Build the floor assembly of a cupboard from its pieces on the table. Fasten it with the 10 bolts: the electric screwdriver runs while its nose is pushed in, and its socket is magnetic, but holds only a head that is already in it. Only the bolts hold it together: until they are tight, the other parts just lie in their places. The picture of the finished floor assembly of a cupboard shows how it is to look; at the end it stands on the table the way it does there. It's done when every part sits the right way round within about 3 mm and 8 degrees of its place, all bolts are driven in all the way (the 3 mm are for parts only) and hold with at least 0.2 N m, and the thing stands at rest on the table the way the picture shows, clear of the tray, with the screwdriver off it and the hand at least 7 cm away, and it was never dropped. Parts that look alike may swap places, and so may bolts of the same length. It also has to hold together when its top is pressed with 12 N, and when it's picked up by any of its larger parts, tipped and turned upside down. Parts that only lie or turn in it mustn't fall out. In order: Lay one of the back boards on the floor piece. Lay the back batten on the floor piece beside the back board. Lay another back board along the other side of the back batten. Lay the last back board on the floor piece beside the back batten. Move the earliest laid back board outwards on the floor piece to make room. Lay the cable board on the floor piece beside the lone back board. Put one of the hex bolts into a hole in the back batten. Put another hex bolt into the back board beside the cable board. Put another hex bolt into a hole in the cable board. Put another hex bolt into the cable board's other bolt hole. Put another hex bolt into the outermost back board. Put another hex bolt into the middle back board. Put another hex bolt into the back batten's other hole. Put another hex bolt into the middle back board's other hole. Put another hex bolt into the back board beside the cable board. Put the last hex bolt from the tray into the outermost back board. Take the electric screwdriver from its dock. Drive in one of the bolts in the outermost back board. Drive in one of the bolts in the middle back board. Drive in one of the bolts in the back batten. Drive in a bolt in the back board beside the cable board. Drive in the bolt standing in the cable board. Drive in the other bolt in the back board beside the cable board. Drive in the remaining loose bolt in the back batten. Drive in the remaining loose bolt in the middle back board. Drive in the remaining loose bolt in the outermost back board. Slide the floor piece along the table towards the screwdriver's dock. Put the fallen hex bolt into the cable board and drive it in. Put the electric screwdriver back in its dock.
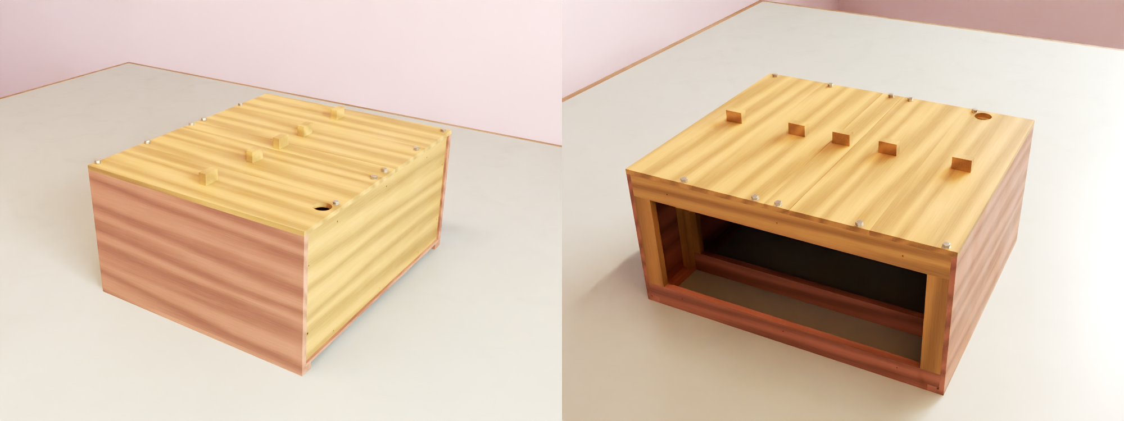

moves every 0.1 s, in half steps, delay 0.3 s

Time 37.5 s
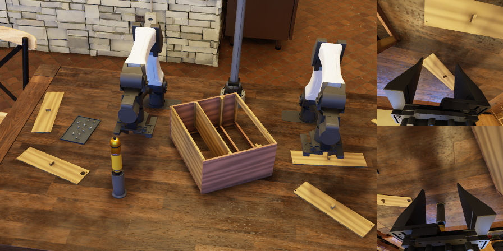C538 R461780592501600502599500487075 L608782572500600502599500486075

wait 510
L501500496498498500463
L505504487495492497500
L507508471489482495500
L515514446480468491500
L522520425472454487500
L527522412466444486500
L529522404462440485500
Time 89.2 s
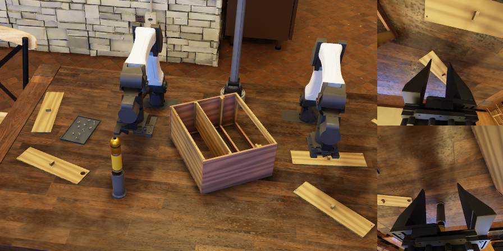C538 R461780592501600502599500487075 L609782569502600498600498493038

L532524401461438485500
L532524401461438485500
L531526405461440485500
L528526416464446485500
L526530432470456489500
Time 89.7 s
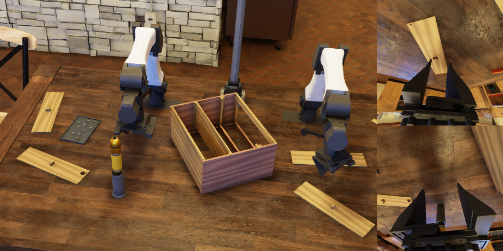C538 R461780592501600502599500487075 L614787550518595476593491535038

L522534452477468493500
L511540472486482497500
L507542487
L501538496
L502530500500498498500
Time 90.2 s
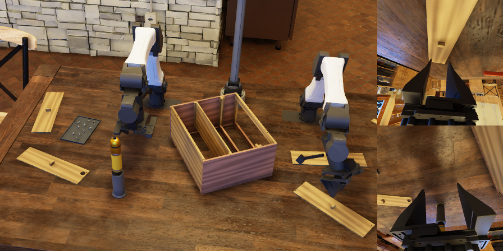C538 R461780592501600502599500486075 L619793536535586464576495565038

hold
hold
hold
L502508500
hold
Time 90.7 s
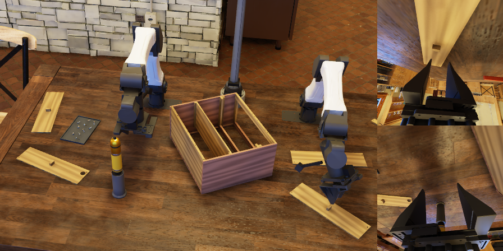C538 R461780592501600502599500487075 L619798535536586464575496566038

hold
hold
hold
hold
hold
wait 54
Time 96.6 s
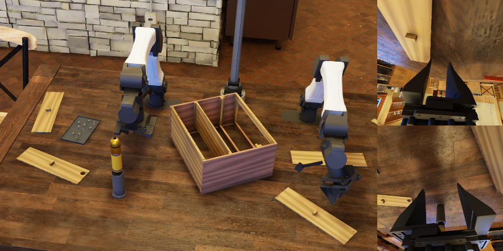C538 R461780592501600502599500487075 L619798535536586464575496566038

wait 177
L500502498
L497496497
L486486490499498498500
L463476481497498495500
L440472474494500492500
L423474468492500490500
L426488472492500492500
L442504478494500492500
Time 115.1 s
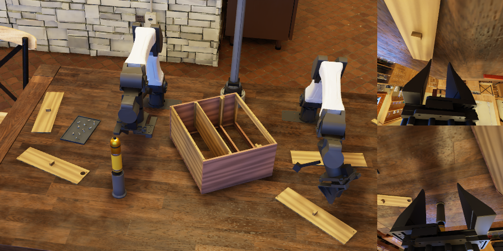C538 R461780592501600502599500487075 L616796533538585463574496567038

L466518488
L483528494
L493528496
L499524498
L496520499
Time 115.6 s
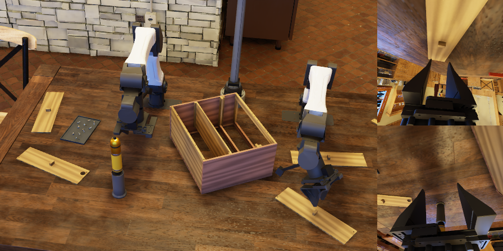C538 R461780592501600502599500486075 L604795528542581459574495567038

hold
hold
hold
hold
hold
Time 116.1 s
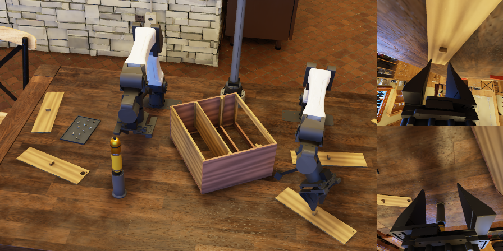C538 R461780592501600502599500487075 L603798528542581459574495567038

hold
L500508502
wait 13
L500512502
L501522502
L501534502
L499540504
L501538504500498500500
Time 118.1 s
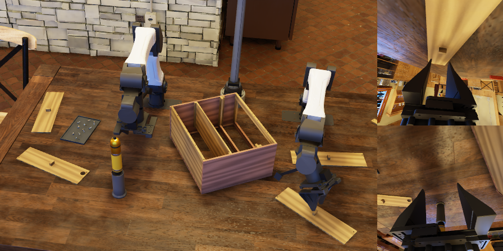C538 R461780592501600502599500486075 L603798528542581459574495567038

L499532504
L499524504
hold
hold
L500510502502500499462
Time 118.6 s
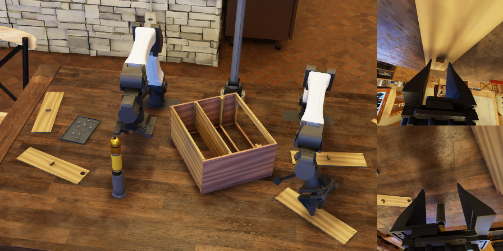C538 R461780592501600502599500486075 L604805528542581459574495567038

hold
hold
hold
L501510502
hold
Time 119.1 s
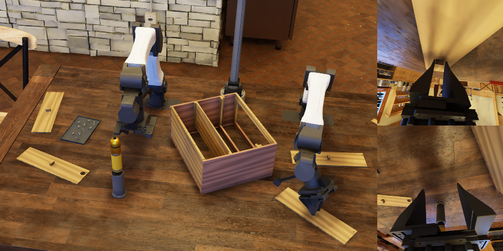C538 R461780592501600502599500487075 L603806528542581459574495567017

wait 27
L501506502
L501498502
L498484501
L496466501502502500500
L496450499501510502500
L491438502503524503500
L478428505505542505500
L468418505507556506500
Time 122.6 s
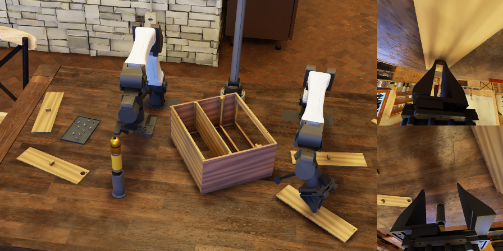C538 R461780592501600502599500487075 L604803529542581460574494567016

L461414507505566505500
L461414509503570505500
L455414518501574506500
L445414522501576506500
L435414530499576506500
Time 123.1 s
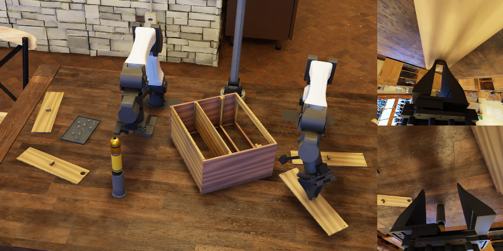C538 R461780592501600502599500487075 L598790531524585454593493536016

L427418538497576505500
L419420549496576507500
L411422555494576509500
L404426559494574509500
L400434567492574508500
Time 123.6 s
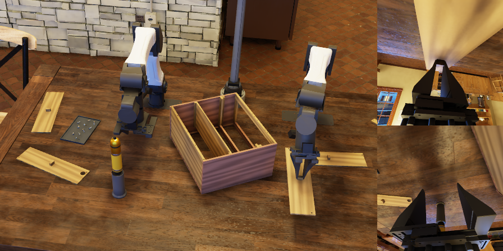C538 R461780592501600502599500487075 L586775537493587451598497482016

L395442570491572510500
L391452571491570510500
L388462572489570510500
L388472574488568507500
L397482572488562507500
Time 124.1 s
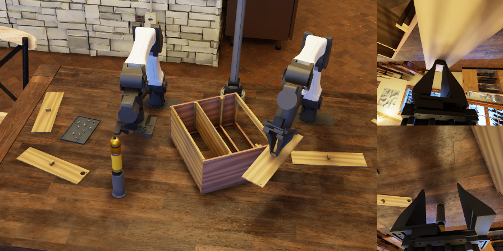C538 R461780592501600502599500486075 L565763551463584461575502433016

L411494563490552508500
L436508546492538506500
L461520528495524505500
L480524514
L490520506
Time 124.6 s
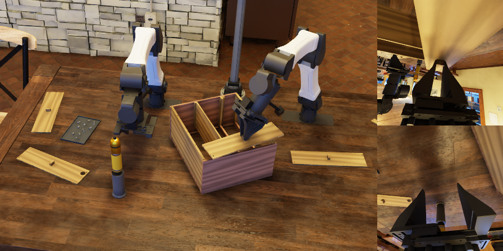C538 R461780592501600502599500486075 L544760565445580477538499408016

L496508501
L496498501
hold
hold
hold
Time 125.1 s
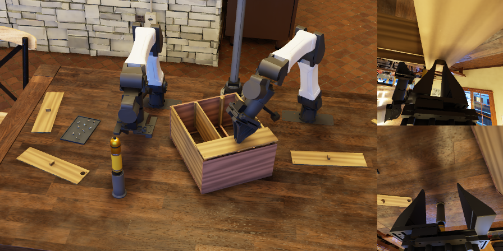C538 R461780592501600502599500487075 L541766567443580480532499405016

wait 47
L496494501
L493498503497504503500
L493500504
hold
hold
hold
hold
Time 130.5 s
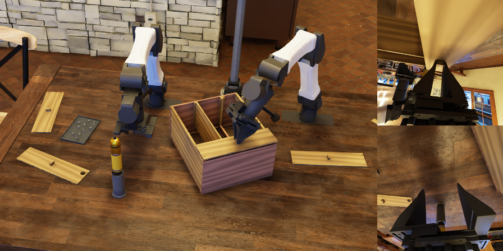C538 R461780592501600502599500486075 L541767568443580481531499405016

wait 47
L496492501
L494498501
L494506501
L500514502500502500500
L503518507502502499500
L503524513507502496500
L505530515
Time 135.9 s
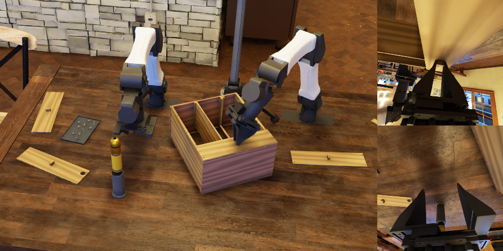C538 R461780592501600502599500487075 L541769568443579480531499405016

L507530514510502494500
hold
hold
L505530514
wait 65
L505528514510502494500
L504522517509500496500
L504516517509500498500
L503512521509498498500
L503508521
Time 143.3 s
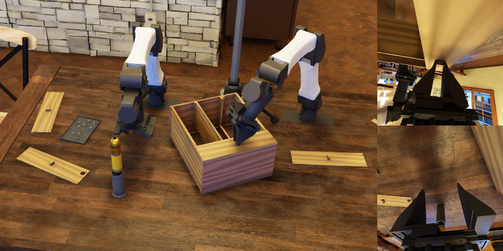C538 R461780592501600502599500486075 L540769568442579480531499405016

L503508521509500498500
L504510519
L503516513507500497500
L505520514507500496500
L507528516510500494500
L506532518512500493500
L506532518
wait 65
L508530518
L506524518510500494500
L504518519509500498500
L501512521
L501508523508500500500
hold
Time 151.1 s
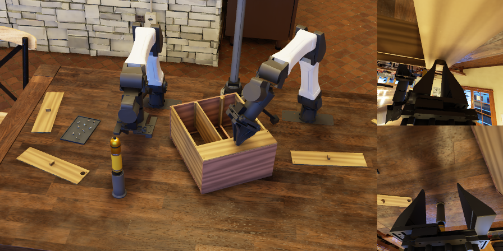C538 R461780592501600502599500486075 L540769568442579480532499405016

L502510519
L503514515509500496500
L505520514
L507528516512500493500
L508532520
hold
hold
L508534518514500491500
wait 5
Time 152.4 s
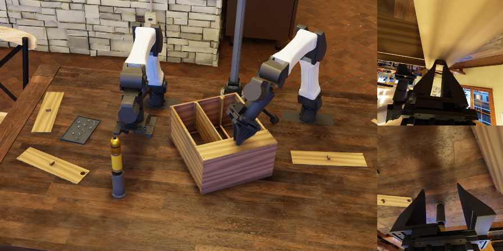C538 R461780592501600502599500487075 L541769568441578479532499405016

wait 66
L507524514510500494500
L504514511507500497500
L498504508502500499500
L495494503500502502500
L498486500498500501500
L495478503
L494464507
L490450514
L483446537
L475452564499500504500
L469468577
L472486576
L481510555
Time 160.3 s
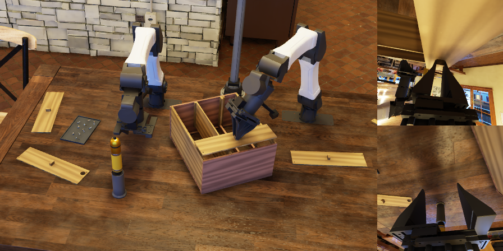C538 R461780592501600502599500486075 L540764571441578479532499405016

L489522530
L495524513
L497516505
hold
L496496499
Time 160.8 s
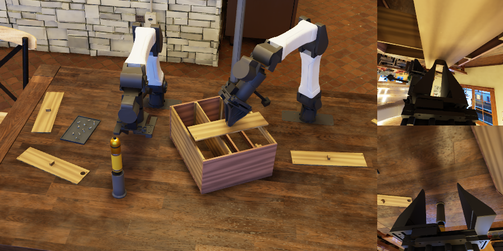C538 R461780592501600502599500486075 L535763584441578479532499405016

L496492499
hold
hold
hold
hold
hold
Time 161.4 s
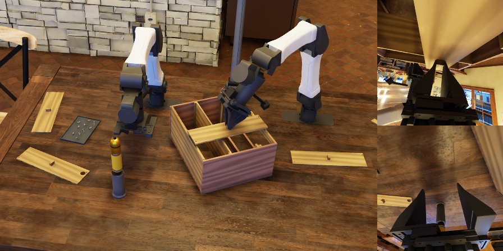C538 R461780592501600502599500486075 L535766585441578479532499405016

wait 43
L496496499
L494504499
L494508499
L494508499
L498508500500500502500
L500510502502500500500
L501512504505500497500
L502518509505500495500
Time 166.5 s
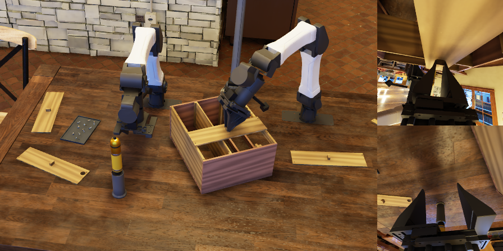C538 R461780592501600502599500486075 L534768585441578479532499405016

L502522509
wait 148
L503518505
L501506502502500499500
L498498501500500500517
hold
L500498500500500500500
hold
L498496501
L498490501
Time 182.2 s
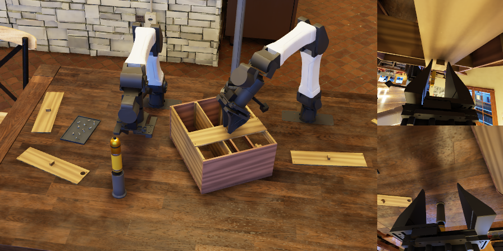C538 R461780592501600502599500486075 L534769585441578480532499405033

L500480500
L504466499
L514460501502496499505
L536460504505490497500
L566472507509484496500
L598482511511476496500
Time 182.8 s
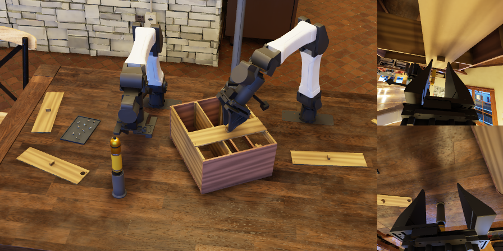C538 R461780592501600502599500486075 L535766584441578479532499405033

L618490514511470496500
L629500520514466495500
L630508523515466495500
L630514525515466495500
L632518525514464495500
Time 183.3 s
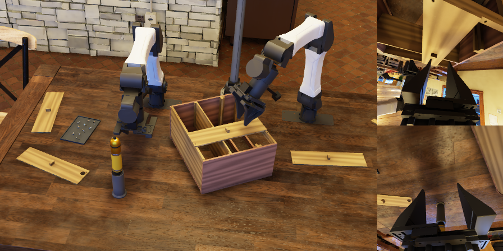C538 R461780592501600502599500486075 L549761586446581477544504410038

L629520526514464495500
L627522526511464496500
L626526522511462496500
L626528522512462495500
L624530521510462494500
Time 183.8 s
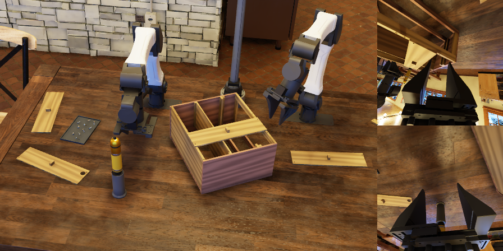C538 R461780592501600502599500486075 L577763590456585471566509425038

L624530525509462496500
L623528529507462497500
L622528531507462497500
L622528533507460496500
L621530535507460496500
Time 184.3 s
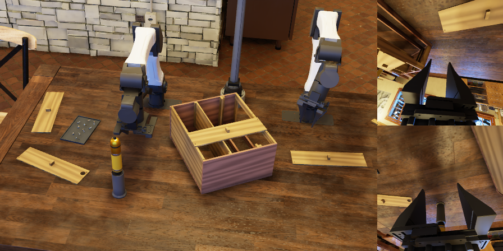C538 R461780592501600502599500486075 L604769593469589466585510448038

L619530534505458497500
L619530534503458497500
L619526534503458497500
L619524536503458497500
L618526538501458496500
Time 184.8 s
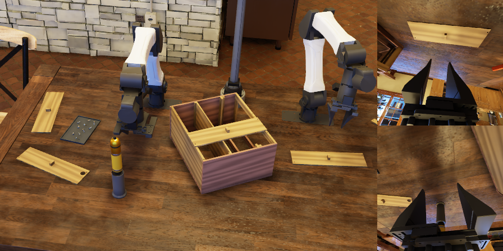C538 R461780592501600502599500486075 L630775599483591462597508477038

L618526540500458498500
L617522542499460498500
L619522543499460496500
L625522544499460494500
L627526544497460493500
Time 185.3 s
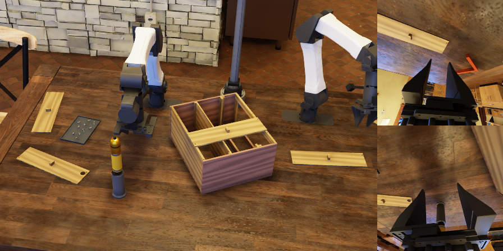C538 R461780592501600502599500486075 L656780607500592460600504509038

L627526546497460493500
L622528547497462493500
L616532550497464493500
L603538549497466493500
L582542544499472494500
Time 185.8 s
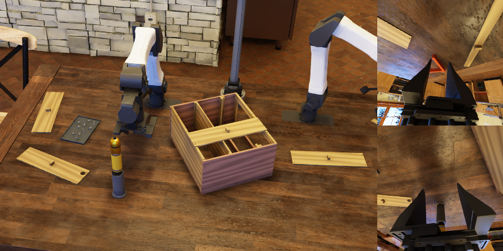C538 R461780592501600502599500486075 L682785617515591462593501537038

L558544532499480496500
L534540520
L518538512
L505534505
L501526502
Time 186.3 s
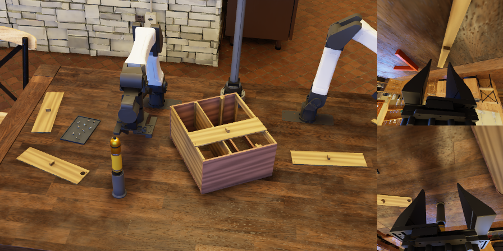C538 R461780592501600502599500487075 L702793626527590465582497556038

hold
hold
hold
hold
hold
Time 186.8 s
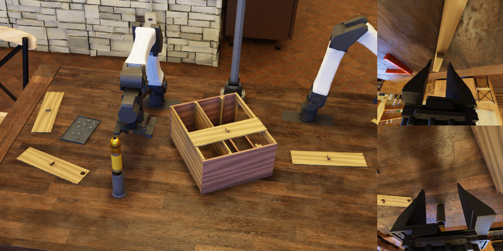C538 R461780592501600502599500486075 L705798627528589465581497558038

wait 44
L500506502
L498516500
L498526500502496500500
L500530500
L500526500
L500518498
hold
L499506498
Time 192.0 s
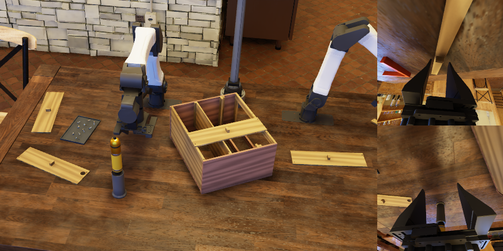C538 R461780592501600502599500486075 L704802627529590466581496559038

hold
L498506500500498502462
hold
hold
L499504498502500500500
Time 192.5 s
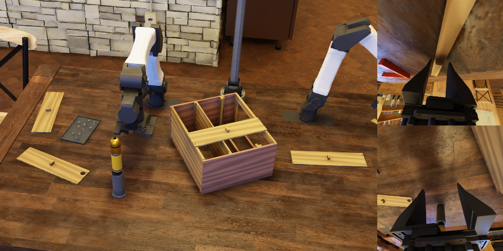C538 R461780592501600502599500486075 L705803627529589466580496559037

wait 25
L500502500
L500494500
L498482500
L497462497
L488444491500504498500
L470434479500510498500
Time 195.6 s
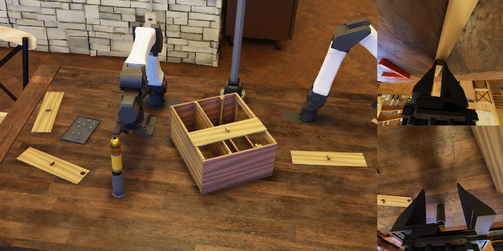C538 R461780592501600502599500486075 L704803626528590466580497560016

L446436469502518500500
L421444459503524503500
L402448454505530503500
L390450453505534503500
L383454458505536503500
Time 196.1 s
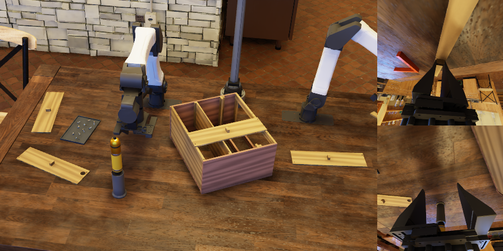C538 R461780592501600502599500487075 L698793623525590465584497554016

L379458463505538503500
L376460467505538503500
L376462467505540505500
L374464466505540505500
L376466469505540505500
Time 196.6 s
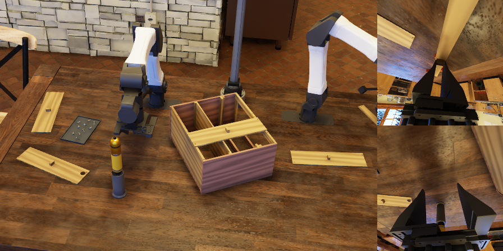C538 R461780592501600502599500486075 L674783612514592463595499532016

L376462467503540503500
L378458467501540502500
L378456469500542502500
L377456473501540502500
L375456474501540502500
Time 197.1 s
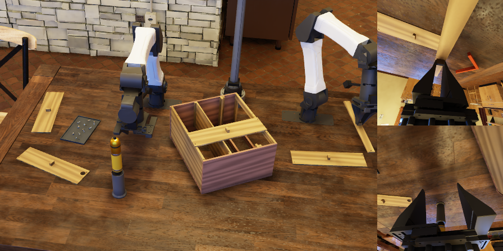C538 R461780592501600502599500486075 L648775605499593464600502502016

L374454476500540502500
L376456479499540504500
L377458481499540504500
L379460484500538502500
L376464487500538502500
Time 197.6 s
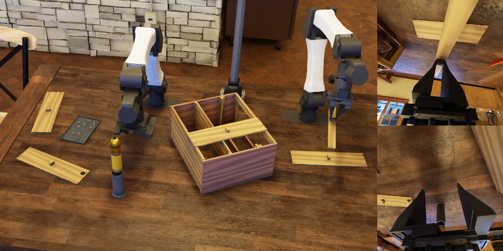C538 R461780592501600502599500486075 L621766598486593466596504472016

L375468489500538502500
L372474492499538504500
L370476494497536503500
L369478496496536501500
L366482495496538501500
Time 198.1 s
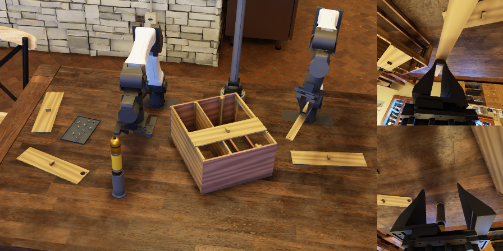C538 R461780592501600502599500486075 L595759594474592472583507445016

L364488494495538503500
L365496497493538503500
L366502501494538501500
L365508505492538500500
L365514507491538502500
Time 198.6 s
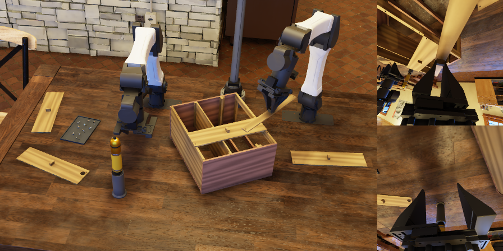C538 R461780592501600502599500486075 L567755593465591479564507424016

L370520510491538502500
L388526513491532502500
L413532510493526503500
L445536508496516501500
L469534503
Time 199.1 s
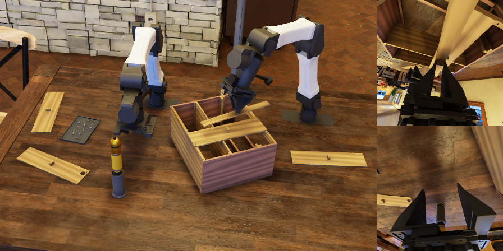C538 R461780592501600502599500486075 L540757595459590485541503409016

L487528501498504501500
L496524501
hold
hold
hold
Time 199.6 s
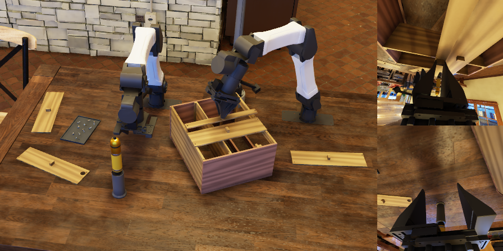C538 R461780592501600502599500487075 L530764596457589486532501405016

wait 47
L498496501
L498500501498502501500
L498504501
L496506501500502502500
L496506501500504502500
L496504501
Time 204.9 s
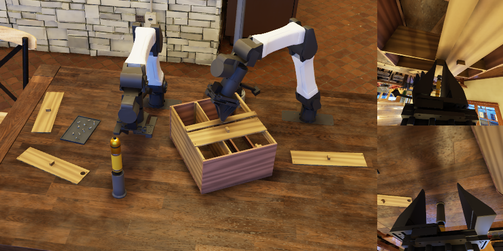C538 R461780592501600502599500486075 L530766596457589487532501405016

L498502501
L498502500
L498500500
L499498498
L499500498
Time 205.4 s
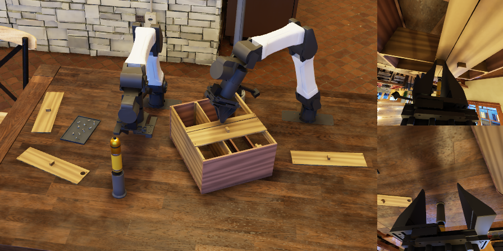C538 R461780592501600502599500486075 L530768596457589487531501405016

L500502498500500500500
L502506499
L502508499502500499500
L504510501
hold
hold
L504510499503500497500
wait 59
L504508499
L505508497501498496500
L507506496
L508506494500496498500
hold
hold
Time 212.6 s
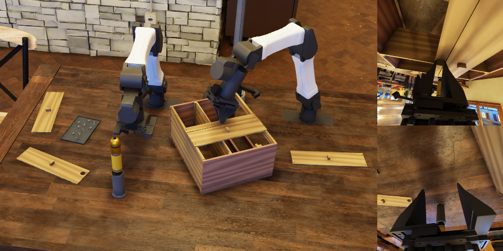C538 R461780592501600502599500486075 L530768596457589487531502405016

L504506499
L504504501
L504506501503498497500
L506510501
hold
hold
hold
L506510501
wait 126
L502504500500500498500
L500500500500500500518
hold
L500500500
hold
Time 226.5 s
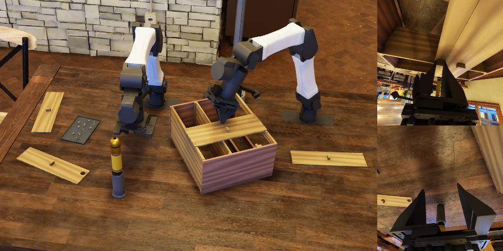C538 R461780592501600502599500486075 L530768596456589487531502405016

L500498498
L500490500
L502480499
L505466497
L513458499500502500504
L536458496500504498500
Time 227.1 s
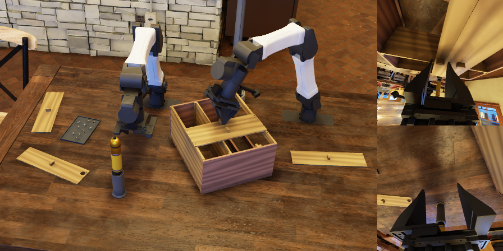C538 R461780592501600502599500486075 L530768596457589487532502405034

L565468493502506499500
L596480492502510499500
L616488495502512500500
L630500500502514500500
L633512503503514503500
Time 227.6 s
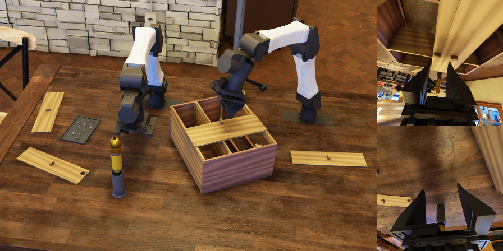C538 R461780592501600502599500486075 L537760594457590489529502404038

L632524507503514503500
L630534508503514503500
L625540509503514503500
L624544507501514504500
L622548504501514506500
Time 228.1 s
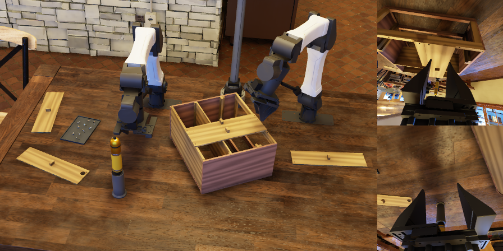C538 R461780592501600502599500486075 L564762593455589494520504402038

L621550502499512506500
L617554499499512506500
L615560499498512508500
L613562498498512508500
L612562498496510507500
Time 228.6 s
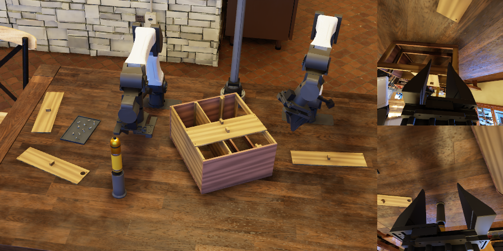C538 R461780592501600502599500486075 L591772593453588498511504401038

L610564503496510507500
L602566510498510510500
L585564514498508510500
L563560513498506508500
L537554509
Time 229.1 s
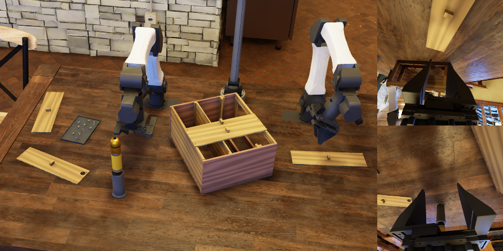C538 R461780592501600502599500486075 L615785592449586499503500400038

L518548504
L505538503
L500526502
L500516502
hold
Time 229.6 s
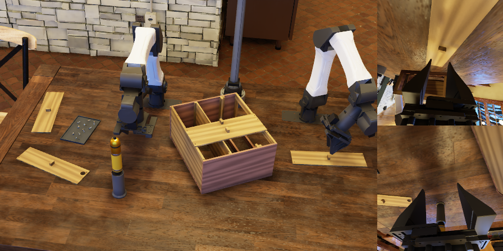C538 R461780592501600502599500486075 L626797594446584500499499400038

hold
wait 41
L500506500
L500518500
L500528500
L500532498
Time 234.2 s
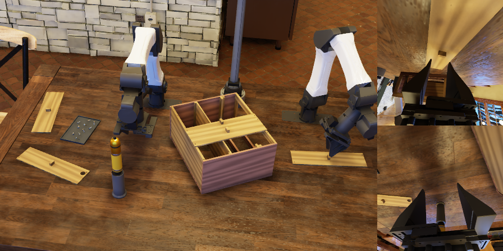C538 R461780592501600502599500487075 L626799594446584500499499400038

L499528498
L499518498
L500510500
hold
hold
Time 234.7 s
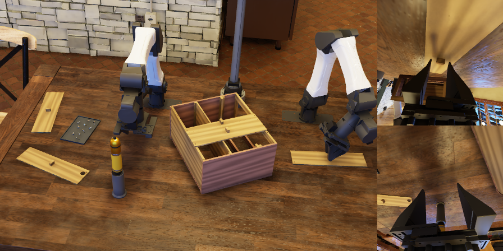C538 R461780592501600502599500486075 L626804594446584500499500400038

L498504501501500502462
hold
L498504501
hold
hold
hold
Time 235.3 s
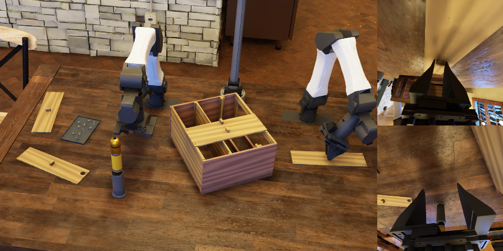C538 R461780592501600502599500486075 L626805594446584500499499400017

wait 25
L500498502
L500490500
L499476498
L499460494
L501444480499494498500
L497436460497488497500
L488432438497482497500
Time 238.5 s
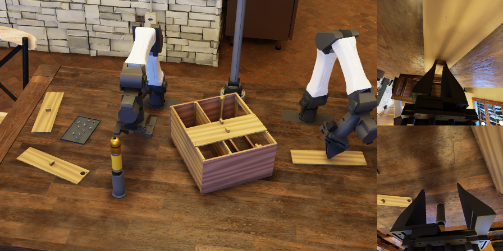C538 R461780592501600502599500486075 L625803594445584501499501400016

L474428418497476497500
L460426408499472498500
L446426407500472500500
L433426416500474502500
L421428424499478504500
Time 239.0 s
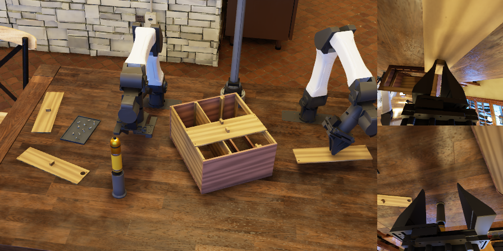C538 R461780592501600502599500486075 L624790583448585493510498401016

L408428437499482504500
L399430449499486504500
L390434462501488504500
L386438471
L382444478501494502500
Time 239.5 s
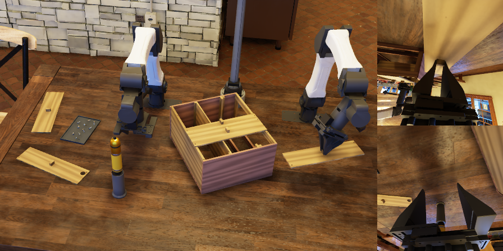C538 R461780592501600502599500486075 L609775566449584484527498404016

L378452486
L376458495
L374466503
L374472509
L374480513500500498500
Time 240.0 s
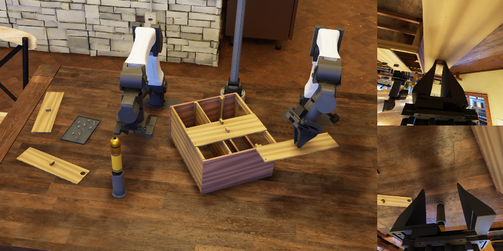C538 R461780592501600502599500486075 L584763560448584482532499405016

L372488519
L371494523
L381502527500502500500
L398510523
L426520517
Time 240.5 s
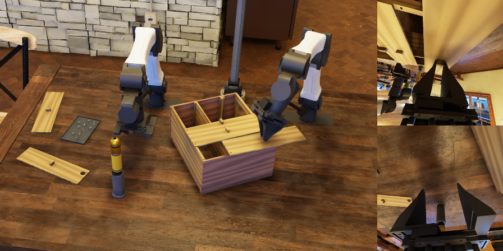C538 R461780592501600502599500487075 L558759563449584483532500405016

L455526510
L474528504
L490526500
L496516499
L496502501
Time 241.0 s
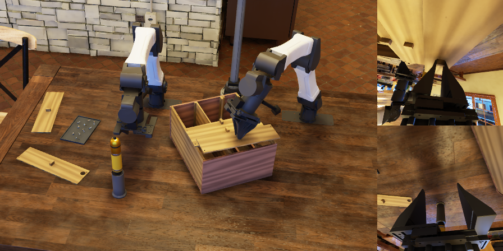C538 R461780592501600502599500486075 L541762567449584483531500405016

hold
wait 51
L499490498495498503500
L500492500495494503500
L502494500495492503500
hold
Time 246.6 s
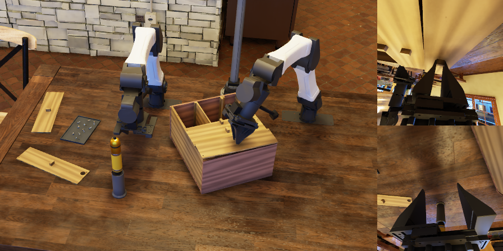C538 R461780592501600502599500486075 L540767567450585484531501405016

hold
hold
hold
hold
hold
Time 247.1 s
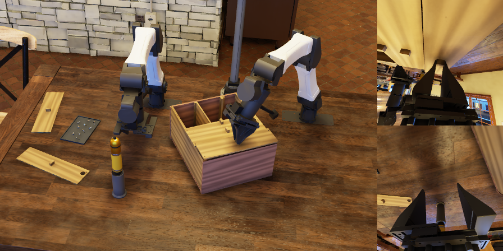C538 R461780592501600502599500486075 L541767567450584482534500406016

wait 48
L496496499498498501500
L496500499
L496502499500500502500
L496500499500500502500
L493498503
L493498504500500502500
L494500507
L494498509501502502500
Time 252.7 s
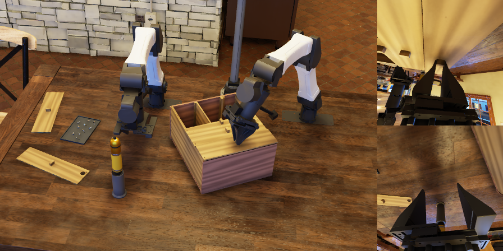C538 R461780592501600502599500486075 L541768567450585482535500406016

L494496509
L496498509502500500500
L499506506502500499500
L503514505505500497500
L504522507507500496500
L504526511
L504526511508500494500
hold
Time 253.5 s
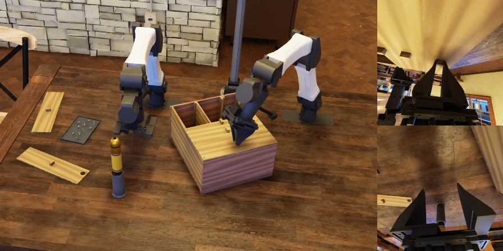C538 R461780592501600502599500486075 L541769568450585482535501406016

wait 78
L504520507507498496500
L503512505505500497500
L499504504502500499500
L495498503500500500500
L498488501498500501500
L498480500
L496462507
L490446516
L480442542500500502500
L469452569
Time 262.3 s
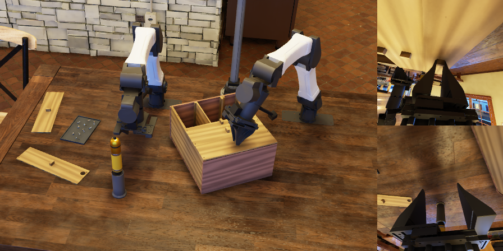C538 R461780592501600502599500486075 L540768568450585482534500406016

L461464596
L456470609
L455480619
L455490619500498502500
L460502610
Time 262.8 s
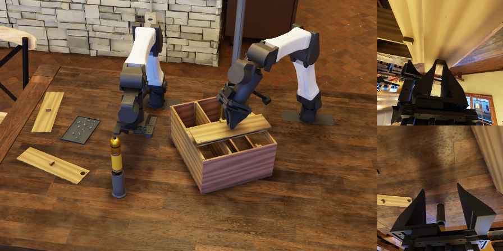C538 R461780592501600502599500486075 L535759580450585482534501406016

L467512595
L478520569
L486526542
L493524519
L496520507
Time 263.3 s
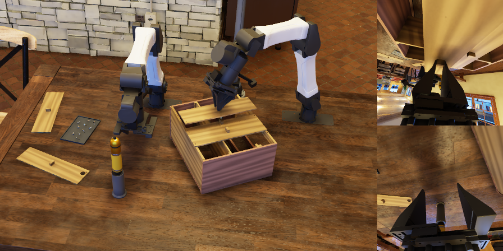C538 R461780592501600502599500486075 L527760603450585483535501406016

L498510501
hold
hold
hold
hold
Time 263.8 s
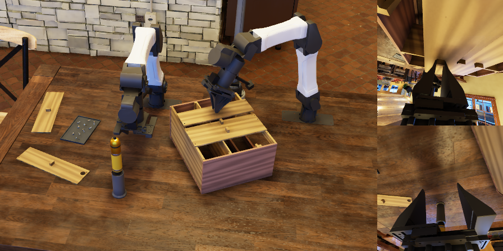C538 R461780592501600502599500486075 L526766607451585483535501406016

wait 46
L498494500
L498496500
L499500498
L499504498
L498504501
L496502501
L497500497
L499498494
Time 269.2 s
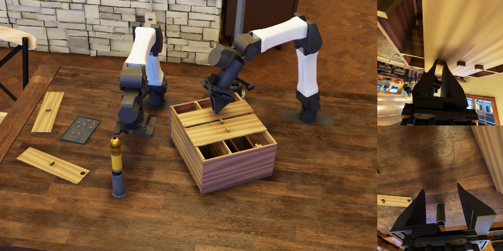C538 R461780592501600502599500486075 L526767607451585483535501406016

L499498494
L499500496
L499500494
L501506496500500500500
L504510499500500498500
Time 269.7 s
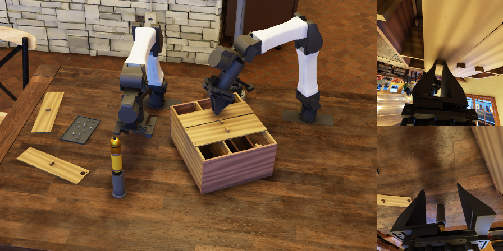C538 R461780592501600502599500486075 L526768607450585483535501406016

L504514499501500496500
L506518499503500495500
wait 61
L507516497501500496500
L504512493499500498500
L503508486498500500500
L502504482496500499500
L502502482496500499500
hold
L500502492498500500500
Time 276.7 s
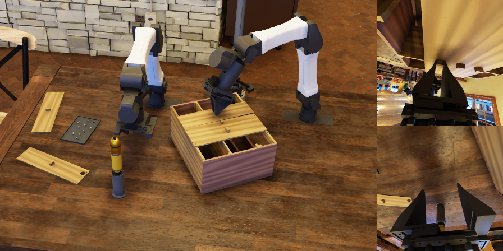C538 R461780592501600502599500486075 L526768606450585482535501406016

L500506498500500498500
L502510500502500499500
L506514499503500497500
L506516501
L506516501
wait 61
L505512505503502495500
L504510507503502497500
L507506506503502497500
L506506508505504497500
L506506508
hold
L504506507502502499500
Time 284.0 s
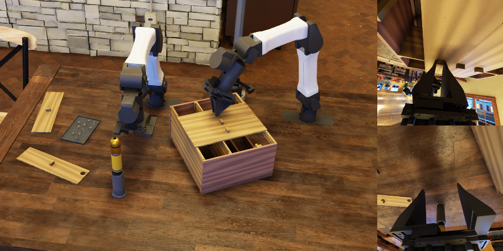C538 R461780592501600502599500486075 L526769606449585483534502406016

L505510503503500497500
L505514503
L507516506503502495500
hold
L507516506
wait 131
R493500503500504500463 L505512503
R484502508502514500500 L503504503500500498500
R467504519502528499500 L501500502500500500518
R446504530504546499500
R431504541505560497500 L501496502
R425502546503568497500 L503490503
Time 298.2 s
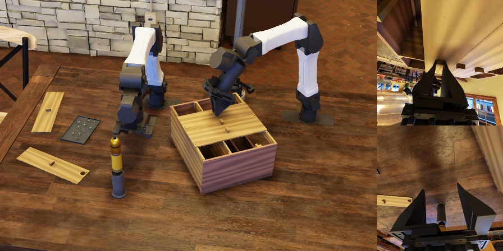C538 R460780592501600503599500484075 L526769606449585483533502406016

R424504550505572497500 L506474499
R424504552505574497500 L506458499
R424504550505574497500 L519450496500496502500
R424504552503574497500 L545450494500492500500
R422504553502574499500 L576458491500488498500
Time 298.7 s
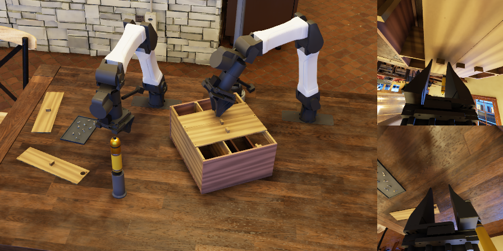C538 R447782600504600505583500445038 L527767606450585484534502406034

R421504555502576499500 L605462492502484500500
R421506557503574497500 L621468492502480500500
R423508558503574497500 L632474496502478500500
R422508560502574499500 L632478498502478500500
R424512560502576499500 L631482500502478500500
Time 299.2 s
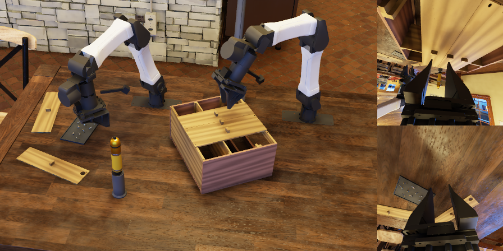C538 R430783611508600505542501409038 L537758605451585481539502408034

R424514560503576497500 L634482499500478502500
R422516560501576496500 L636484499500476502500
R421514557500576498500 L636484499498476501500
R417510554500576500500 L633484501498474501500
R417508554500576500500 L629484502498474501500
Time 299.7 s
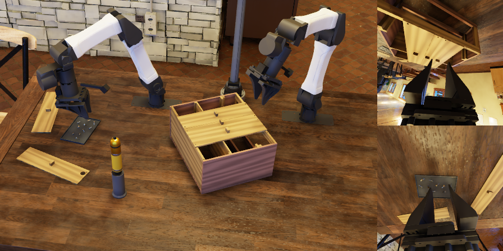C538 R413784623511599501488503401038 L565753603454584473554502416034

R417508556500576500500 L624486505496474501500
R416508558500574500500 L607488507496478501500
R417510556500574502500 L584492510496482501500
R417510556500576502500 L553496509498488501500
R418512559498576501500 L527500506
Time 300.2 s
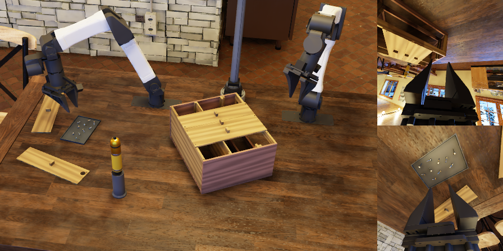C538 R396787636511599495437503422038 L593749602460583461570500428034

R418514561498574500500
R422516562498574500500 L503502505
R429520555498566500500
R446524545498552501500
R464530531498534501500
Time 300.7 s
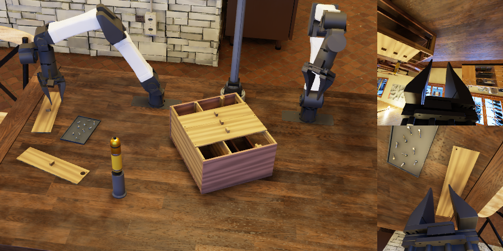C538 R379789648506599490406502466038 L605748603463582456576499435034

R479534518
R492536508500508500500
R498532501
R499522504
R499514504
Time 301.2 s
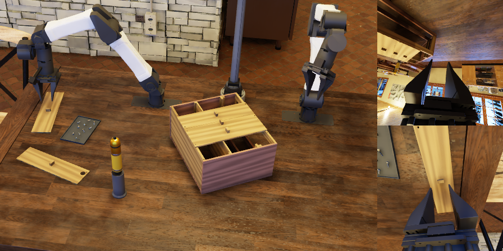C538 R368794656501599488400501500038 L605748603463582456576499435034

hold
hold
hold
hold
hold
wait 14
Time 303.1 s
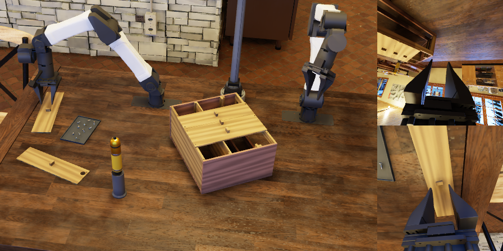C538 R368797657501599488400501501038 L605748603463582456576499435034

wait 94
R502510500
R502522500
R504532501
R504538499
R502536499
R502532499
R502524499
hold
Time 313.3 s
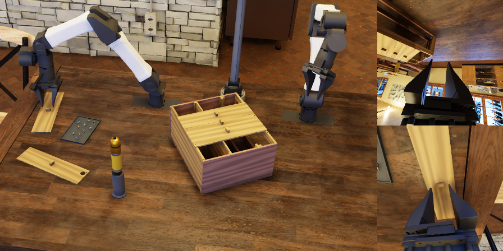C538 R369801656501599488400501502038 L605748603463582456576499435034

hold
hold
R502508499500500498462
hold
hold
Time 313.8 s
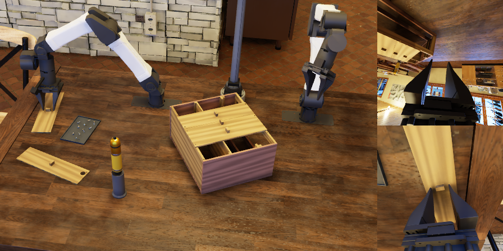C538 R369805656501599488400501502038 L605748603463582456576499435034

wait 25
R502502499
R502494499
R504482499500496498500
R506466499500492498500
R515460499500478500500
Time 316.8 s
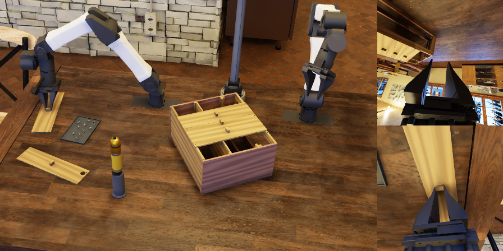C538 R369804656501599488400501502017 L605748603463582456576499435034

R525460500500460502500
R535466500499442504500
R542472504497432505500
R546476507497426505500
R545480509497424503500
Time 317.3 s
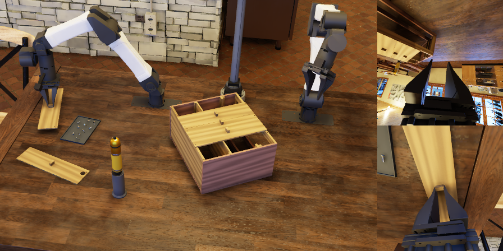C538 R373799656505599488401503487017 L605748603463582456576499435034

R548484507498424501500
R548486507498424501500
R546488507498422501500
R546492507498422500500
R546496507500422498500
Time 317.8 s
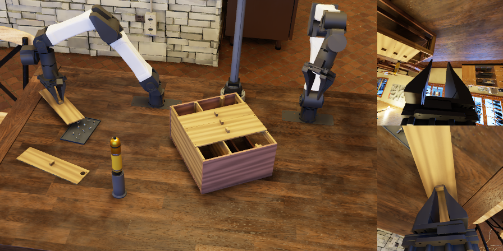C538 R382796658509599490422501437017 L605748603463582456576499435034

R546498507500424498500
R543500508502424499500
R541502510503424497500
R535506508503426497500
R531508509503430497500
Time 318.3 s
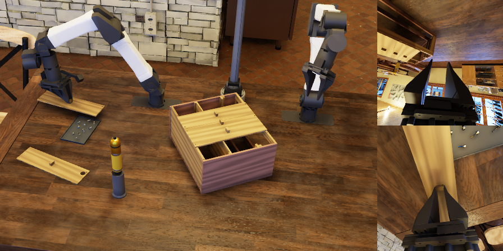C538 R391796659514599496468501405017 L605748603463582456576499435034

R524514510502442499500
R519520508500458498500
R509522504500476500500
R504518501
R502512500
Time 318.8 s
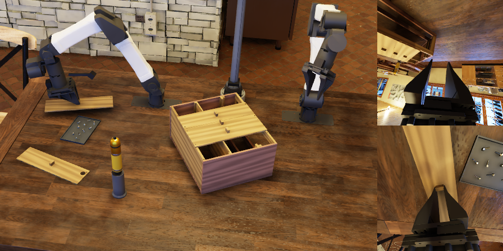C538 R398799662516599506517503402017 L605748603463582456576499435034

hold
hold
hold
hold
hold
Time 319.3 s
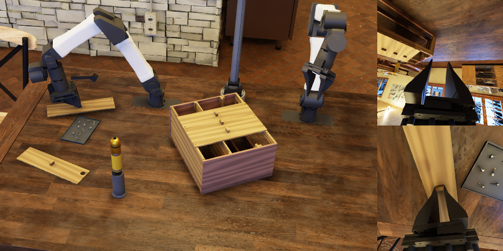C538 R399802662516599507524503403017 L605748603463582456576499435034

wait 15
R500502500
R502508500500496498500
R502512500
R502514500
R502512499
R502508499
hold
hold
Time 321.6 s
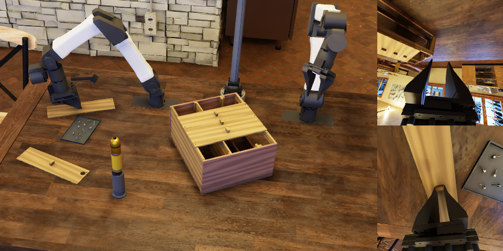C538 R399804662516598507525503403017 L605748603463582456576499435034

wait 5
R500502498
R500500498500500500522
R500498500
hold
hold
hold
hold
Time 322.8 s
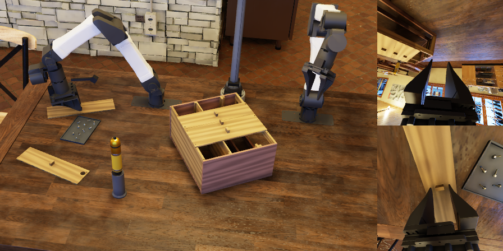C538 R399804662516599507525502403039 L605748603463582456576499435034

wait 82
R500498498
R500492498
R500484500501500502491
R498476500503508505500
R496468499508518510500
R495468497512532517500
R494470499519546525500
R496476499522556530500
R499482498523560532500
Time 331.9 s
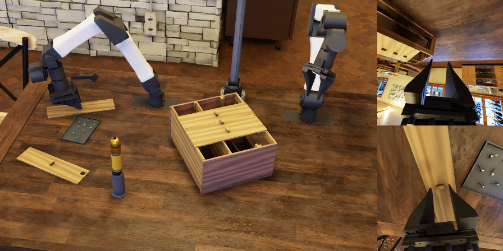C538 R399801662515599508521505402039 L605748603463582456576499435034

R500486498523562534500
R498486500523562534500
R498486501522564536500
R498484501522564536500
R501486502522562538500
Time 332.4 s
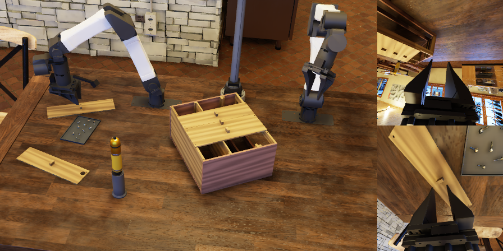C538 R398797661500598520480520404030 L605748603463582456576499435034

R502486500522562538500
R503488503522562538500
R501488502521560540500
R503490505519558540500
R503490507519556540500
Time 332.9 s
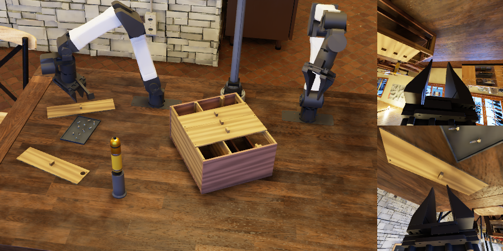C538 R398794662489591539434523428030 L605748603463582456576499435034

R503498507516548535500
R501508506512536527500
R501520506508522518500
R501530504
R501532502
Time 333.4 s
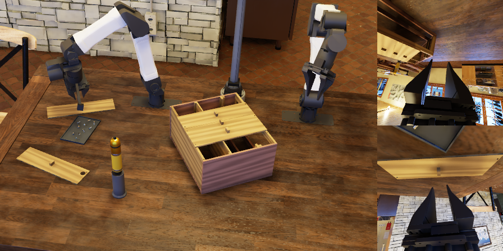C538 R399793663486581557406508466030 L605748603463582456576499435034

R502528500
R502518500
hold
hold
hold
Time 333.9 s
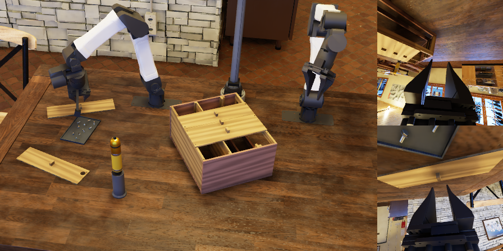C538 R399797663485578561403502475030 L605748603463582456576499435034

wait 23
R500516500
R500530500
R500536502500500500500
R500534502
R500524500
R502514499
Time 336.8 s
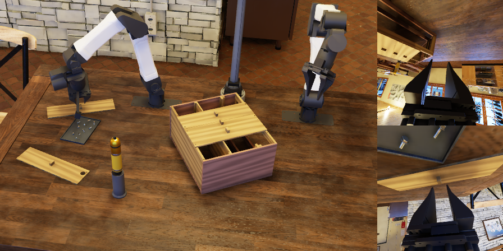C538 R399800663486578561403502475030 L605748603463582456576499435034

hold
R503506503500500498470
hold
hold
hold
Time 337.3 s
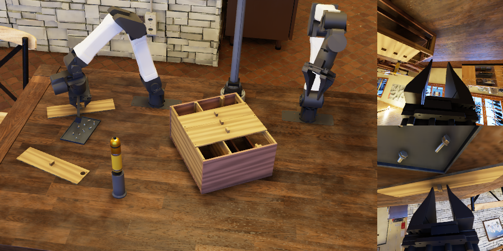C538 R399804663485578561403501475030 L605748603463582456576499435034

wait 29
R502504500
R500496500
R500484498
R501464494500498500500
R505448487498492500500
R516440469496482501500
R531440448494470499500
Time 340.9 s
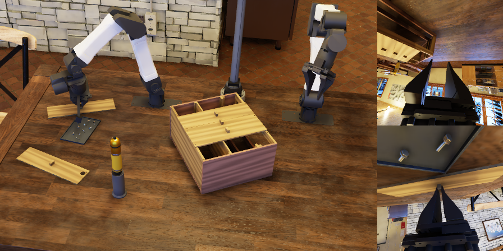C538 R399803664486578561403502475007 L605748603463582456576499435034

R551444430495458495500
R566448421495448495500
R577452416494440492500
R589454418494436492500
R596456422496434491500
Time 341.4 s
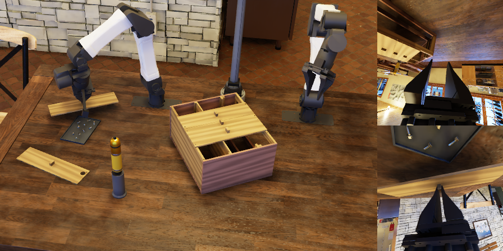C538 R404793656478579557408504460007 L605748603463582456576499435034

R599456427496432491500
R597458428497430493500
R594458432496428493500
R593456429495426495500
R593454427493428494500
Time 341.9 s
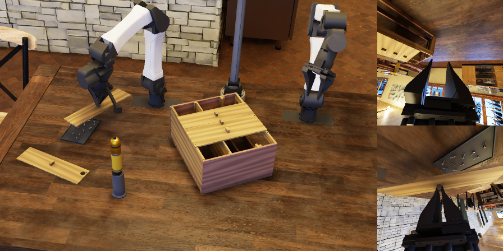C538 R422784638460583538436505423007 L605748603463582456576499435034

R594456424493428494500
R596456422493428496500
R600454425493430496500
R602454425495432497500
R604456426495432497500
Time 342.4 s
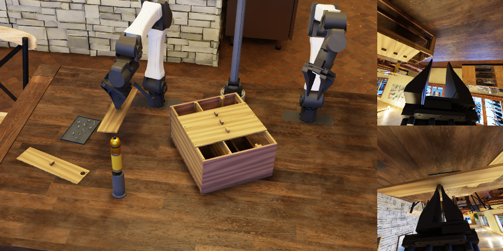C538 R441776622451587511485504401007 L605748603463582456576499435034

R604462426495434497500
R607464431495436497500
R611466430495436497500
R615468433493436496500
R617470433493436496500
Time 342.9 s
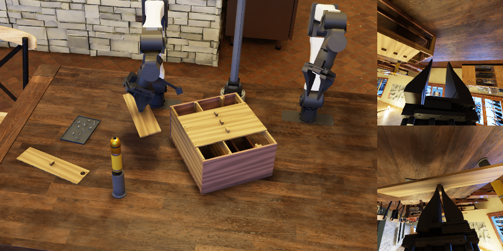C538 R463767606456588482535499406007 L605748603463582456576499435034

R616472435492436498500
R618474435494436499500
R618478437494436501500
R620482438492434500500
R620484438491432502500
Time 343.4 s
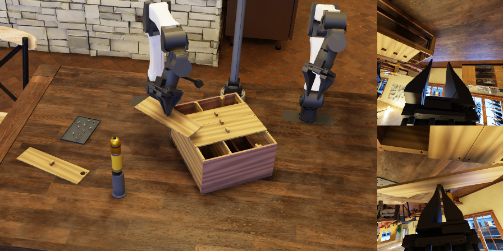C538 R486761592471588462574495433007 L605748603463582456576499435034

R621488438491430502500
R625494439489430504500
R626500444487430503500
R624504445485430505500
R615508449485434505500
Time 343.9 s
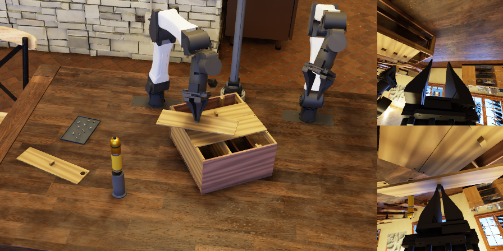C538 R511757580492586449597494475007 L605748603463582456576499435034

R597512455485442505500
R574520466487456503500
R548526479491474502500
R528524486
R514520493496494499500
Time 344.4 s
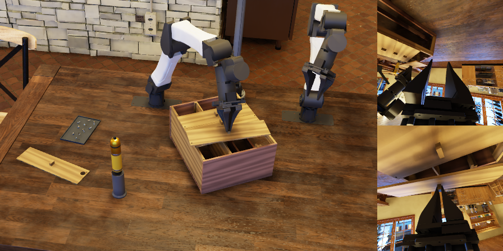C538 R535759569516582444597498524007 L605748603463582456576499435034

R507518496
hold
hold
hold
hold
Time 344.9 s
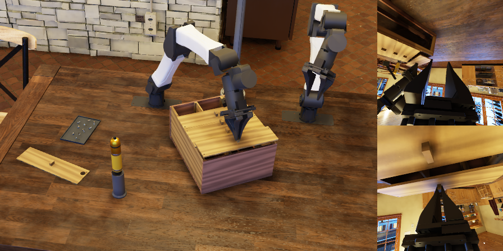C538 R541765566521580444594500535007 L605748603463582456576499435034

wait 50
R506494499
R506498499
R506504499
R504504501
R504502501
R504498501499498498500
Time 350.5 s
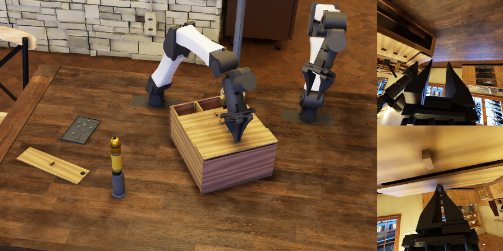C538 R541767567521580444594500535007 L605748603463582456576499435034

R503496503
R503494507
R498496508500500500500
R498496508
R498496508
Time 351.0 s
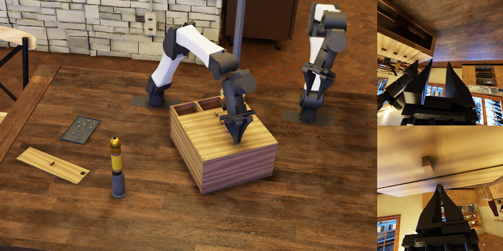C538 R541769567521580445593500536007 L605748603463582456576499435034

R498498510502498500500
R498506510503498503500
R497518514507498506500
R490530516510500509500
R485540521514498511500
R484542523
R486542525
R484544523516498512500
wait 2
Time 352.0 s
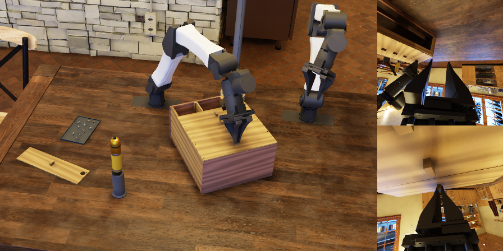C538 R541769568521581445593500536007 L605748603463582456576499435034

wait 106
R489536522514498510500
R496526516511498507500
R502518511508498502500
R509508506504498499500
R511504505503498497500
R512504503
R507508506504498501500
R498518510507498506500
R490528514510500509500
R487538520516500512500
R486542523518498512500
R486544523
hold
hold
hold
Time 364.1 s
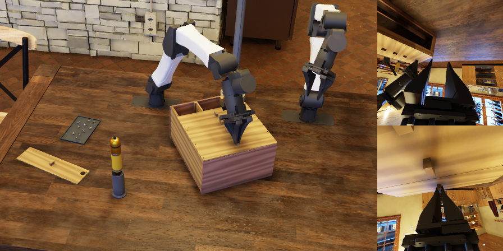C538 R541769568521581445593500536007 L605748603463582456576499435034

hold
hold
hold
hold
hold
hold
hold
hold
hold
hold
hold
hold
hold
hold
hold
hold
hold
hold
hold
hold
hold
hold
hold
hold
hold
hold
hold
hold
hold
hold
hold
hold
hold
hold
hold
hold
hold
hold
hold
hold
hold
hold
hold
hold
hold
hold
hold
hold
hold
hold
hold
hold
hold
hold
hold
hold
hold
hold
hold
hold
hold
hold
hold
hold
hold
hold
hold
hold
hold
hold
hold
hold
hold
hold
hold
hold
hold
hold
hold
hold
hold
hold
hold
hold
hold
hold
hold
hold
hold
hold
hold
R491536520514498510500
R500528518511498505500
R505518514508498502500
R512508511505496497500
R514504511
hold
R506510510506498501500
R495520511507498506500
R489530514510500509500
R485542519516498512500
R486546523
R486546523516498512500
hold
hold
hold
hold
hold
hold
hold
hold
hold
hold
hold
hold
hold
hold
hold
hold
hold
hold
hold
hold
hold
hold
hold
hold
hold
hold
hold
hold
hold
hold
hold
hold
hold
hold
hold
hold
hold
hold
hold
hold
hold
hold
hold
hold
hold
hold
hold
hold
hold
hold
hold
hold
hold
hold
hold
hold
hold
hold
hold
hold
hold
hold
hold
hold
hold
hold
hold
hold
hold
hold
hold
hold
hold
hold
hold
hold
hold
hold
hold
hold
hold
hold
hold
hold
hold
hold
hold
hold
hold
hold
hold
hold
R491538520514498510500
R500528518511498505500
R505518514508496500500
R514508511505496497500
R516506510505496495500
R516506510
R508512510506498499500
R495520511507498506500
R489530514510500509500
R487542522516498512500
R486546523
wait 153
R487540520
R490528514511500507500
R494514509505500503500
R499500504500498500500
R502490500498498500500
R502482500
R498470500498500500500
R496450499
R484438500497504497500
R464442504499508498500
R435460507502516500500
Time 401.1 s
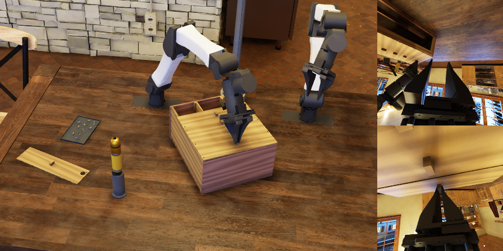C538 R540768567520581445594500535007 L605748603463582456576499435034

R405474510503524503500
R385480516502530500500
R373484523502534500500
R368488528502534500500
R368492528500534500500
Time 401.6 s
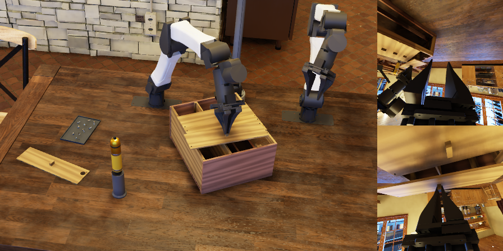C538 R529760568514582444597500526007 L605748603463582456576499435034

R370496529500534500500
R370498527498534500500 L500500502
R368498526496534501500
R366498526496534501500
R365496526496536501500
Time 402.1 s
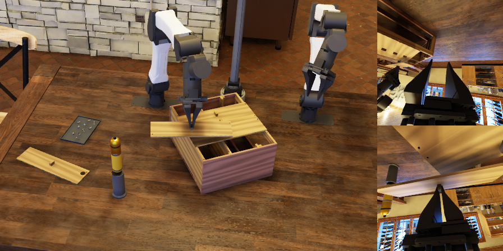C538 R501759574500583445600501501007 L605748603463582456576499435034

R365498526494536501500
R368500526494534501500
R374500530494532501500
R390498530494528501500
R416496525494522501500
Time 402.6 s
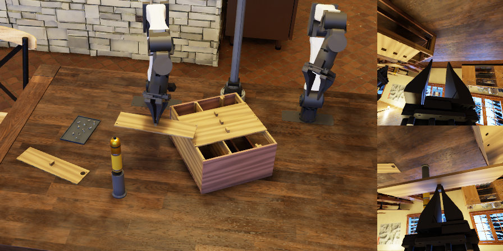C538 R473760580485582445597502475007 L605748603463582456576499435034

R444496518496516501500
R470496507
hold
R496494499
hold
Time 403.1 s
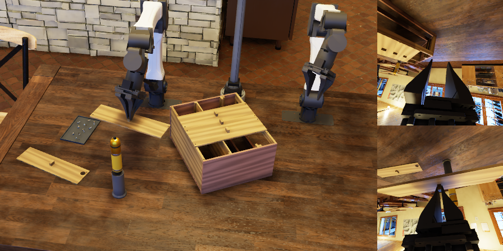C538 R453761585475581448591502458007 L605748603463582456576499435034

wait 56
L498500501502502500504
L486502497501504502500
L470504489501508502500
L440504477499516504500
L412506471499524504500
L388508467499528506500
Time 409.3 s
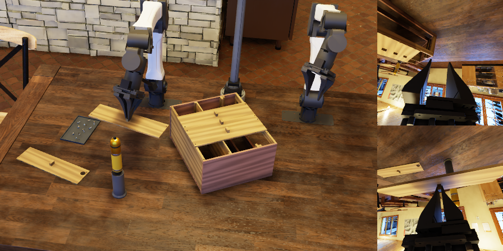C538 R453761585474581448591502458007 L604748603463582457575500434038

L378508467499528506500
L374508468497528505500
L374508468497526503500
L374510468497526503500
L374512466495526505500
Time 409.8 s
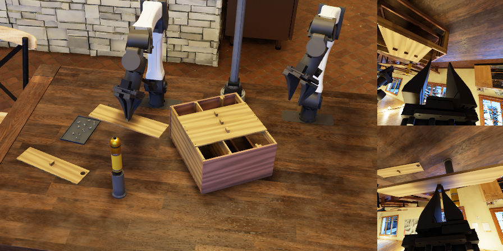C538 R453761585474581448591502458007 L586750597453581464564502423038

L373514464495526505500
L372514466493524504500
L372514468493522504500
L377514471492522506500
L398520478495518505500
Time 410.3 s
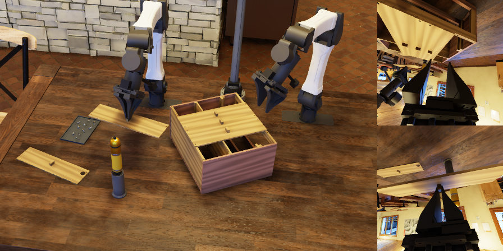C538 R453761585474581448591502458007 L560752591444578472547502412038

L424528484497514503500
L453536491
L474538496498506501500
L488534497
L496530501
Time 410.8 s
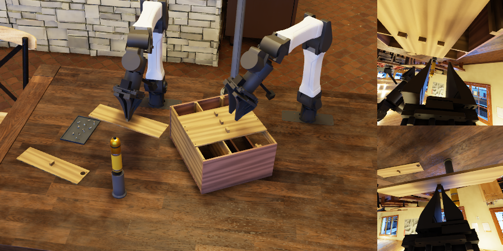C538 R453761585474581448591502458007 L537756585438575477534499406038

L498518501
hold
hold
hold
hold
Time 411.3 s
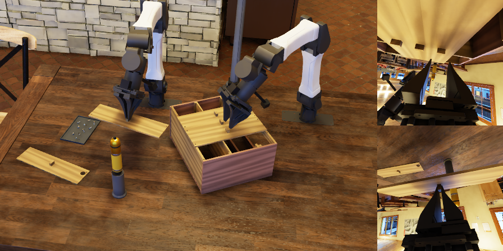C538 R453761585474581448591502458007 L534763584437575478532499405038

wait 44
L497502503
L497516503
L499530506502502500500
L499536506
L496530507
L497518503500502502500
hold
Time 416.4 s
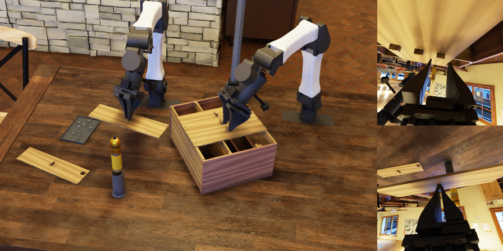C538 R453761585474581448591502458007 L534766584437575478532499405038

hold
hold
L501504506500502500462
hold
hold
hold
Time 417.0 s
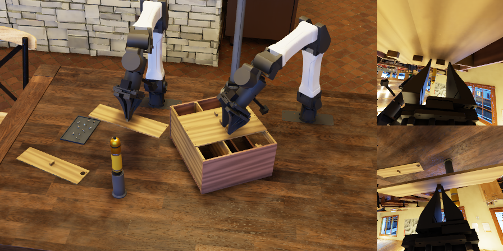C538 R453761585474581448591502458007 L534769584437574478531499405038

hold
hold
L501504504
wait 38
L501502504
L501494504
L501482506
L505464505502500500500
L513450497500496500500
L533446491500492502500
L561450477498482501500
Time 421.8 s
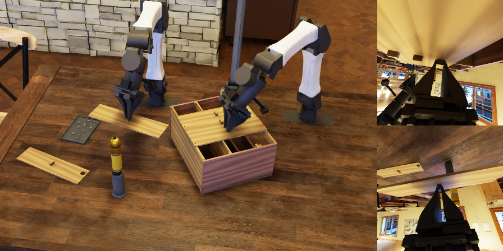C538 R453761586474581448591502458007 L534768585437574479531499405016

L594458467498472501500
L612464459495466503500
L622478461495464503500
L624490463498464501500
L624496463500464500500
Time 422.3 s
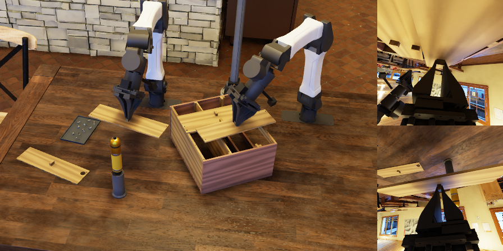C538 R453761586474581448591502458007 L543760582440575474539499408016

L627500460500462500500
L629502460500462500500
L630502463498464500500
L630500465498464501500
L618498470496468501500
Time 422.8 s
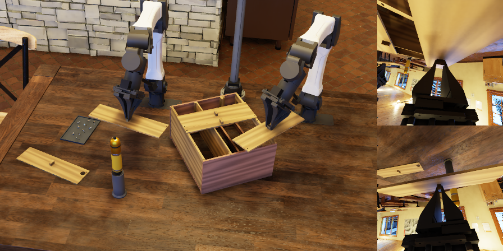C538 R453761586474581448591502458007 L569758573449575457563498422016

L594498475496474501500
L562496482496482501500
L531494489
hold
L502494499
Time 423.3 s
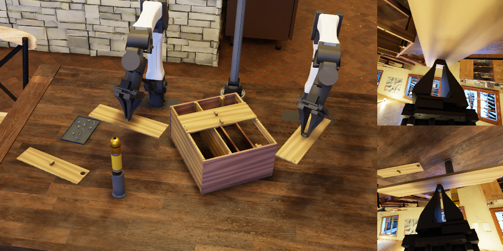C538 R453761586474581448591502458007 L595760566463575445581497441016

hold
hold
hold
hold
hold
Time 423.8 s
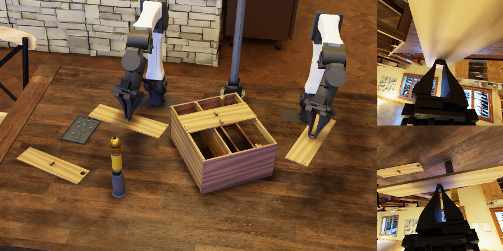C538 R453761586474581448591502458007 L599760565465575444583497444016

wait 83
R499486498
R501476496
R507462496496496501500
R516454493496494501500
R541462491498488500500
R571474488500480500500
R597488488500472498500
R615496490500468498500
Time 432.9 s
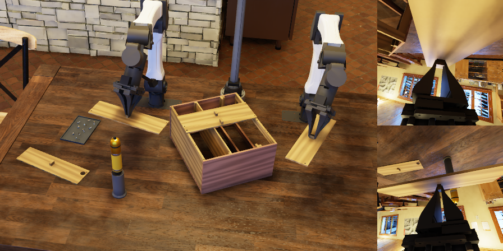C538 R454756586475581447591501459007 L599760565465575444583497444016

R623502492500466498500
R627504493500466500500
R627508495500466500500
R626508497498466500500
R624508496498466500500
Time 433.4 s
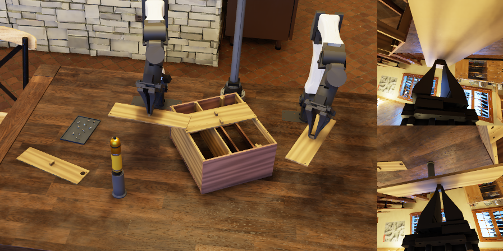C538 R473754584487582444597501478007 L600760565465575444583497444016

R627506495496466499500
R627504491496466499500
R628504489494466499500
R627506491494466499500
R627508495494466499500
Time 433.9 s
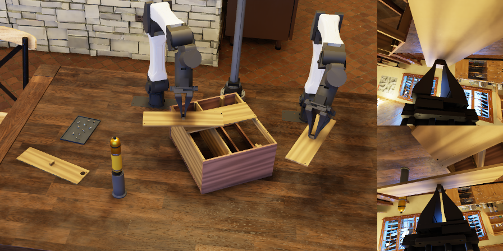C538 R500757584502583444600500504007 L600760565465575444583497444016

R611512500495470497500
R590516501495476497500
R562520500497484497500
R540522497
R522522495
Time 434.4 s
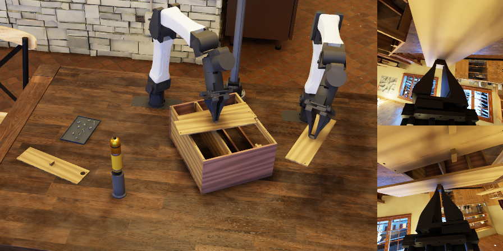C538 R526760584517582445596500528007 L599760565465575444583497444016

R511520496498498500500
R507514496
hold
hold
hold
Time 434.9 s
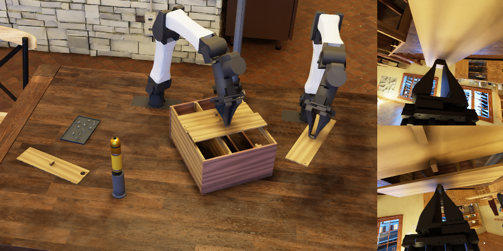C538 R534764584521581445594499535007 L600760565465575444583497444016

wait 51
R505504497
R507512497498498501500
R505514497
hold
hold
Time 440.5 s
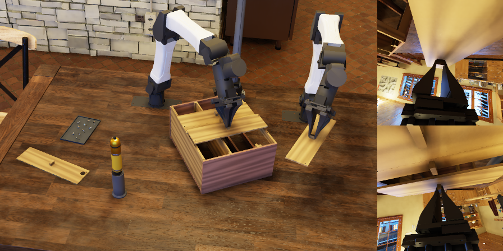C538 R534766584521581445594499535007 L600760565465575444583497444016

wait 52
R505502495
R505506495
R503510495
R503512495500500500500
R505510495
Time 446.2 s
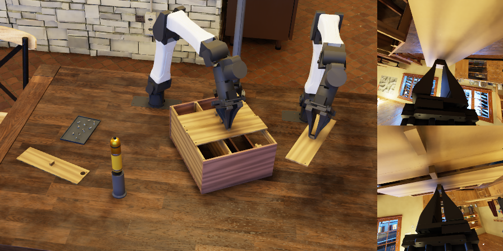C538 R535768584521581445594500535007 L600760565465575444583497444016

R505508497
R502506500
R501506502
R497510503500500502500
R492516506503500505500
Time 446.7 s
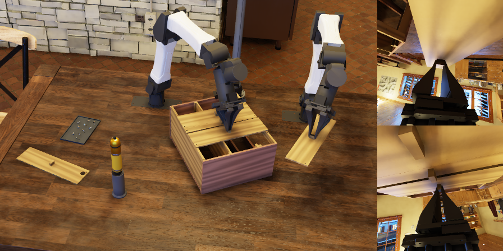C538 R535769583521581445594500535007 L600760565465575444583497444016

R489526512506500508500
R486532515510500511500
R483536519512500511500
hold
R485536521
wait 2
R483538519
hold
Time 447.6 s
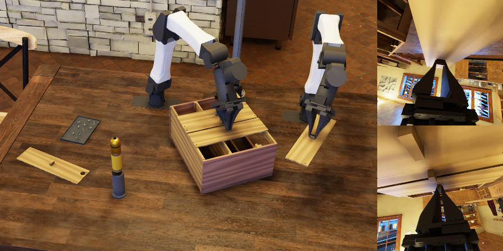C538 R535769583521580444594500535007 L600760565465575444583497444016

hold
hold
hold
hold
hold
hold
hold
hold
hold
hold
hold
hold
hold
hold
hold
hold
hold
hold
hold
hold
hold
hold
hold
hold
hold
hold
hold
hold
hold
hold
hold
hold
hold
hold
hold
hold
hold
hold
hold
hold
hold
hold
hold
hold
hold
hold
hold
hold
hold
hold
hold
hold
hold
hold
hold
hold
hold
hold
hold
hold
hold
hold
hold
hold
hold
hold
hold
hold
hold
hold
hold
hold
hold
hold
hold
hold
hold
hold
hold
hold
hold
hold
hold
hold
R483534521
R481528520
R479522518512502511500
R481518520510502509500
R481516518
hold
R484516517
R486516515508500508500
R484522515510500509500
R479528518512500511500
R481532520514498511500
hold
hold
hold
hold
hold
hold
hold
hold
hold
hold
hold
hold
hold
hold
hold
hold
hold
hold
hold
hold
hold
hold
hold
hold
hold
hold
hold
hold
hold
hold
hold
hold
hold
hold
hold
hold
hold
hold
hold
hold
hold
hold
hold
hold
hold
hold
hold
hold
hold
hold
hold
hold
hold
hold
hold
hold
hold
hold
hold
hold
hold
hold
hold
hold
hold
hold
hold
hold
hold
hold
hold
hold
hold
hold
hold
hold
hold
hold
hold
hold
hold
hold
hold
hold
hold
hold
hold
hold
hold
R481530520
R481526520512500511500
R481522520
R479518518510500509500
R481516518
R483514519
R484516517
R486516515508500508500
R487520513
R482526516510500511500
R481530520512498511500
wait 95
R481528518
R483524519510500511500
R484520517
R482516514508500508500
R484514517
hold
R489514514
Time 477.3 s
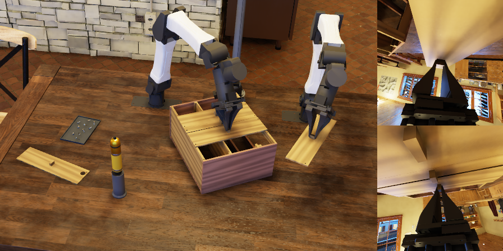C538 R534769584520581445594500535007 L600760565465575444583497444016

R489516510
R488520509
R486526515510500511500
R486530517
hold
hold
R482530514512500511500
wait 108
R487526513510500509500 L499490496
R494512507505500505500 L497484495
R500502500500500500520 L495474495
R499500498 L489462493498502501500
R502498500 L477458493498506501500
R500492500 L450466494498516501500
R496482499 L425480497500526500500
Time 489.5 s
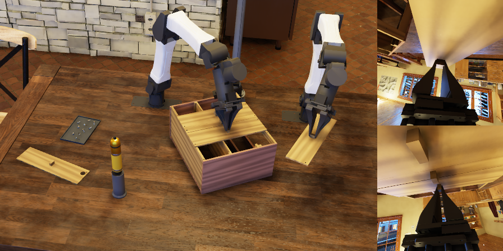C538 R534769584520581445594500535013 L599759565465575444583497444016

R496468499 L398494498500534500500
R493458504500498500500 L381502499500538502500
R474450512500496500500 L372508501500540502500
R451450523500494498500 L371510498500542502500
R425450538499492496500 L371510498497542503500
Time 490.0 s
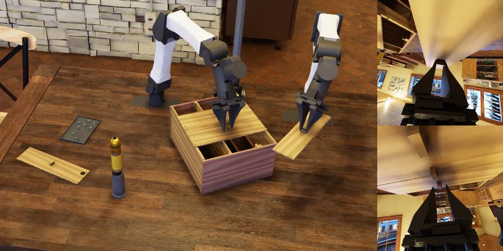C538 R534767584520581445594500535027 L589754564458575449575497434016

R408450550497490493500 L370510500497540503500
R399456560497486493500 L370510504495540505500
R398462566497486493500 L373512505495538505500
R400468567497486493500 L389516507495534505500
R400470567497488493500 L412520508497526503500
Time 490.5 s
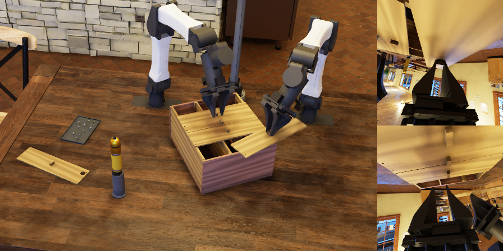C538 R523757589524580446592499539027 L562757565444575464553499415016

R398472566496488493500 L441524505497516503500
R398472568493490494500 L467526500497510503500
R399474571491490494500 L484520498
R403474572491492496500 L490518500498504501500
R407474571489494495500
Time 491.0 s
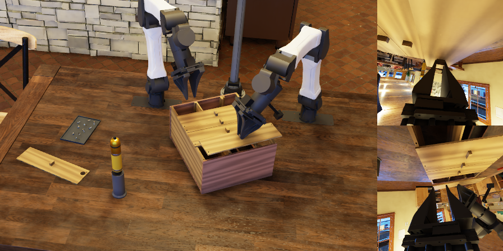C538 R501749602533577446588495547027 L542762567437574477533499406016

R416474567489494495500
R435480557489496495500
R457482543490498498500
R479486526
hold
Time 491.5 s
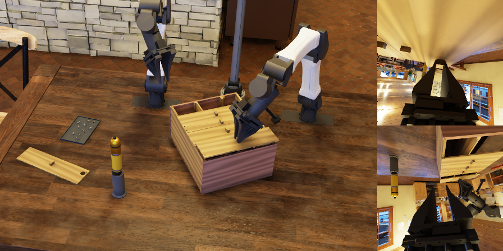C538 R480743616538572442586497552027 L541765567436573477532498405016

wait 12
R501496502
hold
hold
R501496502
hold
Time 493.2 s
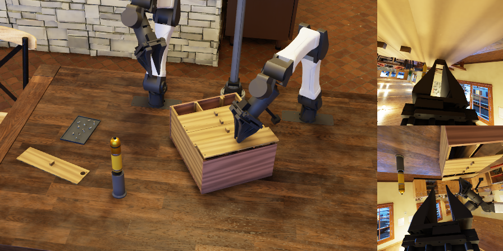C538 R474741621539569439585498552027 L541765567436573477532498405016

hold
hold
hold
hold
hold
hold
hold
hold
hold
hold
hold
hold
hold
hold
hold
hold
hold
L494498499
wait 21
L494504499
L492508498500502500500
L492508500
hold
hold
L497500497
hold
hold
hold
hold
hold
hold
hold
hold
hold
hold
hold
hold
hold
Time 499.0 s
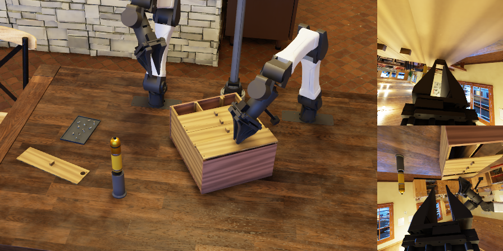C538 R474741621539569439585498552027 L540766567436574478532499405016

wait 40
L497504497
L497510497
L494514499
L496512499500500502500
L496508501
L492506506
L494506507502500500500
L493506511504502501500
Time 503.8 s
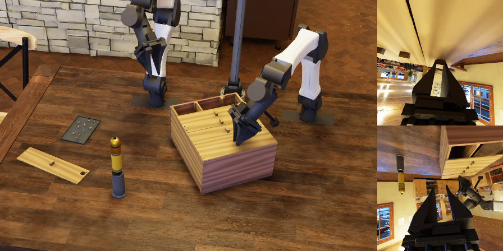C538 R474741621539569439585498552027 L540768567436574478532499405016

hold
L493506513
L497514512505500497500
L504524511507500496500
L507534514510500492500
L508542516512500491500
L508544518
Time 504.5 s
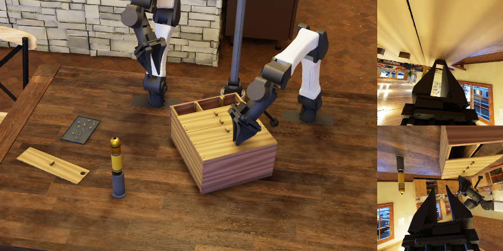C538 R474741621539569439585498552027 L540769567436574477532498405016

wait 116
L510542519
L510534519514500493500
L508528520
L505522522514500495500
L508516520511500496500
hold
hold
L507520516
L507526514
L508534520514500493500
L511538525516500492500
L513540522
hold
hold
hold
hold
hold
hold
hold
hold
hold
hold
hold
hold
hold
hold
hold
hold
hold
hold
hold
hold
hold
hold
hold
hold
hold
hold
hold
hold
hold
hold
hold
hold
hold
hold
hold
hold
hold
hold
hold
hold
hold
hold
hold
hold
hold
hold
hold
hold
hold
hold
hold
hold
hold
hold
hold
hold
hold
hold
hold
hold
hold
hold
hold
hold
hold
hold
hold
hold
hold
hold
hold
hold
hold
hold
hold
hold
hold
hold
hold
hold
hold
hold
hold
hold
hold
hold
hold
hold
hold
hold
L511538523
L511532521516498493500
L514524520514498495500
L511520521
L511514521513500497500
hold
L510516519
L508518516511498496500
L509524514512498495500
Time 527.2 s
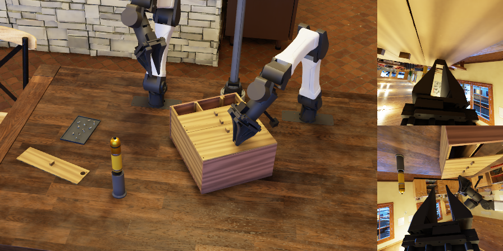C538 R474741621539569439585498552027 L540768567436573477532498405016

L512532517514498493500
L516538520516498492500
L516538520
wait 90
L513536522
L514530520514498493500
L517524516512496495500
L514518518
L514514518512496495500
hold
L511514513509498496500
L510518511
L507522512
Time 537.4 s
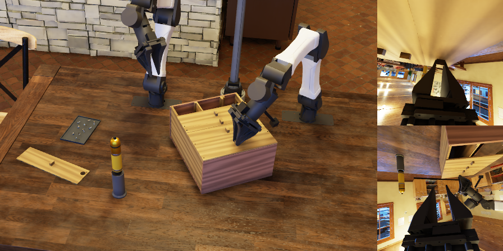C538 R474741621539569439585498552027 L540769567436573477533499406016

L511532513512500493500
L515536514512498491500
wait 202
R498500500500500498503 L513534513
R488506491502504499500 L512526511510500494500
R472514481506510499500 L506518510507500496500
R447528465512518501500 L503510505502500499500
R425540453518526502500 L501502502500500500517
R404550446520532503500 L502502500
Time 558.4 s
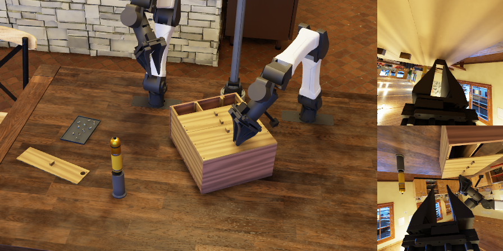C538 R474741621539569439586498551030 L540769567435573477533499406016

R394554446522534503500 L502500500
R389556449522536503500 L502494500
R389558449522536503500 L504484501
R388562451520536501500 L501468502
R389564449520536501500 L507454504500498500500
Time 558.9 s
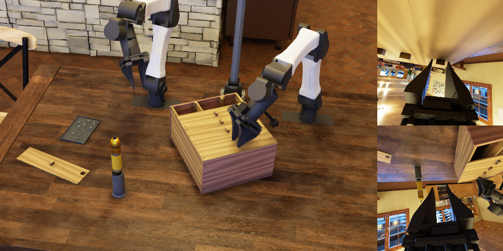C538 R458750612527577442594493535030 L540769568435573477533499406033

R389564449518534500500 L525450514500494498500
R389564449518534502500 L549454526503490497500
R388562451518534502500 L579460539505484495500
R390562453516536502500 L599462550505480495500
R390564453516536504500 L611470561506478493500
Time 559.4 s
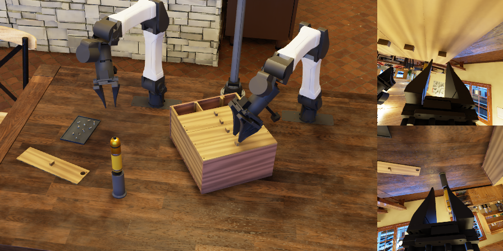C538 R435762601513585450599490509030 L542763568436573477534500406033

R390566451513536505500 L612476564508476494500
R389566449513536505500 L612480564508476494500
R391568450511536505500 L613482562508476494500
R392570454511536507500 L611480561506474493500
R399574460508536508500 L611478561506474493500
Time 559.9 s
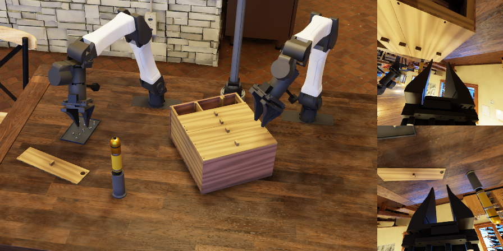C538 R412775591499591459598493482030 L561755578442576471546501411033

R415574468506530508500 L613478562503472495500
R438570477505522505500 L610480563503472495500
R462560487 L606484564501472494500
R481550493 L594488561501476494500
R491536496500504502500 L576494553501480494500
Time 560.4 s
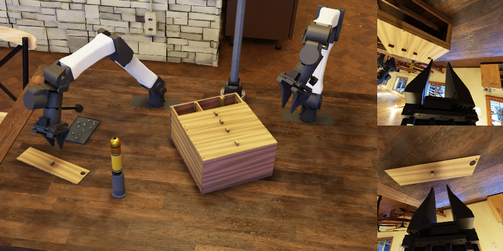C538 R391790582486594468591500458030 L585751591452580464562502422033

R496530499 L552498539501486496500
L529500525
hold
hold
L501502504502500500500
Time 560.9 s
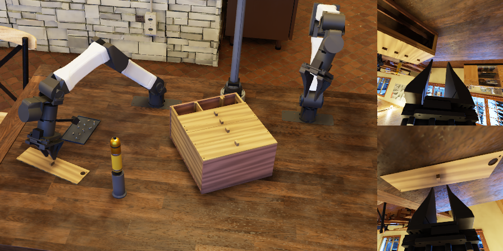C538 R387799579482593469589502454030 L603748602462582456575499434033

hold
hold
L500502502
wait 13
R498508501
hold
hold
hold
hold
hold
hold
hold
hold
hold
hold
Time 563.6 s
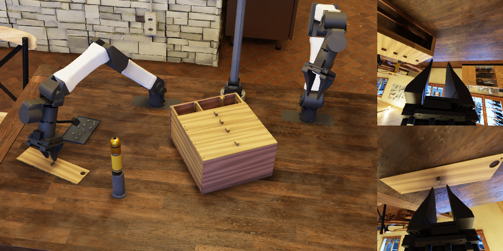C538 R387800580482594469588501453030 L605748603463582456576499435033

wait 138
R500508502
R498520501
R498534501
R500538500
R497534503500502498500
hold
hold
hold
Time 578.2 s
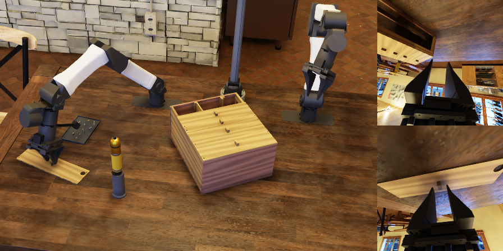C538 R387804580483594469588501453030 L605748603463582456576499435033

R500510502500500498470
hold
hold
hold
hold
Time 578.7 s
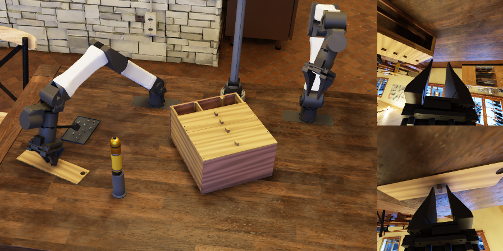C538 R387805580483594469588501453017 L605748603463582456576499435033

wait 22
R502508500
R502502500
R499494504
R503480503502498499500
R510464500502490500500
R522456503500476500500
R540456503500458500500
R559456502498442500500
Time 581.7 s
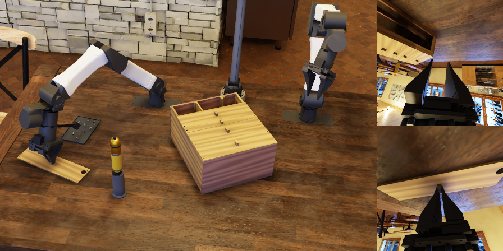C538 R387804580484594470589501454007 L605748603463582456576499435033

R574462501498432500500
R583470505498426500500
R585480508499424498500
R588488511499424498500
R588492511499424498500
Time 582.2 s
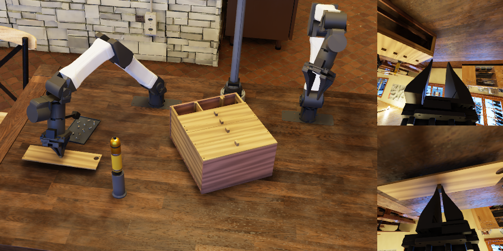C538 R398797581496594467599500488007 L605748603463582456576499435033

R589494513499424498500
R589498513499424498500
R589502515497424497500
R588506519497424497500
R586510520497426497500
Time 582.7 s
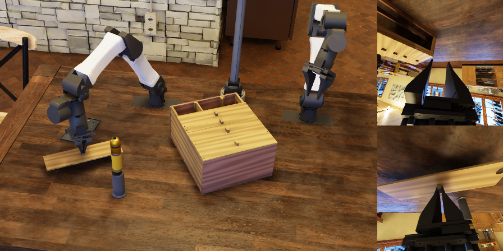C538 R416796584516594471590498543007 L605748603463582456576499435033

R580514519499432496500
R562520515499448496500
R543524510499464498500
R525524508499480498500
R514518503
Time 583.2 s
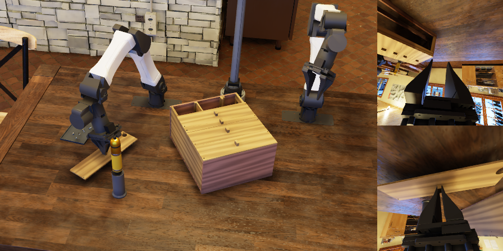C538 R434799587531593483556497583007 L605748603463582456576499435033

R506508499
hold
hold
R503498497
hold
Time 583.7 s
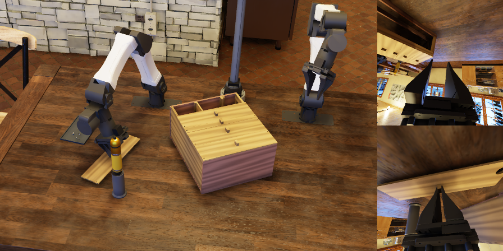C538 R438804589534593487547496588007 L605748603463582456576499435033

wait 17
R503502497498498501500
R503512497
R502516499495498503500
hold
hold
hold
hold
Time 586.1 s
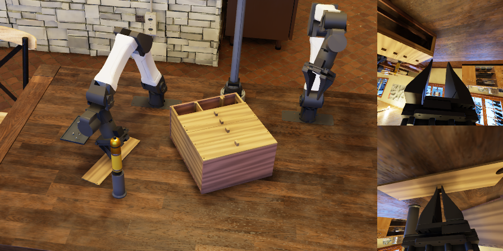C538 R438805589533593485546497589007 L605748603463582456576499435033

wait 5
R500502500500500500523
R500500500
R500500498
hold
hold
hold
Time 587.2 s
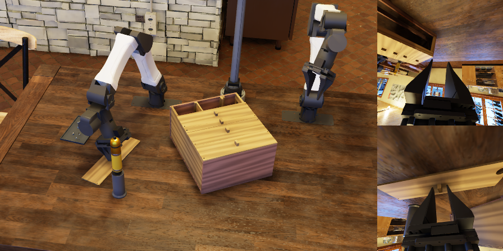C538 R438805589533593485547498588030 L605748603463582456576499435033

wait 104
R500498498
R500490498
R498482500500506500500
R498474500501518502500
R499470498505532503500
R495470497507552506500
R496474493507564506500
R496478491505572505500
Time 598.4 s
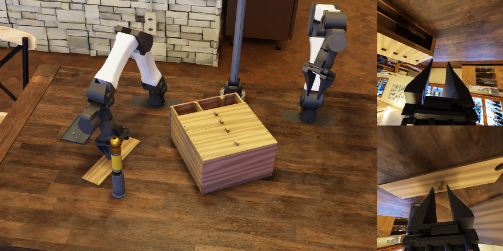C538 R438803589532593484551497586030 L605748603463582456576499435033

R496482491505574505500
R498484491505576505500
R499486494505576505500
R501488494505576505500
R501488496503576505500
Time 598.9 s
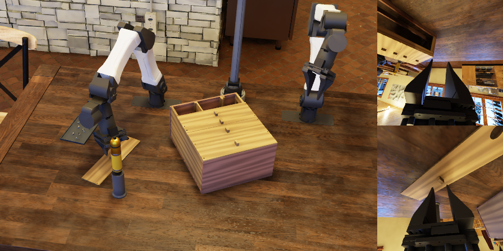C538 R437799588519595477585495552030 L605748603463582456576499435033

R501488496503576505500
R499488496503576507500
R499490498503576507500
R497488497502576509500
R495488497500576508500
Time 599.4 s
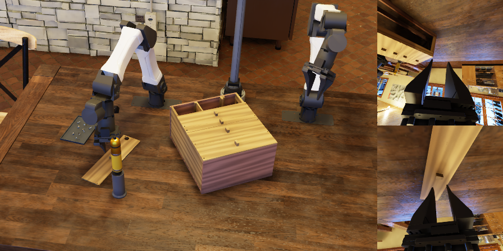C538 R437797587502597475600497498030 L605748603463582456576499435033

R497486495500576510500
R497488497500576510500
R498488500500576510500
R498492501498576510500
R500494502498576508500
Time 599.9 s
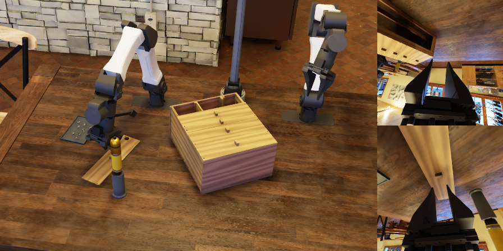C538 R436796587484597482583504445030 L605748603463582456576499435033

R501494502498576508500
R502494500498576508500
R503494503498576508500
R503496505498576508500
R503498505498576510500
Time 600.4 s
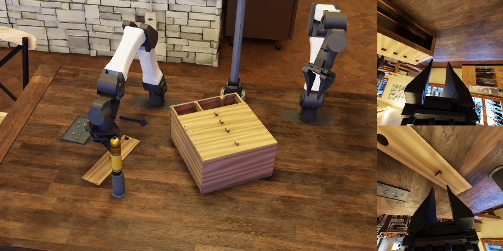C538 R436794588471595494541507409030 L605748603463582456576499435033

R501498504498576510500
R501498504497574512500
R499502504498568510500
R499510504498554510500
R500520502498538508500
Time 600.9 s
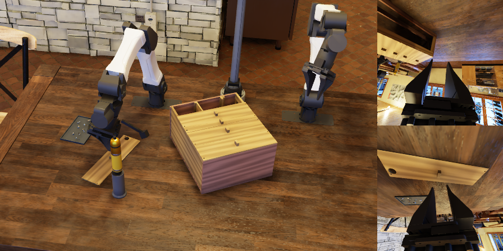C538 R437793589466593510485506401030 L605748603463582456576499435033

R500528498
R501534502501510502500
R500534502
R500528502
hold
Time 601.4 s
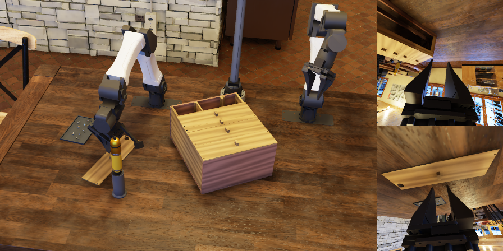C538 R437796589466592519455502411030 L605748603463582456576499435033

hold
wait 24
R500510500
R500524502
R498536501500500500500
R500538502
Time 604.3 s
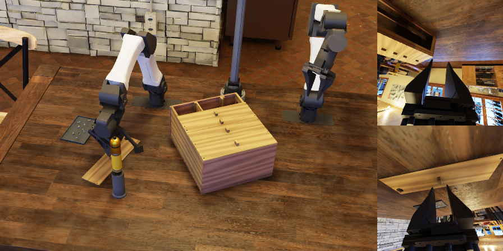C538 R437800589466592520454503411030 L605748603463582456576499435033

R500530502
R500518502
hold
R500506502502498500470
hold
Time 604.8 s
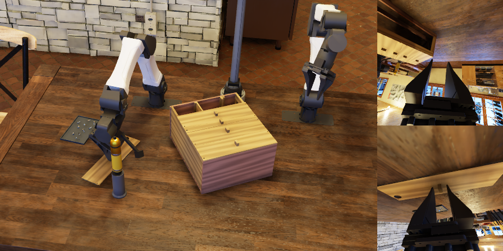C538 R436805590466592520454502411030 L605748603463582456576499435033

R498508501500500500500
hold
hold
hold
hold
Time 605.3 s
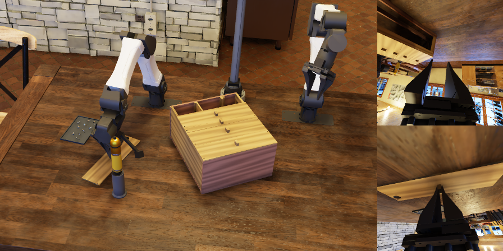C538 R436805590466592520454502411007 L605748603463582456576499435033

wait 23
R500506502
R500500502
R500492500
R500474500
R502452499500496500500
R510430500497486497500
R523416507495474497500
R543408516493456494500
R565406521491442494500
R575408530491432494500
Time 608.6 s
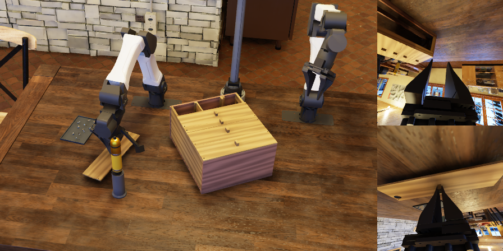C538 R437798590466592519458504409007 L605748603463582456576499435033

R581412542491428494500
R582418544493428496500
R584424545493428496500
R589432542492428498500
R591438540492426498500
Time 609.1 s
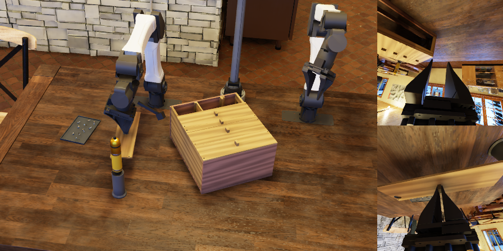C538 R451779596466594498501498400007 L605748603463582456576499435033

R594444537494426499500
R593450534494426499500
R591454534494426501500
R591456534494426501500
R591462534494428501500
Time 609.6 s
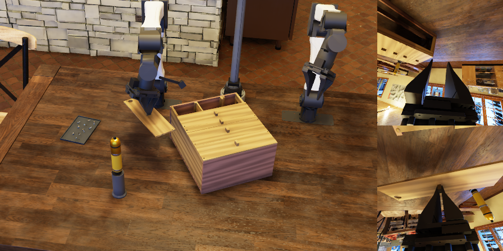C538 R470766603475594477552493415007 L605748603463582456576499435033

R593468534495428503500
R593476534495428503500
R594482537497426503500
R592490536499426506500
R592496538499426506500
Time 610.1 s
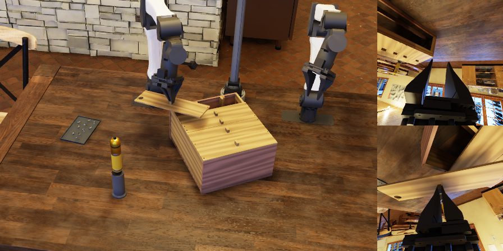C538 R490759610491593465589492454007 L605748603463582456576499435033

R591504540498428508500
R589510542498430508500
R577516539498438508500
R560522533499448506500
R538530523499466504500
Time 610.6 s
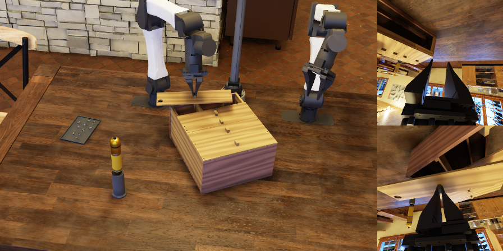C538 R509759619506593464600496506007 L605748603463582456576499435033

R522534511500480502500
R511532505
R506522501
R504512501
hold
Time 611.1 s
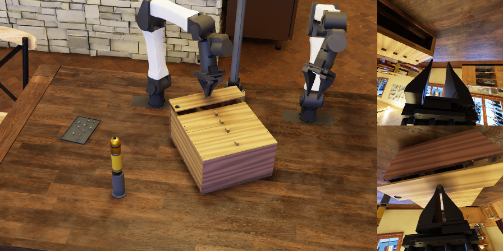C538 R518765624513593466594500535007 L605748603463582456576499435033

hold
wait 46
R502502500
R502506500
R502510500498500500500
R504508501
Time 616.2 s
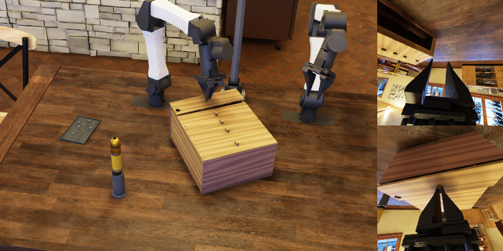C538 R519767624512594467594500535007 L605748603463582456576499435033

R505504497496500499500
R506500493
R507498489497500497500
R509498488497500497500
R510498486495500497500
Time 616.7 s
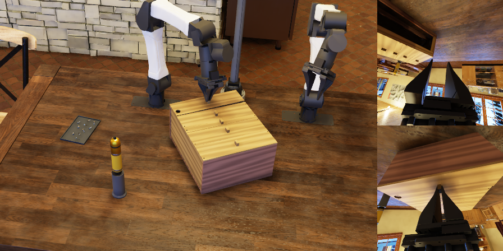C538 R519769625512593466594501535007 L605748603463582456576499435033

hold
R506502493499500498500
R504506499502500500500
R502508500
R500510502504500501500
R500512502
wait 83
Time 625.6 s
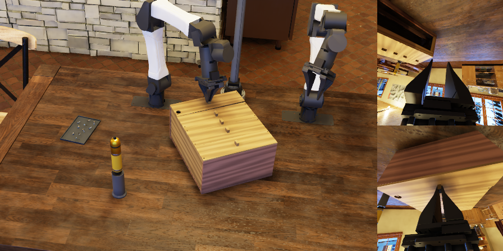C538 R519769624512593466594501535007 L605748603463582456576499435033

hold
hold
hold
hold
hold
hold
hold
hold
hold
hold
hold
hold
hold
hold
hold
hold
hold
hold
hold
hold
hold
hold
hold
hold
hold
hold
hold
hold
hold
hold
hold
hold
hold
hold
hold
hold
hold
hold
hold
hold
hold
hold
hold
hold
hold
hold
hold
hold
hold
hold
R501510502
R502508499502500500500
R504504493498502500500
R507502489496502499500
R508498483494504499500
hold
R508498485
R506500493497500497500
R502502499500500498500
R502506500502500500500
R501508502
R500508500502500500500
R501508502
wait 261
R500506502
R500502502500500500500
R500500502500500500520
hold
R500500502
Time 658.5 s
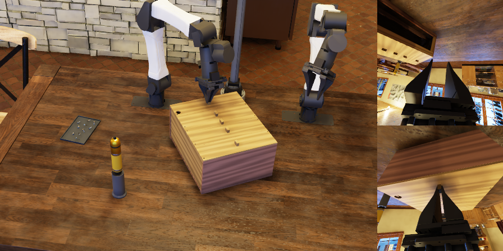C538 R519769623511593466594501534007 L605748603463582456576499435033

hold
R500496502
R500490502
R500478500
R497464497498502500500
R489456495500510500485
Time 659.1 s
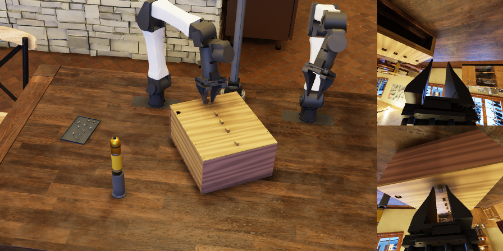C538 R519769624511593466594501534027 L605748603463582456576499435033

R467460490502524500500
R442470486502540500500
R415484484504556501500
R398490486502568500500
R392496489502574500500
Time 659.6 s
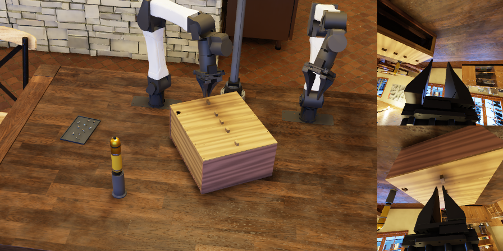C538 R516762622508593465597501526012 L605748603463582456576499435033

R390502495501576502500
R393508499503576503500
R395512502503576503500
R397518502503576503500
R397522502501578502500
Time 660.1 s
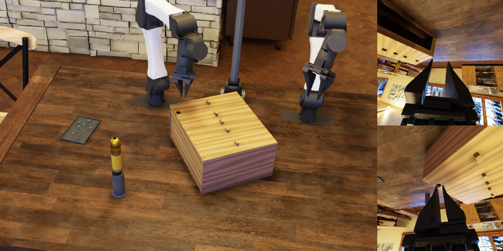C538 R495761619490594467597502476012 L605748603463582456576499435033

R397526502501578502500
R397530502503576503500
R399532501503576503500
R399536501503576503500
R401540501503576503500
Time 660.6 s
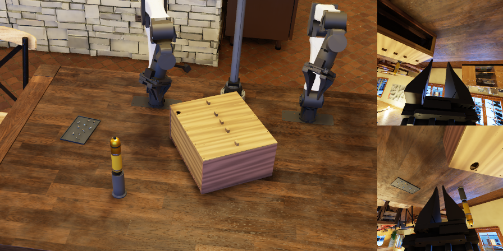C538 R473765619472594479569505428012 L605748603463582456576499435033

R401544503503576503500
R402546506501576502500
R400548505501576502500
R400550505501576502500
R400552505502576500500
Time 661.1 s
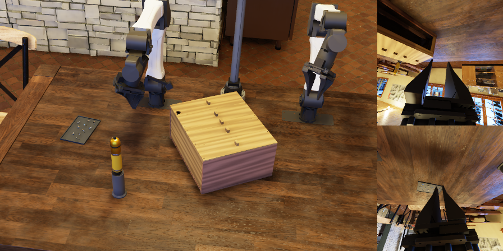C538 R452773619464593499520507402012 L605748603463582456576499435033

R400552505500578502500
R399548503498576501500
R401544501497576503500
R401544501497576505500
R403548502497576505500
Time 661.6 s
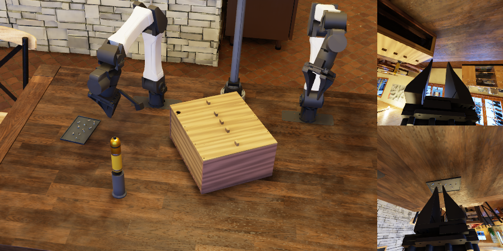C538 R431783620469593519464507407012 L605748603463582456576499435033

R406552505497572505500
R416554509497564505500
R434552509497548503500
R457548506497530503500
R477542503498516501500
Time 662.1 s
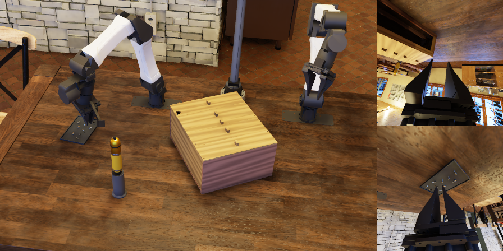C538 R411793620480593532421504439012 L605748603463582456576499435033

R489534502
R497524503
hold
R501510502
hold
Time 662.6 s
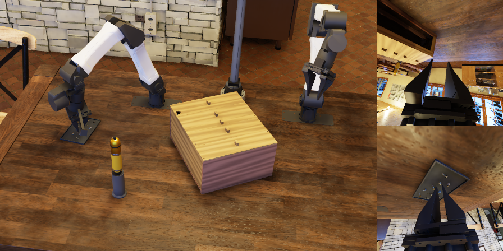C538 R404802622484593534411501454012 L605748603463582456576499435033

hold
hold
hold
hold
hold
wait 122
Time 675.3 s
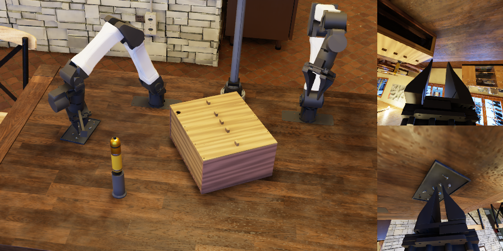C538 R404802622484593534411501454012 L605748603463582456576499435033

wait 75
R500508500
R500518502500500498500
R499524504500498498500
R499524504500496498500
R500518502
R500512500
hold
hold
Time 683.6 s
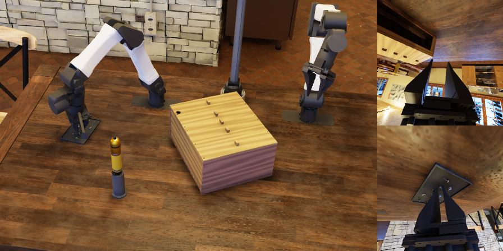C538 R404805622484593534412502453012 L605748603463582456576499435033

hold
hold
hold
hold
hold
hold
hold
hold
hold
hold
hold
hold
hold
hold
hold
hold
hold
hold
hold
hold
hold
hold
hold
hold
hold
hold
hold
R500510502500500498495
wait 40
R500506500
R500498500
R504484499499498498500
R512466495495496495500
R531454483491492488500
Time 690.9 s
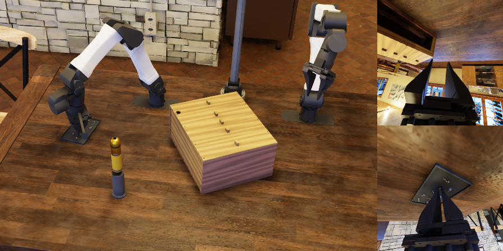C538 R404805622484593534412502453006 L605748603463582456576499435033

R556446470484488480500
R584446456480482473500
R606448451475476465500
R617450449474474463500
R619448450472474463500
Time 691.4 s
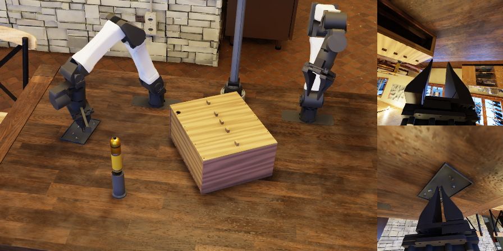C538 R411799619491596528415507448006 L605748603463582456576499435033

R622448453474474463500
R624446455474474463500
R625446458474474461500
R625446458474476461500
R623444457474476463500
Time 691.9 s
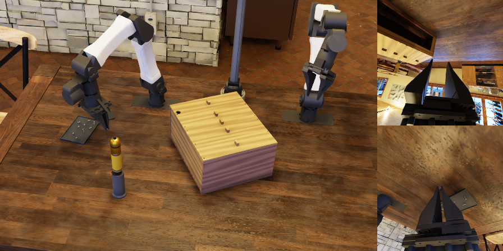C538 R435788608514599509429516431006 L605748603463582456576499435033

R621442459474474463500
R619440458474474463500
R619440456472474463500
R620440454472474463500
R620442454472472463500
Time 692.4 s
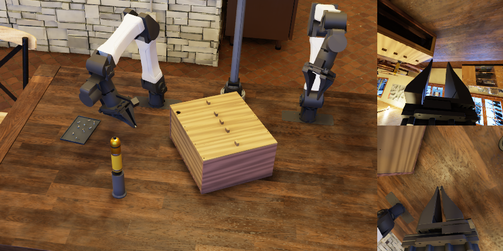C538 R461777599540591496449519416006 L605748603463582456576499435033

R621446457472470461500
R620452461475470459500
R610466468478474462500
R597478474481476469500
R568494481485484478500
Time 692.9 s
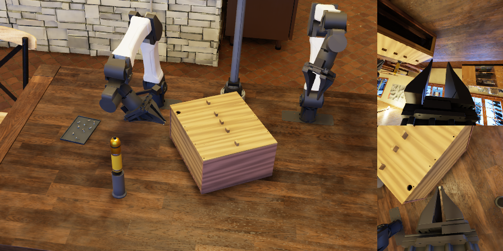C538 R486765589566575490471512405006 L605748603463582456576499435033

R541512491491490486500
R519522496
R508524500
R502518499
hold
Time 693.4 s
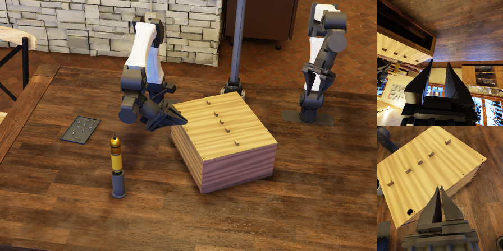C538 R502763585579560492486505401006 L605748603463582456576499435033

hold
hold
hold
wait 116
R502506500
R504510501
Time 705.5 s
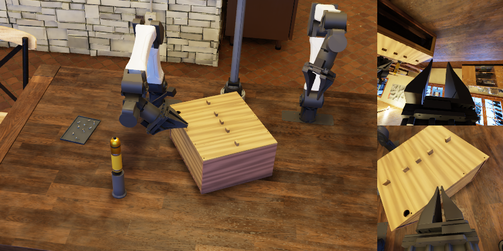C538 R502765585580560492486505401006 L605748603463582456576499435033

R506514501
hold
hold
hold
hold
hold
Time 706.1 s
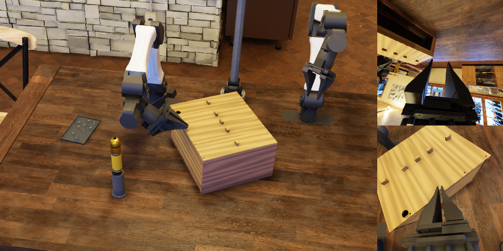C538 R502767585580560492486505401006 L605748603463582456576499435033

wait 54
R504504499
R504508499
R504514499
R502520500504498501500
R500524500503498503500
R500520502
hold
hold
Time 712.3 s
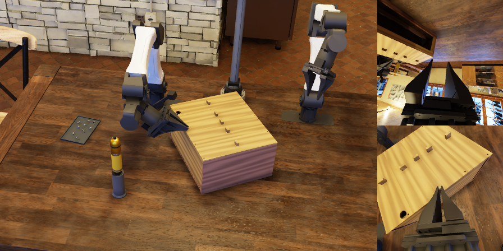C538 R502769585580560493487505401006 L605748603463582456576499435033

R501516502503500503500
hold
R500516502
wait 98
R500514502
R500506500501500502500
R500502500500500500506
R500502500
hold
hold
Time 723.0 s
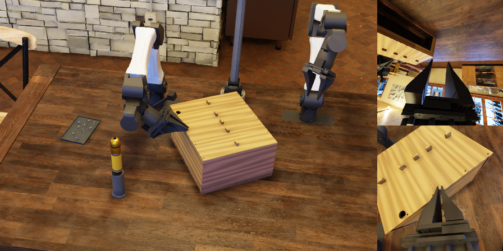C538 R502769585580560492486505401010 L605748603463582456576499435033

R500500500
R500492500
R498484501500498502500
R487476503495498505500
R475474509492496508500
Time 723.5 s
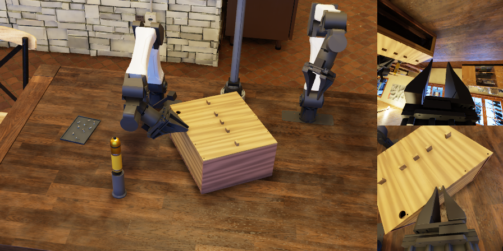C538 R502769585580560492486505401012 L605748603463582456576499435033

R446486518486492515500
R419502530480488524500
R400518542477484529500
R393528551478480534500
R390530556480474534500
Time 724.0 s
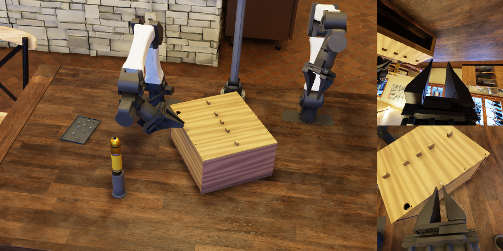C538 R497766587577564492489500401012 L605748603463582456576499435033

R391532561482472533500
R392534565484470533500
R390540566486468532500
R390542566486466532500
R390544566489464530500
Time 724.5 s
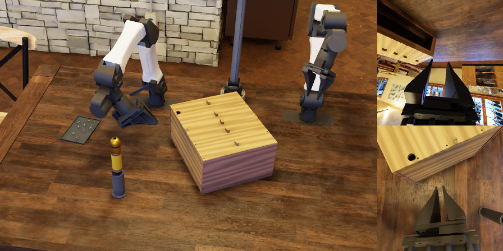C538 R474773598561579493508485401012 L605748603463582456576499435033

R388546566493464531500
R386548564493464529500
R385548561493462529500
R383544559493462529500
R383542559493462529500
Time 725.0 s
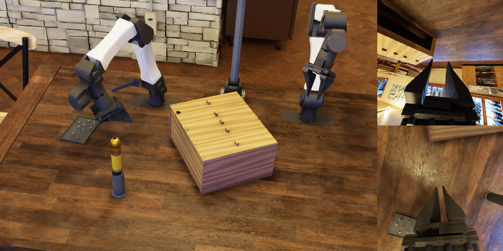C538 R451782612542591498536481409012 L605748603463582456576499435033

R384540557494464527500
R384540557494464527500
R384538557496462526500
R384534557498462526500
R390532556499464522500
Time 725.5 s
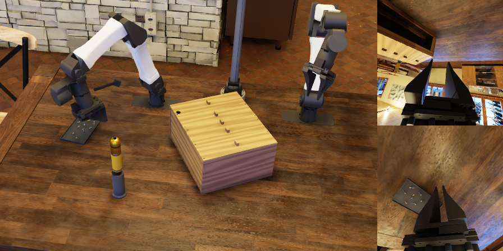C538 R426791624522598502563487423012 L605748603463582456576499435033

R404530551500470518500
R424530542501476515500
R453532526500484510500
R476532515
R492532508
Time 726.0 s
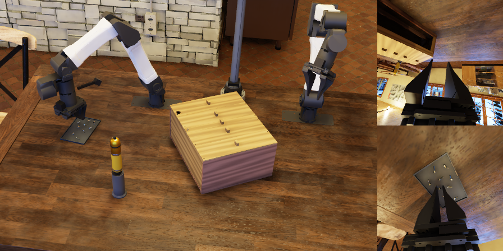C538 R404798636504600504582498442012 L605748603463582456576499435033

R497526505
hold
hold
hold
hold
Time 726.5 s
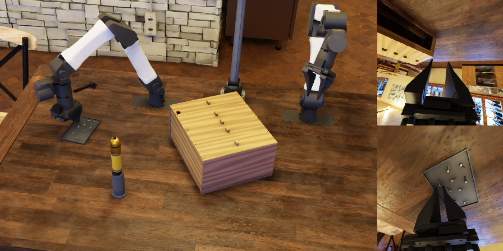C538 R399803638501600503585501447012 L605748603463582456576499435033

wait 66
R499506504
R501512504
R501518504
R501520504502500499500
R500518502
hold
R501508504502502500500
hold
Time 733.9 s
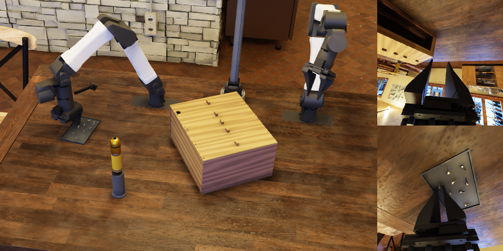C538 R400805638501600503585501447012 L605748603463582456576499435033

hold
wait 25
R501508504502500499495
hold
hold
R501508502502500500497
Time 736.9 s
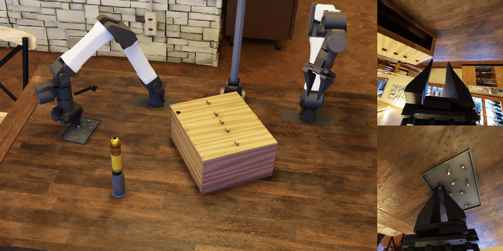C538 R399806638501600503584501446012 L605748603463582456576499435033

hold
hold
R501508504502500499507
hold
hold
hold
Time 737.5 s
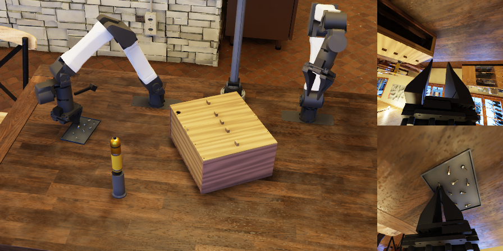C538 R399806638501600503584501446006 L605748603463582456576499435033

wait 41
R501502504
R501494502
R506478499500498498500
R511462496496496499500
R527448482488490499500
R550442462478480497500
R574444448468472495500
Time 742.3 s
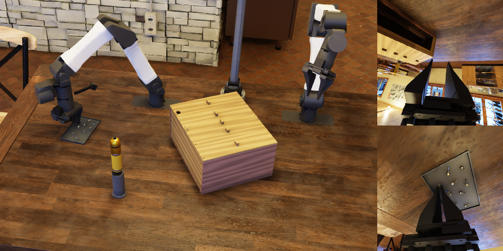C538 R400804638502600504585500447006 L605748603463582456576499435033

R594452442463466493500
R608458443461462491500
R613462447459462490500
R614462445457462490500
R614460445457462492500
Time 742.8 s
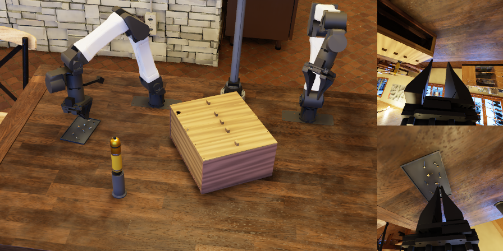C538 R413793629506599485592489463006 L605748603463582456576499435033

R614456443457460492500
R614454445454460493500
R614454445455460491500
R613454447455460491500
R614454445455458491500
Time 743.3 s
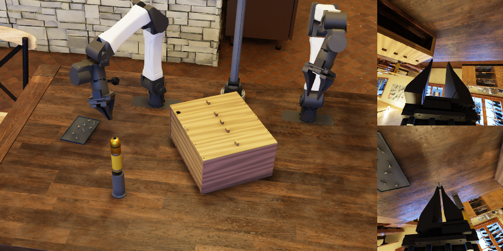C538 R437785616520589458597476496006 L605748603463582456576499435033

R613452447455456491500
R615452447455456489500
R617452448453456489500
R619452448453454489500
R619454450453452489500
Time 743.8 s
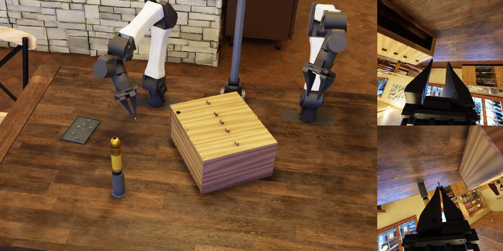C538 R461775604541569441591476534006 L605748603463582456576499435033

R616456451455452489500
R617458458455452489500
R609466466459456490500
R594480477467462490500
R566502489479472493500
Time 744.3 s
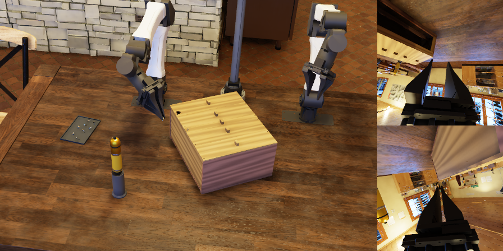C538 R485765593566544439572487569006 L605748603463582456576499435033

R540518497489484495500
R518526500
R508522502
R503516503
hold
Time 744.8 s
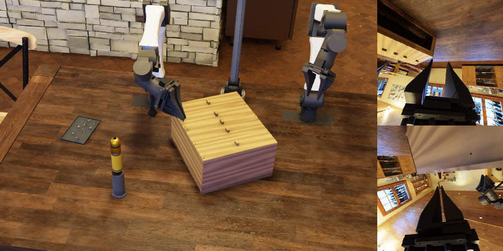C538 R500763589580530448554500584006 L605748603463582456576499435033

hold
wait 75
R504504501
R504510501505498495500
R504512499508500494500
hold
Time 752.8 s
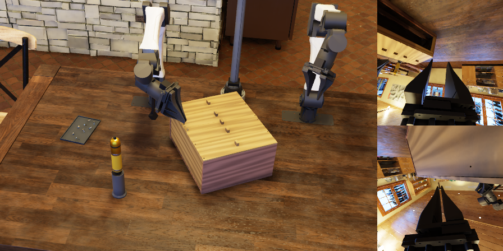C538 R500765589580529448554500584006 L605748603463582456576499435033

R502506500
hold
hold
hold
hold
hold
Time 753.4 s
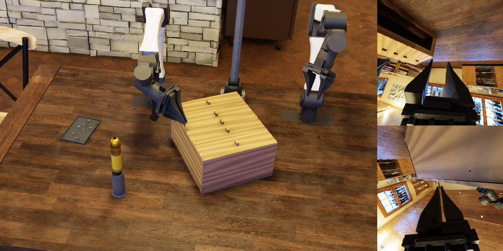C538 R501767589581529449554496584006 L605748603463582456576499435033

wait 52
R503508503
R503514503502498499500
R501520504504500499500
R501524504506500499500
R501520504
hold
hold
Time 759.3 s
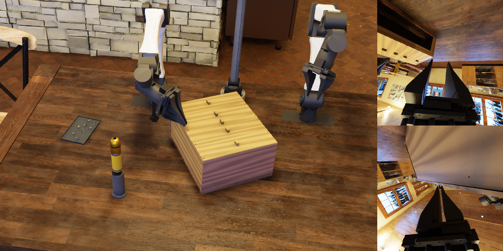C538 R501769589581529449554495584006 L605748603463582456576499435033

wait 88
R499508504
R498502501500500500500
R500500500500500500515
R500500500500500500506
hold
hold
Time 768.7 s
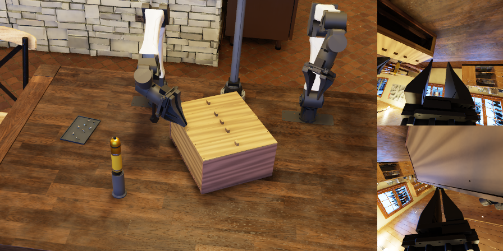C538 R501769589581529449555495584006 L605748603463582456576499435033

R500496500
R500486500
R496476501502502499500
R487466501505508497500
R475466509512516493500
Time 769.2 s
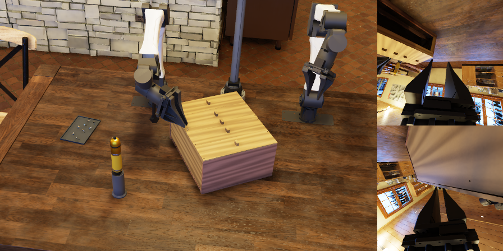C538 R501769589581529449554495584012 L605748603463582456576499435033

R458478515524530487500
R444492522534542479500
R434502526539550474500
R431512531540554470500
R430518535542556469500
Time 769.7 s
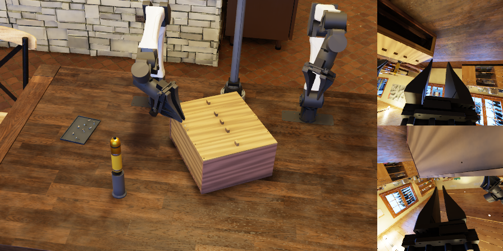C538 R497765590578530445561487578012 L605748603463582456576499435033

R433520533541558466500
R435520532539558466500
R435522530537560466500
R435524530537560466500
R436526528535560467500
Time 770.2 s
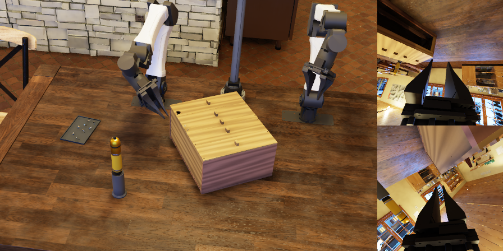C538 R483766596559534427579455542012 L605748603463582456576499435033

R438526528535560467500
R438528528533560467500
R437528530533562465500
R437530532531562466500
R436532534531562466500
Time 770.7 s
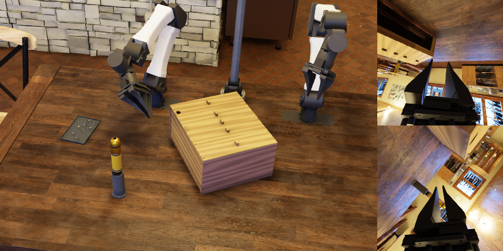C538 R469771601533544416572431492012 L605748603463582456576499435033

R438532535531562466500
R443532534531562466500
R444534536531562464500
R444534538531562466500
R441532540531564466500
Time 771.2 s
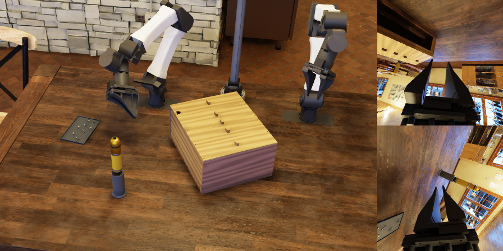C538 R455776608507558419540424449012 L605748603463582456576499435033

R444526538531562466500
R443524540529562466500
R445524542529562466500
R444524544528562468500
R445524542528562468500
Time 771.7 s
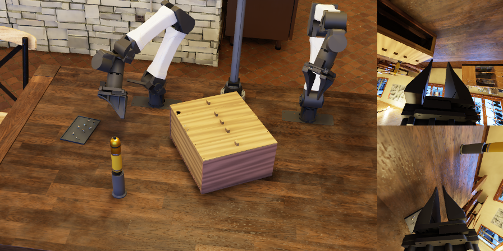C538 R444784616490575435491434425012 L605748603463582456576499435033

R443524542528564468500
R443526542526564467500
R445526542526564467500
R445526542526566467500
R447526543528566470500
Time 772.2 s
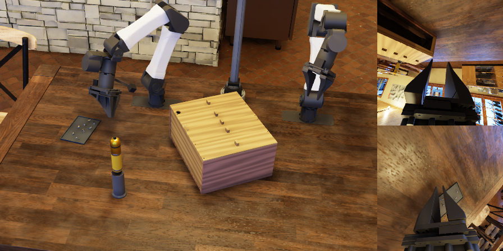C538 R432789624486590458443458429012 L605748603463582456576499435033

R446526545528566470500
R450528546527560473500
R455532543524554477500
R469536534518540484500
R481540520512524491500
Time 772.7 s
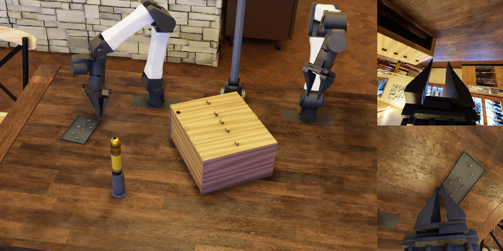C538 R421794633494598482409487460012 L605748603463582456576499435033

R489534510505512495500
R493528504502506499500
R499522504
hold
hold
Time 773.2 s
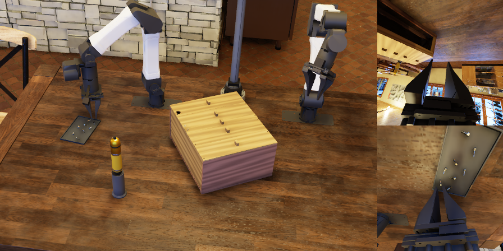C538 R415801639502600494401501485012 L605748603463582456576499435033

hold
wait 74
R500512502
R497520503500504500500
R497522503
R498518501
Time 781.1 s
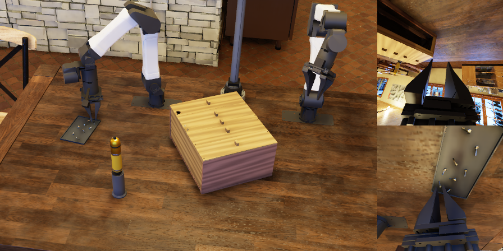C538 R415804639503600494401502485012 L605748603463582456576499435033

R498512500
hold
hold
hold
hold
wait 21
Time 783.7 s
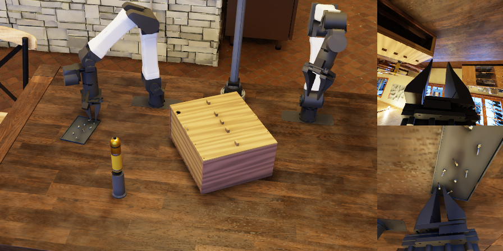C538 R415806640503600494401502486012 L605748603463582456576499435033

hold
hold
R498508501500502500495
hold
R500510500502502500497
hold
hold
R499508504500502500507
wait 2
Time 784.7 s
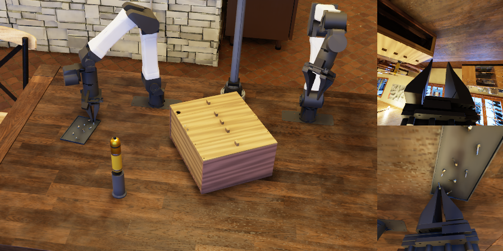C538 R415806639502600494401502487006 L605748603463582456576499435033

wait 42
R500508502
R500502502
R500494502
R502476500501498502500
R505456497499492504500
R517438490493480511500
R537432484490466516500
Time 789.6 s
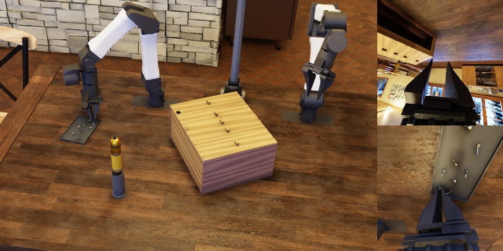C538 R415806639503600494401502487006 L605748603463582456576499435033

R558432479484450523500
R575436479483440527500
R585446481483436527500
R586454483483436527500
R586462485483436527500
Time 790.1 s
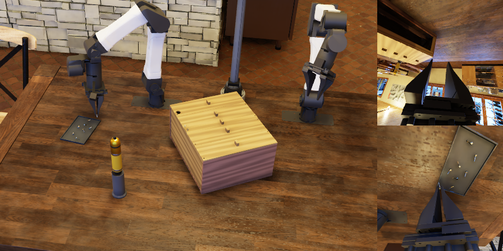C538 R420795637496599489405493471006 L605748603463582456576499435033

R588466486483434529500
R587470488483434529500
R585474487483434529500
R585476487483434529500
R587478490483434529500
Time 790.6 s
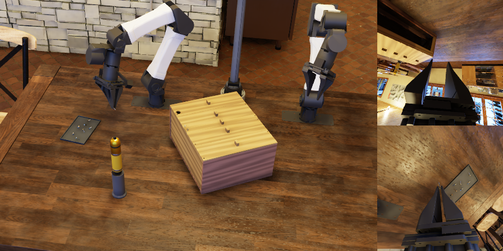C538 R437785633484594471432468433006 L605748603463582456576499435033

R586478492481436528500
R584478493479436526500
R584478493479436526500
R583478495478434524500
R585474495476434523500
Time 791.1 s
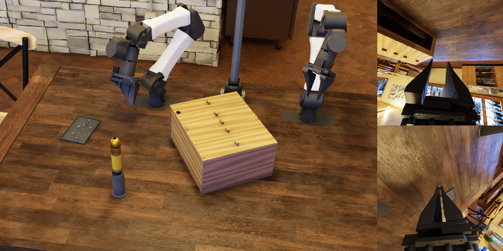C538 R454779630481585450480447418006 L605748603463582456576499435033

R581474498476434523500
R580472500474434523500
R579472504475434521500
R577472506473434520500
R576472508473434520500
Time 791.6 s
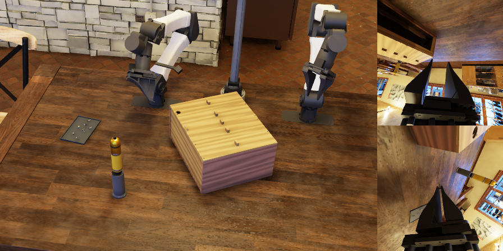C538 R471773629496572431529435430006 L605748603463582456576499435033

R576470508471434520500
R578470510471436518500
R575472512471438518500
R573472511471438518500
R573472511469438517500
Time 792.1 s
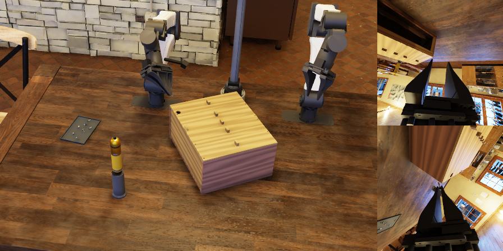C538 R488767630523559422565432468006 L605748603463582456576499435033

R574474509469438519500
R577474506466438521500
R580476502466440521500
R585480504464440520500
R589484505463440518500
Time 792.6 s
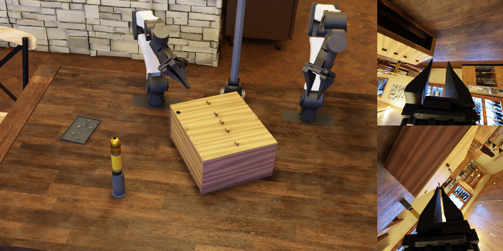C538 R504762633553547430577439517006 L605748603463582456576499435033

R595488508461438517500
R597490508459440517500
R602494514457442517500
R604502520457442517500
R597510523460448513500
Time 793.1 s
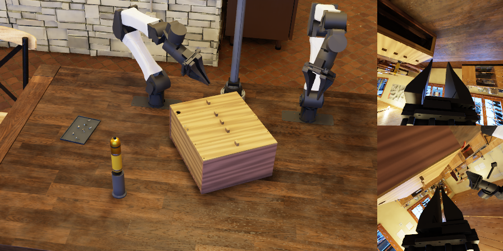C538 R523758635575541448566460564006 L605748603463582456576499435033

R583520522467458511500
R556524515476472505500
R533528510487484503500
R515532506493492503500
R507526504
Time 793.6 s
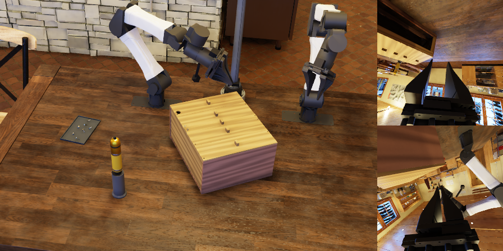C538 R543760639587538469537489592006 L605748603463582456576499435033

R503518503
hold
hold
hold
hold
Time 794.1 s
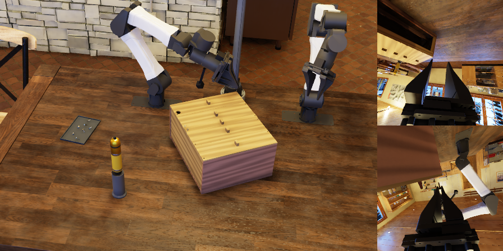C538 R547764640589537473531495595006 L605748603463582456576499435033

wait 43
R500506498500500500500
R502510499504500501500
R504514501508500500500
R504512501
R502508499
hold
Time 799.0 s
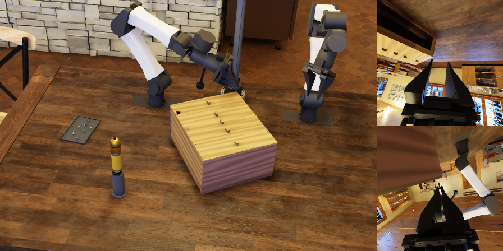C538 R547765640589538474531494595006 L605748603463582456576499435033

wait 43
R500506500
R498514500502500500500
R494526501503500503500
R491532502505500505500
R493526504505500505500
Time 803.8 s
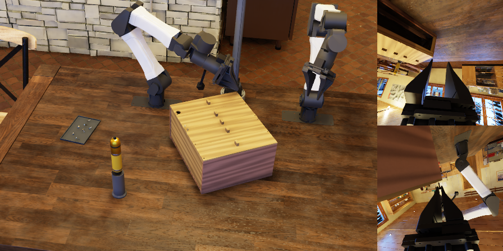C538 R547766640589538474531492595006 L605748603463582456576499435033

hold
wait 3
R493520503
hold
hold
hold
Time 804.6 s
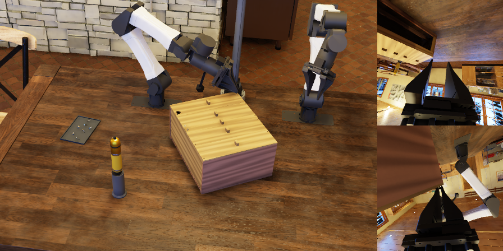C538 R547769640589539475531491595006 L605748603463582456576499435033

hold
hold
hold
hold
hold
hold
hold
hold
hold
hold
hold
hold
hold
hold
hold
hold
hold
hold
hold
hold
hold
hold
hold
hold
hold
hold
hold
hold
hold
hold
R493518503
R494514499501502504500
R495510495500504502500
R496506491498504501500
R495506495
R492514500501502504500
R491520504503500507500
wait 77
R491516502
R495508503501500502500
R498504501500500500514
R496504499500500500506
R496504499
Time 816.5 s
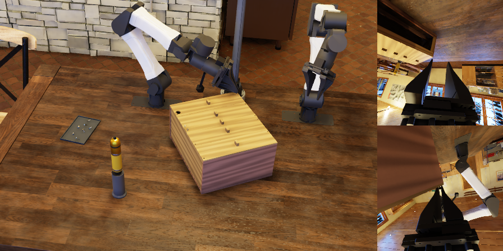C538 R547769640589538475530492595006 L605748603463582456576499435033

hold
R498502500
R498494500
R495484497500502502500
R488470489501504504500
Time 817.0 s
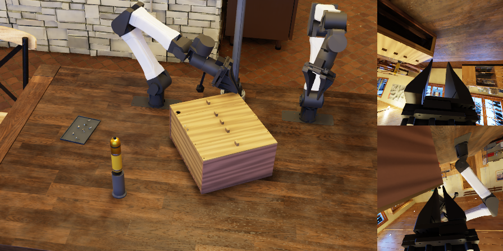C538 R547769640589538475530492595012 L605748603463582456576499435033

R472462481502506509500
R444462466507512516500
R417472458509518523500
R393484458514522528500
R378490467518526529500
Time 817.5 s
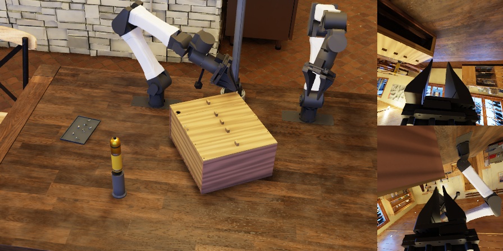C538 R544765638587542473533492594012 L605748603463582456576499435033

R368492477522528530500
R365490487524530528500
R364492493525530526500
R364496494527532525500
R364502494529532525500
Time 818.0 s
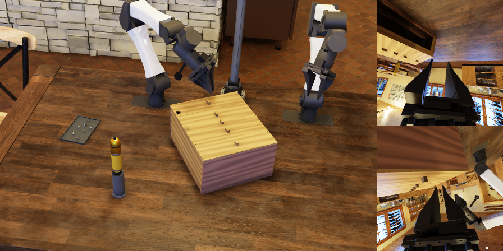C538 R520763630570563465551491585012 L605748603463582456576499435033

R366508493529530525500
R370512492529528523500
R373518490530524521500
R372524486530522521500
R372528486530520519500
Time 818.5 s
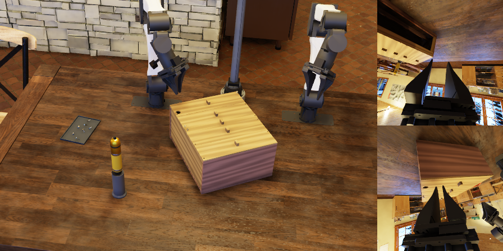C538 R491763627545582465572489568012 L605748603463582456576499435033

R369532488529518517500
R369536490529516517500
R370540492529516517500
R374544493529514515500
R376546495527514515500
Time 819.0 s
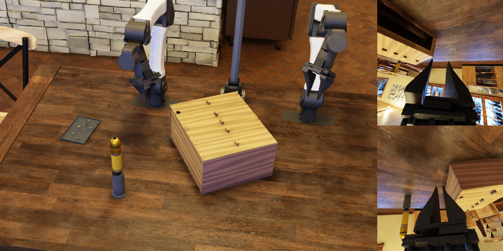C538 R464769624528594478584487553012 L605748603463582456576499435033

R376546495527514515500
R376548495525514514500
R376552495525514514500
R376554493525514516500
R376558493524516518500
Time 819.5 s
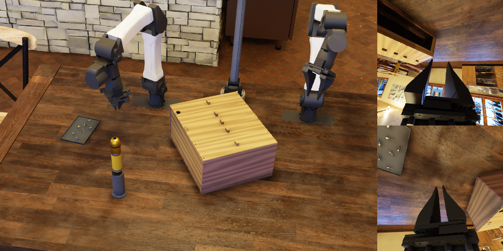C538 R437778623515599496591488541012 L605748603463582456576499435033

R374560495522516520500
R380562496520516519500
R396562498519514517500
R420562500515512514500
R449556500
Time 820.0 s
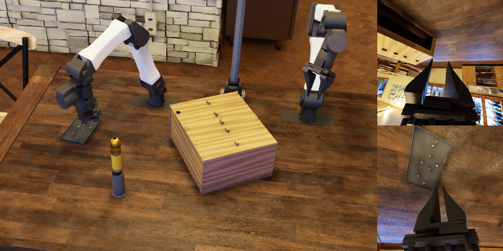C538 R411790622503599513596493528012 L605748603463582456576499435033

R471548499505504505500
R486534499
R494524501
hold
R499510504
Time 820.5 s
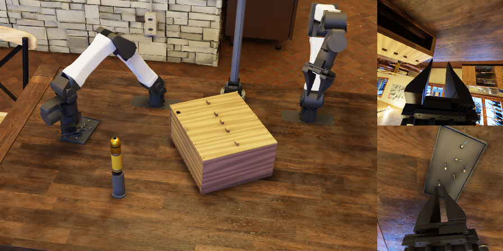C538 R398801621497598521597499522012 L605748603463582456576499435033

hold
hold
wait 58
R500512502502506500500
R501520502502510500500
R501522502502512500500
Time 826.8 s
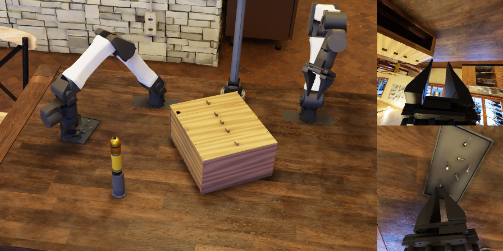C538 R398803621496598520597499522012 L605748603463582456576499435033

R501520502500510500500
hold
hold
hold
hold
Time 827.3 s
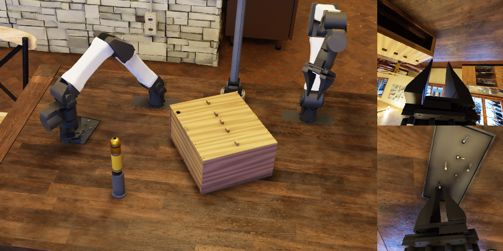C538 R398805621497598521599500517012 L605748603463582456576499435033

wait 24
R501510502500504498495
hold
hold
R500510502500502500497
hold
hold
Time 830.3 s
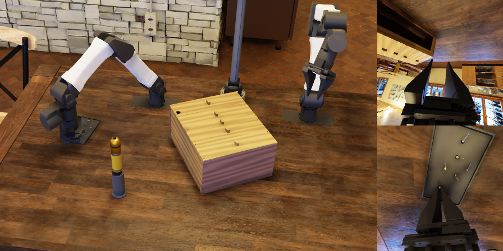C538 R398805621497598521599499516006 L605748603463582456576499435033

R501510502500502498507
hold
R500510502
hold
hold
hold
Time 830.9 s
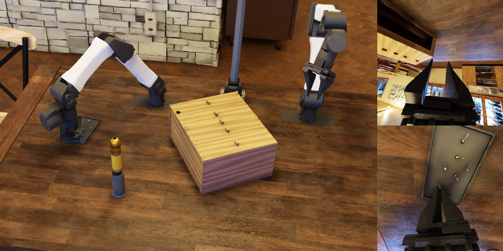C538 R398805621497598521599500516006 L605748603463582456576499435033

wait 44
R500508502
R500502502
R502494500
R506476499499500498500
R515458497495498495500
R537446490486494490500
R562442482477488486500
R588444476470484481500
R609450474467480476500
R618454479466478471500
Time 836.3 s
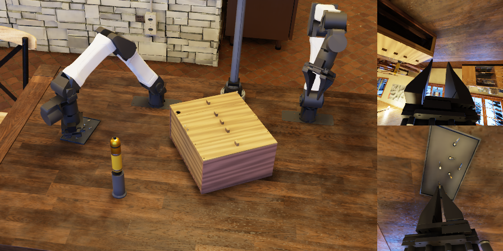C538 R402799620501598517598496518006 L605748603463582456576499435033

R622454481466476471500
R621450485466476471500
R621448485464476471500
R620448487464476471500
R620448487464476471500
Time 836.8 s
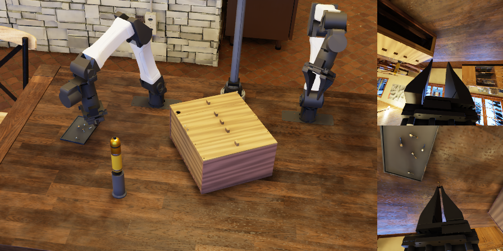C538 R425789615518598493593485535006 L605748603463582456576499435033

R621450485463476473500
R623450482463476473500
R625450482464476471500
R624448480462476470500
R624446480460474470500
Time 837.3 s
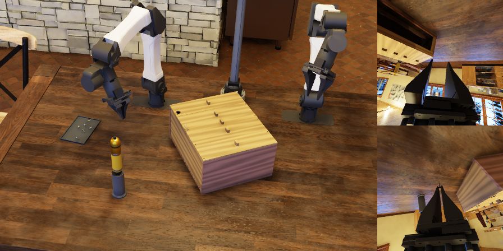C538 R450778611540587472581480555006 L605748603463582456576499435033

R624446480458472468500
R623448486460470468500
R617452493462470468500
R601462499468472472500
R579478504475476476500
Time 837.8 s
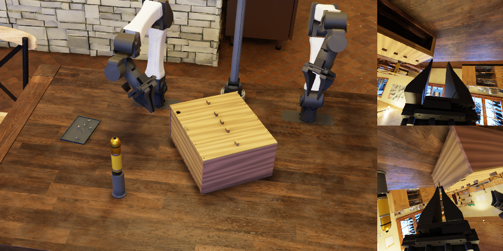C538 R476767606564565460564483575006 L605748603463582456576499435033

R552500506485484484500
R528516504
R511520505497496497500
R505518503
hold
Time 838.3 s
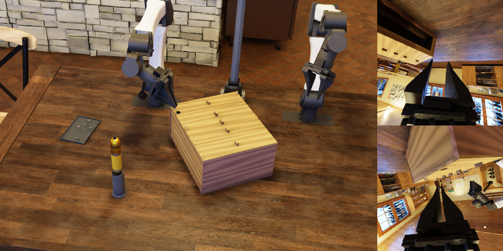C538 R493762606580545461548489587006 L605748603463582456576499435033

hold
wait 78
R502500500
R503504503494498501500
R507508504491498502500
R505506503491498502500
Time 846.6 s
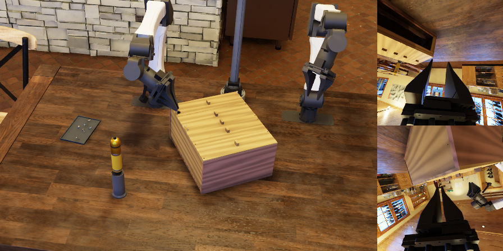C538 R494765606581545462547489587006 L605748603463582456576499435033

hold
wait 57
R500504500
R499508498
R498514500
R498518501501500502500
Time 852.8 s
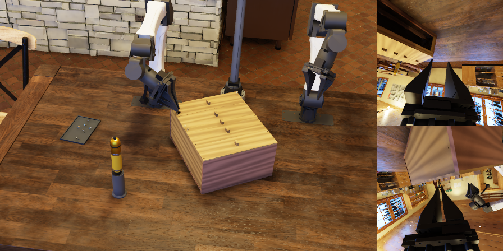C538 R494766607581544461547493588006 L605748603463582456576499435033

R499520504
R497516503504502501500
hold
R499508504
hold
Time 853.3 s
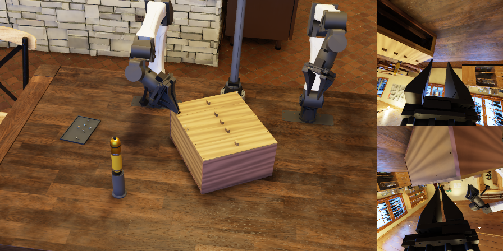C538 R494768606581544461546494588006 L605748603463582456576499435033

hold
hold
hold
hold
hold
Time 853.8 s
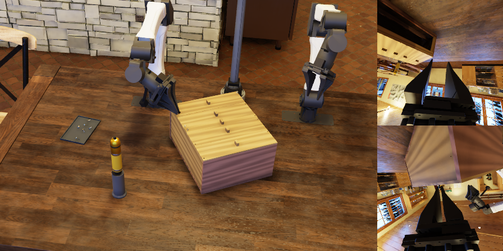C538 R494769606581544460547494588006 L605748603463582456576499435033

hold
hold
hold
hold
hold
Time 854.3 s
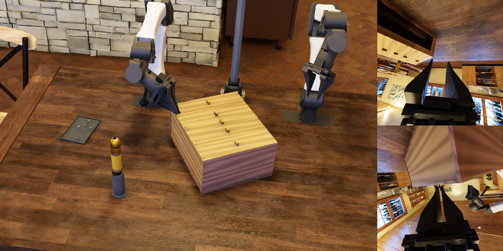C538 R494769606581544460547494588006 L605748603463582456576499435033

hold
hold
hold
hold
hold
hold
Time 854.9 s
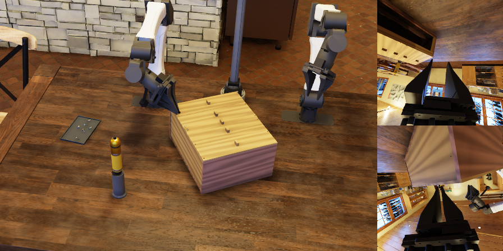C538 R494769606581544460547494588006 L605748603463582456576499435033

hold
hold
hold
hold
hold
hold
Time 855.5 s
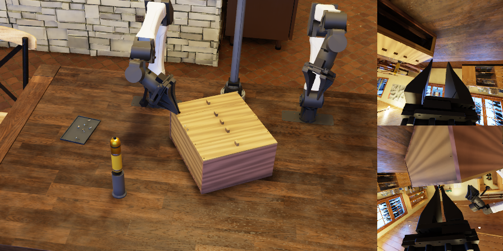C538 R494769606581544460547494588006 L605748603463582456576499435033

hold
hold
hold
hold
hold
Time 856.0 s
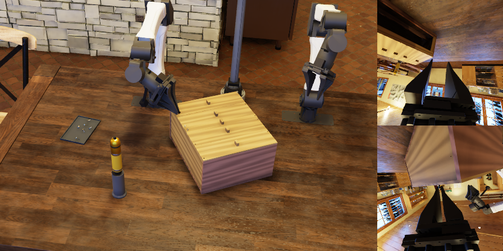C538 R494769606581544460547494588006 L605748603463582456576499435033

hold
hold
hold
hold
hold
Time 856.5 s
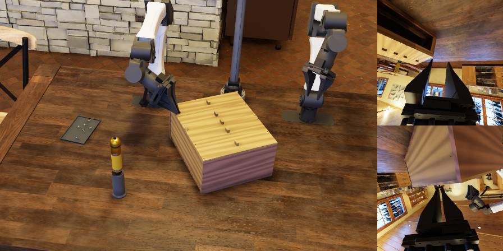C538 R494769606581544460547494588006 L605748603463582456576499435033

hold
hold
hold
hold
hold
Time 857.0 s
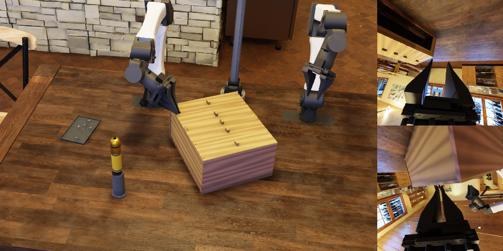C538 R494769606581544460547494588006 L605748603463582456576499435033

hold
hold
hold
hold
hold
hold
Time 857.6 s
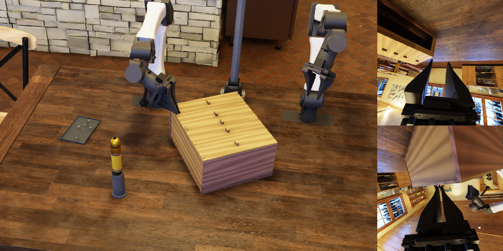C538 R494769606581544460547494588006 L605748603463582456576499435033

hold
hold
hold
hold
hold
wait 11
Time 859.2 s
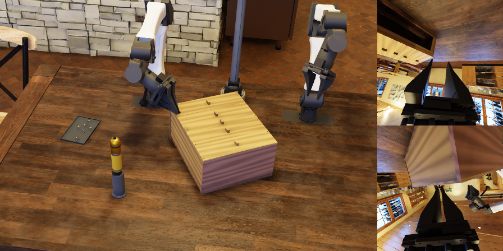C538 R494769606581544460547494588006 L605748603463582456576499435033

hold
hold
hold
hold
hold
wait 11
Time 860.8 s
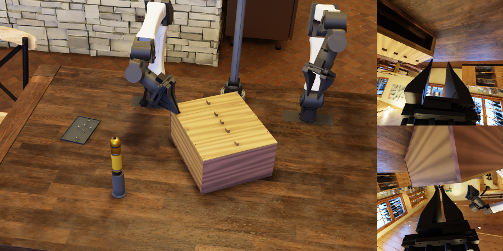C538 R494769606581544460547494588006 L605748603463582456576499435033

hold
hold
hold
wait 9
R498502501502500500500
R498498501500500500514
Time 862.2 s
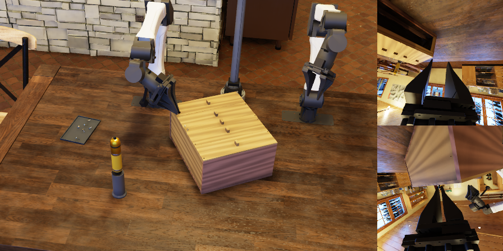C538 R494769606581544460547494588006 L605748603463582456576499435033

R498498501500500500506
hold
hold
R500496500
R500490500
R498482500502502499500
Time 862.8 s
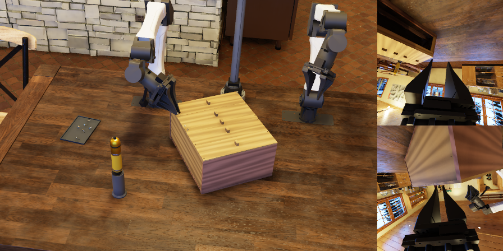C538 R494769607580544460547494588012 L605748603463582456576499435033

R490474498505506497500
R480472497511512496500
R462482495524524493500
R446496495535536490500
R431508496544546488500
R424516499549552485500
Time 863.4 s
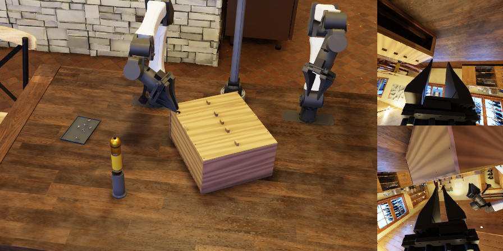C538 R492765606580545459549491587012 L605748603463582456576499435033

R422520500549554483500
R421522502550554481500
R421524504550554481500
R421524506550556481500
R420526508549556483500
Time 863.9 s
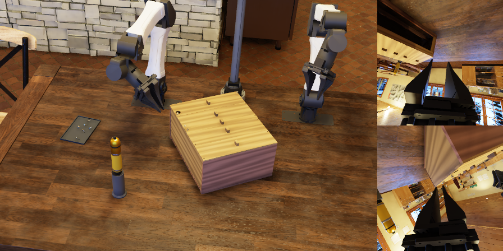C538 R479767606569552450571463560012 L605748603463582456576499435033

R420526508549556483500
R420528508550556481500
R418530507548556480500
R418532509548556480500
R418532509550556481500
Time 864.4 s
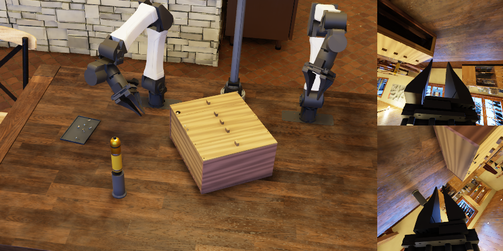C538 R462772607555563445579439510012 L605748603463582456576499435033

R416532509550556481500
R416534507549558483500
R418534507549558483500
R420534510549558483500
R420534510548558480500
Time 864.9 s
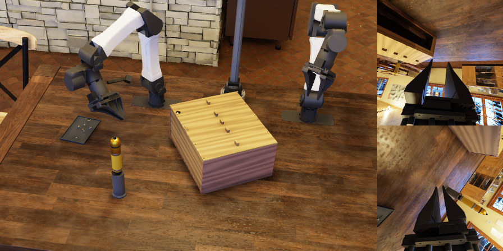C538 R445778608543575450563435457012 L605748603463582456576499435033

R419534512548558480500
R419532512547558482500
R421532512545558482500
R421532514545558482500
R422534517545560482500
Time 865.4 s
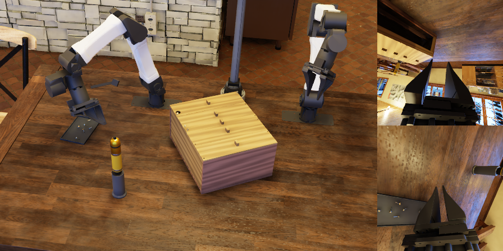C538 R429785610535586462527452417012 L605748603463582456576499435033

R424534517547560482500
R430536516545556484500
R439540514538550486500
R454542512529540490500
R471544510520526494500
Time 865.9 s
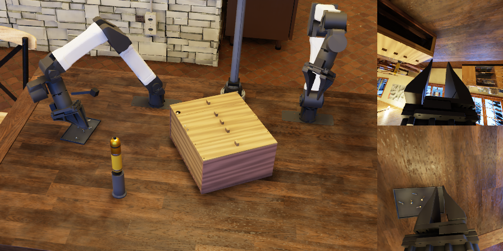C538 R412792613534591477483482403012 L605748603463582456576499435033

R486542507
R491534504504506499500
R495526503
hold
hold
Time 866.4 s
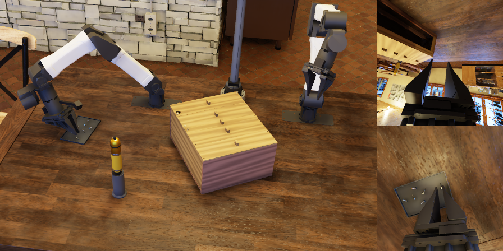C538 R404800615535593487458503409012 L605748603463582456576499435033

hold
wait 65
R500510502
R498518501502502499500
R497520503
R497520503
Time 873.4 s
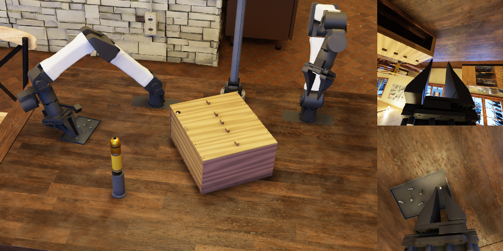C538 R403803615535593487457503410012 L605748603463582456576499435033

R500516502502502499500
hold
hold
hold
hold
hold
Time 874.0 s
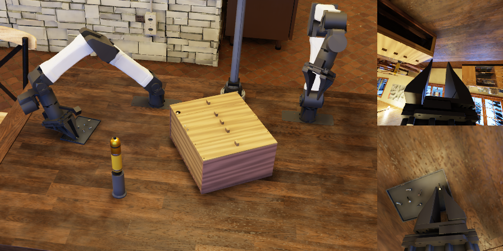C538 R403805615535593487457504410012 L605748603463582456576499435033

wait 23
R500510502502502499495
hold
R497510503502502500497
hold
hold
R500510502500500498507
hold
hold
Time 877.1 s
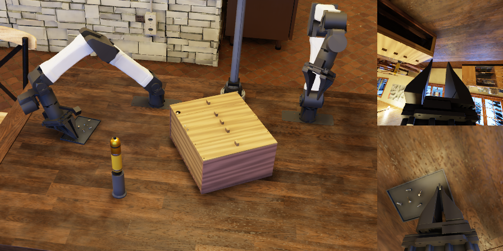C538 R403805615535593487456504410006 L605748603463582456576499435033

R498510501502500500500
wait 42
R498506501
R498498501
R500484502500498500500
R507464497498494501500
R525448489493484504500
R551436477486470507500
R576432467477456509500
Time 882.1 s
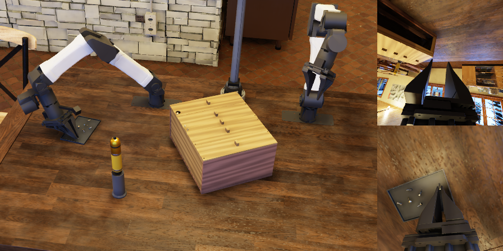C538 R403804615536592487457504410006 L605748603463582456576499435033

R597434461473446510500
R610438462469440509500
R614440463469436509500
R615442466467436511500
R619442466466436513500
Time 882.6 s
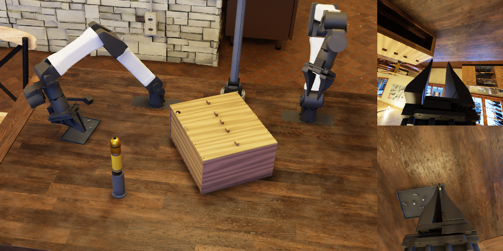C538 R414793610535593485478492403006 L605748603463582456576499435033

R620444469466436513500
R622446469466436513500
R622450469467436511500
R625452468467436511500
R627454468467438511500
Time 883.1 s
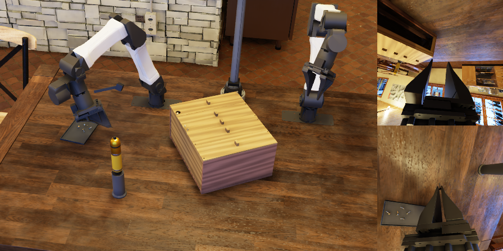C538 R439781602535591479526469409006 L605748603463582456576499435033

R627458468465438510500
R626460472465440510500
R623460474465440508500
R624460478465440508500
R626458478463440508500
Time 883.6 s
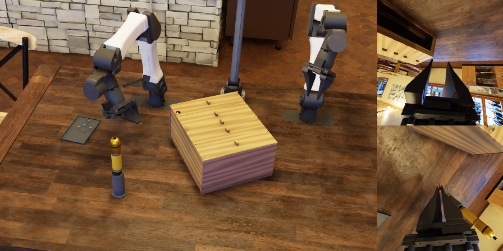C538 R465771595539588474566453441006 L605748603463582456576499435033

R628458481461442507500
R628460481461442507500
R627464483461442507500
R629468485459442507500
R631474484460442505500
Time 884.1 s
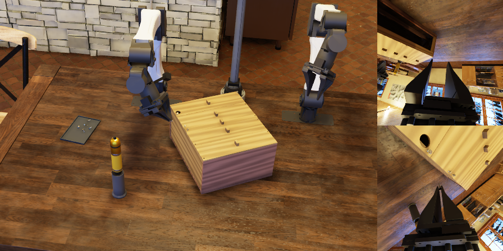C538 R491763590546584471585449487006 L605748603463582456576499435033

R631482484462444505500
R632490482462446505500
R631494484459446507500
R635498487457446506500
R638500489457448506500
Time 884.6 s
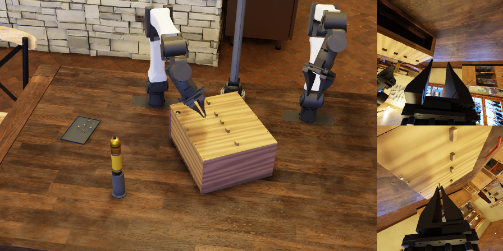C538 R518757587556577469581456538006 L605748603463582456576499435033

R637506493458450504500
R636508499460452505500
R624514505462456503500
R607516507469464503500
R579522506475472502500
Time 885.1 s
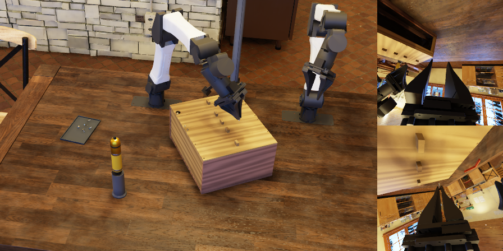C538 R546757584565570470561476576006 L605748603463582456576499435033

R550526504
R528528503490492500500
R512528501
R502524499
hold
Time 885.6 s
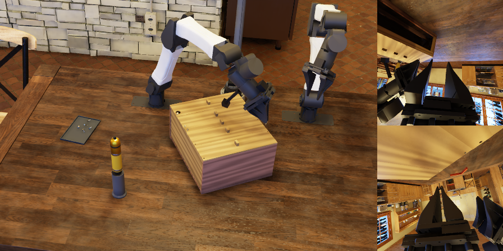C538 R566761585570566473540495591006 L605748603463582456576499435033

hold
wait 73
R502502499
R502506499
R501512496
R501512496
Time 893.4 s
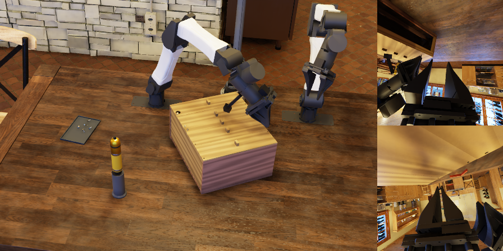C538 R568765586571565473539496592006 L605748603463582456576499435033

R502508499500498500500
hold
hold
hold
R502504499
hold
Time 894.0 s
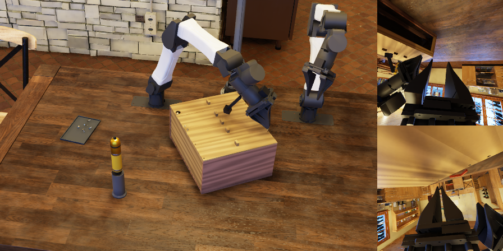C538 R568766585571565473539497592006 L605748603463582456576499435033

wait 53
R500510498
R500518498
R500530502501500502500
R495540505505500505500
R491534502505500505500
R495524505
hold
hold
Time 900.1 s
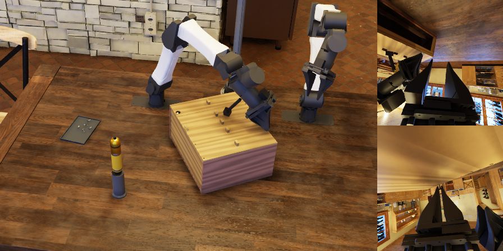C538 R568769585570566473539496592006 L605748603463582456576499435033

hold
hold
hold
hold
hold
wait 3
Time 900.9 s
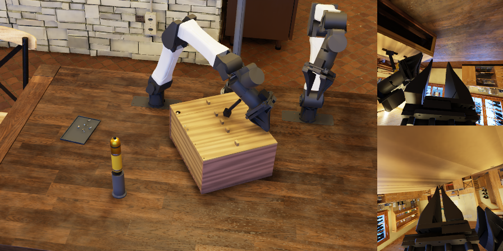C538 R568769585571565473539497592006 L605748603463582456576499435033

hold
hold
hold
hold
hold
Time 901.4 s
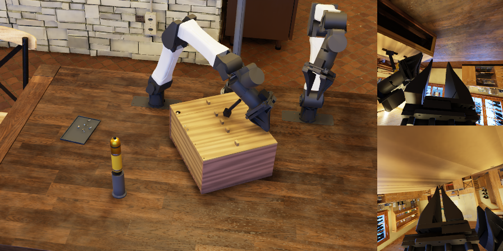C538 R568769585571565473539497592006 L605748603463582456576499435033

hold
hold
hold
hold
hold
hold
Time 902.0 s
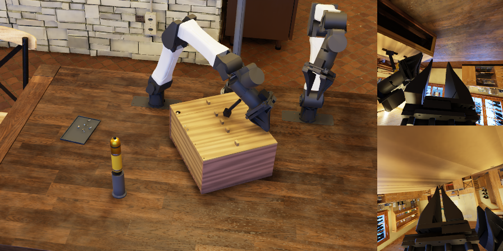C538 R568769585571565473539497592006 L605748603463582456576499435033

hold
hold
hold
hold
hold
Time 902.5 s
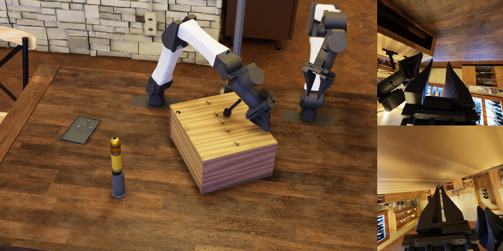C538 R568769585571565473539497592006 L605748603463582456576499435033

hold
hold
hold
hold
hold
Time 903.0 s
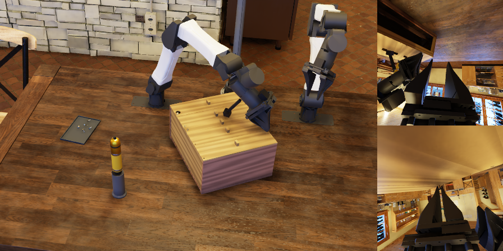C538 R568769585571565473539497592006 L605748603463582456576499435033

hold
hold
hold
hold
hold
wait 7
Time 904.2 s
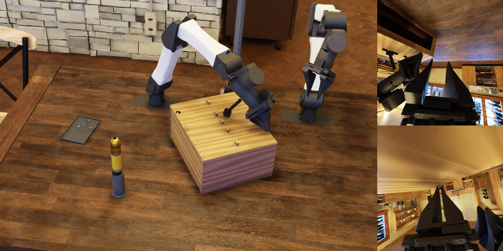C538 R568769585571565473539497592006 L605748603463582456576499435033

hold
hold
hold
hold
hold
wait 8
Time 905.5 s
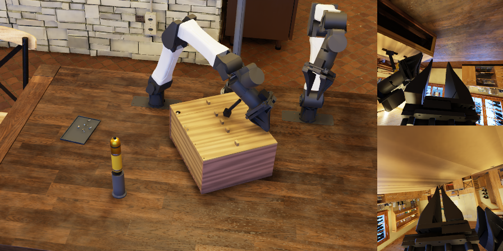C538 R568769585571565473539497592006 L605748603463582456576499435033

hold
hold
hold
hold
hold
hold
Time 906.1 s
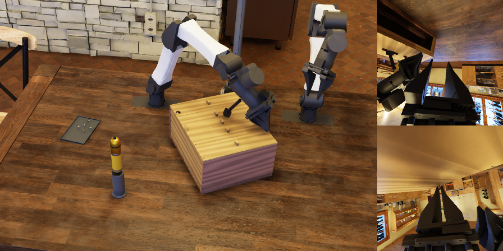C538 R568769585571565473539497592006 L605748603463582456576499435033

hold
hold
hold
hold
hold
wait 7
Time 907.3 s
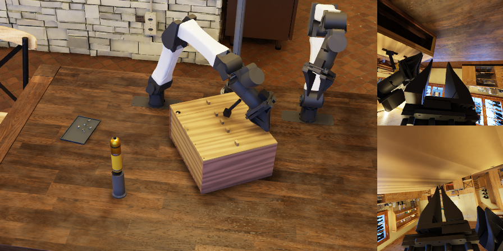C538 R568769585571565473539497592006 L605748603463582456576499435033

hold
hold
hold
hold
hold
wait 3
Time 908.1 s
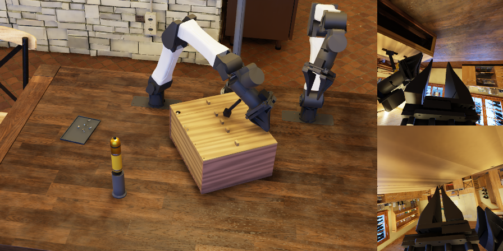C538 R568769585571565473539497592006 L605748603463582456576499435033

hold
hold
hold
hold
hold
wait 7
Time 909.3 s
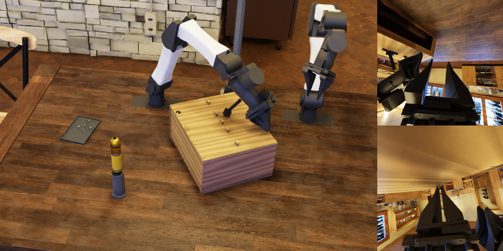C538 R568769585571565473539497592006 L605748603463582456576499435033

hold
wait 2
R495520505
R497510503501500502500
R496500499500500500514
R497500497500500500506
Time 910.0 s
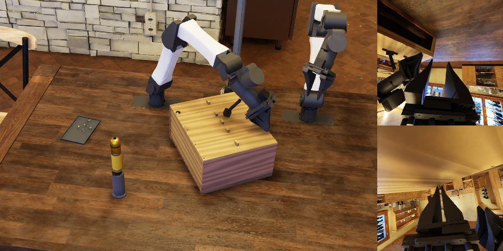C538 R568769585571565473539497592006 L605748603463582456576499435033

hold
hold
R500498502
R500492500
R495484497
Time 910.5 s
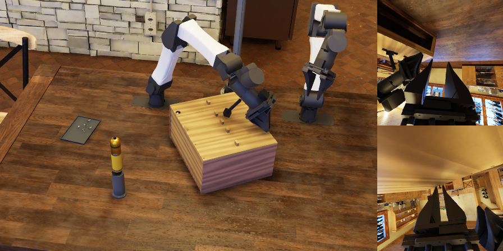C538 R568769585571565473539497592012 L605748603463582456576499435033

R491470496500502502500
R475464494503504503500
R447466491506508508500
R416472488510512511500
R392476489511516513500
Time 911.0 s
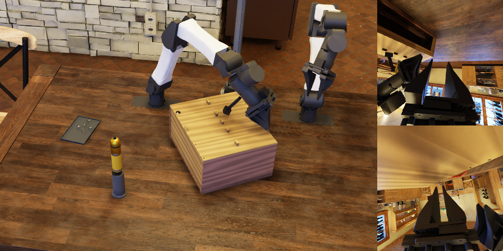C538 R567766585570565472539497592012 L605748603463582456576499435033

R379478492513518513500
R373480497515518514500
R372482503515518514500
R371486508517518514500
R372490513518520512500
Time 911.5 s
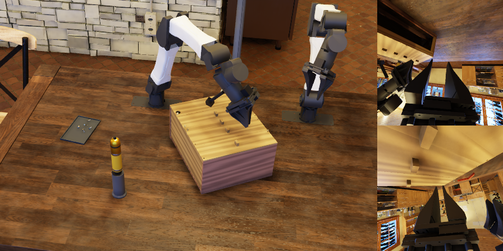C538 R547762582561574472549493587012 L605748603463582456576499435033

R369494516520522513500
R368498518520522513500
R369506523521522515500
R371512523521522515500
R375520526521522515500
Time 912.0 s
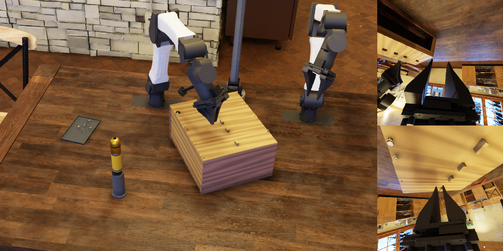C538 R520761584548584474563488577012 L605748603463582456576499435033

R375524526523522516500
R374528528523524516500
R374532530523524516500
R375538532525522516500
R377540533525522516500
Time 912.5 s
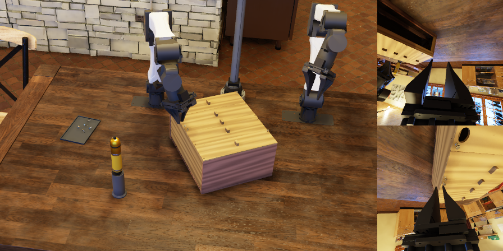C538 R493764588534592481576485564012 L605748603463582456576499435033

R381542534525522516500
R382544538525520514500
R383546542527520515500
R385546545527520515500
R386546547527520515500
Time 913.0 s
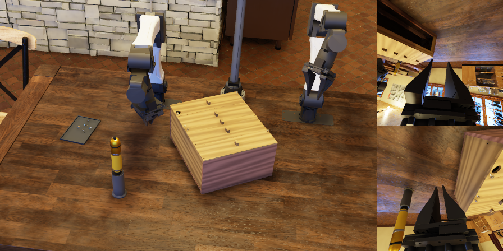C538 R467772594520598492587486547012 L605748603463582456576499435033

R386544549526520512500
R385542553526520512500
R385542559526520512500
R388542564526518512500
R392542567526518512500
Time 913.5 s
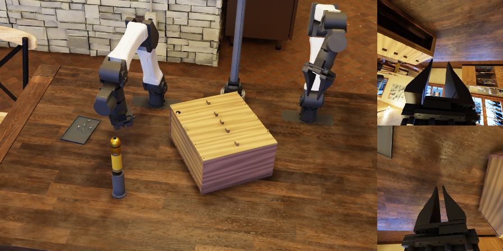C538 R442781603509599508594489531012 L605748603463582456576499435033

R395540570526518512500
R399540573526518512500
R404540578526518510500
R410540577526518510500
R424540570523516507500
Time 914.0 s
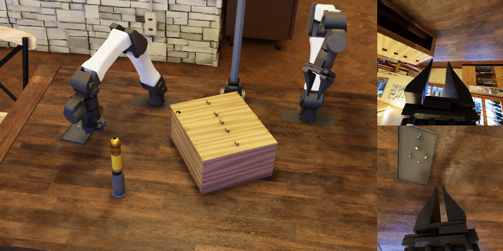C538 R419789616502597525599494515012 L605748603463582456576499435033

R440540554517510506500
R461538534509506504500
R479538520
R491532510
R499526506
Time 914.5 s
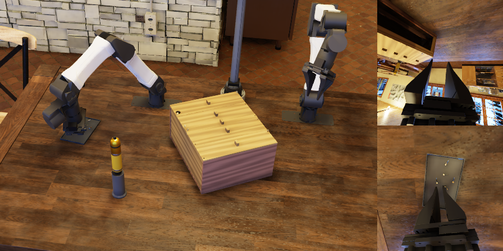C538 R403797630500592540600499504012 L605748603463582456576499435033

hold
hold
hold
hold
hold
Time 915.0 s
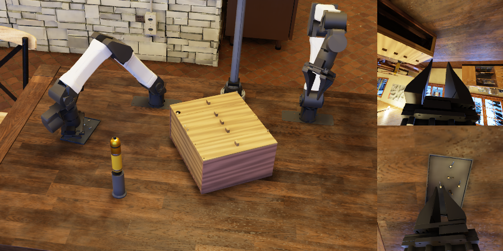C538 R401802632499592540600500503012 L605748603463582456576499435033

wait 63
R500508502
R500516502
R499522504504500499500
R501522504
R501518504
R501510504502498500500
hold
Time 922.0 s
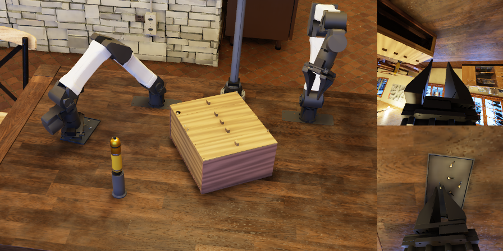C538 R401804631499591541600500503012 L605748603463582456576499435033

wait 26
R503512503
R503514503
hold
R503514503
hold
hold
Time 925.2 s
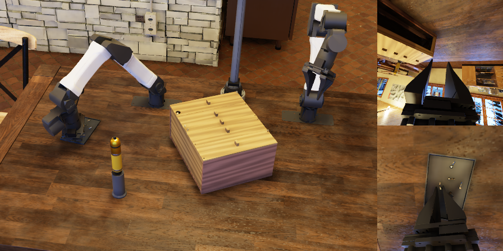C538 R401804632498591542600500504012 L605748603463582456576499435033

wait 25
R503516503500500498495
hold
R504516499500500498497
hold
hold
R501514502500502498507
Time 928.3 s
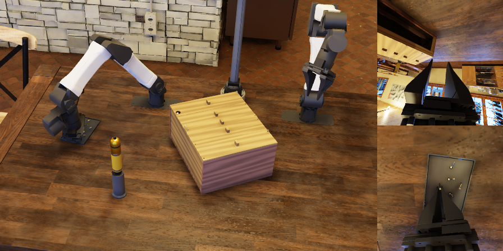C538 R401804632498591542600500504007 L605748603463582456576499435033

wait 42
R502512499
R504506499
R504494499499500498500
R509478496497500497500
R518460486493496496500
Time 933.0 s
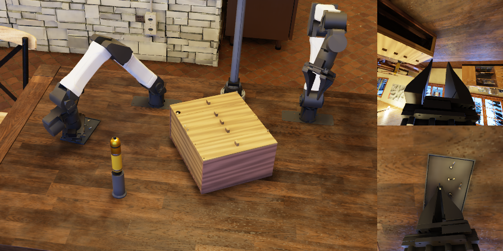C538 R401804632498591542600500504006 L605748603463582456576499435033

R536450468485490492500
R558448448478484489500
R581452437473480485500
R596456434471478483500
R606458435470476479500
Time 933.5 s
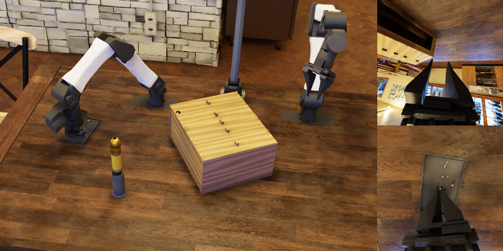C538 R406799629501592538600496507006 L605748603463582456576499435033

R610460436470476479500
R609462437470476479500
R611462440470474479500
R613458440468474478500
R615456441468474480500
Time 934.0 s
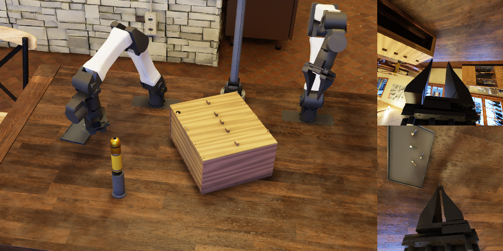C538 R426791614509598517596487525006 L605748603463582456576499435033

R613454440468474480500
R611454440468474480500
R611454438468474480500
R612454436466476480500
R612454436464476479500
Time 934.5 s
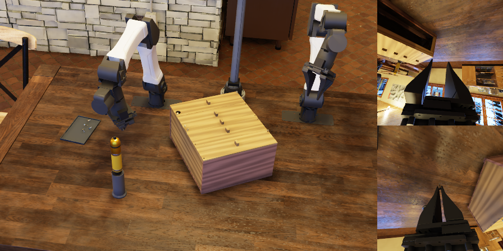C538 R449782601522597497586481547006 L605748603463582456576499435033

R612452436464474479500
R610452434464474479500
R611454432466474480500
R611454432464474479500
R610456434464472479500
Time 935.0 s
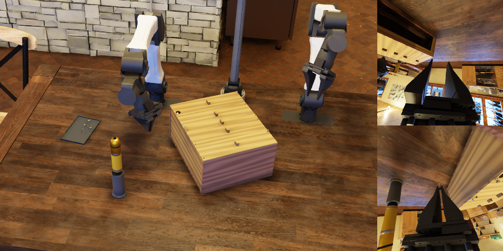C538 R473774587539590480573483566006 L605748603463582456576499435033

R610458436466472480500
R606464443470474479500
R595476453474478481500
R576488465481482485500
R551506477488488491500
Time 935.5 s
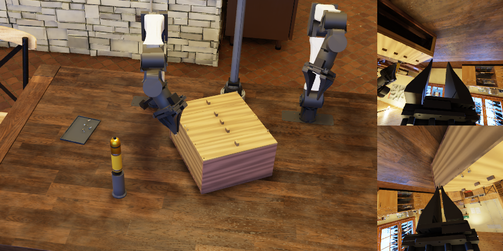C538 R496765574557576468556493582006 L605748603463582456576499435033

R527520488495494495500
R511526496
R504524499
R506516501
hold
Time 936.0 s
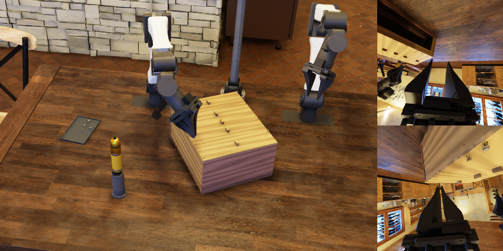C538 R508763568566567466547499588006 L605748603463582456576499435033

hold
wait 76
R506506501
R508512500
R508512500
R506508499
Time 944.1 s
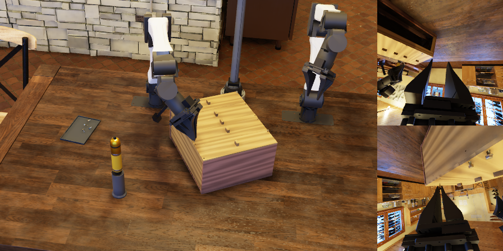C538 R508765568566567466547498588006 L605748603463582456576499435033

hold
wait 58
R502506500
R501512502
R501520504
R498524508503500503500
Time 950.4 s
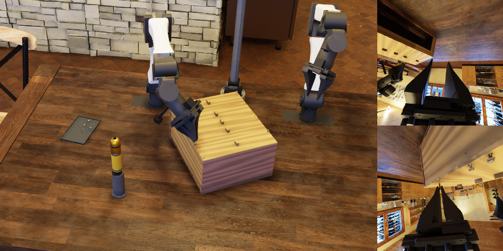C538 R509767568567566466547498588006 L605748603463582456576499435033

R498524510505500503500
R496524509
hold
hold
hold
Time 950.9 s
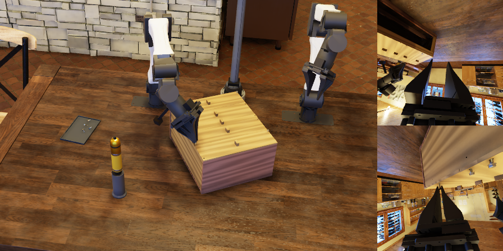C538 R508768568567566466547498588006 L605748603463582456576499435033

hold
hold
hold
hold
hold
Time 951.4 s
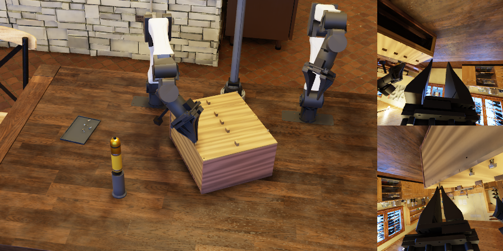C538 R509768568567566466547499588006 L605748603463582456576499435033

hold
hold
hold
hold
hold
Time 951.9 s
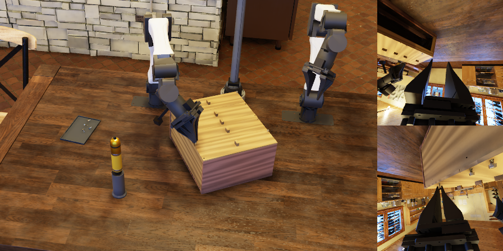C538 R509768568567566466547499588006 L605748603463582456576499435033

hold
hold
hold
hold
hold
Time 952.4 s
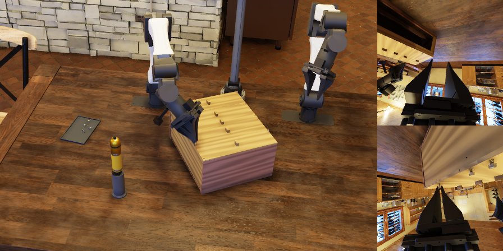C538 R509768568567566466547499588006 L605748603463582456576499435033

hold
hold
hold
hold
hold
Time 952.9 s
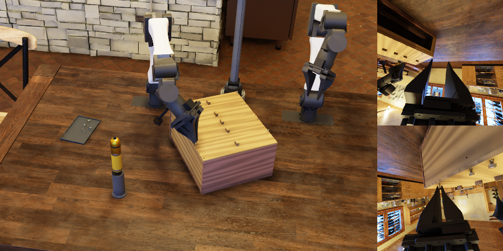C538 R509768568567566466547499588006 L605748603463582456576499435033

hold
hold
hold
hold
hold
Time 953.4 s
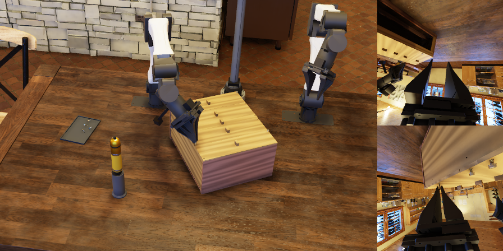C538 R509768568567566466547499588006 L605748603463582456576499435033

hold
hold
hold
hold
hold
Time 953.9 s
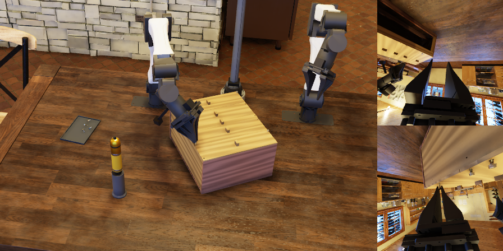C538 R509768568567566466547499588006 L605748603463582456576499435033

hold
hold
hold
hold
hold
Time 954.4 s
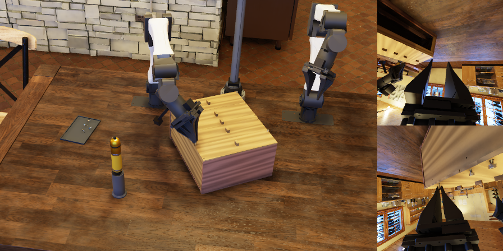C538 R509768568567566466547499588006 L605748603463582456576499435033

hold
hold
hold
hold
hold
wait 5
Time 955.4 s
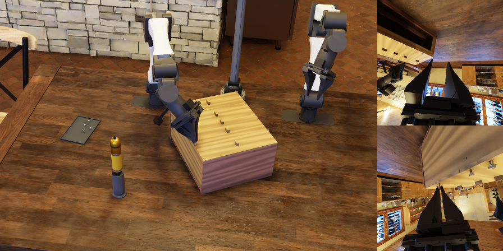C538 R509769568567566466547499588006 L605748603463582456576499435033

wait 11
R496522509
R495522511509502504500
R495518511
R491516512512502503500
R492516515512502503500
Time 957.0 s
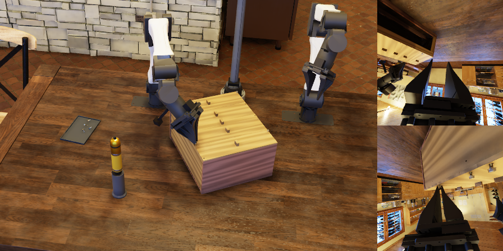C538 R508770568566567466547498588006 L605748603463582456576499435033

R492518517514502503500
R495518513512502503500
R498516510508500502500
R498516508
hold
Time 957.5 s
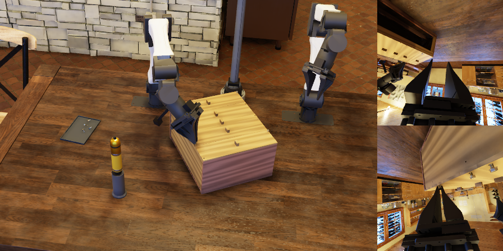C538 R508770568566567466547498588006 L605748603463582456576499435033

hold
hold
hold
hold
hold
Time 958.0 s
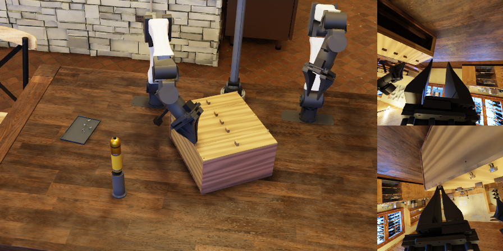C538 R508770568566567466547498588006 L605748603463582456576499435033

hold
hold
hold
hold
hold
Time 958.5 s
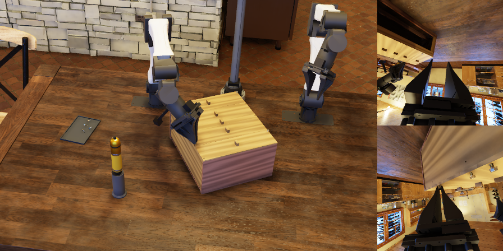C538 R508770568566567466547498588006 L605748603463582456576499435033

hold
hold
hold
hold
hold
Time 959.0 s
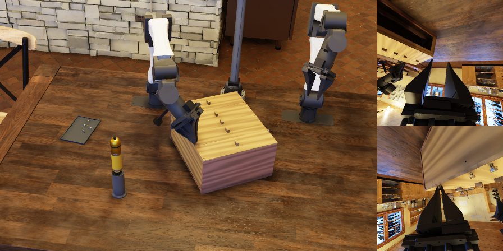C538 R508770568566567466547498588006 L605748603463582456576499435033

hold
hold
hold
hold
hold
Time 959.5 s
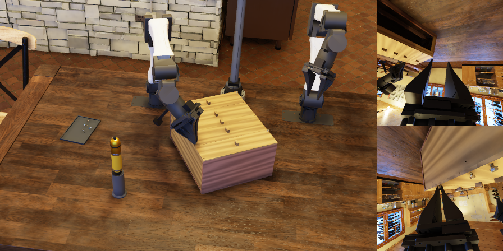C538 R508770568566567466547498588006 L605748603463582456576499435033

hold
hold
hold
hold
hold
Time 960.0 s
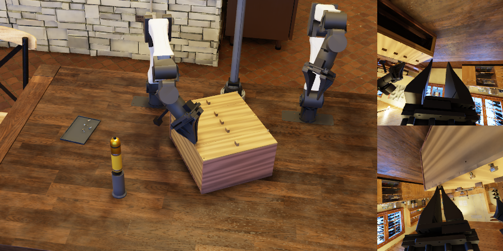C538 R508770568566567466547498588006 L605748603463582456576499435033

hold
hold
hold
hold
hold
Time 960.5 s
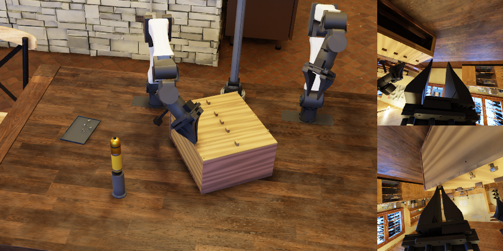C538 R508770568566567466547498588006 L605748603463582456576499435033

hold
hold
hold
hold
hold
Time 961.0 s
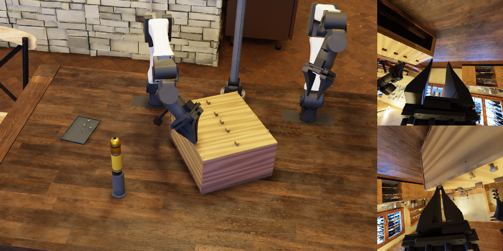C538 R508770568566567466547498588006 L605748603463582456576499435033

hold
hold
hold
hold
hold
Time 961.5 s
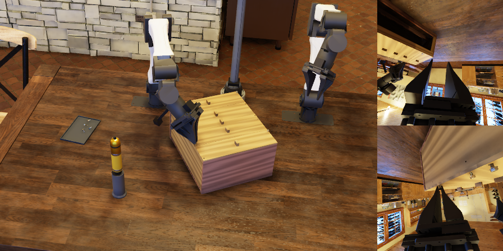C538 R508770568566567466547498588006 L605748603463582456576499435033

hold
hold
hold
hold
hold
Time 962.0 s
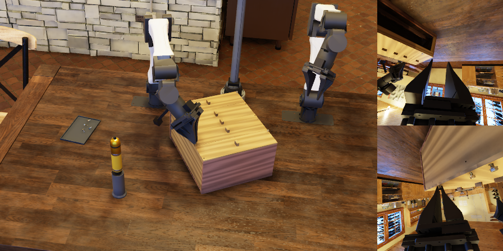C538 R508770568566567466547498588006 L605748603463582456576499435033

hold
hold
hold
hold
hold
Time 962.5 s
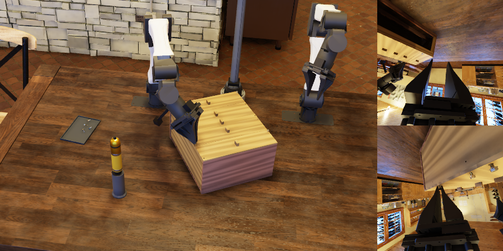C538 R508770568566567466547498588006 L605748603463582456576499435033

hold
hold
hold
hold
hold
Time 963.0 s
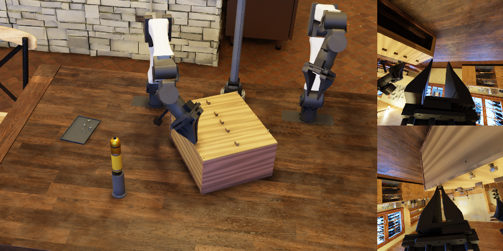C538 R508770568566567466547498588006 L605748603463582456576499435033

hold
hold
hold
hold
hold
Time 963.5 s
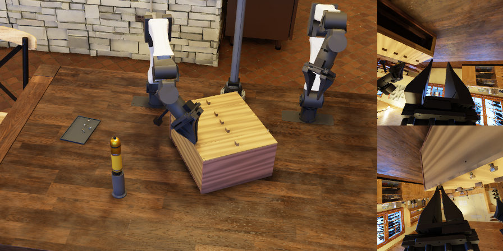C538 R508770568566567466547498588006 L605748603463582456576499435033

hold
hold
hold
hold
hold
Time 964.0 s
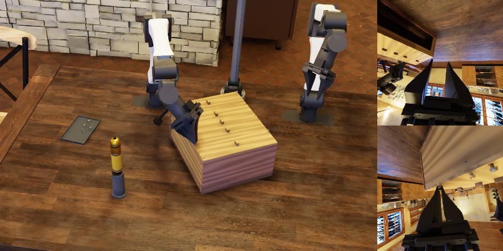C538 R508770568566567466547498588006 L605748603463582456576499435033

hold
hold
hold
hold
hold
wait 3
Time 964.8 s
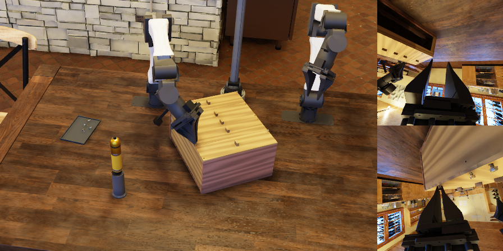C538 R508770568566567466547498588006 L605748603463582456576499435033

hold
hold
hold
hold
hold
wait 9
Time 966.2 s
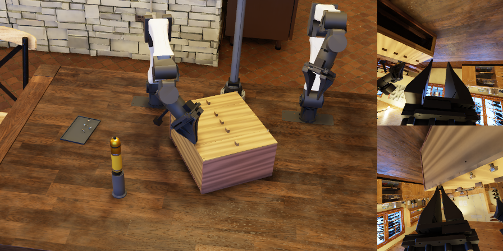C538 R508770568566567466547498588006 L605748603463582456576499435033

hold
hold
hold
hold
hold
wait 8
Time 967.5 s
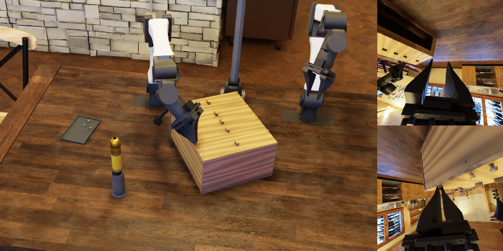C538 R508770568566567466547498588006 L605748603463582456576499435033

hold
hold
hold
R497512503504500501500
R498504501500500500515
R500502500500500500506
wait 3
R500496502
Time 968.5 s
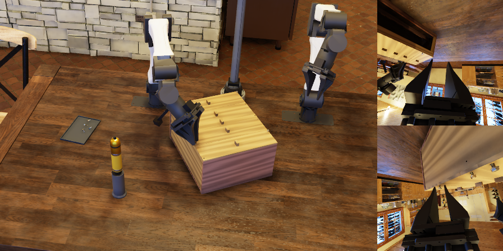C538 R508769568566567466547498588012 L605748603463582456576499435033

R498488501
R489476504504504499500
R484466507507510497500
R462472520517522496500
R439484533528536494500
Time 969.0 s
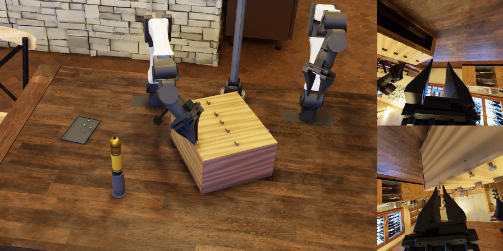C538 R508769568566567467547497588012 L605748603463582456576499435033

R417496546537548492500
R408504552541554491500
R406514560545558490500
R405518562545560490500
R407522562545562490500
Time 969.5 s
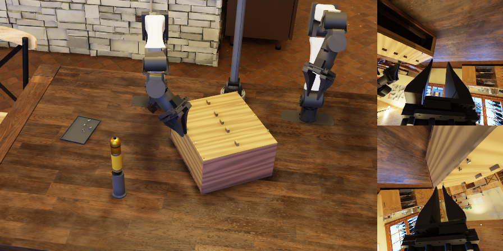C538 R497765574561571464565481574012 L605748603463582456576499435033

R409524563545562490500
R409526563545562490500
R407526562545560490500
R405530562545562490500
R405532564545562490500
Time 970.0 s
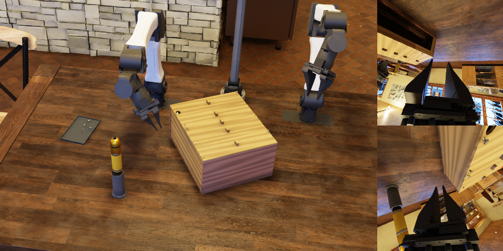C538 R477770586550579464586458528012 L605748603463582456576499435033

R407536564546562488500
R407538564546562488500
R406538566544562488500
R408538567544562488500
R410538567544562488500
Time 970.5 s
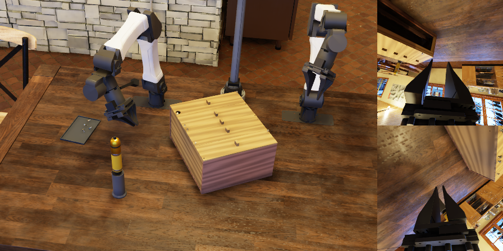C538 R457776598541586471583451474012 L605748603463582456576499435033

R412538568544564488500
R411536565544564488500
R409534565542564489500
R409534563541564491500
R413534564541564491500
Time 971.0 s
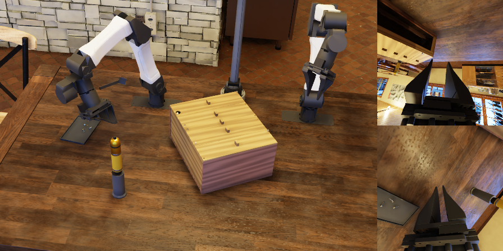C538 R438784612537591481556462426012 L605748603463582456576499435033

R413534566541564491500
R414536568539564491500
R421540566535558492500
R435542559530550493500
R455542543522534495500
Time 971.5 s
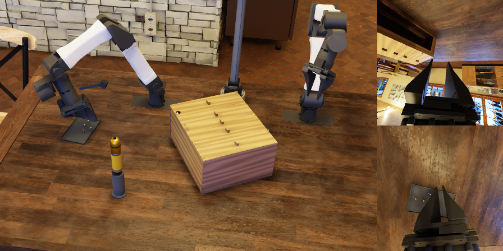C538 R419791625537593491512486402012 L605748603463582456576499435033

R473542528513520497500
R486536515506510499500
R492530506
hold
R500512502
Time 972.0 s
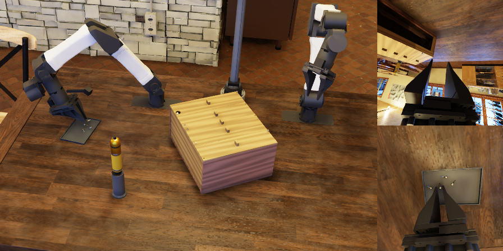C538 R408800635538592496484503401012 L605748603463582456576499435033

hold
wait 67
R501510502
R503516503
R503522505503500497500
R503522505
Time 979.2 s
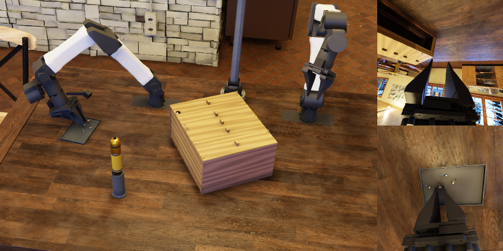C538 R407802635538593496483503402012 L605748603463582456576499435033

R503520505
hold
hold
hold
hold
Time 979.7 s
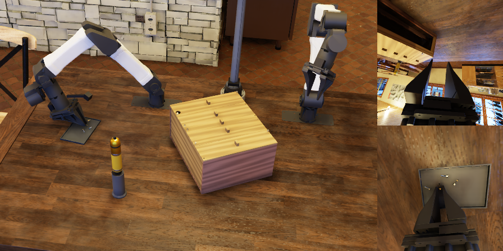C538 R407804636539592497483504402012 L605748603463582456576499435033

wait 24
R503512503500500498495
hold
R501512502502500500497
hold
hold
R498512501502500500507
hold
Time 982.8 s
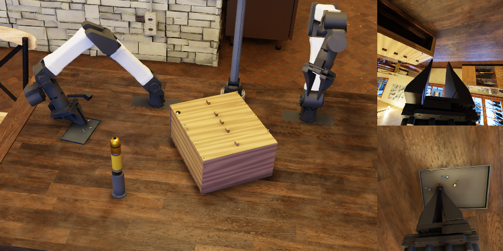C538 R408804635540592497483504402006 L605748603463582456576499435033

R497512503
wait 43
R498506501
R498496501
R502478500500496502500
R509458498497492503500
R527438488490480506500
R551426477482468506500
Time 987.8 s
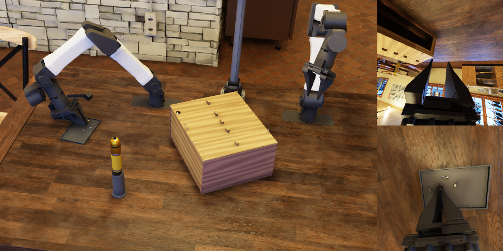C538 R408804635540592497483504402006 L605748603463582456576499435033

R576424467476456507500
R595428465472448506500
R605432463468444507500
R610436462467442509500
R614438463467440509500
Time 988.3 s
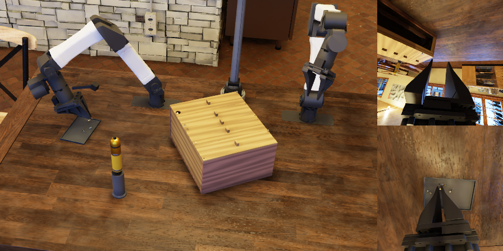C538 R415793632537593495499495400006 L605748603463582456576499435033

R617442464467440509500
R619446466467438509500
R618452468467440509500
R618454470465440508500
R618456470466440506500
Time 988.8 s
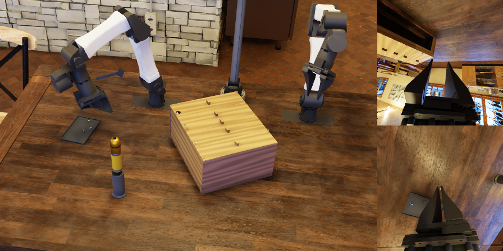C538 R438780623535593488541473413006 L605748603463582456576499435033

R622458471466440506500
R628458473466440506500
R631458477466440504500
R630458481466440504500
R627458483464440504500
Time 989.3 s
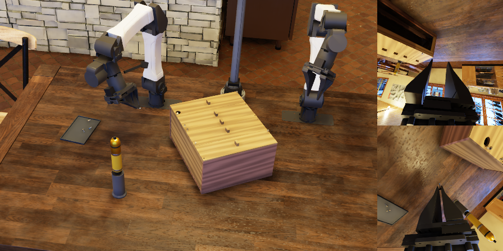C538 R462770616536591480575459448006 L605748603463582456576499435033

R628456481463442501500
R632458482461442501500
R633462484461440499500
R633470484461440501500
R631476486461442501500
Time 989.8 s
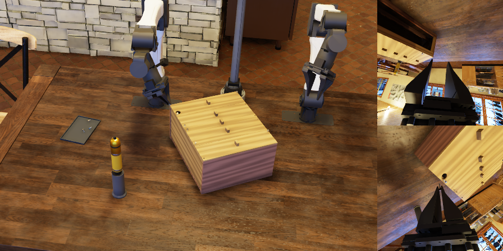C538 R489762611543587475589455498006 L605748603463582456576499435033

R631486484459442501500
R634492482459444501500
R635500487458446502500
R636506491456448502500
R634512497456448502500
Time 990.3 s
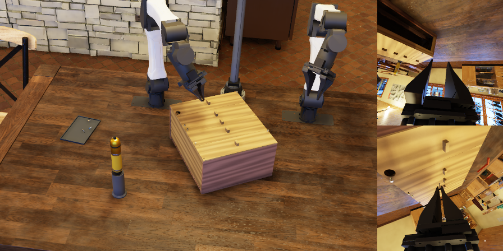C538 R517756608555579473579461548006 L605748603463582456576499435033

R633514501457450500500
R620520504461458499500
R601522507467466498500
R568530506477476501500
R540536503487486501500
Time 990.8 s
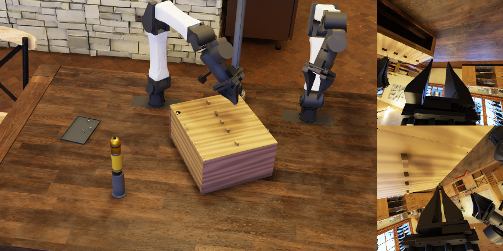C538 R545758606565571473554483583006 L605748603463582456576499435033

R518536502
R506530501
R502522500
R502514500
hold
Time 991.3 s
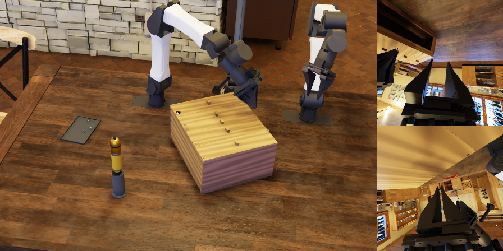C538 R559763607570566473539496592006 L605748603463582456576499435033

hold
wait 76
R503510497
R505516495
R507518497
hold
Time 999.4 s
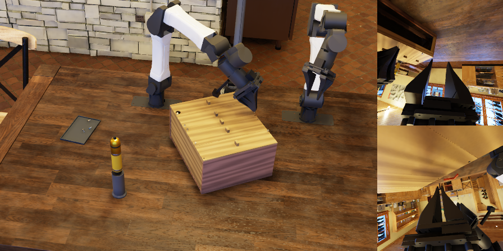C538 R559765607570566473539496592006 L605748603463582456576499435033

hold
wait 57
R502508500
R501514502
R497526503501500504500
R492532506503500505500
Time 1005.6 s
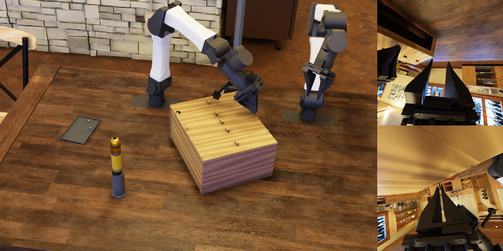C538 R560767607570566473539496592006 L605748603463582456576499435033

R492530506505500505500
hold
hold
hold
R492528506504500507500
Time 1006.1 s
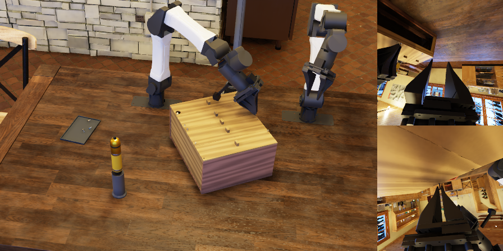C538 R560768607570566473539496592006 L605748603463582456576499435033

hold
hold
hold
hold
hold
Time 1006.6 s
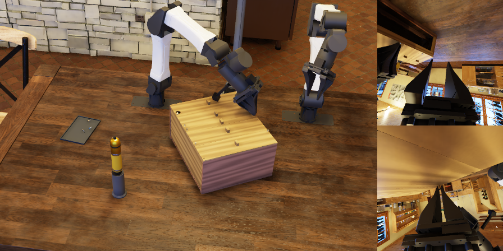C538 R559769607570567473539496592006 L605748603463582456576499435033

hold
hold
hold
hold
hold
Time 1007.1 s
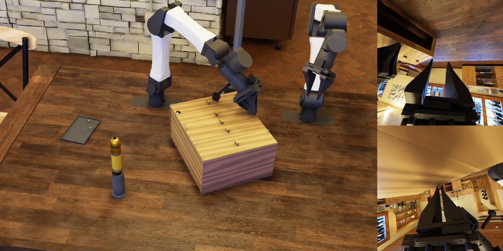C538 R559769607570567473539496592006 L605748603463582456576499435033

hold
hold
hold
hold
hold
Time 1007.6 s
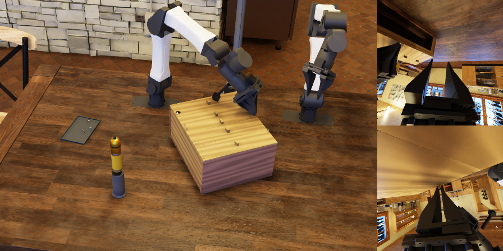C538 R559769607570567473539496592006 L605748603463582456576499435033

hold
hold
hold
hold
hold
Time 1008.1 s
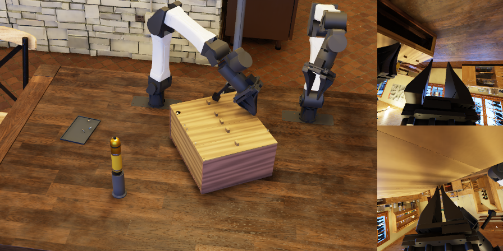C538 R559769607570567473539496592006 L605748603463582456576499435033

hold
hold
hold
hold
hold
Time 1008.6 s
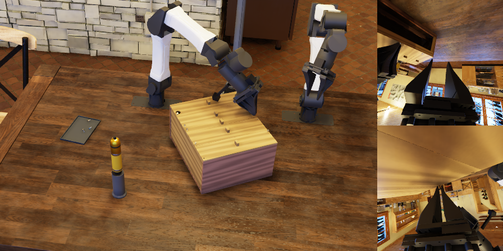C538 R559769607570567473539496592006 L605748603463582456576499435033

hold
hold
hold
hold
hold
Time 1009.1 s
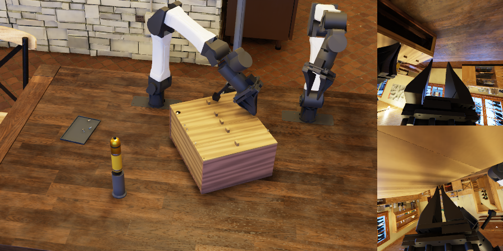C538 R559769607570567473539496592006 L605748603463582456576499435033

hold
hold
hold
hold
hold
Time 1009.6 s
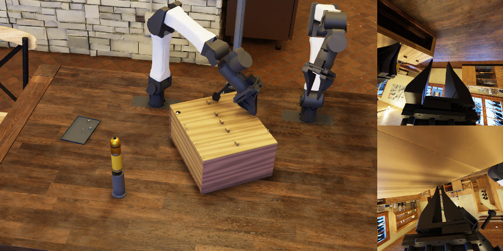C538 R559769607570567473539496592006 L605748603463582456576499435033

hold
hold
hold
hold
hold
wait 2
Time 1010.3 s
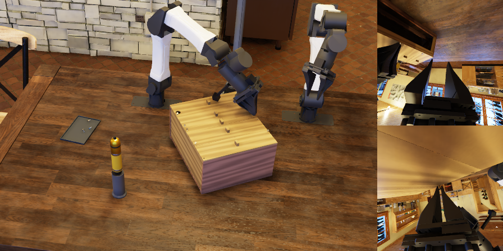C538 R559769607570567473539496592006 L605748603463582456576499435033

hold
hold
hold
hold
hold
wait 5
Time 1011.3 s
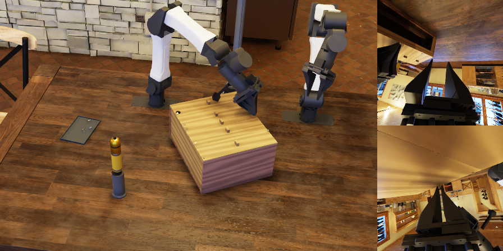C538 R559769607570567473539496592006 L605748603463582456576499435033

hold
hold
hold
hold
hold
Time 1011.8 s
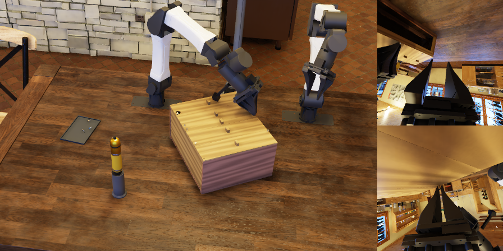C538 R559769607570567473539496592006 L605748603463582456576499435033

hold
hold
hold
hold
hold
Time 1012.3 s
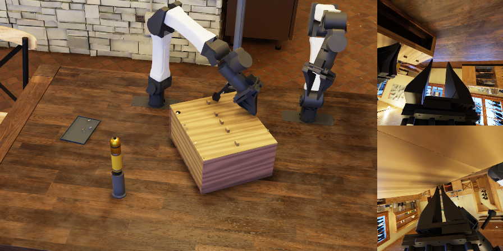C538 R559769607570567473539496592006 L605748603463582456576499435033

hold
hold
hold
hold
hold
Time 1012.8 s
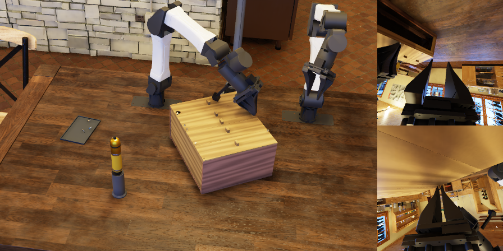C538 R559769607570567473539496592006 L605748603463582456576499435033

hold
hold
hold
hold
hold
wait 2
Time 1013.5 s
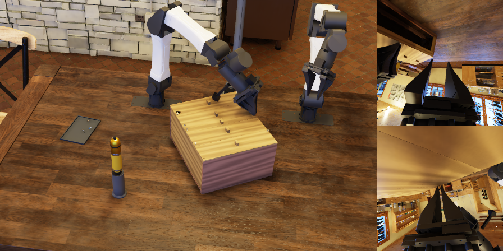C538 R559769607570566473539496592006 L605748603463582456576499435033

hold
hold
hold
hold
hold
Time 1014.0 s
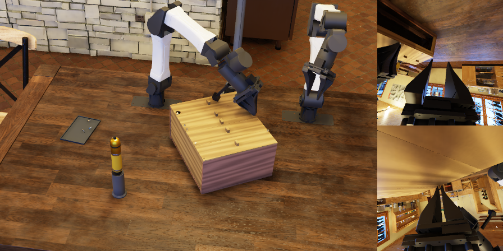C538 R559769607570566473539496592006 L605748603463582456576499435033

hold
hold
hold
hold
hold
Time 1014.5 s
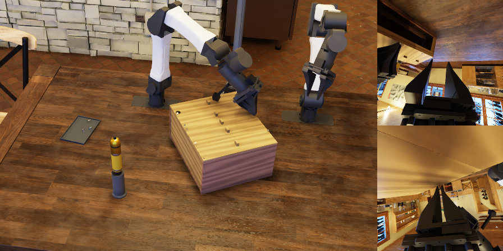C538 R559769607570566473539496592006 L605748603463582456576499435033

hold
R497516503503500505500
R500504500502500500500
R503496497499500498514
R504494499499500498506
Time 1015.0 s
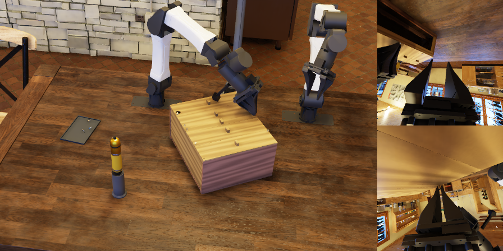C538 R559769607570566473539496592006 L605748603463582456576499435033

hold
hold
R502494499
R502486499
R499476498500500500500
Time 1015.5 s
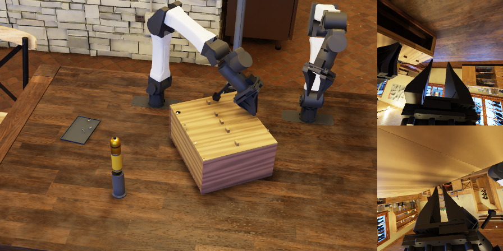C538 R560769607570566473539496592012 L605748603463582456576499435033

R490464498502502500500
R474460496505506503500
R442464493513514507500
R412470491519520508500
R388474496524526510500
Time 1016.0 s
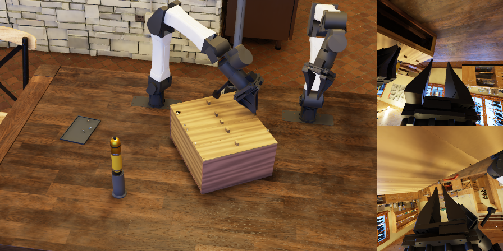C538 R559765607570566473539496592012 L605748603463582456576499435033

R378476502528530511500
R374478509530532511500
R372480513531534509500
R370486519529536509500
R370492521529538509500
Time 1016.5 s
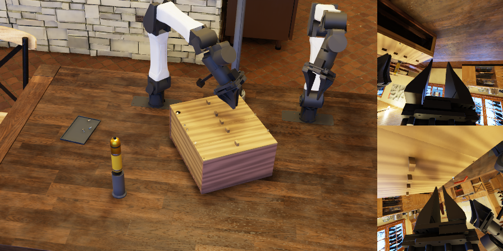C538 R539761605559576473555486582012 L605748603463582456576499435033

R369500523529538509500
R371506525527540508500
R371512525527540508500
R372518527527540508500
R372524527527540506500
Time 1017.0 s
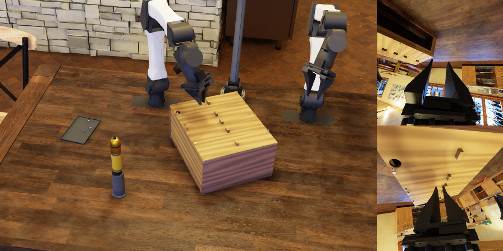C538 R511759608546586476576476560012 L605748603463582456576499435033

R376528530525540506500
R378530531525540506500
R380534531525540508500
R382540532527540506500
R381546534529540507500
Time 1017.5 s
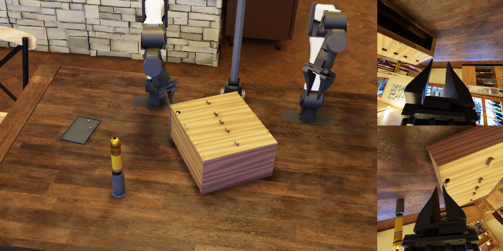C538 R483764613533592481592473529012 L605748603463582456576499435033

R382548540532540505500
R383548544532540505500
R382548548532540505500
R383550551532540503500
R387548551534540504500
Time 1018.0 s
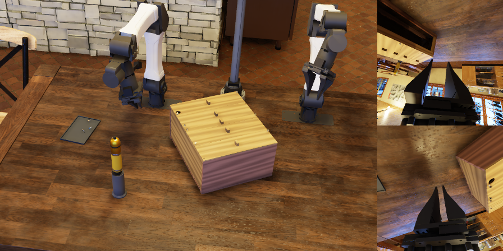C538 R458773619524597491597476495012 L605748603463582456576499435033

R388548549534540504500
R388546549534540504500
R389550552536542502500
R391552554536542502500
R399556554537540500500
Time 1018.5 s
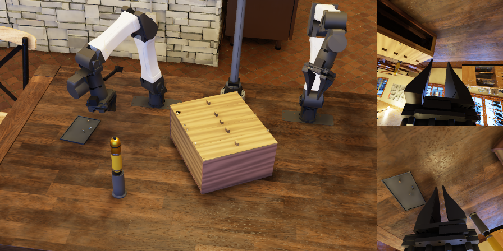C538 R434783629520598509591484462012 L605748603463582456576499435033

R414558550533532500500
R435558542527526498500
R458552529519516498500
R478546515
R490534506504504499500
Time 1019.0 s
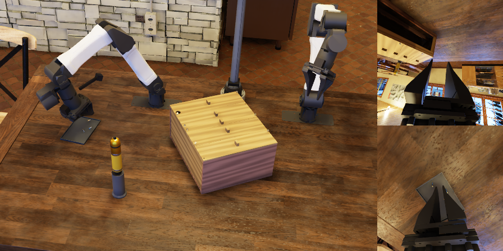C538 R413794640524593527577499436012 L605748603463582456576499435033

R496526501
hold
hold
hold
hold
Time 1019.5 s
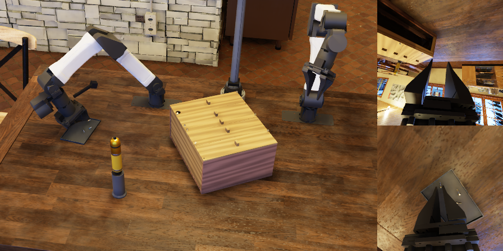C538 R409802642526592531574502432012 L605748603463582456576499435033

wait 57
R500508502
R501514502
R502518500
R502518500
R500516500502500500500
hold
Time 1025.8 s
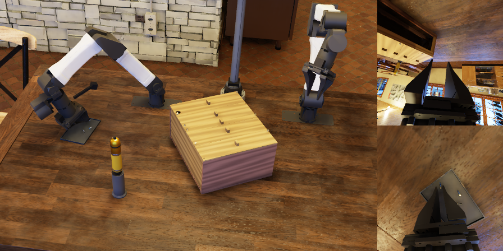C538 R409803642526592531574502432012 L605748603463582456576499435033

hold
hold
hold
hold
hold
hold
hold
hold
hold
hold
hold
hold
hold
hold
hold
hold
hold
hold
hold
hold
hold
hold
hold
hold
R502510500
R502512500
R502514500
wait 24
R502514499502500499495
hold
R500514500502500500497
hold
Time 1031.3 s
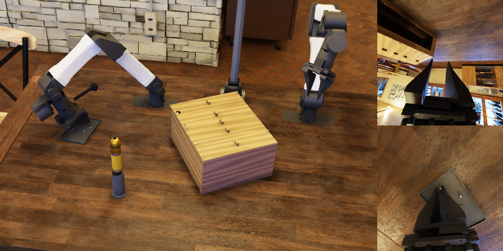C538 R409804642526591531574502432012 L605748603463582456576499435033

hold
R500514498502500500507
hold
R500514500
hold
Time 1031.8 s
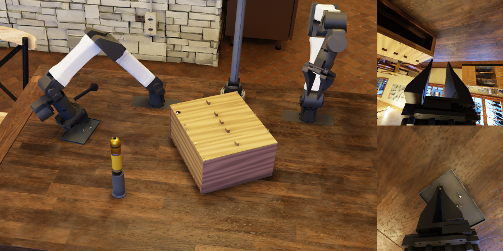C538 R409804642526591532574502432006 L605748603463582456576499435033

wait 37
R500512498
R500504498
R500492498500500500500
R506472493498498500500
R516454485492492500500
R537440466484482500500
R559436450475474500500
R584442442469466499500
R598446441468462497500
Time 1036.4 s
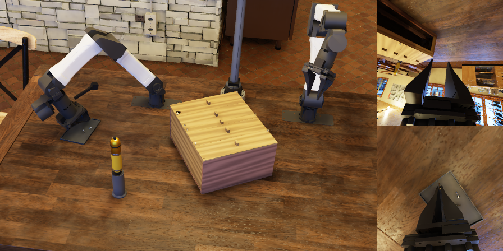C538 R410801641526591532575501433006 L605748603463582456576499435033

R606448443468458497500
R610446444466458496500
R613446447466456496500
R612446451468458497500
R616446453468458497500
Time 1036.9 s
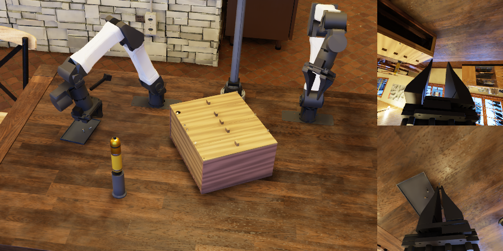C538 R427789629521596517588489454006 L605748603463582456576499435033

R617446456468458497500
R619446458468458495500
R620446463468460495500
R621444467471460493500
R625442468469460493500
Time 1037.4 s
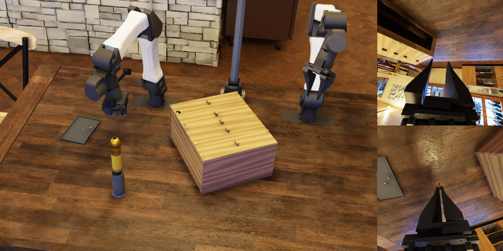C538 R450778617520598499597480488006 L605748603463582456576499435033

R624446472469460493500
R623450474469460491500
R623454476469460491500
R623458476470460489500
R627464477470460489500
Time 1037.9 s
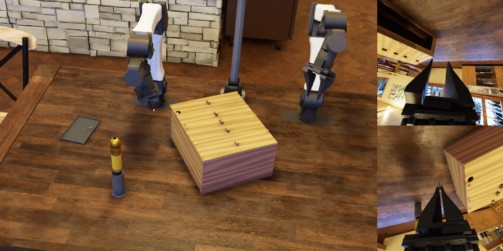C538 R476767610528595485594476523006 L605748603463582456576499435033

R629468475470460489500
R631474475470462487500
R635480476472462487500
R637490479474464488500
R638498481474464488500
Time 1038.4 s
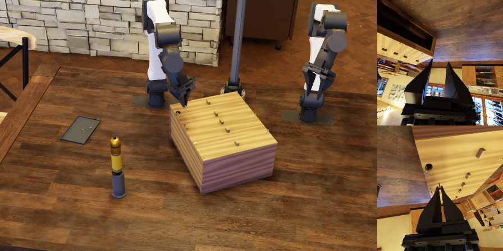C538 R502760605541588475581478554006 L605748603463582456576499435033

R635502485474466488500
R637504487474466488500
R641506494475468486500
R641508503477470486500
R627512510478472489500
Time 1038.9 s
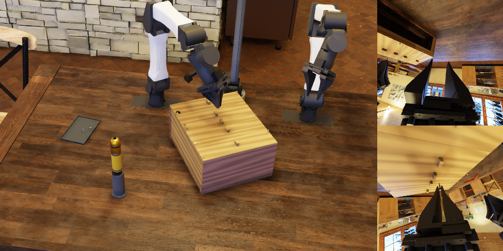C538 R530758600556578472561484577006 L605748603463582456576499435033

R602518512482478490500
R566526509487486493500
R535532506493492496500
R516532504
R506528501
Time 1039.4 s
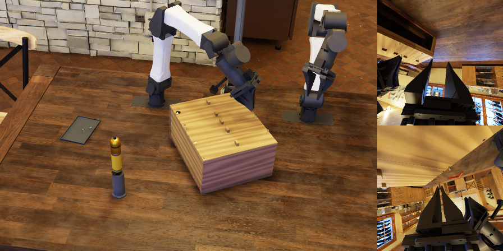C538 R557760601568568473542493590006 L605748603463582456576499435033

hold
hold
hold
hold
hold
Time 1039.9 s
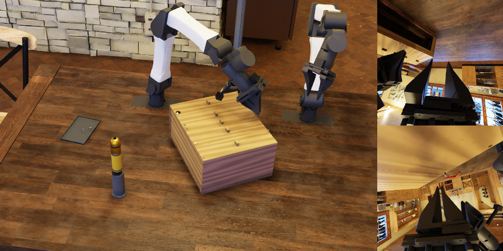C538 R562764602571565473539495592006 L605748603463582456576499435033

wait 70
R502508500
R502514500
R500518500
R500516500
hold
hold
hold
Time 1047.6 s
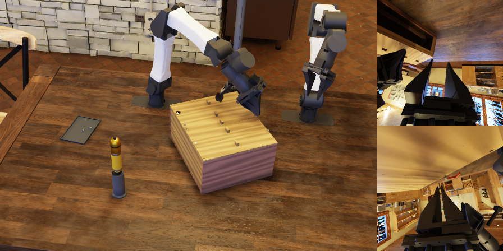C538 R562765602571565473539495592006 L605748603463582456576499435033

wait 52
R502506500
R502510499
R500518500500498502500
R495526503503498505500
R492530506
R494526507505500505500
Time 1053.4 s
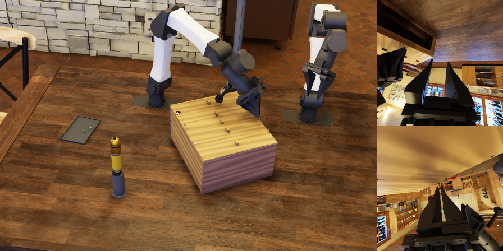C538 R562767602571566473539495592006 L605748603463582456576499435033

hold
hold
hold
hold
hold
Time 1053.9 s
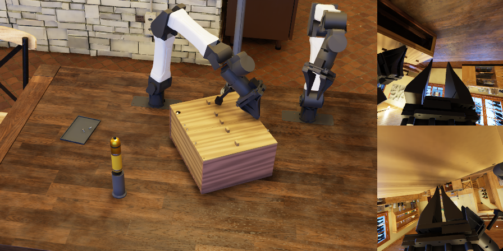C538 R562769602570566474539495592006 L605748603463582456576499435033

hold
hold
hold
hold
hold
hold
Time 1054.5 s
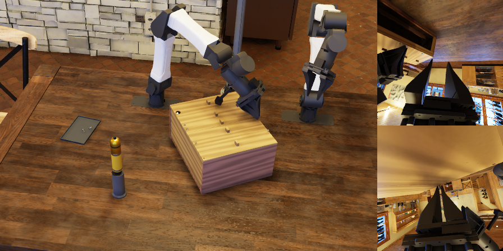C538 R561769602570566474539496592006 L605748603463582456576499435033

hold
hold
hold
hold
hold
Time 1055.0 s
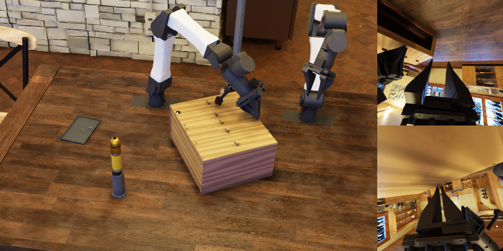C538 R561769602570566474539496592006 L605748603463582456576499435033

hold
hold
hold
hold
hold
hold
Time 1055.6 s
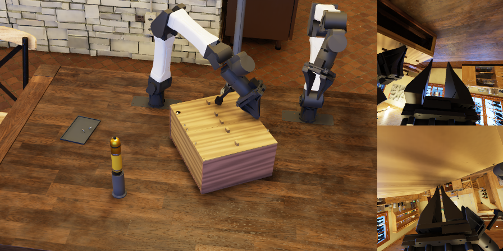C538 R561769602570566474539496592006 L605748603463582456576499435033

hold
hold
hold
hold
hold
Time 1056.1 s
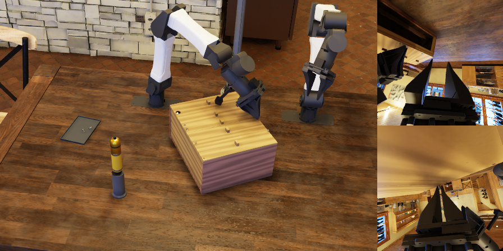C538 R561769602570566474539496592006 L605748603463582456576499435033

hold
hold
hold
hold
hold
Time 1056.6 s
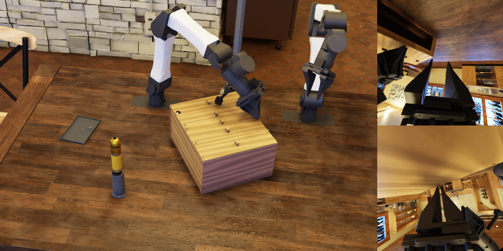C538 R561769602570566474539496592006 L605748603463582456576499435033

hold
hold
hold
hold
hold
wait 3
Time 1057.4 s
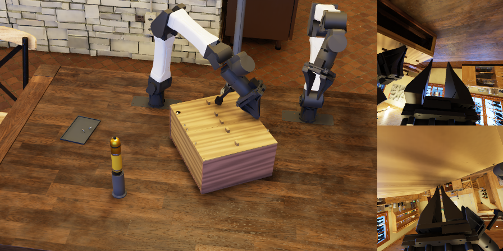C538 R561769602570566474539496592006 L605748603463582456576499435033

hold
hold
hold
hold
hold
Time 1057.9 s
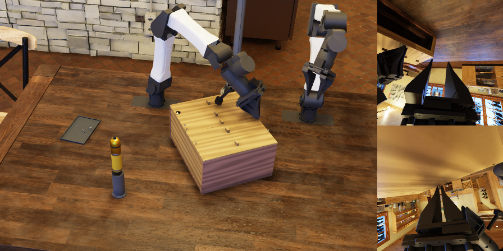C538 R561769602570566474539496592006 L605748603463582456576499435033

hold
hold
hold
hold
hold
hold
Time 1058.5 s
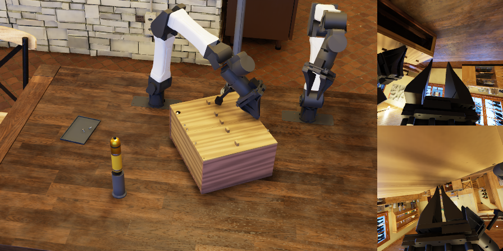C538 R561769602570566474539496592006 L605748603463582456576499435033

hold
hold
hold
hold
hold
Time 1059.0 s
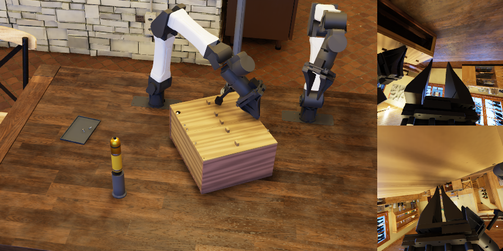C538 R561769602570566474539496592006 L605748603463582456576499435033

hold
hold
hold
hold
hold
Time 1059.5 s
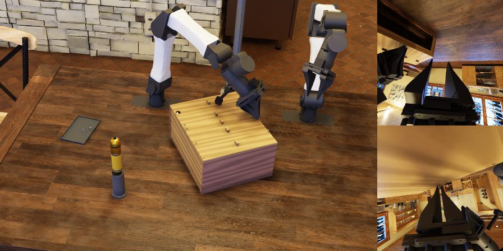C538 R561769602570566474539496592006 L605748603463582456576499435033

hold
hold
hold
hold
hold
hold
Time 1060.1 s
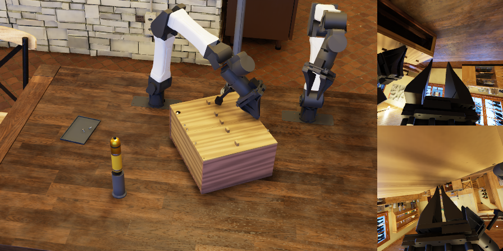C538 R561769602570566474539496592006 L605748603463582456576499435033

hold
hold
hold
hold
hold
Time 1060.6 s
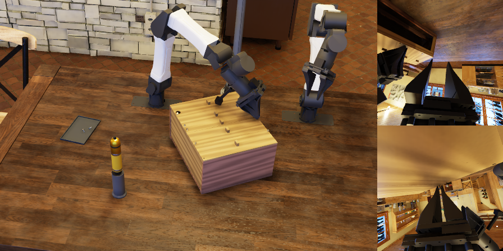C538 R561769602570566474539496592006 L605748603463582456576499435033

hold
hold
hold
hold
hold
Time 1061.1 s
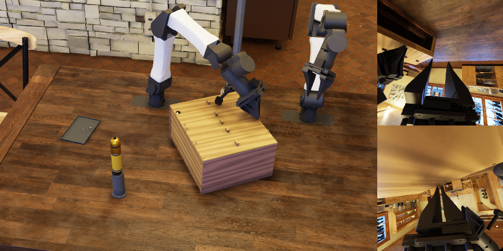C538 R561769602570566474539496592006 L605748603463582456576499435033

hold
hold
hold
hold
hold
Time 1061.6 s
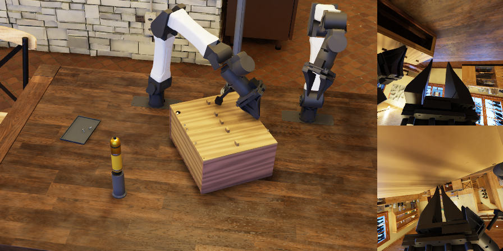C538 R561769602570566474539496592006 L605748603463582456576499435033

hold
hold
hold
hold
hold
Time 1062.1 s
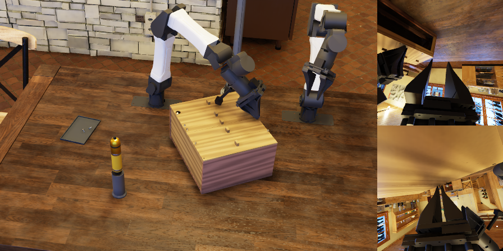C538 R561769602570566474539496592006 L605748603463582456576499435033

hold
hold
hold
hold
hold
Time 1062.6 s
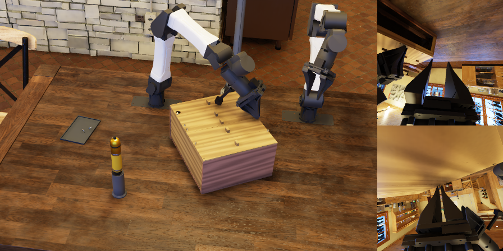C538 R561769602570566474539496592006 L605748603463582456576499435033

hold
hold
hold
hold
hold
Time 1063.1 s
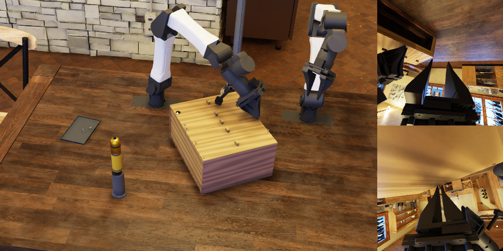C538 R561769602570566474539496592006 L605748603463582456576499435033

R495516503503500503500
R498506501501500502500
R500502500500500500515
R499502498500500500506
hold
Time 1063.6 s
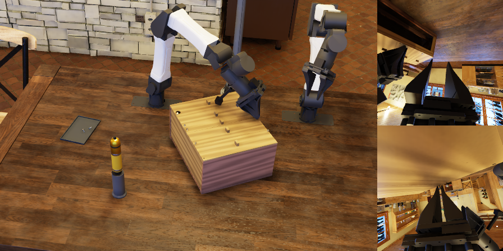C538 R561769602570566473539496592006 L605748603463582456576499435033

hold
R498498500
R498492500
R494480499502502500500
R485464494504506499500
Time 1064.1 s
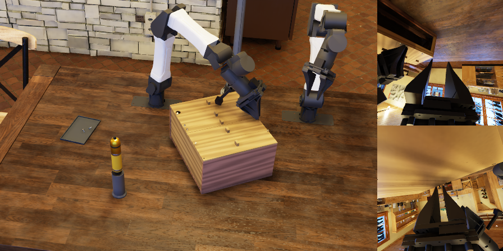C538 R562769602571566474539495592012 L605748603463582456576499435033

R465454492511514496500
R436454491520526494500
R407458492529538490500
R388460496536548488500
R377466500540554487500
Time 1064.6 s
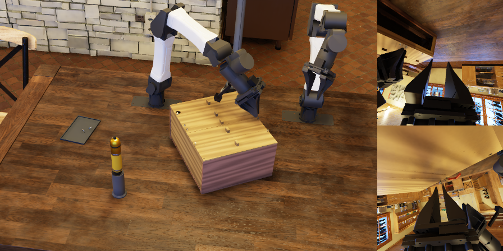C538 R559765601570566473542493591012 L605748603463582456576499435033

R375478507542556485500
R374488511544558486500
R377496514545560484500
R379500515543562483500
R383506518539562483500
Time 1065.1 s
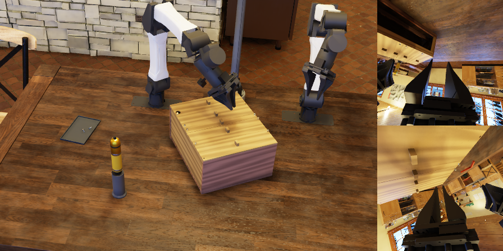C538 R536758599565569467567468567012 L605748603463582456576499435033

R385510518539562484500
R387514517537562484500
R388518515537564484500
R387524517535566484500
R389528519535566484500
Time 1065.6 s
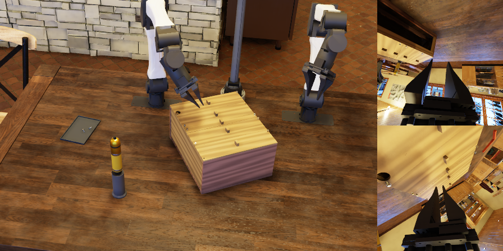C538 R511758601556573460582446519012 L605748603463582456576499435033

R390530521533566481500
R394532522533566481500
R396534523531566481500
R400534524531566481500
R401536526532566479500
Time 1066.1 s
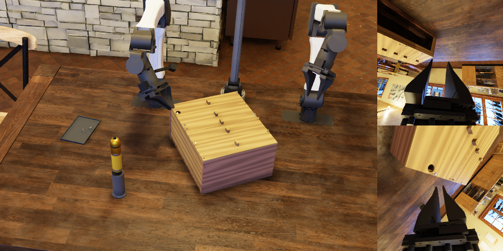C538 R486763604544578455572440465012 L605748603463582456576499435033

R403538526530566478500
R403540526530566478500
R405540529530566478500
R405540529530566476500
R404542531528566476500
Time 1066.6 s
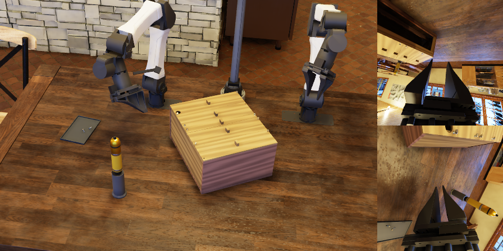C538 R464770608532583454536445425012 L605748603463582456576499435033

R404544533528566476500
R406544533528568476500
R402546530528568476500
R402546530526568475500
R400548530526568475500
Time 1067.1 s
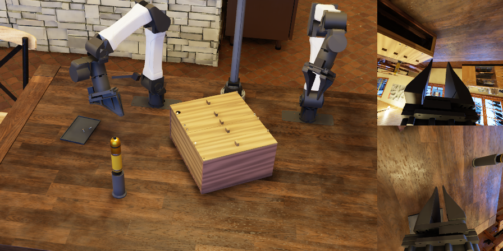C538 R444779614524588458486460409012 L605748603463582456576499435033

R401550534524568477500
R401552536524566477500
R407554538523562479500
R416554534521554482500
R436552528515540487500
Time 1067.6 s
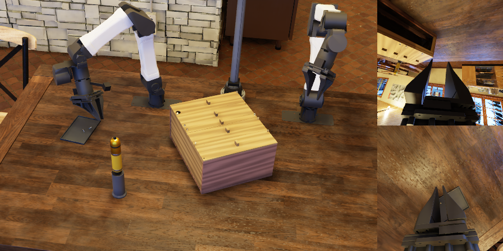C538 R423788620521591465438485423012 L605748603463582456576499435033

R460548519510526492500
R479542511
R489532504
R496524501
hold
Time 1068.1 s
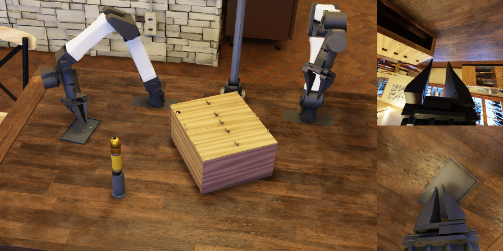C538 R408799627521593470414503449012 L605748603463582456576499435033

hold
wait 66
R501510502
R501518504502500500500
R501522504
R500520502
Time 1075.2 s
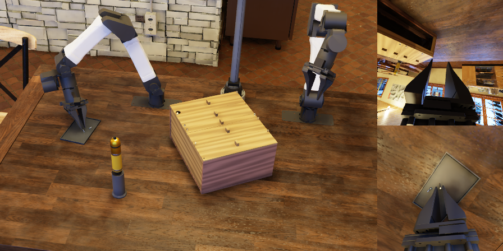C538 R407803627520593470413503451012 L605748603463582456576499435033

R500514502
hold
hold
hold
hold
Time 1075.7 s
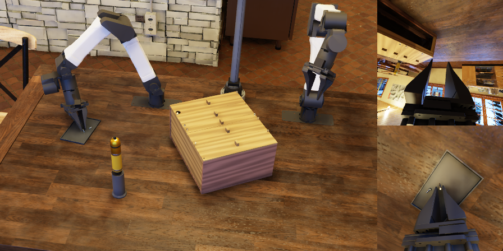C538 R407805627520593470413503450012 L605748603463582456576499435033

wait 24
R500508502502500500495
hold
hold
R499510504502500500497
hold
hold
R499508504502500500507
hold
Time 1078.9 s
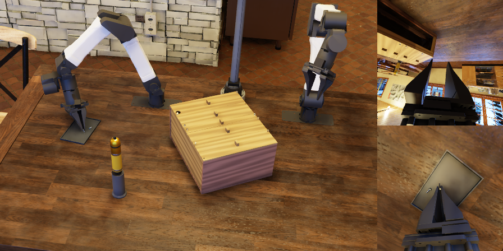C538 R407806627520593470413503450006 L605748603463582456576499435033

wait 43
R500504502
R500496502
R501480502500498500500
R504462501500494502500
R518444494494482507500
R536434488487468513500
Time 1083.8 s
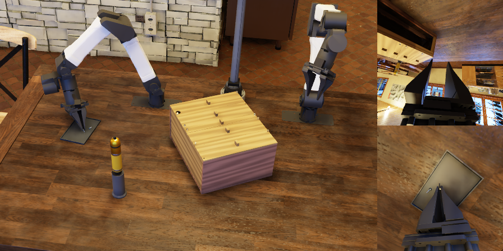C538 R407805627521593470413503450006 L605748603463582456576500435033

R560432481480454516500
R578434475473444518500
R589442478471438518500
R595446481471434520500
R595450481470434522500
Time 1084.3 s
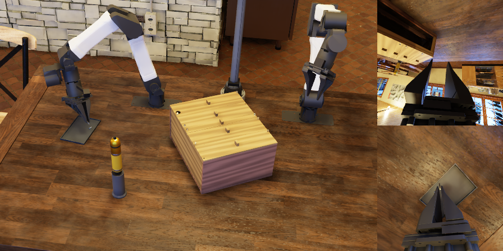C538 R414794625521592467425493434006 L605748603463582456576500435033

R595450481470434524500
R595452481470436522500
R596454484468436521500
R596456484468436521500
R595458481468436521500
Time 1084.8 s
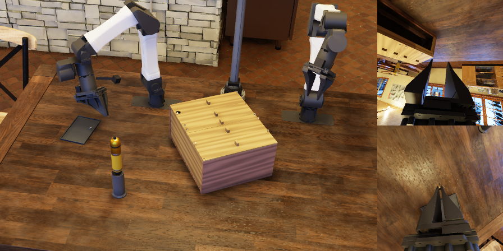C538 R433783620524587458466467412006 L605748603463582456576500435033

R595458481468436521500
R596458484468436521500
R600460487468436521500
R603460491469434519500
R604462494467434517500
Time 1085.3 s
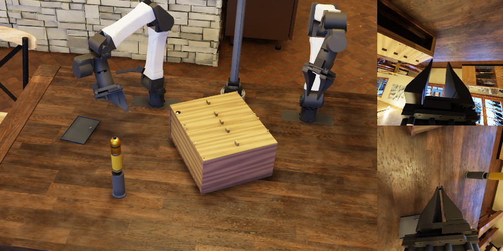C538 R452774616532581451515445418006 L605748603463582456576500435033

R601464497467434517500
R599464499465436516500
R599462499465436516500
R598462501465436516500
R600464503463434516500
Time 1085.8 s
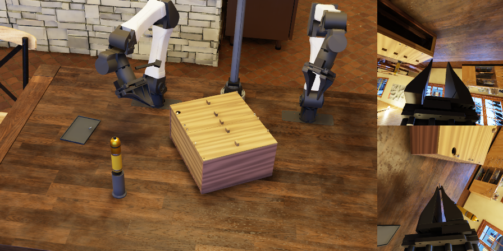C538 R474766614545575451556434451006 L605748603463582456576500435033

R600468505463434516500
R599474507464434514500
R599478509464436514500
R598482511464436514500
R597484508461436516500
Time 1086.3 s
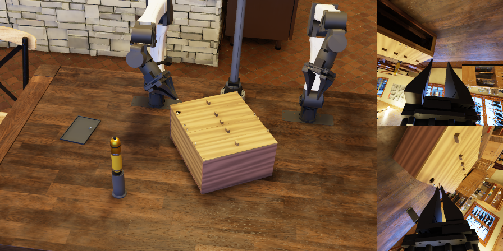C538 R495759614559569458576435501006 L605748603463582456576500435033

R595486508461436516500
R595492506461438516500
R597498508462438514500
R601504509460438513500
R604506512458438513500
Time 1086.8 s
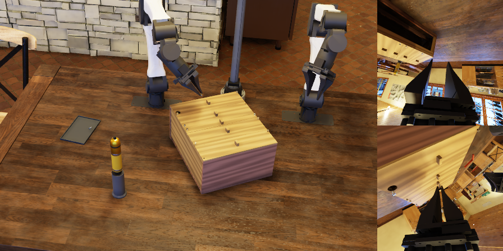C538 R515756617569566471569450552006 L605748603463582456576500435033

R609508516458440513500
R613510518456440512500
R608516521458444511500
R593522524465452508500
R569528520474466506500
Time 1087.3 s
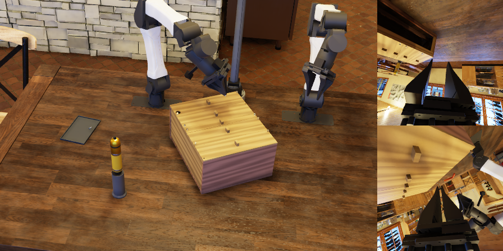C538 R537757620573567484540477589006 L605748603463582456576500435033

R544530513483480502500
R523530506
R509530504498496501500
R504524501
R502514500500498502500
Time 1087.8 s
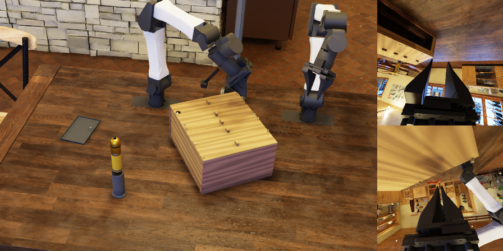C538 R552762624573567491514498599006 L605748603463582456576500435033

hold
hold
hold
hold
hold
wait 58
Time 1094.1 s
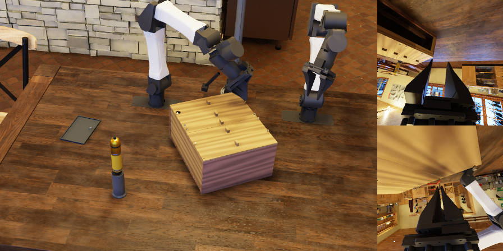C538 R553765624573568491513499599006 L605748603463582456576500435033

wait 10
R500506500
R500512502
R501514502
R500512500
R500504500
hold
hold
hold
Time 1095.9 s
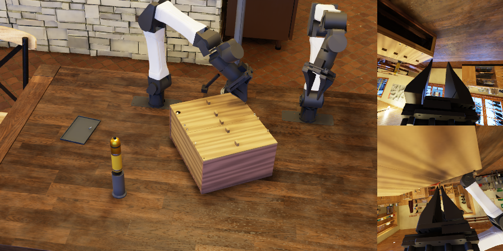C538 R553767624573568491513498599006 L605748603463582456576500435033

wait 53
R500502500
R502506500
R500512502
R495518503501500502500
R493520504503500505500
R492516506
hold
hold
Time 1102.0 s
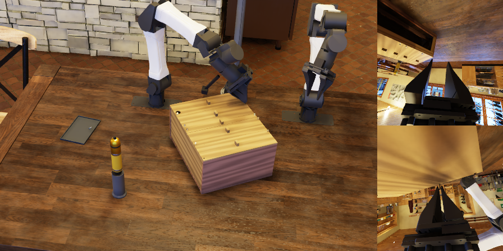C538 R553768624573568491514498599006 L605748603463582456576500435033

hold
hold
hold
hold
hold
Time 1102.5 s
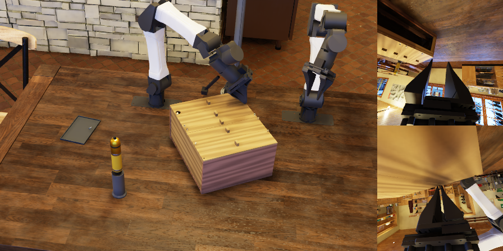C538 R553769624573568491513498599006 L605748603463582456576500435033

hold
hold
hold
hold
hold
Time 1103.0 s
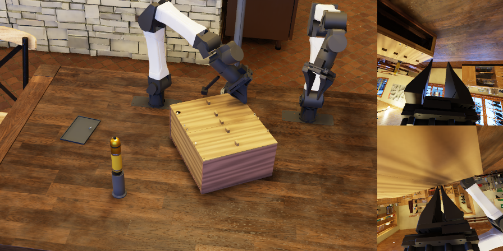C538 R553769624573568491513498599006 L605748603463582456576500435033

hold
hold
hold
hold
hold
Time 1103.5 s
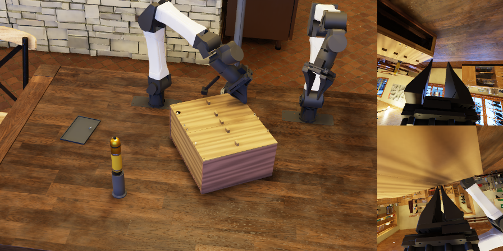C538 R553769624573568491513498599006 L605748603463582456576500435033

hold
hold
hold
hold
hold
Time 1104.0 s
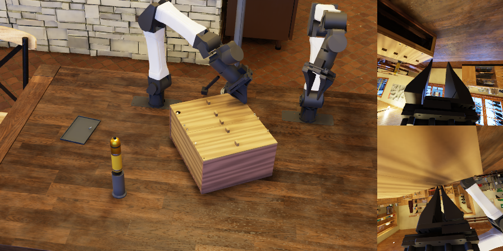C538 R553769624573568491513498599006 L605748603463582456576500435033

hold
hold
hold
hold
hold
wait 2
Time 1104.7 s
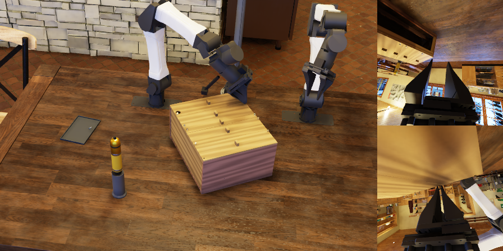C538 R553769624573568491513498599006 L605748603463582456576500435033

hold
hold
hold
hold
hold
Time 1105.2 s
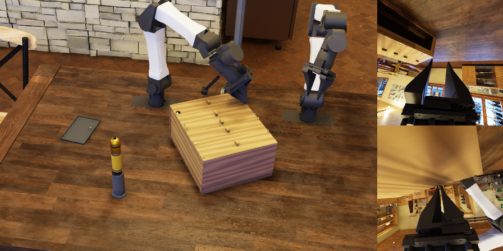C538 R553769624573568491513498599006 L605748603463582456576500435033

hold
hold
hold
hold
hold
hold
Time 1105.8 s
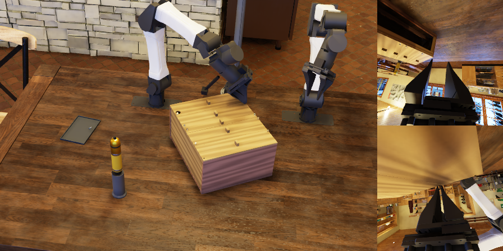C538 R553769624573568491513498599006 L605748603463582456576500435033

hold
hold
hold
hold
hold
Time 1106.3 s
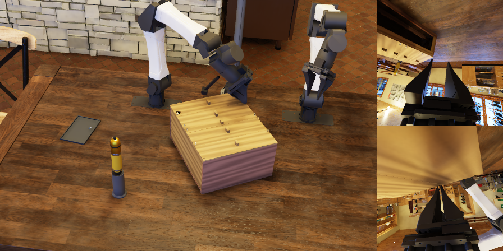C538 R553769624573568491513498599006 L605748603463582456576500435033

hold
hold
hold
hold
hold
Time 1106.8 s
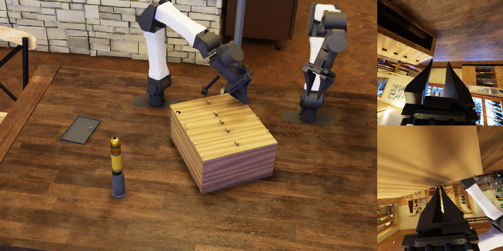C538 R553769624573568491513498599006 L605748603463582456576500435033

hold
hold
hold
hold
hold
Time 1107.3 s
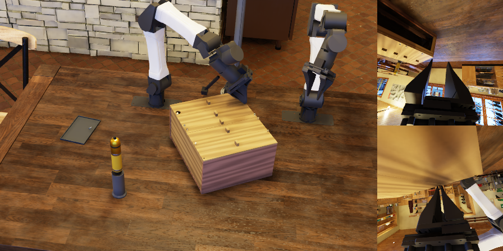C538 R553769624573568491513498599006 L605748603463582456576500435033

hold
hold
hold
hold
hold
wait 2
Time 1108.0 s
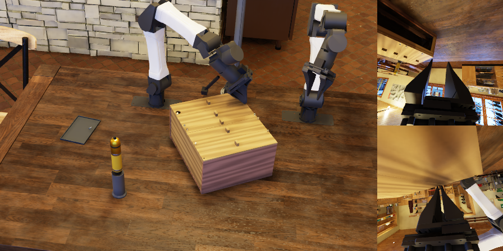C538 R553769624573568491513498599006 L605748603463582456576500435033

hold
hold
hold
hold
hold
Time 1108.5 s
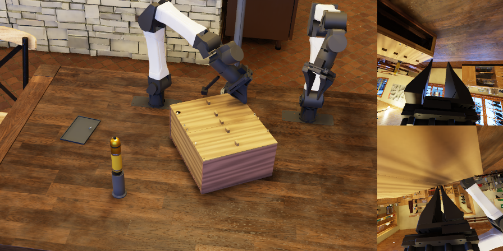C538 R553769624573568491513498599006 L605748603463582456576500435033

hold
hold
hold
hold
hold
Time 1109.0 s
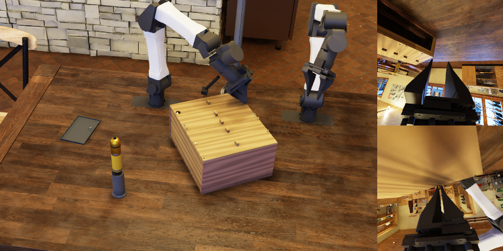C538 R553769624573568491513498599006 L605748603463582456576500435033

hold
hold
hold
hold
hold
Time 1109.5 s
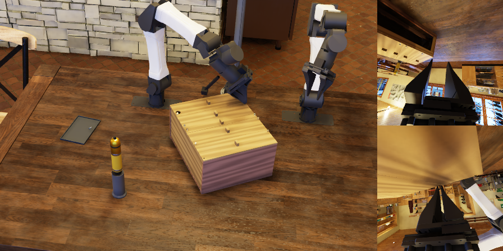C538 R553769624573568491513498599006 L605748603463582456576500435033

hold
R495510505
R498504501501500502500
R498500500500500500514
R500500502500500500506
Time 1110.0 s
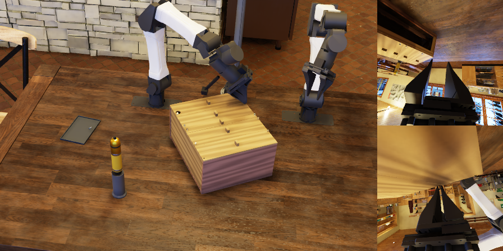C538 R553769624573568491513498599006 L605748603463582456576500435033

hold
hold
R498498500
R498492500
R496480501
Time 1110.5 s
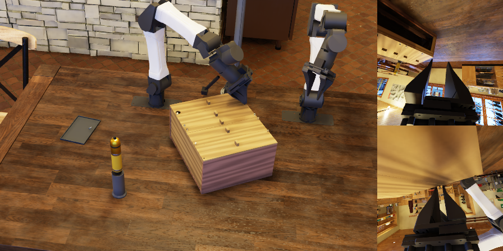C538 R553769624573568491513498599012 L605748603463582456576500435033

R488466499501502502500
R472456496505508503500
R444454493510516509500
R417460493516524512500
R394466497521532515500
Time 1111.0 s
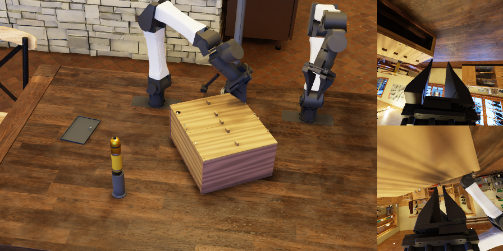C538 R551766624572569491514498599012 L605748603463582456576500435033

R380470503524536518500
R373476509526540519500
R371480515526542519500
R369490516524544518500
R371498515524544518500
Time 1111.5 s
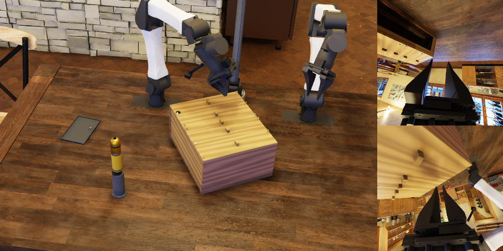C538 R532759623562578488534487593012 L605748603463582456576500435033

R372506513524546518500
R370512510526548519500
R371520507524548518500
R374528503524546518500
R376538504527546517500
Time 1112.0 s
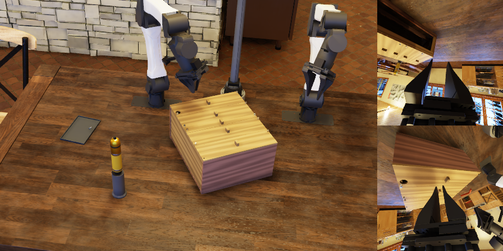C538 R504759625545588486565479573012 L605748603463582456576500435033

R378544504529544517500
R377550506529544515500
R379552506529544515500
R379554506530544513500
R379554508530542511500
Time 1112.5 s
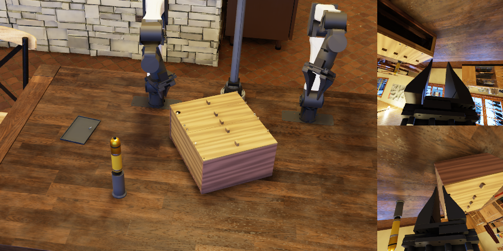C538 R478766625528595490588478542012 L605748603463582456576500435033

R380554513531542509500
R381552515533542510500
R380546511533540510500
R379544506532540512500
R377546506532540512500
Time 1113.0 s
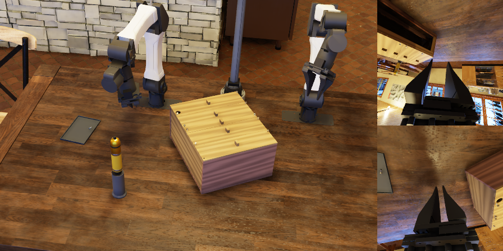C538 R453777626518598504598482507012 L605748603463582456576500435033

R381552509533540510500
R384556512533540510500
R395560516533538510500
R413562519529532507500
R437560516523524506500
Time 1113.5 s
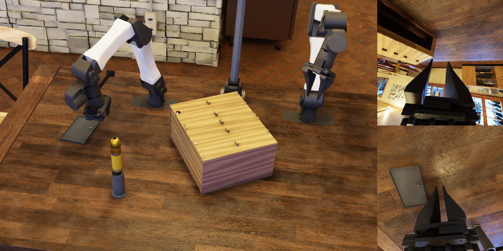C538 R428787628514596523596491475012 L605748603463582456576500435033

R460554511516514502500
R478546507510508500500
R489534504504504499500
R493522503
R496512501
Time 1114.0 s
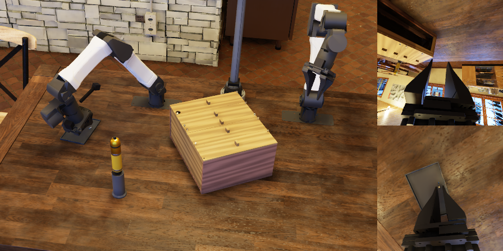C538 R413799631516592536590502457012 L605748603463582456576500435033

hold
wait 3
R501506502502500499500
hold
R499506504
hold
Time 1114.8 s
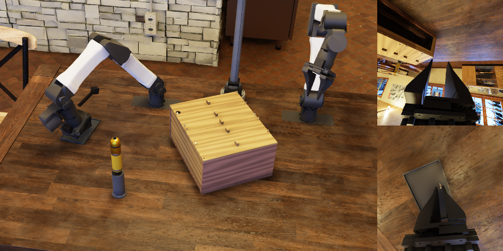C538 R412802631516592537590502456012 L605748603463582456576500435033

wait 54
R500510502
R500516502
R500520502
R500518500
hold
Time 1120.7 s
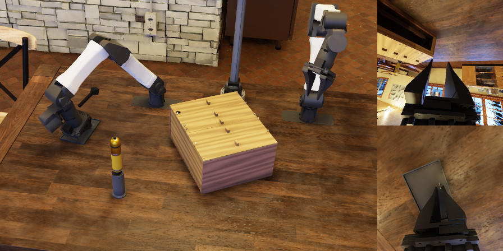C538 R412802631517591537590502456012 L605748603463582456576500435033

hold
hold
R500508502500500498500
hold
hold
hold
hold
hold
hold
hold
hold
hold
hold
hold
hold
hold
hold
hold
hold
hold
hold
hold
hold
hold
hold
hold
hold
hold
R502510500
hold
R500512500
hold
hold
hold
R502512500
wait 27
R502514500
R502516499
R502516499
hold
hold
hold
hold
hold
hold
hold
hold
hold
hold
hold
hold
hold
hold
hold
hold
hold
hold
hold
hold
hold
hold
hold
hold
hold
hold
R502516499502500499495
hold
hold
R500516500500502500497
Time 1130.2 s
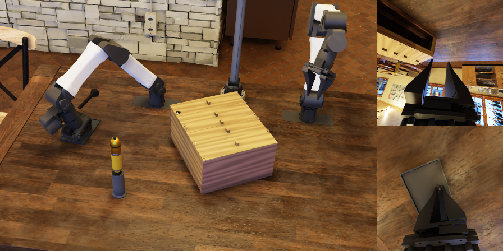C538 R412804631517591537590501456012 L605748603463582456576500435033

hold
hold
R500518498500500498507
hold
hold
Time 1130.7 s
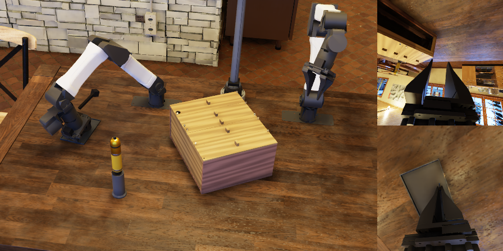C538 R412804631517591538590502456006 L605748603463582456576500435033

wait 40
R500516498
R501508496
R501498496
R506482491496500499500
R515466481494496499500
R534456461486490499500
R555450439476482498500
R576448423467476498500
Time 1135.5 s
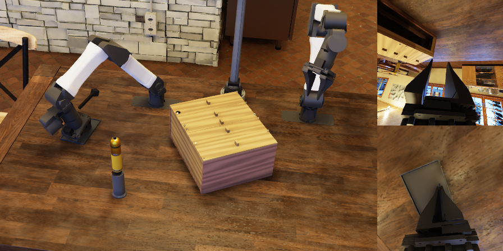C538 R412803630518591538590501456006 L605748603463582456576500435033

R593448419464474496500
R601454419465472494500
R605458422465470492500
R604460424465470492500
R602460425465470494500
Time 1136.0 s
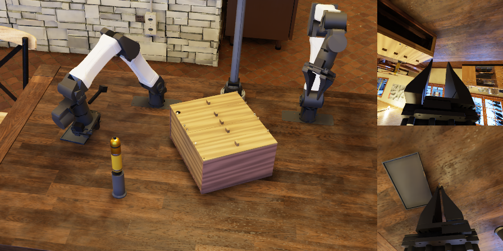C538 R424794618515596524595493468006 L605748603463582456576500435033

R602460425463470493500
R602460425463470493500
R604458424465470494500
R604456424465470494500
R603452422463472493500
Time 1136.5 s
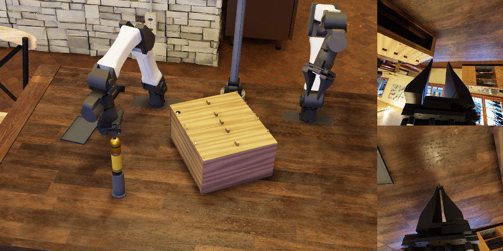C538 R446786601517598501598483493006 L605748603463582456576500435033

R603452420461472493500
R605452420461472493500
R607454421461472493500
R607454421461472493500
R606454418459472492500
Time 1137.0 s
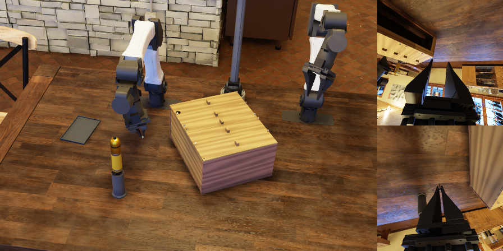C538 R467778585524595480596480520006 L605748603463582456576500435033

R606456416459472490500
R606458416461472491500
R610460419461470491500
R611462423461470493500
R600472435465472494500
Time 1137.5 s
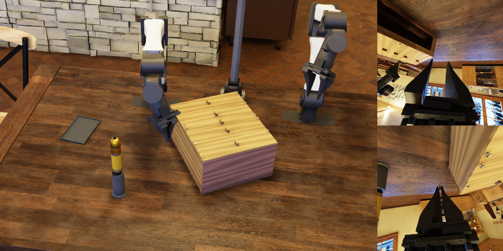C538 R489769568535585460588484545006 L605748603463582456576500435033

R584482450470478495500
R557500466481484495500
R535514482488490497500
R518522492
R509526498498498500500
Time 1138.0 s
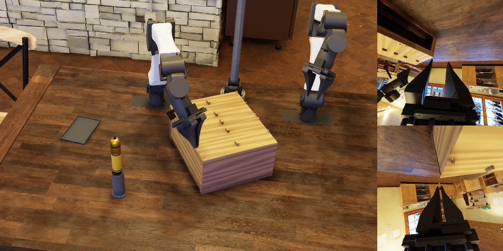C538 R510762553549570448577494564006 L605748603463582456576500435033

hold
R504510501
hold
hold
hold
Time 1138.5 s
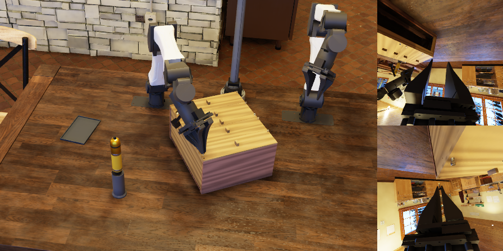C538 R514765551551567446574496567006 L605748603463582456576500435033

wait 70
R504498501
R506502501
R505502503
R505500503
hold
hold
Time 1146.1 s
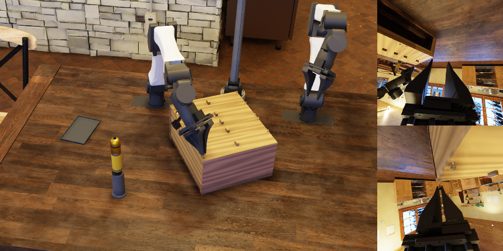C538 R515767551552567447574496567006 L605748603463582456576500435033

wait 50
R502496499
R502500499
R501510502500500500500
R500522508504500501500
R502522511506500501500
hold
hold
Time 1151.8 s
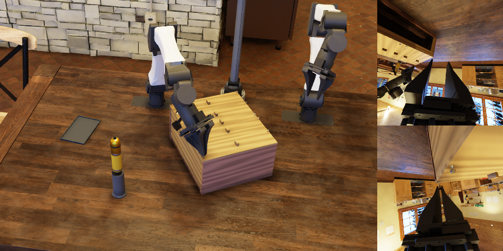C538 R515768551552567447574496567006 L605748603463582456576500435033

hold
hold
R500510508
hold
hold
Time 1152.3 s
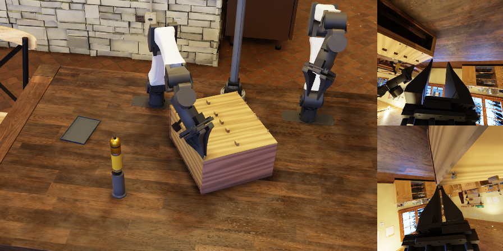C538 R515770551551568447574496567006 L605748603463582456576500435033

hold
hold
hold
hold
hold
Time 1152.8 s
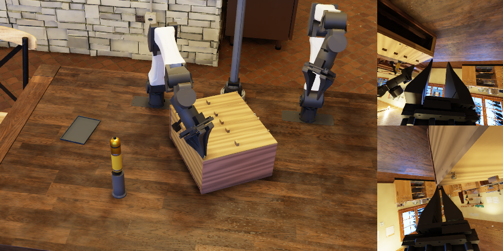C538 R515770551552567447574496567006 L605748603463582456576500435033

hold
hold
hold
hold
hold
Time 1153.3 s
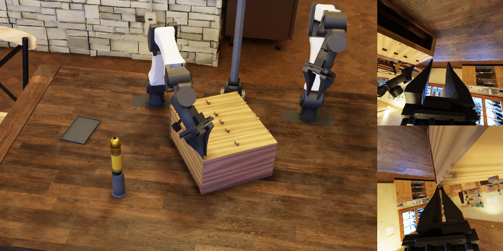C538 R515770551552567447574496567006 L605748603463582456576500435033

hold
hold
hold
hold
hold
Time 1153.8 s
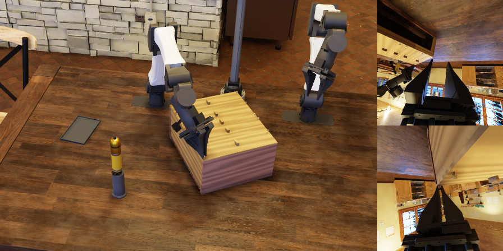C538 R515770551552567447574496567006 L605748603463582456576500435033

hold
hold
hold
hold
hold
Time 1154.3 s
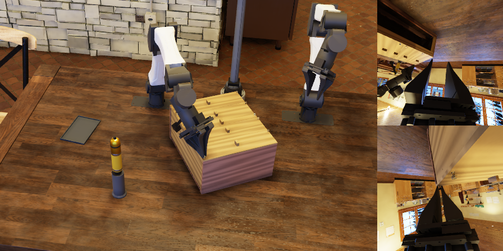C538 R515770551552567447574496567006 L605748603463582456576500435033

hold
hold
hold
hold
hold
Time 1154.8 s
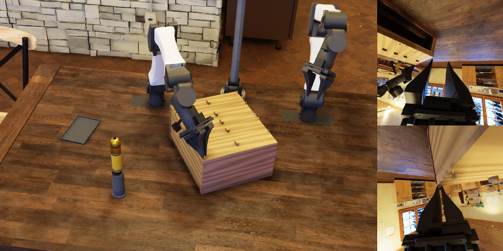C538 R515770551552567447574496567006 L605748603463582456576500435033

hold
hold
hold
hold
hold
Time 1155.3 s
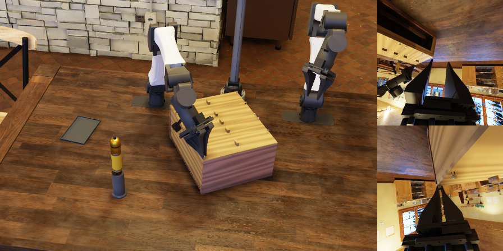C538 R515770551552567447574496567006 L605748603463582456576500435033

hold
hold
hold
hold
hold
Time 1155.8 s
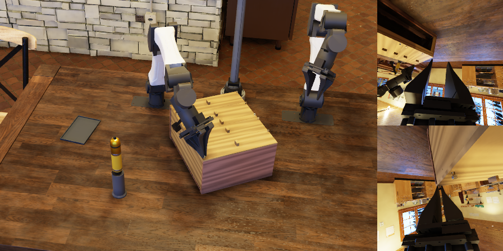C538 R515770551552567447574496567006 L605748603463582456576500435033

hold
hold
hold
hold
hold
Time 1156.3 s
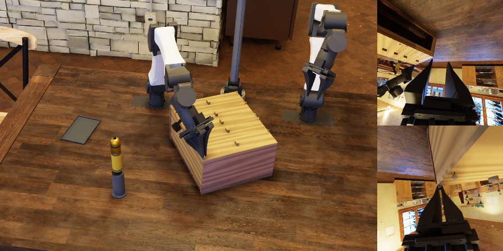C538 R515770551552567447574496567006 L605748603463582456576500435033

hold
hold
hold
hold
hold
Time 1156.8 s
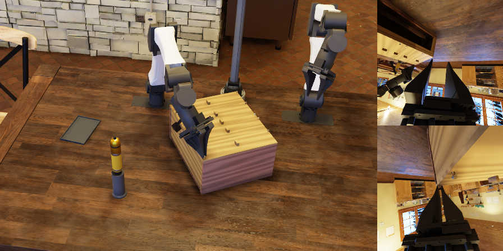C538 R515770551552567447574496567006 L605748603463582456576500435033

hold
hold
hold
hold
hold
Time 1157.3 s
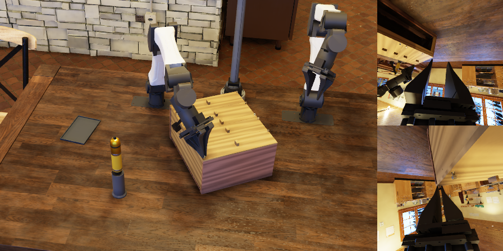C538 R515770551552567447574496567006 L605748603463582456576500435033

hold
hold
hold
hold
hold
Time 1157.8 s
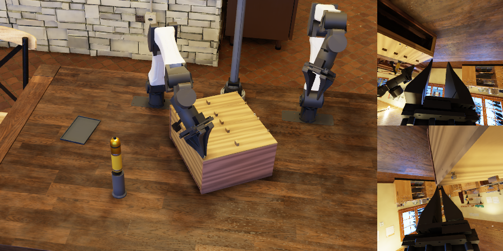C538 R515770551552567447574496567006 L605748603463582456576500435033

hold
hold
hold
hold
hold
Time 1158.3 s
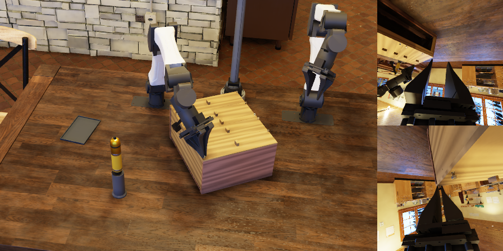C538 R515770551552567447574496567006 L605748603463582456576500435033

hold
hold
hold
hold
hold
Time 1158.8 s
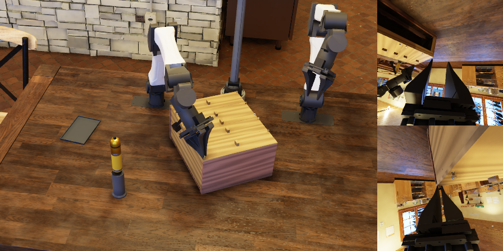C538 R515770551552567447574496567006 L605748603463582456576500435033

hold
hold
hold
hold
hold
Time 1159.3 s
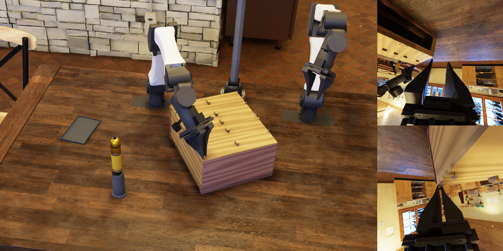C538 R515770551552567447574496567006 L605748603463582456576500435033

hold
hold
hold
hold
hold
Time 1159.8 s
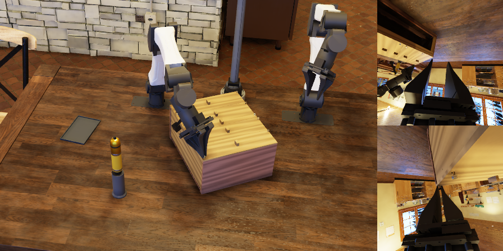C538 R515770551552567447574496567006 L605748603463582456576500435033

hold
hold
hold
hold
hold
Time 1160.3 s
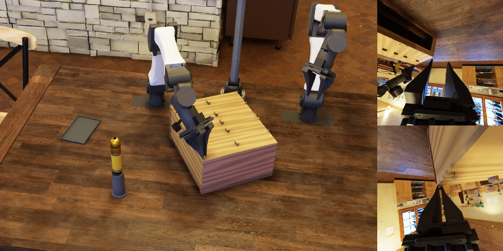C538 R515770551552567447574496567006 L605748603463582456576500435033

hold
hold
hold
hold
hold
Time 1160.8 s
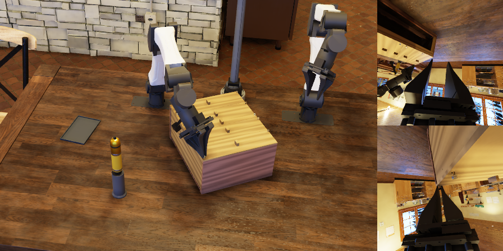C538 R515770551552567447574496567006 L605748603463582456576500435033

hold
hold
hold
hold
hold
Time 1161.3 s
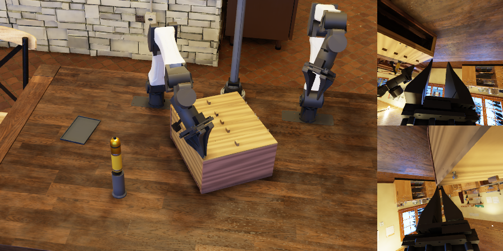C538 R515769551552567447574496567006 L605748603463582456576500435033

hold
hold
hold
hold
hold
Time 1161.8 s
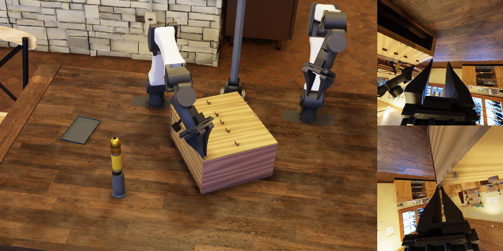C538 R515770551552567447574496567006 L605748603463582456576500435033

hold
R501508506
R499504504502500500500
R500500502500500500514
R503500503500500500506
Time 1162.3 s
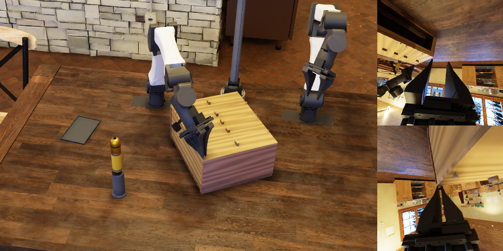C538 R515770551552567447574496567006 L605748603463582456576500435033

hold
hold
R500498500
R500492500
R496482499500500500540
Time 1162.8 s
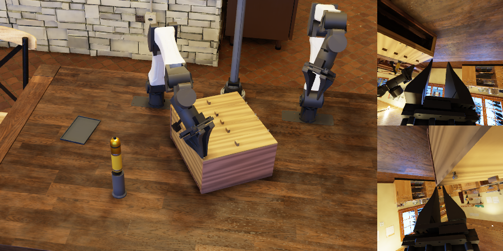C538 R515769551552567447574496567012 L605748603463582456576500435033

R492470500498504500540
R476464498494510499540
R444472501490522500540
R415478505484534498540
R390488513480544497540
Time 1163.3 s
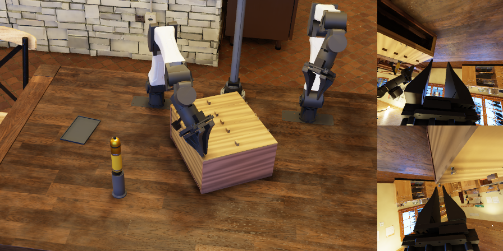C538 R514767551551567447574496567012 L605748603463582456576500435033

R378496519476548496522
R375502526474550496500
R374506528472550496500
R374510528470552495500
R373512525468552495500
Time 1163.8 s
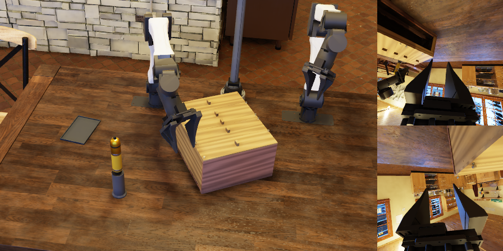C538 R497764552537560429588502547058 L605748603463582456576500435033

R372512519466552494500
R372510511466552494500
R379506500468548495500
R391506491473542494500
R418506481479530495500
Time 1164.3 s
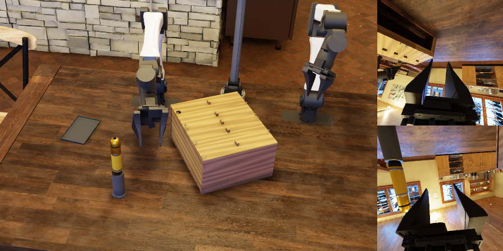C538 R470766557507541409599505510058 L605748603463582456576500435033

R444512468486520497500
R466520463
R479524460
R486516464
R490508473
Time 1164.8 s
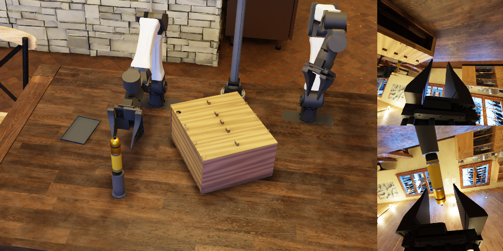C538 R449767554482523404598500482058 L605748603463582456576500435033

hold
hold
R495498495
hold
hold
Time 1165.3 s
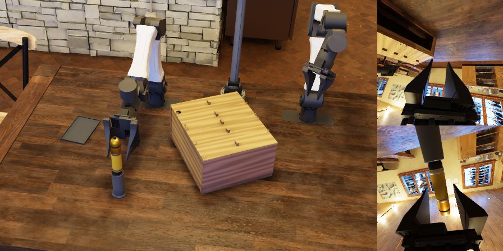C538 R447771548481523405598500481058 L605748603463582456576500435033

hold
hold
hold
hold
hold
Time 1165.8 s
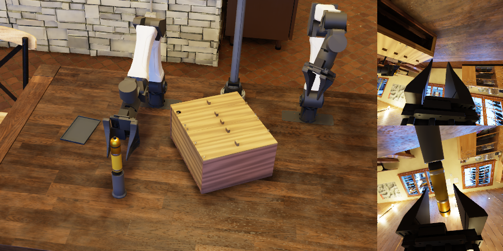C538 R447771548481523405598500481058 L605748603463582456576500435033

hold
hold
hold
hold
hold
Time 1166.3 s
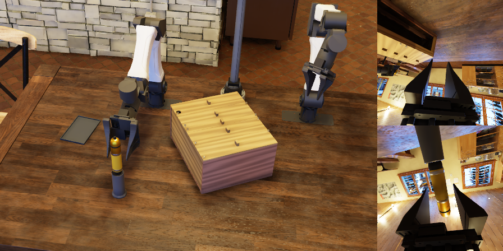C538 R447771548481523405598500481058 L605748603463582456576500435033

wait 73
R495498495
R493500484
R492502473497502497500
R491502469
R494504472
R494502480498502500500
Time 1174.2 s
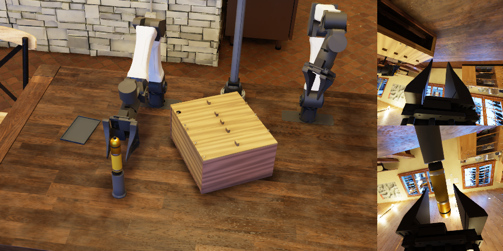C538 R447771547481523405598500481058 L605748603463582456576500435033

hold
hold
hold
R497496495498502500460
R497496495498502500460
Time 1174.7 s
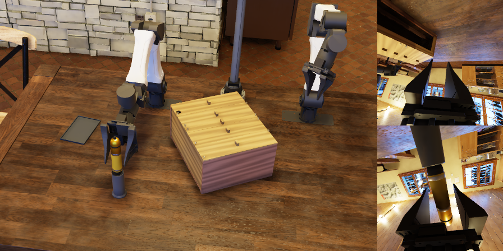C538 R446772543481523405598499480058 L605748603463582456576500435033

R495498497498502500460
R497498497500502500490
R499498496500500500490
R495500497500502500490
hold
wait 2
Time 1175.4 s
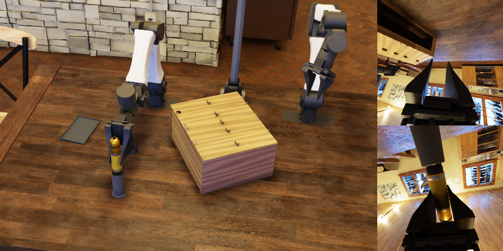C538 R446772543481523405598499480031 L605748603463582456576500435033

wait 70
R497498497
R497490495496500501500
R497480493493500503500
R498458491487500503500
R495432488483500504500
R497402487479500503500
R497370487476500505500
R498342489
R496324489
R495318488
R500320490
R508332494474498506500
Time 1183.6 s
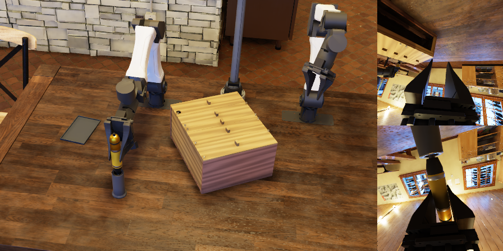C538 R446766543481524405598499480031 L605748603463582456576500435033

R521344499476494505500
R550360506476488505500
R580372511476482505500
R603382516474476504500
R614388521475474502500
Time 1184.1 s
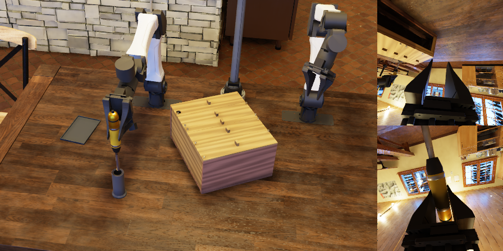C538 R448746543482523404598499481031 L605748603463582456576500435033

R615390525475472502500
R615394527475472502500
R614398529475472500500
R618400530476472498500
R620402530476472498500
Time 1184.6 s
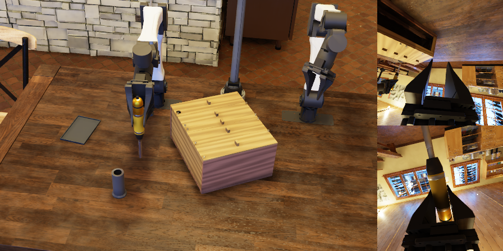C538 R468737548497523403600499497031 L605748603463582456576500435033

R623406529474472498500
R623408529474470496500
R622408531475470494500
R620408530475472494500
R624408533475472492500
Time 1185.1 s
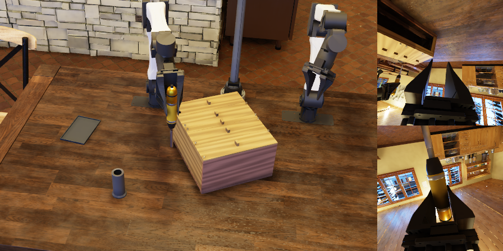C538 R492732555517523404598499517031 L605748603463582456576500435033

R623408535476472490500
R623410537478472491500
R623418537478472491500
R625426536480472489500
R627434536480472487500
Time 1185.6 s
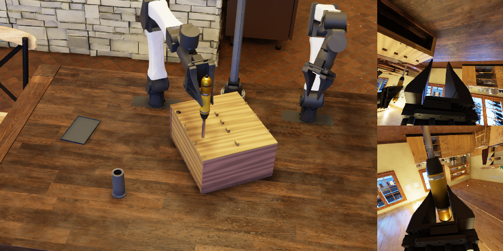C538 R518728563538522410592499538031 L605748603463582456576500435033

R626436534480472487500
R626434534479472485500
R623428535479472485500
R619426536477474482500
R613426537478474480500
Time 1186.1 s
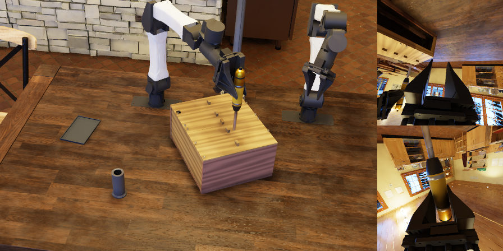C538 R544726571556522420582499557031 L605748603463582456576500435033

R589434531478480480500
R564442523480486481500
R540444514
R521442505482494481500
hold
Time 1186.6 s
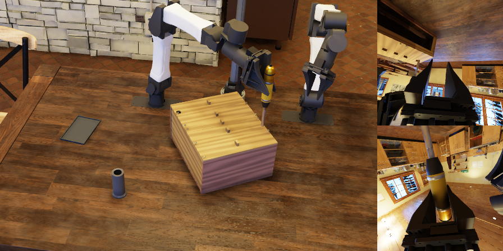C538 R567728580570520431570498571031 L605748603463582456576500435033

R510438500483498484500
R508436500
hold
hold
hold
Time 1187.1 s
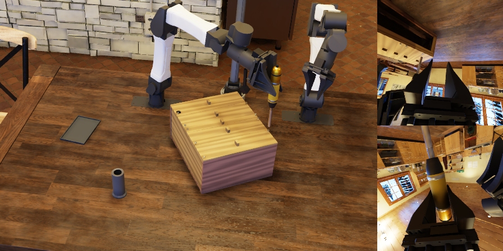C538 R571729582573519434567498574031 L605748603463582456576500435033

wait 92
R505436495
R504444491485500484500
R506448491
hold
hold
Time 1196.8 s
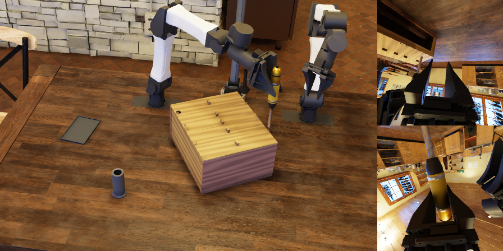C538 R571730581572519434568498573031 L605748603463582456576500435033

hold
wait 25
R504438491
R505442489
hold
hold
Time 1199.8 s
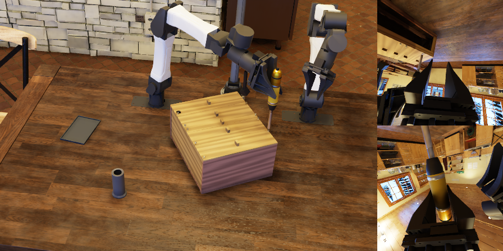C538 R571732581572520434568498574031 L605748603463582456576500435033

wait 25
R505434495
R505438495
R501440494
hold
R502452499489500487500
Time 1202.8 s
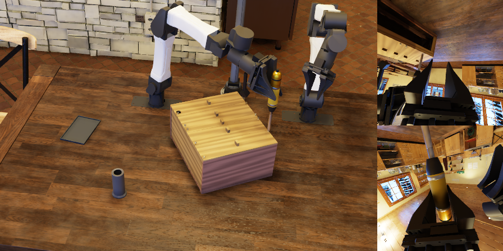C538 R571733581572520434568498574031 L605748603463582456576500435033

R500486500497500497500
R497506497501500502500
R497510497
hold
hold
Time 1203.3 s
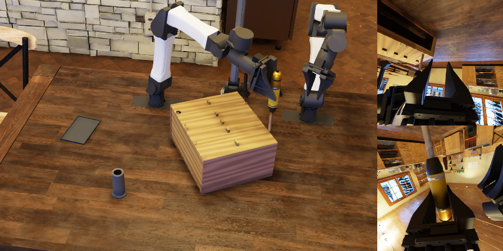C538 R572733581572520434568498574031 L605748603463582456576500435033

hold
hold
hold
hold
hold
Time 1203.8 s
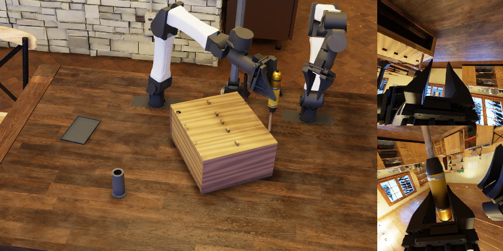C538 R571733581572520434568498574031 L605748603463582456576500435033

hold
hold
hold
hold
hold
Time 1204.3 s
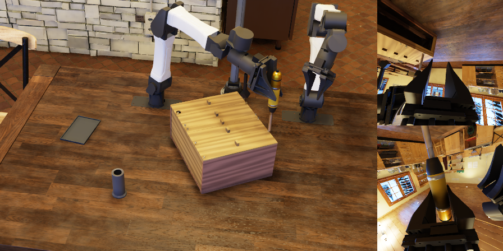C538 R571733581572520434568498574031 L605748603463582456576500435033

hold
hold
hold
hold
hold
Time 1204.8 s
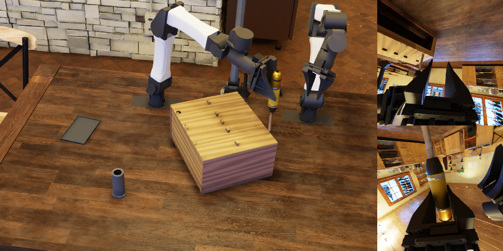C538 R571733581572520434568498574031 L605748603463582456576500435033

hold
hold
hold
hold
hold
hold
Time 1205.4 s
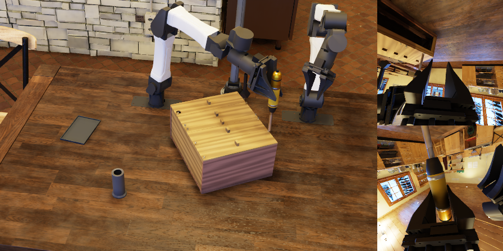C538 R571733581572520434568498574031 L605748603463582456576500435033

hold
hold
hold
hold
hold
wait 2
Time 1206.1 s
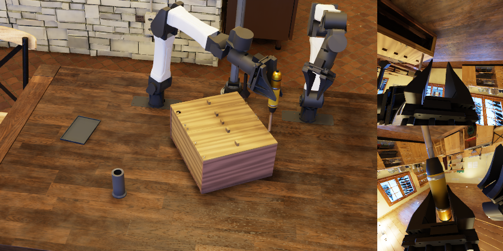C538 R571733581572520434568498574031 L605748603463582456576500435033

R496512501503500503500
R495512503
R494516507505500503500
R492516506
R491510504
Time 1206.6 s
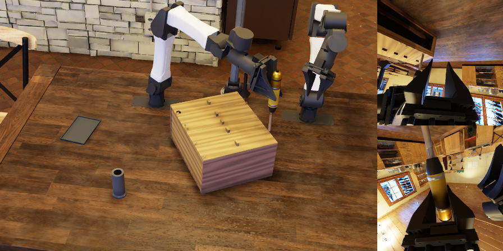C538 R571733581573520434568498574031 L605748603463582456576500435033

R495504503501500502500
R496502501
R495502503502500500500
hold
hold
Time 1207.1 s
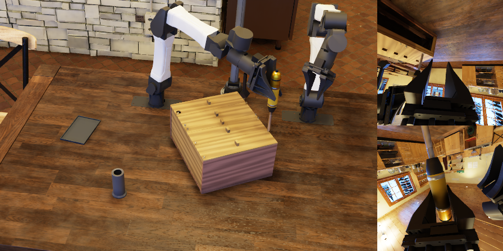C538 R571733581572520434568498574031 L605748603463582456576500435033

hold
hold
hold
hold
hold
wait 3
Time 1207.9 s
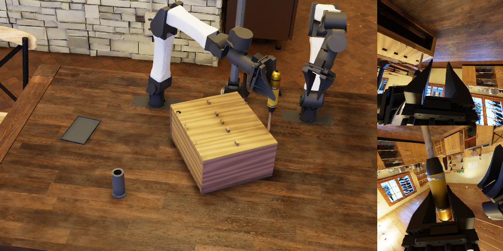C538 R571733581572520434568498574031 L605748603463582456576500435033

hold
hold
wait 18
R497504503
R497506505503500503500
R495508505
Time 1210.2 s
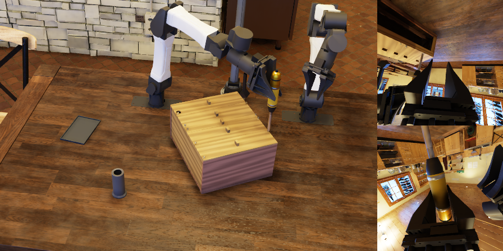C538 R571733581572520434568498574031 L605748603463582456576500435033

R492510506505500503500
R493506503
R498502501502500500500
R500498500500500500500
R500498500
hold
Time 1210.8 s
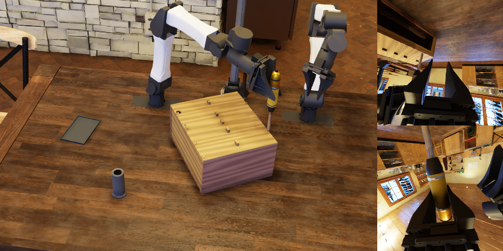C538 R571734581572521434568498574031 L605748603463582456576500435033

hold
hold
hold
hold
hold
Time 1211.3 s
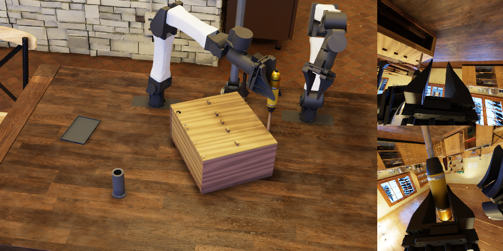C538 R571734581572521434568498574031 L605748603463582456576500435033

hold
hold
hold
hold
hold
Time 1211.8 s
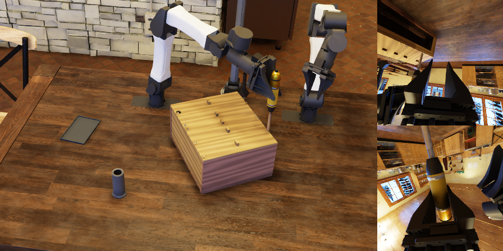C538 R571734581572521434568498574031 L605748603463582456576500435033

hold
hold
hold
hold
hold
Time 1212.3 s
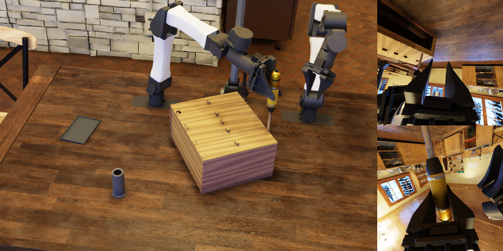C538 R571734581572521434568498574031 L605748603463582456576500435033

hold
hold
hold
hold
hold
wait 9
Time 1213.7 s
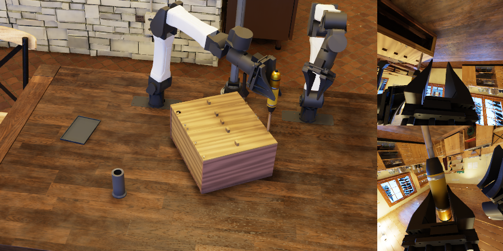C538 R571734581572521434568498574031 L605748603463582456576500435033

R499502504502500500500
R501506506504498501500
R498510508
R500508508
R496504499502500500500
R499500498500500500500
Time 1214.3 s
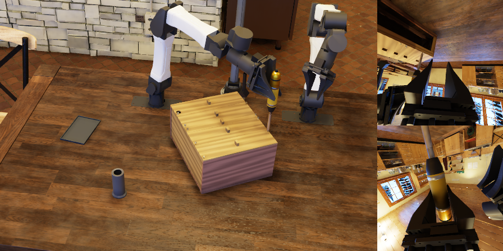C538 R571734581573521434567498574031 L605748603463582456576500435033

hold
R500500500500500500500
hold
hold
hold
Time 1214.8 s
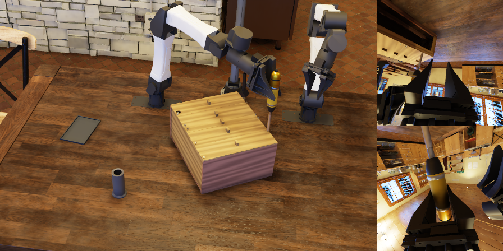C538 R571734581572521434568498574031 L605748603463582456576500435033

hold
hold
hold
hold
hold
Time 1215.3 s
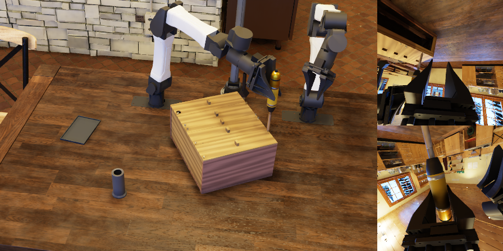C538 R571734581572521434568498574031 L605748603463582456576500435033

hold
hold
hold
hold
hold
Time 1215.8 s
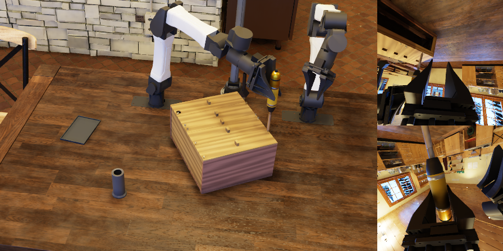C538 R571734581572521434568498574031 L605748603463582456576500435033

hold
hold
hold
hold
hold
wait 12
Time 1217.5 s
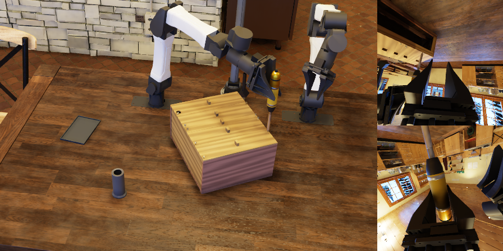C538 R571734581572521434568498574031 L605748603463582456576500435033

R500502502
R502506509504498501500
R500512510506498501500
R501514513506498501500
R501510506504498501500
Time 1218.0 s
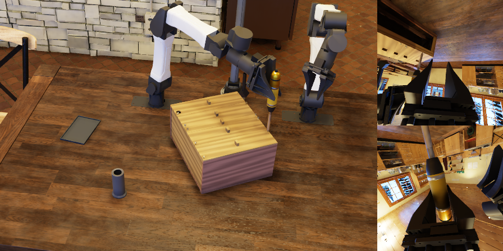C538 R571734582573521435567498574031 L605748603463582456576500435033

R498502500500500500500
R499500498
R501498502500500500500
R501496502
hold
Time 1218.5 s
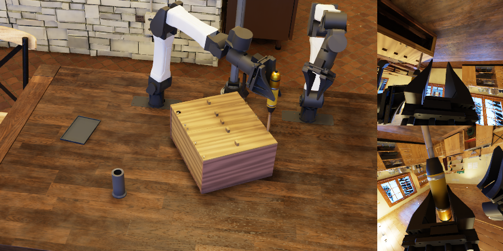C538 R571734581572521434568498574031 L605748603463582456576500435033

hold
hold
hold
hold
hold
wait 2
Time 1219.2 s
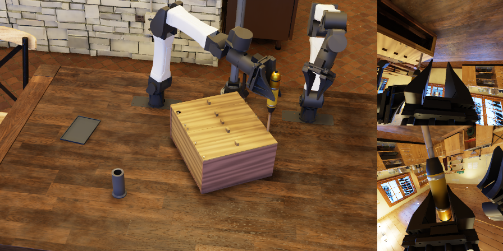C538 R571734581573521434567498574031 L605748603463582456576500435033

hold
hold
hold
hold
hold
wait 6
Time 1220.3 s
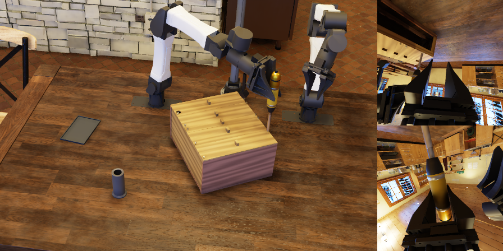C538 R571734581573521434567498574031 L605748603463582456576500435033

hold
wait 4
R500500500
R497530503506500508500
R494568507515500516500
R488600507523502524500
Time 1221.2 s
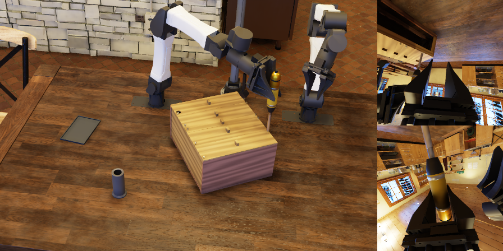C538 R571734581573521434567498574031 L605748603463582456576500435033

R481630512530502532500
R473668520540502540500
R465702533548500550500
R463708536550500551500
R461706536550502551500
hold
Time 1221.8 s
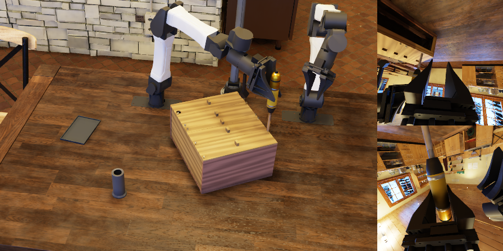C538 R571736581572522434568498574031 L605748603463582456576500435033

R459704535
hold
hold
hold
hold
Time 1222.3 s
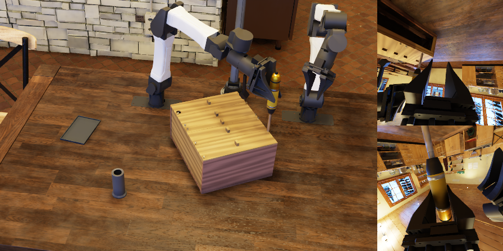C538 R571736582572522435567498574031 L605748603463582456576500435033

hold
hold
hold
hold
hold
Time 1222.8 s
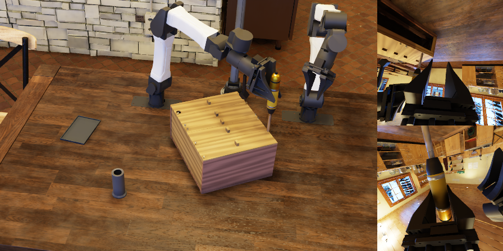C538 R571736581572522434568498574031 L605748603463582456576500435033

hold
hold
hold
hold
hold
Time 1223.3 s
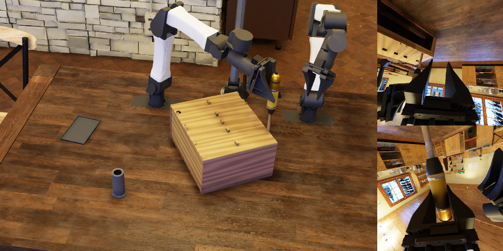C538 R571737581572522434568498574031 L605748603463582456576500435033

hold
hold
hold
hold
hold
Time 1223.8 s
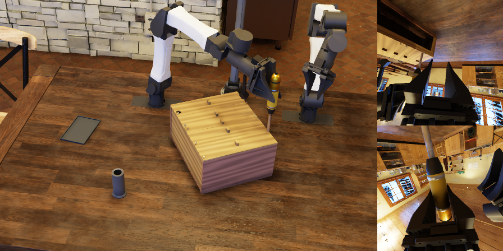C538 R571737581572523434568498574031 L605748603463582456576500435033

hold
hold
hold
hold
hold
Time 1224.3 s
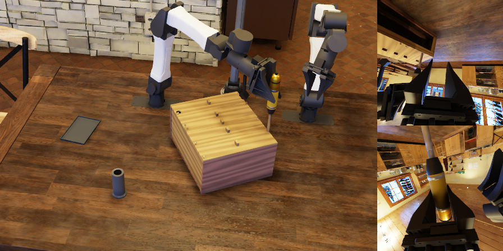C538 R571737581572523434568498574031 L605748603463582456576500435033

hold
hold
hold
hold
hold
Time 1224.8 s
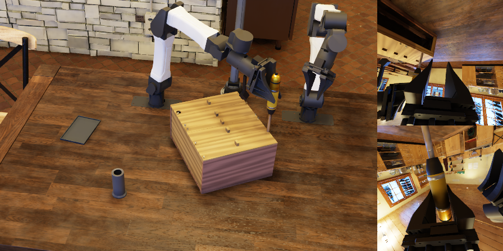C538 R571737581572523434568498574031 L605748603463582456576500435033

hold
hold
R461694536
R468670530543500543500
R476640523535502535500
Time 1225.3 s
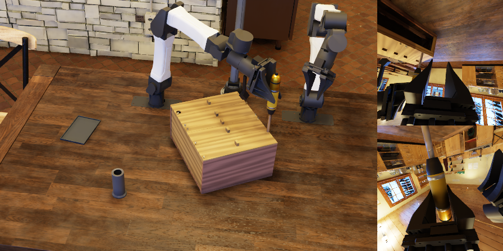C538 R571737581572523434568498574031 L605748603463582456576500435033

R478636522533502535500
R475638519
hold
hold
hold
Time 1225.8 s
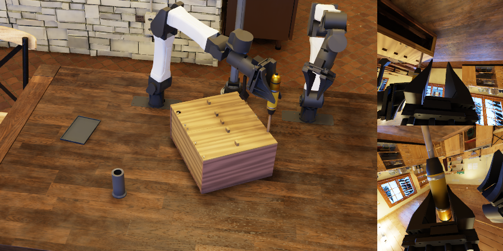C538 R571737581572522435567498574031 L605748603463582456576500435033

hold
hold
hold
hold
hold
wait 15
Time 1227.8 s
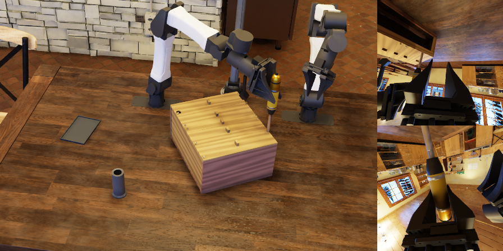C538 R571737581572522435567498574031 L605748603463582456576500435033

hold
hold
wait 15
R479626518531502532500
R485590511523500524500
R491548504513500513500
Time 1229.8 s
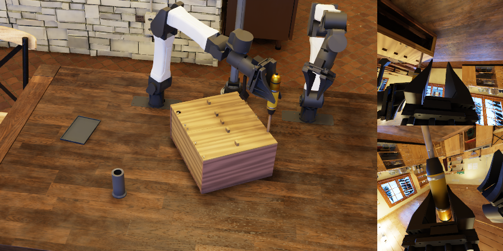C538 R571737581572522435567498574031 L605748603463582456576500435033

R500504502501496502500
R505462497492494492500
R507426497483494484500
R507398497476494478500
R505384497473496475500
R504372499470498472500
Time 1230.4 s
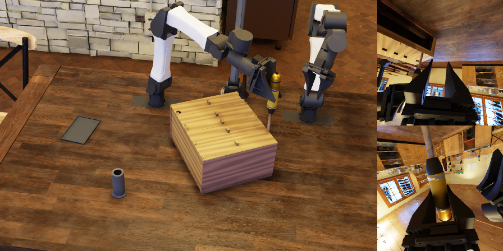C538 R571735581573521435566498575031 L605748603463582456576500435033

R502360499468498470500
R500350498467500467500
R502340500463498465500
R499332498462500462500
R500326500460498462500
R498346501465498465500
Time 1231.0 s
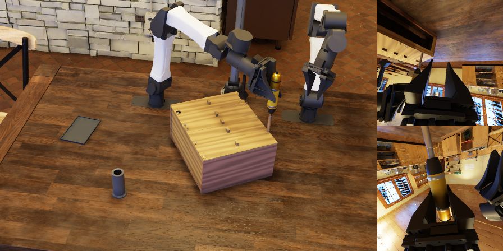C538 R571734582575520437565498576031 L605748603463582456576500435033

R497384503473498475500
R498420501483500484500
R497438503490500489500
R491448510493500494500
R487452530495498495500
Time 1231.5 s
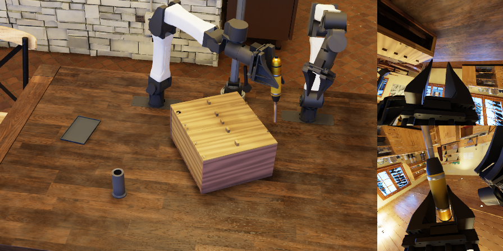C538 R572721581577506436564500577031 L605748603463582456576500435033

R479454553495494495500
R476448576492490492500
R472446584490490489500
R478448567487492487500
R486454542485494484500
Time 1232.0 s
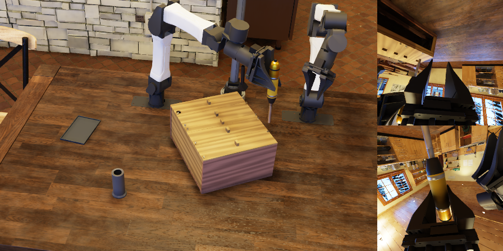C538 R570726585577517438563499578031 L605748603463582456576500435033

R493458521
R498456508
hold
hold
hold
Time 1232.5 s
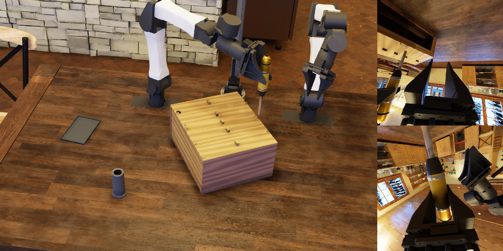C538 R565730598579521443559498581031 L605748603463582456576500435033

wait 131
R508426500
R510428500
R510428500
R509430498
hold
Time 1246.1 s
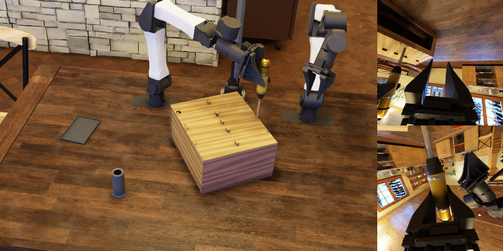C538 R565732599579522443559498581031 L605748603463582456576500435033

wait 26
R505436495
R505442495
R507446497
hold
R503454497489500487500
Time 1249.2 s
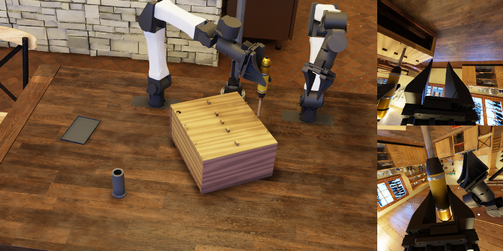C538 R565732599579521443559499581031 L605748603463582456576500435033

R500484500497500495500
R501496504500500498500
R499496504
R498496501
hold
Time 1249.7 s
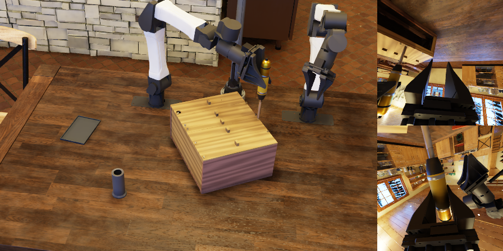C538 R565734599579522443559499581031 L605748603463582456576500435033

hold
hold
hold
hold
hold
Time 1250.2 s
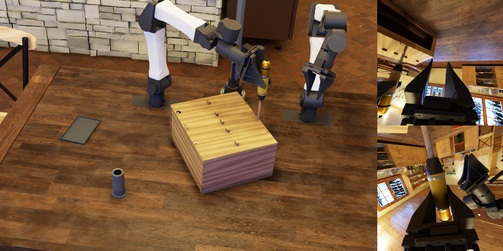C538 R566734599579521443559499581031 L605748603463582456576500435033

hold
hold
hold
hold
hold
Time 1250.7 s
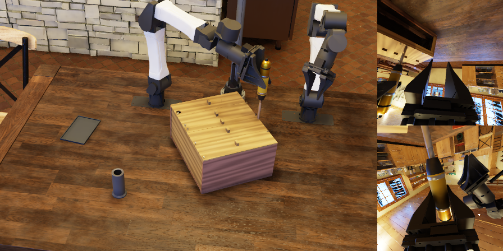C538 R566734599579521443559499581031 L605748603463582456576500435033

hold
hold
hold
hold
hold
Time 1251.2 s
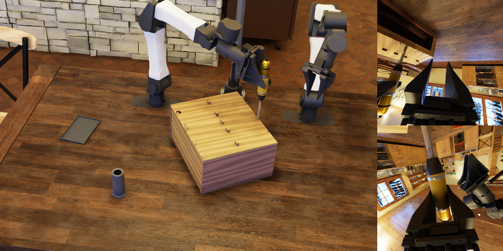C538 R566734599579521443559499581031 L605748603463582456576500435033

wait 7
R499498504502500500500
R497524505507500506500
R494554509513500513500
R491580512520500519500
R485608513527500527500
R477642521533500535500
R470674530541500543500
R468678531543500545500
hold
hold
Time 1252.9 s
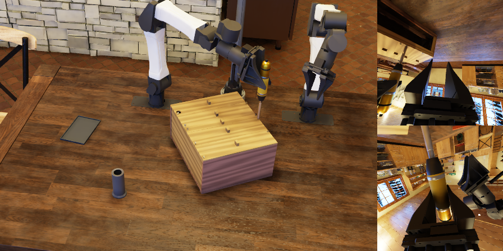C538 R566736599579523443559499581031 L605748603463582456576500435033

hold
hold
hold
hold
hold
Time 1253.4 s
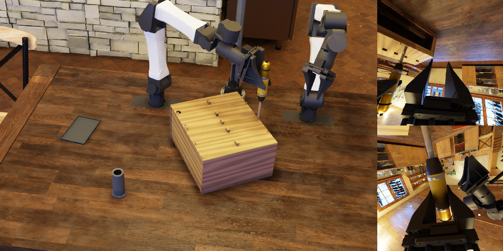C538 R566736599579523443559499581031 L605748603463582456576500435033

hold
hold
hold
hold
hold
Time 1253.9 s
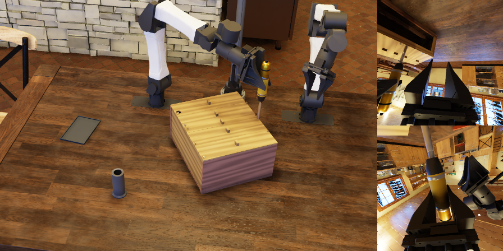C538 R566736599579523443559499581031 L605748603463582456576500435033

R466672531
hold
hold
hold
hold
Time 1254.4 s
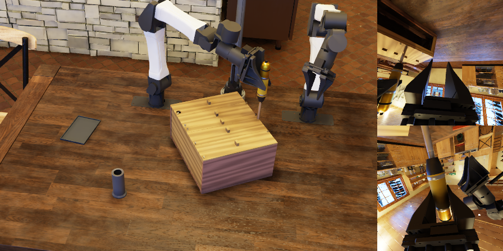C538 R565737599579522443559499581031 L605748603463582456576500435033

hold
hold
hold
hold
hold
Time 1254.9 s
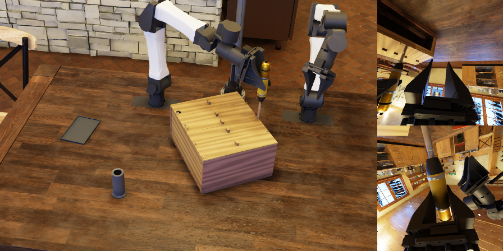C538 R565737599579522443559499581031 L605748603463582456576500435033

hold
hold
hold
hold
hold
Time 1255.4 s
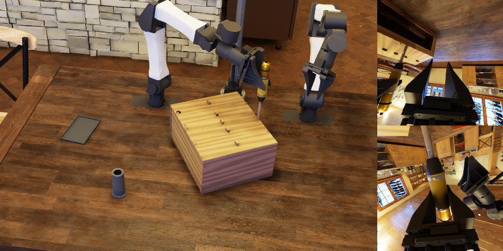C538 R565737599579523443559499581031 L605748603463582456576500435033

hold
hold
hold
hold
hold
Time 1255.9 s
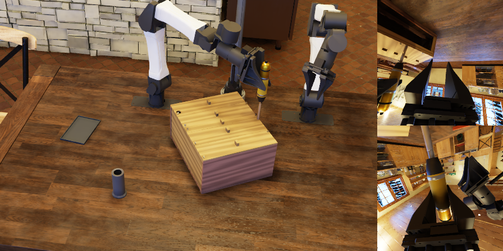C538 R565737599579523443559499581031 L605748603463582456576500435033

hold
hold
hold
hold
hold
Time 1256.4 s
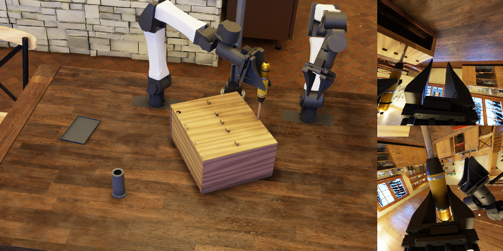C538 R565737599579523443559499581031 L605748603463582456576500435033

hold
hold
hold
hold
hold
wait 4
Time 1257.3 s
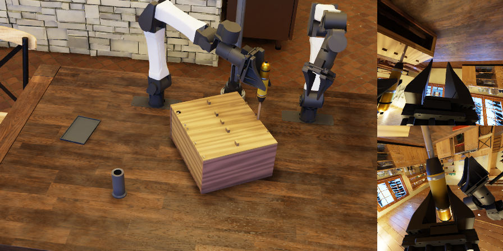C538 R566737599579523443559500581031 L605748603463582456576500435033

hold
hold
hold
hold
hold
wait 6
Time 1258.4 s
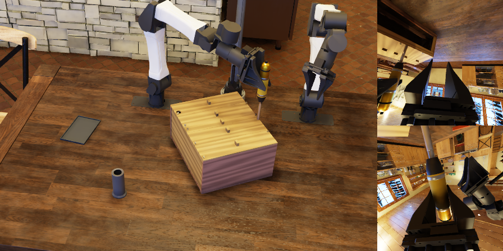C538 R566737599579523443559500581031 L605748603463582456576500435033

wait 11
R469658528541502543500
R477610517528500529500
R486554505515500516500
R498508501503496505500
R505468495493494494500
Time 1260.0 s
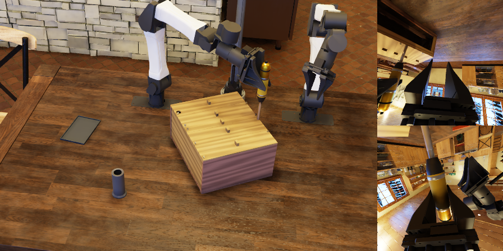C538 R566737599579523443559499581031 L605748603463582456576500435033

R505436495485494486500
R505408495480494479500
R507394496477496476500
R507382496473498473500
R507374496472498471500
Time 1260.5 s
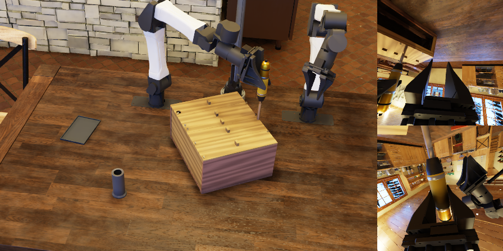C538 R565735599581521445557499582031 L605748603463582456576500435033

R503374495470500470500
R502384500472498471500
R500390500473500473500
R501388502473498473500
R498390500473498473500
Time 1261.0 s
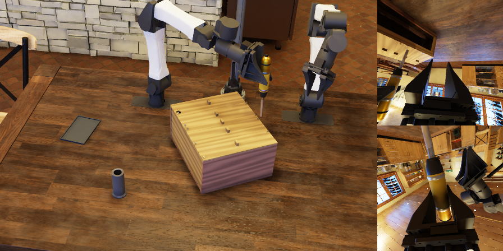C538 R566729598582515445555500583031 L605748603463582456576500435033

R500400502477498476500
R500414502482500481500
R499430506488498489500
R496444507493492494500
R497454520495480497500
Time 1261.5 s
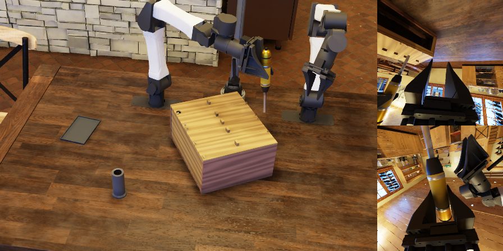C538 R566724598583509445555501583031 L605748603463582456576500435033

R497462528495472497500
R497466528493470494500
R497464522490476491500
R499458512487484487500
R501456504
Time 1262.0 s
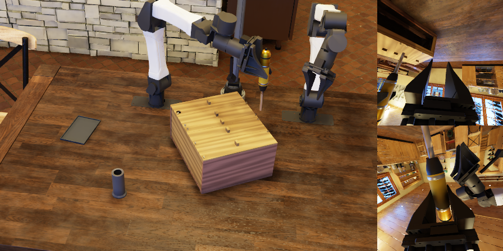C538 R565727601587517454547500588031 L605748603463582456576500435033

R502450500
hold
hold
hold
hold
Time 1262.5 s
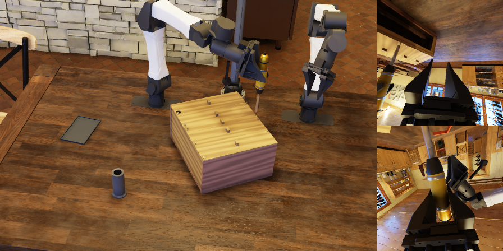C538 R565732605591522464537497593031 L605748603463582456576500435033

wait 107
R503434497479500483500
R501436496478500480500
R499438494
hold
hold
hold
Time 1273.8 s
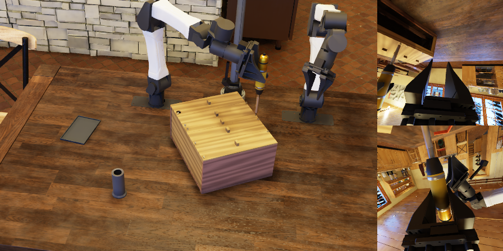C538 R564732605591521464538498593031 L605748603463582456576500435033

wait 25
R501440496
R501444494
R501446494
R501444496
R500462498488498489500
R500488500495498497500
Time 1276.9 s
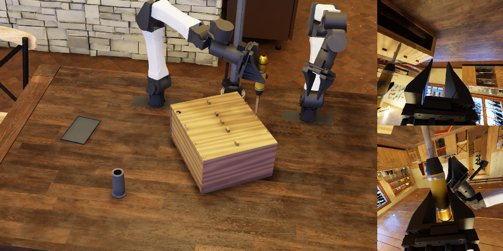C538 R564733605591520463538498593031 L605748603463582456576500435033

R500494500499500498500
R498494500499500498500
hold
R500494500
hold
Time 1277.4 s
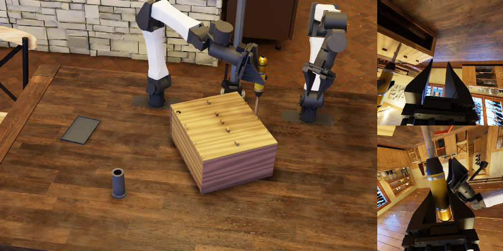C538 R564734605591521464537498593031 L605748603463582456576500435033

hold
hold
hold
hold
hold
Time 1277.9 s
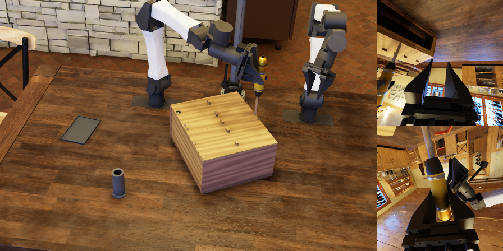C538 R564734605591521464537498593031 L605748603463582456576500435033

hold
hold
hold
hold
hold
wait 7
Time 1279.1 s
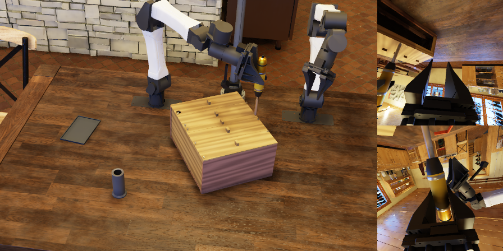C538 R564734605591521464537498593031 L605748603463582456576500435033

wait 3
R500502500500500500500
R495528503507500506500
R491560504513502513500
R488586509520500521500
R481614512527502527500
R473646520537502535500
R465674527543502543500
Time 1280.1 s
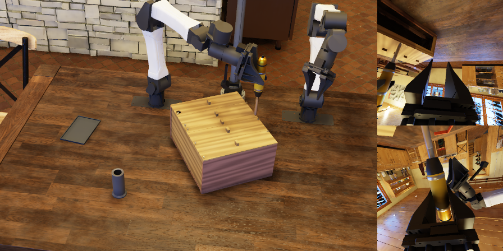C538 R564735605591521464537498593031 L605748603463582456576500435033

R464676529545502544500
hold
hold
R466674529
R466674529547504546500
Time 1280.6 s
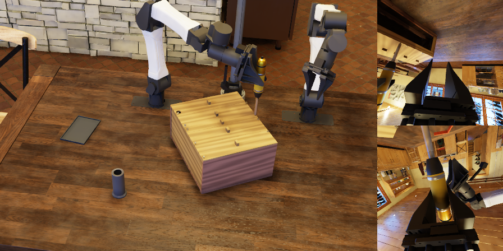C538 R564736605591521464537498593031 L605748603463582456576500435033

hold
hold
hold
hold
hold
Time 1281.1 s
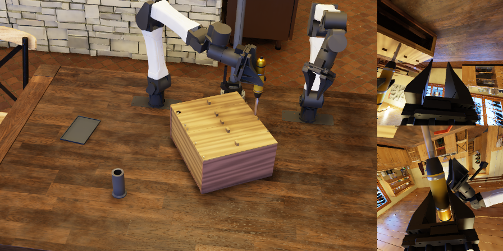C538 R564736605591521464537498593031 L605748603463582456576500435033

hold
hold
hold
hold
hold
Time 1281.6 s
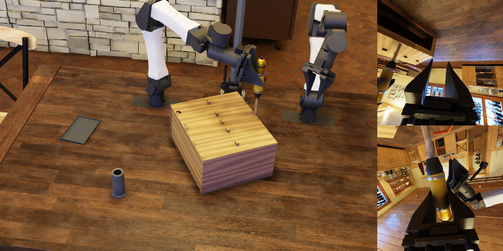C538 R564737605591521464537498593031 L605748603463582456576500435033

hold
hold
hold
R465670527
hold
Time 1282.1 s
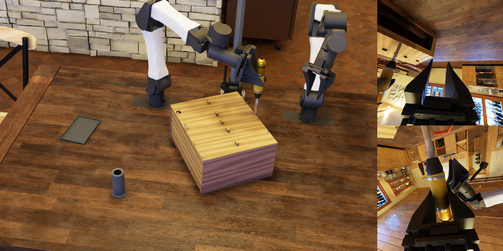C538 R564737605591521464537498593031 L605748603463582456576500435033

hold
hold
hold
hold
hold
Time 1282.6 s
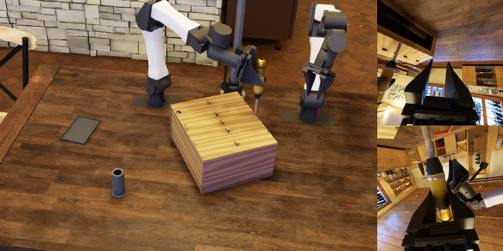C538 R564737605591521464537498593031 L605748603463582456576500435033

hold
hold
hold
hold
hold
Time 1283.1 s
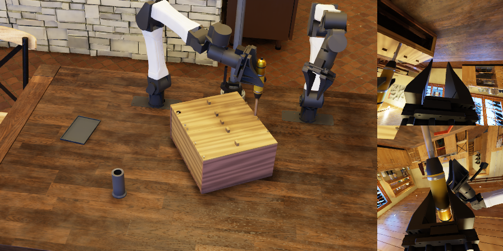C538 R564737605591521464537498593031 L605748603463582456576500435033

hold
hold
hold
hold
hold
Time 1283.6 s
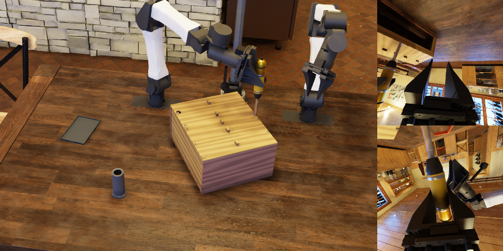C538 R564737605591522464537497593031 L605748603463582456576500435033

hold
hold
hold
hold
hold
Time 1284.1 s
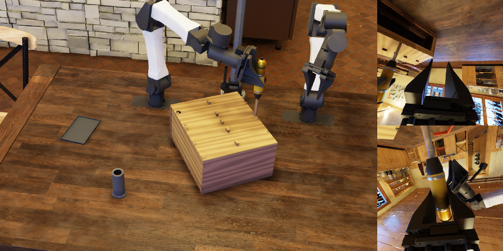C538 R564737605591522465537498593031 L605748603463582456576500435033

hold
hold
hold
hold
hold
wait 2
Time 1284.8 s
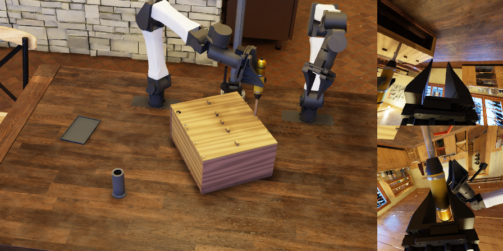C538 R564737605591522465537498593031 L605748603463582456576500435033

hold
hold
hold
hold
hold
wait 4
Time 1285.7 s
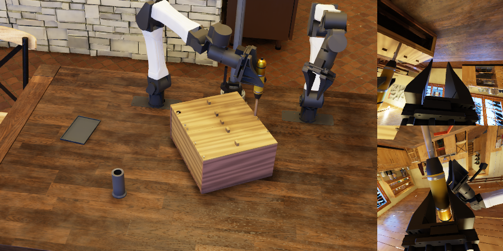C538 R564737605591522465537498593031 L605748603463582456576500435033

hold
hold
hold
hold
hold
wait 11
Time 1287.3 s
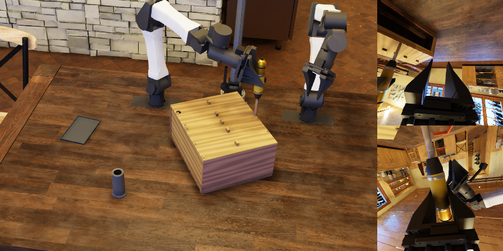C538 R564737605591522465537498593031 L605748603463582456576500435033

hold
hold
hold
hold
hold
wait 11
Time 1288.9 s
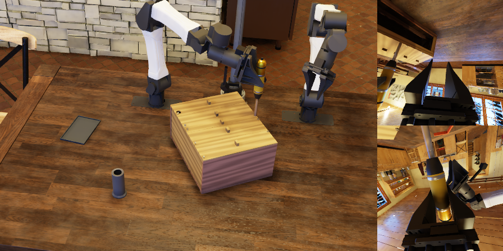C538 R564737605591522465537498593031 L605748603463582456576500435033

hold
hold
hold
hold
hold
hold
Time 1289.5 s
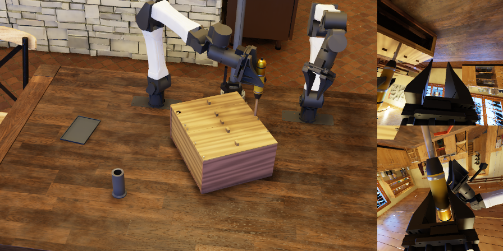C538 R564737605591522465537498593031 L605748603463582456576500435033

hold
hold
hold
hold
hold
hold
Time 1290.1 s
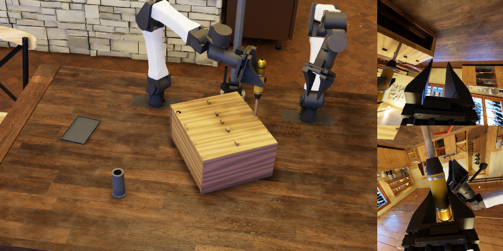C538 R564737605591522465537498593031 L605748603463582456576500435033

hold
hold
hold
hold
hold
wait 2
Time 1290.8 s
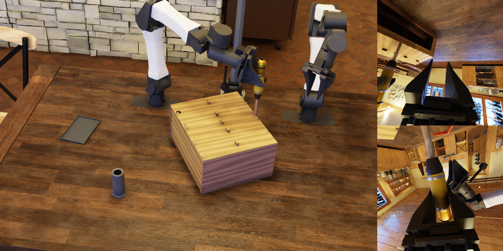C538 R564737605591522465537498593031 L605748603463582456576500435033

hold
hold
hold
hold
hold
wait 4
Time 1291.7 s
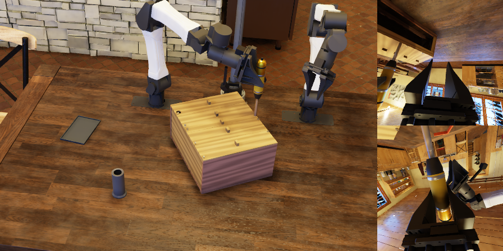C538 R564737605591522465537498593031 L605748603463582456576500435033

hold
hold
hold
hold
hold
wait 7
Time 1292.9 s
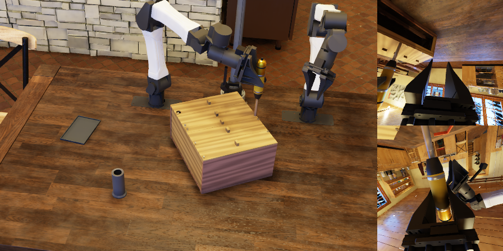C538 R564737605591522465537498593031 L605748603463582456576500435033

hold
hold
hold
hold
hold
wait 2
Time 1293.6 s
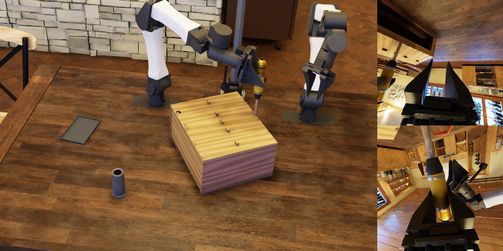C538 R564737605591522465537498593031 L605748603463582456576500435033

hold
hold
hold
hold
hold
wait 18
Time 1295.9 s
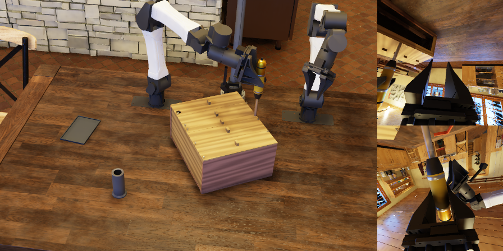C538 R564737605591522465537498593031 L605748603463582456576500435033

hold
hold
hold
hold
hold
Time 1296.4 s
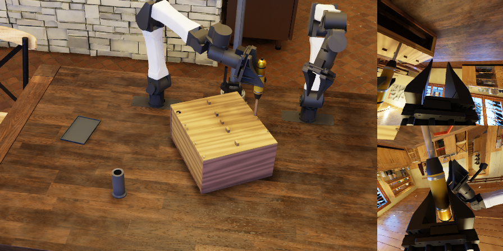C538 R564737605591522465537498593031 L605748603463582456576500435033

hold
hold
hold
hold
hold
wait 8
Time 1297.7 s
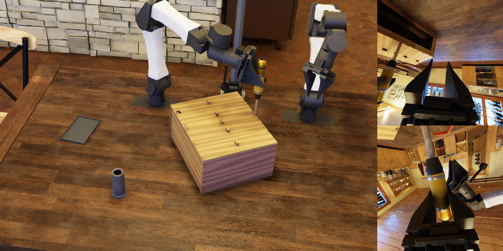C538 R564737605591522465537498593031 L605748603463582456576500435033

hold
hold
hold
hold
hold
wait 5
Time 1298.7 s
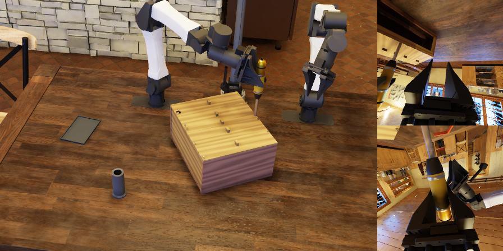C538 R564737605591522465537498593031 L605748603463582456576500435033

hold
hold
hold
hold
hold
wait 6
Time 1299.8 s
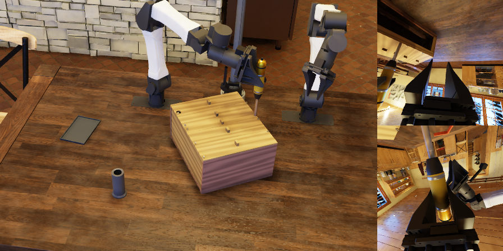C538 R564737605591522465537498593031 L605748603463582456576500435033

hold
hold
hold
hold
hold
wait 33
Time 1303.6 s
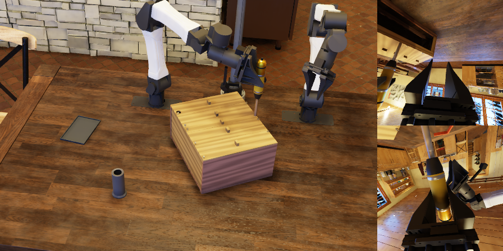C538 R564737605591522465537498593031 L605748603463582456576500435033

hold
hold
hold
hold
hold
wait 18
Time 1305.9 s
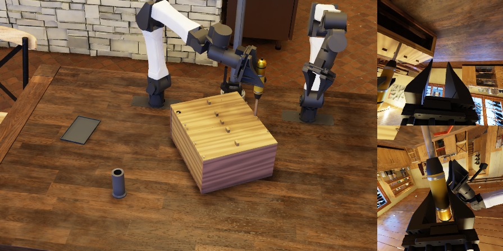C538 R564737605591522464537498593031 L605748603463582456576500435033

hold
hold
hold
hold
hold
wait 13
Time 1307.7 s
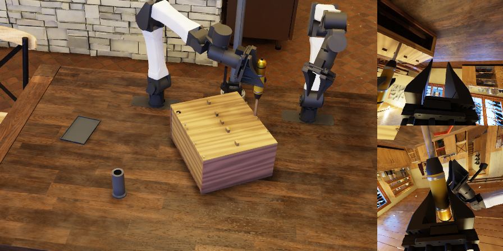C538 R564737605591522464537498593031 L605748603463582456576500435033

hold
hold
hold
hold
hold
hold
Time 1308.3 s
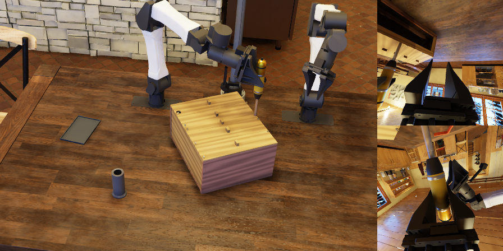C538 R564737605591522464537498593031 L605748603463582456576500435033

hold
hold
hold
hold
hold
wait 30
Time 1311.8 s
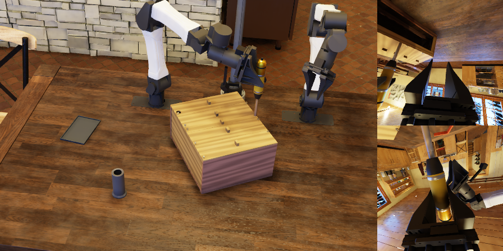C538 R564737605591522464537498593031 L605748603463582456576500435033

hold
hold
hold
hold
hold
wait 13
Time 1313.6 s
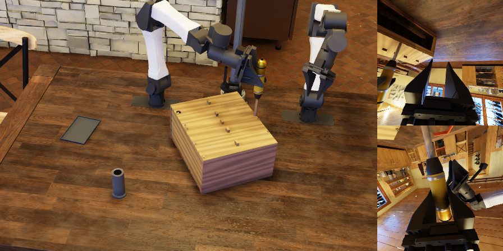C538 R564737605591522464537498593031 L605748603463582456576500435033

hold
hold
hold
hold
hold
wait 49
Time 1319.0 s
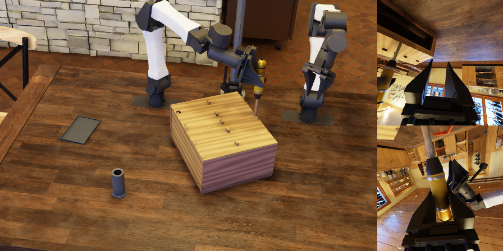C538 R564737605591522464537498593031 L605748603463582456576500435033

hold
hold
hold
hold
hold
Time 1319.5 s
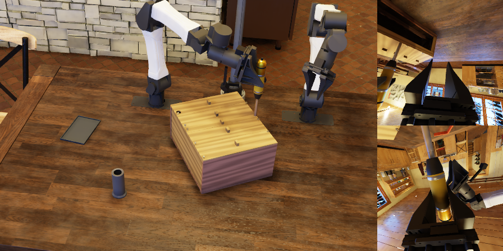C538 R564737605591522464537498593031 L605748603463582456576500435033

hold
hold
hold
hold
hold
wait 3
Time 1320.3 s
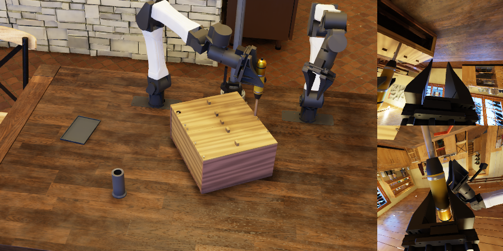C538 R564737605591522464537498593031 L605748603463582456576500435033

hold
hold
hold
hold
hold
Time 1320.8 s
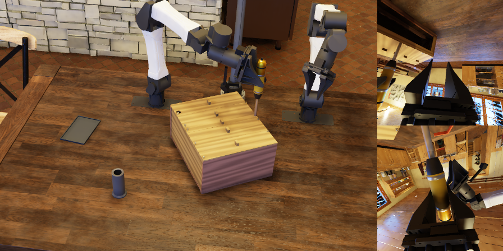C538 R564737605591522464537498593031 L605748603463582456576500435033

hold
hold
hold
hold
hold
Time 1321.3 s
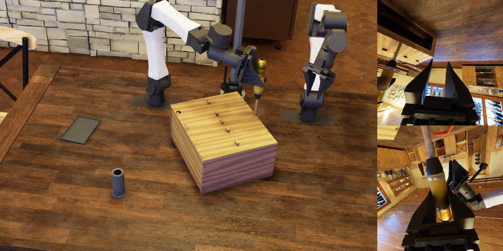C538 R564737605591522464537498593031 L605748603463582456576500435033

hold
hold
hold
hold
hold
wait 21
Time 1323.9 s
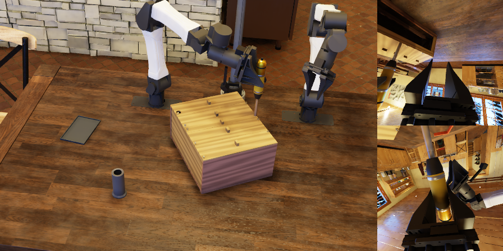C538 R564737605591522464537498593031 L605748603463582456576500435033

hold
hold
hold
hold
hold
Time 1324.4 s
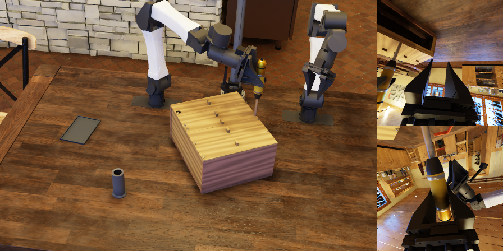C538 R564737605591522464537498593031 L605748603463582456576500435033

hold
hold
hold
hold
hold
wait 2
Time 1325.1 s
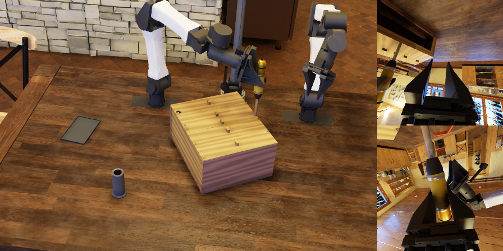C538 R564737605591522464537498593031 L605748603463582456576500435033

hold
hold
hold
hold
hold
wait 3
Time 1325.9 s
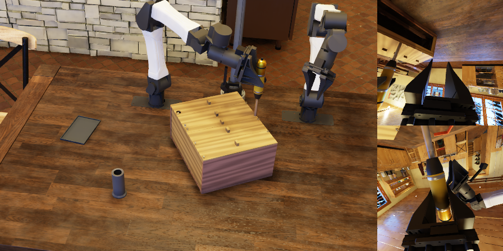C538 R564737605591522464537498593031 L605748603463582456576500435033

hold
hold
hold
hold
hold
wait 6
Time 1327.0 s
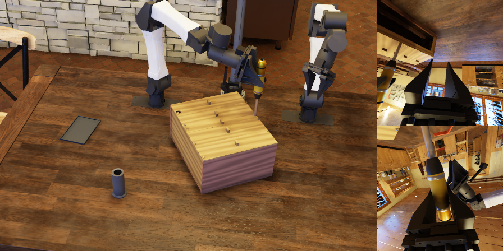C538 R564737605591522464537498593031 L605748603463582456576500435033

hold
hold
hold
hold
hold
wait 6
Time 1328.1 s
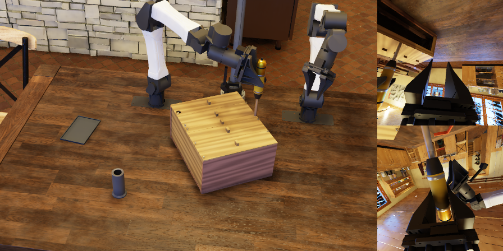C538 R564737605591522464537498593031 L605748603463582456576500435033

hold
hold
hold
hold
hold
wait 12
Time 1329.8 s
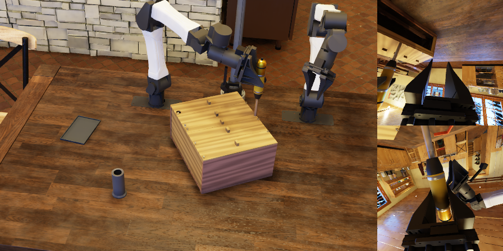C538 R564737605591522464537498593031 L605748603463582456576500435033

hold
hold
hold
hold
hold
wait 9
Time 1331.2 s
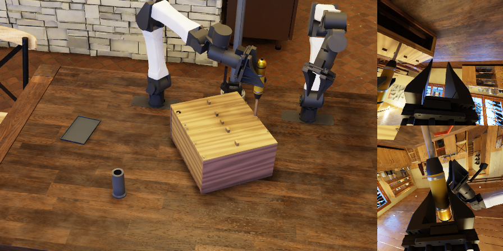C538 R564737605591522464537498593031 L605748603463582456576500435033

hold
hold
hold
hold
hold
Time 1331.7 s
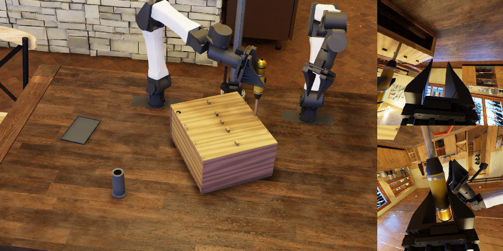C538 R564737605591522464537498593031 L605748603463582456576500435033

hold
hold
hold
hold
hold
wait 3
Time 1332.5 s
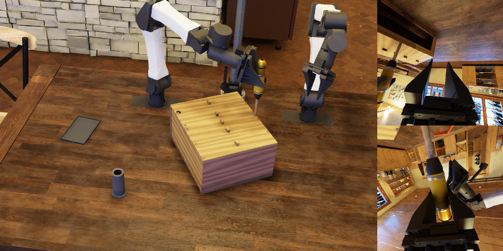C538 R564737605591522464537498593031 L605748603463582456576500435033

hold
hold
hold
hold
hold
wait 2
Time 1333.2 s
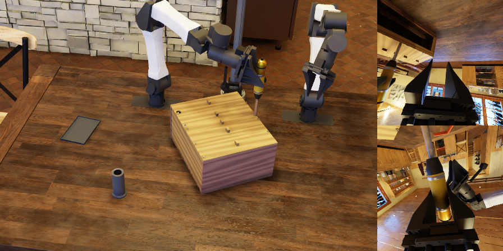C538 R564737605591522464537498593031 L605748603463582456576500435033

hold
hold
hold
hold
hold
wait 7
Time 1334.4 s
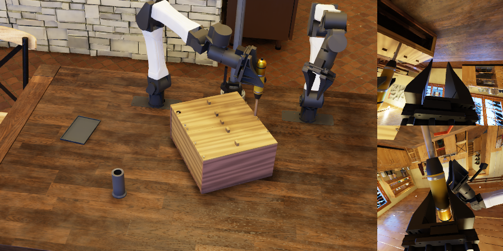C538 R564737605591522464537498593031 L605748603463582456576500435033

hold
hold
hold
hold
hold
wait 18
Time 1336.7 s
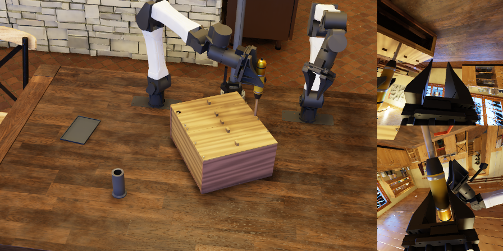C538 R564737605591522464537498593031 L605748603463582456576500435033

hold
hold
hold
hold
hold
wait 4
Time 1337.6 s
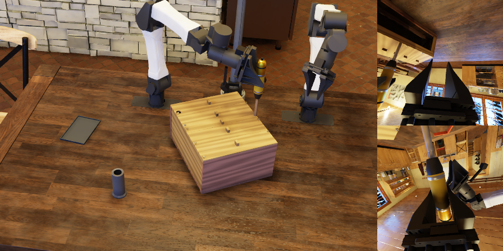C538 R564737605591522464537498593031 L605748603463582456576500435033

hold
hold
hold
hold
hold
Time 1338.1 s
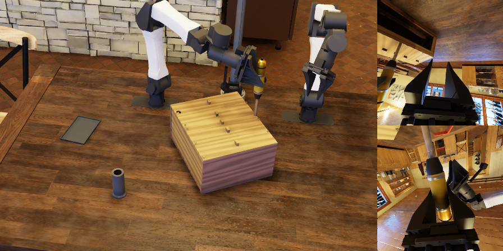C538 R564737605591522464537498593031 L605748603463582456576500435033

hold
hold
hold
hold
hold
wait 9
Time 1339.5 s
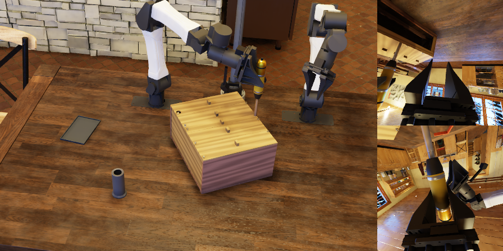C538 R564737605591522464537498593031 L605748603463582456576500435033

hold
hold
hold
hold
hold
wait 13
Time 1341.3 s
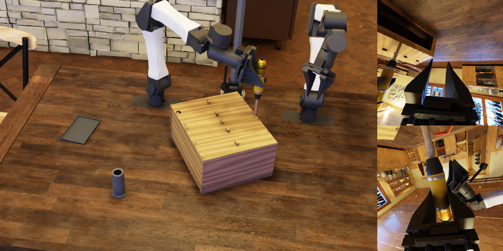C538 R564737605591522464537498593031 L605748603463582456576500435033

hold
hold
hold
hold
hold
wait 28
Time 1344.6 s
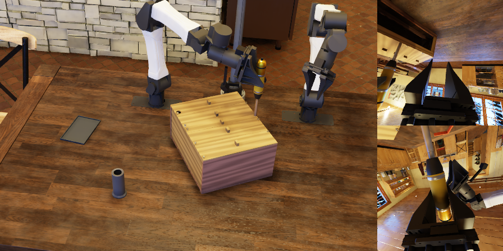C538 R564737605591522464537498593031 L605748603463582456576500435033

hold
hold
hold
hold
hold
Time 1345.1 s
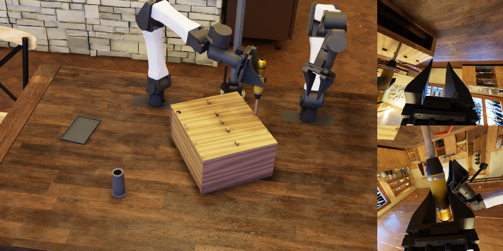C538 R564737605591522464537498593031 L605748603463582456576500435033

hold
hold
hold
hold
hold
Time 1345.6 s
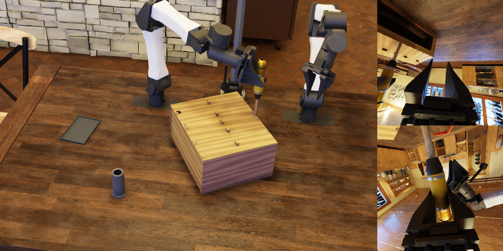C538 R564737605591522464537498593031 L605748603463582456576500435033

hold
hold
hold
hold
hold
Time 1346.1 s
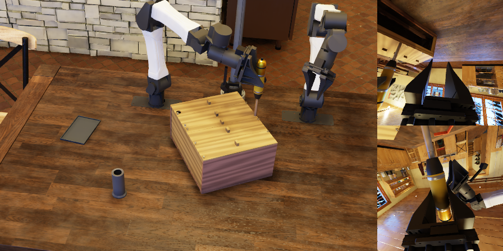C538 R564737605591522464537498593031 L605748603463582456576500435033

hold
hold
hold
hold
hold
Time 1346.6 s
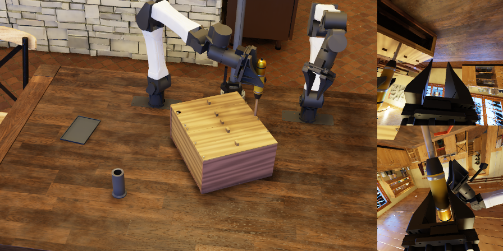C538 R564737605591522464537498593031 L605748603463582456576500435033

hold
hold
hold
hold
hold
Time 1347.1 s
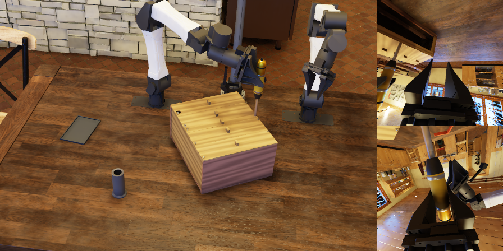C538 R564737605591522464537498593031 L605748603463582456576500435033

hold
hold
hold
hold
hold
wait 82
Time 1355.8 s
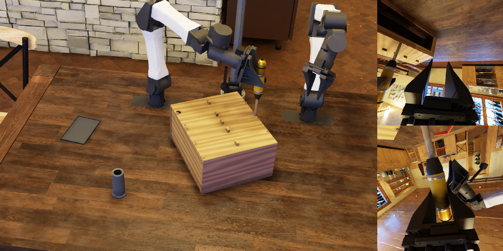C538 R564737605591522464537498593031 L605748603463582456576500435033

hold
hold
hold
hold
hold
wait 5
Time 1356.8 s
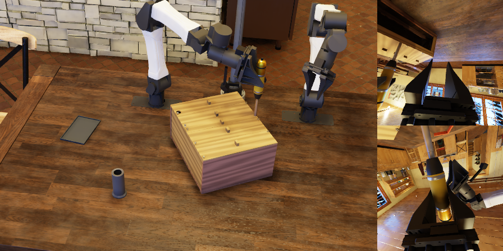C538 R564737605591522464537498593031 L605748603463582456576500435033

hold
hold
hold
hold
hold
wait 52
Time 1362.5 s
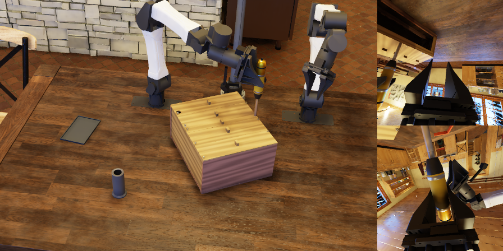C538 R564737605591522464537498593031 L605748603463582456576500435033

hold
hold
hold
hold
hold
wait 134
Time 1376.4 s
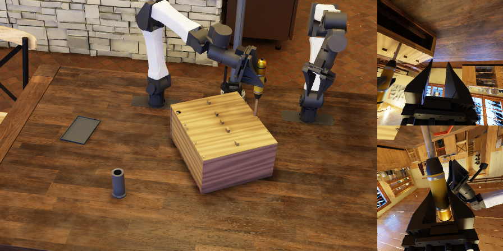C538 R564737605591522464537498593031 L605748603463582456576500435033

hold
hold
hold
hold
hold
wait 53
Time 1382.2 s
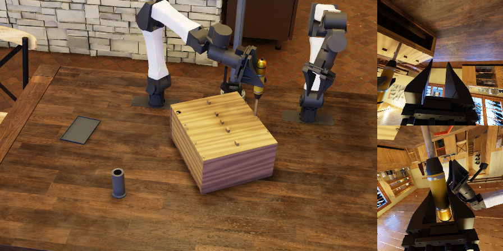C538 R564737605591522464537498593031 L605748603463582456576500435033

hold
hold
hold
hold
hold
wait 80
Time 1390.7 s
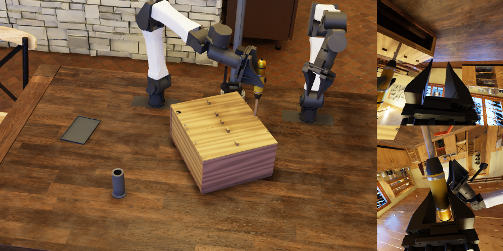C538 R564737605591522464537498593031 L605748603463582456576500435033

hold
hold
hold
hold
hold
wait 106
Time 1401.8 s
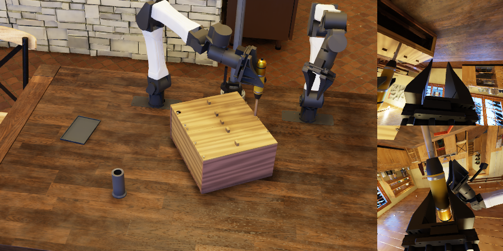C538 R564737605591522464537498593031 L605748603463582456576500435033

hold
hold
hold
hold
hold
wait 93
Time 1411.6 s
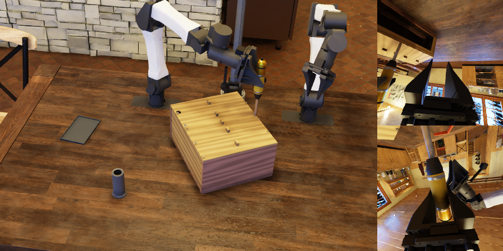C538 R564737605591522464537498593031 L605748603463582456576500435033

hold
hold
hold
hold
hold
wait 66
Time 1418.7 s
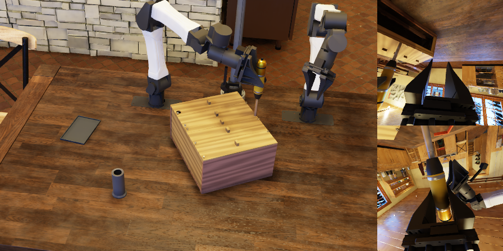C538 R564737605591522464537498593031 L605748603463582456576500435033

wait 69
R464662529
R473622520533502535500
R484564507518502519500
R495520503506498508500
R502486499496494499500
R505456497488492491500
R506430493481494485500
R506414493478496480500
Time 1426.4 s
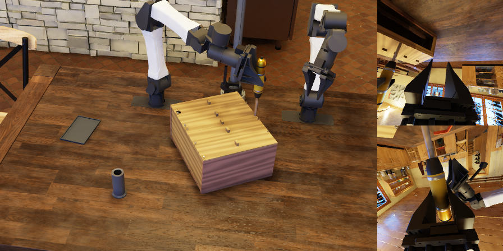C538 R563736605591520464537498593031 L605748603463582456576500435033

R506402493476498478500
R506394493473498477500
R506390493471498475500
R503396495473498475500
R502404499474498478500
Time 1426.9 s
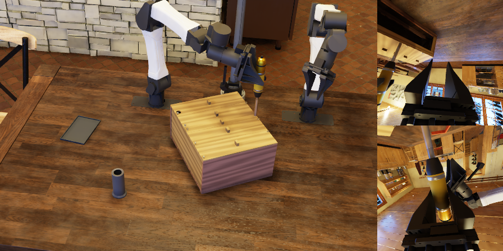C538 R564734605593518467534499594031 L605748603463582456576500435033

R502402500473496477500
R500402502473496477500
R499406504
R499416504479500483500
R497430503487502487500
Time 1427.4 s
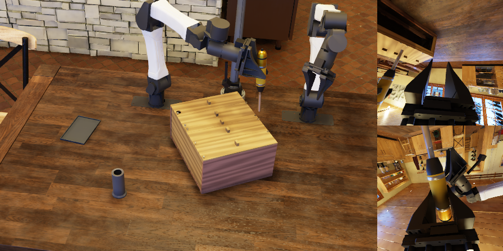C538 R564727604594511467533503594031 L605748603463582456576500435033

R494442507492504492500
R490448526495504495500
R484448550495506495500
R480444569496508491500
R475444578493510488500
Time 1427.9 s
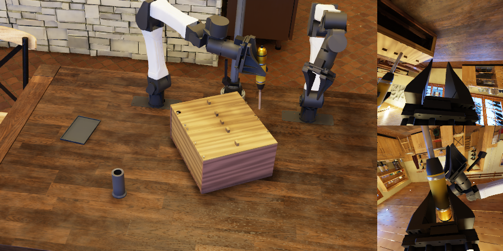C538 R564726605594512467533502594031 L605748603463582456576500435033

R478454567493508486500
R485464548491506486500
R493470523
R498468510
hold
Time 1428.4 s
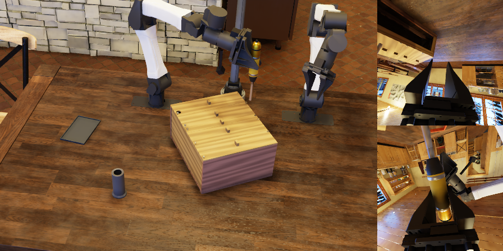C538 R559727618591519463538499592031 L605748603463582456576500435033

hold
hold
hold
hold
hold
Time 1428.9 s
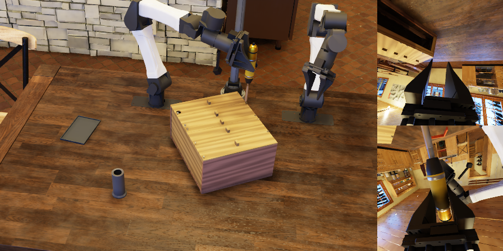C538 R558732621590522462540497592031 L605748603463582456576500435033

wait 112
R504436499485502478500
R504438499483502475500
hold
hold
R504438499
hold
hold
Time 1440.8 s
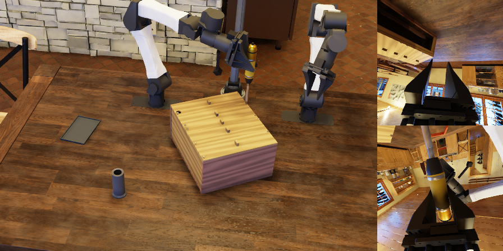C538 R558732621590520461540497591031 L605748603463582456576500435033

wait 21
R505440497
R505446497
R506446499
R506444499
R502462499491500488500
R500490502497500495500
R501494504499500498500
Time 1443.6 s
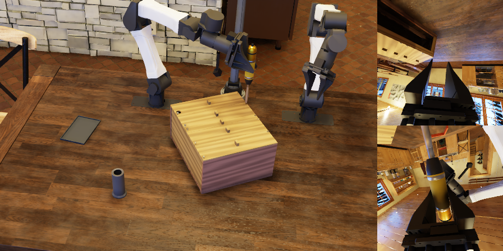C538 R557733622590520461541497591031 L605748603463582456576500435033

R499494504
hold
hold
hold
hold
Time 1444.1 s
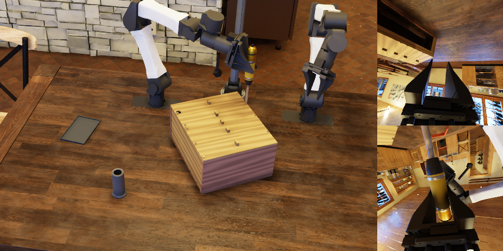C538 R557734622590521461541498591031 L605748603463582456576500435033

hold
hold
hold
hold
hold
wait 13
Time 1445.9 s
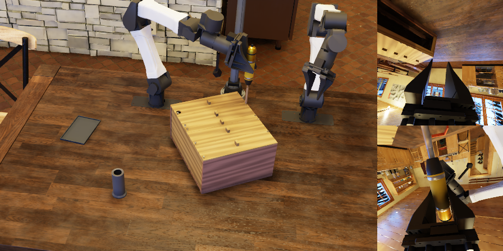C538 R557734622590520461541498591031 L605748603463582456576500435033

hold
R499514504503500503500
R497546505512500511500
R492574508518500519500
R485600511523500526500
R477630519531500536500
R467664527540500547500
R462674530544502549500
R460674530
R460672530
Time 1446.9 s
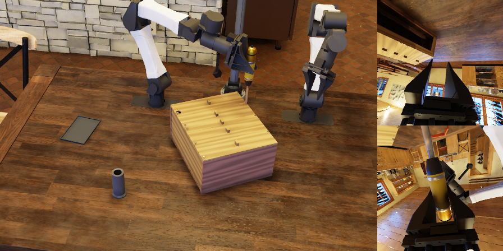C538 R557736621589521460541499591031 L605748603463582456576500435033

hold
hold
hold
hold
hold
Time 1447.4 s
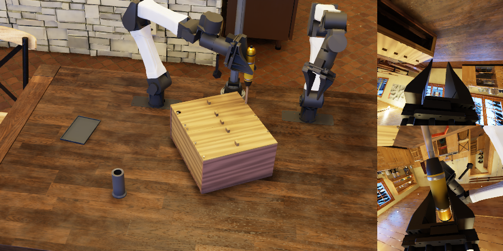C538 R557736622589521460541498591031 L605748603463582456576500435033

hold
hold
hold
hold
hold
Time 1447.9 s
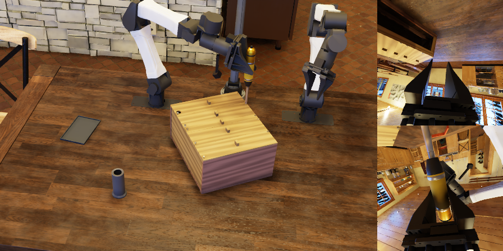C538 R557737621589521460541498591031 L605748603463582456576500435033

hold
hold
hold
hold
hold
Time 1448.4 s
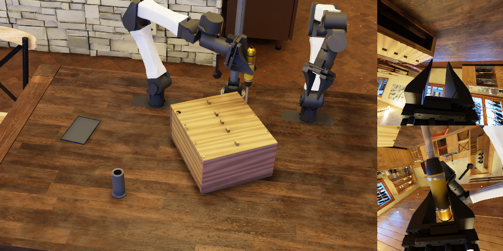C538 R557737621589521460541498591031 L605748603463582456576500435033

hold
hold
hold
hold
hold
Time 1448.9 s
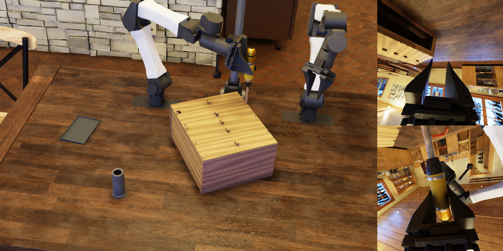C538 R557737621589521460541498591031 L605748603463582456576500435033

hold
hold
hold
hold
hold
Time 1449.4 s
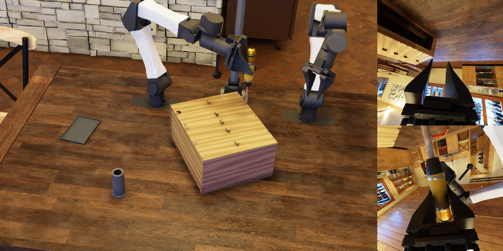C538 R557737621589521460541498591031 L605748603463582456576500435033

hold
hold
hold
hold
hold
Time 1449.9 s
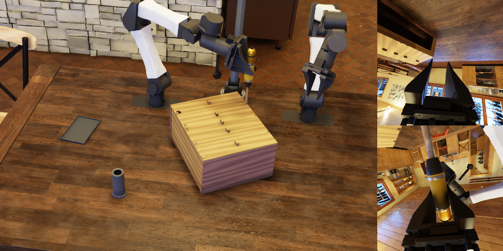C538 R557737621589521460541498591031 L605748603463582456576500435033

hold
hold
hold
hold
hold
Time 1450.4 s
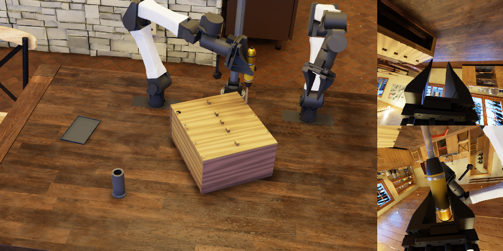C538 R557737621589522461541498591031 L605748603463582456576500435033

hold
hold
hold
hold
hold
hold
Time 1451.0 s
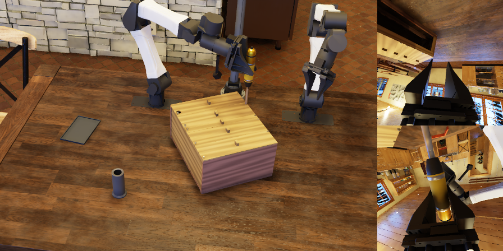C538 R557737621589522461541498591031 L605748603463582456576500435033

hold
hold
hold
hold
hold
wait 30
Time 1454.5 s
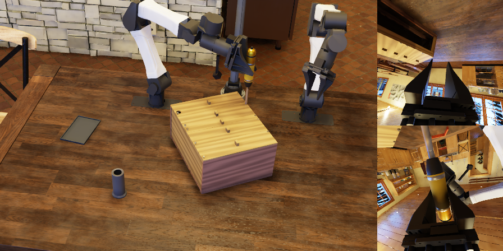C538 R557737621589522461541498591031 L605748603463582456576500435033

hold
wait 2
R464654529540502547500
R475606519527500533500
R488552505514500518500
R500510502503498505500
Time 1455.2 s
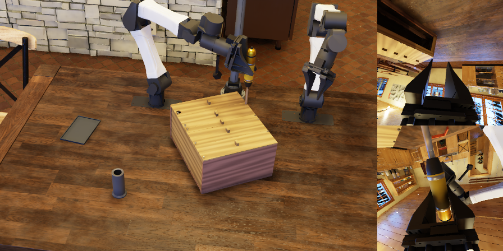C538 R557737622589521461541498591031 L605748603463582456576500435033

R507474497495494495500
R509446496487494487500
R510422494482494481500
R508410492479496477500
R508398492477498474500
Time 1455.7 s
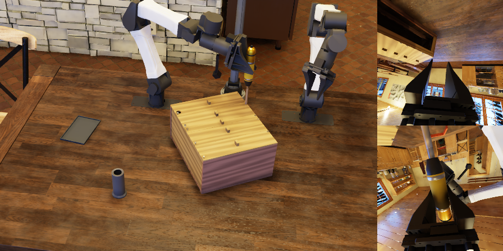C538 R557735622590519462539499592031 L605748603463582456576500435033

R508390494474498471500
R508382494472498469500
R506380493472498469500
R505384497472498469500
R502396499474498471500
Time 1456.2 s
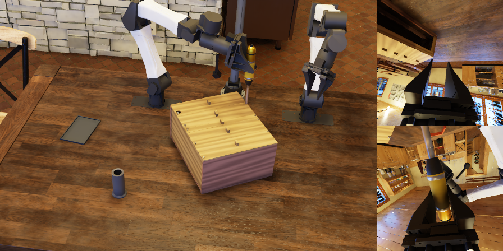C538 R557733622591517463537499593031 L605748603463582456576500435033

R500406500477498474500
R500414500
R500424500484500482500
R500434500487502487500
R499442498492502492500
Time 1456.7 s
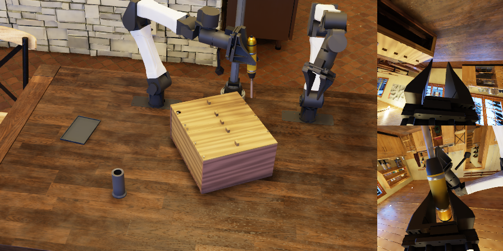C538 R558725621593508463537502593031 L605748603463582456576500435033

R500450498494502492500
R502452500494500492500
hold
hold
R504438499
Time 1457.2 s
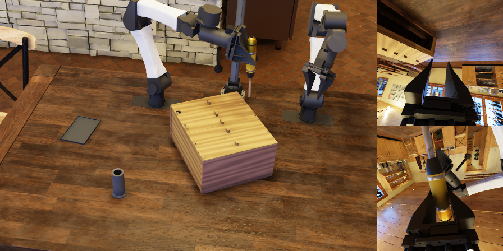C538 R557726621592514463537501593031 L605748603463582456576500435033

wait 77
R497438495
R486438490485504484500
R465440483487506485500
R436440475487512487500
R411440467487516487500
R395444465484520488500
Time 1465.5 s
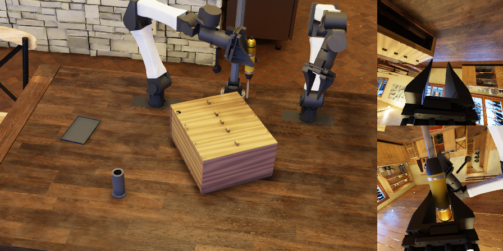C538 R556727621591517462538500592031 L605748603463582456576500435033

R391448464484520490500
R391452466486520490500
R391454466485522492500
R388456467485522494500
R388460467484522496500
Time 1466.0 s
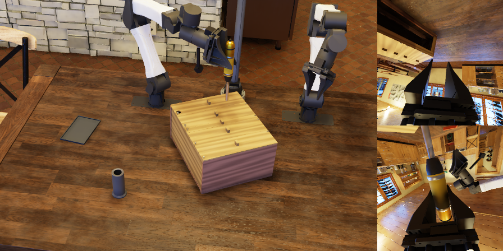C538 R536727614585518451550499587031 L605748603463582456576500435033

R387464465484522498500
R391468466484522498500
R398472470482522500500
R417476476482516500500
R442480484482510500500
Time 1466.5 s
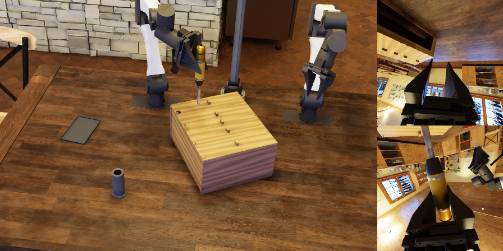C538 R512728606575521437565498576031 L605748603463582456576500435033

R467482490482504500500
R485482494
R497476497
R501470496481498502500
hold
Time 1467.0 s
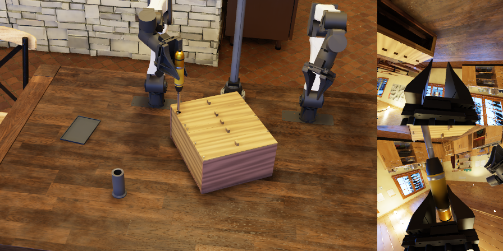C538 R497731602567521429573498568031 L605748603463582456576500435033

hold
hold
R501462496
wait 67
R501464496
R499466496
hold
hold
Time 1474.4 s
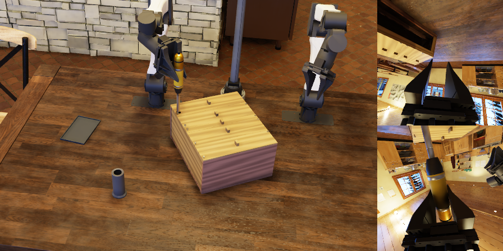C538 R497733603567521429573498568031 L605748603463582456576500435033

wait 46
R501462494
R501468494
R499470494
hold
R501474496485498501500
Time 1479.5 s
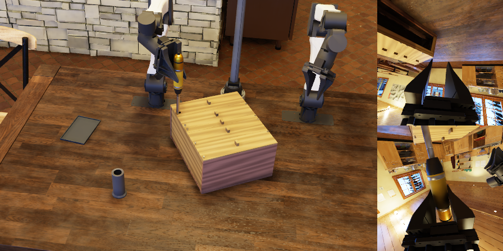C538 R497734603567521429573498568031 L605748603463582456576500435033

R500488500494498501500
R500496502498500501500
R500498502
hold
hold
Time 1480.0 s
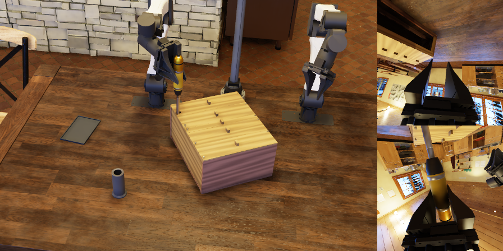C538 R497735603567522429573497568031 L605748603463582456576500435033

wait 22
R498500500
R497518503506502499500
R496540507516502500500
R497560512525504500500
R496578516533504500500
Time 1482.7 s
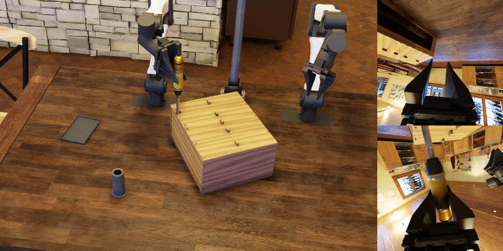C538 R497735603567521429573498568031 L605748603463582456576500435033

R494602523544506498500
R495624532554506498500
R496626534556506499500
R494622535
hold
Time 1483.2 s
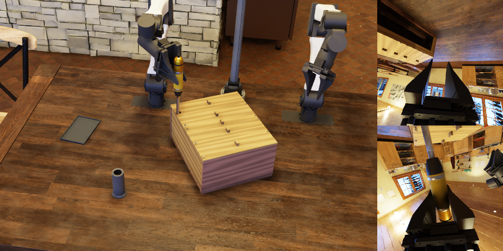C538 R496737602566523429574497568031 L605748603463582456576500435033

hold
hold
hold
hold
hold
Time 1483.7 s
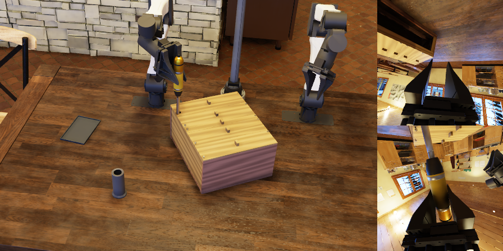C538 R497737603567522429573497568031 L605748603463582456576500435033

hold
hold
hold
hold
hold
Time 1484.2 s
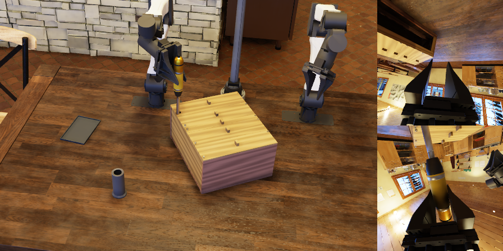C538 R497738603567523429573497568031 L605748603463582456576500435033

hold
hold
hold
hold
hold
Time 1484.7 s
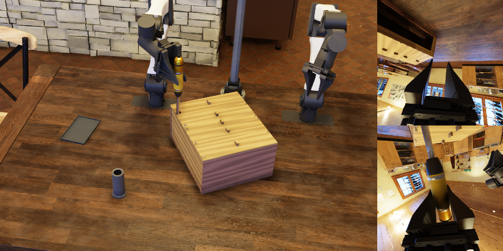C538 R497738603567523429573497568031 L605748603463582456576500435033

hold
hold
hold
hold
hold
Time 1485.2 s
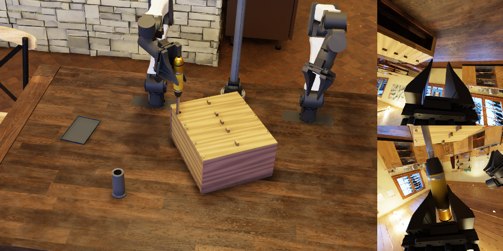C538 R497738603567523429573497568031 L605748603463582456576500435033

hold
hold
R494616535
hold
hold
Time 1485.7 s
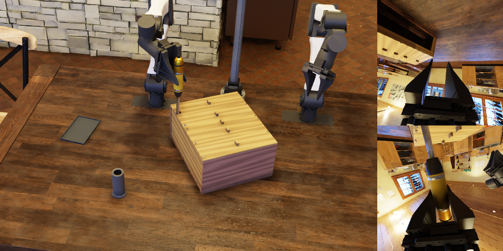C538 R497738603567523429573497568031 L605748603463582456576500435033

hold
hold
hold
hold
hold
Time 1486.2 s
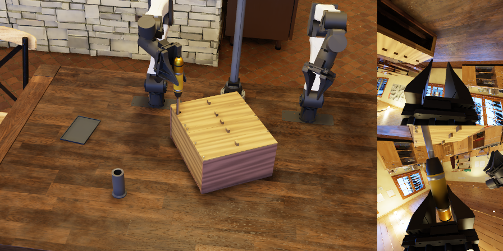C538 R497738603567523429573497568031 L605748603463582456576500435033

hold
hold
hold
hold
hold
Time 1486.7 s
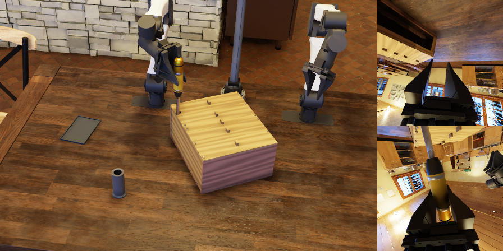C538 R497738603567523429573497568031 L605748603463582456576500435033

hold
hold
hold
hold
hold
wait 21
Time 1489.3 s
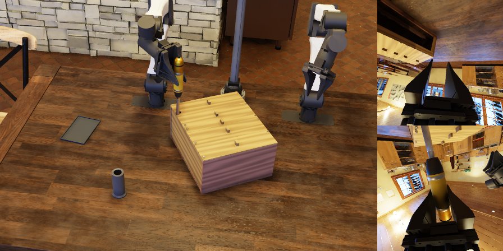C538 R497738603567523429573497568031 L605748603463582456576500435033

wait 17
R495604532550508497500
R495568521533504500500
R495528511516502500500
R499504504504496501500
R501486496496494501500
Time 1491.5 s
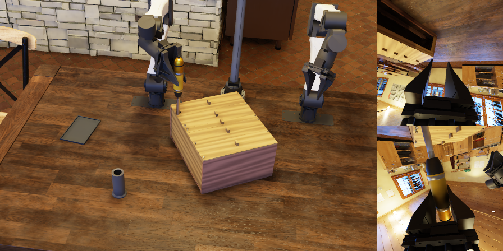C538 R497738603567522429573497568031 L605748603463582456576500435033

R501470494487492501500
R502456492481492502500
R502450490479494503500
R504444491474494504500
R502438492
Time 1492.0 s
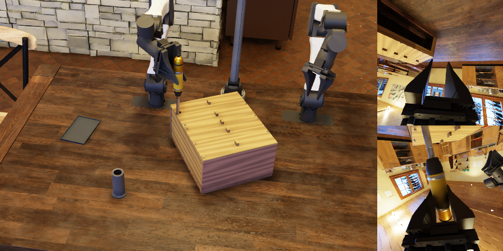C538 R497736603569520430571498570031 L605748603463582456576500435033

R502432490468496505500
R506426491466494504500
R504422491464496504500
R504416491462494505500
R504412491460494505500
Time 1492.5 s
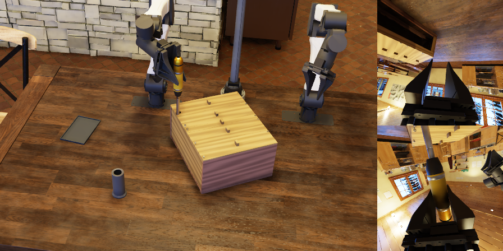C538 R497736603570521432570498571031 L605748603463582456576500435033

R504412491462494505500
R504422491468498505500
R503436486479504503500
R504448476487510501500
R507450461490520500500
R510450447490530498500
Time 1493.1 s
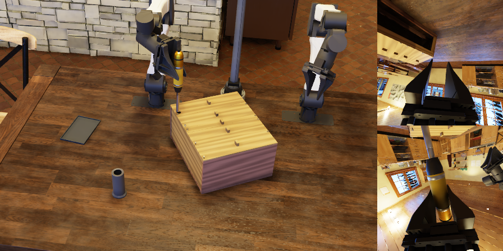C538 R497731602570518431570502571031 L605748603463582456576500435033

R514446440486538497500
R515442436483542494500
R517438438479540493500
R517438444478538491500
R514444458475528492500
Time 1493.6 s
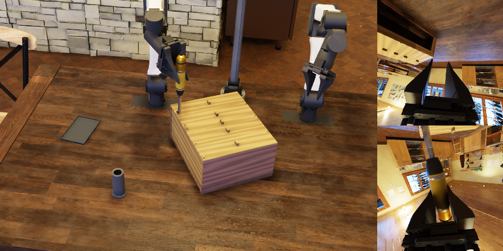C538 R498730594555523419583499556031 L605748603463582456576500435033

R511448472475518492500
R507452481
R505454487
R504454491
hold
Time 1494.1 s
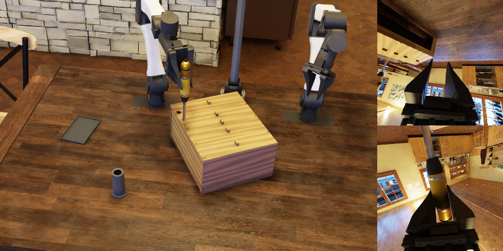C538 R501731586536521409593499536031 L605748603463582456576500435033

hold
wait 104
R504442491
R507446489
R509448490
hold
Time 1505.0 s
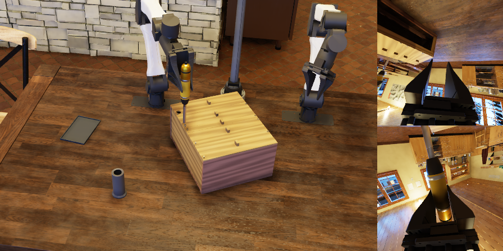C538 R501732586535522409593499536031 L605748603463582456576500435033

hold
hold
R504444491
hold
hold
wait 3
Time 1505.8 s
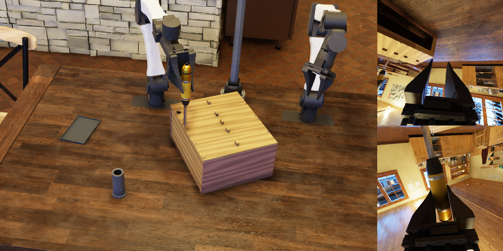C538 R501733585535521409593499536031 L605748603463582456576500435033

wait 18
R504444491
R504450493
R506454493
hold
R503456497483500494500
R502480500493500496500
R503498505499500498500
R501500504
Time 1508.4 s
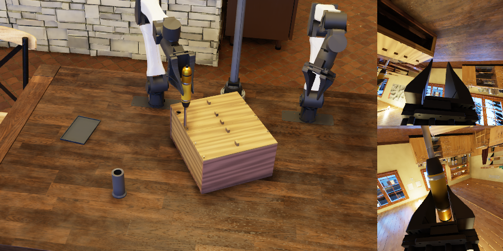C538 R501735585535522409593499536031 L605748603463582456576500435033

R501500504499500498500
hold
hold
hold
hold
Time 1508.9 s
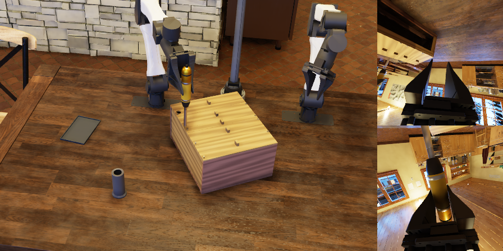C538 R501735585535521409594499535031 L605748603463582456576500435033

hold
hold
hold
hold
hold
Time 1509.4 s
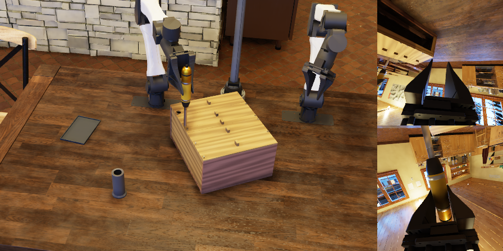C538 R501735585535521409594499535031 L605748603463582456576500435033

hold
hold
hold
hold
hold
hold
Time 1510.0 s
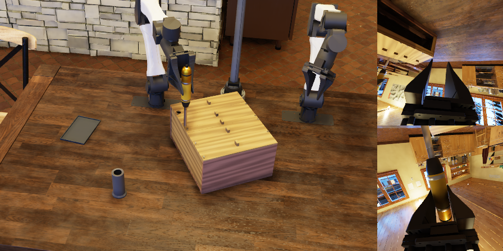C538 R501735585535521409594499535031 L605748603463582456576500435033

hold
hold
hold
hold
hold
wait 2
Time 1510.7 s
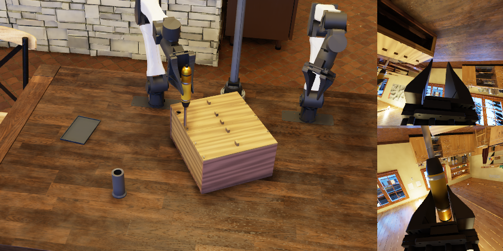C538 R501735585535521409594499535031 L605748603463582456576500435033

hold
R501514504506500499500
R500544508516500504500
R499572514525500506500
R495596521535500508500
R493626531545500511500
R492660543558500514500
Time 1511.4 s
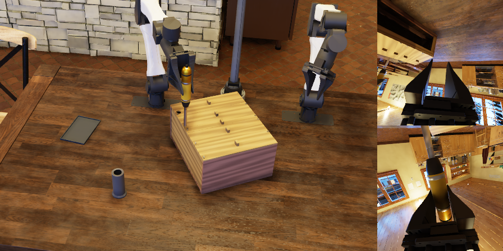C538 R501735585535522409594499535031 L605748603463582456576500435033

R490678551564500515500
R486676550
R486674550564500515500
hold
R490668553
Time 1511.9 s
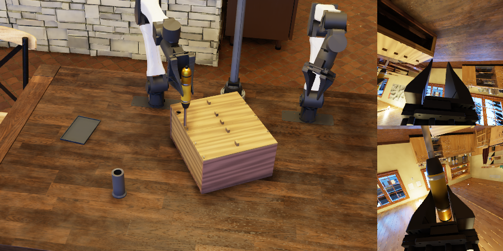C538 R501737585534523409594499535031 L605748603463582456576500435033

hold
hold
hold
hold
hold
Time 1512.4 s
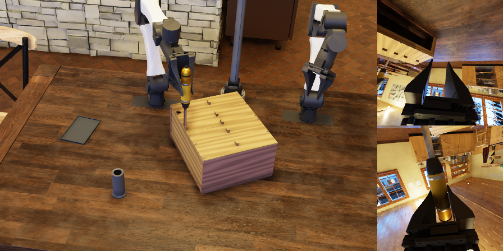C538 R501738585534522409594499535031 L605748603463582456576500435033

hold
hold
hold
hold
hold
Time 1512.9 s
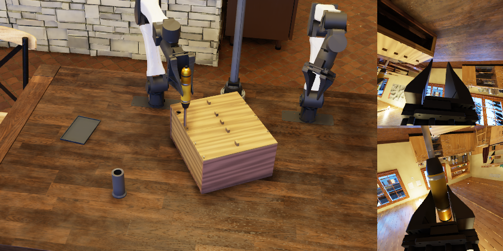C538 R501738585534523409594499535031 L605748603463582456576500435033

hold
hold
hold
hold
hold
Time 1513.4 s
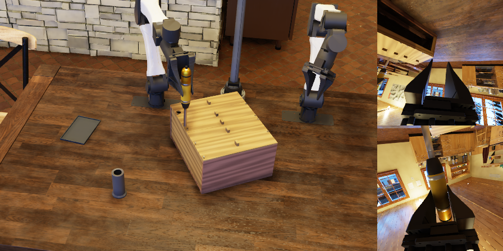C538 R501738585534523409594499535031 L605748603463582456576500435033

hold
hold
hold
hold
hold
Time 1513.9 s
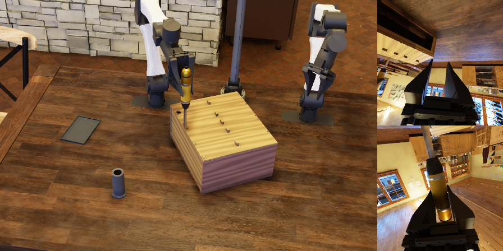C538 R501738585534523409594499535031 L605748603463582456576500435033

hold
hold
hold
hold
hold
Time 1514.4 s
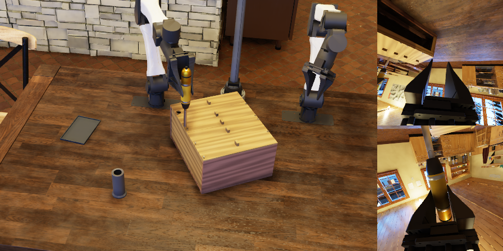C538 R501738585534523409594499535031 L605748603463582456576500435033

hold
hold
hold
hold
hold
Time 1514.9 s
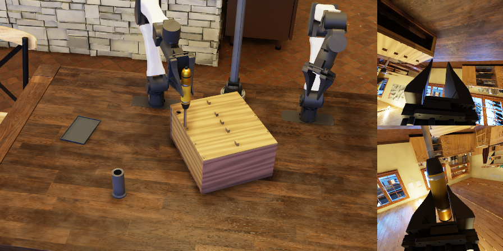C538 R501738585534523409594499535031 L605748603463582456576500435033

hold
hold
hold
R488662553564500515500
hold
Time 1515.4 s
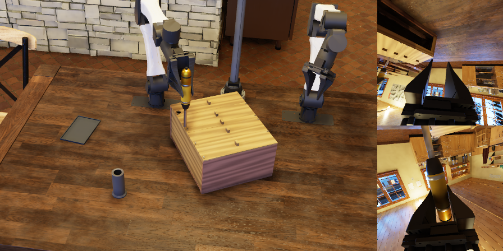C538 R501738585534523409594499535031 L605748603463582456576500435033

hold
hold
hold
hold
hold
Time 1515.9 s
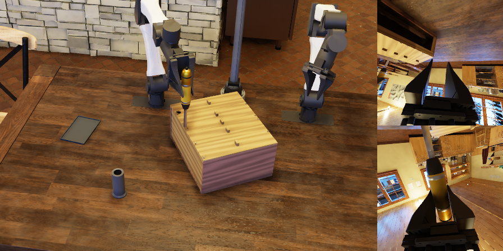C538 R501739585535523409594499535031 L605748603463582456576500435033

hold
hold
hold
hold
hold
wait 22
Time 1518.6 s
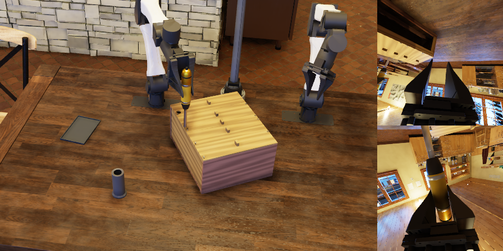C538 R501739585535523409594499535031 L605748603463582456576500435033

hold
hold
hold
hold
hold
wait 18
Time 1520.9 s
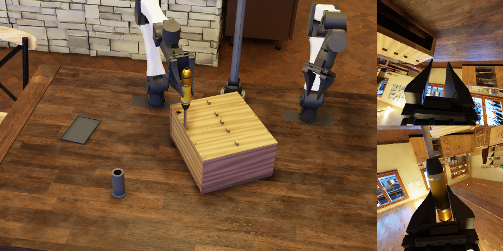C538 R501739585535523409594499535031 L605748603463582456576500435033

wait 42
R489652549560500514500
R495604532541500510500
R501552515521500505500
R501512502508498502500
R503476495494494499500
R506450491484494496500
R507426489475494494500
R505414489471496493500
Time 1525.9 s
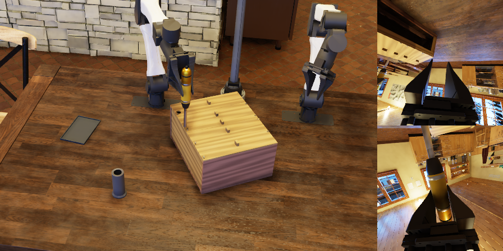C538 R501736585535521409593500536031 L605748603463582456576500435033

R505402489467496492500
R505394489465498492500
R505386489461498491500
R503380488459498490500
R502380490459498490500
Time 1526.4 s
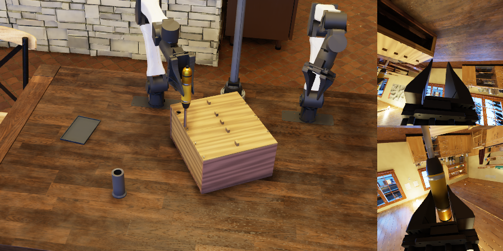C538 R501736586538520410592500539031 L605748603463582456576500435033

R502388492459500490500
R499402496465500492500
R499418498473500494500
R500428498479498495500
R501440496486496497500
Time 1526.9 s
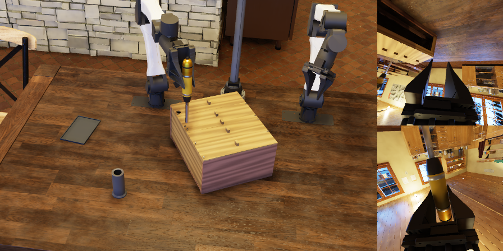C538 R502728584539510408592502539031 L605748603463582456576500435033

R504450491492490500500
R510456484496478501500
R516458477493468503500
R514460475489466502500
R511462478484472500500
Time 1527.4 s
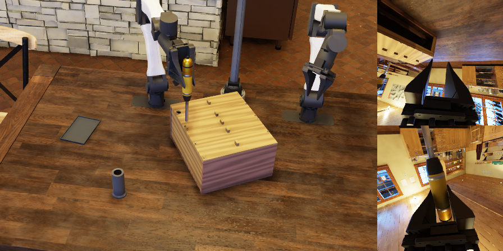C538 R502728584542515410591501542031 L605748603463582456576500435033

R508460485
R504456491478492497500
R502452490
hold
hold
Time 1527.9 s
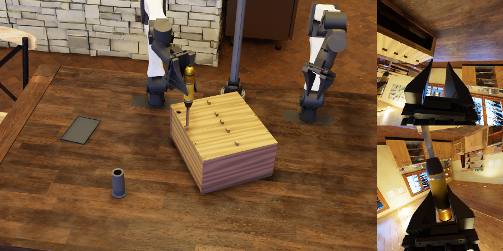C538 R505732582557522421581499558031 L605748603463582456576500435033

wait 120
R502450492
R502456490
R500456490
R500454490
hold
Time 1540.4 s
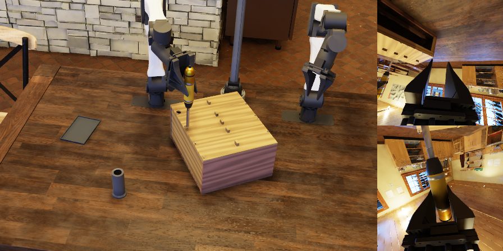C538 R505732581557522421581499559031 L605748603463582456576500435033

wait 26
R502452492
R502456492
R504458493
hold
R499466496486500499500
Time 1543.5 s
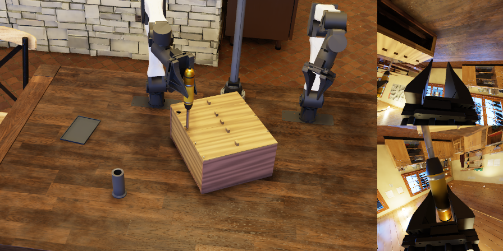C538 R504734581557522421581499559031 L605748603463582456576500435033

R496488499496500499500
R500498502500498500500
R500498502
hold
hold
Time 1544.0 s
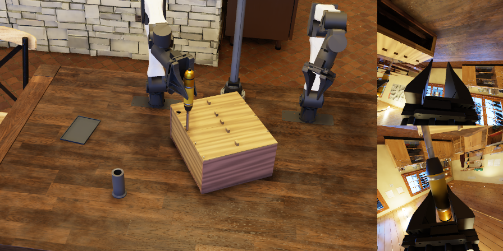C538 R504735581557522421581499558031 L605748603463582456576500435033

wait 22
R499512504504500501500
R500540508514500501500
R497564512524502504500
R494588517532502505500
R490614524542504506500
R490644535554502507500
R490656541560502508500
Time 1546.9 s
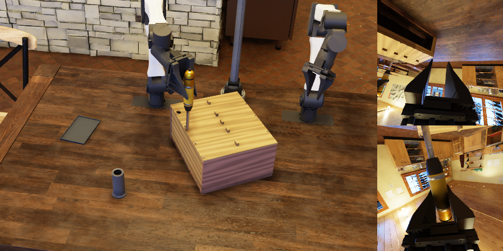C538 R505736581558522422581499559031 L605748603463582456576500435033

R490654541
R490654541562504508500
hold
R486654540
hold
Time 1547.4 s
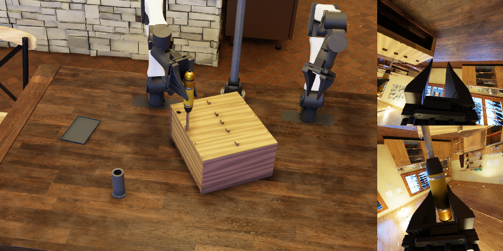C538 R505737581558523422581499559031 L605748603463582456576500435033

hold
hold
hold
hold
hold
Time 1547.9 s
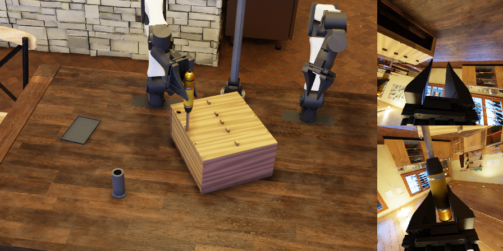C538 R504737581558523422581499559031 L605748603463582456576500435033

hold
hold
hold
hold
hold
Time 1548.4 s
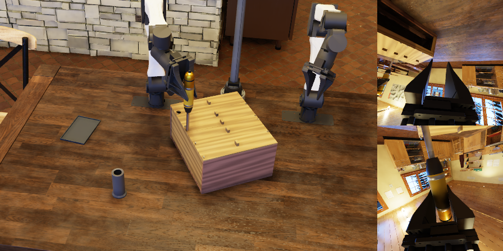C538 R504737581558523422581498559031 L605748603463582456576500435033

hold
hold
hold
hold
hold
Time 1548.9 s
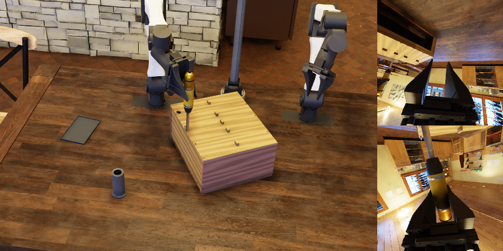C538 R504737580558523422581498559031 L605748603463582456576500435033

hold
hold
hold
hold
hold
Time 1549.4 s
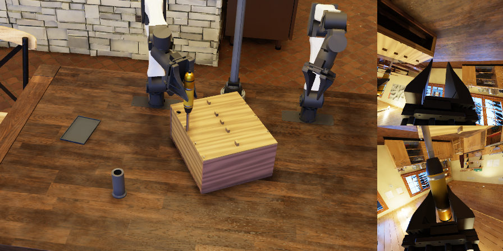C538 R504737580558523422581498559031 L605748603463582456576500435033

hold
hold
hold
hold
hold
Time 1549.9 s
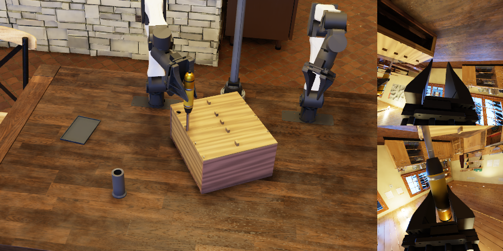C538 R504738580558523422581498559031 L605748603463582456576500435033

hold
hold
hold
hold
hold
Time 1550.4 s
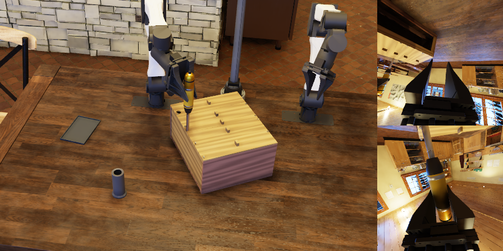C538 R504738580558523422581498559031 L605748603463582456576500435033

hold
hold
hold
hold
hold
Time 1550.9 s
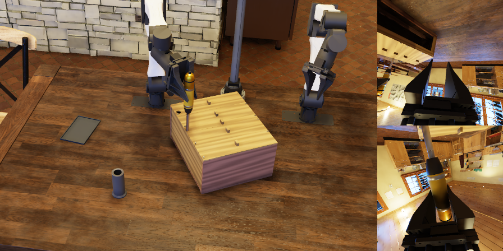C538 R504738580558523422581498559031 L605748603463582456576500435033

hold
hold
hold
hold
hold
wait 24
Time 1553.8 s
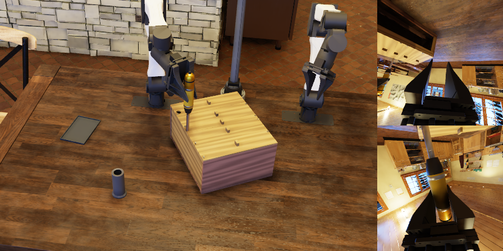C538 R504738580558523422581498559031 L605748603463582456576500435033

hold
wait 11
R490622535550504508500
R496570518530502505500
R497526505514500501500
R499492498500496500500
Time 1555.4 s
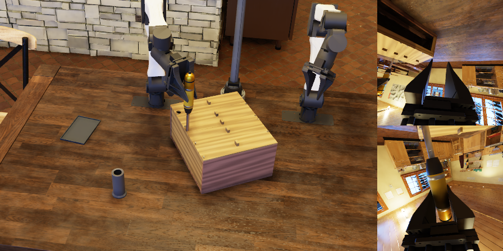C538 R505738580558523422581498559031 L605748603463582456576500435033

R503464495488494499500
R504442493480492499500
R504426491474494498500
R504416491470496497500
R502408490468496497500
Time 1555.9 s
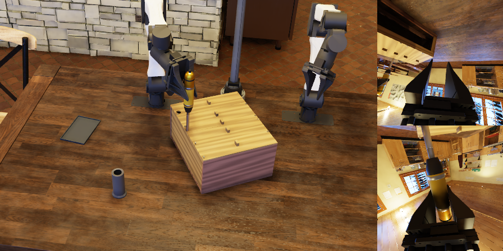C538 R505736581560521423579499561031 L605748603463582456576500435033

R503400488464496496500
R504394491462496495500
R502394492460498497500
R501402494462498497500
R501412496466498496500
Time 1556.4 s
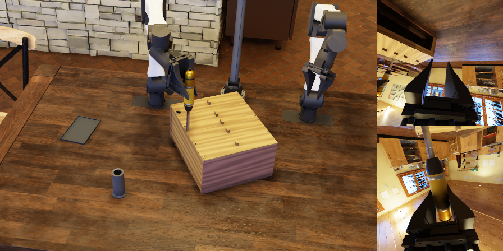C538 R505734580561519423578500563031 L605748603463582456576500435033

R503418497
R500426498476498498500
R499434496480502497500
R500442492488506499500
R501450480492516498500
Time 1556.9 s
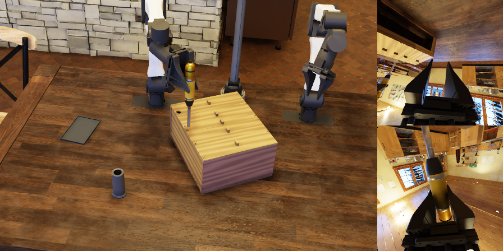C538 R505728580562513423578504563031 L605748603463582456576500435033

R508450465493526496500
R514448450492538492500
R517440438488548491500
R516436434484552488500
R513436437482552488500
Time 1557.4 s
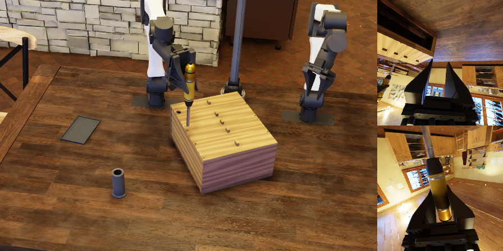C538 R505728577553519417584501554031 L605748603463582456576500435033

R511442445480546487500
R512446458478534489500
R511448470476520488500
R508446481476510490500
R505442487
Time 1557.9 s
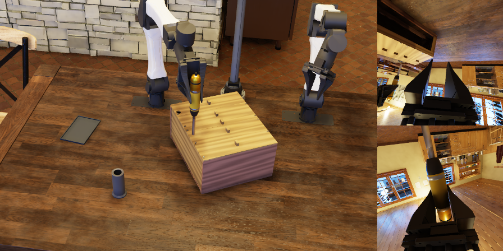C538 R507730565521523405598499521031 L605748603463582456576500435033

hold
hold
hold
hold
hold
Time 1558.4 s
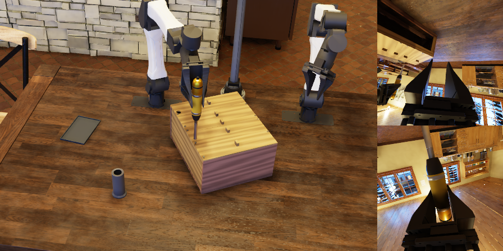C538 R508731563515521403599499515031 L605748603463582456576500435033

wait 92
R504446491
R505454489
R503454488
R505448489
hold
hold
hold
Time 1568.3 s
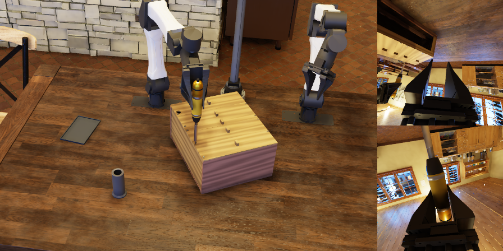C538 R508733563515521403599499515031 L605748603463582456576500435033

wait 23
R502442492
R502446490
hold
R504444493480500491500
R503460495487500493500
R503488497497500497500
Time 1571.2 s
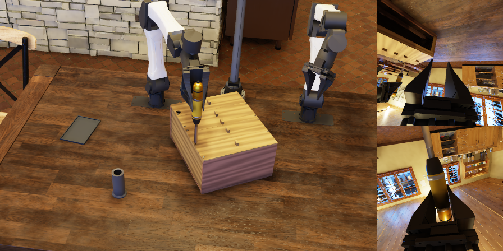C538 R508735562515521403599499515031 L605748603463582456576500435033

R502496499499500498500
R502496499
hold
hold
hold
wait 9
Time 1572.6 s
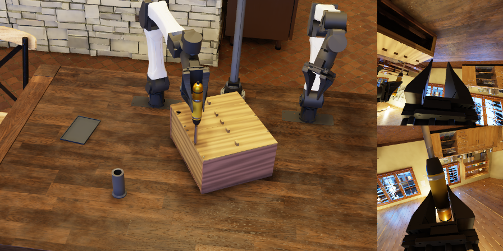C538 R508735562515522404599499515031 L605748603463582456576500435033

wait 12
R500498498500500498500
R500522502508500502500
R498554508517500506500
R495580513525500508500
R493606519534500512500
R493638529543500516500
R485672538555500521500
R485678539558500522500
R486676542
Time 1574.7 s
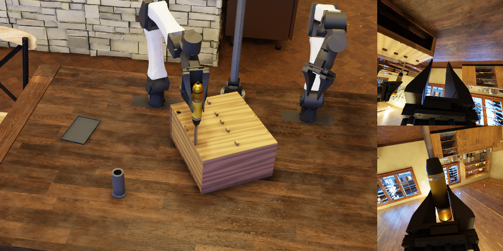C538 R509736563515522404599499515031 L605748603463582456576500435033

hold
R488676542558498522500
hold
hold
hold
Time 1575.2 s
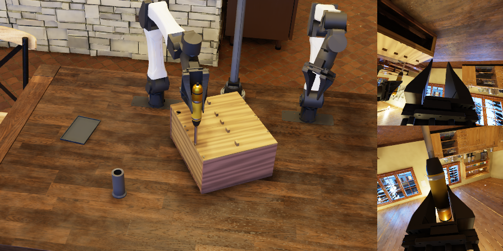C538 R508737563514523404599499515031 L605748603463582456576500435033

hold
hold
hold
hold
hold
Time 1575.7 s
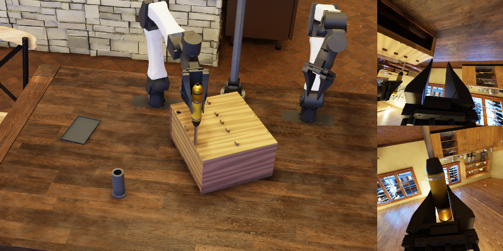C538 R508737563514523404599499515031 L605748603463582456576500435033

hold
hold
R486672542
hold
hold
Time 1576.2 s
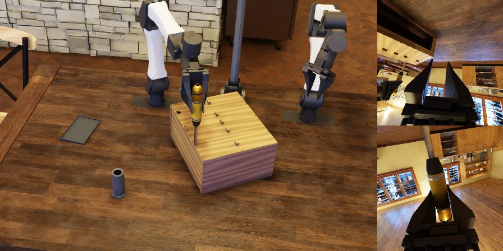C538 R508737562514523404599499515031 L605748603463582456576500435033

hold
hold
hold
hold
hold
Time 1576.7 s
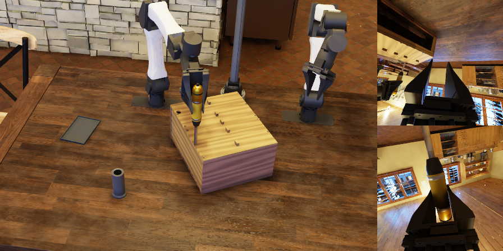C538 R508737562514523404599499515031 L605748603463582456576500435033

hold
hold
hold
hold
hold
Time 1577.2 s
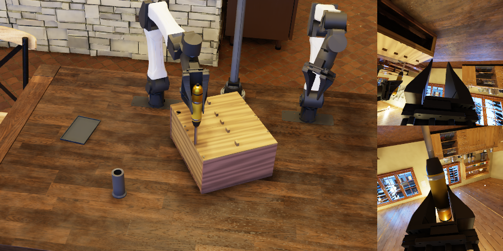C538 R508738562514523404599500515031 L605748603463582456576500435033

hold
hold
hold
hold
hold
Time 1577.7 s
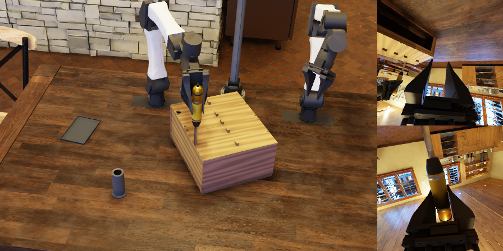C538 R508738562514523404599500515031 L605748603463582456576500435033

hold
hold
hold
hold
hold
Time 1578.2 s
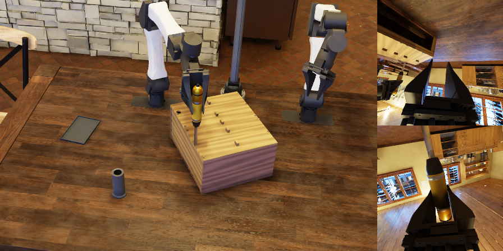C538 R508738562515523404599500515031 L605748603463582456576500435033

hold
hold
hold
hold
hold
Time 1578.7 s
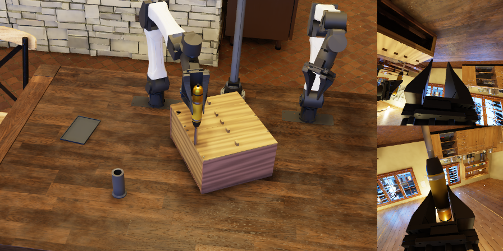C538 R508738562515523404599500515031 L605748603463582456576500435033

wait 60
R490630533545500517500
R498570516526500510500
R501522504511498505500
R503482497498496500500
R507452496487494495500
R508422494478494491500
R506404493472496489500
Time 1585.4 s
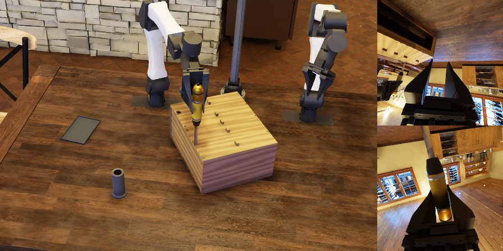C538 R508736562515522404599500515031 L605748603463582456576500435033

R503394495466498486500
R503384495464498485500
R503374495461498485500
R501366494459498484500
R501358494455498481500
R499348496453498481500
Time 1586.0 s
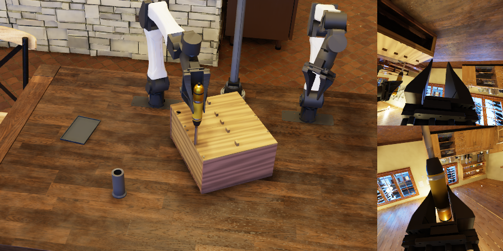C538 R509736562517521404598500518031 L605748603463582456576500435033

R499338496449500480500
R499338496
R499352494455500481500
R497392493470504487500
R498420491481506492500
R500434473489518493500
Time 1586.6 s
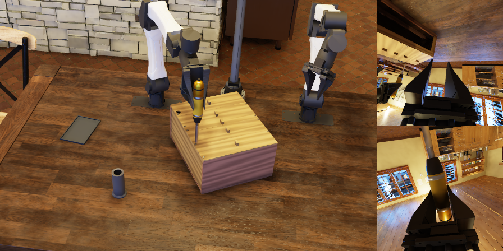C538 R509730562519516403598499519031 L605748603463582456576500435033

R510444449494532492500
R518452432494544490500
R522458423491550488500
R520462433486546489500
R516464450484534488500
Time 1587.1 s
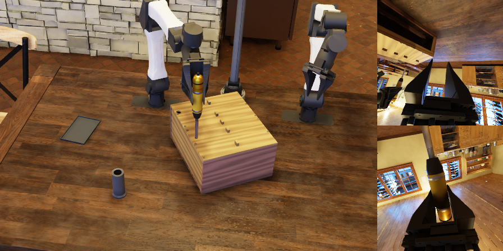C538 R509726558510517402600499510031 L605748603463582456576500435033

R509464471482520490500
R506458485
R502450490
hold
hold
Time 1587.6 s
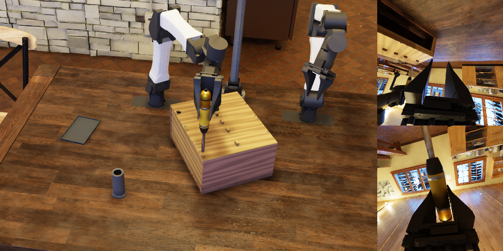C538 R512731547482522404598500482031 L605748603463582456576500435033

hold
hold
R503448495
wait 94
R501450494
R504456493
R508458492
R504456491
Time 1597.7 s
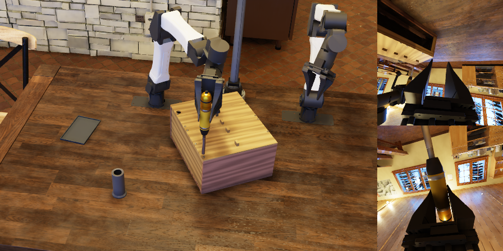C538 R512731546481521404598499481031 L605748603463582456576500435033

hold
hold
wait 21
R501452496
R500458498
R500460498
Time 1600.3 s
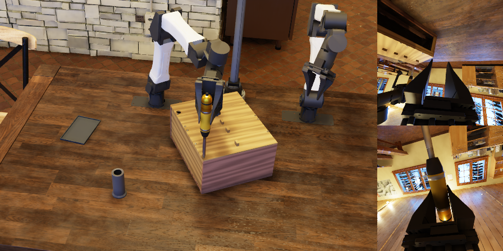C538 R513733546481521404598499481031 L605748603463582456576500435033

hold
R502464500488502491500
R503488505497502497500
R501504506502502500500
R501506506
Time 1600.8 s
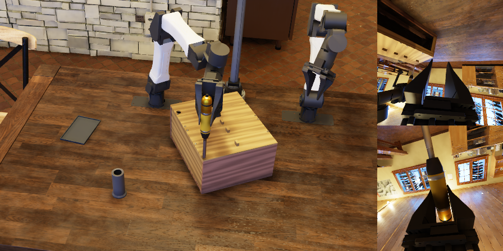C538 R513734545481520404598498481031 L605748603463582456576500435033

hold
hold
hold
hold
hold
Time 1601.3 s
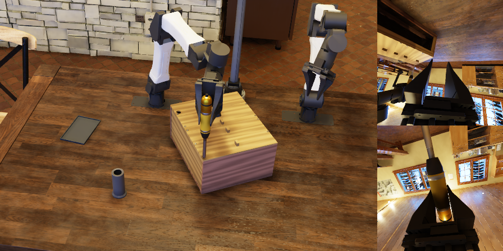C538 R513734546481520404598499480031 L605748603463582456576500435033

hold
hold
hold
hold
hold
hold
hold
hold
hold
hold
hold
hold
hold
hold
hold
hold
hold
hold
hold
hold
hold
hold
hold
R499508504504500501500
R497508505505500503500
R496510507505500505500
R496510509507500506500
R498506508505498503500
R503502505502498500500
R505502503
R500500502
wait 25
R501502504
R499504504503498503500
R497508505
R499510506505498503500
R499508504503500503500
R500502502502500500500
R496500499500500500500
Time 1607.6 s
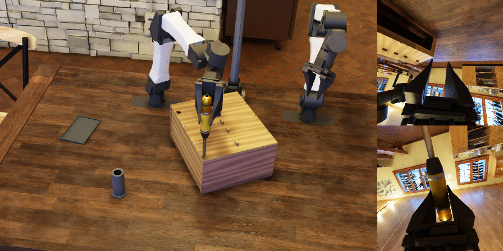C538 R512734546481521404598499480031 L605748603463582456576500435033

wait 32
R498504501501500502500
R495506503503500503500
R491508502505500503500
hold
R498504501501500502500
R498500500500500500500
hold
hold
R498500500
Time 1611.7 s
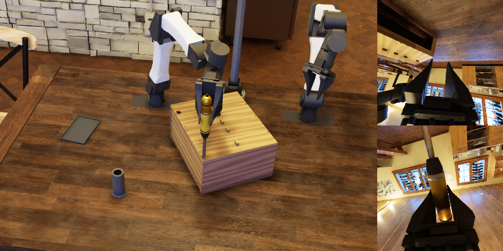C538 R512734546481521404598499481031 L605748603463582456576500435033

hold
hold
hold
hold
hold
hold
hold
hold
hold
hold
hold
hold
hold
hold
hold
hold
hold
hold
hold
hold
hold
hold
hold
hold
hold
hold
hold
R500502500
R500504502502500500500
R498506501503500503500
R498508501
R496504499502500500500
R497500497500500500500
R500500498500500500500
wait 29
R500502500
R500504500502500500500
R500508502503500503500
R503510505505498503500
R498506501504500501500
R497502497500500500500
R500496498
hold
hold
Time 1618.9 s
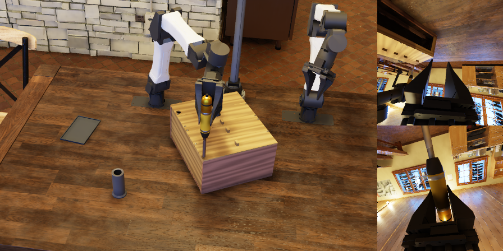C538 R512735546481522404598500481031 L605748603463582456576500435033

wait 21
R498510501503500503500
R499540504511500507500
R498568508520498511500
R493592511527498515500
R496620518537498519500
R492654525548498524500
R487670528553498527500
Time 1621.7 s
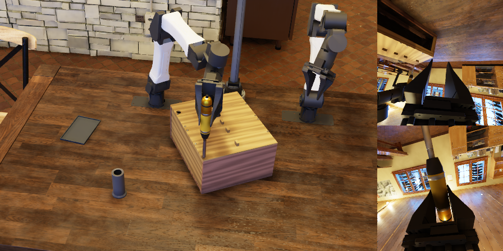C538 R513735546482522404598500481031 L605748603463582456576500435033

R489670530553496527500
hold
hold
hold
hold
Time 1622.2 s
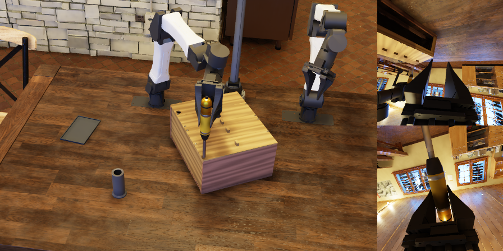C538 R512736546482522404598500481031 L605748603463582456576500435033

hold
hold
hold
hold
hold
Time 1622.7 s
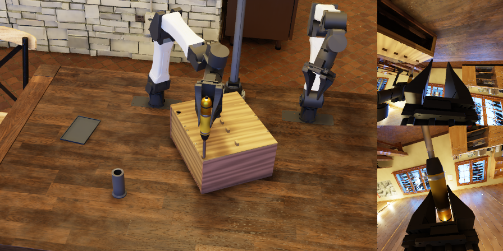C538 R513737546482522404598500481031 L605748603463582456576500435033

hold
hold
hold
hold
hold
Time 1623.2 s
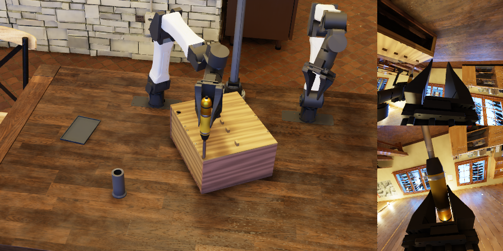C538 R513737546482522404598500481031 L605748603463582456576500435033

hold
hold
hold
hold
hold
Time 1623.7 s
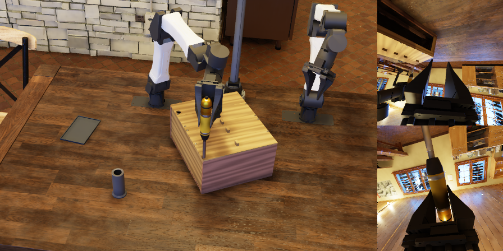C538 R513737546482522404598500481031 L605748603463582456576500435033

hold
hold
hold
hold
hold
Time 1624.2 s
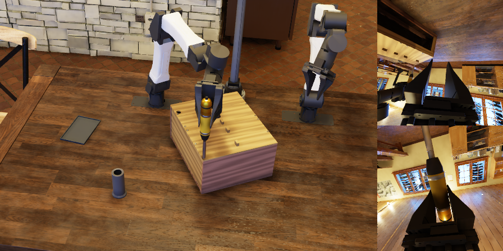C538 R513737546482522404598500481031 L605748603463582456576500435033

hold
hold
hold
hold
hold
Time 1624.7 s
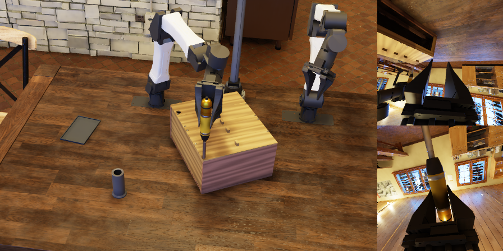C538 R513737546482523404598500481031 L605748603463582456576500435033

hold
hold
hold
hold
R489660530
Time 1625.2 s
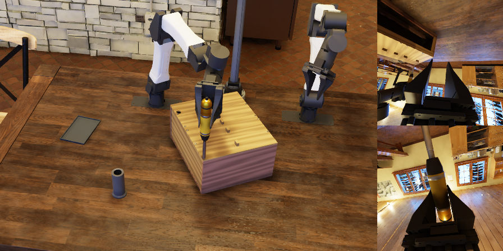C538 R513737546482523404598500481031 L605748603463582456576500435033

hold
hold
hold
hold
hold
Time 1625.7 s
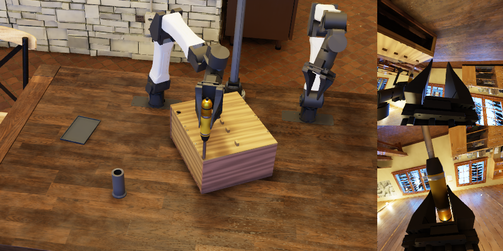C538 R513738546482523404598501482031 L605748603463582456576500435033

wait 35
L500500500500500500497
L492502506502502499500
L479508518503502497500
L458516537508506494500
L439524559510510492500
L429530576513512489500
L424536587513514487500
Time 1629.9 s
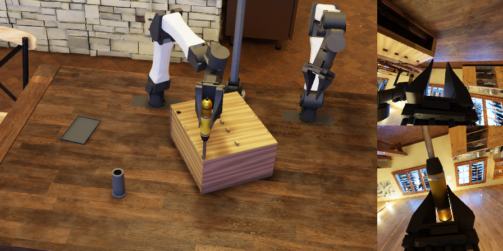C538 R513738546482523404598501482031 L603749604463582457575500434030

L425540593513514487500
L428542596511514486500
L432542597511514486500
L434542597510514486500
L438544598510514486500
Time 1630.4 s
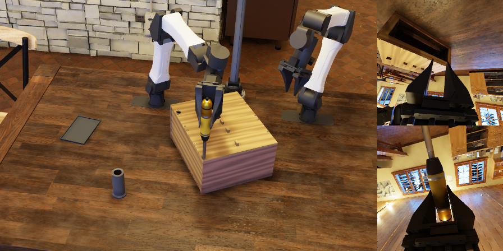C538 R513738546482523404598501482031 L588755620465589469568501427030

L442544597507512487500
L453540586507510489500
L465534568504508491500
L479524544
L489514522501504496500
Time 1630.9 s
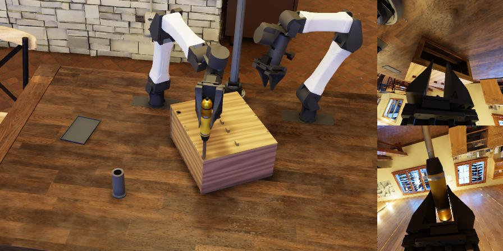C538 R513738546482523404598501482031 L574764640471593479560501420030

L496506509
hold
hold
hold
hold
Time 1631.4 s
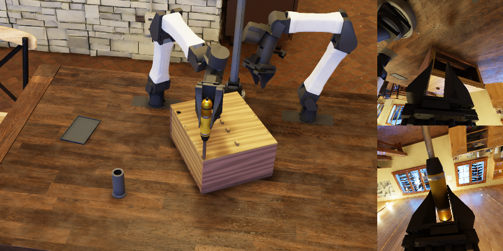C538 R513738546482523404598501482031 L569768649474595482556500417030

hold
hold
hold
hold
hold
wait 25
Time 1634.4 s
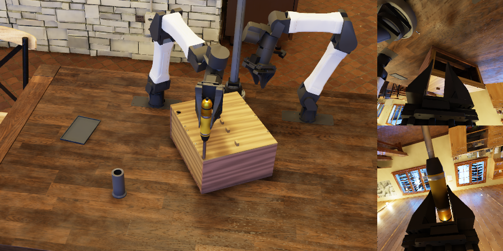C538 R513738546482523404598501482031 L569768650474595482556500417030

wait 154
R490628524542498520500
R493574513526498512500
R497528503511498507500
R500492500498496500500
R500462498489494495500
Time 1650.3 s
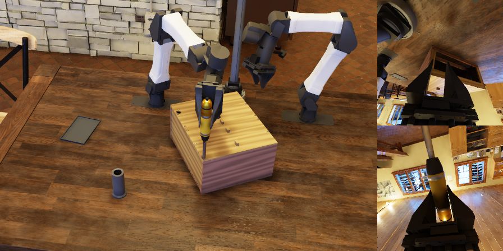C538 R513737546482523404598500481031 L569768650474595482556500417030

R499436498481496492500
R497418497474498488500
R497406497471500485500
R495396497469500484500
R495388497467500482500
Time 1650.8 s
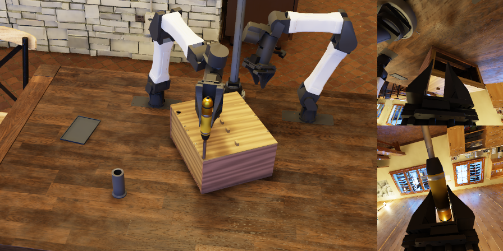C538 R513736546484521404599500484031 L569768650474595482556500417030

R494380499463502481500
R494372499461504481500
R492364498458504480500
R488354497456504477500
R492352498
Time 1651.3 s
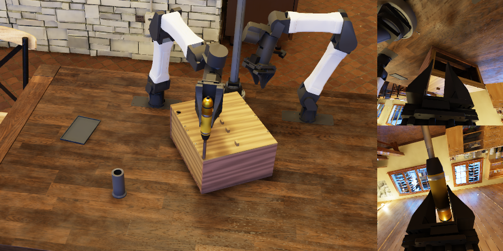C538 R513735546486521403599500485031 L569768650474595482556500417030

R495356497
R494378499465502482500
R494400501475502486500
R496412501480502489500
R496422501483502492500
R496432499
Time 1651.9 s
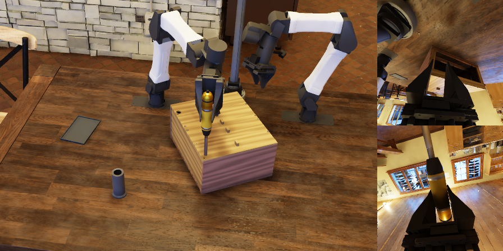C538 R513730545486517403599497485031 L569768650474595482556500417030

hold
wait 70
R492442498483502492500
R480442506
R463440516485504492500
R436434534486506490500
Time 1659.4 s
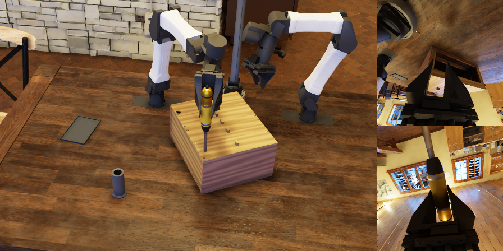C538 R513727546486518403599497485031 L569768650474595482556500417030

R414428550483508492500
R401426561483508492500
R398430568483508492500
R399436571483508492500
R401442569485508494500
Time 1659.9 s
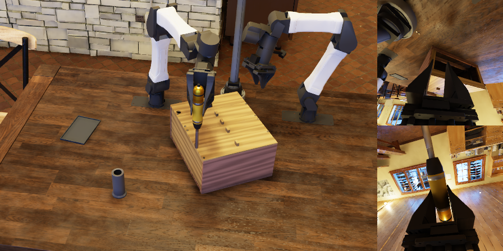C538 R504727550483520403598498483031 L569768650474595482556500417030

R401444569484506496500
R400442569482506496500
R400442569482508498500
R401440569480508499500
R401440569479508501500
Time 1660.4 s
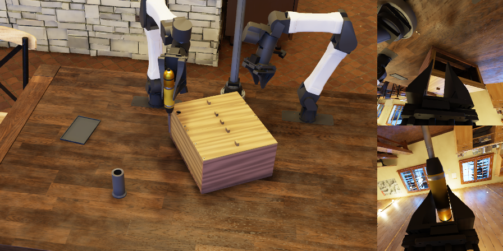C538 R483724564479522405597498478031 L569768650474595482556500417030

R401442571479510501500
R401442571479510503500
R405442570478510505500
R413442566478510507500
R427446557480508508500
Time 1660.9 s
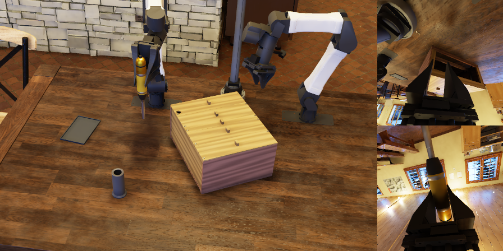C538 R462723579473522406596499472031 L569768650474595482556500417030

R447456541480506508500
R468464523
R484468508480502508500
R494462499
hold
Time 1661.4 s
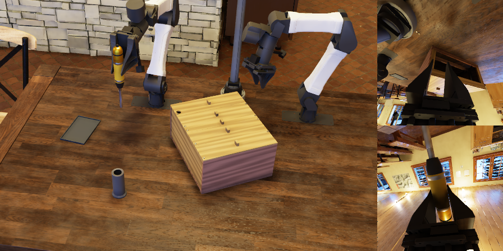C538 R444723593466521408594500465031 L569768650474595482556500417030

hold
hold
hold
hold
hold
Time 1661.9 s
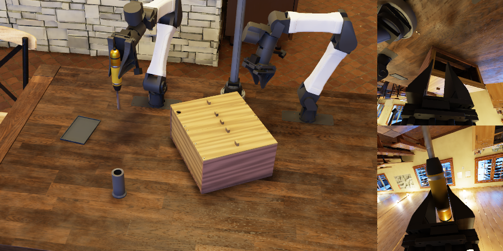C538 R443727595465522409593501464031 L569768650474595482556500417030

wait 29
L497502495500500502520
L494504482498502510500
L490506463493506521500
L489506432487510536500
L487506408482514551500
L485510392476516560500
L486510386468518564500
L492512385462518563500
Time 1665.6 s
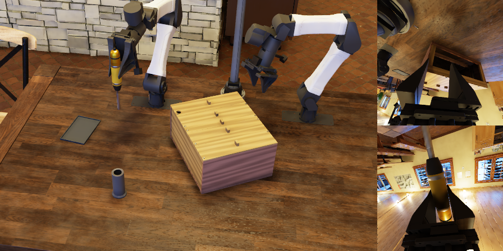C538 R442727595465522409593501464031 L568769644464591481554503416050

L499512393461518561500
L506510405462518555500
L510508422465516545500
L505510444472512532500
L496514464481508520500
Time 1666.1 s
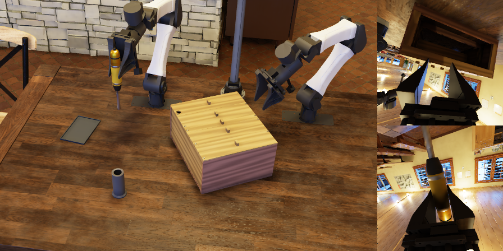C538 R443727595465522409593501464031 L565771621426560471541506409050

L488514481
L488512491
hold
hold
L498504501
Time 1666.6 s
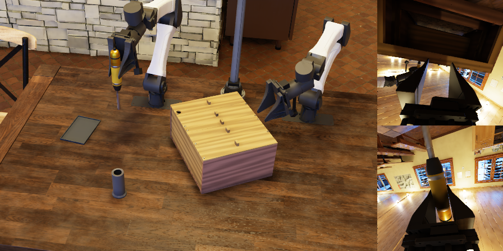C538 R443727595465522409593501464031 L565773609412535468533498406050

hold
hold
hold
hold
hold
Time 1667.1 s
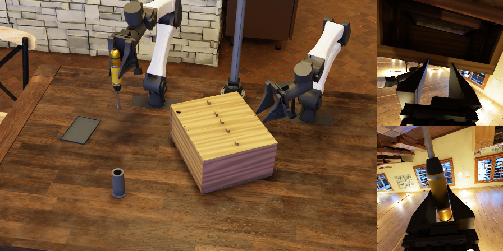C538 R443727595465522409593501464031 L564774608412535468533497406050

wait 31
L496502499
L493502496
L489504495
L485502494
L487502495
L489502493
L491498494498500501500
L491492494495500503500
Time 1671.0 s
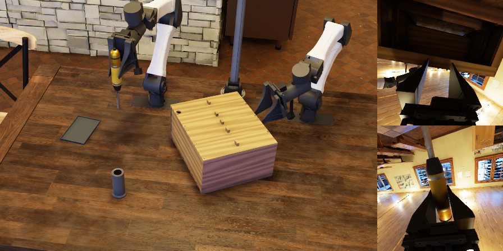C538 R443727595465522409593501464031 L562774608412535469533498405050

L491486494495500505500
L487480493492502506500
L485476492490502508500
L482472490
L478470487490502508500
L473470485489502510500
L465468482
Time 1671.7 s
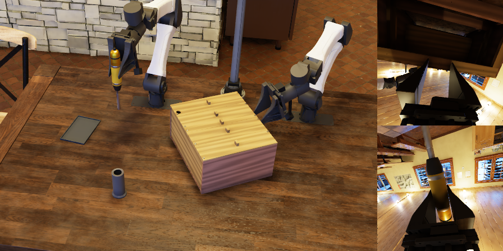C538 R443727595465522409593501464031 L561774607412535469532497405050

L459468480
L452468476
L448468477
L442468476
L440468476
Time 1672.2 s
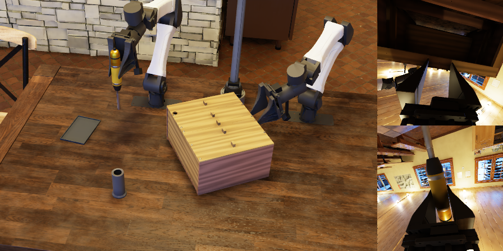C538 R443727595465522409593501464031 L557774606412535468533497406050

L438468475489502512500
L438468475
L442466476
L445466479
L451466480
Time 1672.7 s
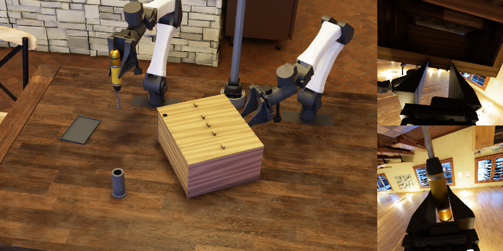C538 R443727595465522409593501464031 L549774603412534468533497406050

L455466483
L461466485
L466464486
hold
hold
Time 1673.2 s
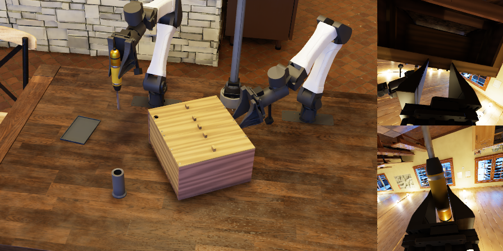C538 R443727595465522409593501464031 L542774600412534468533497406050

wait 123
L480466491
L483472492491502510500
L489480495494502507500
L495488497497500503500
L500496500500500502500
L505494503
L511490507500502500461
L520486513502500499500
L527486517507496497500
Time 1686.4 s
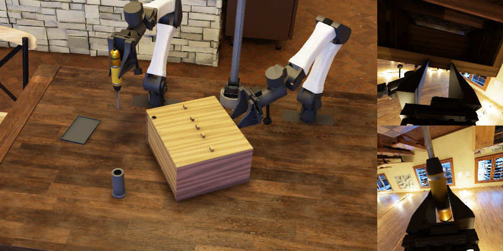C538 R443727595465522409593501464031 L541774599412535468533497406050

L523490524515490495500
L518496529523484491500
L513504532529478488500
L508508537534476485500
L505512538534472485500
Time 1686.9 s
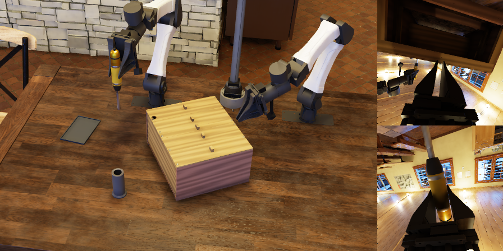C538 R443727595465522409593501464031 L545772603413538467536502407011

L506512536534470485500
L506512534535470484500
L509512533535470484500
L507512532535470484500
L507512532535470484500
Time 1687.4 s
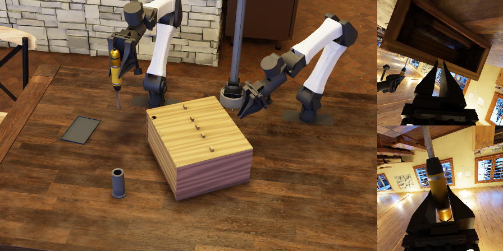C538 R443727595465522409593501464031 L547775610425555463554519418011

L505512532535470484500
L503512531535468484500
L499512531533468483500
L497512528533468483500
L496512528533468483500
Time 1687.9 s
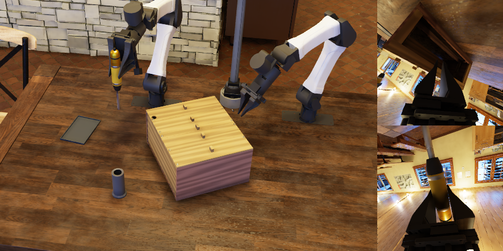C538 R443727595465522409593501464031 L548777617441573465573530438011

L495512530535468484500
L494512534533468483500
L494512535533468483500
L493512537533468483500
L491512539533468483500
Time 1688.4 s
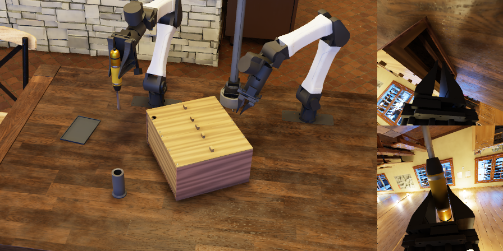C538 R443727595465522409593501464031 L548780624458587474588532465011

L489512545531468481500
L488512553531468481500
L488510561532468479500
L490508570532468479500
L496508579530470476500
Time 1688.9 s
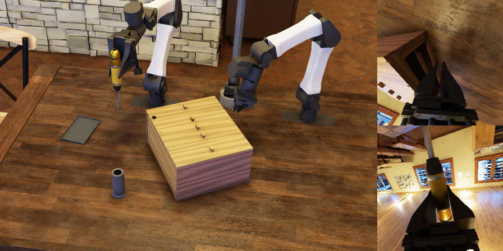C538 R443727595465522409593501464031 L546783632475596487597524494011

L500508586528470476500
L505510583524474477500
L508514572519480482500
L506520551513488489500
L507526532
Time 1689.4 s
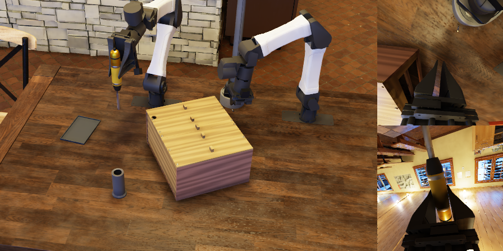C538 R443727595465522409593501464031 L545785648492600505598507520011

L508534520503496495500
L507538516
L507538516
L508536516
L508536516
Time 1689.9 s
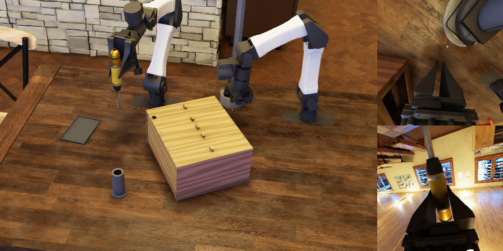C538 R443727595465522409593501464031 L547790656498599512596499527011

L508538516
L507536514
L507534512
L506530510
L506524510
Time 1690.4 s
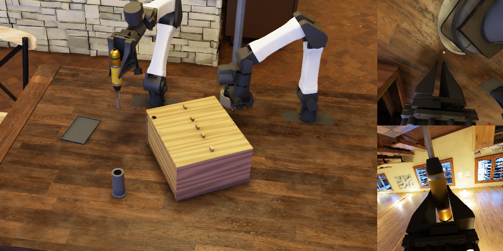C538 R443727595465522409593501464031 L548797659499599512596498527011

hold
hold
hold
hold
hold
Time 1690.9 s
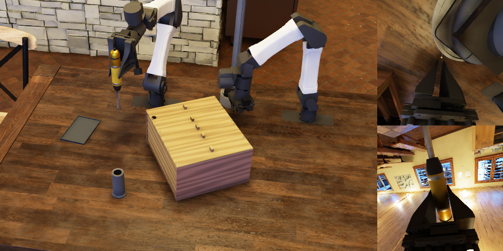C538 R443727595465522409593501464031 L549802661498599512596498527011

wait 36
L501506504
L500512508
L501516515502500500500
L501514513
hold
hold
hold
hold
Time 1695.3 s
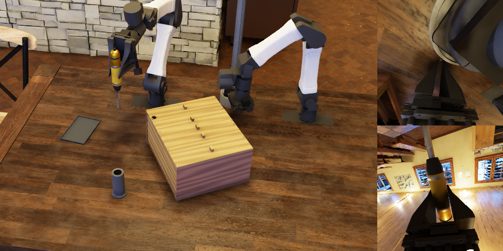C538 R443727595465522409593501464031 L549803662498599512596499527011

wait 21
L499506504
L500514502
L500520500
L500516502502500499500
hold
hold
hold
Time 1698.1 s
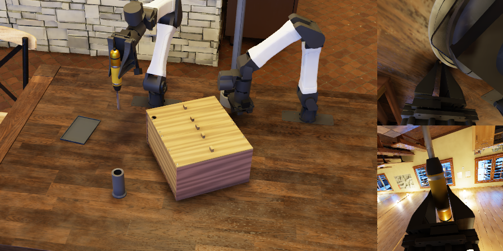C538 R443727595465522409593501464031 L549805662498599512596499528011

hold
hold
hold
hold
hold
hold
hold
hold
hold
hold
hold
hold
hold
hold
hold
hold
hold
hold
hold
hold
L500508502502500499495
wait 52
L500502500
L500492500
L497474495
L493454488
L488440481
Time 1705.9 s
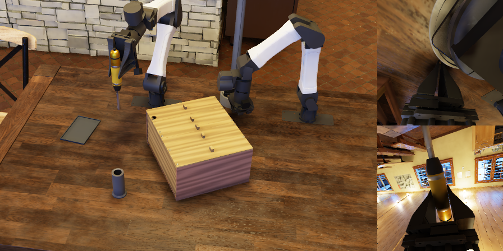C538 R443727595465522409593501464031 L549805662498599513596499528006

L487432478
L485432476
L486434474500500502500
L485436466495504505500
L482438453488510509500
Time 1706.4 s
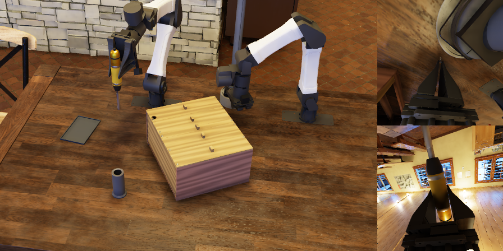C538 R443727595465522409593501464031 L548797659499599513596497528006

L481442432472520516500
L478444412458530521500
L481444407446536520500
L486444412440538519500
L489442425436538518500
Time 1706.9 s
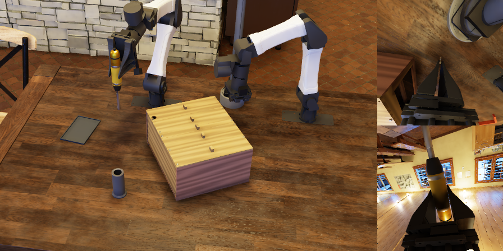C538 R443727595465522409593501464031 L544784651495600506597503523006

L488440440434536517500
L481438459435538515500
L478442472435538515500
L476448482435538513500
L468454488434538511500
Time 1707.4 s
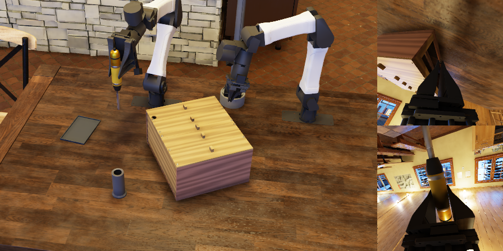C538 R442727595465522409593501464031 L541773634478592468598520490006

L458460494432538509500
L453466499433536507500
L456474504437532506500
L461484507444526503500
L471500508458518502500
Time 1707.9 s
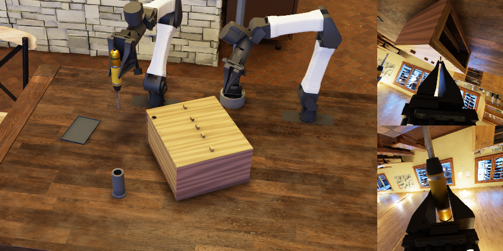C538 R443727595465522409593501464031 L534762630456566439588515454006

L483516504475510502500
L491522502487504501500
L498522501
L500518502
hold
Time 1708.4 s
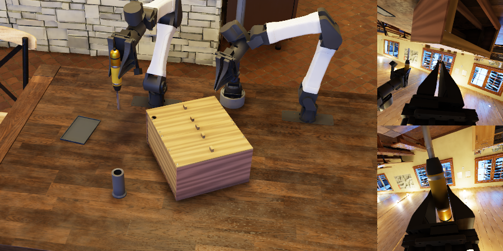C538 R443727595465522409593501464031 L526761631443540428578497437006

hold
hold
L500504500
hold
hold
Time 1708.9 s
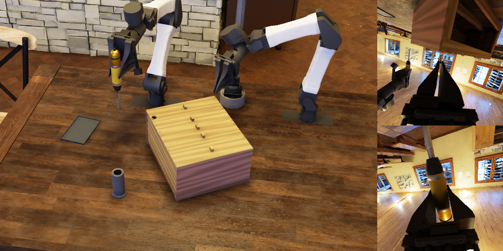C538 R443727595465522409593501464031 L526763631443538428577497437006

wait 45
L500506500499500498500
L498508500494502490500
L498512501489502485500
L498510501488502483500
L498506501491502486500
hold
hold
hold
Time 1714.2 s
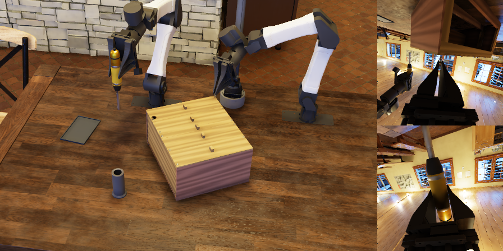C538 R443727595465522409593501464031 L526765631445539426576488436006

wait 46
L498500500497500497500
hold
L498502500
L500508502
L501516502501502496500
L505522503
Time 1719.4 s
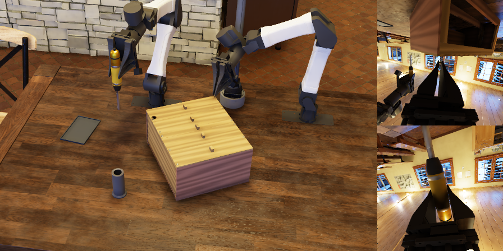C538 R443727595465522409593501464031 L526766631446540426575484436006

L505522505499502494500
hold
hold
hold
hold
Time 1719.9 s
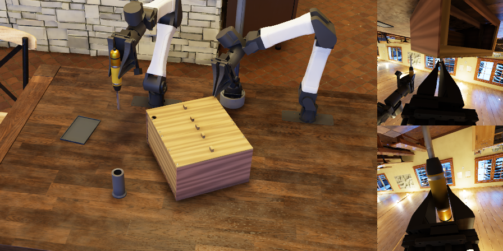C538 R443727595465522409593501464031 L526767631446540426575484436006

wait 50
L504510501
L502506500500500498500
L500500502500500500506
L500500502
hold
hold
hold
L498494501
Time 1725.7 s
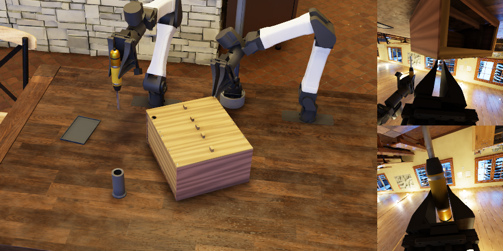C538 R443727595465522409593501464031 L526767631446540426576483437012

L500484502
L505470497
L515460489502504499500
L534456477507508496500
L557454460512510493500
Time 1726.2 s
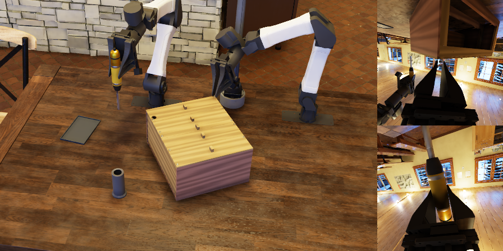C538 R443727595465522409593501464031 L526767631446540426575483436012

L580460449517512490500
L593466446519514490500
L602474444519516490500
L608484443519516490500
L614488445519516490500
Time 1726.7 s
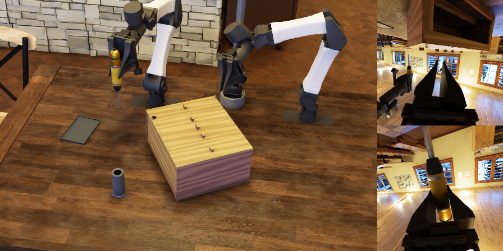C538 R443727595465522409593501464031 L534759625445547431571484432012

L615486449518516492500
L616484451516516492500
L614478453514514493500
L610474454512514495500
L608472453510512494500
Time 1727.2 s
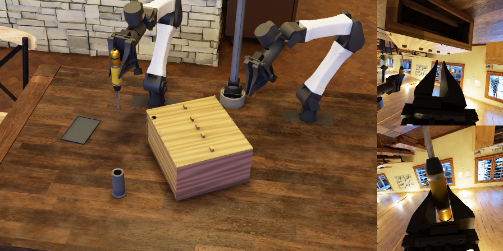C538 R443727595465522409593501464031 L556754612441559445562489423012

L609474456509512496500
L611478454509512498500
L609482456508510502500
L602484460507508504500
L583486470504506507500
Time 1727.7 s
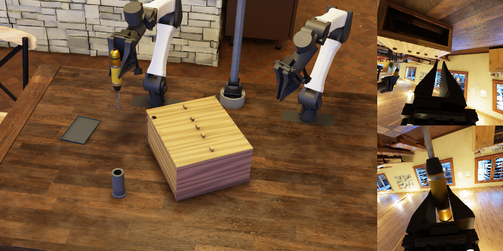C538 R443727595465522409593501464031 L580750602441567456554493416012

L560488479
L535492490
hold
L504498499500502502500
hold
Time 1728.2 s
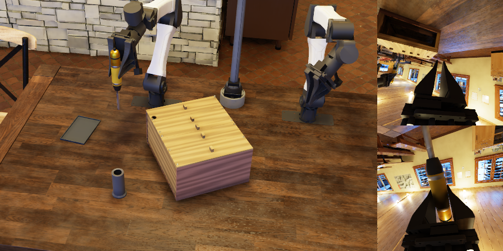C538 R443727595465522409593501464031 L600748594437568462550498414012

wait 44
L500500500
hold
hold
hold
hold
hold
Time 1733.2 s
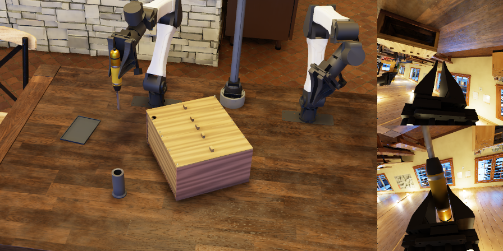C538 R443727595465522409593501464031 L602747593437567462550498413012

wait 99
R505438495478496507500
R523440497478488507500
R548440505478476507500
R581442515479460509500
R605446525479448509500
R616450531482440508500
R618454538482438506500
R620458541482436506500
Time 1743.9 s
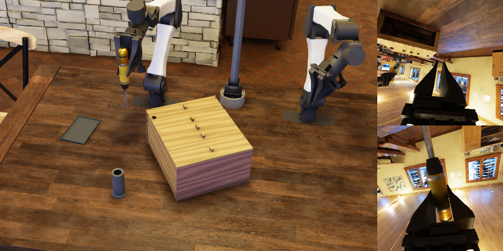C538 R452726596479521404598501479031 L602747593437567462550498413012

R621462545482436506500
R619462545481434504500
R619462545481434502500
R621462545481432502500
R626462548481430502500
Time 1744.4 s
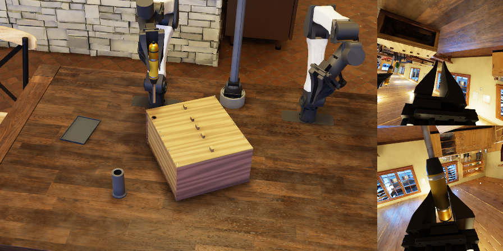C538 R477726606524522405597500525031 L602747593437567462550498413012

R626464548482428500500
R626466550482426498500
R621464553482424496500
R619464555482424496500
R614468556483428494500
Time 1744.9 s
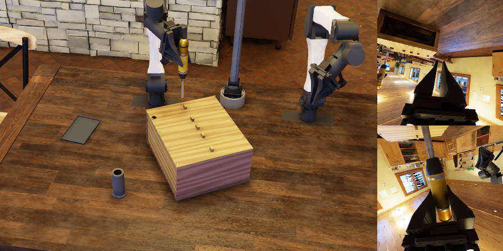C538 R503727616567521429573499569031 L602747593437567462550498413012

R601470551483436494500
R578478537483450494500
R550482524481468492500
R528482513
R514482501481490492500
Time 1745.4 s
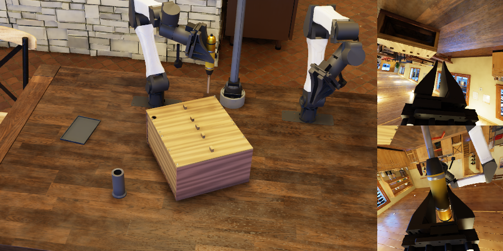C538 R526729629594521472530496595031 L602747593437567462550498413012

R509478498
hold
hold
hold
hold
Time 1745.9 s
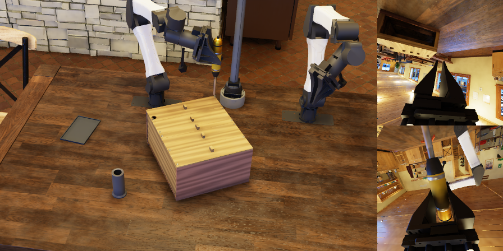C538 R530732631596520480520497598031 L602747593437567462550498413012

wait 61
R506468501
R508472502
R507474504
hold
hold
hold
hold
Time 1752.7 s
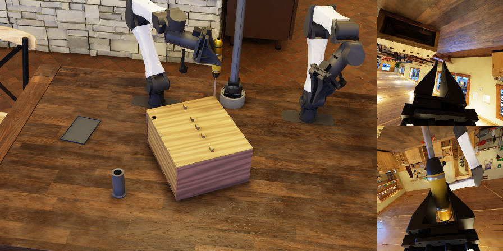C538 R531733632596520481520497598031 L602747593437567462550498413012

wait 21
R504466499
R504470499
hold
R506470499485498492500
R504482499491500494500
R502496500499500498500
R502500500
R502500500498498500500
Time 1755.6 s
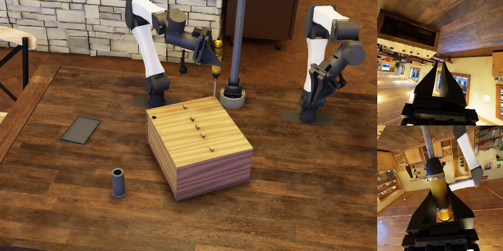C538 R531734632596520481520498598031 L602747593437567462550498413012

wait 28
R502498500
hold
R502496499499498498500
R504494499
hold
R500494498
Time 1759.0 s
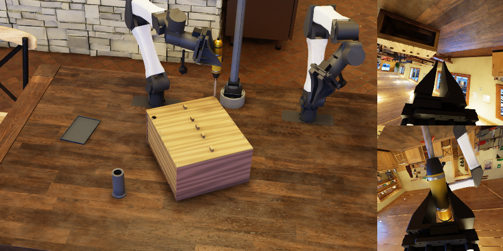C538 R531734632596520481520498598031 L602747593437567462550498413012

R500494500496500499500
R500494500
hold
hold
hold
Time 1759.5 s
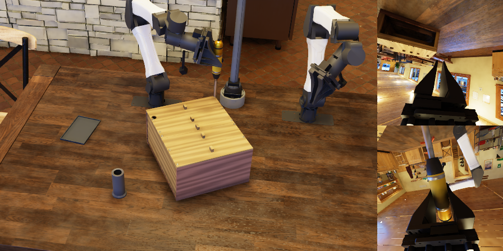C538 R531734632596521481520497598031 L602747593437567462550498413012

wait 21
R500510502503500503500
R498530501511502507500
R493548503518504510500
R491566504525504514500
R489588512533504518500
R483606519542506524500
R483608519543508525500
R481604520
R481604520
R483604521543506525500
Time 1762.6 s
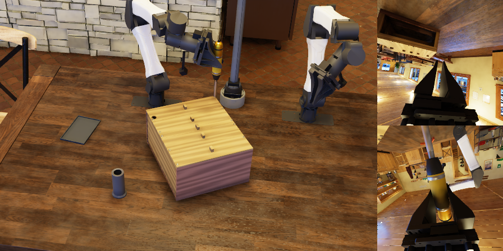C538 R531737631596523481520496598031 L602747593437567462550498413012

hold
hold
hold
hold
hold
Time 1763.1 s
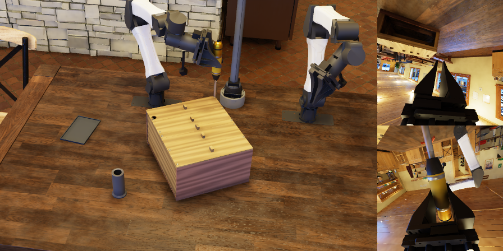C538 R531737631596522480521496598031 L602747593437567462550498413012

hold
hold
hold
hold
hold
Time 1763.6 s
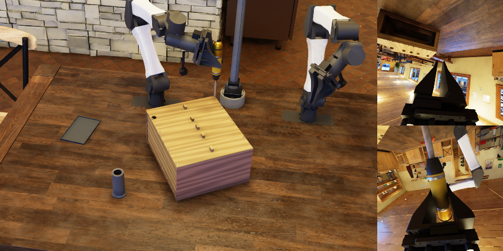C538 R531737631596522480521496598031 L602747593437567462550498413012

hold
hold
hold
hold
hold
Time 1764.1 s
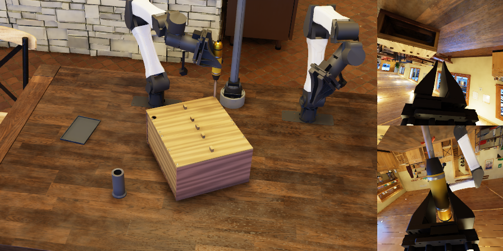C538 R531737631596522480521496598031 L602747593437567462550498413012

hold
hold
hold
hold
hold
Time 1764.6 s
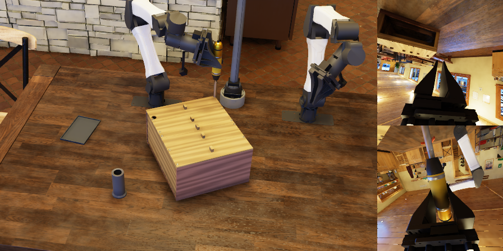C538 R531737631596522480521496598031 L602747593437567462550498413012

hold
hold
hold
hold
hold
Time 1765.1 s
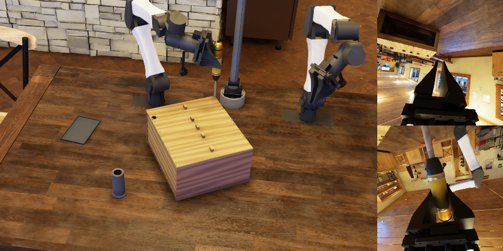C538 R531737631595522480521496598031 L602747593437567462550498413012

hold
hold
hold
hold
hold
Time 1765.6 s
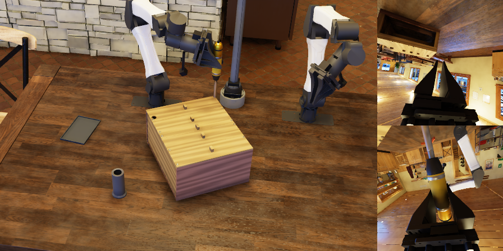C538 R531738631595522480521496598031 L602747593437567462550498413012

R481598520
hold
hold
hold
hold
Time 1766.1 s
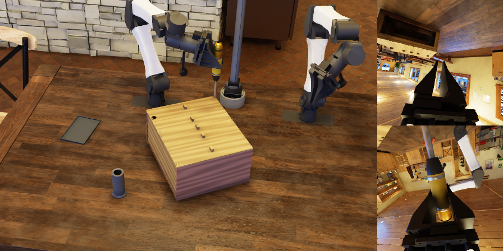C538 R531738631595523480521496598031 L602747593437567462550498413012

hold
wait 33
R483590519540506522500
R487558511527504515500
R493524504513502507500
R498500501503498503500
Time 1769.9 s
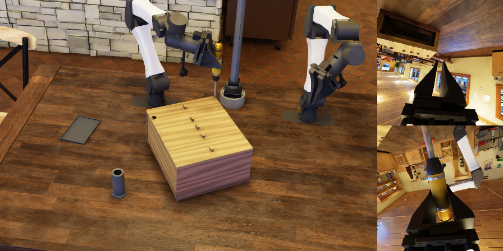C538 R531738631596523481521496598031 L602747593437567462550498413012

R502484499494494499500
R504468499487492495500
R505458497483492494500
R505454495481494492500
R505448497478494491500
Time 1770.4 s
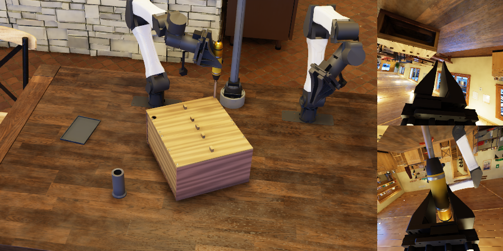C538 R531736631596521483518497598031 L602747593437567462550498413012

R507444497474496488500
R507438497472496487500
R505436495470496487500
R505432495
R507426497467494484500
R505422495
R507422496
R507422496468496486500
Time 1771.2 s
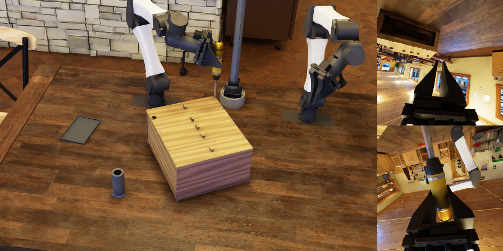C538 R531735632597521485516497599031 L602747593437567462550498413012

R505432495474496490500
R503446495483498492500
R503456497489498495500
R505462497491498496500
hold
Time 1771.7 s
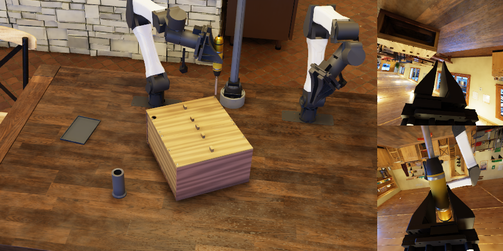C538 R531730631597518484516501599031 L602747593437567462550498413012

hold
R503464497
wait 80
R497462487485504492500
R486460472485512492500
R468458445485524492500
R450456423485536494500
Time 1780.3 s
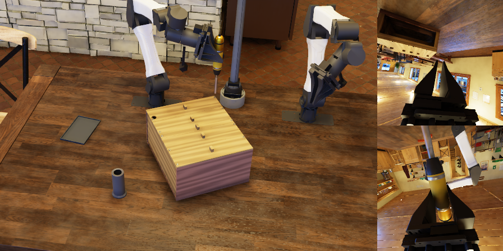C538 R531730631597520484516499599031 L602747593437567462550498413012

R436454407483544494500
R427450401481548495500
R421448399481550495500
R415448400481550495500
R412448401480550497500
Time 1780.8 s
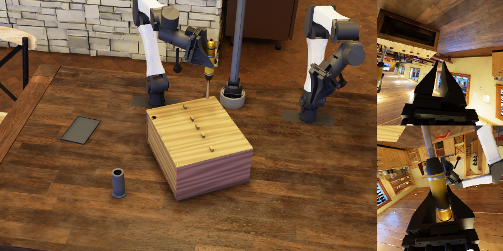C538 R522729618590521462539499592031 L602747593437567462550498413012

R410450403480548497500
R412450403480548499500
R411450405480546499500
R410450405480546499500
R408450402480546499500
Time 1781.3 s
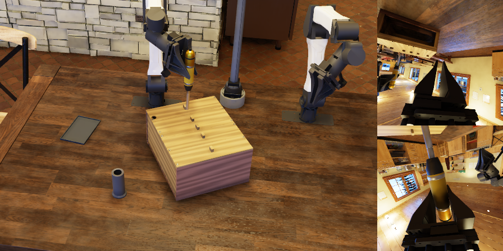C538 R503728597569522431571500571031 L602747593437567462550498413012

R408454402477546501500
R408454402477544501500
R408458402477542501500
R408458400477542501500
R410462403477544501500
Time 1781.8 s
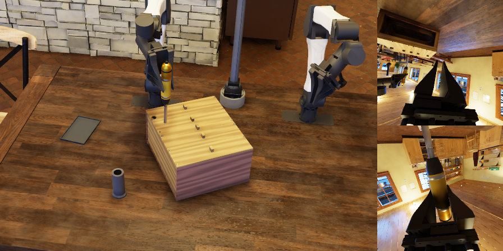C538 R484729578541523412591500542031 L602747593437567462550498413012

R410464405477544501500
R409466409475544500500
R406468410475542502500
R409470415475540502500
R413470418475538502500
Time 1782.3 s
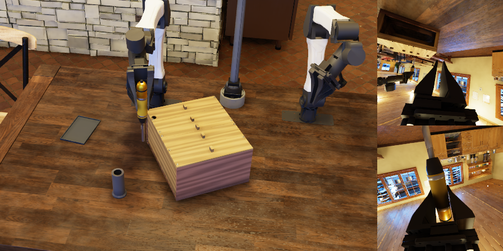C538 R465734560511524403599500511031 L602747593437567462550498413012

R428470432475532502500
R449468447475524502500
R469462464474514504500
R481452475
R492442484
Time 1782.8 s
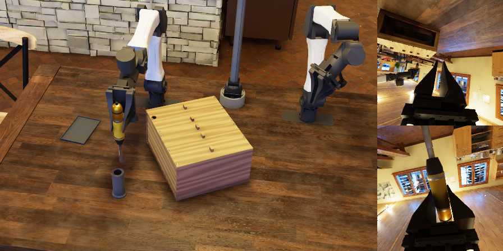C538 R448743545484523404599500484031 L602747593437567462550498413012

R495438486
hold
R495438488477502503500
hold
hold
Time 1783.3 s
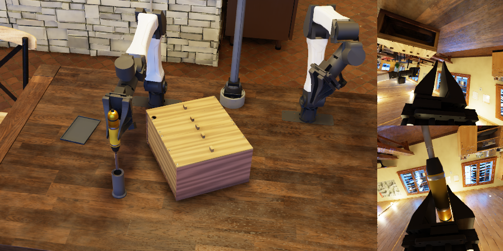C538 R446746542481522404598500480031 L602747593437567462550498413012

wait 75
R495442488
R495450488
R497462487
R497472487
R495482486
R495488485
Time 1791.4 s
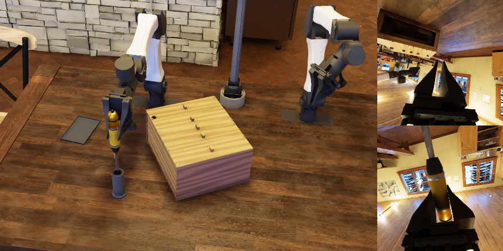C538 R446748542480522404598500480031 L602747593437567462550498413012

R496492483
R496494483
R497496485
R497498485
R497498487479500503500
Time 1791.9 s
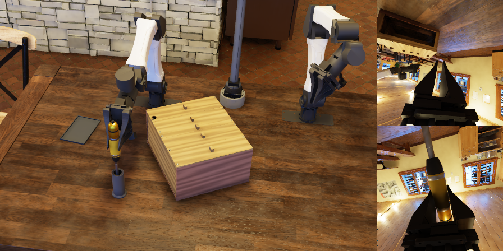C538 R446758542480522405598500480031 L602747593437567462550498413012

R499498487483500502500
R504494491487498501500
R501490494491500502500
R503490495493500503500
R499494498496500501500
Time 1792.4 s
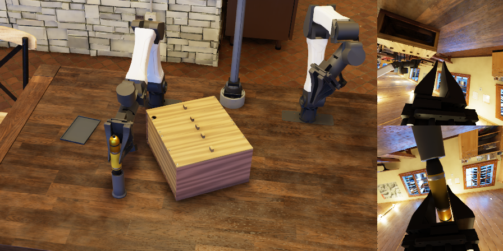C538 R446771542480524405598500480031 L602747593437567462550498413012

R499496498
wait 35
R500498498498500501500
R500500500500500500527
R498502500
hold
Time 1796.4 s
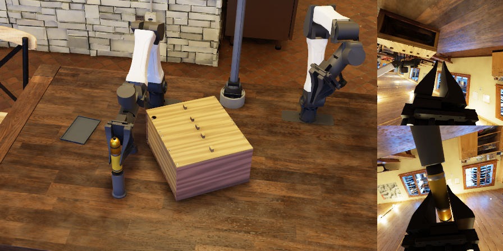C538 R446772542481523405598500480031 L602747593437567462550498413012

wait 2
R501500504
R502498511
R504494526
R509486539
R511480550
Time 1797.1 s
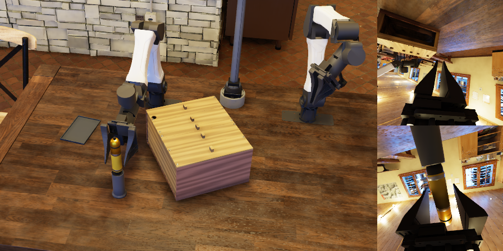C538 R446772542481524405598500480058 L602747593437567462550498413012

R511476556
R512476562504496501500
R513476569508492502500
R514472579516484504500
R516464590523478507500
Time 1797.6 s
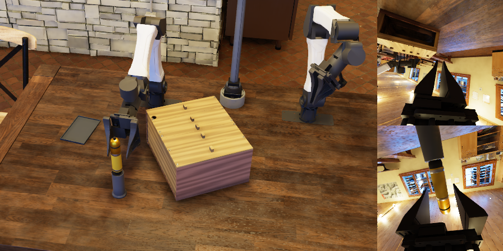C538 R448770550481523405598500480058 L602747593437567462550498413012

R521460602527474506500
R530458610530472505500
R537454614528472503500
R543452615526472502500
R547452616525474500500
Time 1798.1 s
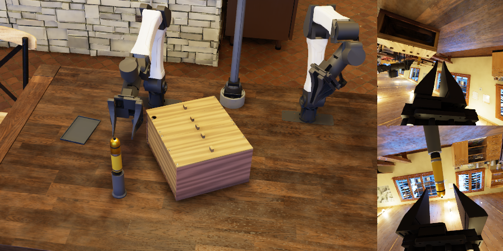C538 R451763567490533406600505491058 L602747593437567462550498413012

R548452618525476500500
R548452620523478499500
R546454620523478499500
R546458620521478499500
R548462620521478499500
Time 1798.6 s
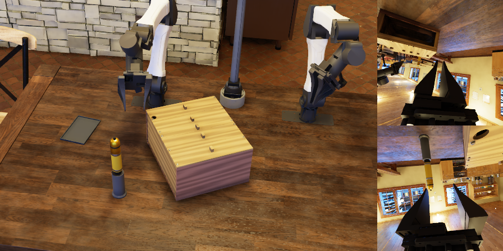C538 R460754591508552415599505512058 L602747593437567462550498413012

R548464618518478500500
R545464613516478500500
R537468597513482499500
R528476572509486498500
R518486545507492497500
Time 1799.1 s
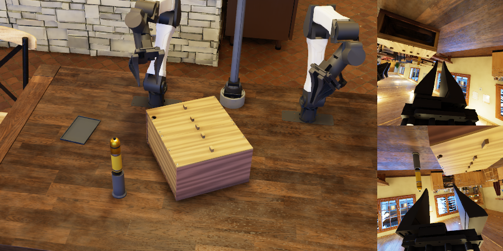C538 R470745616521564426596501529058 L602747593437567462550498413012

R509492525
R503494513
hold
hold
hold
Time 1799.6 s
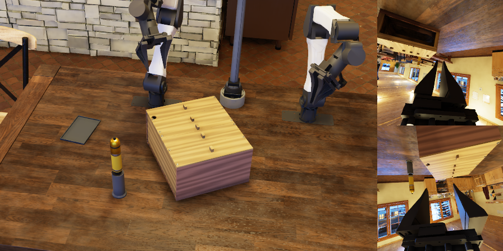C538 R475741630528569434593498537058 L602747593437567462550498413012

hold
hold
hold
hold
hold
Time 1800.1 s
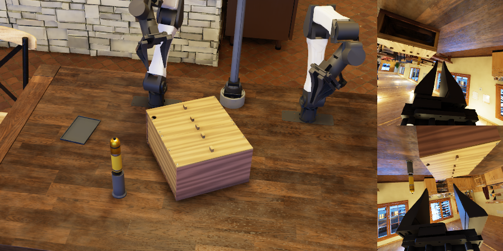C538 R475741630528569433593498537058 L602747593437567462550498413012

hold
hold
hold
hold
hold
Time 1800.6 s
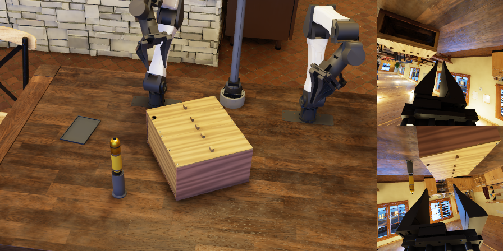C538 R475741630528569433593498537058 L602747593437567462550498413012

done
